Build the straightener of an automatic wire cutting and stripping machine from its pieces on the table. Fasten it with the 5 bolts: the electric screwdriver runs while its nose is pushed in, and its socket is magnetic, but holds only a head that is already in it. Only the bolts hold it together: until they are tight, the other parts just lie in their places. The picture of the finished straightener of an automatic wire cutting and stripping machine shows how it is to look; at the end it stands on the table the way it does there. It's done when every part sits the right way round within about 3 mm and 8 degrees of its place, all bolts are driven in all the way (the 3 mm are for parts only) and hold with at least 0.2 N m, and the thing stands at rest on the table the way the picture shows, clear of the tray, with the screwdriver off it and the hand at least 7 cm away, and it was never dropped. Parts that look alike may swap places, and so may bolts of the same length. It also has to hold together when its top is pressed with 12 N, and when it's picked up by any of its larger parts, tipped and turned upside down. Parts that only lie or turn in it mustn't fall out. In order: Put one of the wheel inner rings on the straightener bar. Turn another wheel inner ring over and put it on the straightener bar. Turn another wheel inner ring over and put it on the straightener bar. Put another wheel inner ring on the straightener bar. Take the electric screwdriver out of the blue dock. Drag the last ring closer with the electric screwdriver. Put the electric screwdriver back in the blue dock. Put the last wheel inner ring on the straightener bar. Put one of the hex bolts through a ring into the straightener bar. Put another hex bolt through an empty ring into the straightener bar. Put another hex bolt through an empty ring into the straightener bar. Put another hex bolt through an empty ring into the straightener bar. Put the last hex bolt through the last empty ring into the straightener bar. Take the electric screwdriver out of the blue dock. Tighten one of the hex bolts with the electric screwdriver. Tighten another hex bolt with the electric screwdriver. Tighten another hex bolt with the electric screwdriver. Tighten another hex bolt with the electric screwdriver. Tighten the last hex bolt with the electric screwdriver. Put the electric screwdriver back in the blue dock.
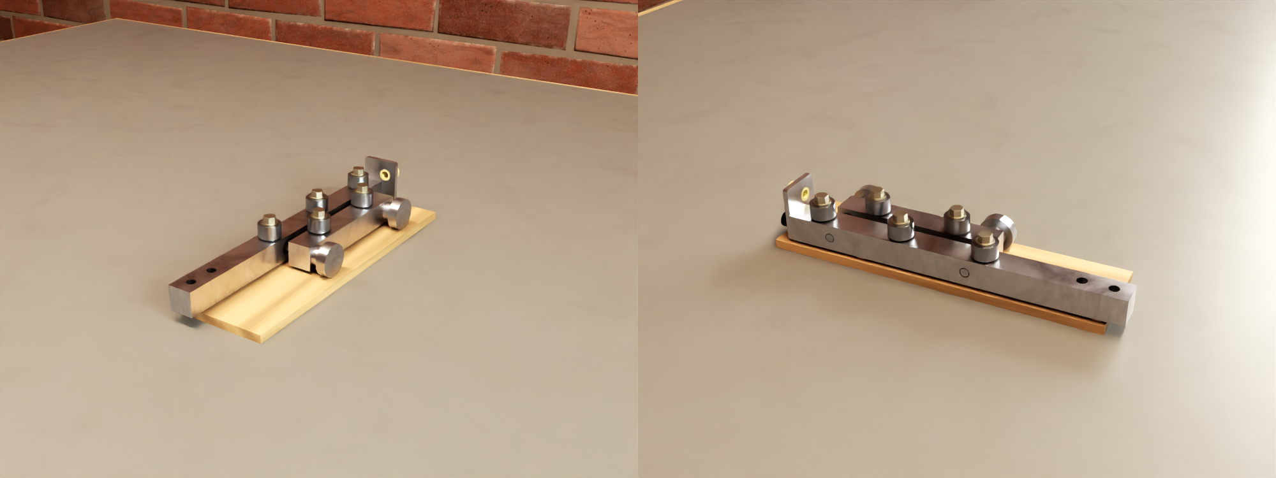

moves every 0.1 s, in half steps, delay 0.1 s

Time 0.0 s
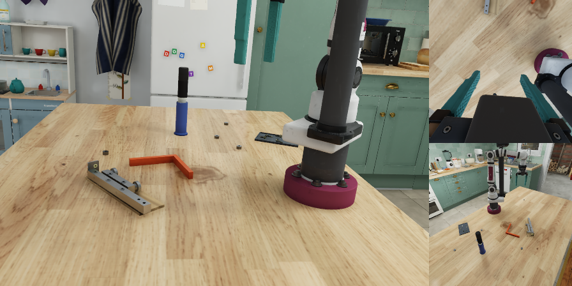C518 R519515412499600500559500580080

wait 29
R491500509500504500500
R481500522500510500500
R470504540499514498500
R463510556499514498500
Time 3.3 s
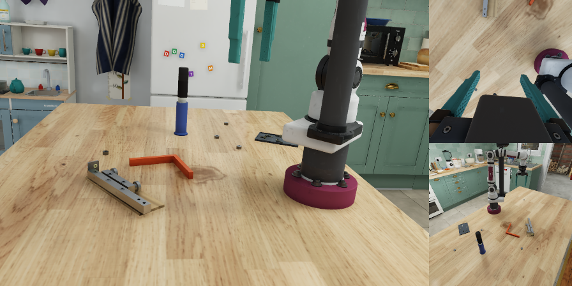C518 R516515415499600500563500578080

R469524573499508494500
R477538587500502491460
R485548594497496488460
R491552598494492487460
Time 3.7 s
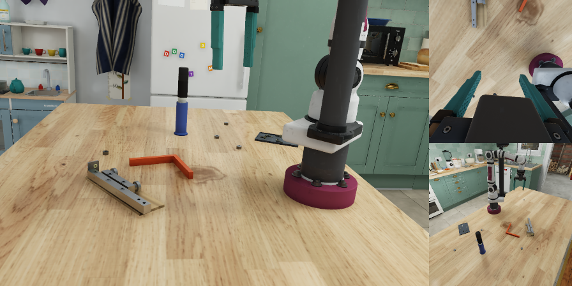C518 R510523434506600497566498575062

R495552598489486490466
R496554596486480493500
R498554595482474499500
R499554592478470505500
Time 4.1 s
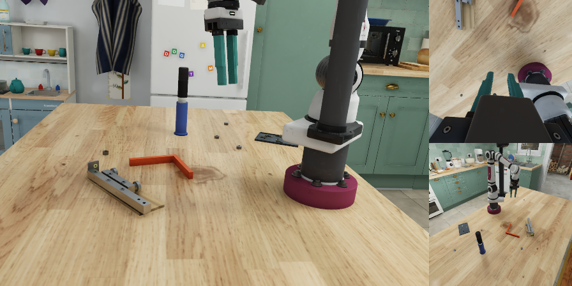C518 R509534454513598486555504583028

R500552588477468512500
R500552583479466518500
R503550580483462525500
R503546575484462529500
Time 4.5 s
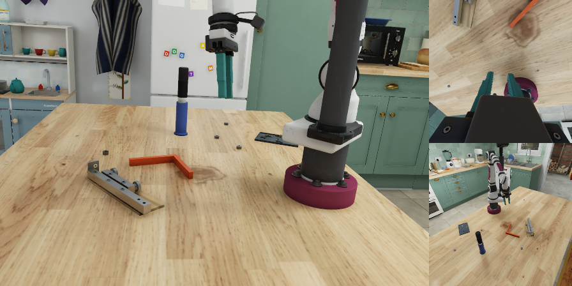C518 R509545472507596471532525591028

R506544574489464533500
R507546576494464536500
R512548580499462538500
R512548582504464538500
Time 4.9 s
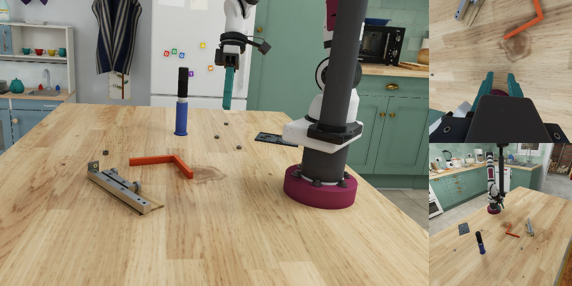C518 R511553485493593464504536593028

R518550584510466537500
R520554590514466536500
R523556592516468532500
R525556596522472530500
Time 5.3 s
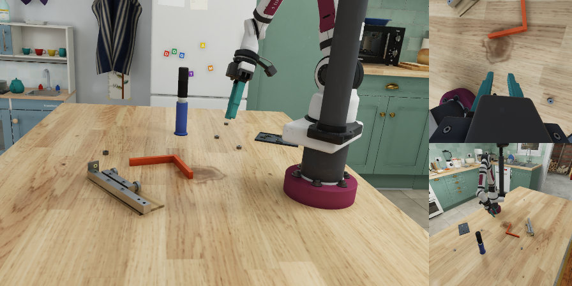C518 R515564502478591464472529591028

R528558597522476525500
R530558596522480519500
R530560592522482514500
R527560586521486513500
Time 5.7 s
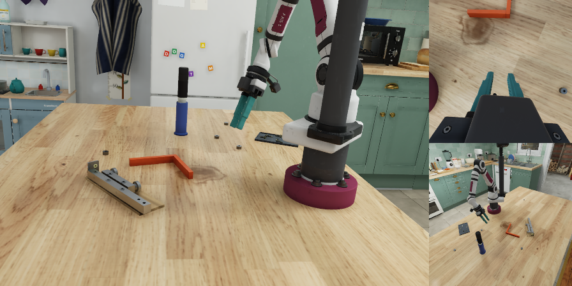C518 R522575522467590471453511588028

R524558573517488508500
R519554557513490505500
R512546536
R504536518504496500500
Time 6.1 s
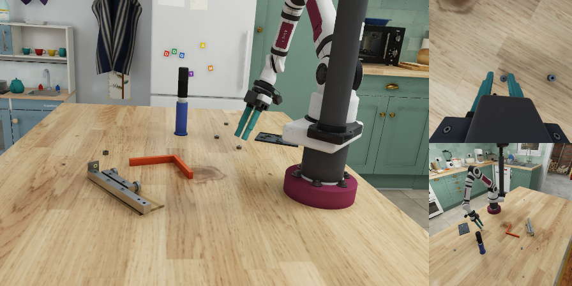C518 R526587535464590476446500584028

R501520508
R501508502
hold
hold
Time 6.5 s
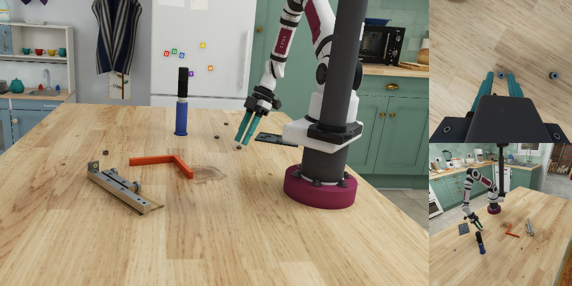C518 R527591536464590477445500583028

hold
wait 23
R495500498498500501500
R489500496
R490506498
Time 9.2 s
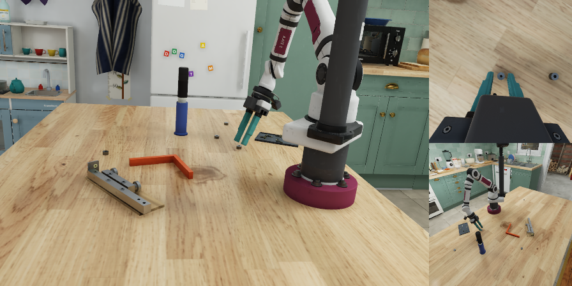C518 R526591536464590476445500583028

R495514498
R497516499
R500512500
R500508500
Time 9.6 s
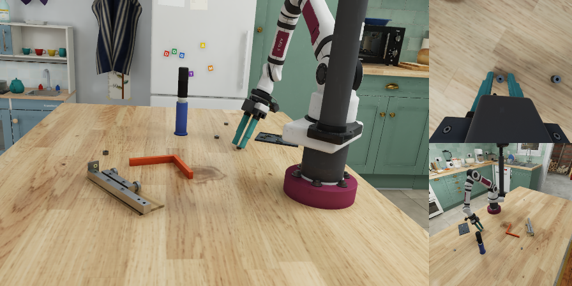C518 R525594536464590476445500583028

R500506500500500500472
hold
hold
hold
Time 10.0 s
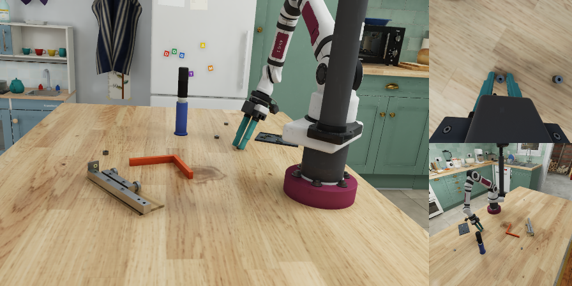C518 R525594536464590476445500583016

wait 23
R500498500
R499488498
R496476495500498500500
R481468487500494500500
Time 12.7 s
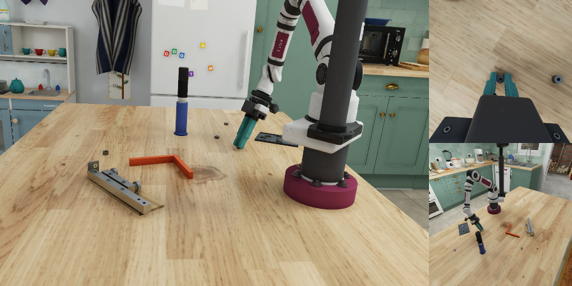C518 R525593536464590476445500583015

R463466475500492500500
R439470461498488501500
R422476452499484503500
R414482444499480503500
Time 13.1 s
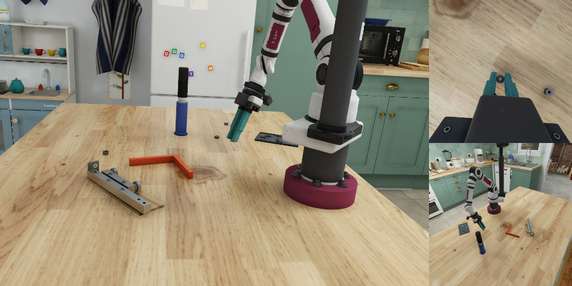C518 R515586530466591474439500579015

R413486442499476503500
R411490443499472503500
R413494442499468503500
R413494438499466503500
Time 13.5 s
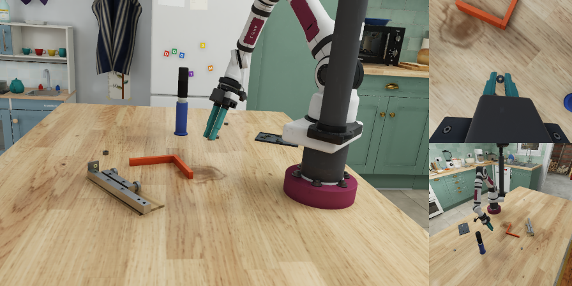C518 R499584519471591469427500569015

R414494435499462503500
R415494433499460503500
R421494430496458502500
R425494428496458502500
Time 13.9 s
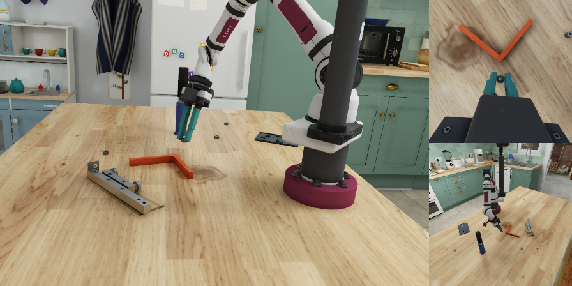C518 R482583506480591463411500546015

R428496427499458503500
R431496423499458503500
R432494421499460503500
R434494420499464503500
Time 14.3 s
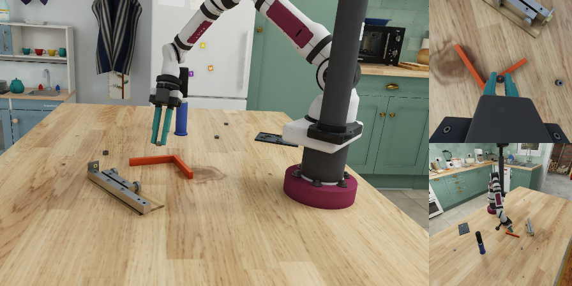C518 R465581488495590458401501513015

R436494419499468503500
R438496418498472501500
R438498418498476501500
R438502418497478503500
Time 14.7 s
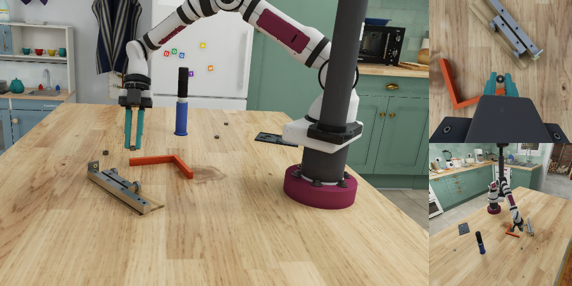C518 R453580474504590458400501493015

R441506421497482503500
R451512434499488503500
R463516451499492503500
R476522471499494503500
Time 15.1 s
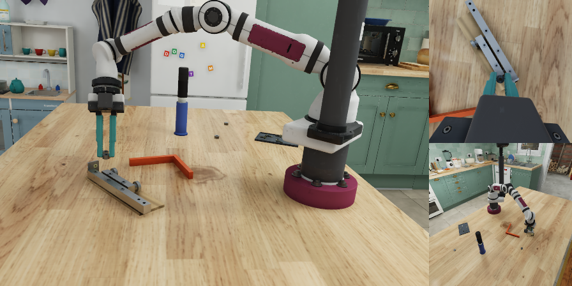C518 R442581458509590458402501480015

R487526486
R493520494
R497512497
R500506500
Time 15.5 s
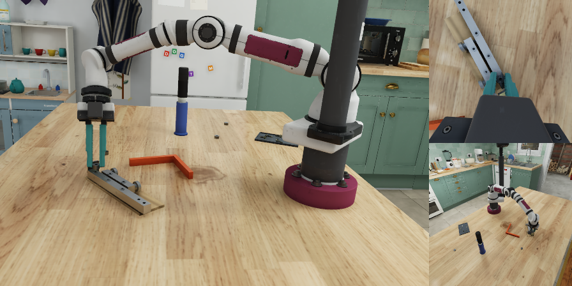C518 R439586454510590458403500477015

R500504500
hold
hold
hold
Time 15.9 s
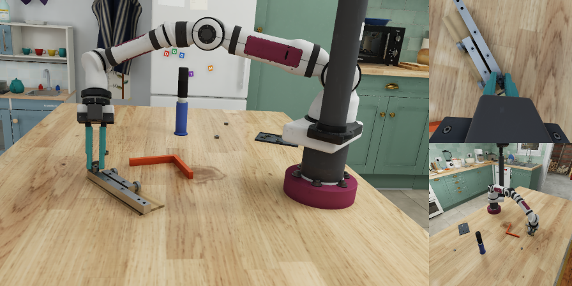C518 R439587454510590458403500477015

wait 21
R498502501
R498504501
R501506502
R500506500
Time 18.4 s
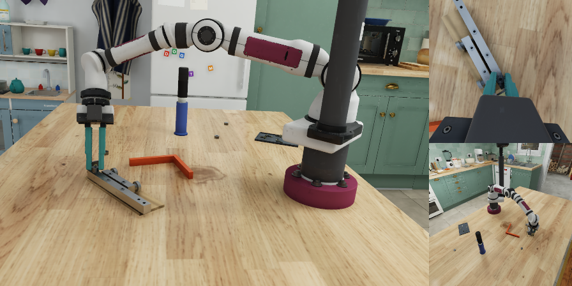C518 R438587454510590458403500477015

hold
hold
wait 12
R500500500500498500514
R500500500500498500509
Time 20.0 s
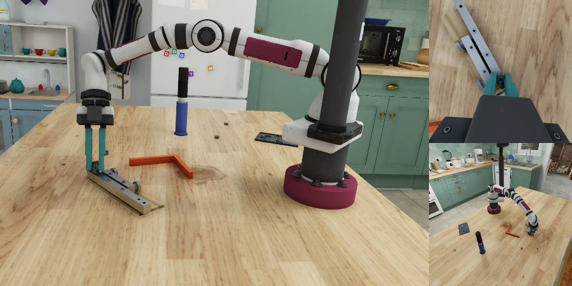C518 R438587454510590458403500477015

R500500500500500500500
hold
R500500500
hold
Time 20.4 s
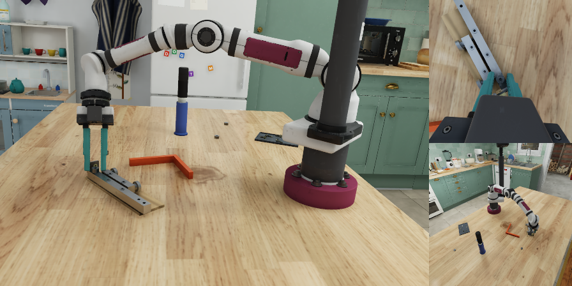C518 R438588454510590458403500477024

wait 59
R500492500
R498480501
R498470510500506500500
R496466526500512500500
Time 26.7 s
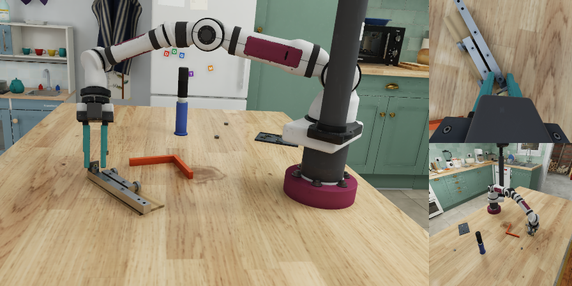C518 R438584455509590458402500478024

R492472552499526498500
R487484580499542498500
R485496594500554500504
R484502592500562500500
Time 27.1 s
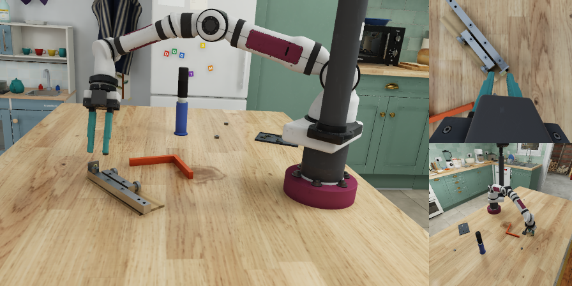C518 R436580467500590456400500500024

R484506588502566499500
R483510586502568499500
R482514589503566501500
R484520592503558501500
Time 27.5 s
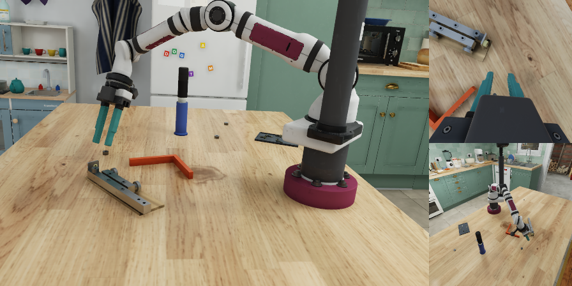C518 R433582485480590461411501546028

R487526584500546500500
R490530566500532500500
R494532542503518501500
R496530519503508501500
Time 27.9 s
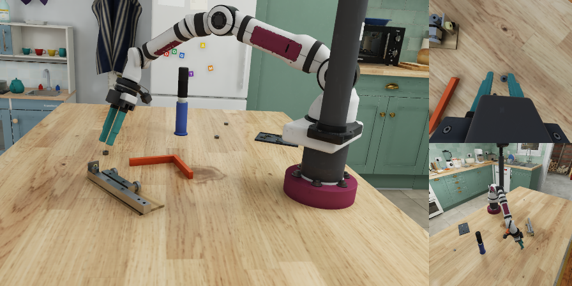C518 R430587501470590468429501570028

R499522507503504501500
hold
hold
hold
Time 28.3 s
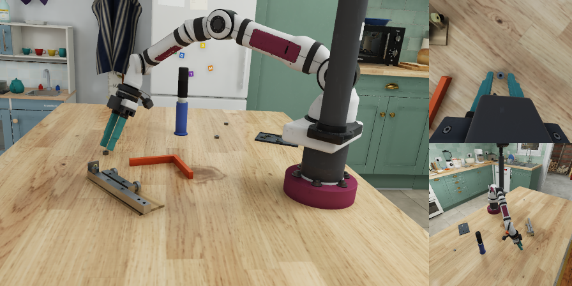C518 R430591503468590470431500572028

hold
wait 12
R498502501
R498508501
R500514500499500498500
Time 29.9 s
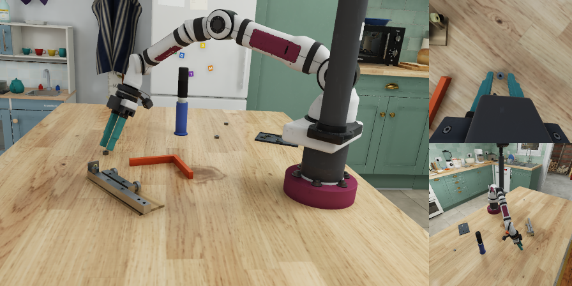C518 R430592503469590470431500572028

R500514500
R500512500
R500510500
R500506500500502500472
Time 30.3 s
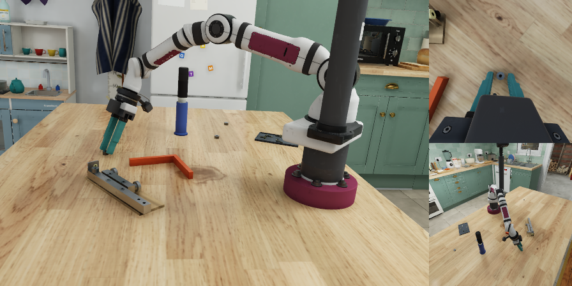C518 R430594503469590470431500572028

hold
hold
hold
hold
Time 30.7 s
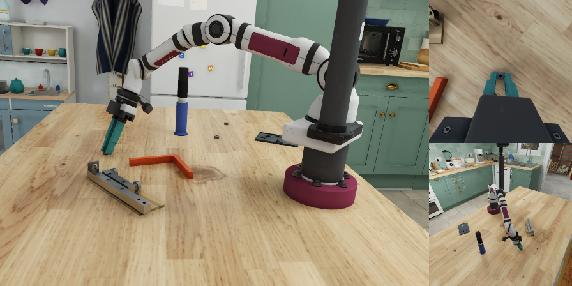C518 R430594503469590470431500573015

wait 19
R500494500499502498500
R502482499498504495500
R509472491494514485500
R522470480487526475500
R530474469482536464500
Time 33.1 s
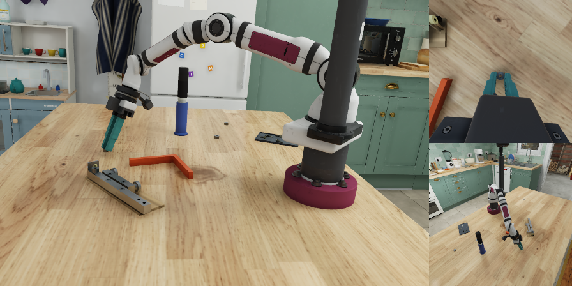C518 R430591502472591470435505576015

R535480465478542460500
R535488465476544456500
R532494468476544456500
R530496469478546455500
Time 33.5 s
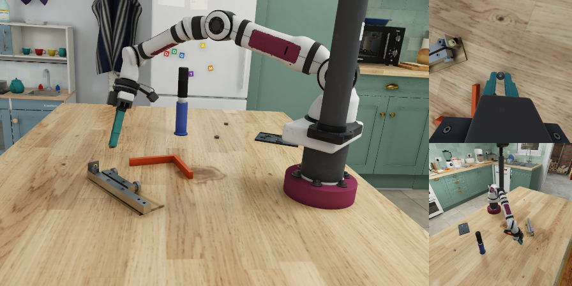C518 R436587496487592463464531588015

R526496471478546455500
R525496473476544456500
R524496474476544456500
R522496475476546456500
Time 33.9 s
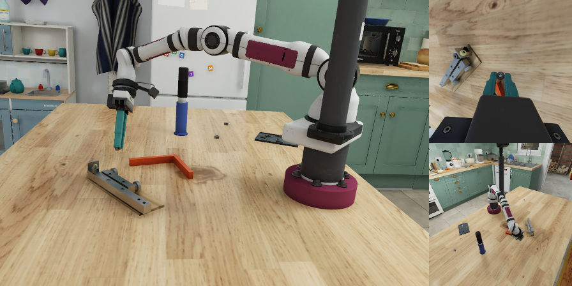C518 R442586491502586449513551585015

R521498473476546456500
R521498473477544458500
R520496476477544458500
R520496476476546456500
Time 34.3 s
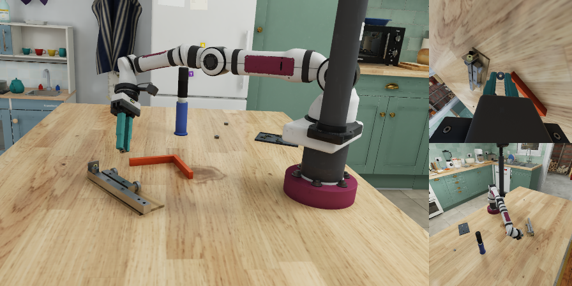C518 R445586486507576436550553569015

R519498474476544456500
R518498472477544458500
R520500471477546458500
R522502471479546457500
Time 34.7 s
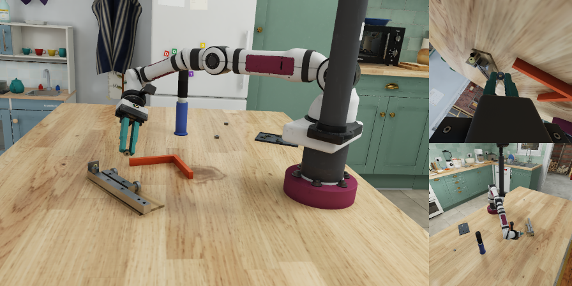C518 R450587481504560420586538533015

R524508470479544457500
R521516473480540461500
R516526477483534466500
R511528484486526473500
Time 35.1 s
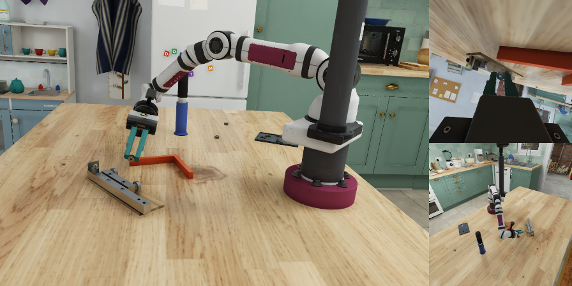C518 R455589476495548413599516503015

R505526491492518482500
R503522497496510491500
R500514500498504496500
R500508500
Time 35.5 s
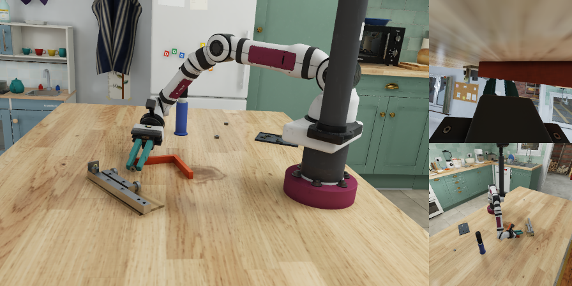C518 R457595473489543410599501488015

R500504500
hold
R500502500
hold
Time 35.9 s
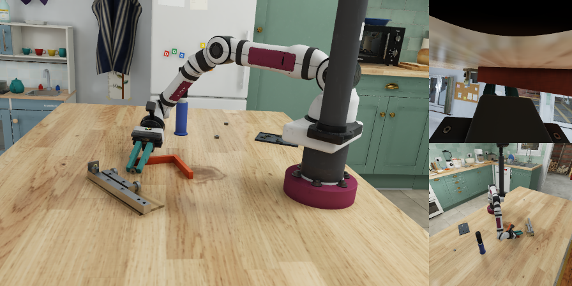C518 R457596473489543410599501488015

R500500500
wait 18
R500502500
R500504500
hold
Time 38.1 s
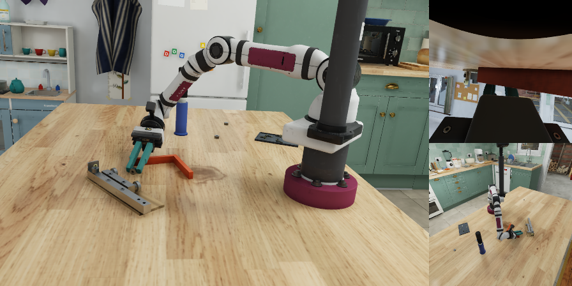C518 R457596473489543410599501488015

R500500500500500500514
R500500500500500500510
hold
hold
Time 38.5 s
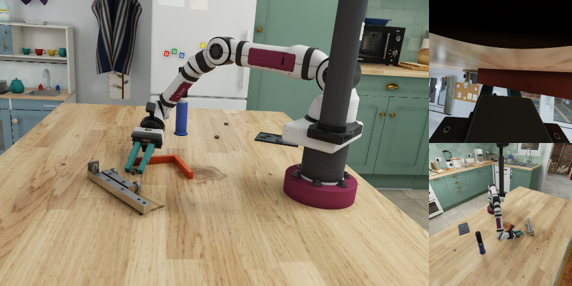C518 R457596473489543410599501488025

R500500500504500500500
R500500500511500500500
R500500500521500497500
R500500500529500496500
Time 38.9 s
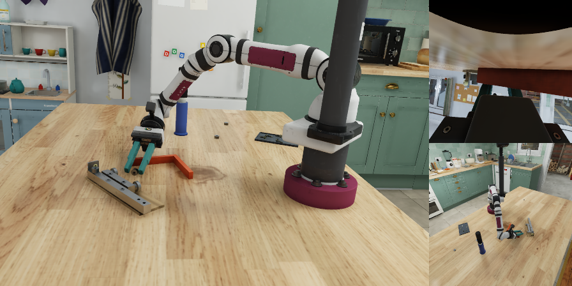C518 R457596473489547413599501488025

R499500498537500495500
R499500498545500493500
R501500497551500493500
R501500497556500493500
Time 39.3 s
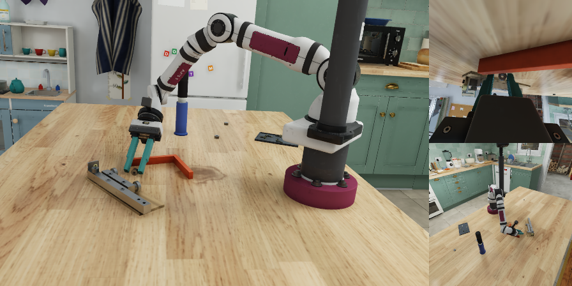C518 R457596473490567426599501488025

R502500499560500491500
R500502500564498491500
R500502500564498491500
R499502498564500491500
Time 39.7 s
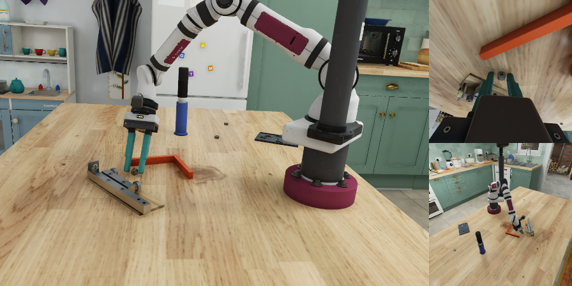C518 R457595472496594466599500488025

R499502498560500493500
R499502498556500493500
R500502500551500493500
R500502500546500495500
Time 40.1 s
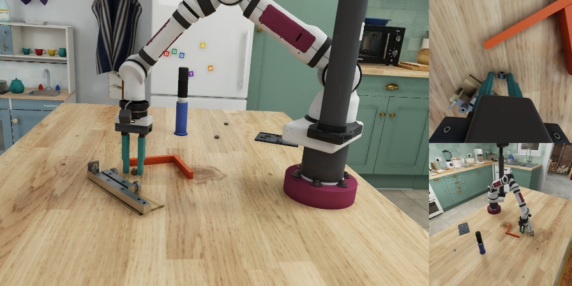C518 R457595471500600503599500489025

R499500503540500496500
R499500503531500497500
R500500500521500497500
hold
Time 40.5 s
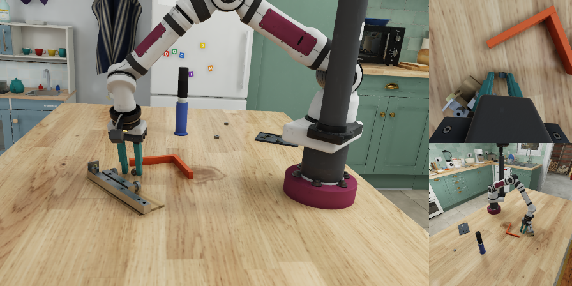C518 R456594471503595531599500489025

R501500502503502501500
hold
R500500500500500500500
hold
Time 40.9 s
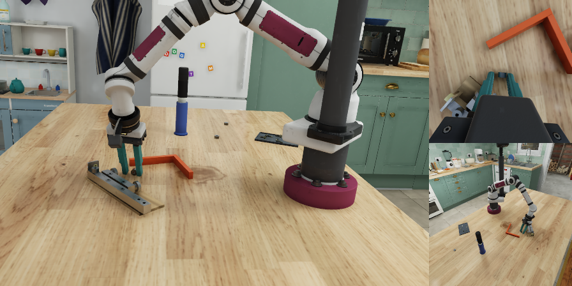C518 R456594470504594535599500488025

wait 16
R502500499
R504500500502498499475
R504500500
hold
hold
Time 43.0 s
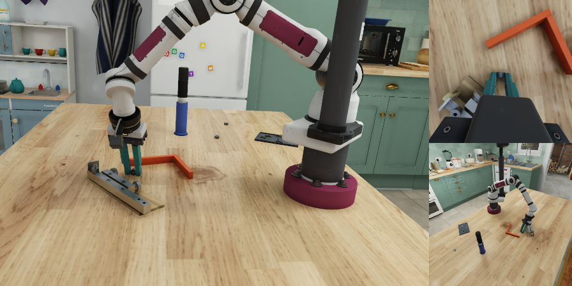C518 R457594470504593535599500489016

hold
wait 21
R499492498496500500500
R499482498491500500500
R499476494478502501500
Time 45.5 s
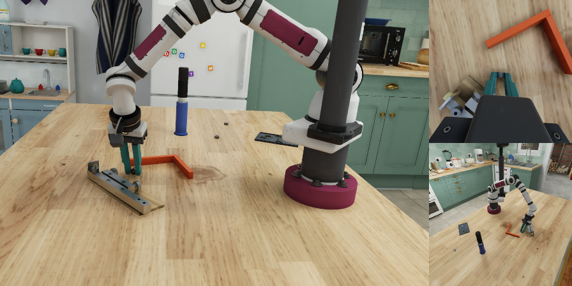C518 R457593470504594534599500489015

R497474488462506504500
R492476482452506506500
R491480480447506508500
R488484479445506509500
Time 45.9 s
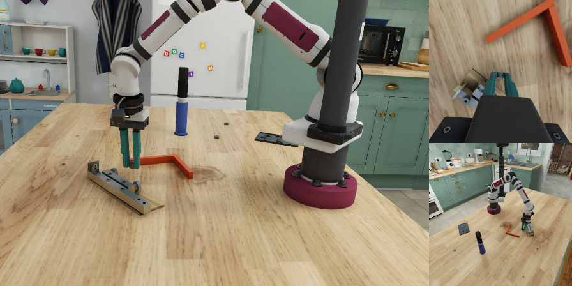C518 R456588468501600502599500486015

R486486478441506511500
R485486476439508512500
R484486474436508513500
R482486473434508514500
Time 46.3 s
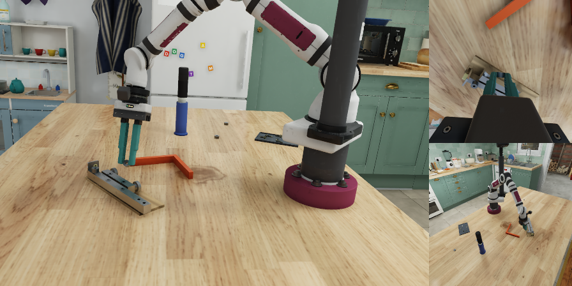C518 R454586464494594467598500481015

R480484474432508515500
R478484475433508517500
R476488476434508518500
R478496479440508518500
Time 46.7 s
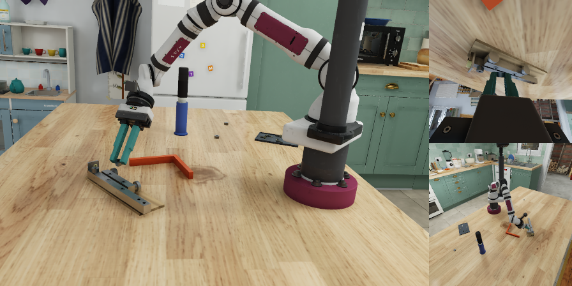C518 R450584459482568429597500476015

R482504484448506516500
R489512490462506513500
R496516495475504507500
R499516498488502503500
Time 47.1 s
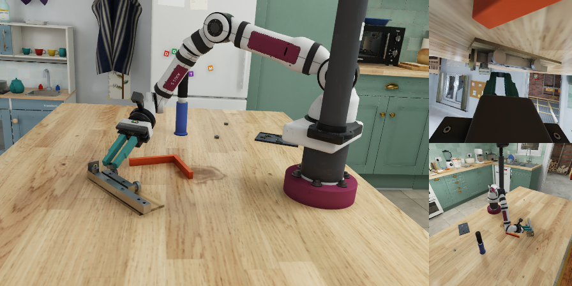C518 R447587456473538411596501472015

R500512500
R500506500
R500504500
hold
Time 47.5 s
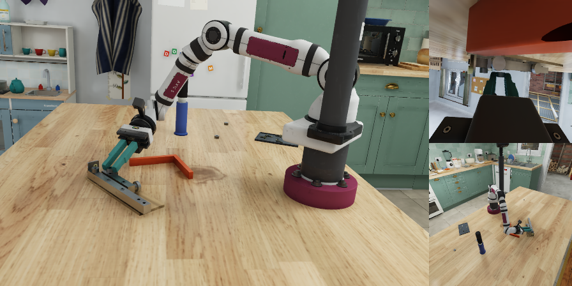C518 R447589456473536411596501471015

hold
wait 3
R500500500498500501500
hold
hold
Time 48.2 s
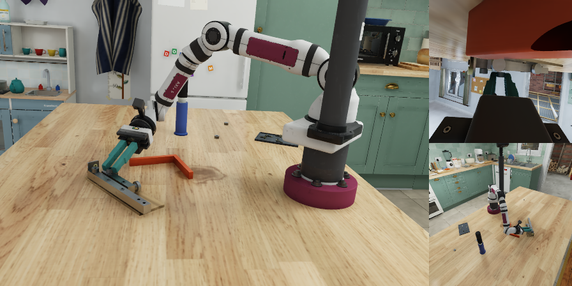C518 R447589456473536411596501471015

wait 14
R499502498
R501504497
R502504499
R500504500
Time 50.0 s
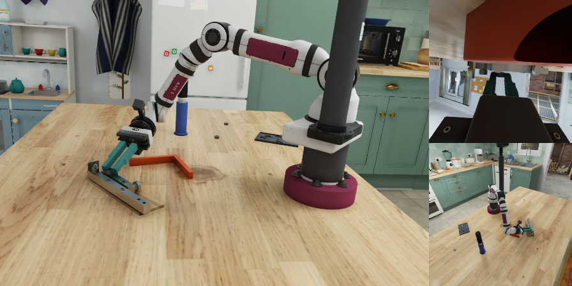C518 R447589456473536411596501471015

hold
R500502500
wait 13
R500502500502500499515
R500502500502500499509
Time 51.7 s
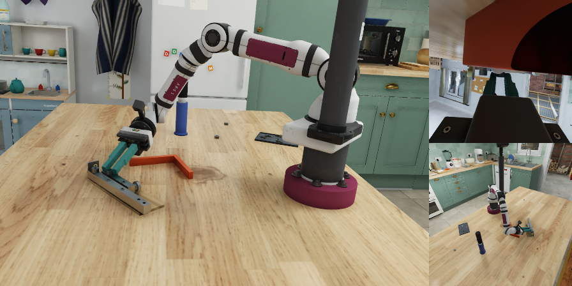C518 R447590456473535410596501471015

hold
hold
hold
hold
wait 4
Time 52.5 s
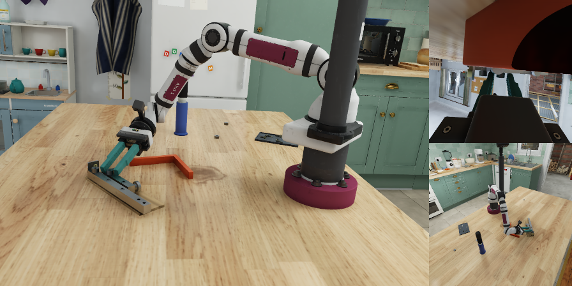C518 R447590456473536411596501471024

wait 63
R502490504
R504478509
R510470522504502498500
R520468539507502497500
R531474561515504495500
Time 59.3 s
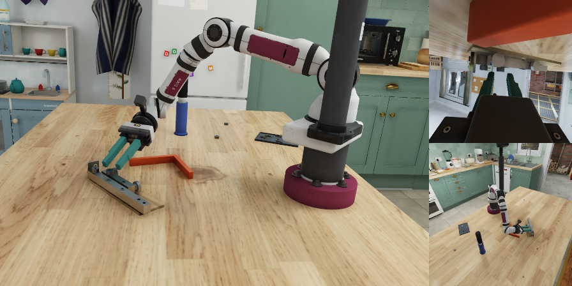C518 R449585459472538412595501470024

R545484581523506492504
R552492593528508490500
R555500600534510487500
R554506603540512482500
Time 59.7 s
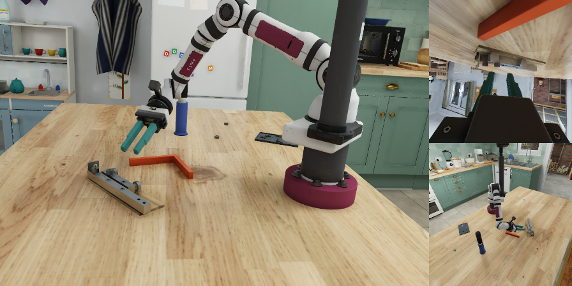C518 R457582474470551419594501466025

R555510605546514480500
R556512606552516475500
R560514607557518470500
R562514606558520468500
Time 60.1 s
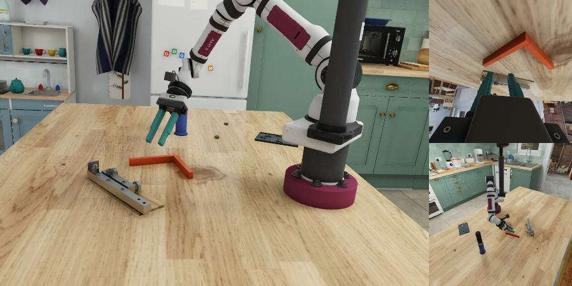C518 R468582495471577443590501456028

R560512607556520464500
R558508601554518463500
R557506599552518464500
R556504598548518466500
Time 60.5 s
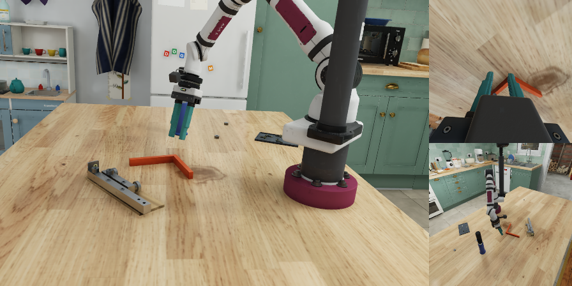C518 R483584519489598484582500443028

R558502601544516467500
R561502602540514467500
R561504604536514469500
R562508601532512473500
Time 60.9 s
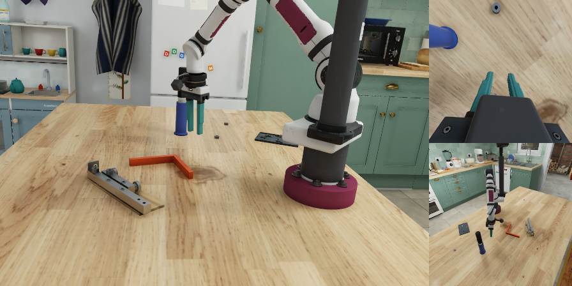C518 R493584536509599509576500435028

R560510596526510475500
R552516582522508480500
R538520566518506486500
R524524544511504491500
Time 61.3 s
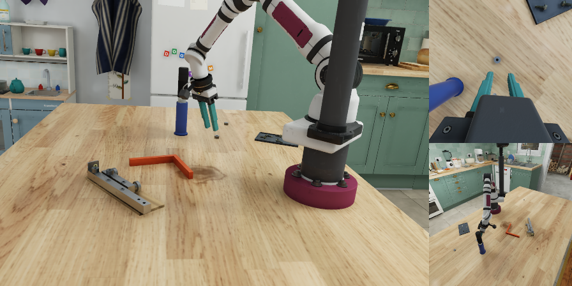C518 R506586556528592526570499428028

R512526523507502495500
R506520508
hold
R500502500502500499500
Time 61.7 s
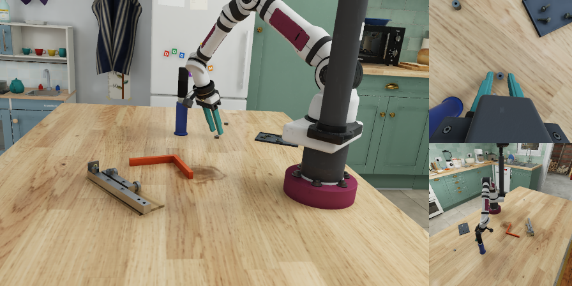C518 R508590561531591529569500427028

hold
hold
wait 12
R500502500
R500508500
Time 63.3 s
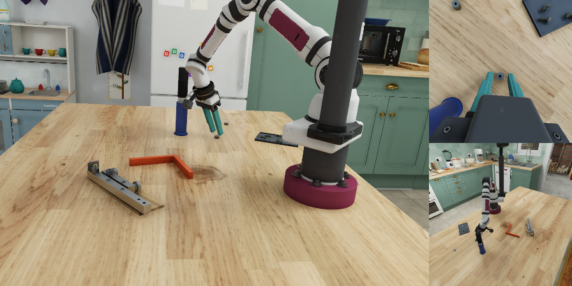C518 R508591561531590530569500427028

R497514499499498498500
R497516499
R500512500
R500508500
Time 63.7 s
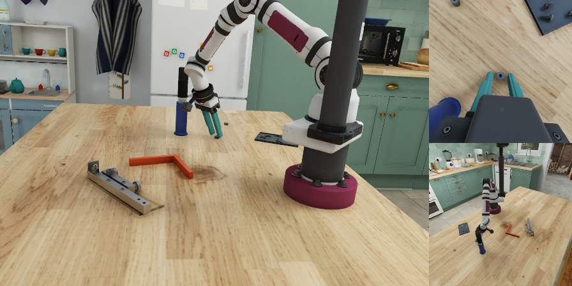C518 R508593561532590529569499428028

R500506500500500500472
hold
hold
hold
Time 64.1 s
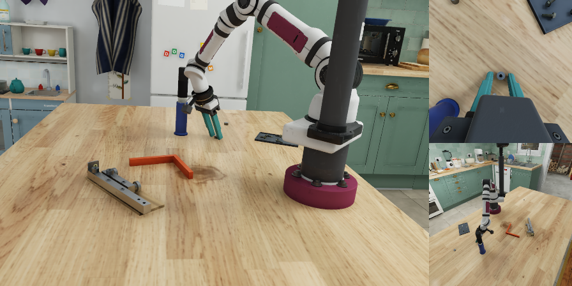C518 R508594561532590529569499428018

hold
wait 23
R498490496499500503500
R497478493495500504500
R487466475486498513500
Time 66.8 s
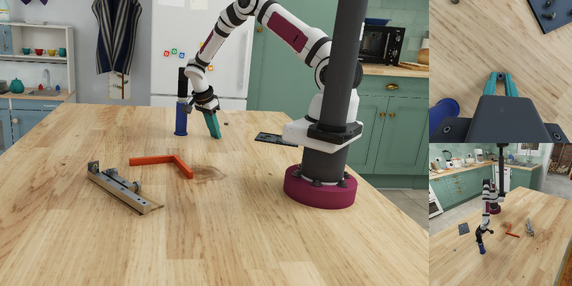C518 R508593560531591529569500428015

R471458454475498522500
R463462437465496531500
R462468434456496535500
R460476435452496541500
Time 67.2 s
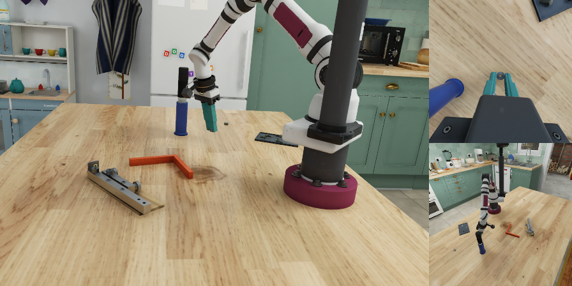C518 R504586552518597516571499429015

R457482438451494543500
R459488437450494544500
R459492437447494548500
R462500438447494548500
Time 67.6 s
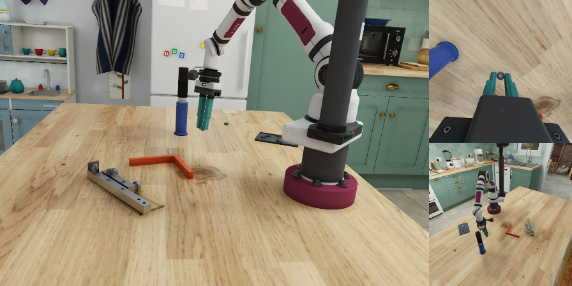C518 R496583540489598483574496433015

R462504438447494548500
R459512437447494548500
R458520435448496550500
R461528436454496544500
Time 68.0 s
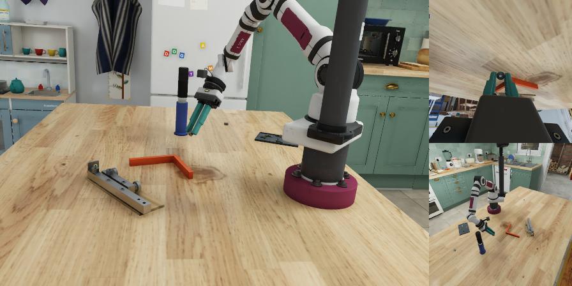C518 R488585527462576448578497438015

R465534441462498537500
R476534456474498525500
R486530473484500514500
R492522488492500506500
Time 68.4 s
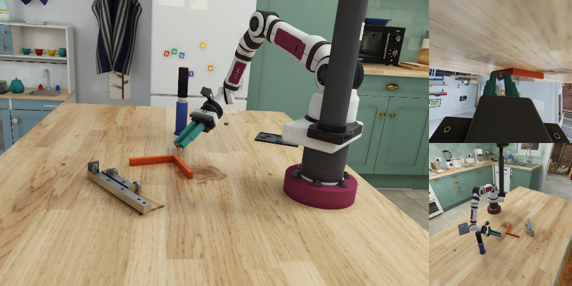C518 R481593515447546429580501440015

R498514496
R500508500
hold
hold
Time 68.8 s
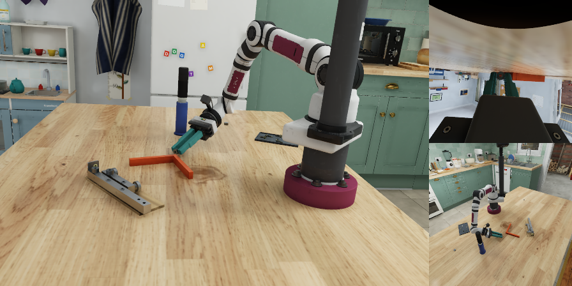C518 R480596514446543428580501440015

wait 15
R500502500
hold
R498502501
hold
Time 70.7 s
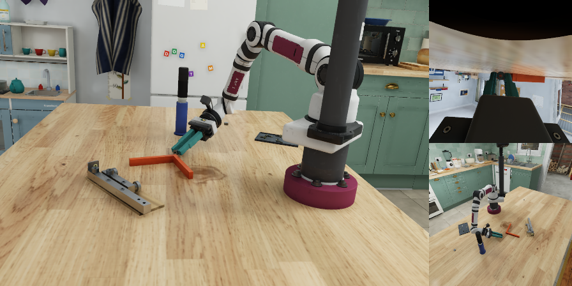C518 R480596514446543428580501440015

R500502500500500500515
R500502500501500502510
hold
hold
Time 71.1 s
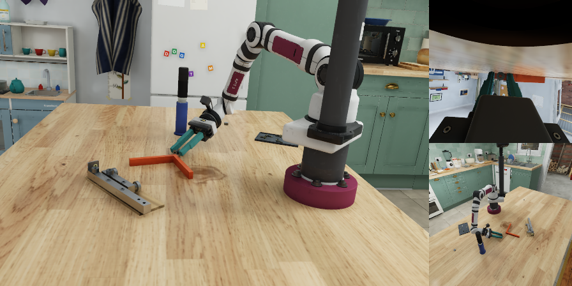C518 R480596514446543428580501440030

hold
hold
R500500500500500500505
hold
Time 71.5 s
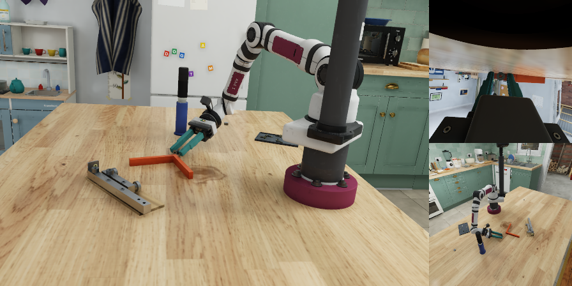C518 R480596514446543428580502440025

R500500500501500497500
R500498500507500495500
R500498500512500492500
R500500500517500488500
R500500500520500485500
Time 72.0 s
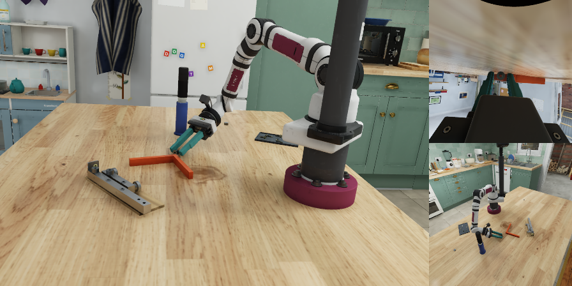C518 R480596514447549431580502440025

R499500498524500481500
R501500497529500476500
R499500498533500475500
R499500498536500473500
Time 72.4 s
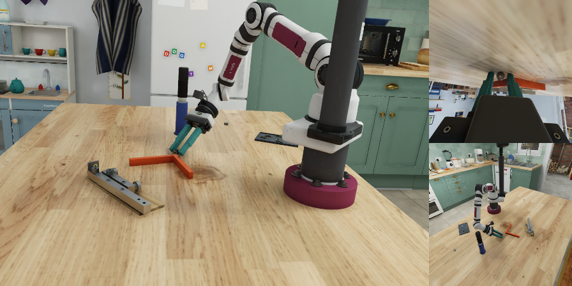C518 R480596514456569442580501440025

R499500498537498470500
R501500497539498470500
R499502498541500469500
R500502500543500468500
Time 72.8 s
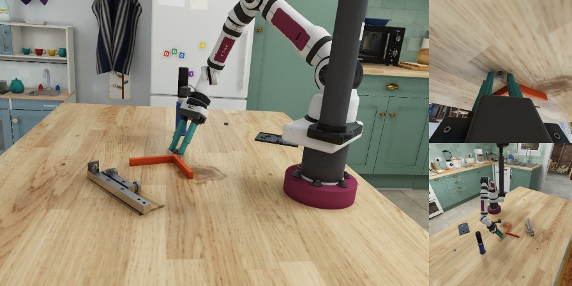C518 R480595513473589464581500441025

R500502500543500468500
R500500500541500469500
R499502498539500470500
R500502500536500473500
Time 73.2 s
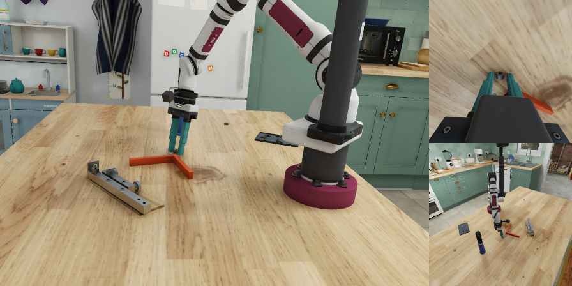C518 R479594513495600493581500441025

R500502500535500476500
R501502502531502477500
R499502503528502479500
R501500502523500483500
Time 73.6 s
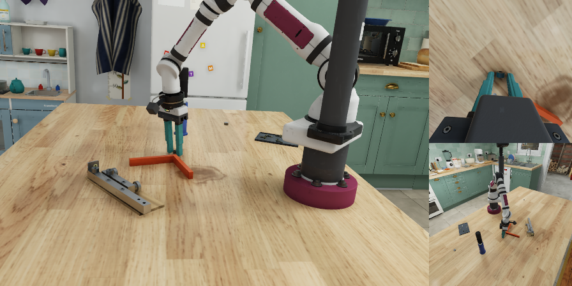C518 R479595512510598514581500441025

R500500500518500487500
R500500500513500490500
hold
hold
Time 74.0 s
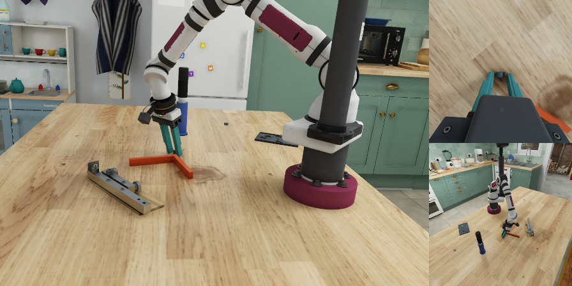C518 R478594512521594528581499441025

hold
hold
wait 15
R500500500502500499500
hold
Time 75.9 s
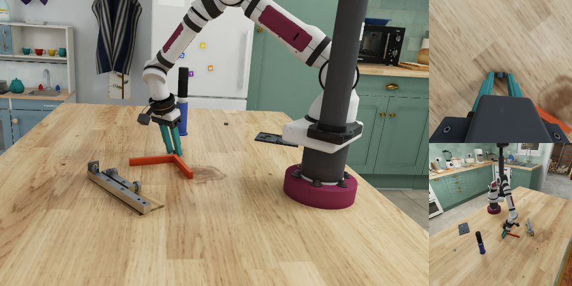C518 R478594512521594528581499441025

R500500500502502499475
hold
hold
hold
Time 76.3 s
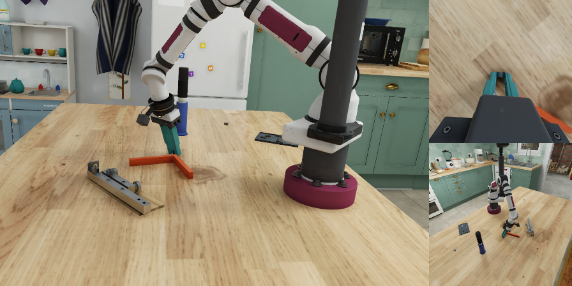C518 R478594512522593529580500440016

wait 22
R500496500498500501500
R501482497496500502500
R496468491493498503500
R489458476485494505500
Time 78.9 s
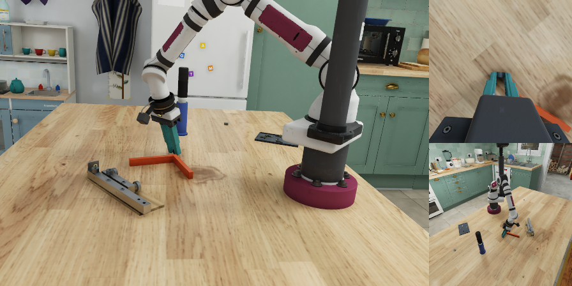C518 R478593512521594528580500440015

R478456455475490507500
R464462428459486512500
R456472410447482515500
R456482406440480518500
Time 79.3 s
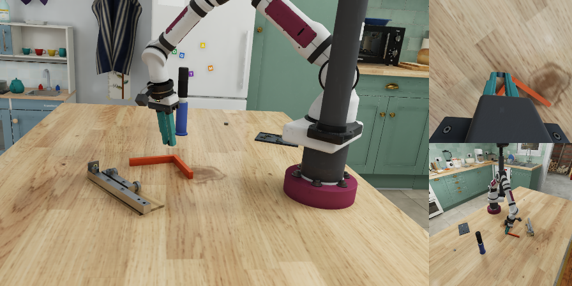C518 R474585503514598512584494446015

R458490411436478519500
R463494416435478520500
R463492422435478522500
R464492424435478522500
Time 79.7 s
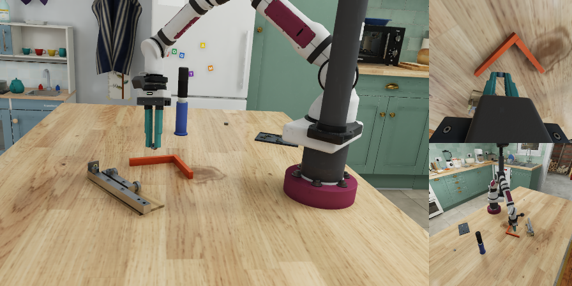C518 R466583485504596472592486465015

R466494423435478522500
R465494421435478522500
R463494416436480519500
R459498409438480519500
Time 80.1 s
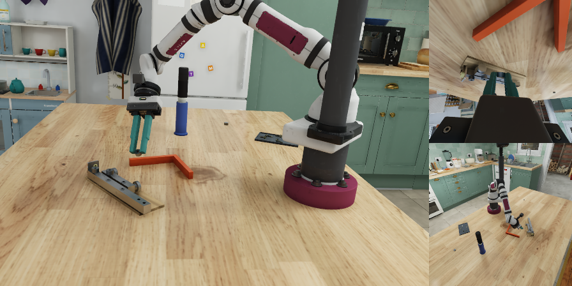C518 R459582470499574433598489487015

R459504407445482518500
R464512420456488515500
R472520438469494509500
R484524463483498505500
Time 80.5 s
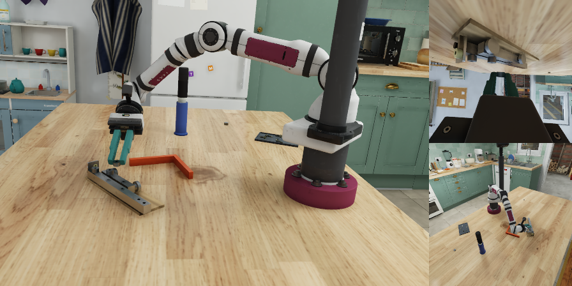C518 R449584450504542409600499503015

R493524484491498504500
R498516496
R500510500
R500506500
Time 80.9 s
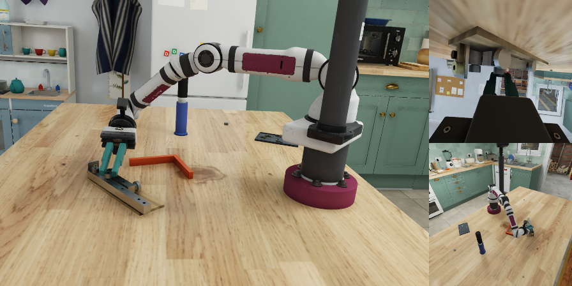C518 R448588447504536407600501505015

hold
hold
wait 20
R500502500
R498504501
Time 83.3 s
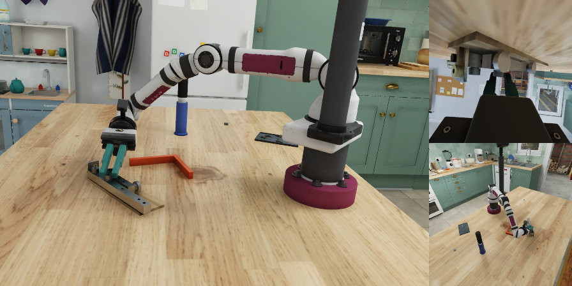C518 R448589447504537407600501505015

R498504501
R500504500
R500504500
hold
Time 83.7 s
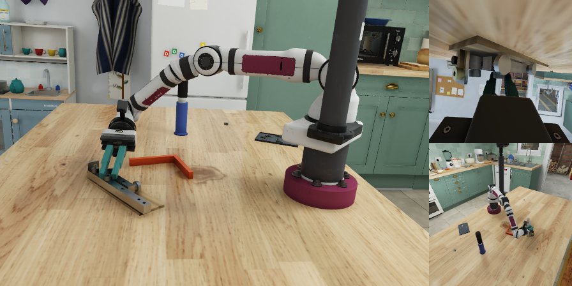C518 R448590447504537407600501505015

hold
hold
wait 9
R500502500500500500514
R500502500500500500509
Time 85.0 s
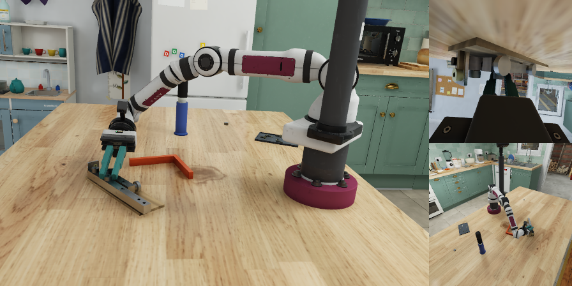C518 R448590447504536407600501505015

hold
hold
hold
hold
R500500500500500500505
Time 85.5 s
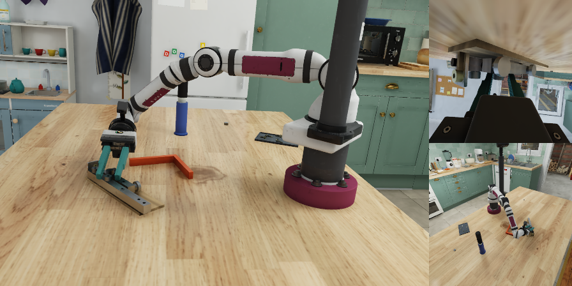C518 R448590447504536407600501505029

hold
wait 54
R501494502
R499482507
R504472518502502499500
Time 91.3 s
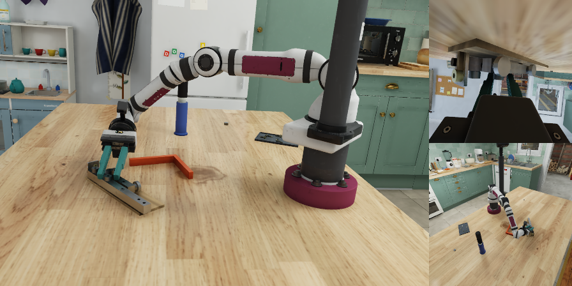C518 R448590447504536407600501505024

R517466534506502499500
R532468552509504500500
R548478568513504501500
R560488581517506499504
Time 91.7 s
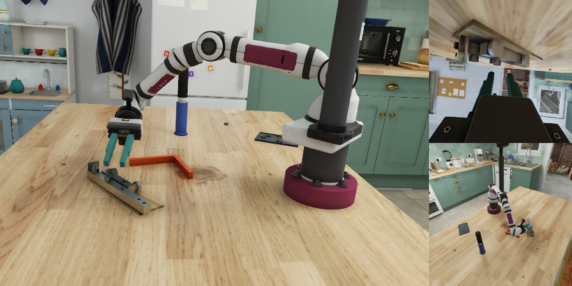C518 R451583454502540408600501502024

R567494586519506498500
R569498587522506499500
R569504587525506498500
R570508589527508497500
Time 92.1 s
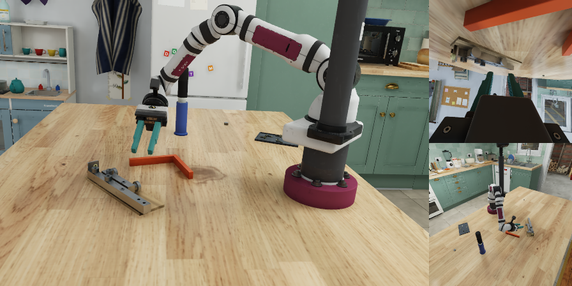C518 R466581474495553416600502495028

R568508588529510496500
R567508591533510496500
R566510593539512494500
R565510596540514491500
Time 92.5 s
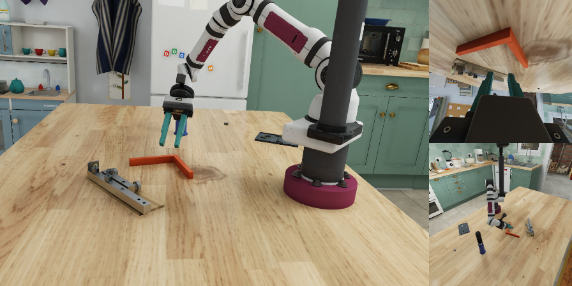C518 R480582492489570429599502487028

R560510600542516490500
R558510606543516489500
R555510609544516487500
R549508612545518484500
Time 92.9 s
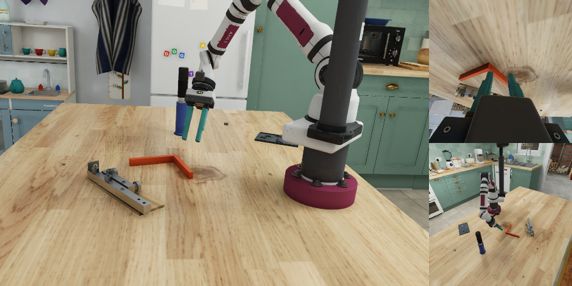C518 R491583510487586450597502477028

R546506613545518484500
R545506616545518482500
R540506616543518483500
R537504617542518481500
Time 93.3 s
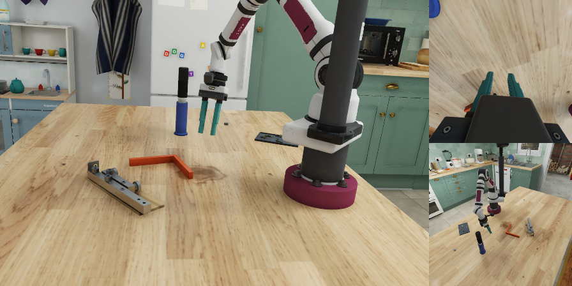C518 R502584533492598480593500464028

R532502617538516481500
R527500619536516482500
R523502617534514483500
R521502616532512484500
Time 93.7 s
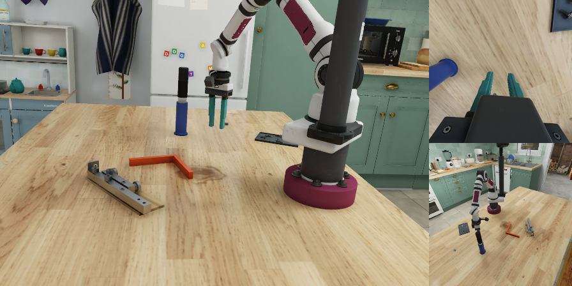C518 R508584556503600505588500453028

R521500616528512485500
R519500616525510487500
R518504615522508486500
R516506611518508487500
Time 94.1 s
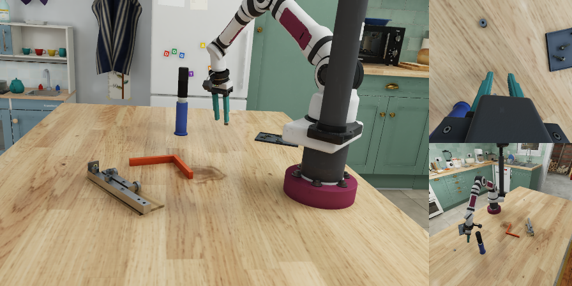C518 R513584580515596523584500446028

R515510603517506490500
R512514587515504494500
R511518565511504495500
R507520545509502496500
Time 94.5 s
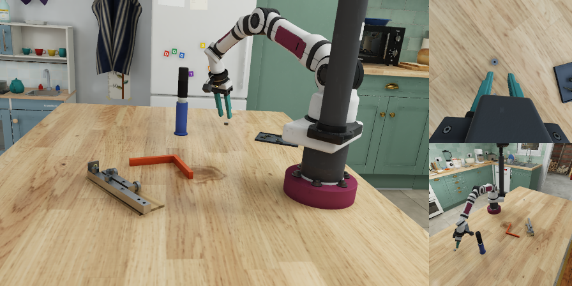C518 R516586600523592531581499442028

R503524527507500497500
R501522513
R500512504
hold
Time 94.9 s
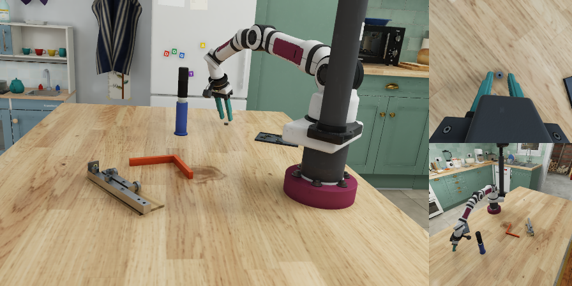C518 R517591606526590534580500441028

hold
hold
hold
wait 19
R502500505500502500500
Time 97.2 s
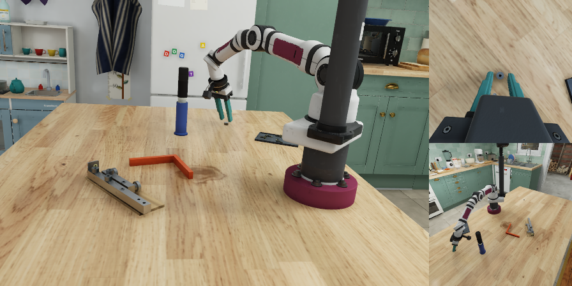C518 R517591606526590535581500441028

R506502508
R505508507
R502514504
R501516502
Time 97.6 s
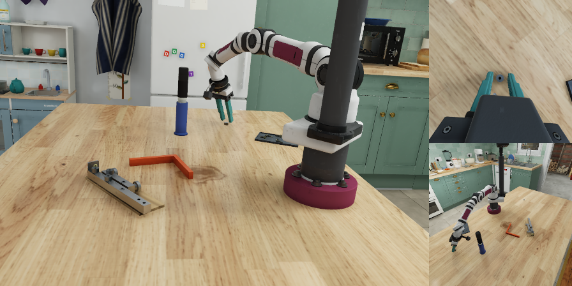C518 R518592607526590534580500440028

R501514502
R500510500
R500506500500500500472
hold
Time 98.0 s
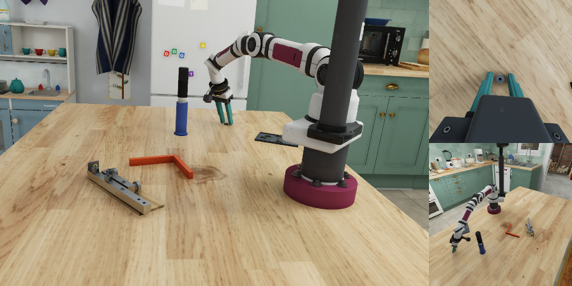C518 R518594607526590534580500440028

hold
hold
hold
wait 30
R499488498
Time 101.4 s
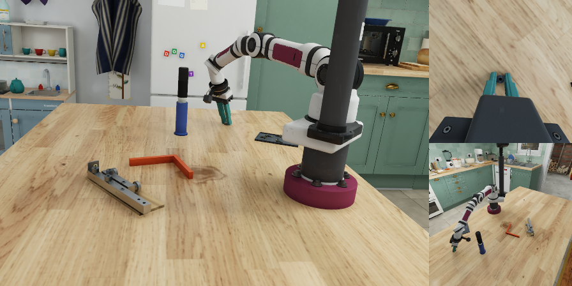C518 R518595607526590534580500440015

R499476494
R500468480
R498470461
R497474440499500498500
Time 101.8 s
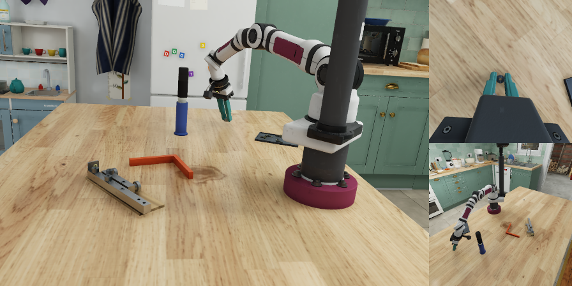C518 R517589603525590535580500440015

R496478423
R494484408
R493488396
R493490390
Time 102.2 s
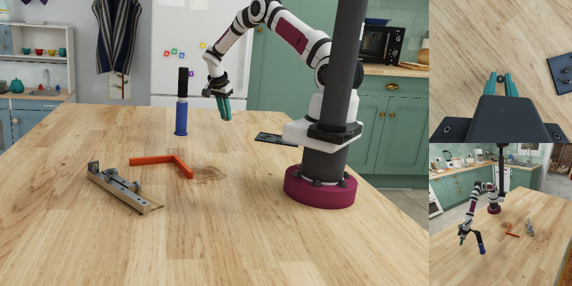C518 R516585588526590536581501441015

R492492388
R494494387
R494496387
R492498388
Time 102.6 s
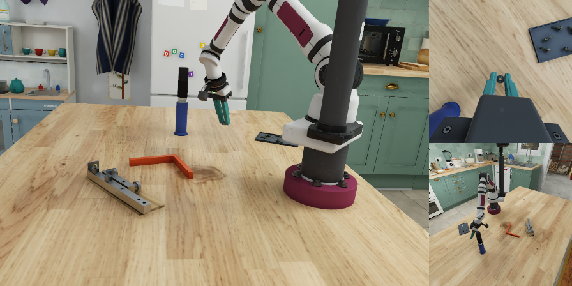C518 R515584565526590536581501441015

R490498389
R485498388
R482498390
R477500390
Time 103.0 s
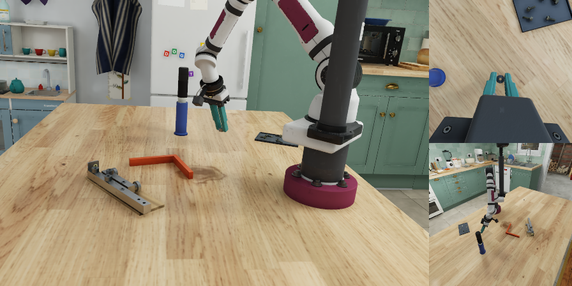C518 R511583539526590536580500441015

R475500389
R472498392
R468496394
R463498396
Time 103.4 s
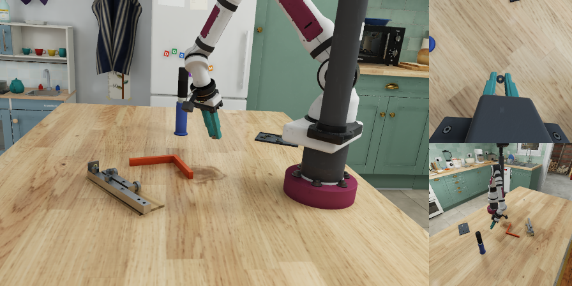C518 R506582519526590536580500441015

R460500395
R456500395
R453498398
R449496400496502502500
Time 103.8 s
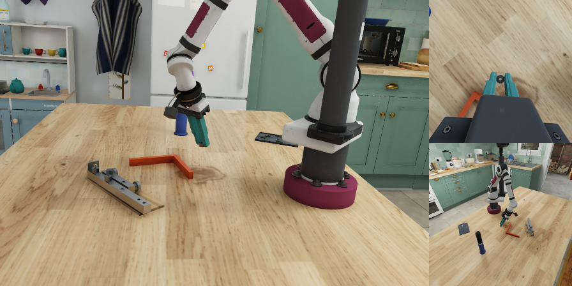C518 R498582498526590536580500440015

R445496400
R441498401
R440498404
R438498405
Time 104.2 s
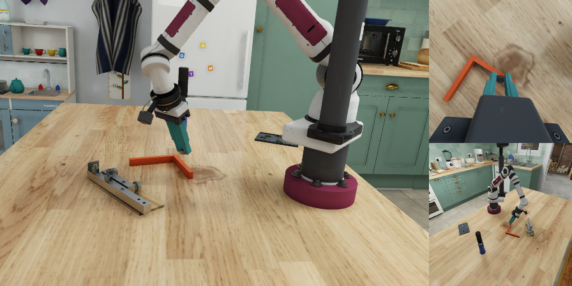C518 R486581477526590535580500440015

R436498406
R436500406
R437500408
R440504409
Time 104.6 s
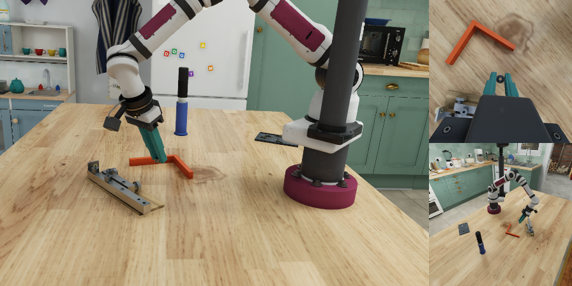C518 R473580458526590535580500440015

R441508412
R449512424
R460518439
R473524459
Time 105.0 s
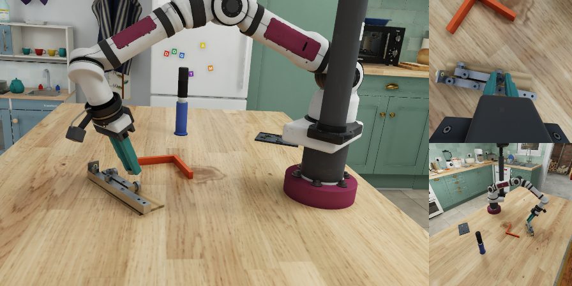C518 R461582440526590535580500440015

R485528476498500501500
R493522490
R497514497
hold
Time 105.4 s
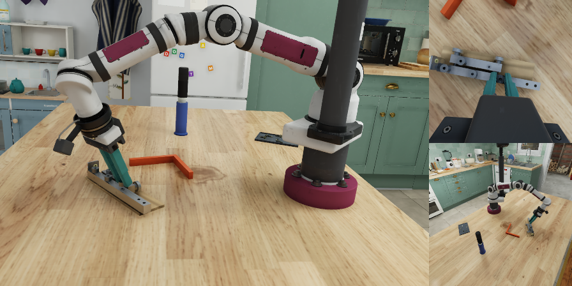C518 R459586437526590534580500440015

R500504500
hold
hold
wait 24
R499502498
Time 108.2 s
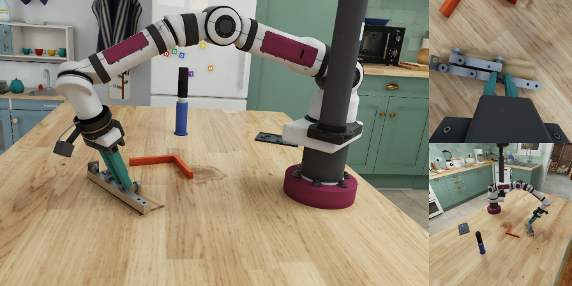C518 R459587437526590534580500440015

R499504498
R500506500
R500504500
R500502500
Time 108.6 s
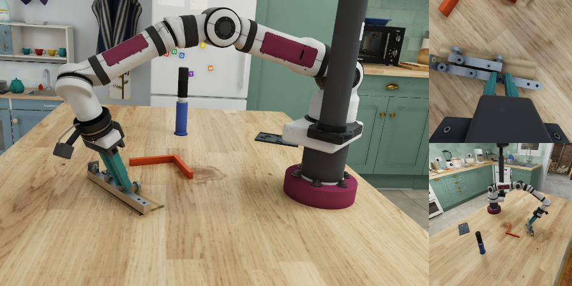C518 R459588437526590534580500440015

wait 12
R500502500500500500514
R500502500500500500509
hold
hold
hold
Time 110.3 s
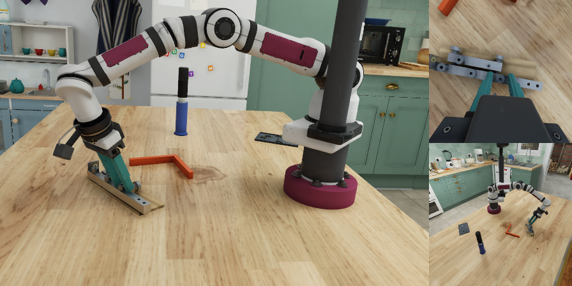C518 R459588437526590534580500440027

hold
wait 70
R500490500
R501476502
R504464518500496500500
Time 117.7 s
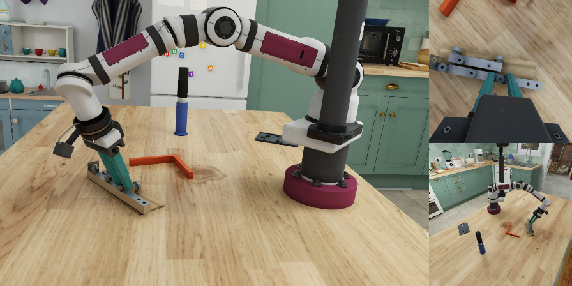C518 R459586437526590534580500440024

R510460542500492500500
R515460568500486500500
R517460589500482500534
R521464602501478497500
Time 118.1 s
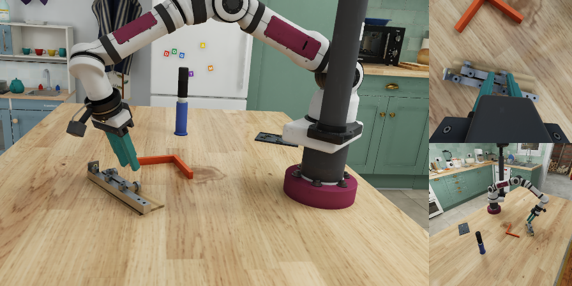C518 R461578447523591535584500446024

R523470606501476497500
R524474608502470499500
R524474608502466499500
R523474610502462499500
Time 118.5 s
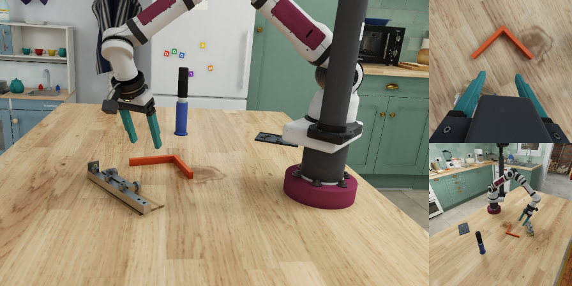C518 R466572469515591539593500463058

R522474608502458499500
R521474607502454499500
R521476607502452499500
R521476607502452499500
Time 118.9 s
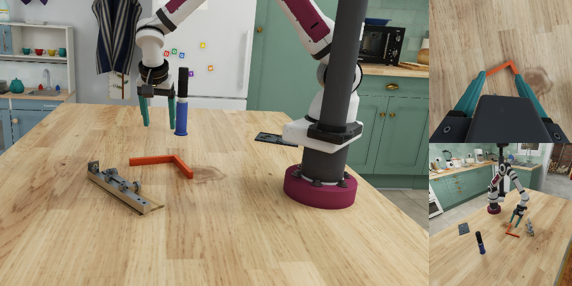C518 R470567491503591541600500494058

R521474607502450499500
R521472607502452499500
R519474607502454499500
R518474606502458499500
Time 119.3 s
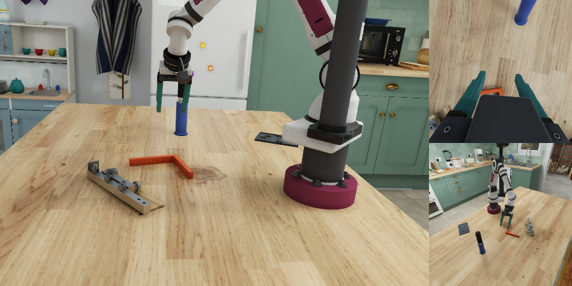C518 R475561516487591539595500532058

R519474603502460499500
R518476599503466501500
R515478598503472501500
R514482601504476498500
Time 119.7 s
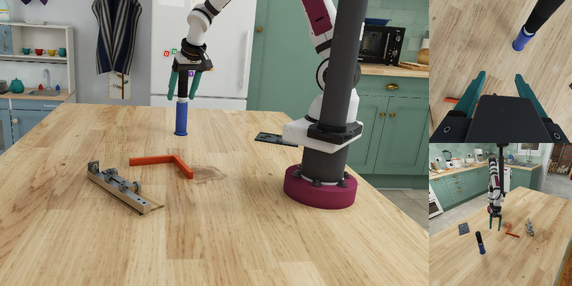C518 R479557534478591534585501553058

R513482604504478498500
R509488599503480501500
R500496594503484501500
R487508580503490501500
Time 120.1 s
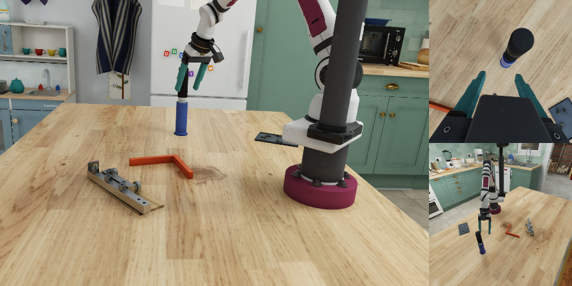C518 R481554554473591531576500565058

R473520562502494499500
R469524544
R475522533
R485514520
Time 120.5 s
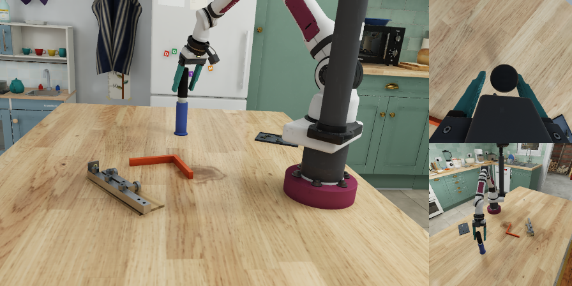C518 R476558566473591530573500568058

hold
hold
R498500501
hold
hold
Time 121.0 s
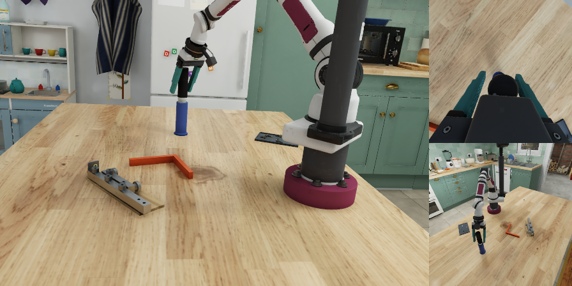C518 R474559567472591531573499568058

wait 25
R502500499
R503500501
R503500501500500500460
R500500500500500500460
R500500500500500500460
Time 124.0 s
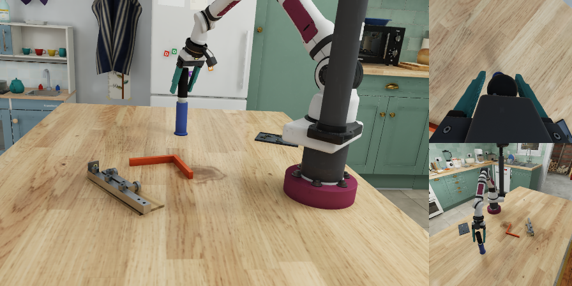C518 R475559568472591531573499568058

R500500500500500500460
R500500500500500500463
hold
hold
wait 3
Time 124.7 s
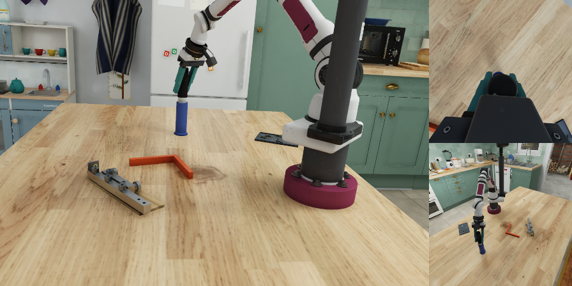C518 R475559568472591531573499568034

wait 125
R500494500
R500480500
R500458500
R501430502
R501408502
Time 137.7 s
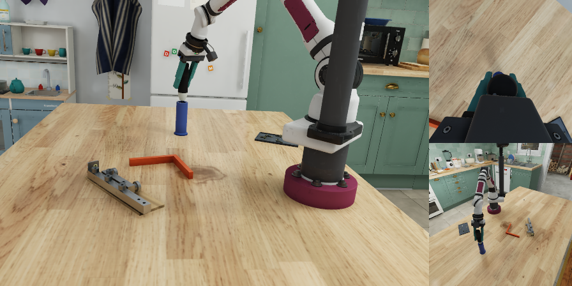C518 R475551568472591531573499568034

R499396503
R499398503
R498410501
R499426498
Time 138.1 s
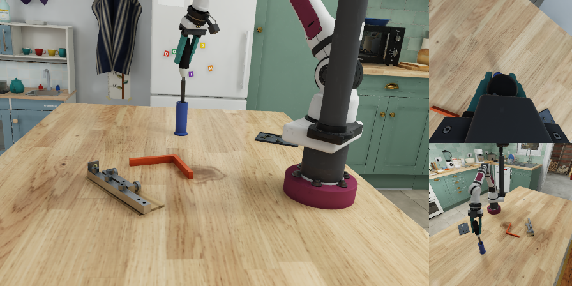C518 R475533568472591531573499568034

R497448499
R493468490496502502500
R484490474491504504500
R473508453485508506500
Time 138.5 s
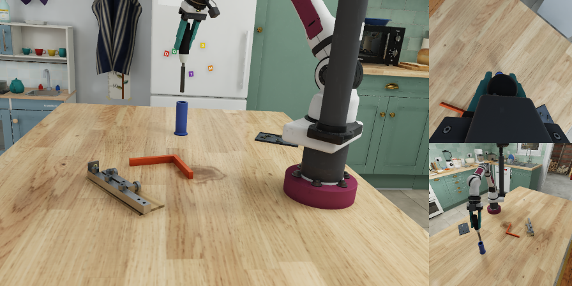C518 R474524566472591529574501567034

R459524428477514508500
R452532412471518509500
R454534402468518506500
R459534398467518504500
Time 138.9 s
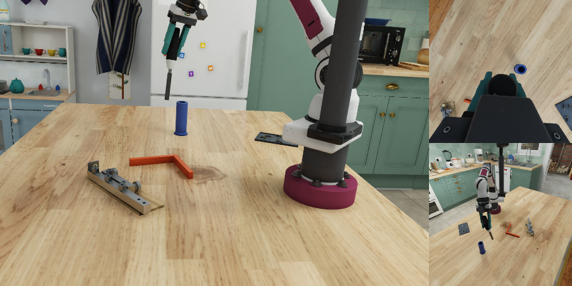C518 R464530549469594515581518556034

R462534394467520504500
R466534393466522502500
R470530393466522498500
R474528393465522496500
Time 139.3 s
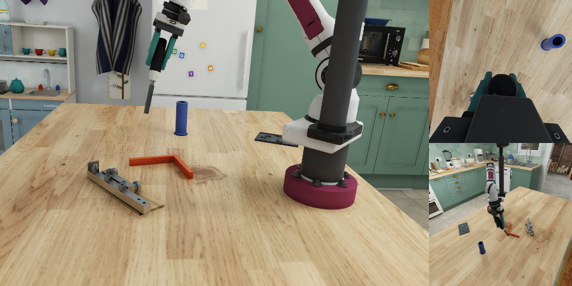C518 R458537530469595499587529540034

R478528392466522493500
R482526390466522493500
R487524387467522490500
R491520386466524487500
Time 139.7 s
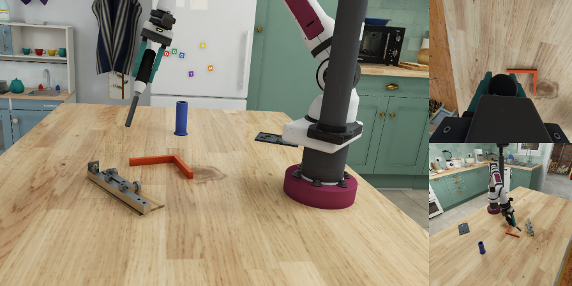C518 R453543508472594482593531518034

R497518385467524484500
R502518385468524481500
R506516386467524480500
R511516386468524477500
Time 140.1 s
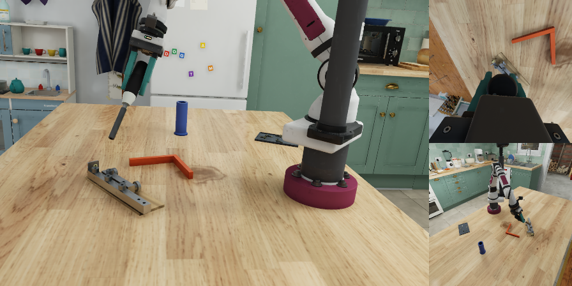C518 R453548484478591465598521495034

R515516386469524474500
R518514387470526472500
R522510387471526469500
R527506389474526466500
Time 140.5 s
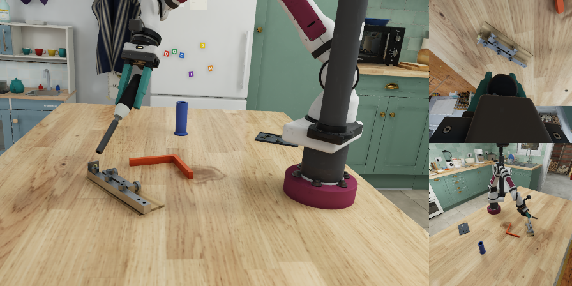C518 R456552461487585450597500474034

R532506390475526463500
R536506390475524463500
R542504392476524460500
R547502394478526455500
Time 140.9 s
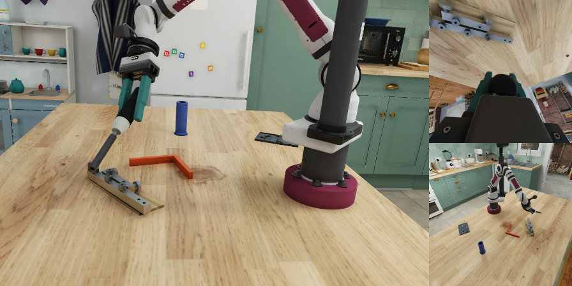C518 R464554435499576436584466458034

R551502398482526453500
R554502400483526451500
R559500402484526448500
R563500404486524445500
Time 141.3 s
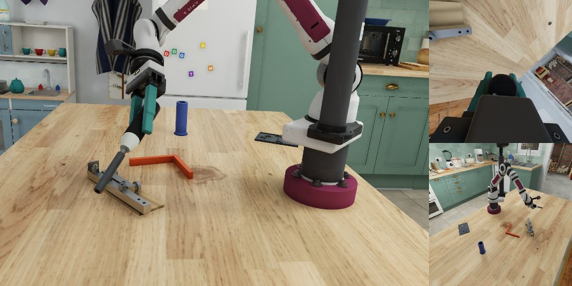C518 R474554416509568427562439451034

R566498407490524443500
R570498410491524440500
R574496415493524440500
R578496419497524438500
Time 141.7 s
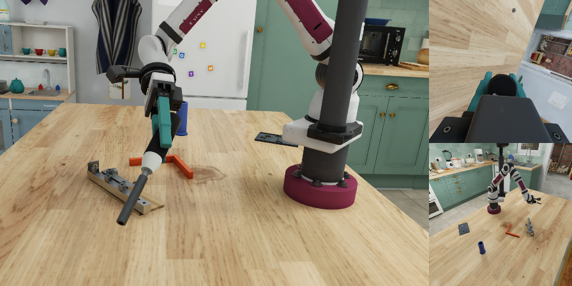C518 R490554394523555419517416448034

R579496426500524436500
R581496431504522435500
R581496436506520434500
R580496443506520434500
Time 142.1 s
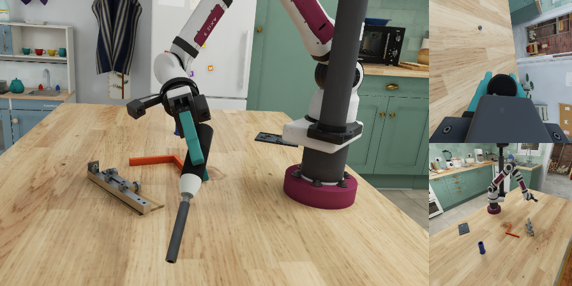C518 R504554380531545416476419447034

R580496449508520435500
R578498454513518435500
R577500457515518436500
R575502462515518436500
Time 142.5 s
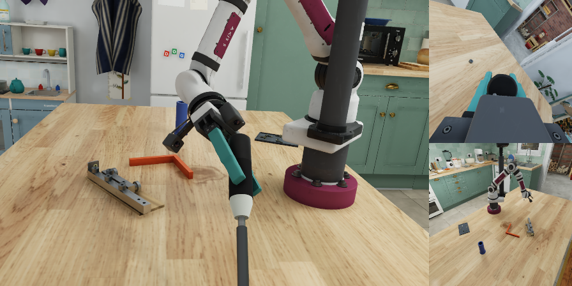C518 R520553369538536415435444448034

R576506469518516437500
R572512475520514441500
R561520480517514449500
R546530486513510461500
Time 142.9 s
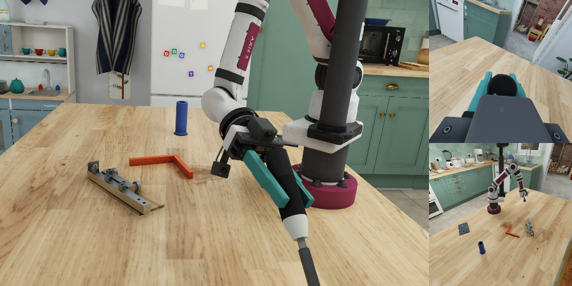C518 R535555362542530414413484453034

R527546492510506478500
R511550500505502491500
R503542501
R501526502
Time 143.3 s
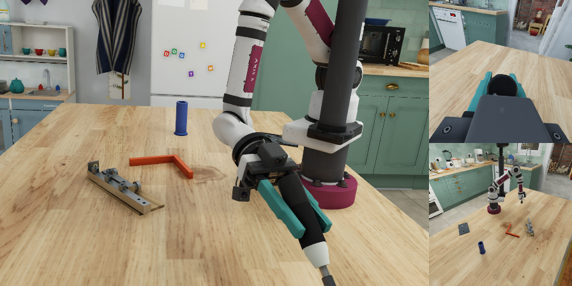C518 R540564361542528414410499455034

R500512500
hold
hold
hold
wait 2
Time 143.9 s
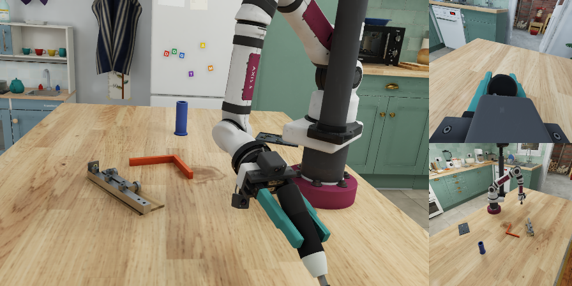C518 R540566361542529414410499456034

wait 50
R501502502
R502508504
R500514504
R500512504
R498508505
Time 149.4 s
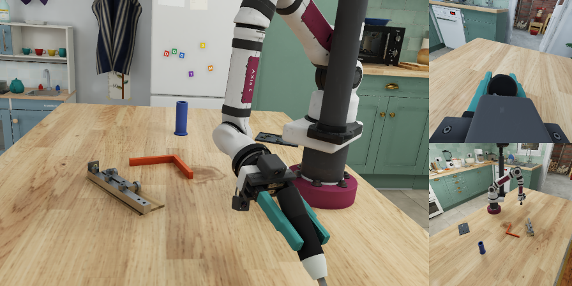C518 R540568361542528414410499456034

R497504508
R494500511
R491498519
R487500525
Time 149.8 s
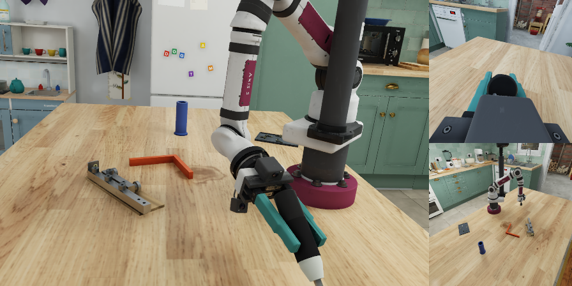C518 R539569363542528414410499456034

R484500529
R487500530
R488500527
R488500523
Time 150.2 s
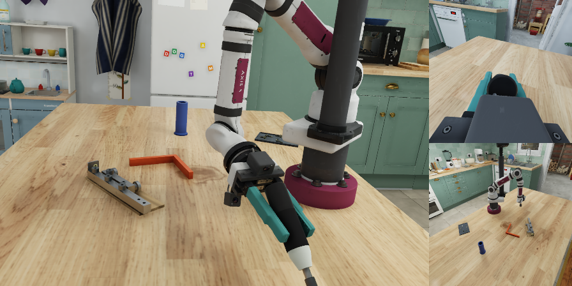C518 R536569369542528414410499456034

R490500517
R494500511
hold
hold
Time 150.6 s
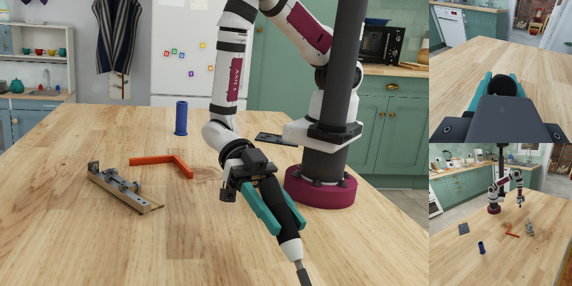C518 R534569373542528414410499456034

hold
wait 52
R503498501
R505498498
R507500497
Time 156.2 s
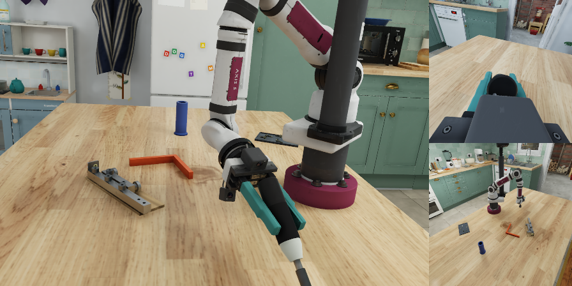C518 R534569373542528414410499456034

R508500499
R506500504
R501500508
R497500512
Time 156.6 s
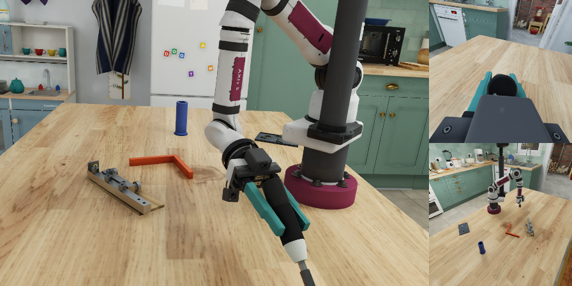C518 R536569373542529414410499456034

R490500517
R486500524
R486500528
R487498530
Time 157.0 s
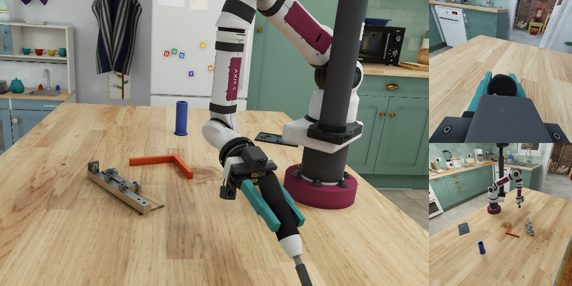C518 R534569377542528414410499456034

R486500528
R488500523
R492500517
R496500511
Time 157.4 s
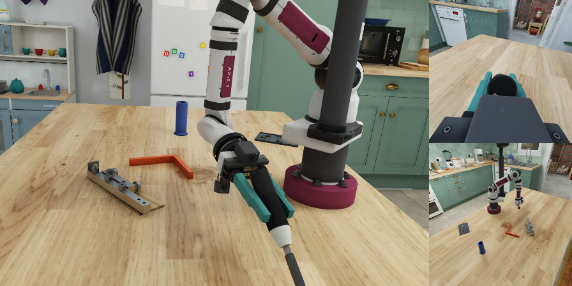C518 R532569382542528414410499456034

hold
hold
hold
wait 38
R504500498
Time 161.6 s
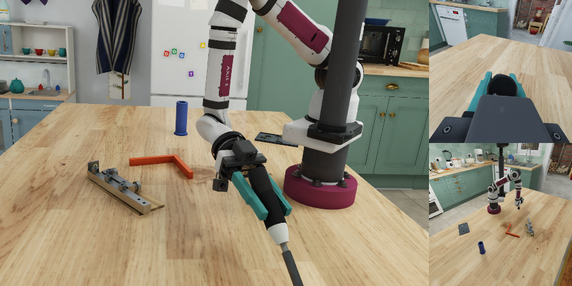C518 R531569383542528414410499456034

R504500500
R500500504
R494500511
R491500519
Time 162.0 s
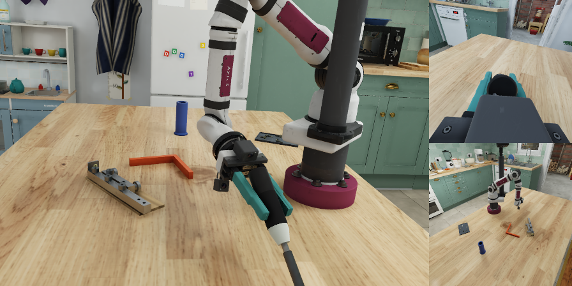C518 R531570384542528414410499455034

R487500525
R486498528
R487500530
R486500528
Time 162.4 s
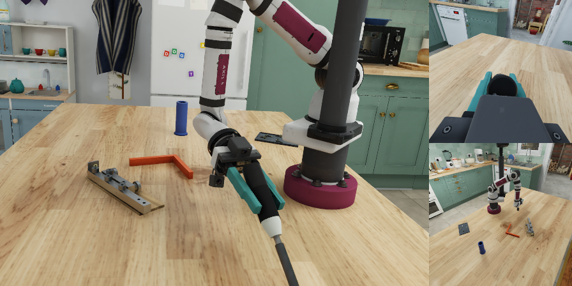C518 R528570390542528414410499456034

R488500523
R492500517
R495498509
hold
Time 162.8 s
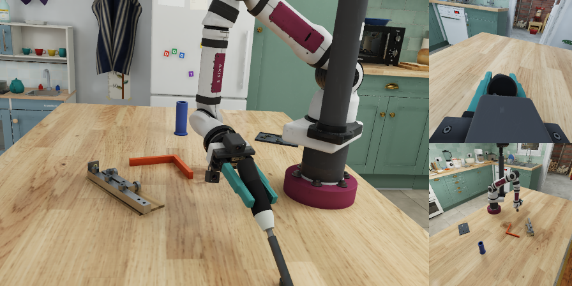C518 R527570393542528414410499456034

hold
R500500500
hold
hold
hold
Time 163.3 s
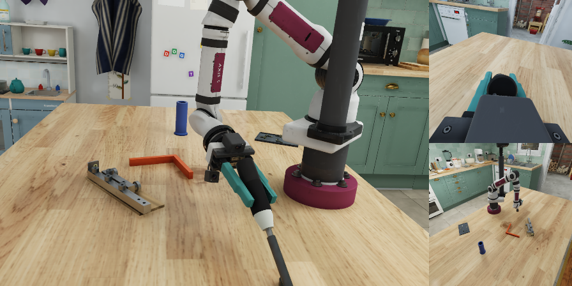C518 R527570393542528414410499456034

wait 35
R502498499
R505498498
R506500499
R505500502
R501498506
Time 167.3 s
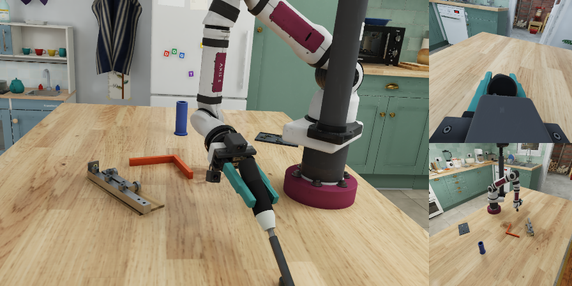C518 R528570393542529414410499456034

R498498510
R492500517
R488500523
R486500528
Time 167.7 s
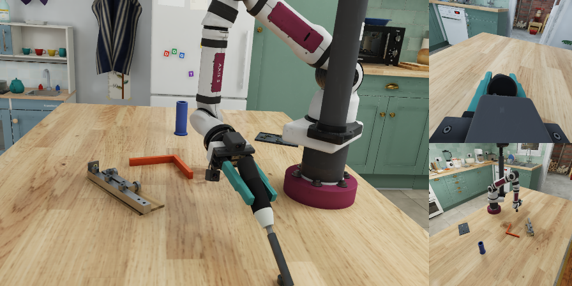C518 R526569397542528414410499456034

R485500531
R486500528
R487500525
R491500519
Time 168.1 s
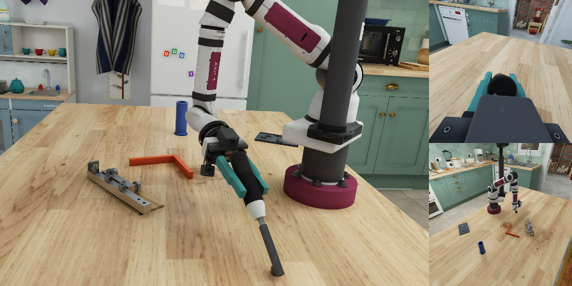C518 R523570403542528414410499456034

R494500511
R496498506
hold
R500500500
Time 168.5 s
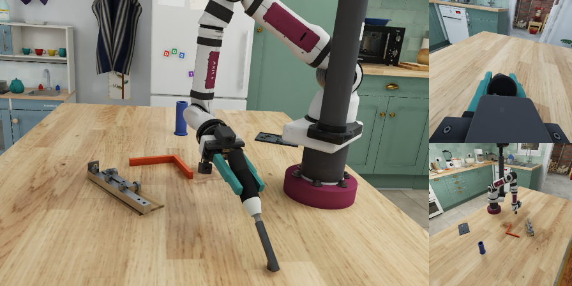C518 R523570404542528414410499456034

hold
hold
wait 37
R504498498
R505498498
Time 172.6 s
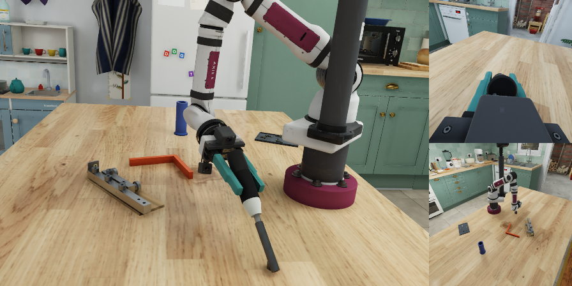C518 R523570404542528414410499456034

R506500499
R505500502
R501500508
R495498513
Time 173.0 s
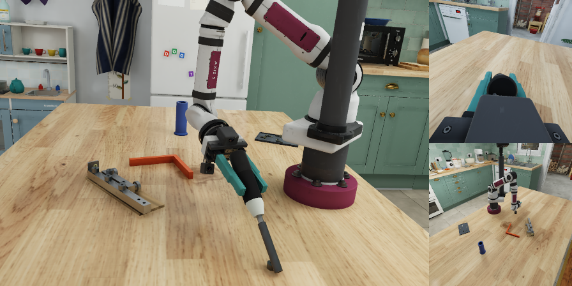C518 R524570404542528414410499456034

R491500519
R489500525
R490500522
R491500515
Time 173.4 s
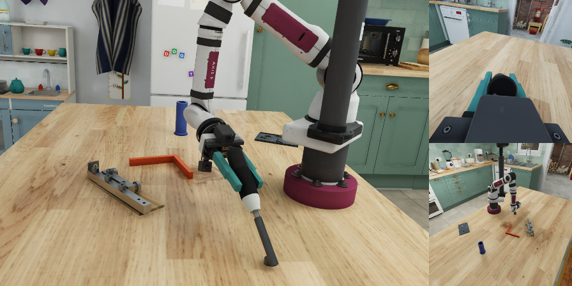C518 R522570408542528414410499456033

R495500509
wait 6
R500500500
hold
hold
hold
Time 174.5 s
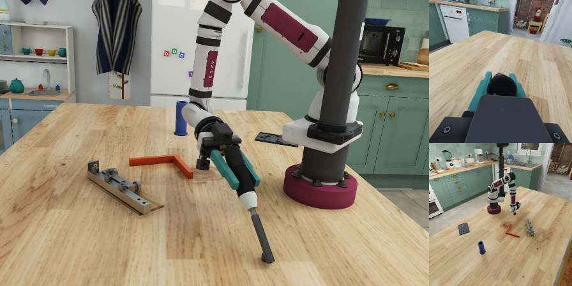C518 R521570410542528414410499456033

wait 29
R502498499
R503498497
R505500498
R504502500
R502502505
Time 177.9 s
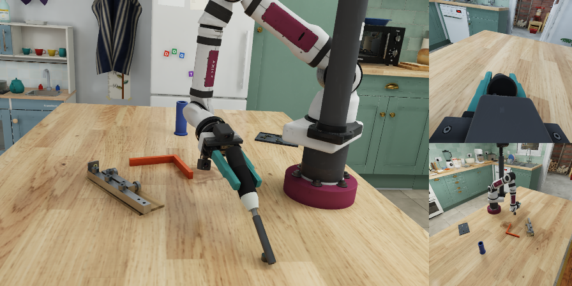C518 R522570409542529414410499456033

R498500510
R492500517
R486500524
R487500525
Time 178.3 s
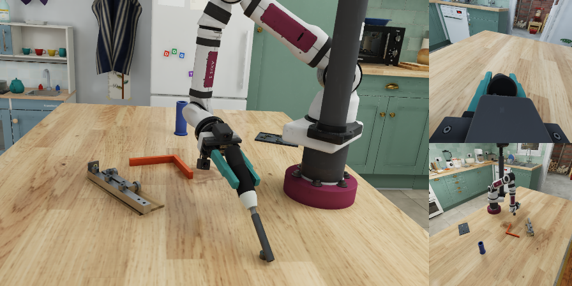C518 R521570413542528414410499456033

R491500519
R494498511
hold
hold
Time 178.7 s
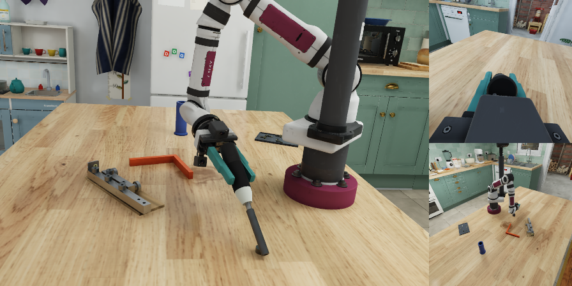C518 R519570416542528414410499456033

R500500500
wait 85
R500498500
R500486500
R500472500
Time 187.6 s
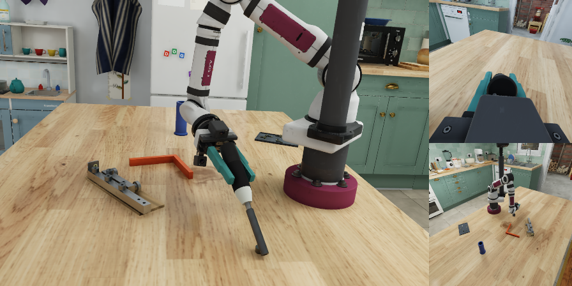C518 R519570415542529414410499456033

R498454501
R495442502497498503500
R486448513495494518500
R476464526492488532500
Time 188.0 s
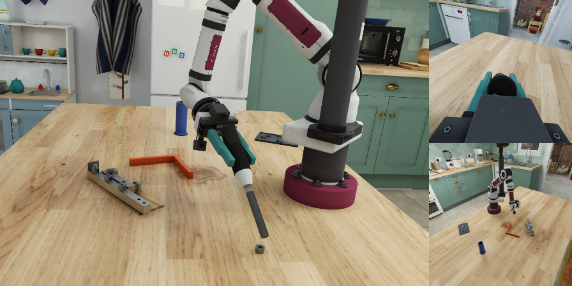C518 R518559417542531415411493454033

R465480540492482545500
R456490548491476554500
R452494554494474560500
R452496559494474560500
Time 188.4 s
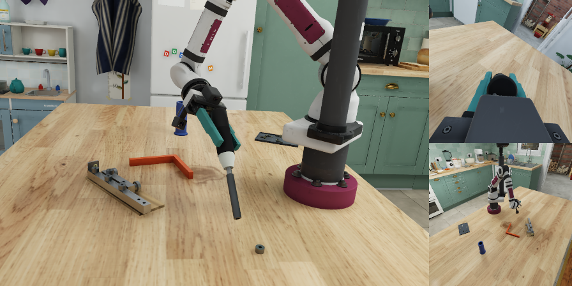C518 R511556425542540419425465444033

R452496565495472559500
R450496570497470558500
R448496571500468559500
R447496574500466559500
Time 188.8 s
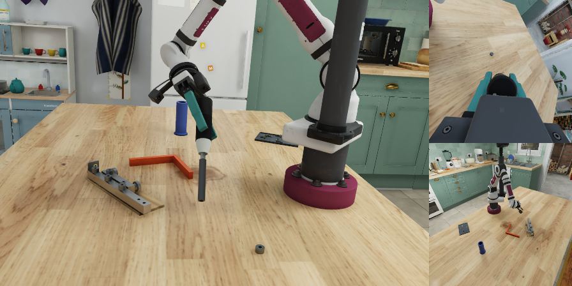C518 R500555441537557427464436432033

R448496580503464556500
R449494586505462555500
R450492590506460554500
R451492596510460552500
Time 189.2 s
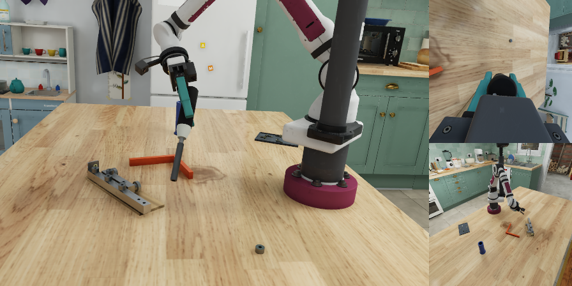C518 R491554456530571436504432427033

R453490602514458551500
R454488604515456548500
R457486605518456545500
R460484607519456542500
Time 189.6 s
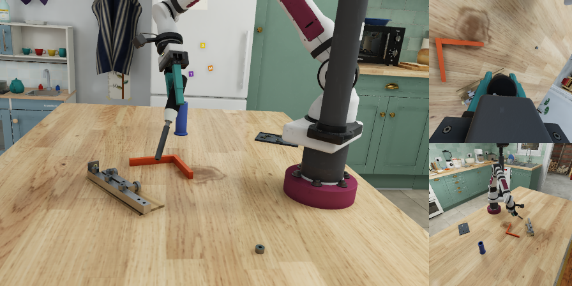C518 R481551480519587453553451430033

R463480608521456537500
R467478609522456534500
R472476609525456531500
R477474611526456528500
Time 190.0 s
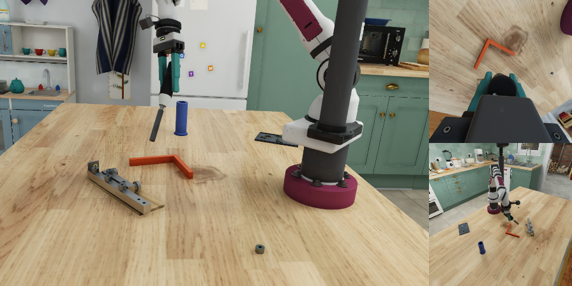C518 R474546503508596472581477447033

R481472611528458523500
R485470609529458520500
R490466610530458517500
R492464611532458514500
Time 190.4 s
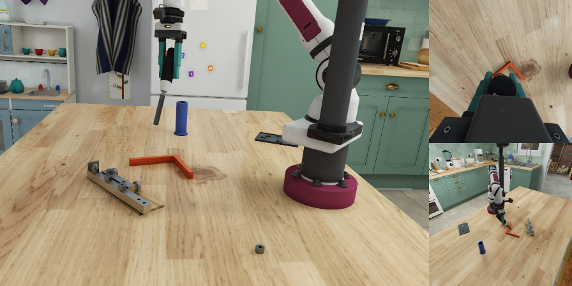C518 R471540525499600492596499472033

R499462610533460511500
R503460610535460509500
R510456607535462504500
R515456603535462500500
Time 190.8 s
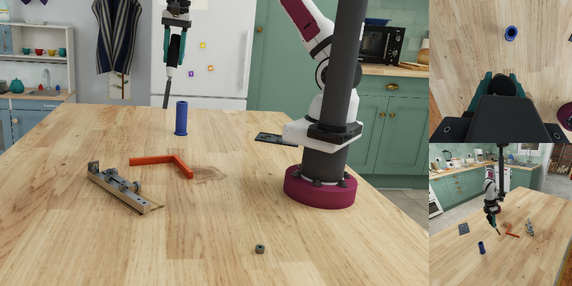C518 R471532545493599511600507497033

R516456596534466498500
R514460586531470497500
R514470570524476496500
R513482553520482496500
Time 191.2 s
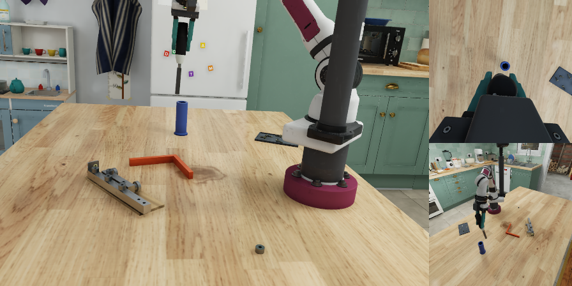C518 R474523563490594531598504521033

R509504531512488497500
R504522514506494499500
R500532504502498499500
R500528500
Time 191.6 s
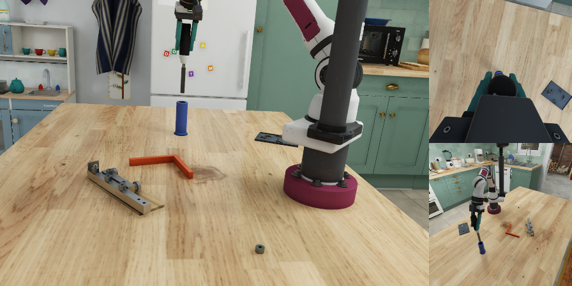C518 R476526568489592537596500528033

R499516498
hold
R500500500
hold
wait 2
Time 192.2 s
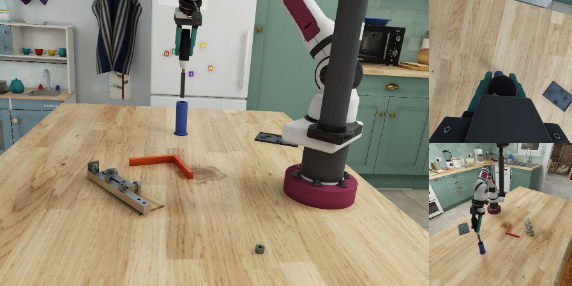C518 R476529568489592537596500529033

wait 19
R502502499
R502508499
R502518499
R502528499
R500542500
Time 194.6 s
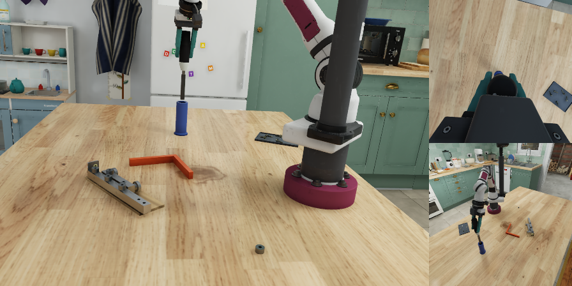C518 R476532568489592537596500529033

R500554500
R499564498
R501566497
R501564497
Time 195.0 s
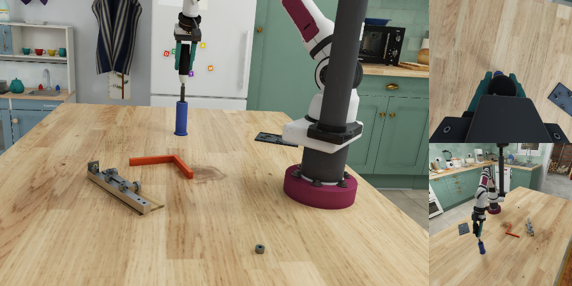C518 R476544568489592537596500529033

R500560500
R500548500
R502536499
R502524499
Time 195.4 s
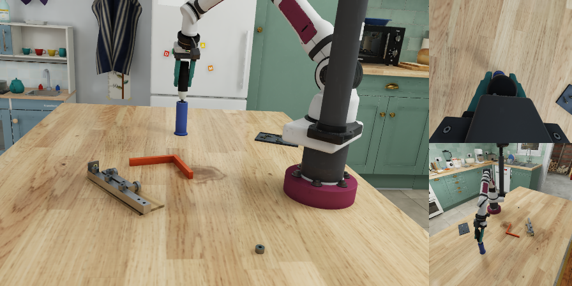C518 R476555568489592537596500529033

R500514500
R499506498
hold
R500500500
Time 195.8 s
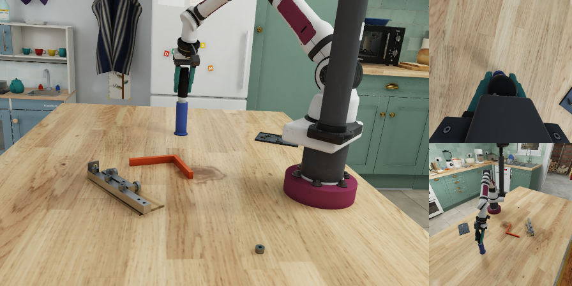C518 R476559568489592537596500529033

hold
hold
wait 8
R500502500500500500527
hold
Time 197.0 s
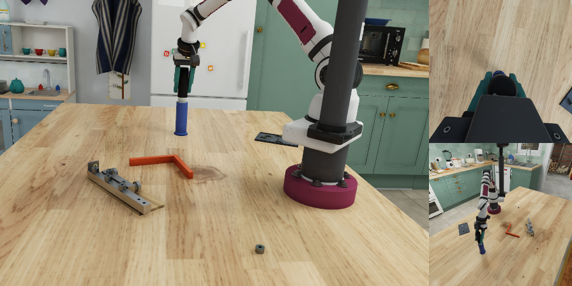C518 R476559568489592537596500529033

hold
R500500500
hold
hold
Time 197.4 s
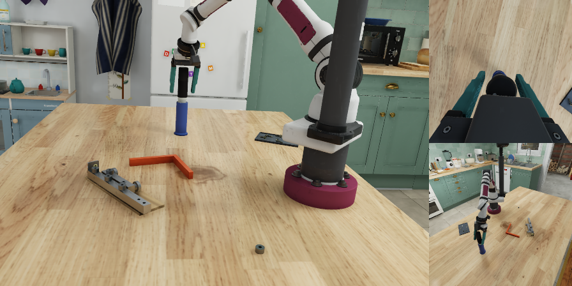C518 R476559568489592537596500529060

R502498495
R505492487
R508484474
R511474460
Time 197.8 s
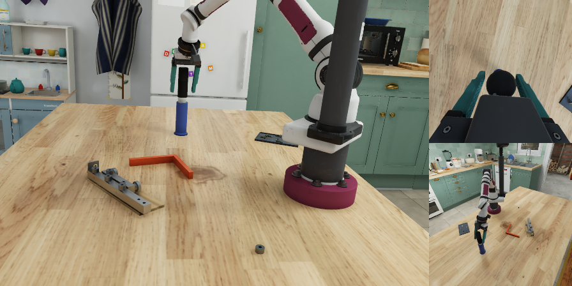C518 R477558566489592537596500529060

R514470452
R515468450
R513470455
R511478467
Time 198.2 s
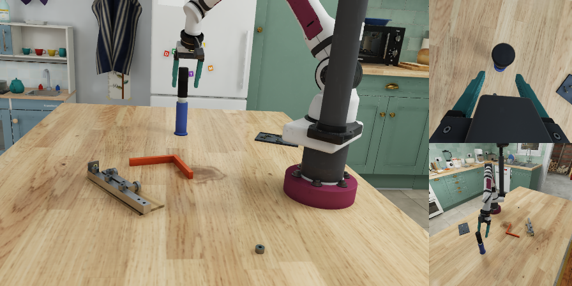C518 R480551556488592538596500529060

R508488479
R502496490
hold
R500500500
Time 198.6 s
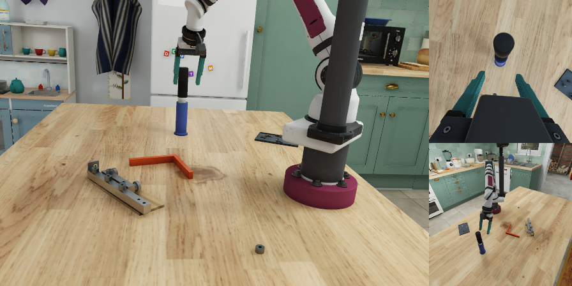C518 R480550553489592537596500529060

hold
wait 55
R500492500
R499478498
R500468485500494500500
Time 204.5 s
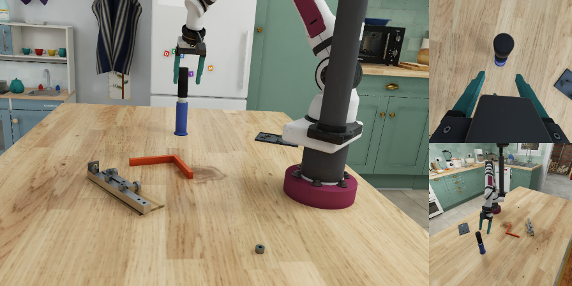C518 R480548553489592537596500529060

R499468463500486500500
R499478435500476500500
R496488408500468500500
R495496391500460500468
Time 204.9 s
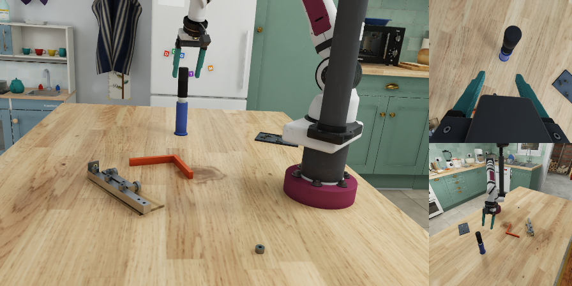C518 R480543543484592536591500541060

R495502386499454498500
R496508383499448498500
R496512382497442499500
R496514383497438499500
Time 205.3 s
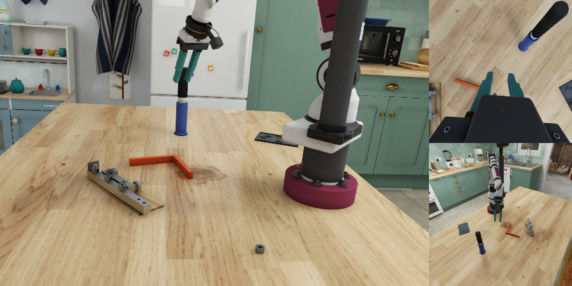C518 R479543516471591529568499573028

R498516387498434501500
R501516394498430501500
R504516400497430499500
R507518407496432500500
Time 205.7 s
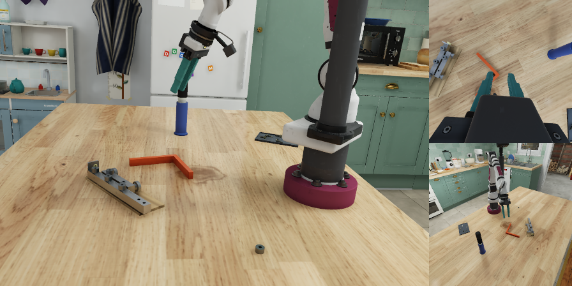C518 R479546496462591515533498595028

R510518415496432500500
R514516419498432501500
R516516418498432501500
R517518420498432501500
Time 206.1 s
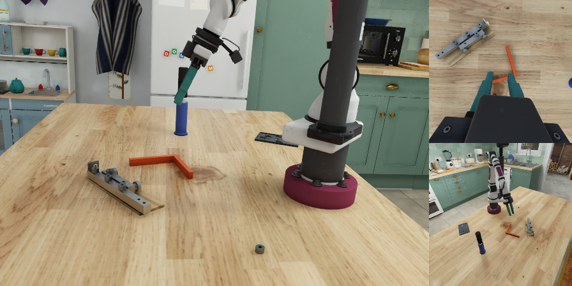C518 R482550477460591493479498598028

R520520421497430499500
R525520423497430499500
R528520424496430500500
R530522425496430500500
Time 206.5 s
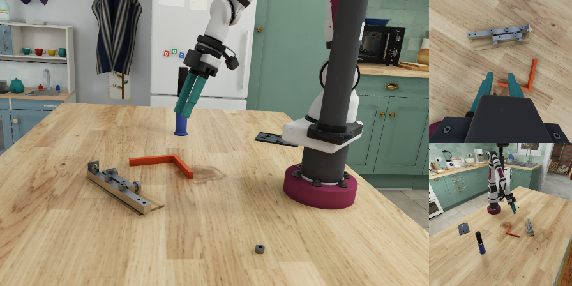C518 R487554461469592475435499576028

R533524426496428502500
R536524427498430501500
R536526429497430499500
R541528429497430499500
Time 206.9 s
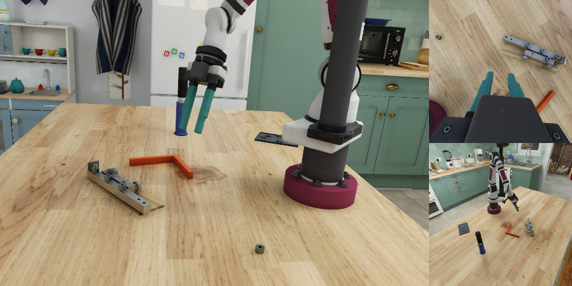C518 R494560446485591462406499535028

R545528428497428499500
R550530425497430499500
R555536423496430500500
R562540422496430500500
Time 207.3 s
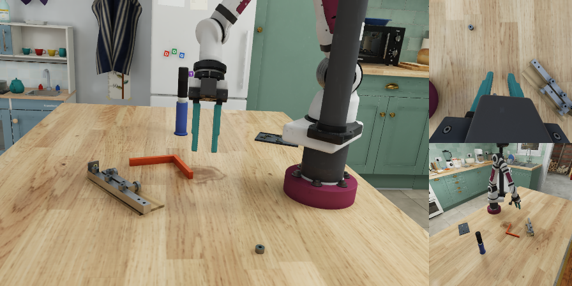C518 R504566430506591459401499485028

R565542419497432499500
R566542416497438499500
R563544415497444499500
R559546417497452499500
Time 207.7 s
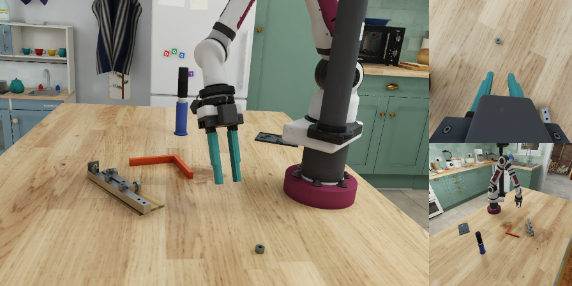C518 R517575413523591466418500443028

R558550419497456499500
R552550429496464500500
R541548445497472497500
R527544462497480499500
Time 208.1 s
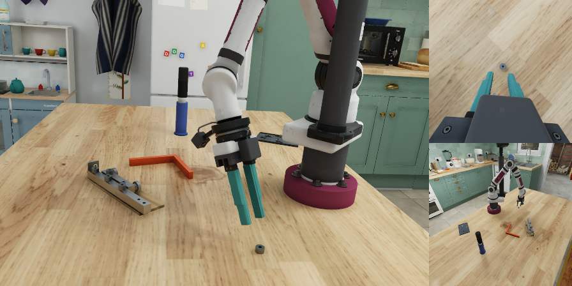C518 R527584400532591472434500425028

R513536481497488499500
R504524494
R499512498498498501500
hold
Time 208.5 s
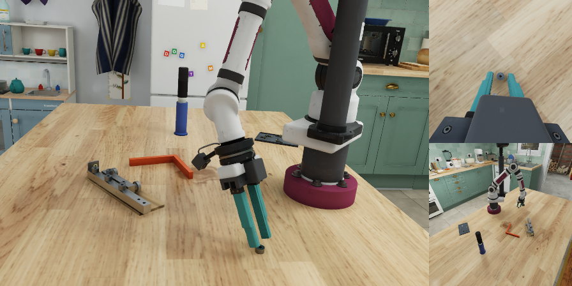C518 R530591396535590474440500420028

R500500500
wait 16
R502500499
R505500496
R507502495
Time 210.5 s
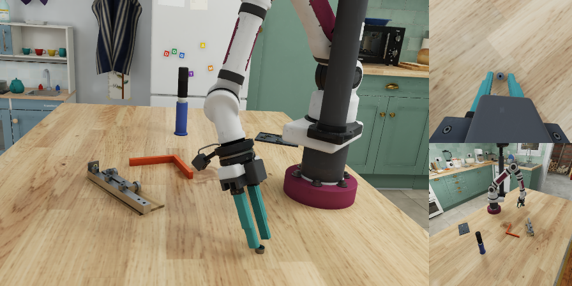C518 R530591396534590474441499419028

R505508496
R504512498
R502512499
R500510500
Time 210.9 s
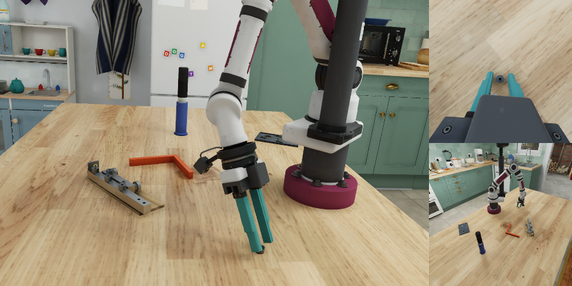C518 R531593395534590474441499419028

R500508500
R500504500500502500472
R500502500
hold
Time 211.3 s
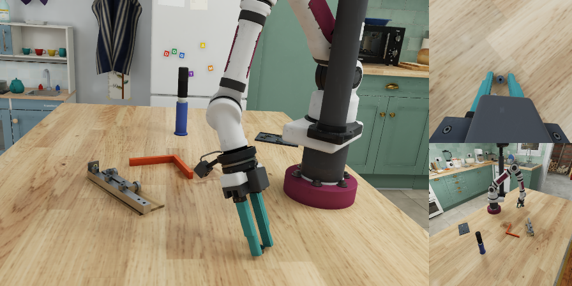C518 R531594395534590474440499420028

hold
hold
hold
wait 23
R498492501
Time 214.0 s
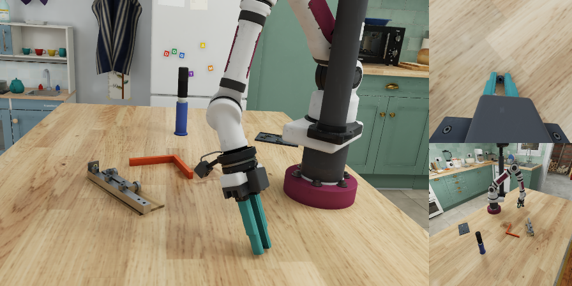C518 R531594395534590474440499420015

R499480503
R489472509500504500500
R472468517502510499500
R452470530502518499500
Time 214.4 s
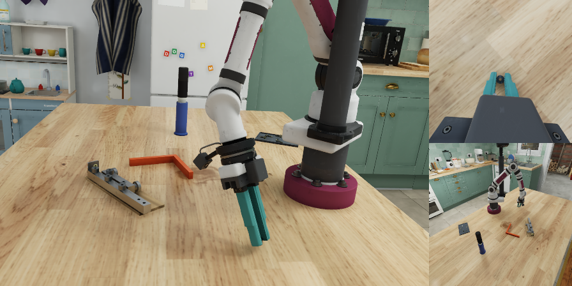C518 R528589397533590473437499422015

R434474543500526500500
R420478551500534500500
R413482556502542499500
R409486556503552501500
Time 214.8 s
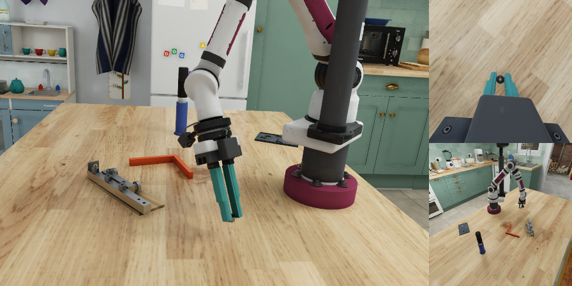C518 R513584407527590465421500439015

R406490555503560501500
R407492552503562501500
R412494552501564502500
R410494553501564502500
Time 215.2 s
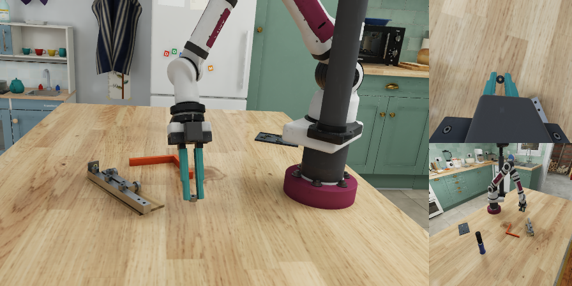C518 R496582417512590458404501473015

R409494556503564501500
R408496558503560501500
R409496560501556502500
R410500559501548502500
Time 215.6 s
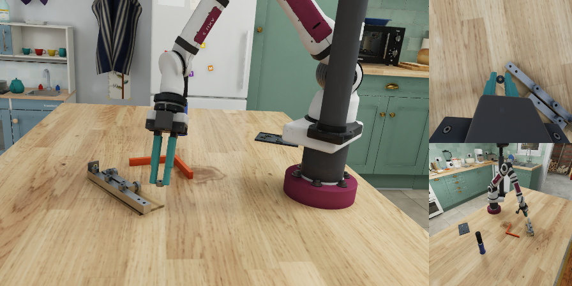C518 R475581430491590457402501521015

R413502556503538501500
R423508549503528501500
R439514540502520504500
R460520529502514504500
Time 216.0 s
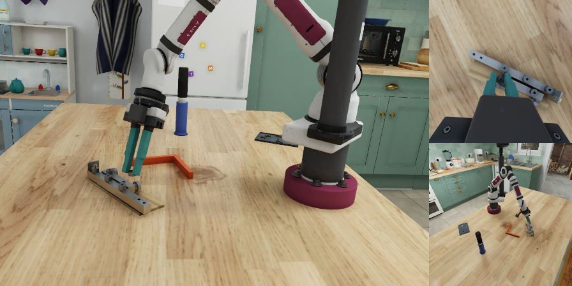C518 R460582440483590460409501540015

R478524514501508502500
R491520504
R496512502500502500500
R500506500
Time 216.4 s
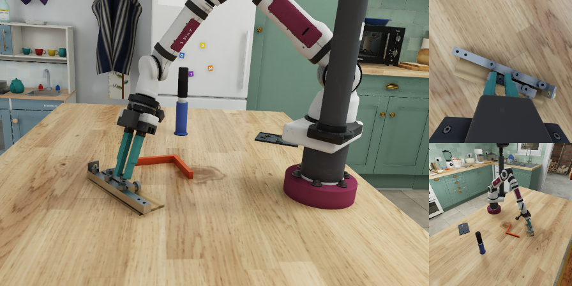C518 R456586443480590461411500545015

R500504500
hold
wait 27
R500502500
R500504500
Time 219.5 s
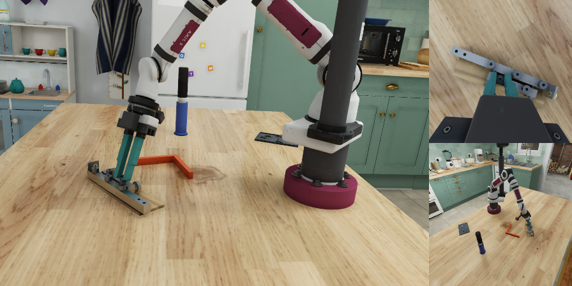C518 R456587443481590461411500545015

R500506500
hold
hold
hold
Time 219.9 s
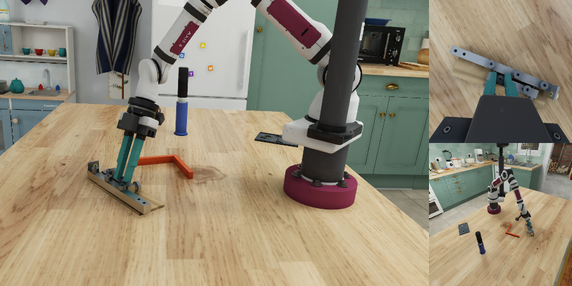C518 R456587443481590461411500545015

hold
hold
hold
hold
hold
hold
hold
hold
hold
hold
R500500500500500500514
R500500500500500500509
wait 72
R500494500
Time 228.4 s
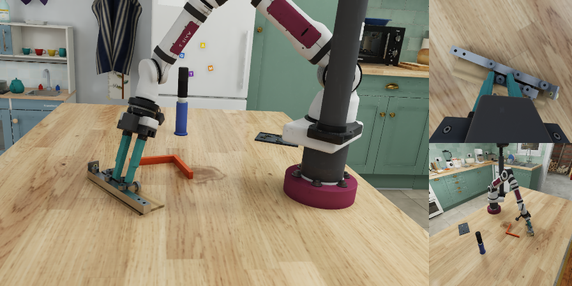C518 R456587443481590461411500545024

R501480502
R509470511500504500500
R521468528500508500500
R537470549501514497500
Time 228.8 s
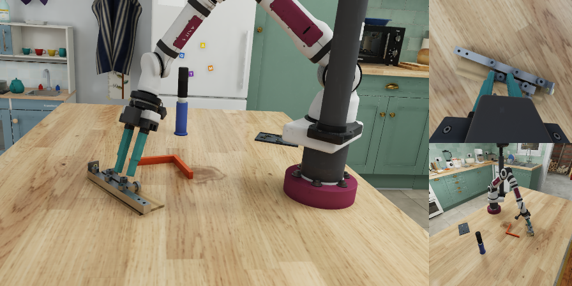C518 R458582445479590462412500548024

R553478571500518496500
R562488582500522496491
R567494586502526495500
R568498588501530493500
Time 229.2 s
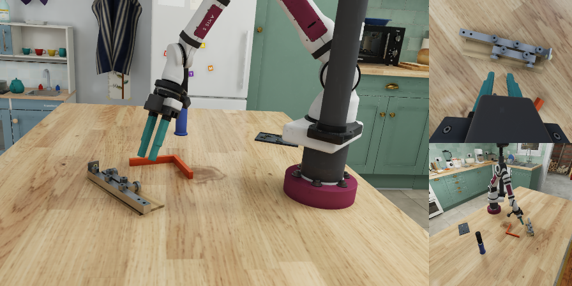C518 R470579461475591466421501561024

R568502590500536491500
R568506590502540490500
R570506589504544489500
R568506590504548489500
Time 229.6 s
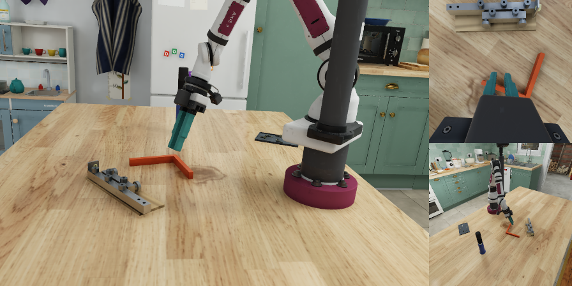C518 R482579478471592472438504578015

R569506592504552489500
R570508594501556488500
R567508593501558488500
R569510592503558488500
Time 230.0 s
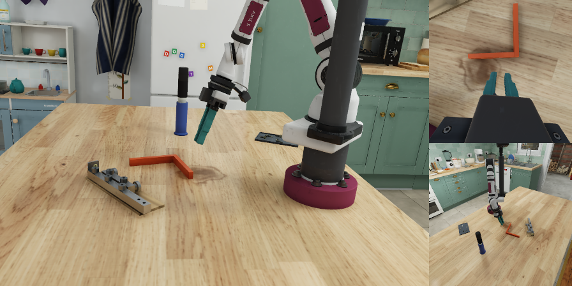C518 R498580500468594485477507597015

R571510591503560488500
R572508593503560488500
R572506593503558488500
R572506593503554488500
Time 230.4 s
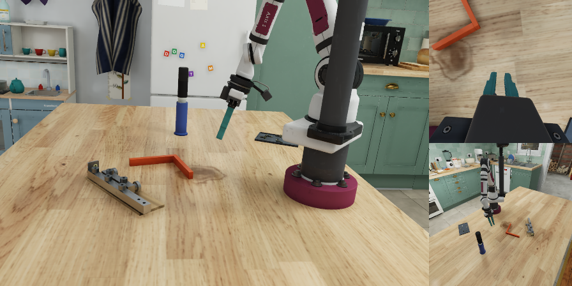C518 R511581516471596497514507599015

R572506593503550488500
R572508593504548489500
R571508591504544489500
R573508590503538492500
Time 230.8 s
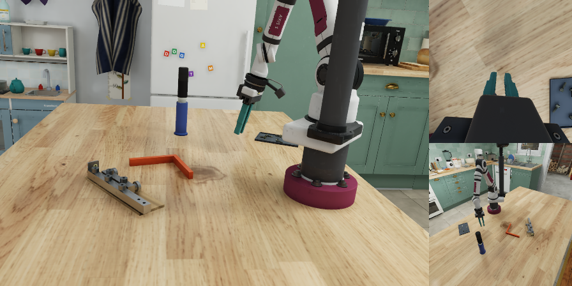C518 R525582536478597507548505588015

R573510590503534492500
R572512588503530492500
R567514586501526493500
R560518576502522495500
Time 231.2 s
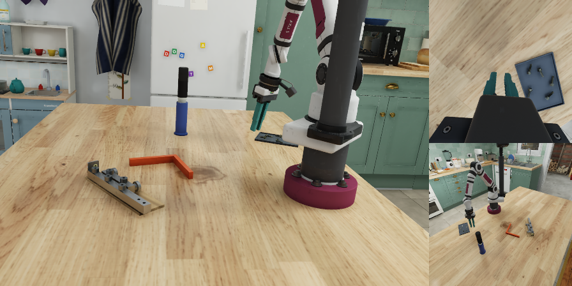C518 R542584556485598511568502573015

R549522561502516495500
R536526541503512497500
R519526522
R507520510
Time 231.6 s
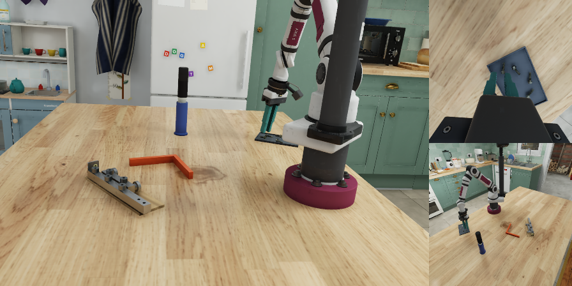C518 R549589565487598513574501567015

R503510503
hold
hold
hold
hold
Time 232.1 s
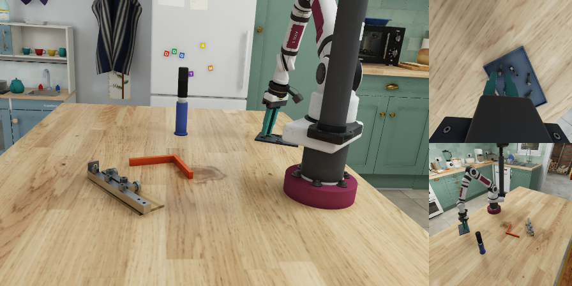C518 R550590566488598514574500567015

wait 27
R499506498500502500500
R499514498
R499516498499502498500
R500514500
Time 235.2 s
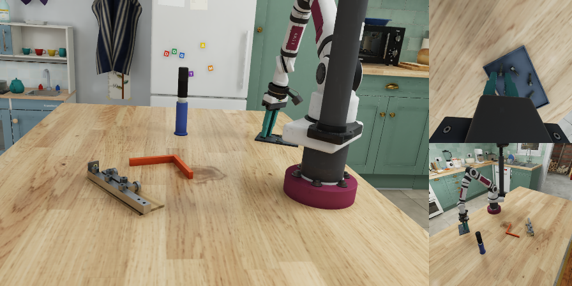C518 R550592565488598514575500566015

R498510501
R500508500500500500485
hold
R500502500
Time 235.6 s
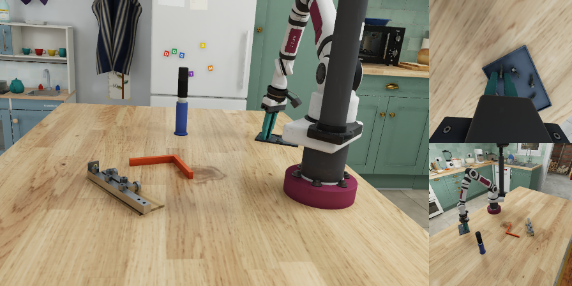C518 R549594566489598514575500566011

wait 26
R500500500
R499488498
R496474495500502500500
R481466482496506502500
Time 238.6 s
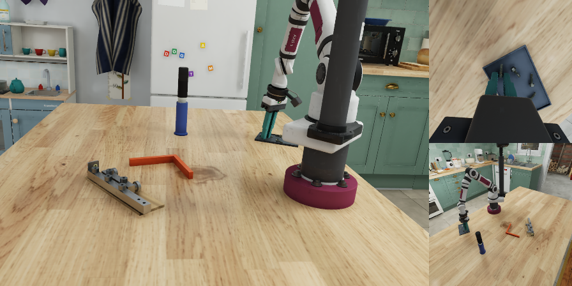C518 R549592565489598514576500565011

R462466464491510504500
R444470444485514506500
R431476428481518506500
R425482420477520508500
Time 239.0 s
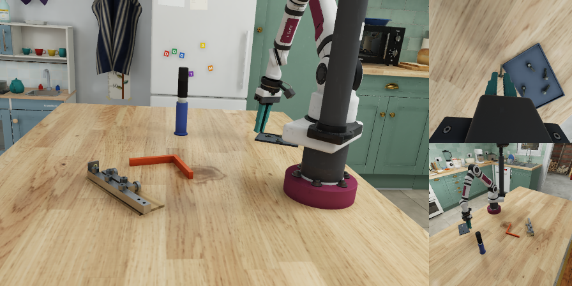C518 R539585555487599507582507557011

R423486416474524510500
R421490415473528512500
R419492416469532514500
R417492416464536514500
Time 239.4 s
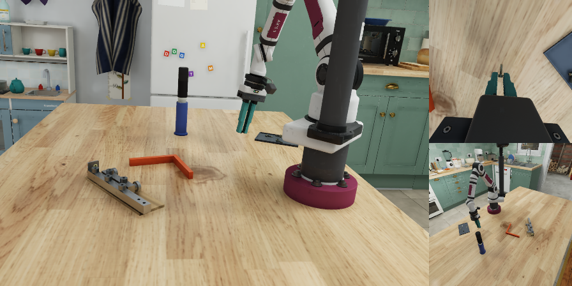C518 R525584540482598494589519541011

R417492416461538515500
R416492415457542517500
R417490416456546519500
R418488418453548518500
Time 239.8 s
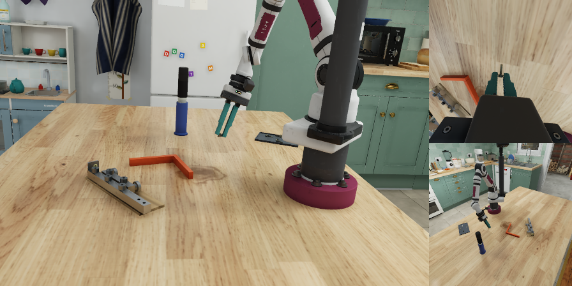C518 R508582523468592475594534506011

R419488420453548518500
R418488423453548518500
R418486423453550518500
R416484424455550518500
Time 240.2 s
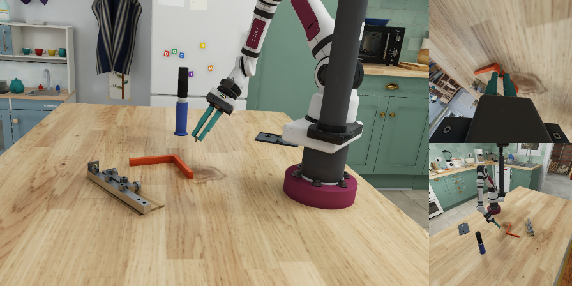C518 R490581504445574462582539457011

R416486424455548518500
R417488425458546519500
R417488427460544518500
R418488429463542514500
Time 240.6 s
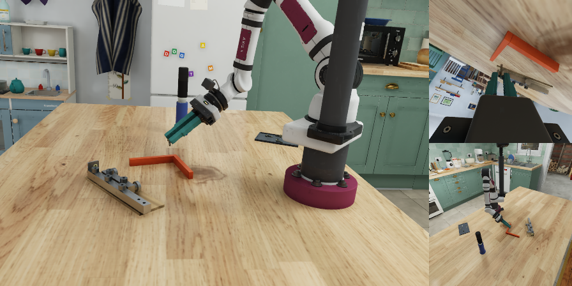C518 R475579490427558463561530427011

R418488429464538514500
R420490428469532514500
R421492426474528511500
R421496426478526510500
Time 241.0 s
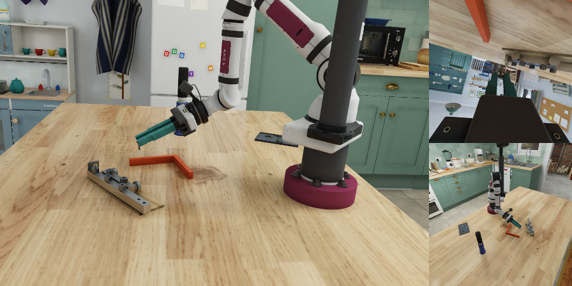C518 R456577472413542473536513407011

R425498428480522509500
R435504437484518507500
R445512446486514504500
R461520462490510502500
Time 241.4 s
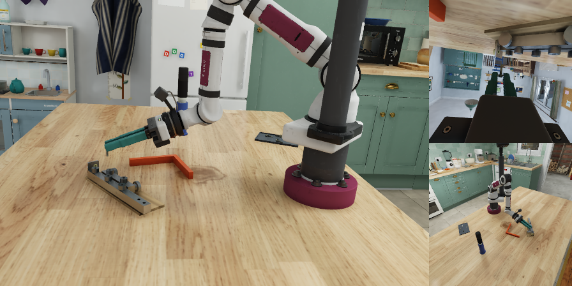C518 R442578458408535480522503403011

R478522479495508502500
R490518493
R497512499
R500506500
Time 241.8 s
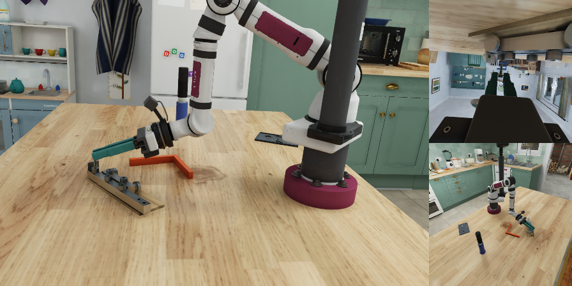C518 R439582456407533482519500402011

hold
R500502500
hold
hold
hold
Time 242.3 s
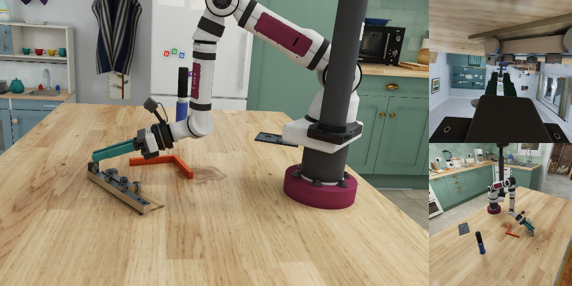C518 R439582456407533482519501402011

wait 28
R501502502
R501504502
R499504503
R498504501
R500506500
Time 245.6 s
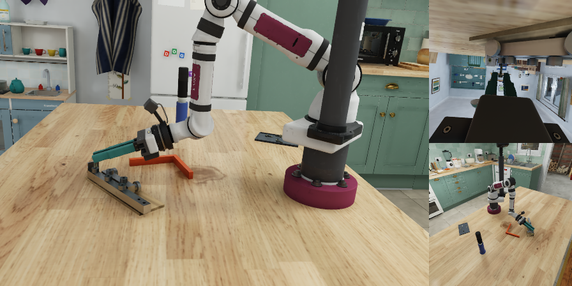C518 R439583456407533482519501402011

R502508499
R500512500
R499512498
R500512500
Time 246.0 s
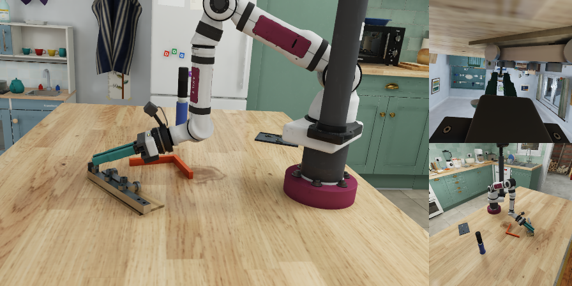C518 R439585456407533482519501402011

R500510500
hold
R500504500
hold
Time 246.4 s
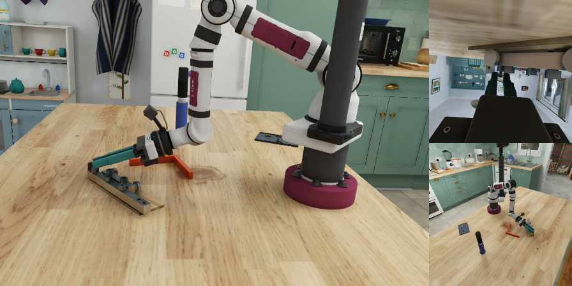C518 R439587456407533482519500402011

hold
R500500500
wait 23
R500500500498500501514
R500500500498500501508
R500500500500500500500
hold
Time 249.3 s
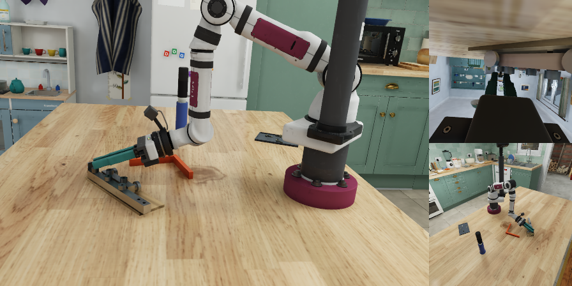C518 R439587456407533482519500402016

hold
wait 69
R504490500
R510478502
R525468513502496499500
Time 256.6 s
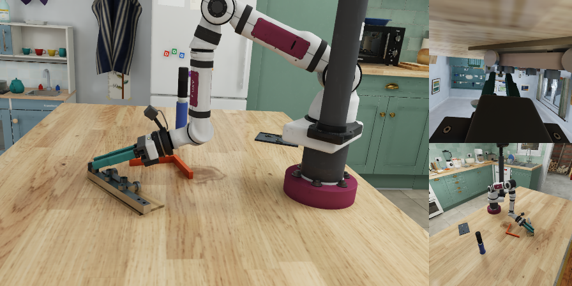C518 R440586456407533482519500402019

R544466524505494496500
R563472542508490494500
R578482557510488493500
R585492567512484492500
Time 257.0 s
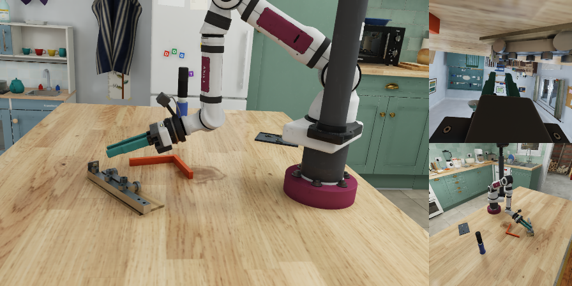C518 R451579463410537479524504403019

R586498571515482489500
R586502571517480488500
R587506573518478487500
R587508573520476485500
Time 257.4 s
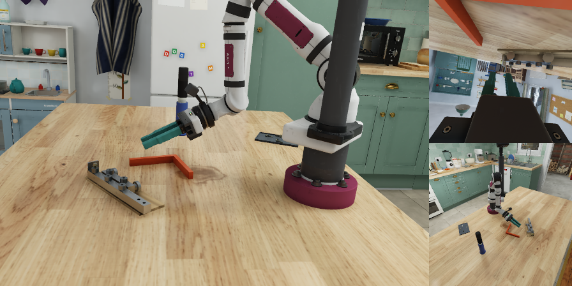C518 R466578476415545473535511407019

R587510573523472483500
R587512573525470482500
R591512576528468479500
R591512576531466477500
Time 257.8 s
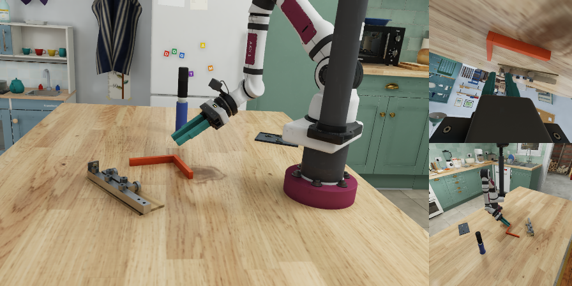C518 R484579491426557465554520418019

R591512576531464477500
R591512578533464475500
R592512579533464475500
R592512579533462475500
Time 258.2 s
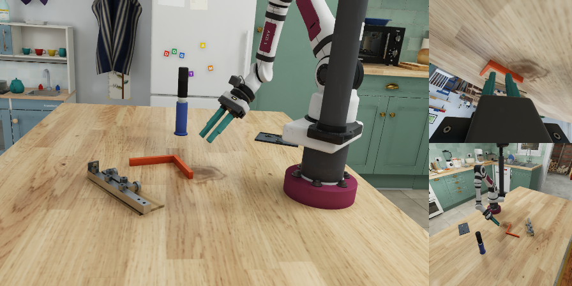C518 R503581507445575464575526439019

R594512579533462475500
R593510577533464476500
R592508579531466477500
R592508579530466478500
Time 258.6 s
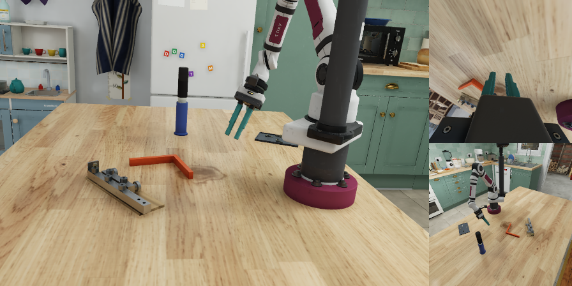C518 R522582523466589471591524467019

R590508580528468479500
R590508580524472481500
R591506582522476481500
R590506580521478484500
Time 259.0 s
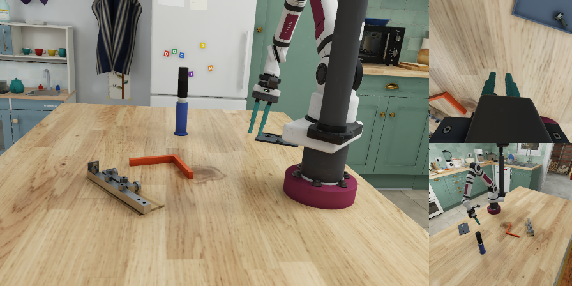C518 R540583539483597483598515492019

R590508578520480485500
R587510577516482486500
R586514576514484487500
R575518565513488490500
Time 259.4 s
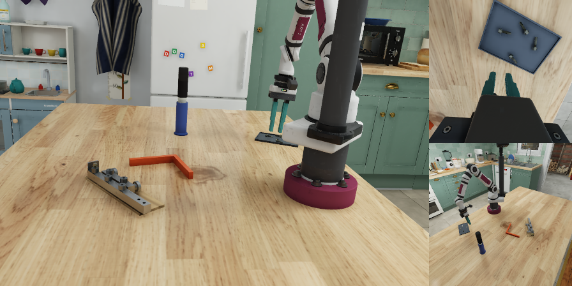C518 R560585557495600494599506509019

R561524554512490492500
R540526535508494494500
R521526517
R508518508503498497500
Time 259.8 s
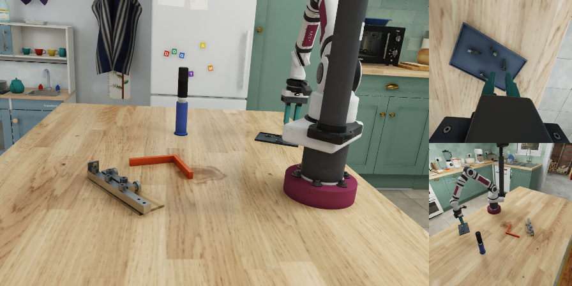C518 R570589566499600500599501515019

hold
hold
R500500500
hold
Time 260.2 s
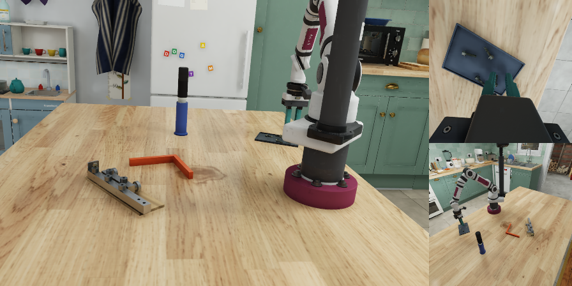C518 R571591567500600501599500516019

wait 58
R499498498
R499494492500502500500
R497492484500504500503
R495494469500508500500
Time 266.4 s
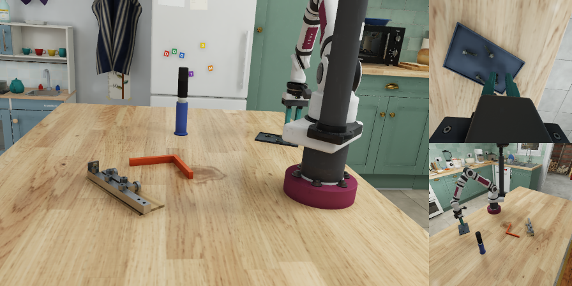C518 R571590565500600501599500515019

R495500463498510501500
R496504471498506501495
R499506483
R499504492
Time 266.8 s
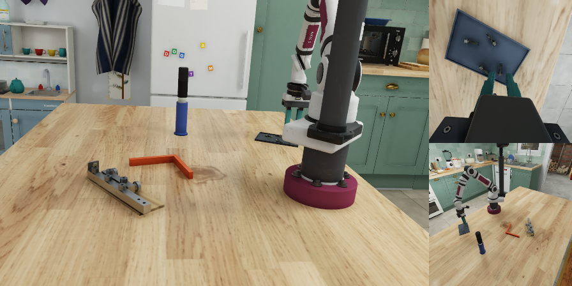C518 R570591560500600501599500511017

hold
hold
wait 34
R500502500
R501510502
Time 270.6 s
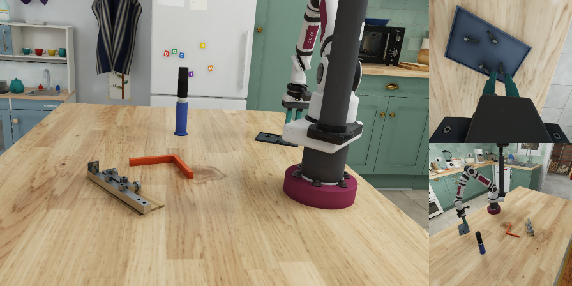C518 R570591559500600500599500511017

R503516501502502499500
R502516499
R499514498
R498508501
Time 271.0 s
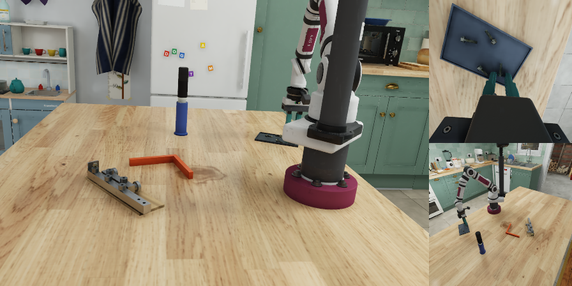C518 R570594559500600501600500510017

R501504502500500500483
hold
R500502500
hold
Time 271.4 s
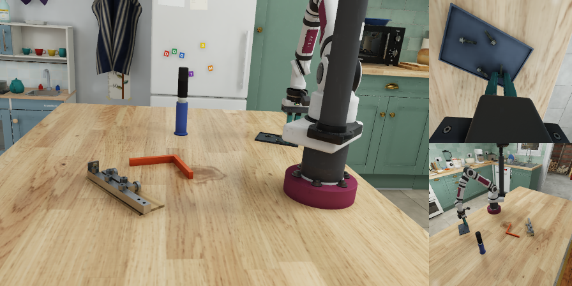C518 R570595559500600501600500510011

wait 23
R499498498
R499486498
R494474492498500501500
R480466478495502502500
R461466462491504504500
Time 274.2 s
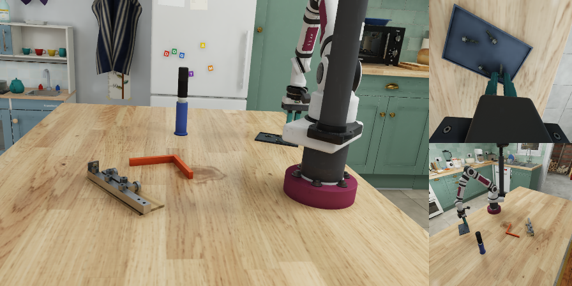C518 R569591558500600501600500509011

R440472444487506506500
R425478430485508506500
R418482425483508505500
R418486425479510507500
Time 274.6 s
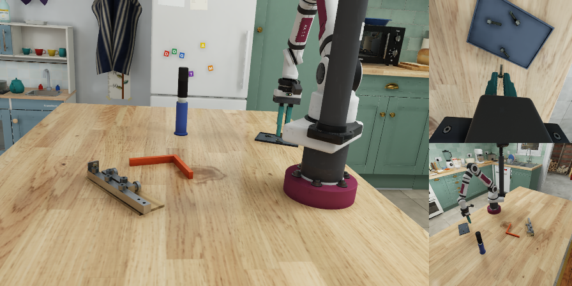C518 R556585546497600493600503504011

R418490423476512511500
R419494420474512511500
R419494420473514512500
R418494418469516514500
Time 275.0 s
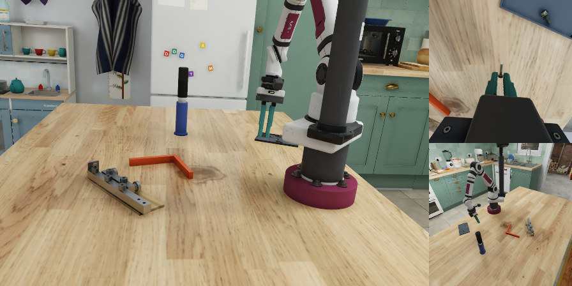C518 R540584530491597478600508496011

R417492421467518515500
R414492420464518514500
R415490422463520514500
R414488420461520515500
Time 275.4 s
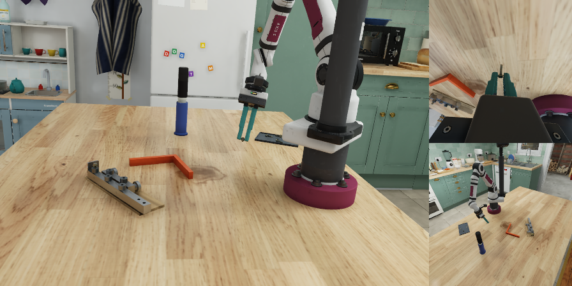C518 R525583516481590461598513483011

R415486422460522518500
R415488422459522516500
R418488423461522515500
R416488424461522515500
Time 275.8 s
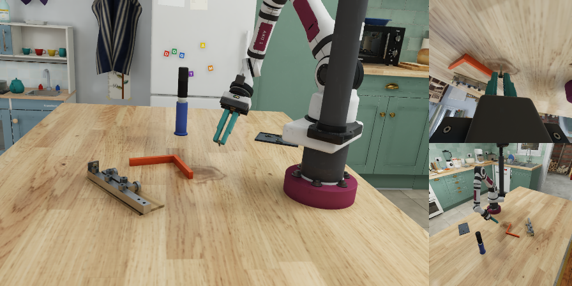C518 R508581500466574442593515465011

R416488424463522516500
R415488426465520515500
R416486428466518513500
R416486428468518512500
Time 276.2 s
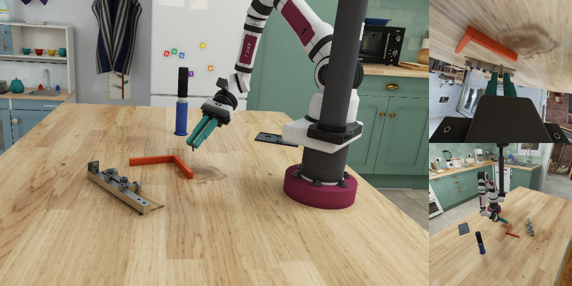C518 R490580484451554431585512449011

R416488428471518513500
R416490430474516511500
R419490431477514508500
R419492431479512507500
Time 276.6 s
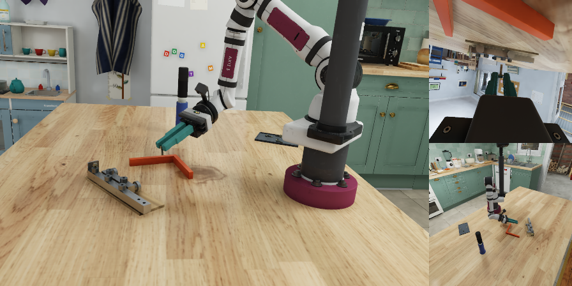C518 R473578468440535428578507438011

R420496433482512508500
R425502435484510507500
R435510443487508506500
R449516455491508504500
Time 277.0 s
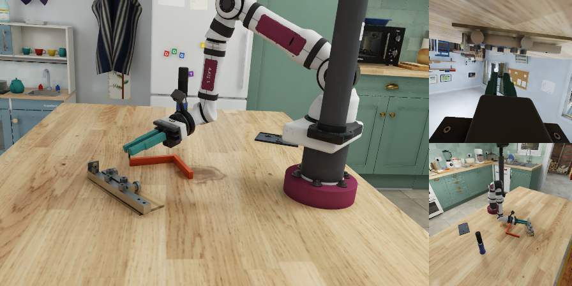C518 R457577454434523428574501433011

R469520470495506502500
R484522483496504502500
R493516494
R499510498
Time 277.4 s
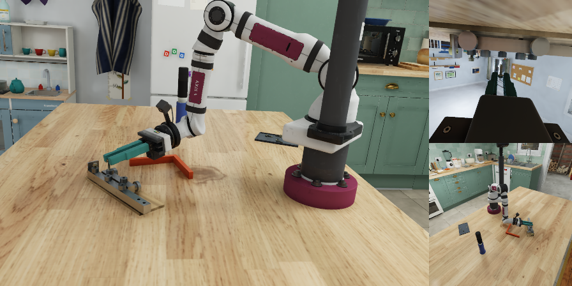C518 R449581447431518430571500430011

R500506500
R500504500
hold
hold
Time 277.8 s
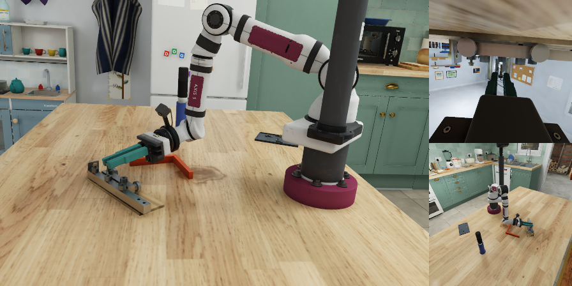C518 R449583447431518430571499430011

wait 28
R500502500
R502504499
R502506499
R500506500
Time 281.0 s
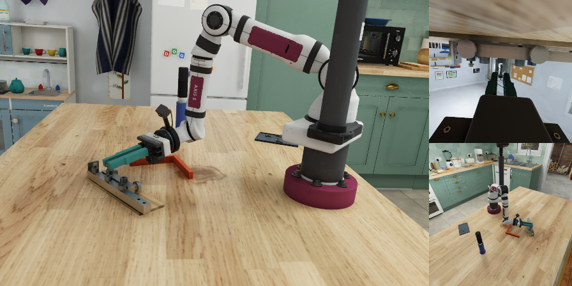C518 R449583446431517430571499430011

R498506501
R500506500
R500508500
R500510500
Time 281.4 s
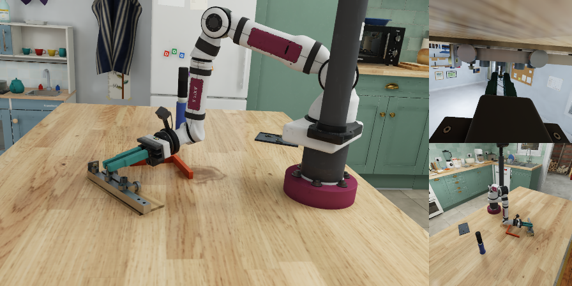C518 R449585446431517430571499430011

R500512500
R502512499
R500510500
R500506500
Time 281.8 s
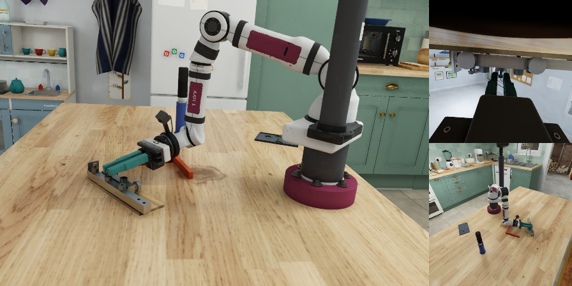C518 R449587446431517430571499430011

hold
hold
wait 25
R500502500500500500514
R500502500500500500508
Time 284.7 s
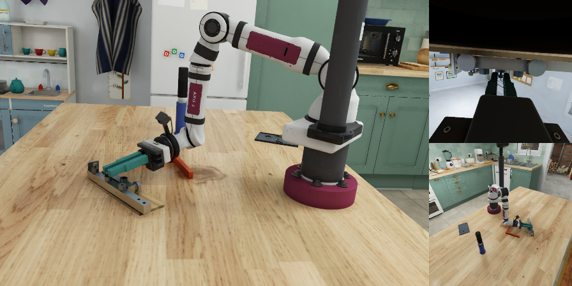C518 R449587446431517430571499430011

hold
hold
hold
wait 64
R501496502
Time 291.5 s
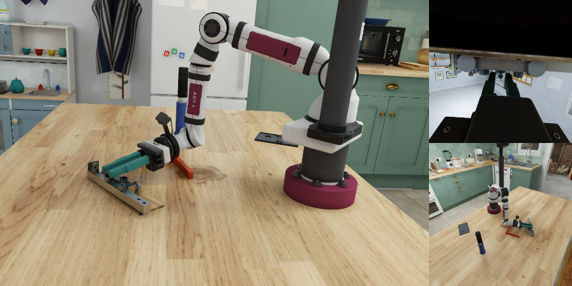C518 R449588446431517430571499430019

R504486505
R511474510501500497500
R526468528502502495500
R538468547503504492500
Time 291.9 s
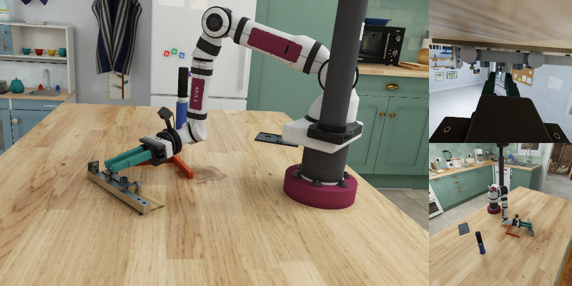C518 R452583449431519431571499429019

R552476567505506487500
R564486579505506482500
R569494586506506480500
R568500588507508477500
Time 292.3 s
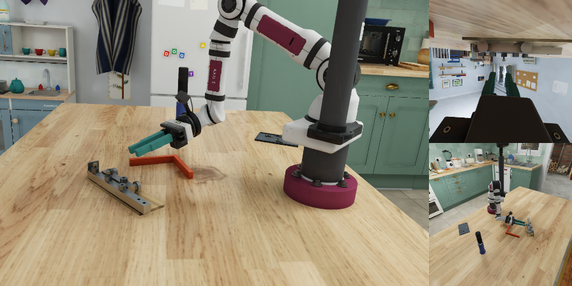C518 R463579463430528435567495426019

R567506591510510474500
R569510592511512471500
R569512592513512466500
R569512592514514463500
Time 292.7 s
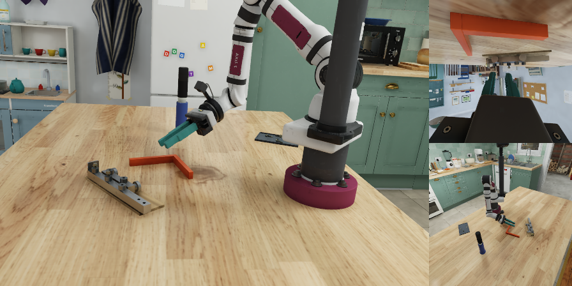C518 R479580484433548444558487419019

R572512593517516460500
R574512594518518457500
R575512596518518452500
R577512595518520452500
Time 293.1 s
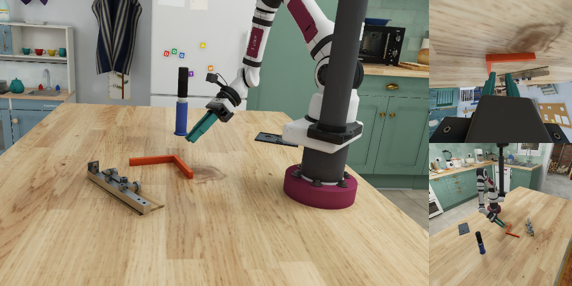C518 R493581501442569457545482412019

R578512597520520452500
R578510597520520452500
R578508597520520452500
R580508596519518454500
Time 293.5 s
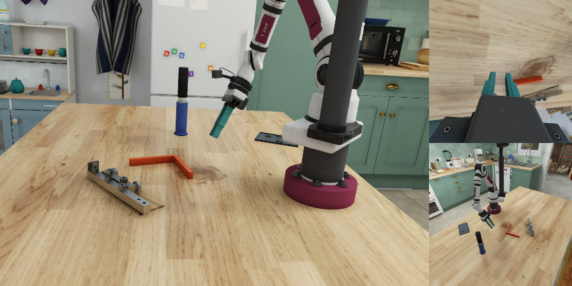C518 R509582520464589473526482405019

R580508596518516457500
R580506596517516460500
R577504595516516462500
R577504595515514465500
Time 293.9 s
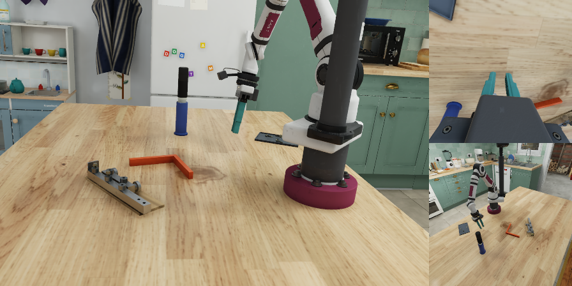C518 R525583539488598487510488401019

R576504593513512470500
R575506591512510473500
R575510589511510475500
R570514585510508478500
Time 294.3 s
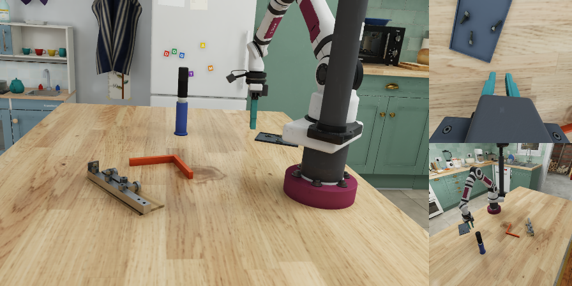C518 R541584558507600494500494400019

R558520573508506483500
R547524556508504488500
R528526534505502491500
R511526515
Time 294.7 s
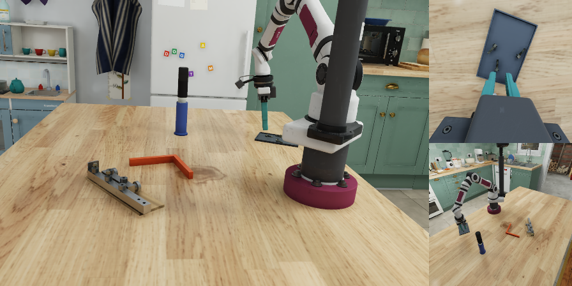C518 R552588571517598498495499400019

R502516505503500497500
R501506502
hold
hold
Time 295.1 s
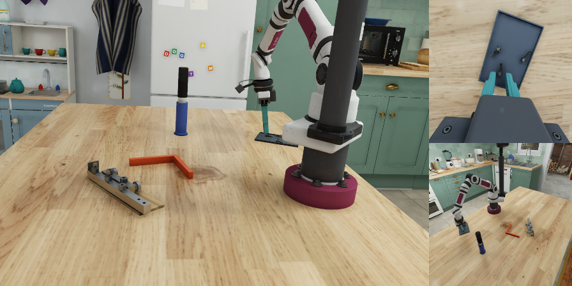C518 R552590572519598499495500400019

hold
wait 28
R500506500
R501514502501500502500
R501516502
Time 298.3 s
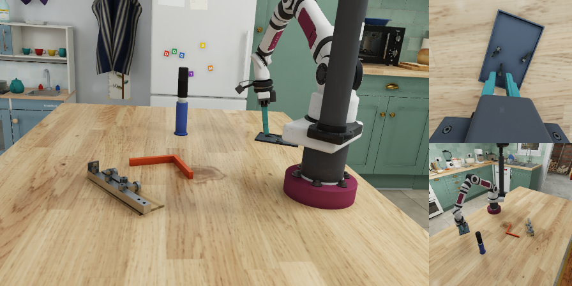C518 R552592572518598499495500400019

R500514500
R500510500
R500508500500500500481
R500504500
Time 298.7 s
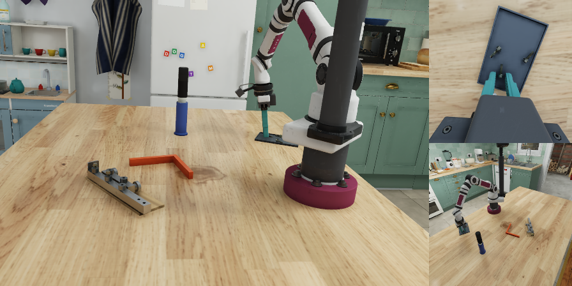C518 R552594572518598499495500400019

hold
hold
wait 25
R500492500
R499478498498500501500
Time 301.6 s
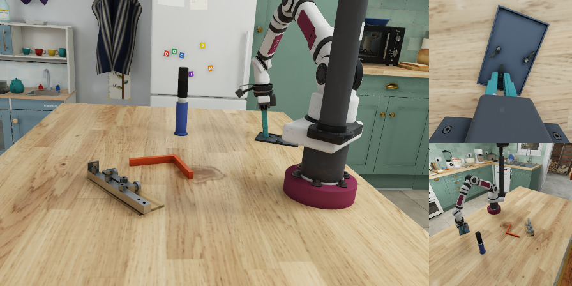C518 R552594572518598499495500400011

R487468486497498503500
R471464469496496506500
R453468449493494510500
R437474432493492514500
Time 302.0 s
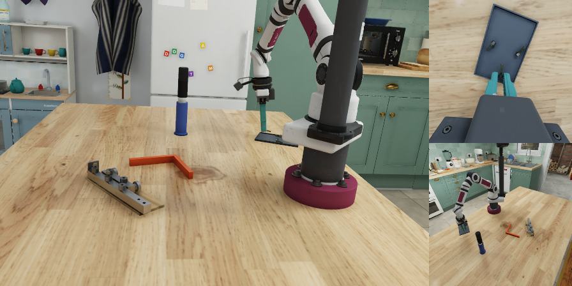C518 R548588568515599498497499400011

R428480421490490517500
R423486416488488518500
R422490414486486522500
R422492414485484526500
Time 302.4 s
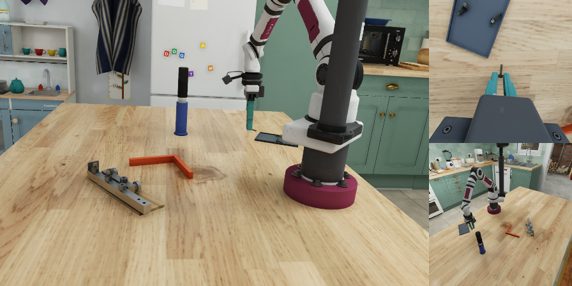C518 R532584550502600492507492401011

R422492414484482529500
R421492415483480531500
R420492413480480535500
R419492411479478538500
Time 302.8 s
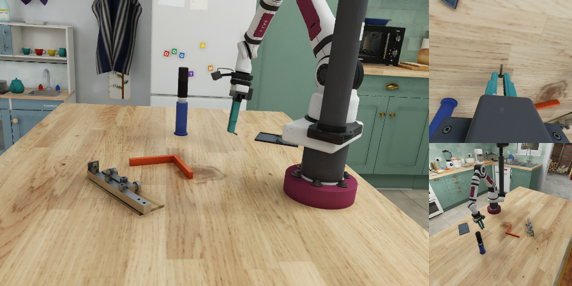C518 R518583534486598483521486403011

R419492411480476539500
R420490413478474540500
R422488412477474543500
R422488412477474543500
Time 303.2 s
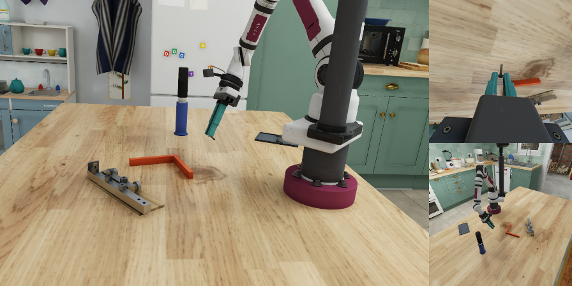C518 R501582517466588466542481411011

R422486412479476542500
R422486412480476539500
R424486413479476538500
R425486415481478537500
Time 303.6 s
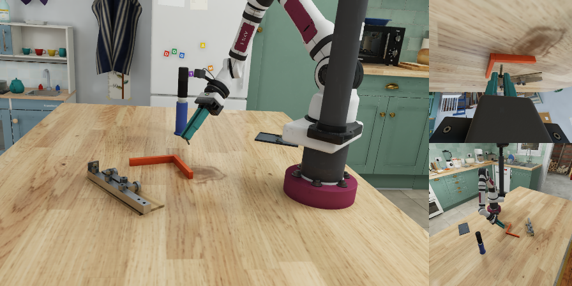C518 R485580499452570447562484423011

R425486415482480534500
R428488416483482531500
R430490415486484528500
R430490415487486525500
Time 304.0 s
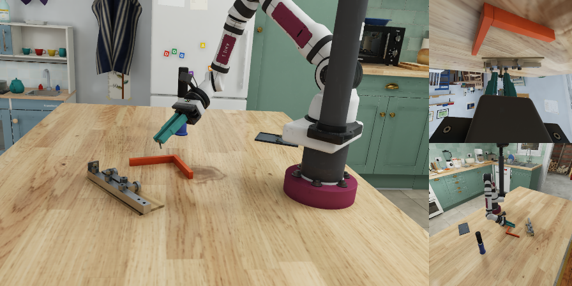C518 R468578479448550431576492436011

R430492417488488523500
R431496419489490520500
R437502427491492515500
R444508437494494511500
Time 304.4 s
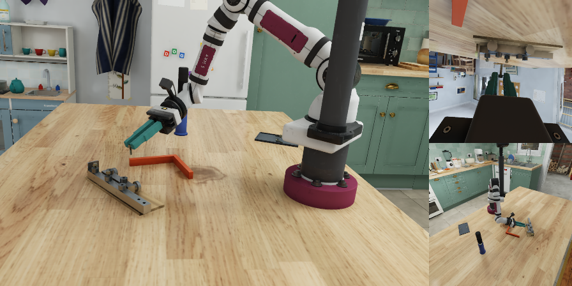C518 R455577464448539424582498442011

R458516455495496509500
R476522471497498508500
R490518487
R496512495
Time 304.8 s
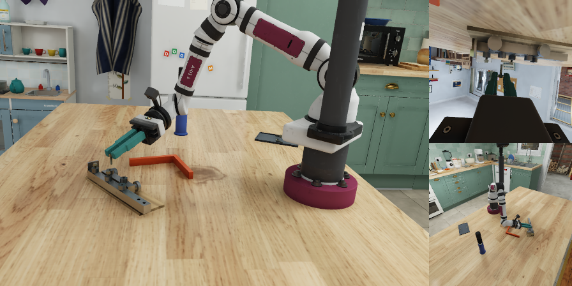C518 R448581456448534422584501445011

R499508498
R500506500
hold
hold
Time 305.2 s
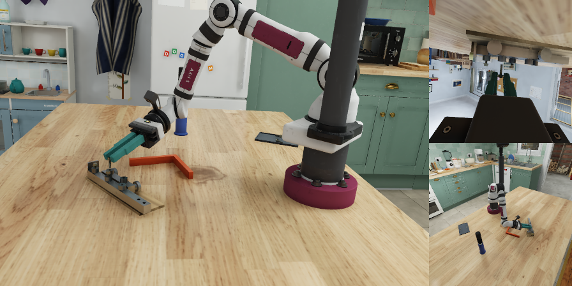C518 R447582456448534422583501445011

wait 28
R499502498
R499504498
R500506500
R500506500
R500506500
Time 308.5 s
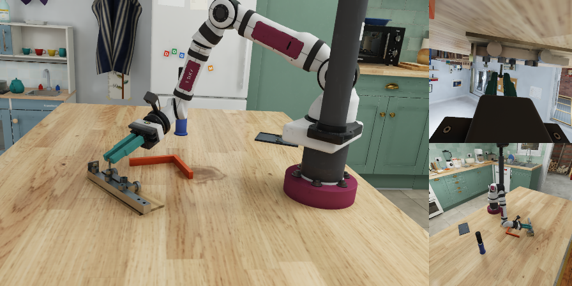C518 R447583456448534422583501445011

R500506500
R500508500
R500510500
R501512502
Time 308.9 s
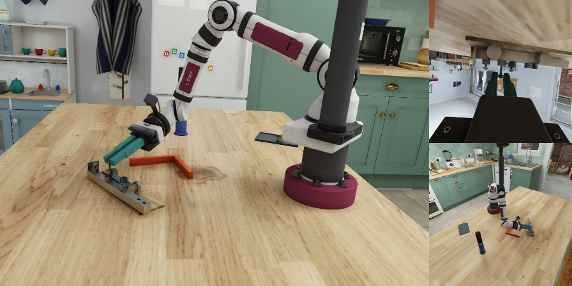C518 R447584456448534422583501445011

R501512502
R500510500
R500506500
hold
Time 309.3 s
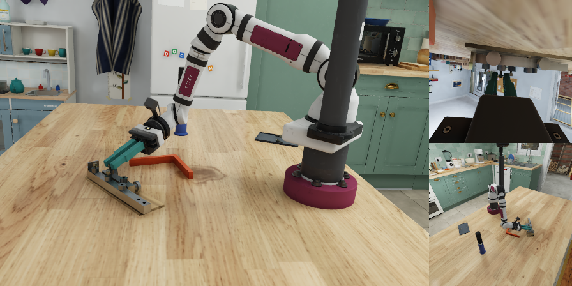C518 R447587456448534422583501445011

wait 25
R500502500500500500514
R500502500500500500508
hold
hold
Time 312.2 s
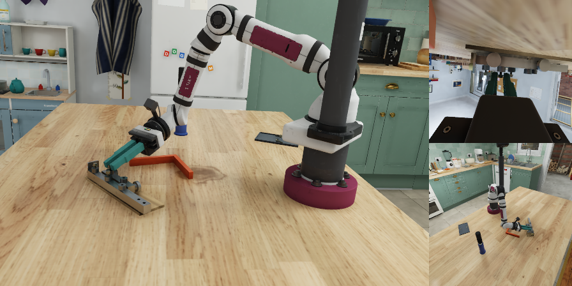C518 R447587456448534422583501445019

hold
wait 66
R500498500
R502486504
R507474510
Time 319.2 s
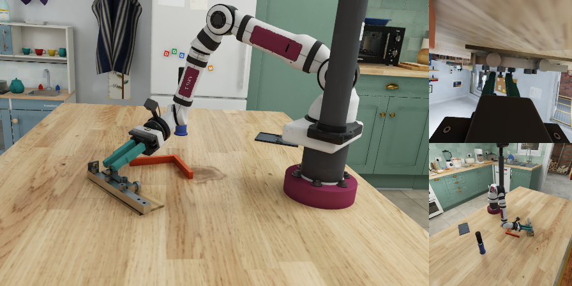C518 R447587456448534422583501445019

R522468525503496501500
R539468539507492501500
R556474556509490500500
R569484568512488501495
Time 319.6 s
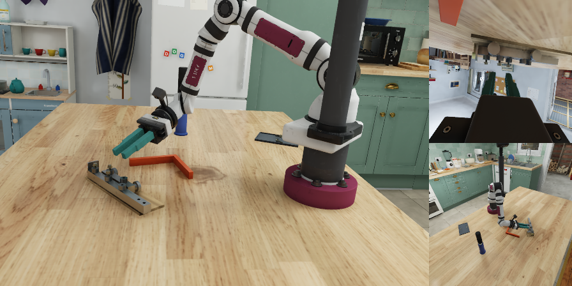C518 R453580462450536421585504447019

R576492573516484502500
R579498574518482501500
R582502575520480500500
R581504574522478501500
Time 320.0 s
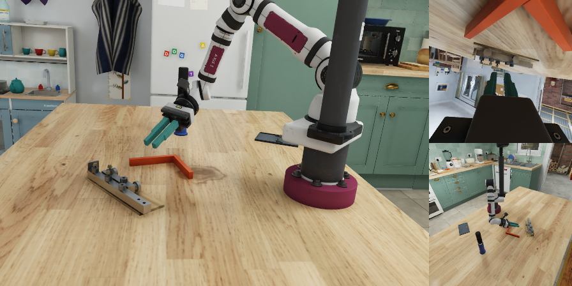C518 R471579480458546422590511458014

R582508575525474502500
R582510577528472503500
R583510579531470501500
R581510580534468502500
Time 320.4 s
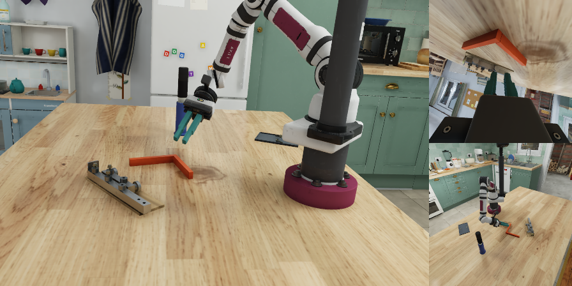C518 R488580496471560425596520478014

R583512579536466502500
R584512581538466503500
R585512583538464503500
R584510585538464503500
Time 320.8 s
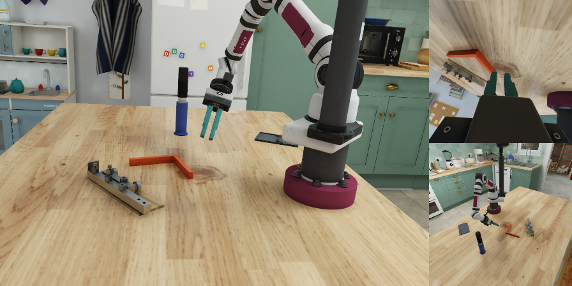C518 R505581513485577438597525507014

R582510586540464502500
R584508585540464502500
R583508584538466501500
R581506584536468502500
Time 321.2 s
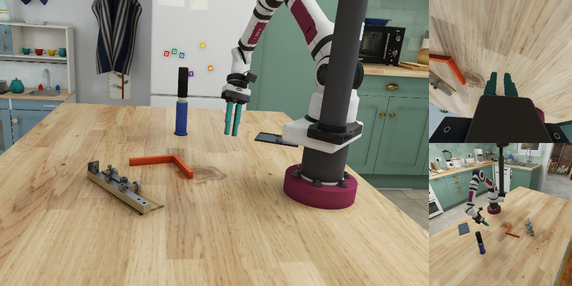C518 R520582528494590456592522533014

R579506583533470501500
R579506583531472501500
R579506583529474500500
R579504583527476501500
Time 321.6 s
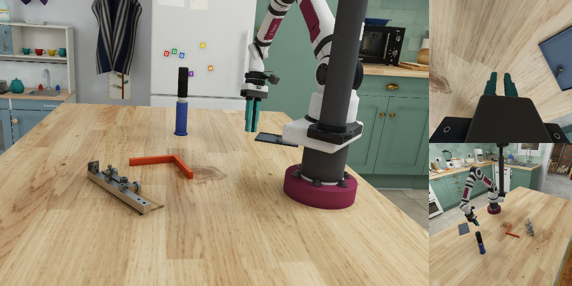C518 R536583544498597476582515555014

R580504582524480500500
R580506582522482499500
R577512580520484500500
R573516575517486499500
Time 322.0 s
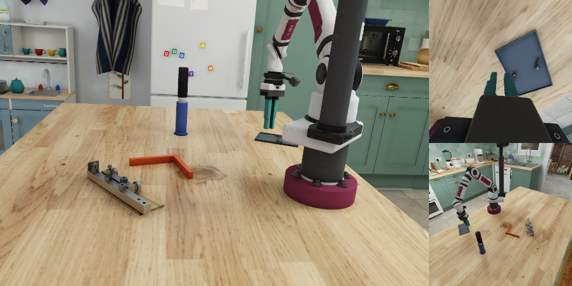C518 R552584561499600491574507567014

R561520565514488498500
R547524551513492499500
R527526532509494500500
R514526516
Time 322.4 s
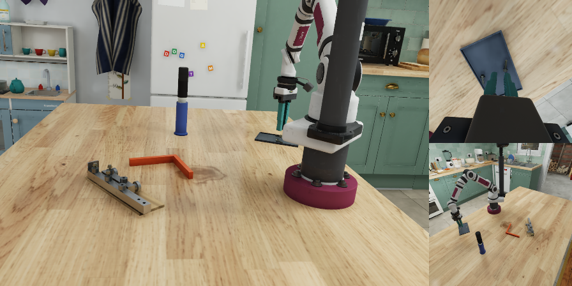C518 R564588572499600499569501573014

R504518505
hold
hold
hold
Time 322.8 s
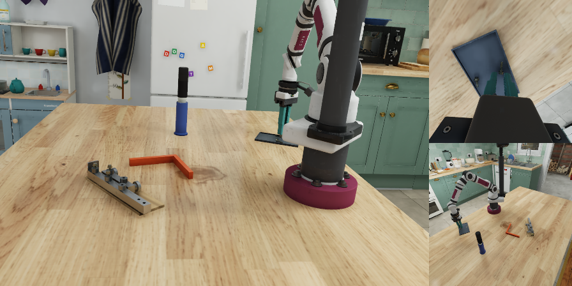C518 R564591573499600500568500573014

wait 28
R500502500
R501508502
R501514502
R500514500
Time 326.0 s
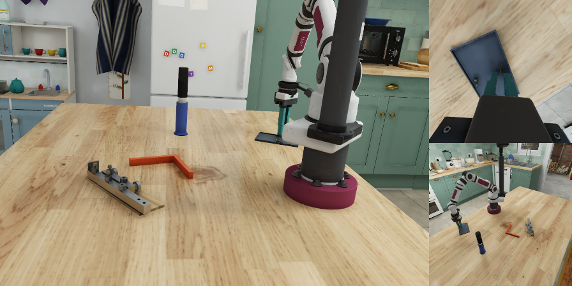C518 R564593574499600500568500574014

R500512500502500499500
R500510500
R500506500500500500486
R500504500
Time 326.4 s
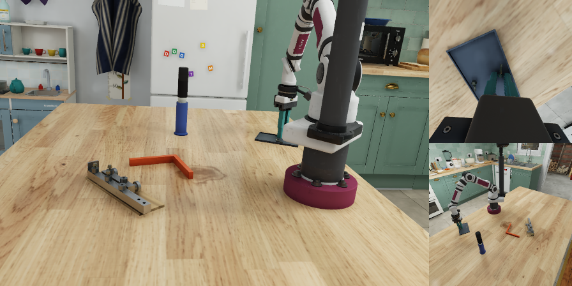C518 R564595573499600501568500574011

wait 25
R500500500
R499488498
R497474497
R485466480495502498500
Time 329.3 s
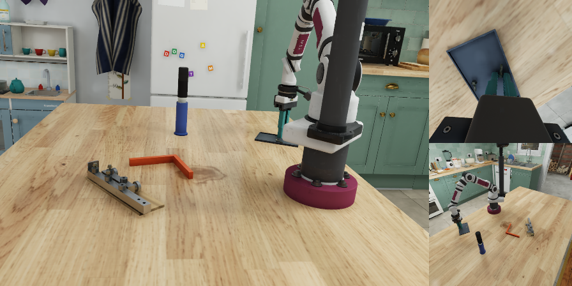C518 R564593573499600501568500573011

R469468459490506498500
R452472436488510499500
R439478418484512498500
R433482409479512498500
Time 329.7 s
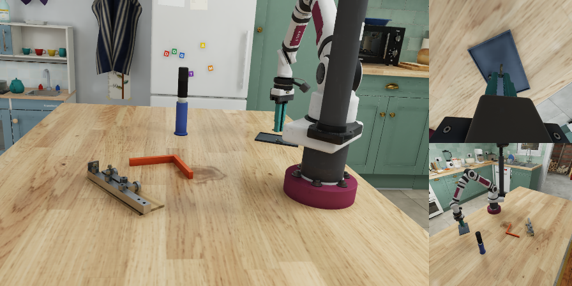C518 R558587566501600497571502571011

R429486405478514499500
R429490405476516500500
R432492406473518499500
R432490406471522498500
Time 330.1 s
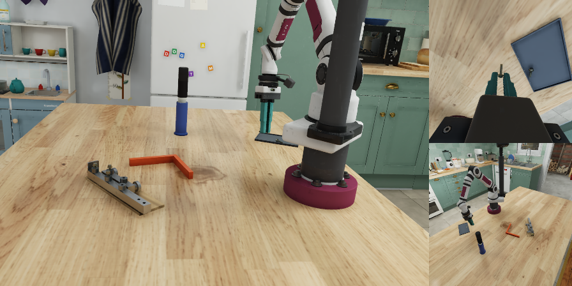C518 R544584547502599483578509562011

R429490405466524498500
R428492403463526497500
R430492402462528497500
R430490402460530498500
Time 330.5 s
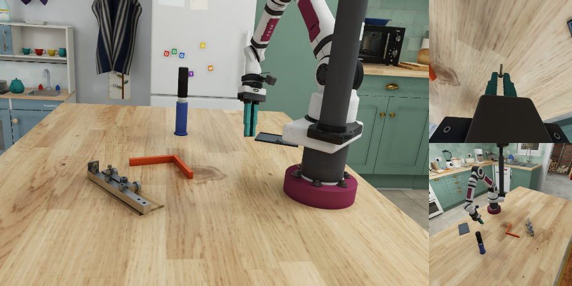C518 R528583526500591459588519543011

R429490400457530497500
R428490403457532497500
R427490403456532495500
R426488406456534495500
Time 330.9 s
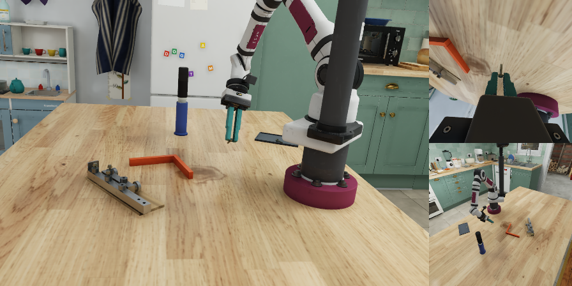C518 R516582508493579439595525520011

R424486407457534497500
R425486409457532497500
R425486409460530498500
R425486409462530497500
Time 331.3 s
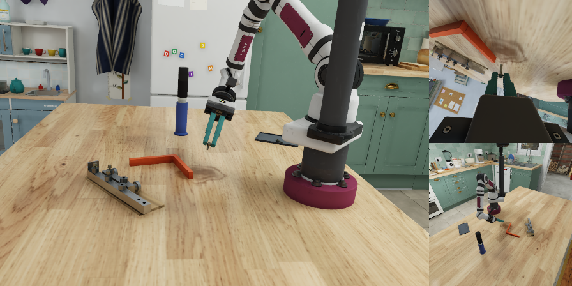C518 R501580489480558421597522492011

R425486411465528496500
R426488412468526497500
R424490413471524498500
R425492415475522498500
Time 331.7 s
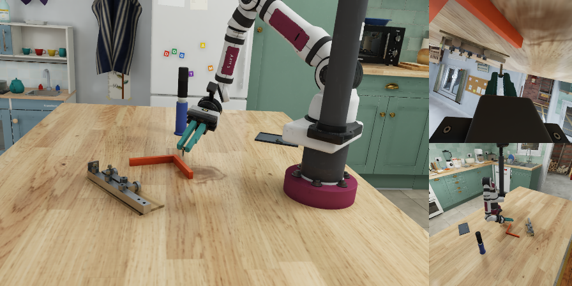C518 R486578470466539414594514469011

R427494414478520499500
R429496413479518498500
R430498417482516499500
R438506425485512500500
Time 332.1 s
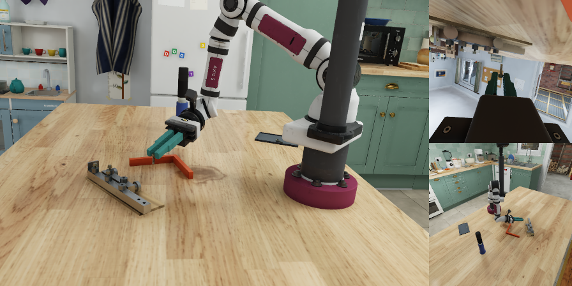C518 R469577449455524414589505455011

R448512438488510499500
R463518457491508500500
R479522477496506500500
R491518491497504499500
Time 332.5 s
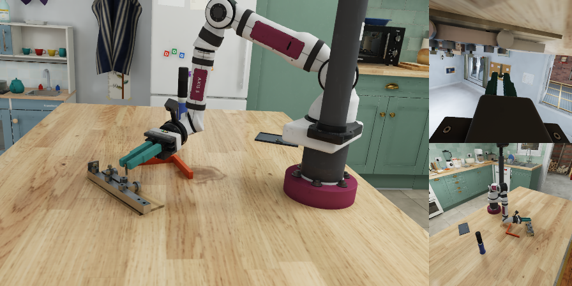C518 R459580437450517415586501449011

R497512497
hold
R500504500
hold
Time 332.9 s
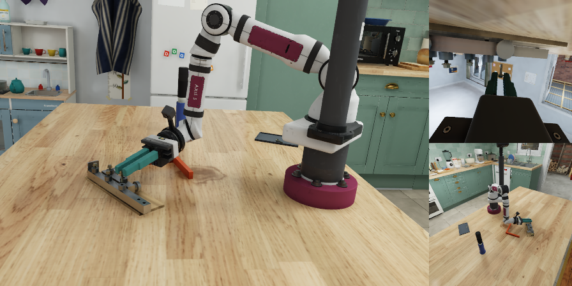C518 R459582437449517416586500448011

hold
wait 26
R500502500
R499504498
R499504498
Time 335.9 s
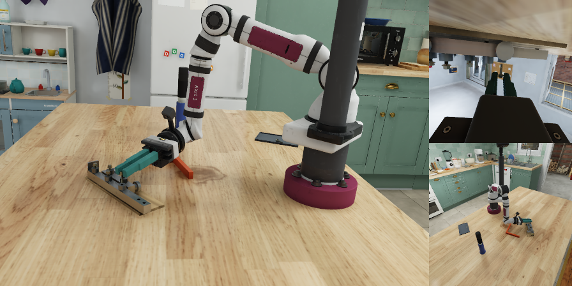C518 R459583437449517416586500448011

R500504500
R500506500
R500506500
R500508500
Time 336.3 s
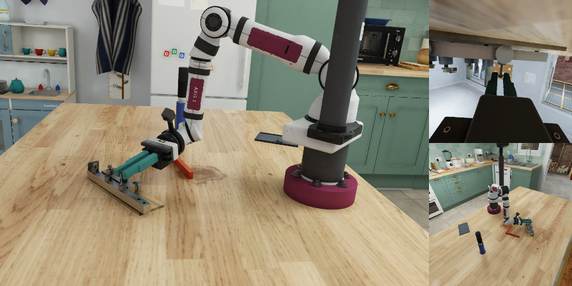C518 R459584436449517416586500448011

R501510502
R501512502
R500512500
R500510500
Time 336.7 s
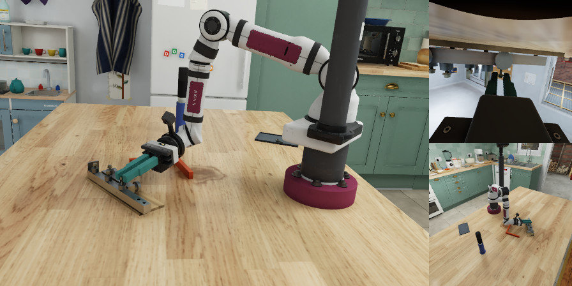C518 R459586437449517416586500448011

R500508500
hold
hold
hold
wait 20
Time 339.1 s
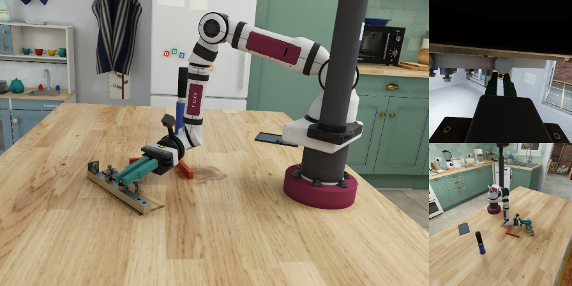C518 R459587437449517416586500448011

hold
hold
hold
hold
R500502500500500500514
R500502500500500500508
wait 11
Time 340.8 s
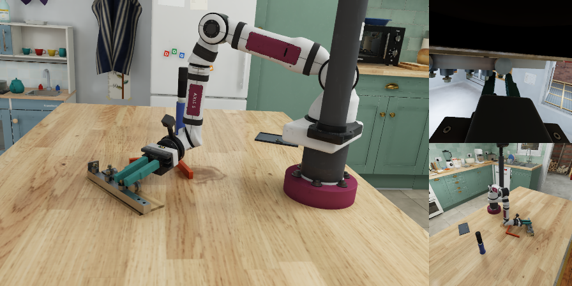C518 R459587437449517416586500448019

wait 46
R502490504
R506476508
R517468523501504497500
R529466542501508493500
R542472560501510488500
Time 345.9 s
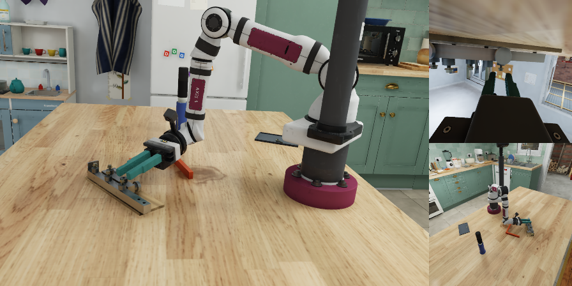C518 R461583439448518416585500447019

R556480576502512484500
R565490587503516481500
R568498590503520477500
R568504590504522474500
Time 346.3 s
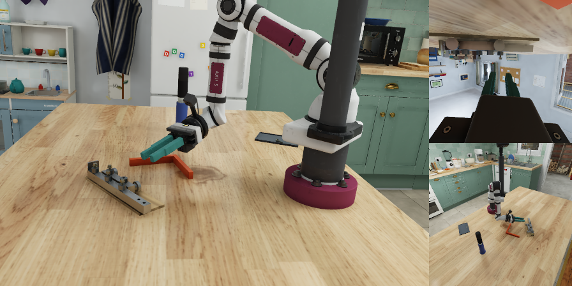C518 R472579454442525422579492439019

R569508592504524470500
R569512592504528465500
R570512594507532462500
R570512594508536459500
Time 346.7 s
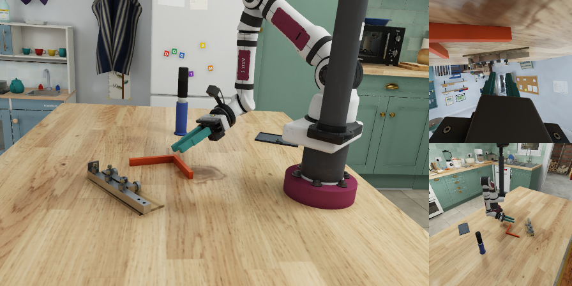C518 R487579473435539435563479425019

R569514592507538456500
R572514593508540453500
R573514597509542450500
R573512597508542448500
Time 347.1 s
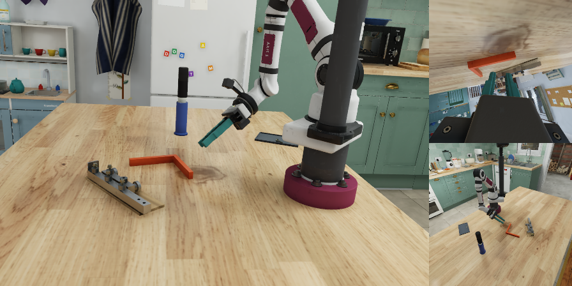C518 R502581492435562455532468411019

R575512596508544448500
R577510595509542452500
R575508591510538454500
R575506589509536457500
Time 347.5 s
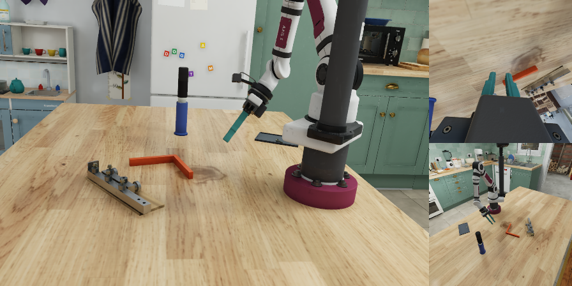C518 R518582511450583476492468405019

R572506588508534459500
R572506588508532464500
R575506591508530464500
R578506592507528466500
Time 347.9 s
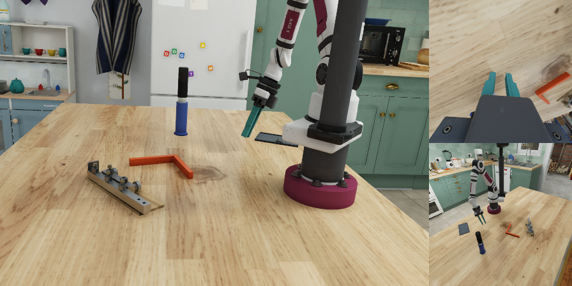C518 R535583530473596491459480411019

R580508591507526471500
R577510590506522473500
R573516586505518476500
R566520576504516481500
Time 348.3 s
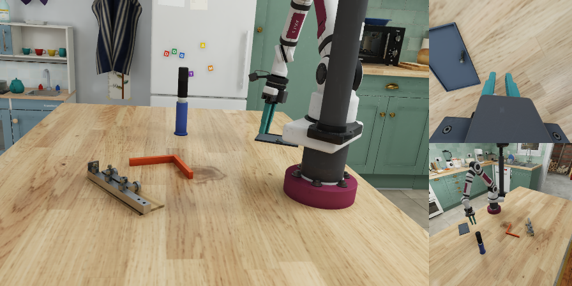C518 R550584548491600497442492419019

R556524563506512484500
R537526543506508489500
R519526522503504492500
R506520508
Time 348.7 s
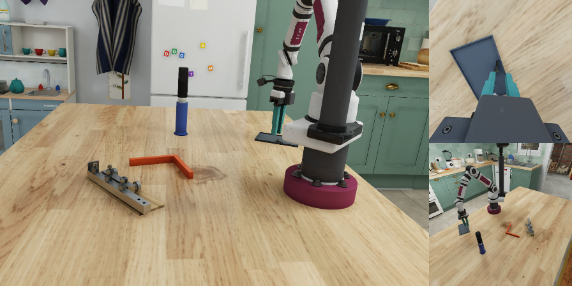C518 R560589559499600499436499423019

R502510504
hold
hold
hold
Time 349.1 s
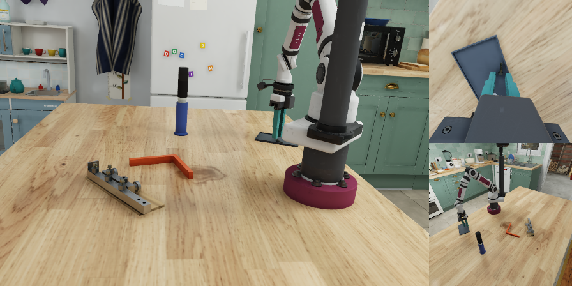C518 R560591560501600500436500424019

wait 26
R500504500
R500508500
R500512500500502500500
R500512500
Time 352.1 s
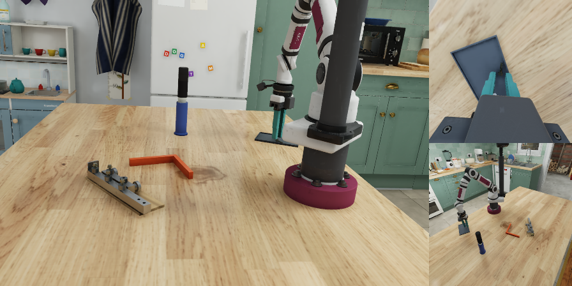C518 R560592560501600500435500424019

R500510500
hold
R500502500500500500481
hold
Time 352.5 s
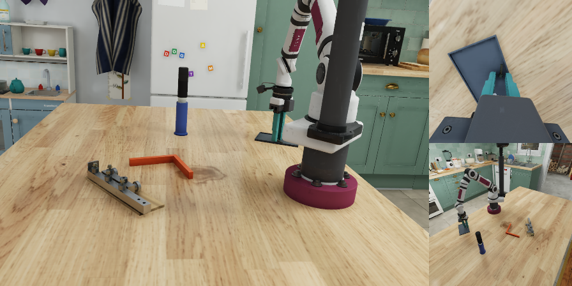C518 R560594560501600500435500424019

hold
hold
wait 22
R500494500
R497480499
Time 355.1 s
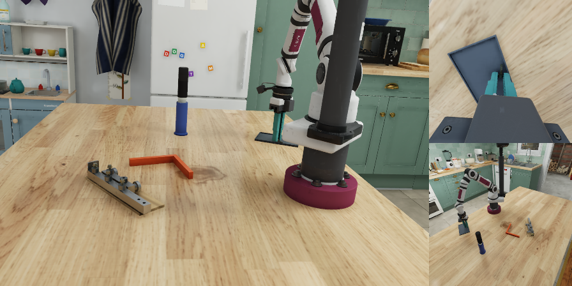C518 R560594560501600500435500424011

R488468488500496504500
R472464471497492508500
R455468452497488512500
R438474434496486515500
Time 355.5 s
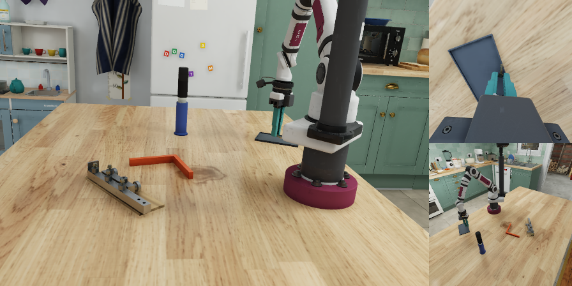C518 R558588557498600500437499422011

R427480423496482519500
R422486419493480523500
R421490417492476527500
R422490414491474530500
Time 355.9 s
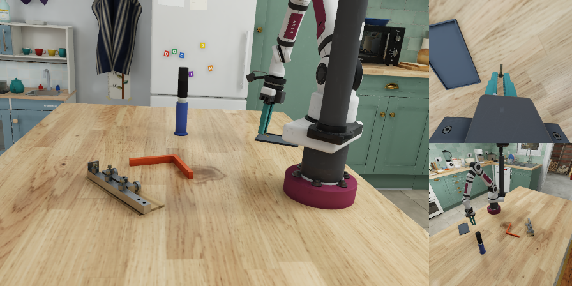C518 R544584542487599497448490415011

R423490416491472535500
R425490420492468536500
R425492420491466539500
R425492420490464542500
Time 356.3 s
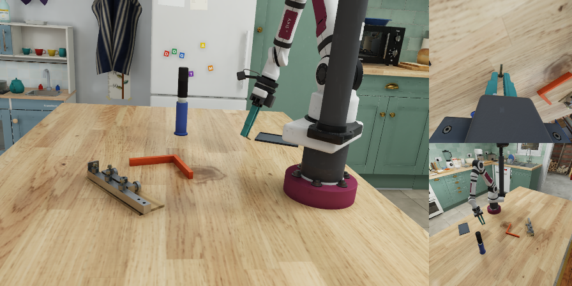C518 R526582523465592486473475407011

R424490418489462544500
R421488417491458548500
R422488414491456548500
R424486411490456551500
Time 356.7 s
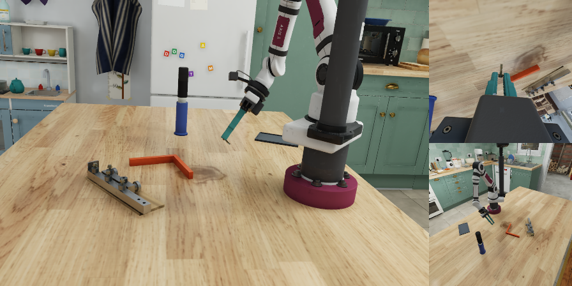C518 R513581509447580470504467406011

R425486411490458551500
R427486414489458549500
R429486413490460546500
R431486413491462543500
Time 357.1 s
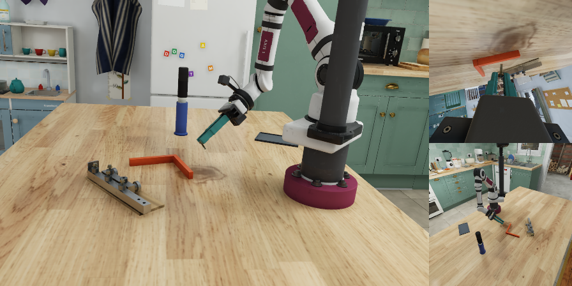C518 R495579489437554444548470418011

R433488414492466541500
R433490414492468536500
R431490414492472532500
R431492414493476529500
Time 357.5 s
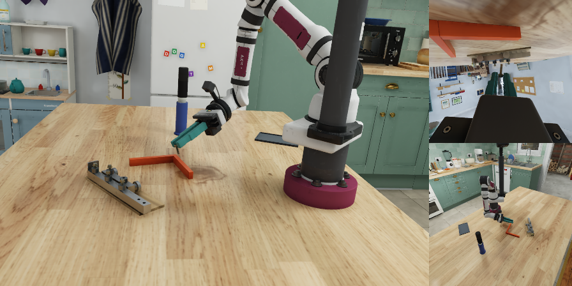C518 R480578471442535426573483434011

R432496416494478527500
R434500420495482522500
R440504428495486518500
R448508438496488515500
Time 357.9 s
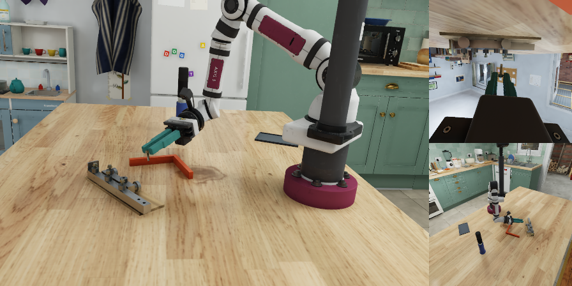C518 R467577457449523417584493446011

R462514453499492512500
R477522473499496507500
R488522488500498504500
R496514495
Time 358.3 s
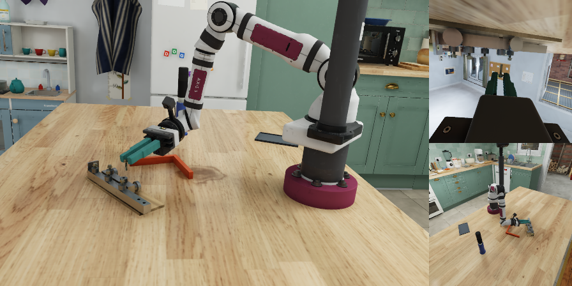C518 R459580447453518414588499452011

R499508498
R500506500
hold
hold
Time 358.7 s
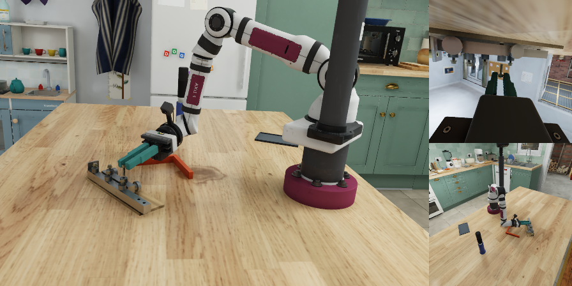C518 R458582446453517413588500452011

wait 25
R500502500
R498504501
R498506501
hold
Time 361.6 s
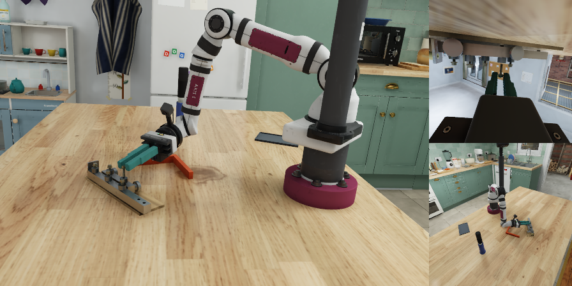C518 R458583446453517413588500452011

R500506500
R500506500
R500508500
R500510500
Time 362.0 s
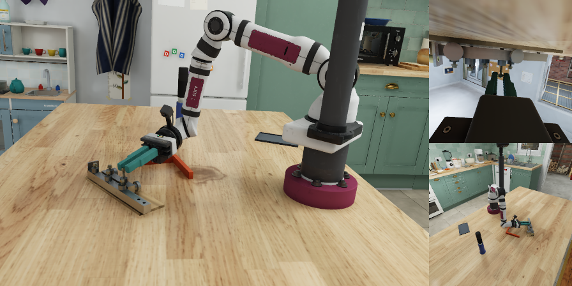C518 R458584446453517413588500452011

R500512500
R500512500
R500510500
R500506500
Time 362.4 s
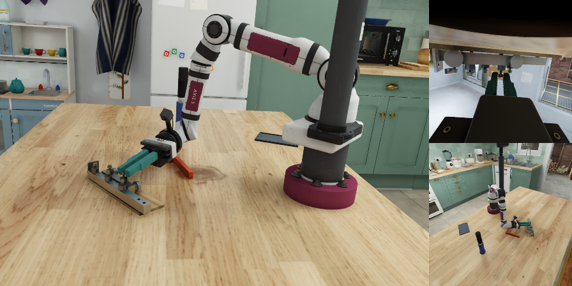C518 R458587446453517413588500452011

hold
hold
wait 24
R500502500500500500515
R500502500500500500508
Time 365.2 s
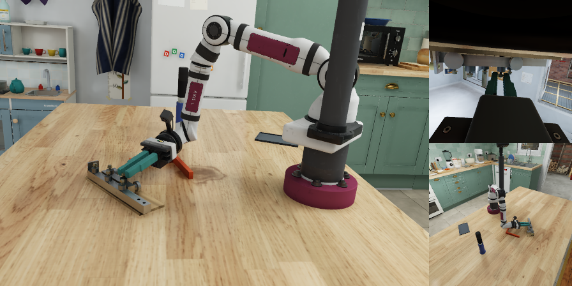C518 R458587446453517414588500452011

R500500500
hold
hold
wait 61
R502492504
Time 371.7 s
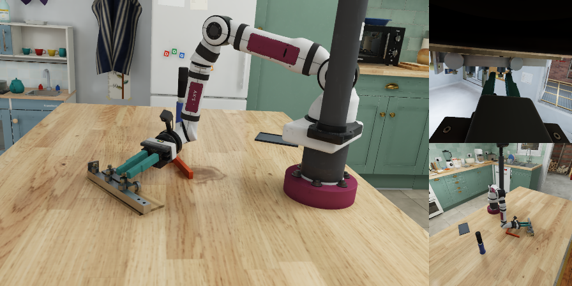C518 R458587446453517413588500452019

R505478511
R510468526504498500500
R516462545512494501500
R520460565519488503500
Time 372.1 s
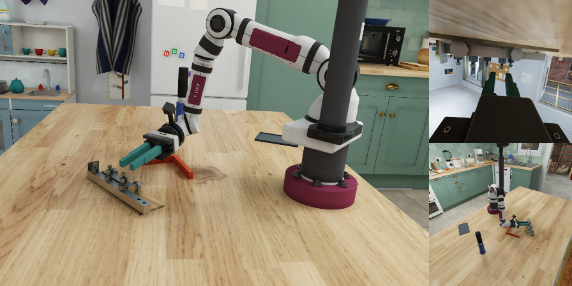C518 R459582450454519414588501453019

R523464586526484504539
R526468598533482505500
R526472602539480504500
R527478606546476506500
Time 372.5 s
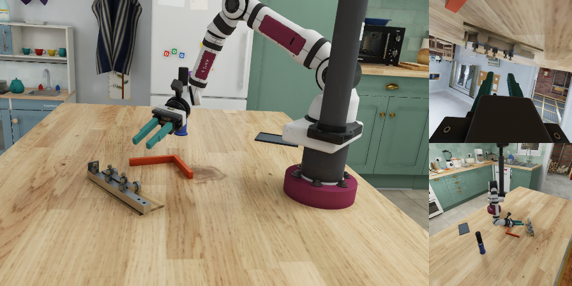C518 R464575468462535415592513464034

R530480607553470507500
R528482603558468507500
R528484602560468506500
R526486598560470506500
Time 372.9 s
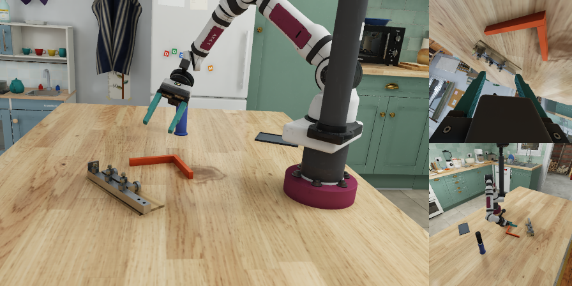C518 R470569493477568430596527495058

R525486596562470506500
R523484597562468507500
R522480600562468507500
R522478604562468506500
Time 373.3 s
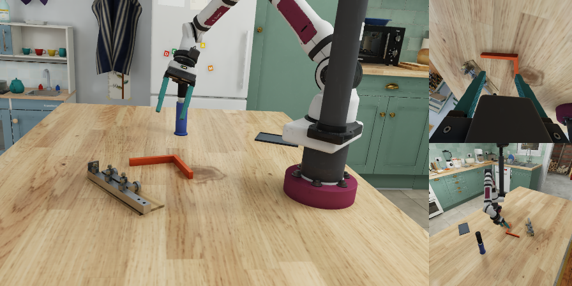C518 R475564513484591461592528528058

R521476611562468506500
R521474616558470507500
R519474616553474507500
R516478615546478506500
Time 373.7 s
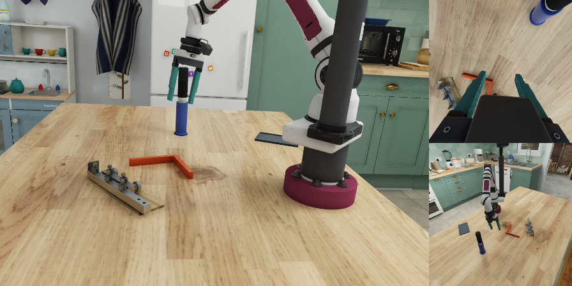C518 R479559532484598492583517552058

R513478617541480504500
R505484609534484502500
R498492599528488503500
R486504583521490502500
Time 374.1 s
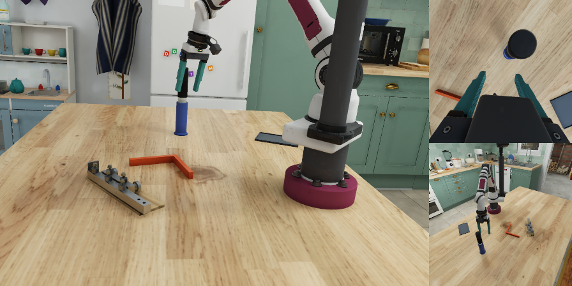C518 R481555554481597515575505566058

R473518562513494501500
R470524546
R473520534
R482512519
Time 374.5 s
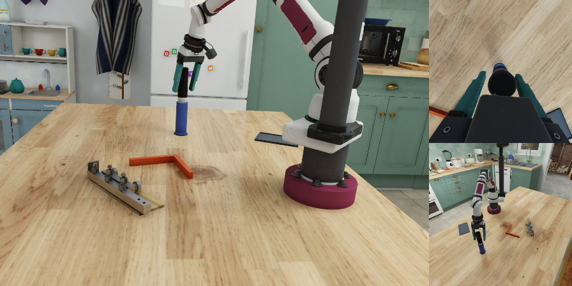C518 R476558566480596521573500568058

R491506509
hold
hold
hold
hold
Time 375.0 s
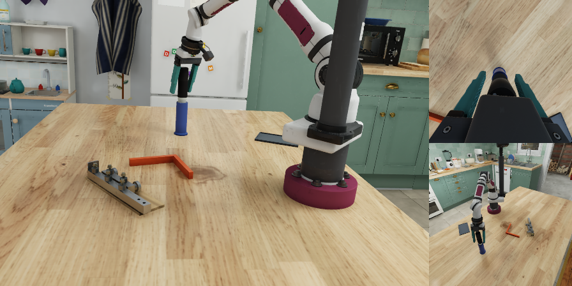C518 R474560568480596522573500568058

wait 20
R502498499
hold
R500498500500500500460
R500500500500500500460
R500500500500500500460
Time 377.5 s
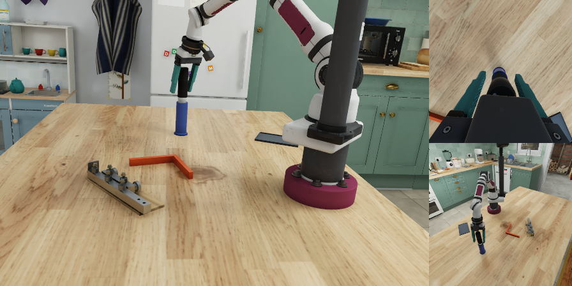C518 R474559568480595522573500568045

R500500500500500500462
hold
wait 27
R500492500
R500478500
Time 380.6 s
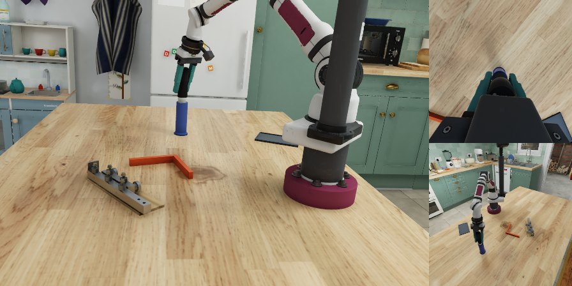C518 R474559568480595522573500568034

R500454500
R500424500
R500402500
R500396500
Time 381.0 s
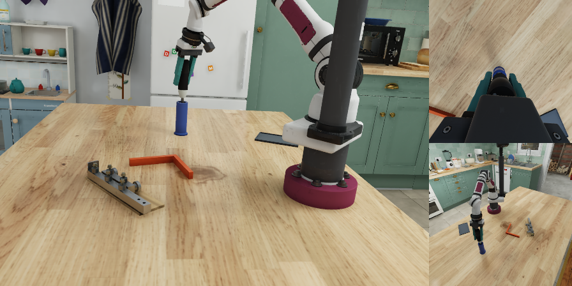C518 R474550568480595522573500568034

R500398500
R500410500
R494430487501498502500
R484456463501496502500
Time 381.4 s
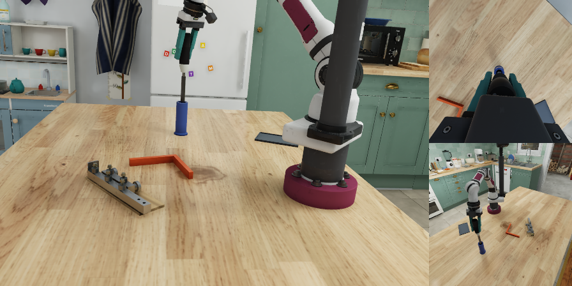C518 R475528567480595522573500568034

R473478435500492500500
R464494413499488498500
R460506400499484498500
R460512395500482500500
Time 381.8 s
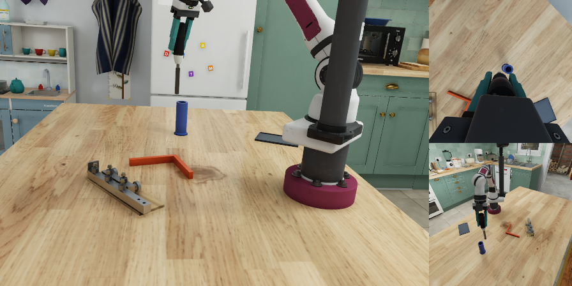C518 R468524553478595521568499573034

R462512394498478501500
R461512393498474501500
R459514393498472501500
R458514392497470499500
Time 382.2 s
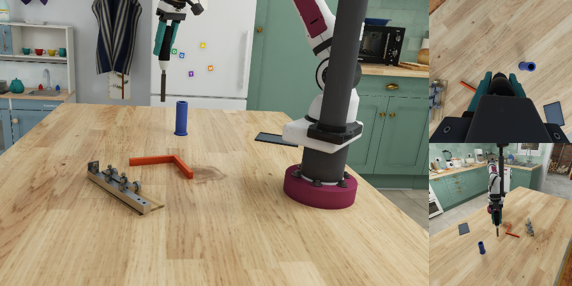C518 R461527534475595519557499582034

R458514392497468499500
R459514393498464501500
R459514393498464501500
R459514393498466501500
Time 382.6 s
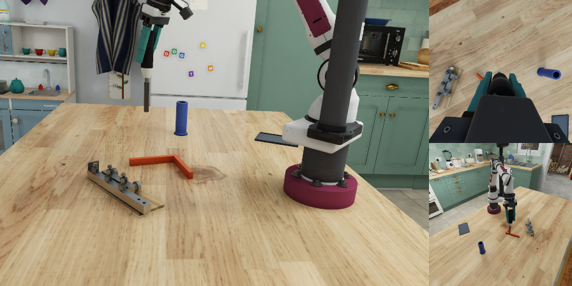C518 R452530511472595512537499593034

R459516393498468501500
R461514393498470501500
R461514393498472501500
R461514393498474501500
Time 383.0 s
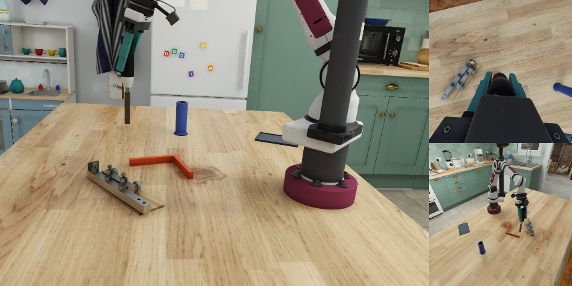C518 R444534488470595505515499599034

R462518394498478501500
R462522399498482501500
R464526409498486501500
R472530427498490501500
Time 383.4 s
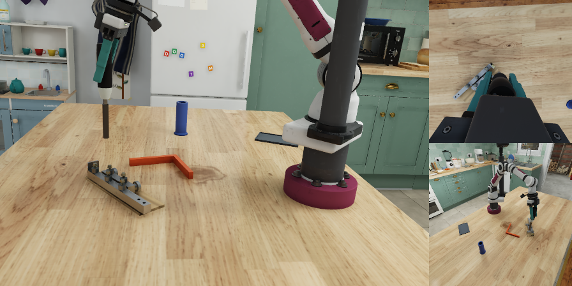C518 R436538466470595501499499600034

R480532450499492503500
R489530474
R496522491
hold
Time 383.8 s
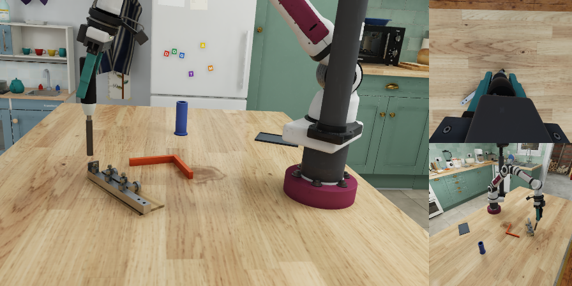C518 R431545455469595498494500600034

hold
hold
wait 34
R503500501
R507504501501500497500
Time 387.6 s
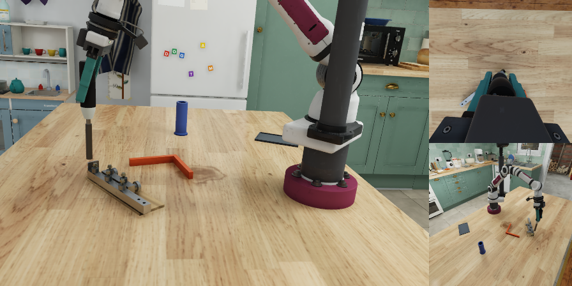C518 R431546455469595498494500600034

R512506501
R513508501
R512504501
hold
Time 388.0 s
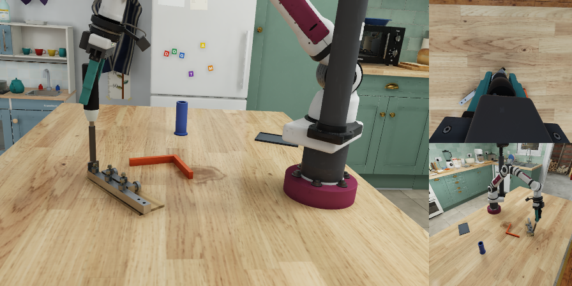C518 R434548455470595499494499600034

hold
R500500500
hold
hold
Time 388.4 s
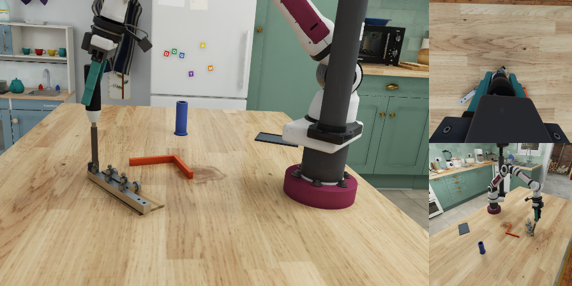C518 R434548455470595499494499600034

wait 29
R501500497
R501502497
R500502500
R501502502
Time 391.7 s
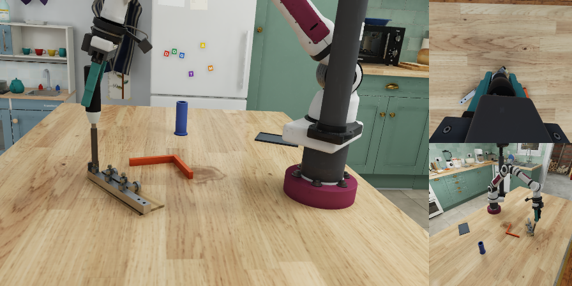C518 R434548455470595499494499600034

R500502500
R500502500
R500502500
R500504500
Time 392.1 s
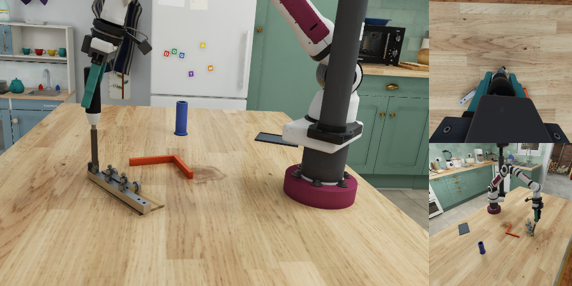C518 R434549455470595499494499600034

hold
R502504499
hold
hold
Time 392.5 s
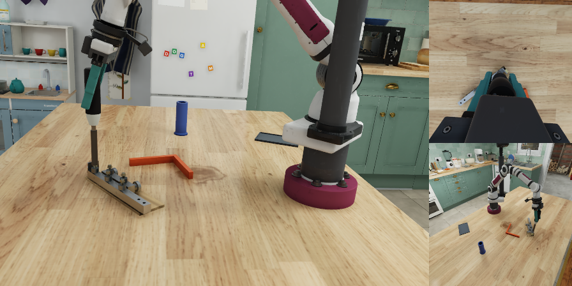C518 R434550455470595499494499600034

R500504500499500498500
hold
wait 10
R502506499
R502508499
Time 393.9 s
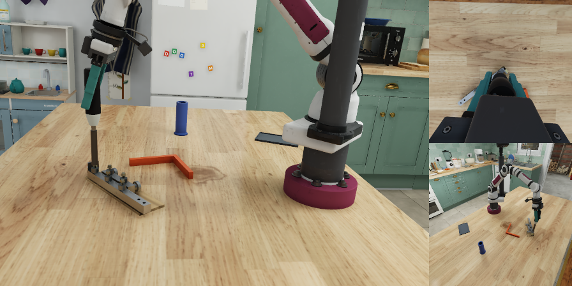C518 R434550455470595499494499600034

R502510499
hold
R500508500
R500510500
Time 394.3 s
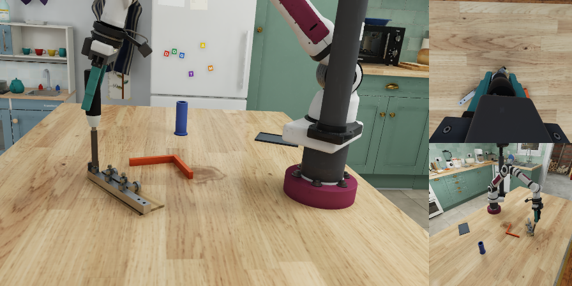C518 R434550455470595499494499600034

hold
hold
R500508500
R500510500
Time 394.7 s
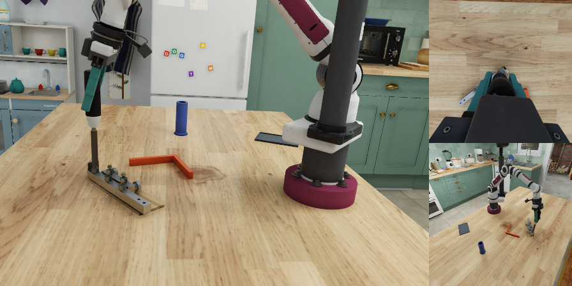C518 R434551455470595499494499600034

hold
hold
R500510500
hold
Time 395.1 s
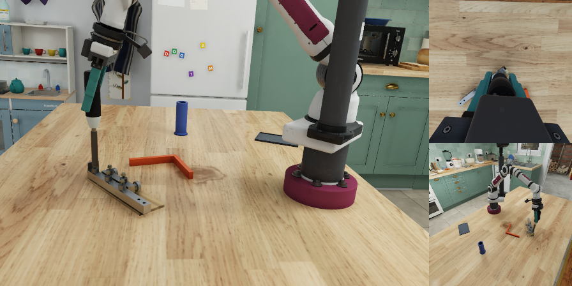C518 R434551455470596499494499600034

hold
R500510500
hold
hold
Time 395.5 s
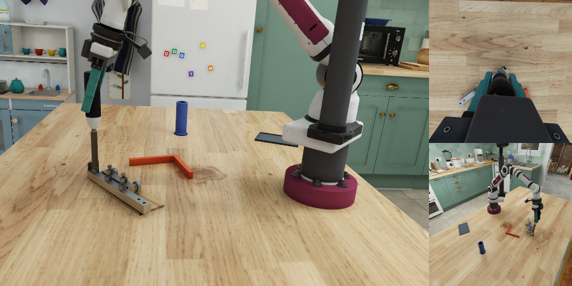C518 R434551455471596499494499600034

R500510500
hold
R500510500
hold
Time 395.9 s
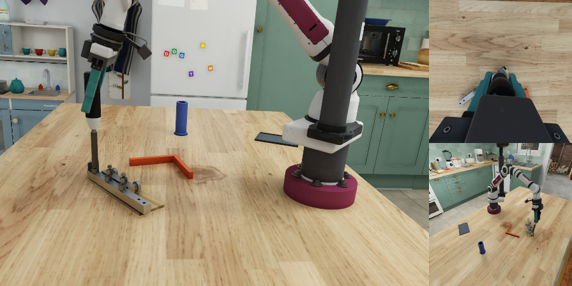C518 R434552455471596499494499600034

R500510500
R500512500
hold
hold
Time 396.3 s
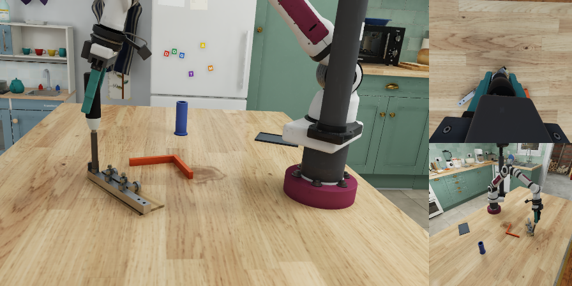C518 R434552455471596499494499600034

hold
hold
hold
R500510500
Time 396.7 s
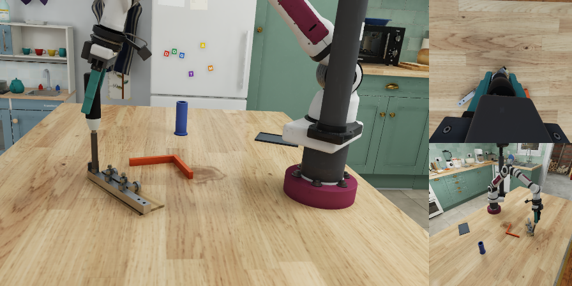C518 R434552455471596499494499600034

hold
hold
hold
R500510500
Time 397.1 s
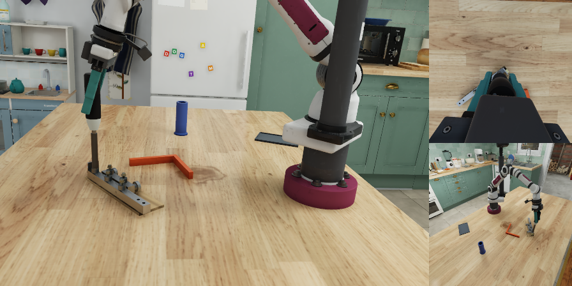C518 R434552455471596498493500600034

hold
hold
hold
hold
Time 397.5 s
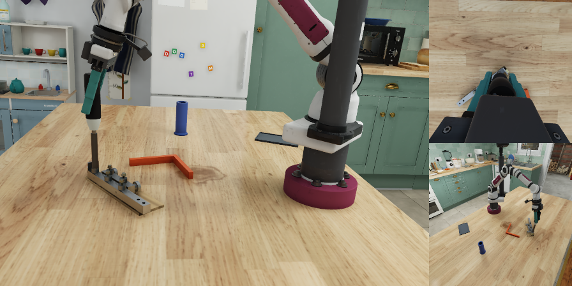C518 R434552455471596499494499600034

hold
hold
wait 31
R500508500
R504504500499500503500
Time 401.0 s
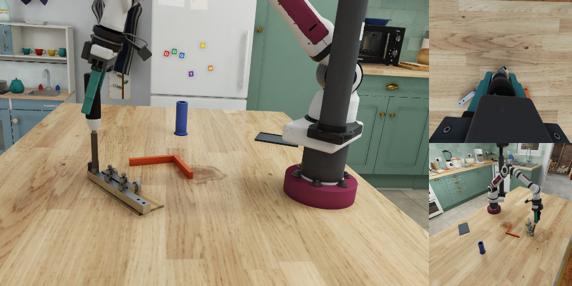C518 R434552455471596499494499600034

R507498501498500505500
R507496501498500505500
R506498499500500504500
R504498500
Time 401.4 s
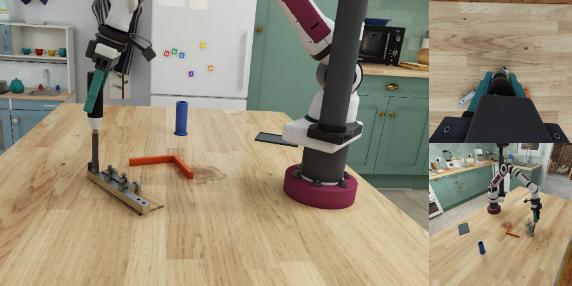C518 R435551455467594498494500600034

R500498500
R500494500
hold
hold
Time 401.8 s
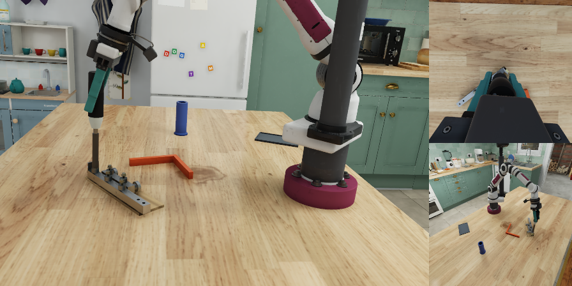C518 R436551455466594498494500600034

R500494500
hold
hold
hold
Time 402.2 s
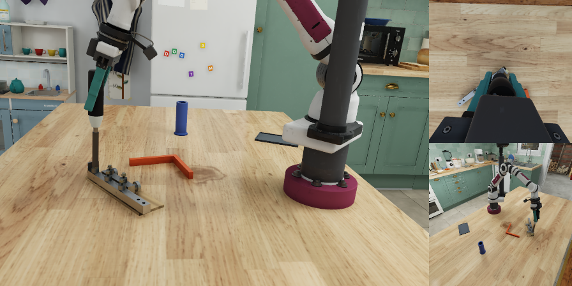C518 R436550455466594498494500600034

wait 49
R500494500
R500490500
R504488500500498500500
R510488498500496500500
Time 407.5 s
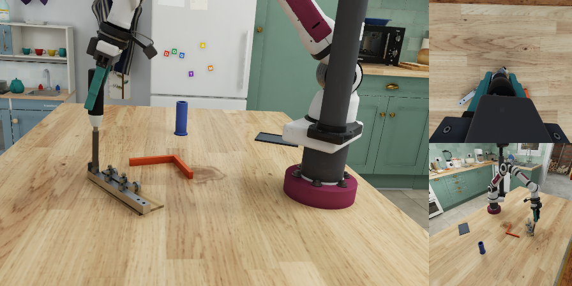C518 R436550455467594498494500600034

R518488496499492498500
R524490494500488496500
R528492494500488496500
R526494495500488496500
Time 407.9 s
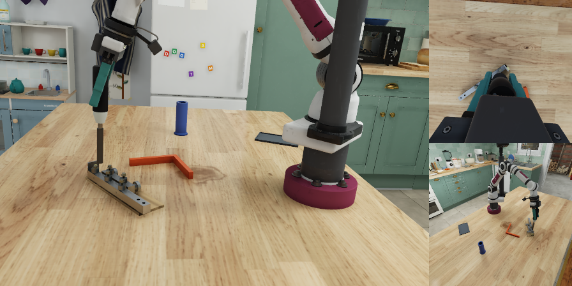C518 R439548454468595496488500599034

R520500496500492496500
R512502497501496497500
hold
hold
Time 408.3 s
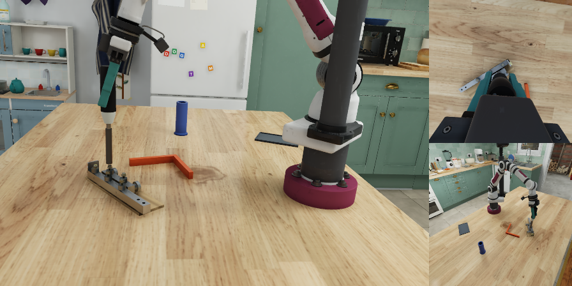C518 R443548453470595495482500598034

R500500500
hold
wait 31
R500500500
R500502500
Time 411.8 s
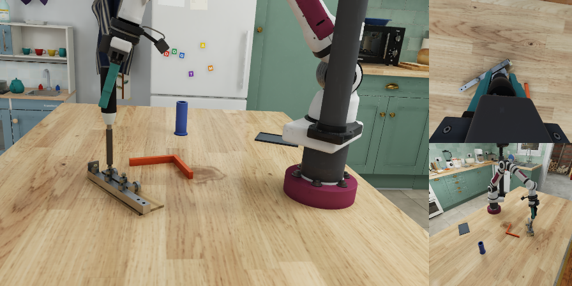C518 R443548453470595495482500598034

R500504500
hold
R500502500
R500502500
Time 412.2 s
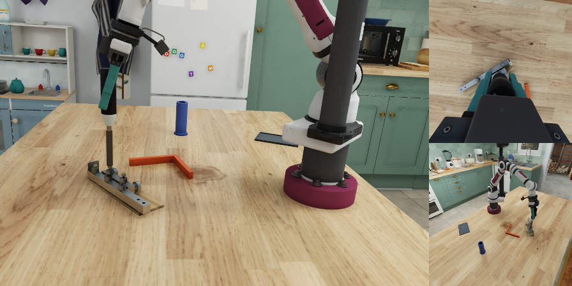C518 R443549453470595495482500598034

R502504499
R501504502
hold
R499506503
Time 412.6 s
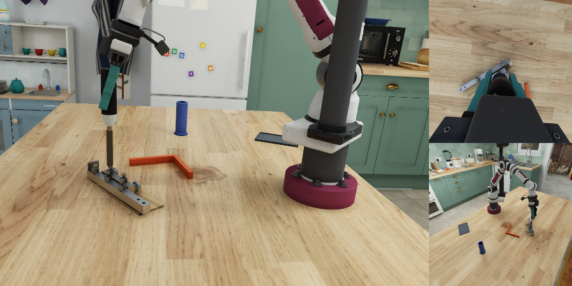C518 R443549453470595495482500598034

hold
hold
hold
hold
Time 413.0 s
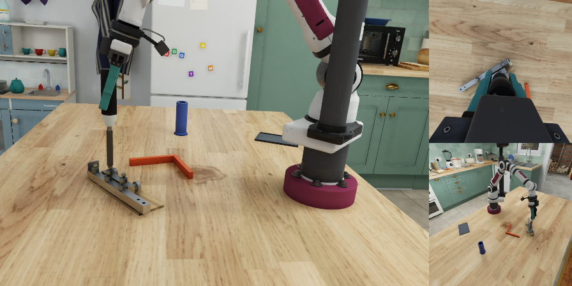C518 R443549454471595495482500598034

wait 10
R500506500
R499508498
R499508498
R500508500
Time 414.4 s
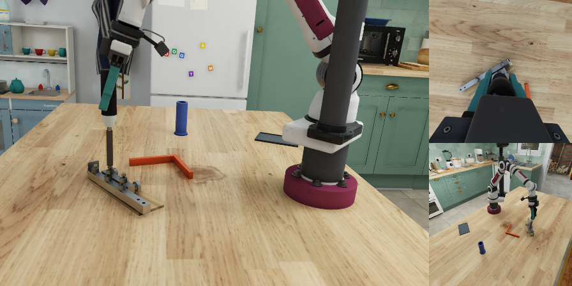C518 R443549453470595495482500598034

R499508503
R499510503
hold
R500506500
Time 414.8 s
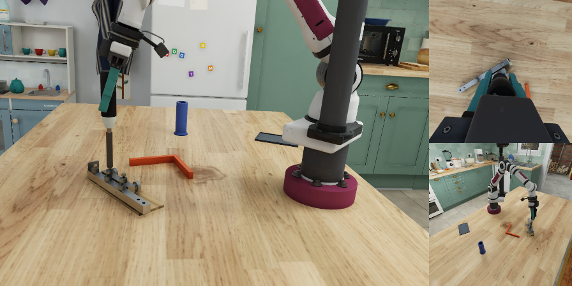C518 R443550454471595495482500598034

R500506500
R500508500
hold
hold
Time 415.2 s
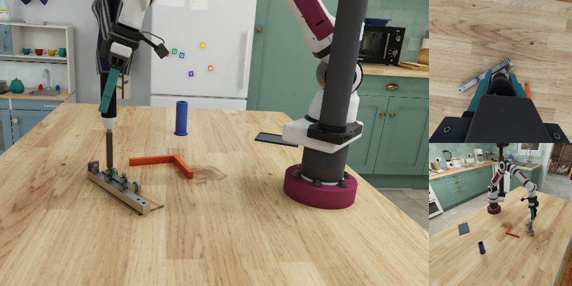C518 R443551454470595495482500598034

R500508500
hold
R500508500
R500508500
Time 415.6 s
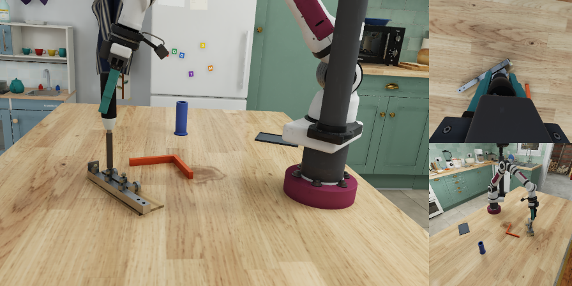C518 R443551454470595495482500598034

R500508500
R500508500
R500508500
R500510500
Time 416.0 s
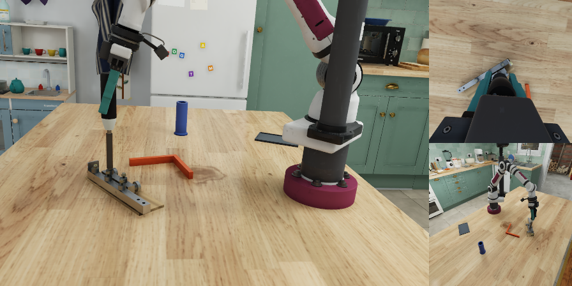C518 R443551454470595495482500598034

hold
hold
R500508500
R500510500
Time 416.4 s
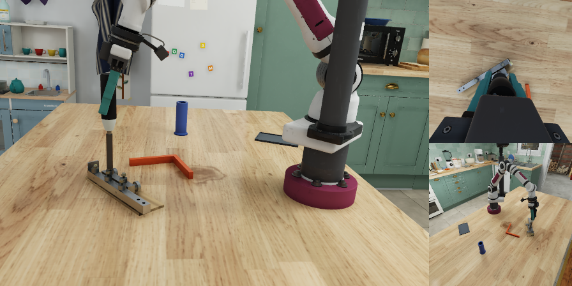C518 R443552453470595495482500598034

hold
hold
hold
R500510500
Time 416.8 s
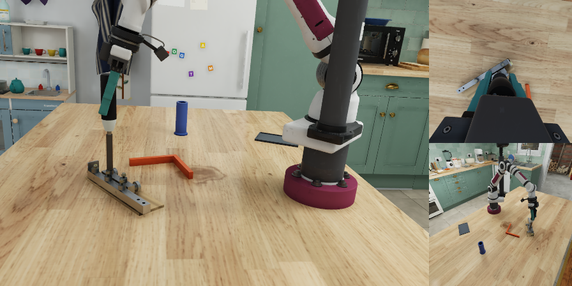C518 R443552453470595495482500598034

hold
hold
hold
R500510500
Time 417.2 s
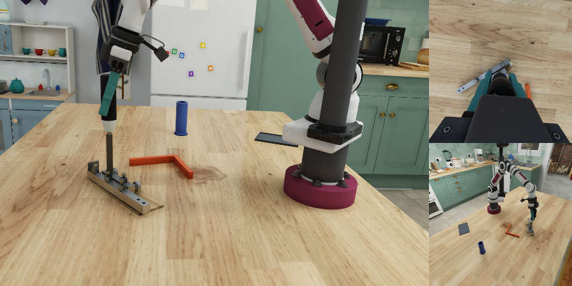C518 R443552453470595495482500598034

hold
R500510500
hold
hold
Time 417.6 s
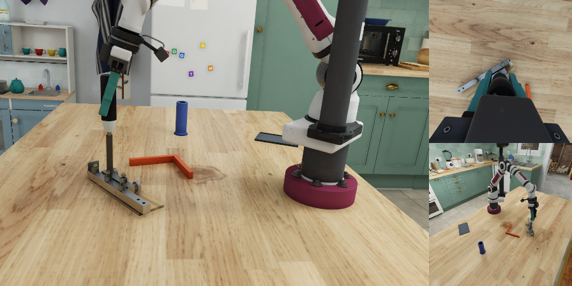C518 R443552453470595495482500598034

hold
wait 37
R499508498
R498502496504500498500
R498498495505500496500
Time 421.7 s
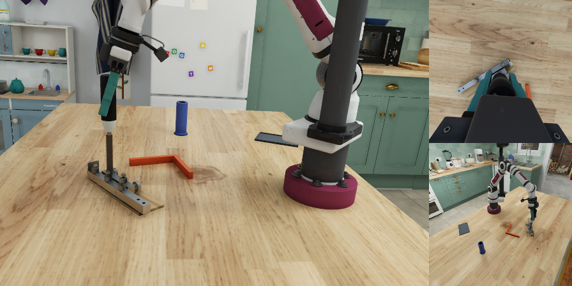C518 R443552453471596496482499598034

R498500495
R498500496504500498500
R499498498
R500496500
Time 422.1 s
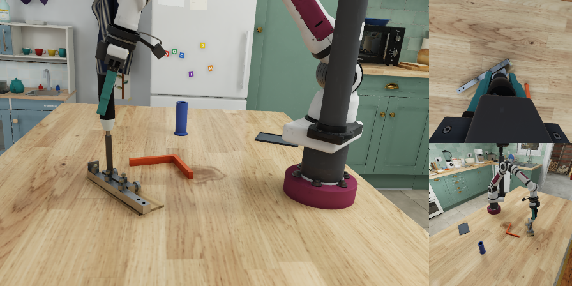C518 R442551452472596498482497598034

R500494500
hold
hold
R500496500
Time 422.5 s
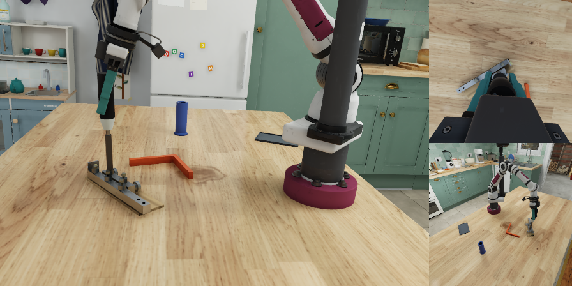C518 R442551452472596498482497598034

hold
R500496500
hold
hold
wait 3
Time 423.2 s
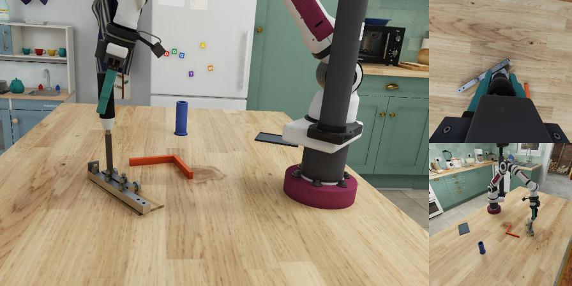C518 R442551452472596498482497598034

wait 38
R500496500
R500490500
R502486495
R504486489498498501500
R507488477496498502500
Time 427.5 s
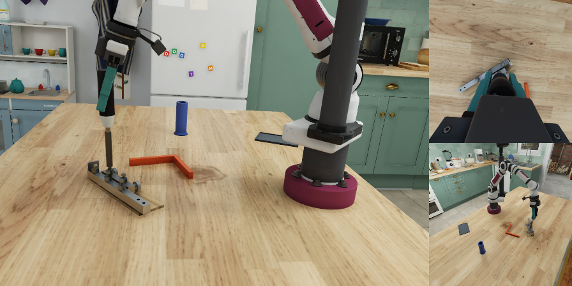C518 R443549451472596498482497598034

R511488465495498502500
R511490465495498502500
R507496477
R504502489
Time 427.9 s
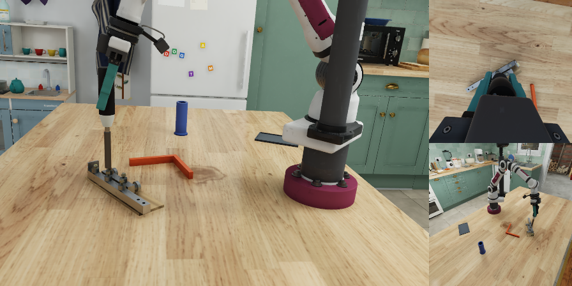C518 R444547445470595495480500598034

hold
R499500498
hold
hold
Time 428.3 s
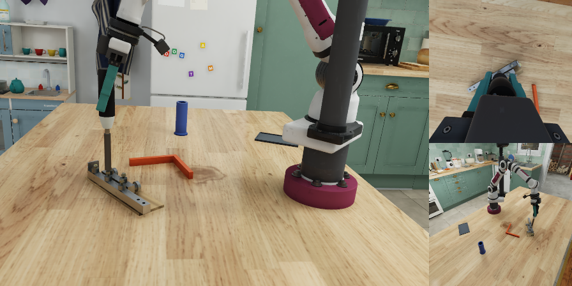C518 R445548444471595494480500598034

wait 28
R500500500
R500502500
hold
R500502500
R500502500
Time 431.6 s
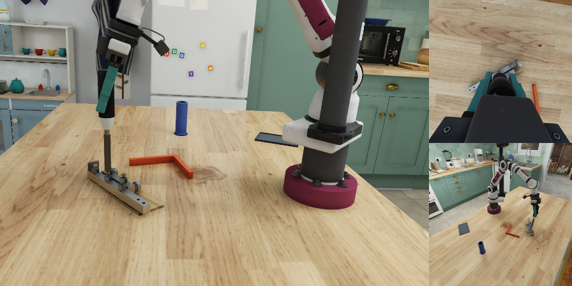C518 R444548444471595494480500598034

R500502500
R500502500
R501502502500498500500
R501502502
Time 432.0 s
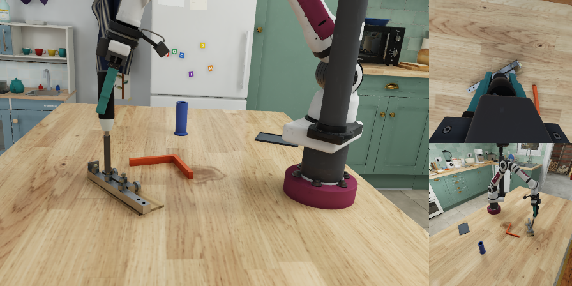C518 R444549444471595494480500598034

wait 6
R500500500
hold
hold
hold
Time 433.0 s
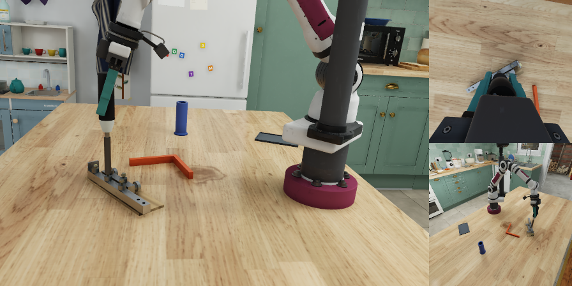C518 R444550445471595494480500598034

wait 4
R500500500
R500506500
R500512500
R500514500
R500512500
hold
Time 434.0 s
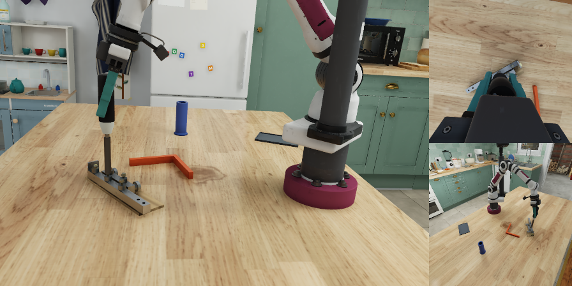C518 R444551445471595494480500598034

R500510500
hold
R500510500
R500512500
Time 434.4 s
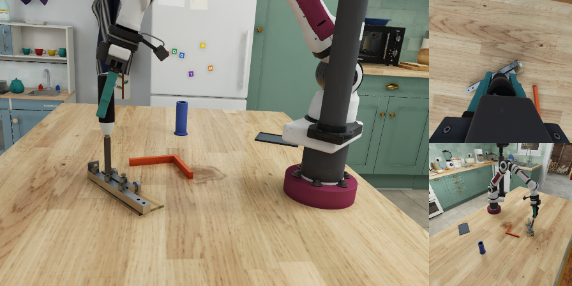C518 R444551445471595494480500598034

hold
hold
hold
hold
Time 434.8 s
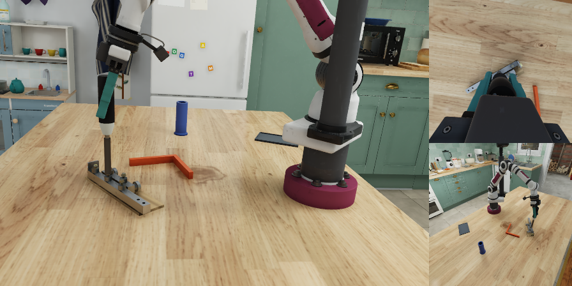C518 R444551445471595494480500598034

hold
R500510500
R500510500
R500510500
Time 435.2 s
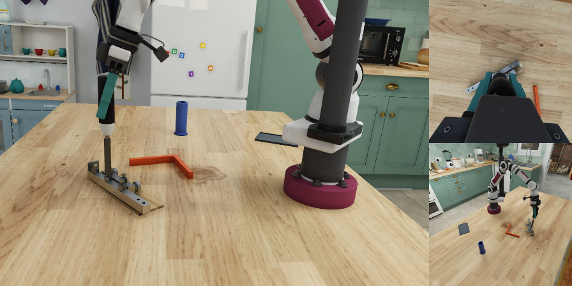C518 R444552445471595494480500598034

R500512500
hold
hold
hold
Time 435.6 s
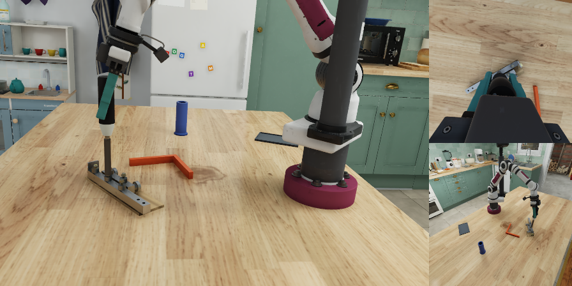C518 R444552445471595494480500598034

hold
hold
hold
R500510500
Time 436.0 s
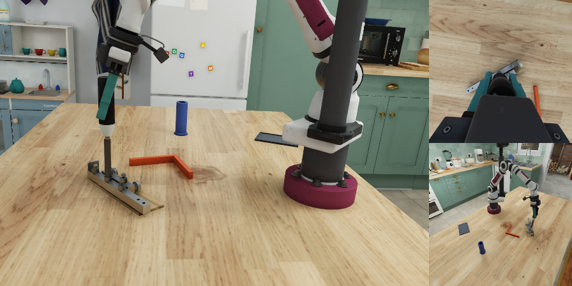C518 R444552445471595494480500598034

hold
R500510500
hold
R500510500
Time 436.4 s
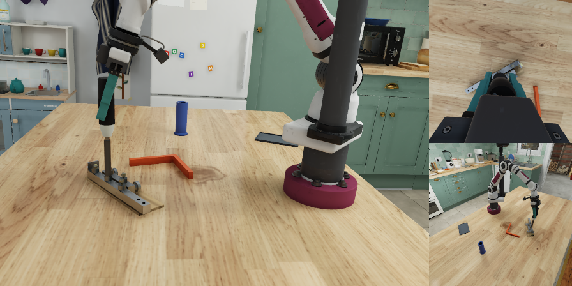C518 R444552445471595494480500598034

R500510500
hold
R500512500
hold
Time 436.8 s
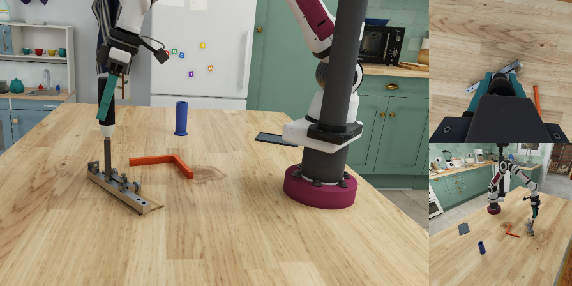C518 R444552445471595494479500598034

R500510500
hold
hold
hold
hold
hold
R500512500
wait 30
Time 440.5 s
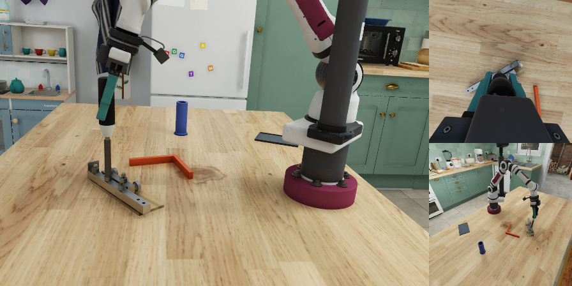C518 R444552445471595494480500598034

hold
R500510500
R503506503499500503500
R504500505497500503500
R504496505495500504500
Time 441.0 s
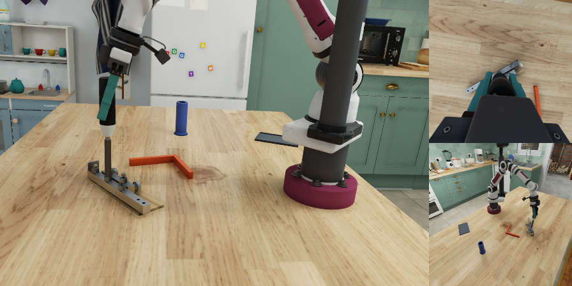C518 R445552445469595493479501598034

R504498505
R503498503
R501498502
R500496500500502500500
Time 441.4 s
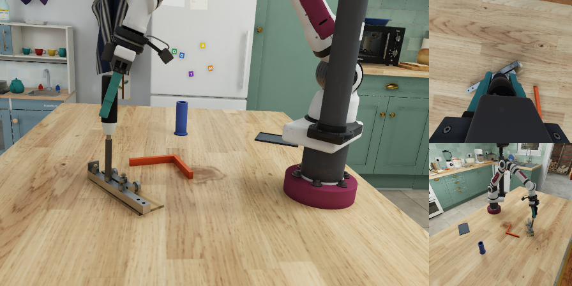C518 R446551446468594491479502598034

R500494500
hold
hold
hold
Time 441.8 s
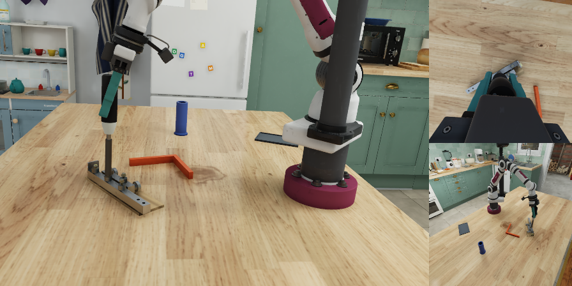C518 R446551446468594492480502598034

R500496500
hold
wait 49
R500494500
R500490500
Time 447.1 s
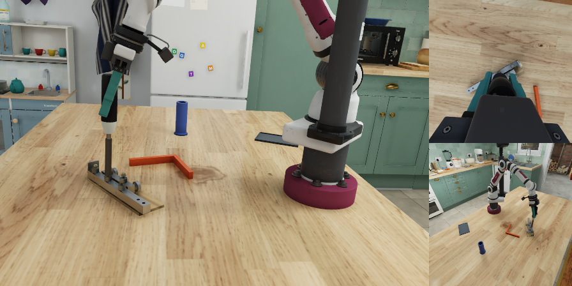C518 R446551446468594492480502598034

R504488498500498500500
R510488498500494500500
R515488495502488499500
R519488494502482499500
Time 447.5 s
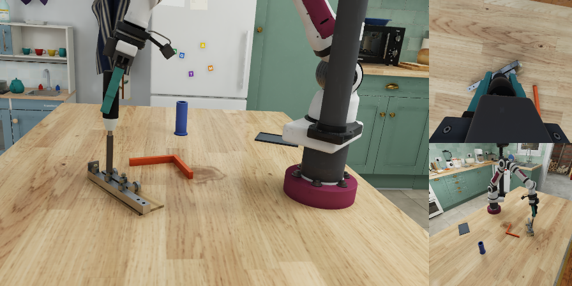C518 R447548445468594491477502597034

R520492491503478497500
R521494493503476497500
R519494494501476497500
R519494494502480499500
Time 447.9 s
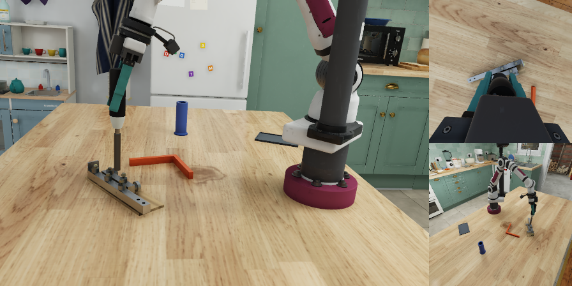C518 R451547444471595488462500592034

R515498494502486499500
R511504495502492499500
R507506497
hold
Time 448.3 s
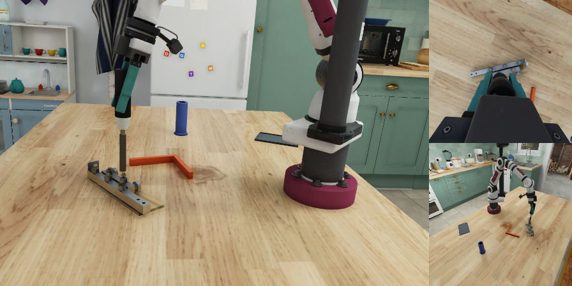C518 R454547442473595486454499589034

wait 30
R501500502
hold
R500502500
R502502499
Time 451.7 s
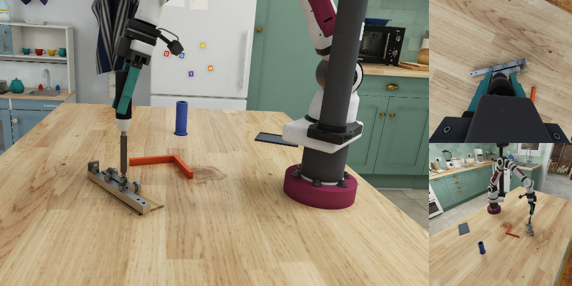C518 R454548442473595486454500589034

R502502499
R500502500
R498502501
R500502500
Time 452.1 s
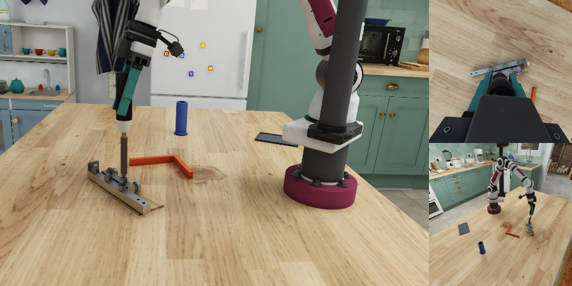C518 R454549442473595486454500589034

R501500502
R499500503
R498500501
hold
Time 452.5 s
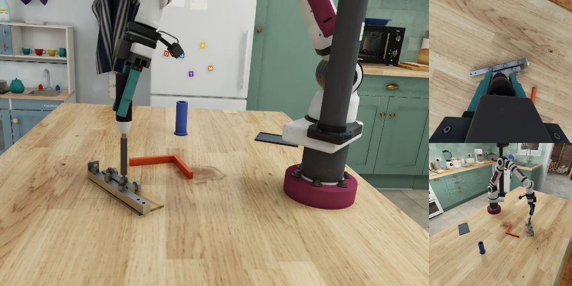C518 R454549443473595486454500589034

R500500500
hold
hold
hold
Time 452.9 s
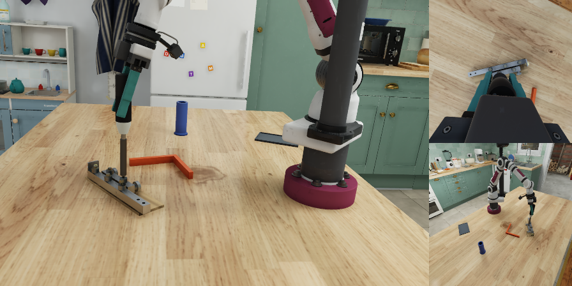C518 R454550443473595486454500589034

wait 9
R500502500
R500506500
R500510500
R500510500
R500508500
R500508500
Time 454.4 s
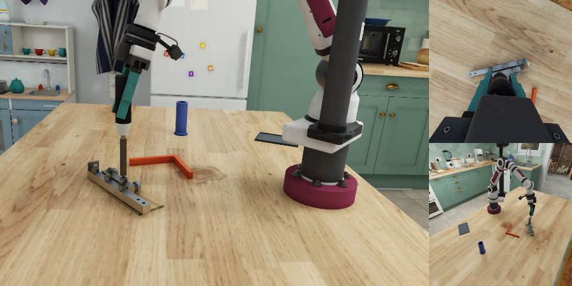C518 R454550443473595486454500589034

R500508500
R500508500
R500510500
hold
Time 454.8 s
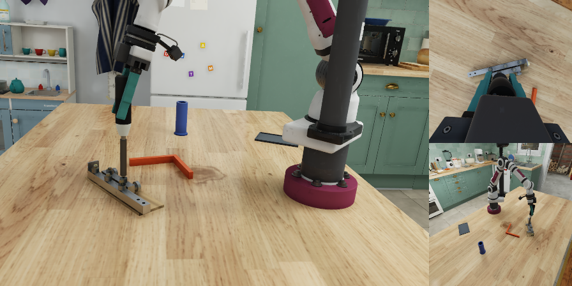C518 R454551443473595486454500589034

hold
R500510500
hold
hold
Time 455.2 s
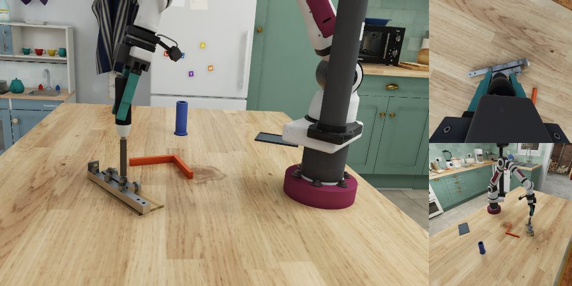C518 R454551443473595486454500589034

R500510500
hold
R500510500
hold
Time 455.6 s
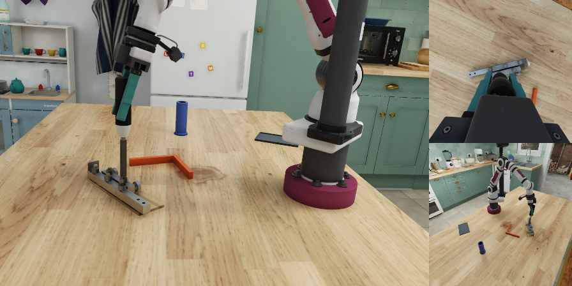C518 R454551443473595486454500589034

hold
hold
R500510500
hold
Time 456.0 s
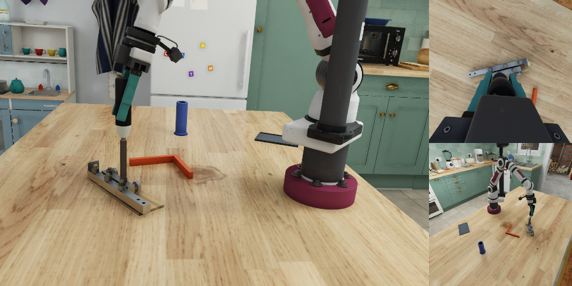C518 R454552443473595486454500589034

hold
hold
hold
R500510500
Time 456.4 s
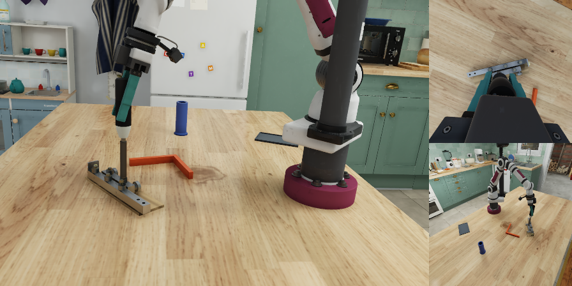C518 R454552443473595486454500589034

hold
hold
hold
R500510500
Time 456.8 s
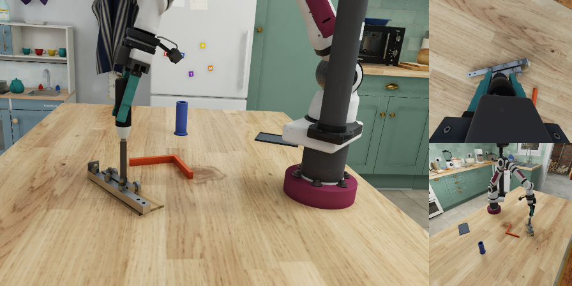C518 R454552443473595486454500589034

hold
hold
R500510500
hold
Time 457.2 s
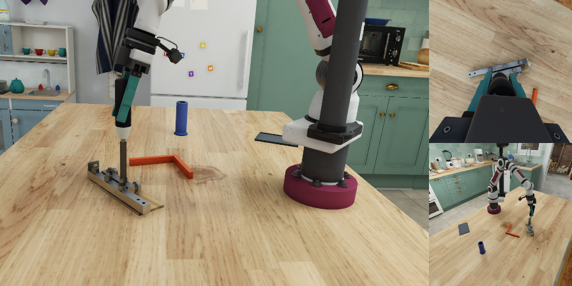C518 R454552443473595486454500589034

hold
hold
hold
hold
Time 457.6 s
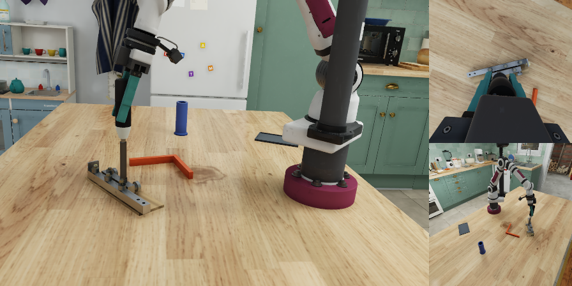C518 R454552443473595486454500589034

hold
hold
hold
hold
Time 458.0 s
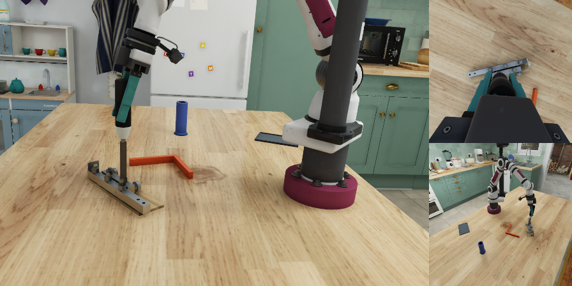C518 R454552443473595486454500589034

hold
hold
hold
hold
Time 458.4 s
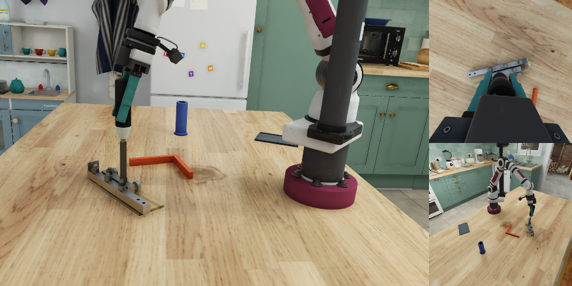C518 R454552443473595486454500589034

hold
hold
hold
hold
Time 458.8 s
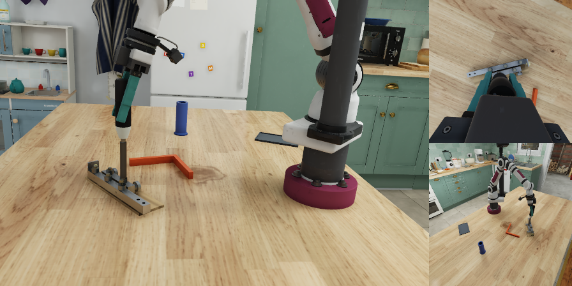C518 R454552443473595486454500589034

hold
hold
hold
hold
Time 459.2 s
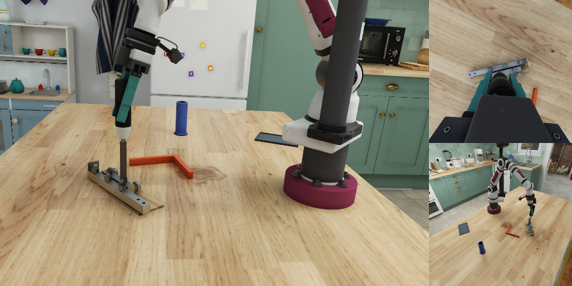C518 R454552443473595486454500589034

hold
hold
hold
hold
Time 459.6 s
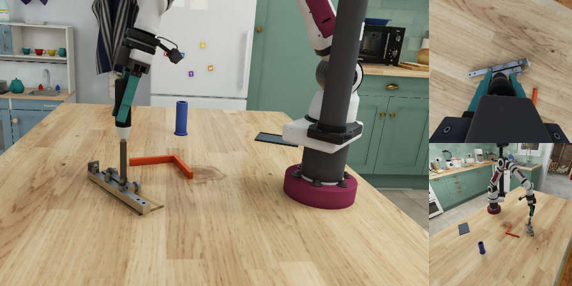C518 R454552443473595486454500589034

hold
hold
hold
hold
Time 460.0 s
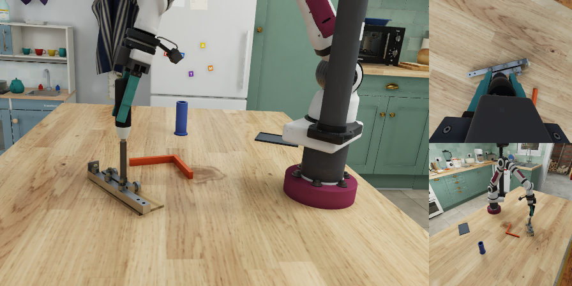C518 R454552443473595486454500589034

hold
hold
hold
hold
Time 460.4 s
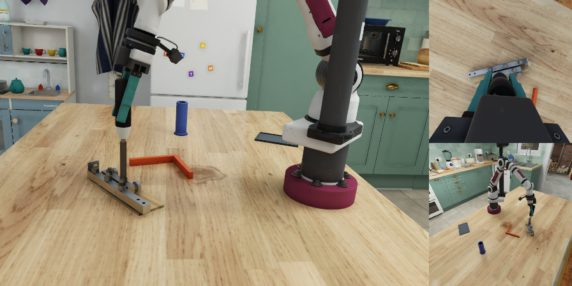C518 R454552443473595486454500589034

hold
hold
hold
hold
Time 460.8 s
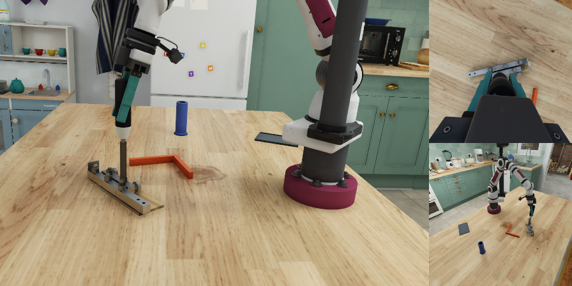C518 R454552443473595486454500589034

hold
hold
hold
hold
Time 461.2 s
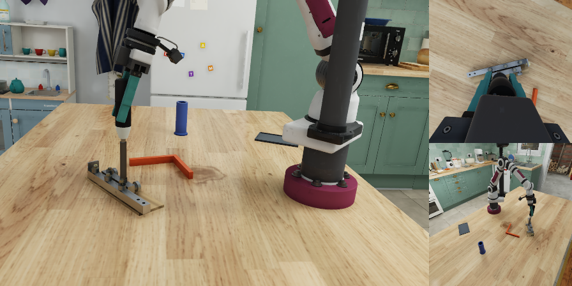C518 R454552443473595486454500589034

R499506498501498497500
R497502497504500494500
R496500495504500494500
R497502497503500497500
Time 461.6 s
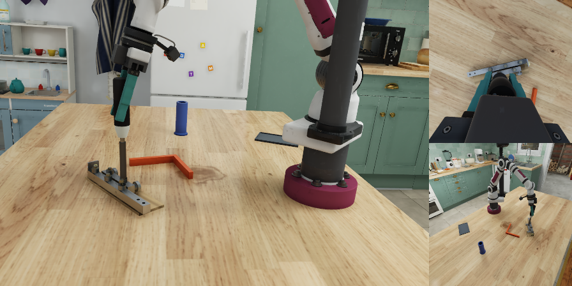C518 R453552442475596488453499588034

R499500498
R499498498502500499500
R500498500
R500496500
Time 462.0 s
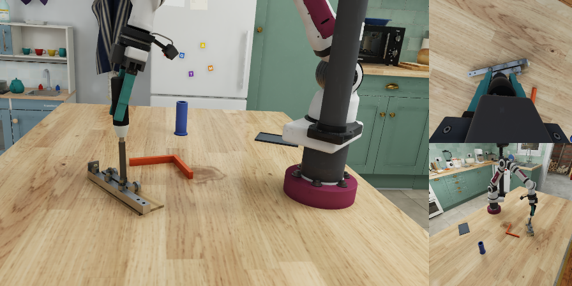C518 R453551442476596489453499588034

R500494500
hold
hold
hold
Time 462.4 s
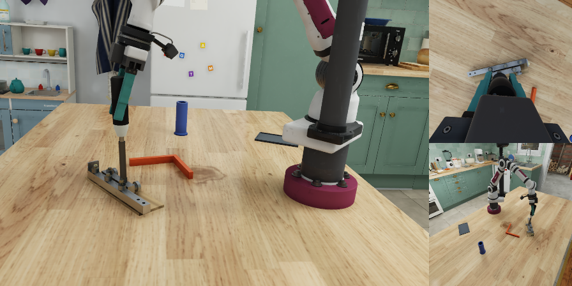C518 R453551441476596489453499588034

hold
hold
hold
hold
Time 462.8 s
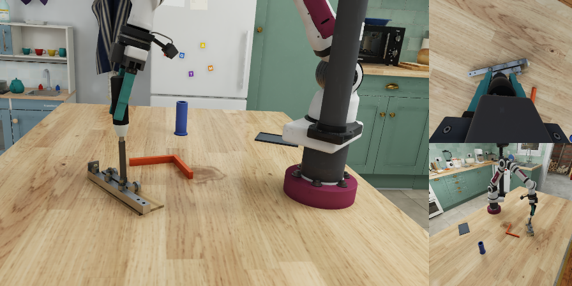C518 R453551441476596489453499588034

hold
hold
hold
hold
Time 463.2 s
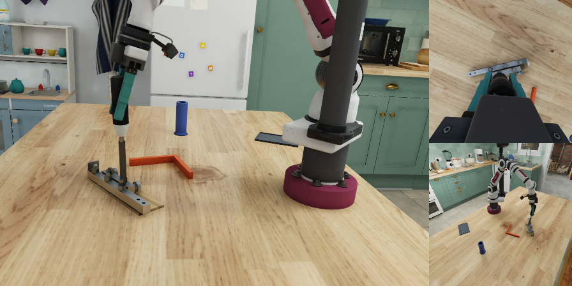C518 R453551441476596489453499588034

hold
hold
hold
hold
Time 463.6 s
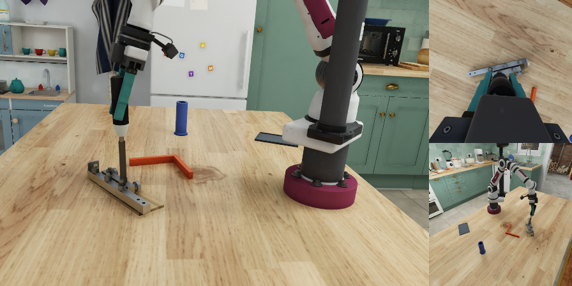C518 R453551441476596489453499588034

hold
hold
hold
hold
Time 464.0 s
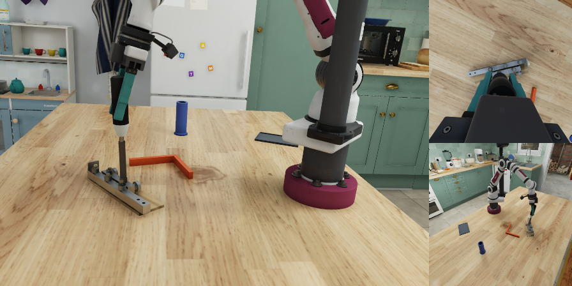C518 R453551441476596489453499588034

hold
hold
hold
hold
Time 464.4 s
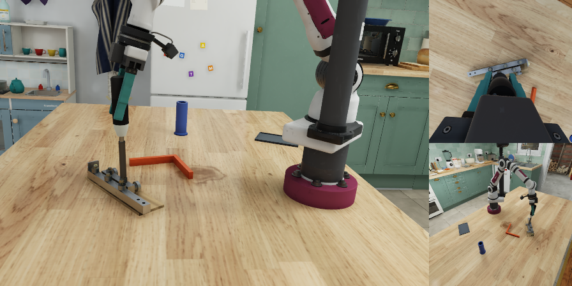C518 R453551441476596489453499588034

hold
hold
hold
hold
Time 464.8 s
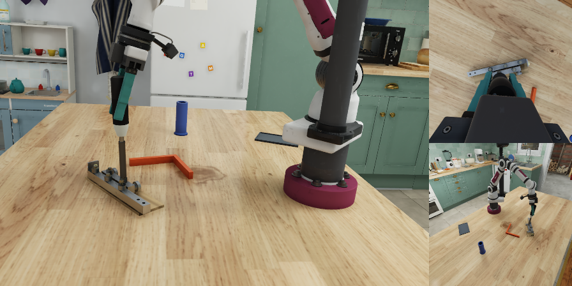C518 R453551441476596489453499588034

hold
hold
hold
hold
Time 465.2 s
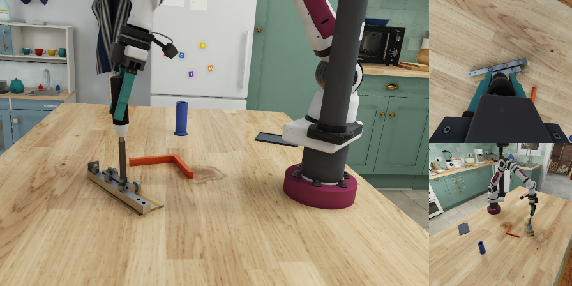C518 R453551441476596489453499588034

hold
hold
hold
hold
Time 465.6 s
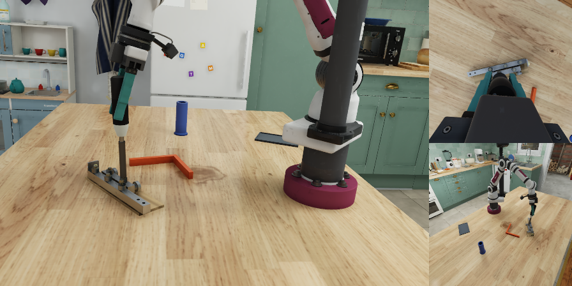C518 R453551441476596489453499588034

hold
hold
hold
hold
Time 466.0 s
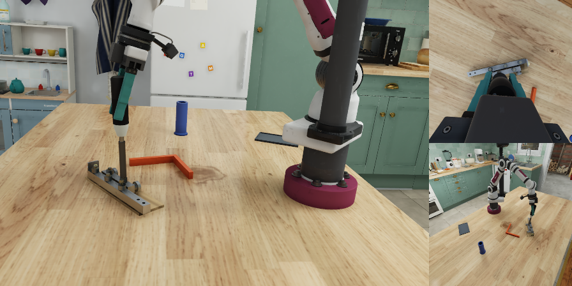C518 R453551441476596489453499588034

hold
hold
hold
R500496500
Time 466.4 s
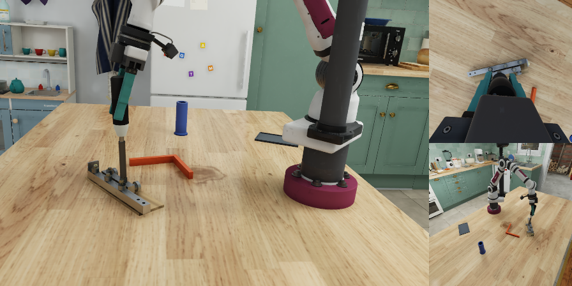C518 R453551441476596489453499588034

R500492500
R501488497
R503486492498496501500
R506486484498492501500
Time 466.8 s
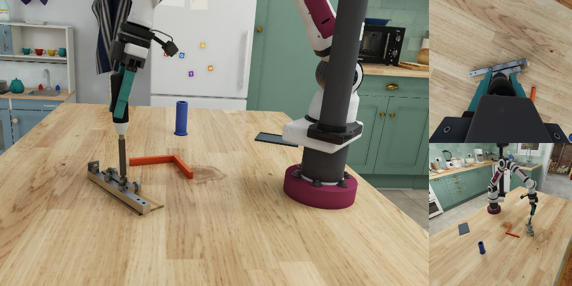C518 R453550441476596489453498588034

R508488479498486501500
R508488474496484502500
R507490475495484502500
R505494478497486503500
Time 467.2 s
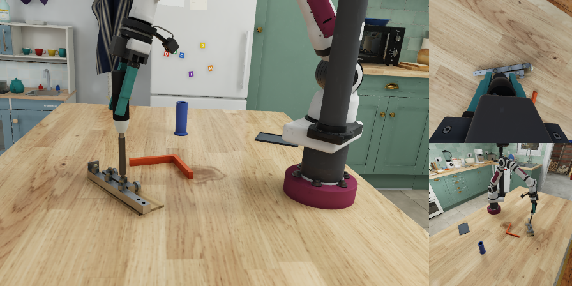C518 R454547436476596485445500583034

R505502482499490503500
R504504489
R502502495
hold
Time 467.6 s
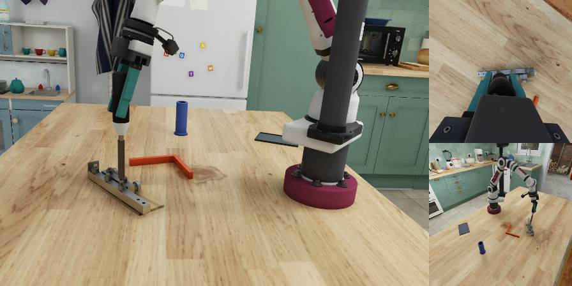C518 R455548433476595482440500580034

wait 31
R500500500
R500502500
R500502500
R500502500
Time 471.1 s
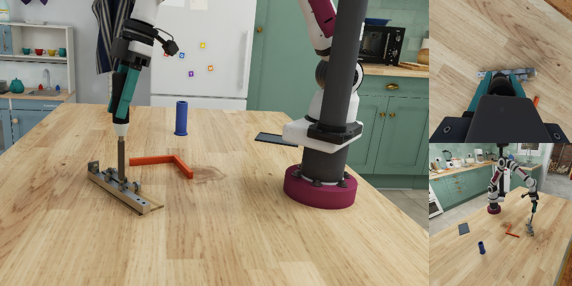C518 R455548433476595482440500580034

R501502502
R501502502
R500502500
R500502500
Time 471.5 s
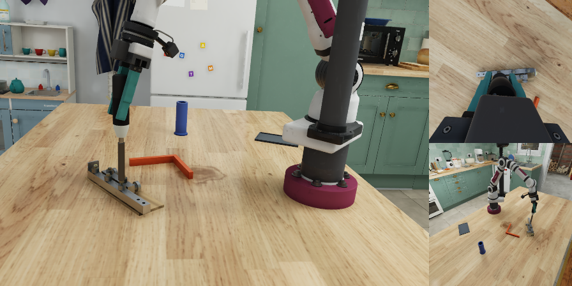C518 R455549433476595482440500580034

R502500499
R503500501
hold
R500500500
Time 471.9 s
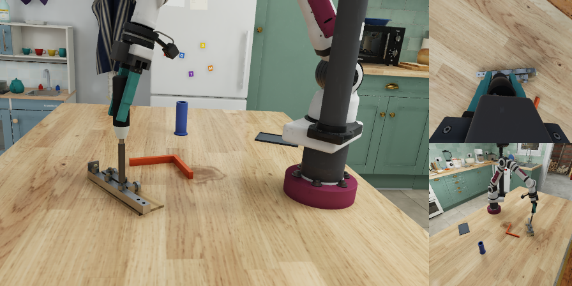C518 R456550433476595482440500580034

R500500500
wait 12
R500500500
R500504500
R500506500
R500508500
R500508500
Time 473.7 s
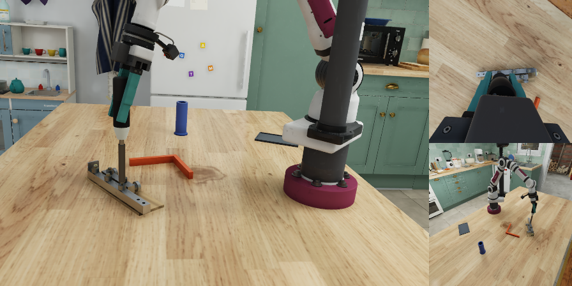C518 R456550433476595482440500580034

hold
R500508500
hold
R500508500
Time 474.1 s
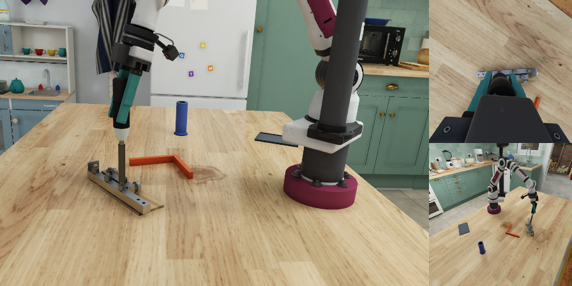C518 R456550433476595482440500580034

R500508500
hold
R500508500
hold
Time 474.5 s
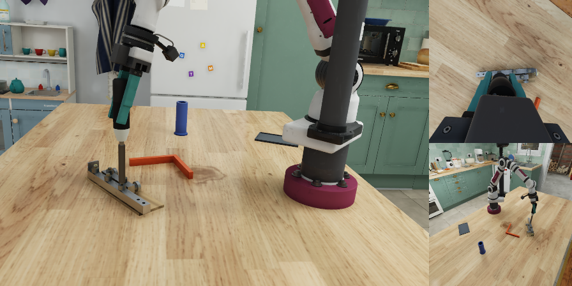C518 R456551433476595482440500580034

R500508500
hold
hold
R500508500
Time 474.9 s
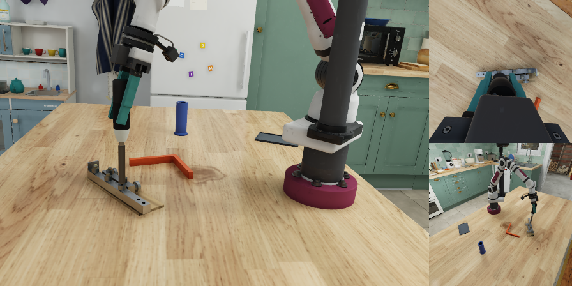C518 R456551433476595482440500580034

hold
hold
R500508500
hold
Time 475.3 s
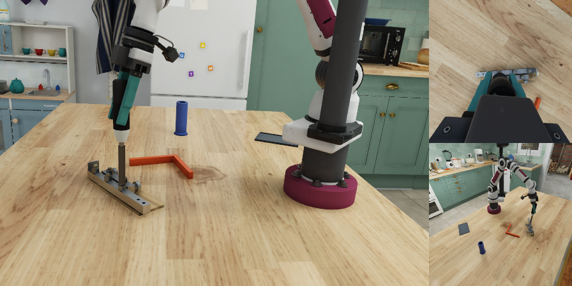C518 R456551433476595482440500580034

hold
hold
R500508500
hold
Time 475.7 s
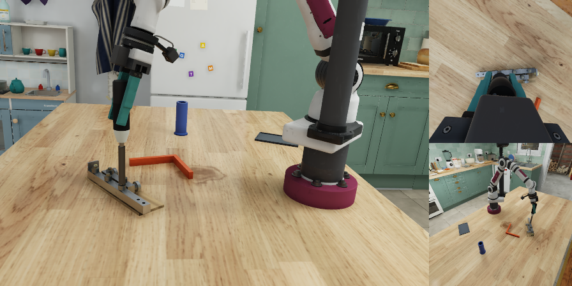C518 R456552433476595482440500580034

hold
hold
R500508500
hold
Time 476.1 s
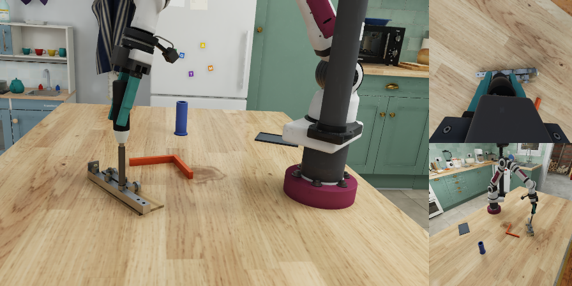C518 R456552433476595482440500580034

hold
hold
R500508500
hold
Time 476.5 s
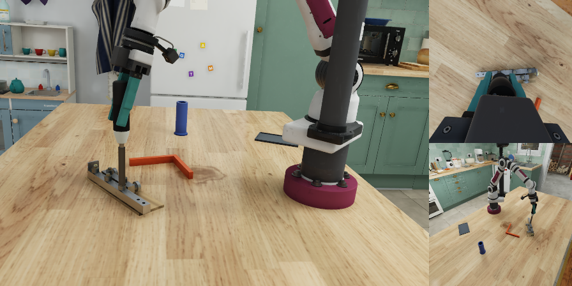C518 R456552433476595482440500580033

hold
R500508500
R500508500500500500500
hold
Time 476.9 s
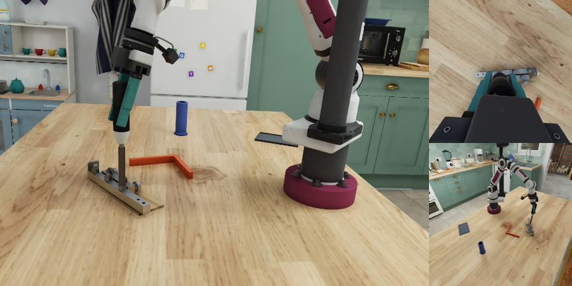C518 R456552433476595482440500580033

R500510500
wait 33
R501506502498500501500
R503502503496500502500
R504498505495500502500
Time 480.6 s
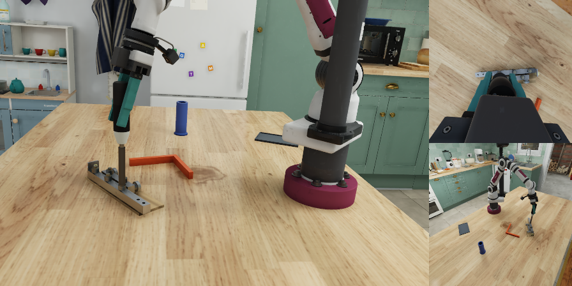C518 R456552434476595481440500580033

R504498505
R502498504496500502500
R502498504
R501496502
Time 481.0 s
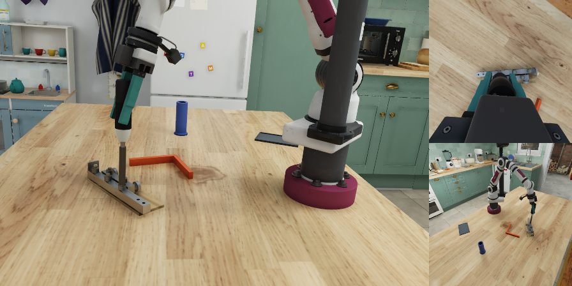C518 R456551435474594478439502580033

R500494500
R500492500
hold
R500496500
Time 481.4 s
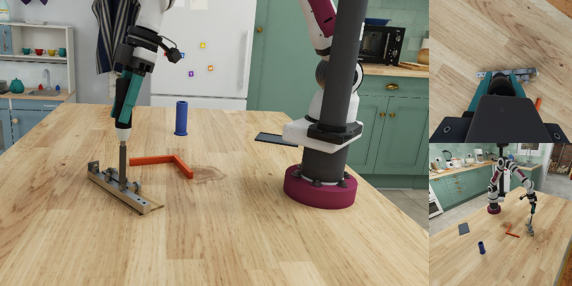C518 R456551435474594479440502580033

hold
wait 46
R500494500
R500490500
R502484504500502500500
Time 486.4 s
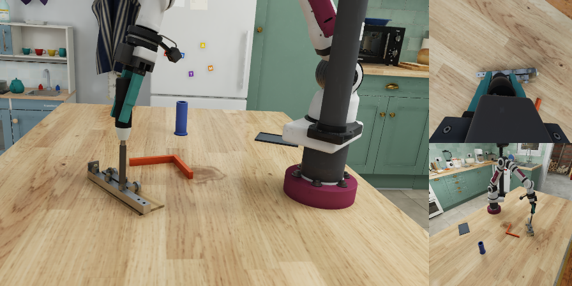C518 R456550435474594479440501580033

R503478512
R505474535500506500500
R508472562499512498500
R512474587499516498500
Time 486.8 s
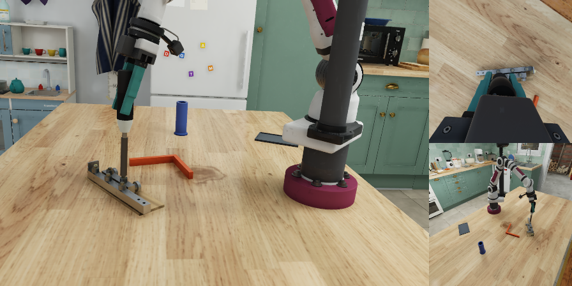C518 R457546440473594479442502582033

R512478602502520499500
R512480606502524499500
R513482608502528499500
R514482610502532499500
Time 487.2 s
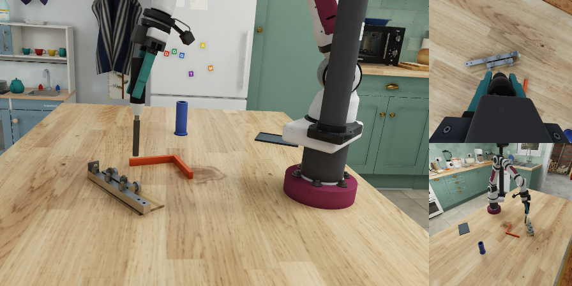C518 R460541461471594483455503589033

R514484610503536497500
R514484610503540497500
R512482611504544498500
R513482613502546499500
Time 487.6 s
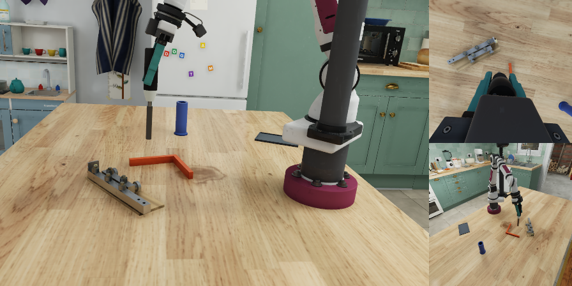C518 R463538484469595491480503598033

R514482610501548497500
R514482610503548497500
R515482612504548498500
R515482614502548499500
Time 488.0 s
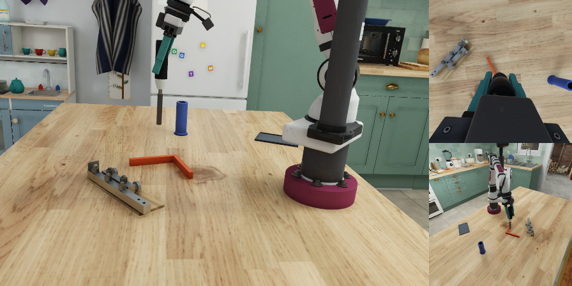C518 R465535504469595501510503599033

R517482613502546499500
R517482613504542498500
R516482611504538498500
R514482610502534499500
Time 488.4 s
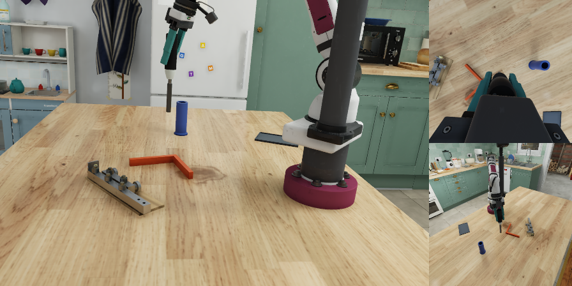C518 R469531530472595512544502590033

R514482610502530499500
R516484609502526499500
R516486605504522500500
R513492593504518500500
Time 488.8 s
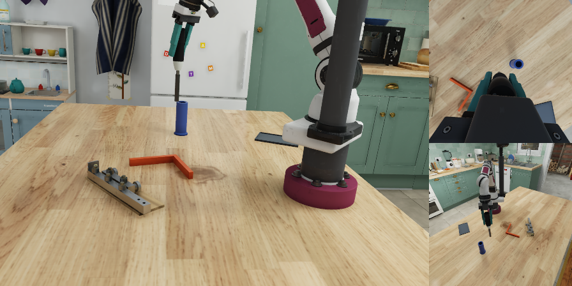C518 R472527553476596517561501579033

R510498577503514501500
R506504554
R503512531502504499500
R502512514
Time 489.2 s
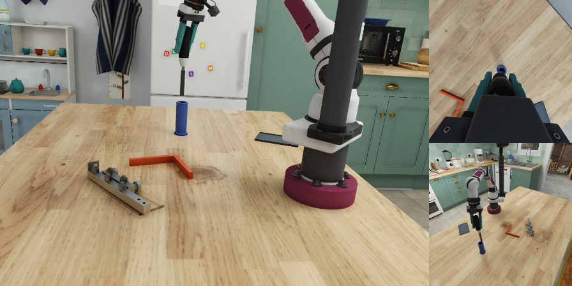C518 R474527566477595520567501574033

R500504504500502500500
R500498500
hold
hold
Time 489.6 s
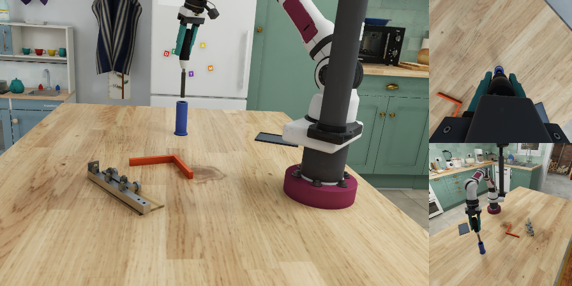C518 R474529568478595520568500573033

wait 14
R500500500
R500508500
R500516500
R500526500
R500536500
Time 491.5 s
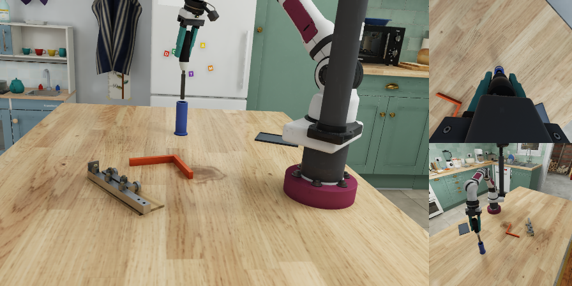C518 R474531568478595520568500573033

R500550500
R502560499
R502566499
R502566499
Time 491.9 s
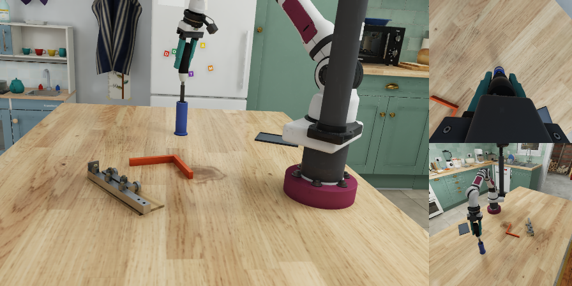C518 R474541568478595520568500573033

R499562498
R501552497
R502540499
R500528500
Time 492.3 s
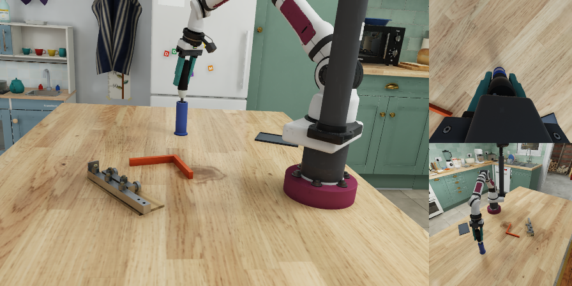C518 R474556568478595520568500573033

R500518500
R500510500
R500504500
hold
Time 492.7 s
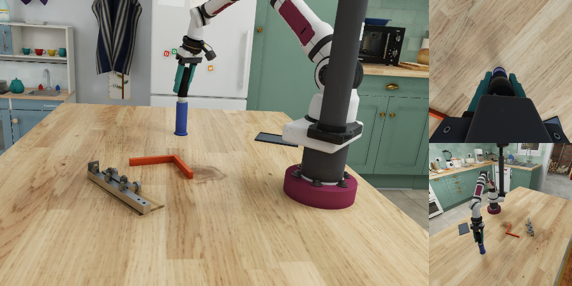C518 R474559568478595520568500573033

R500500500
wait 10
R500502500500500500527
hold
hold
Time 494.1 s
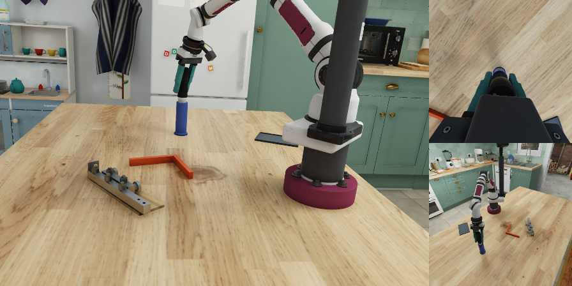C518 R474559568478595520568500573033

hold
hold
hold
R502498499
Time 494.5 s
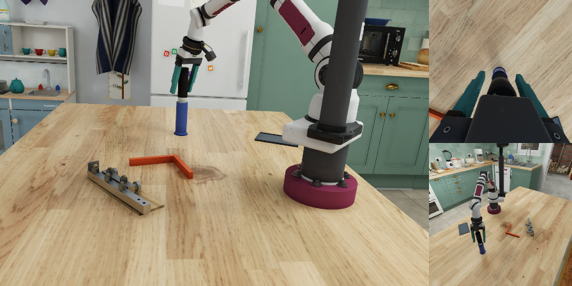C518 R474560568478595520568500573060

R509492491
R519486483
R528476474
R536470469
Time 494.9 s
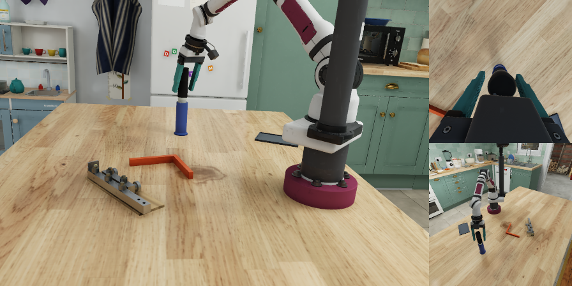C518 R477558565478595520568500573060

R539468465
R536472467
R528478474
R520486485
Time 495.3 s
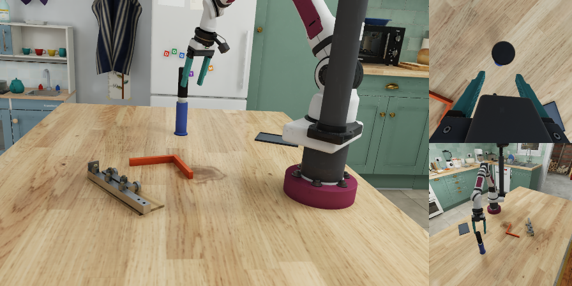C518 R485551558477595521568500573060

R510494493
R503498497
hold
R500500500
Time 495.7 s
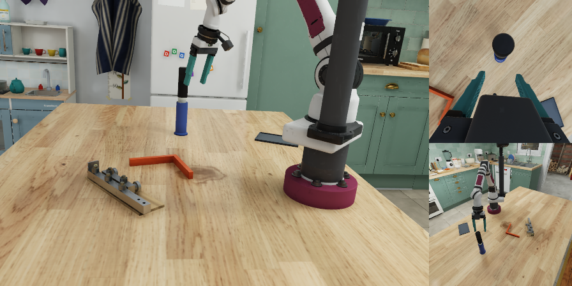C518 R486550557478595520568500573060

hold
hold
hold
hold
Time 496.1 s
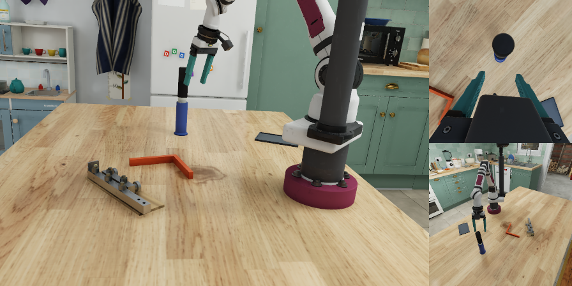C518 R486550557478595520568500573060

hold
hold
hold
hold
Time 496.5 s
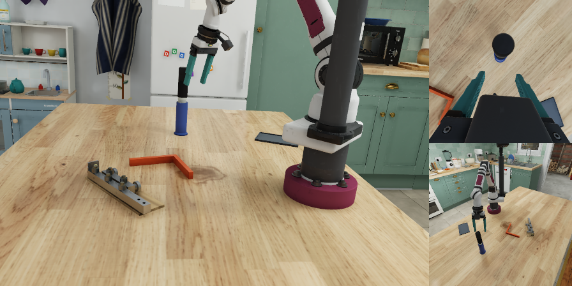C518 R486550557478595520568500573060

done
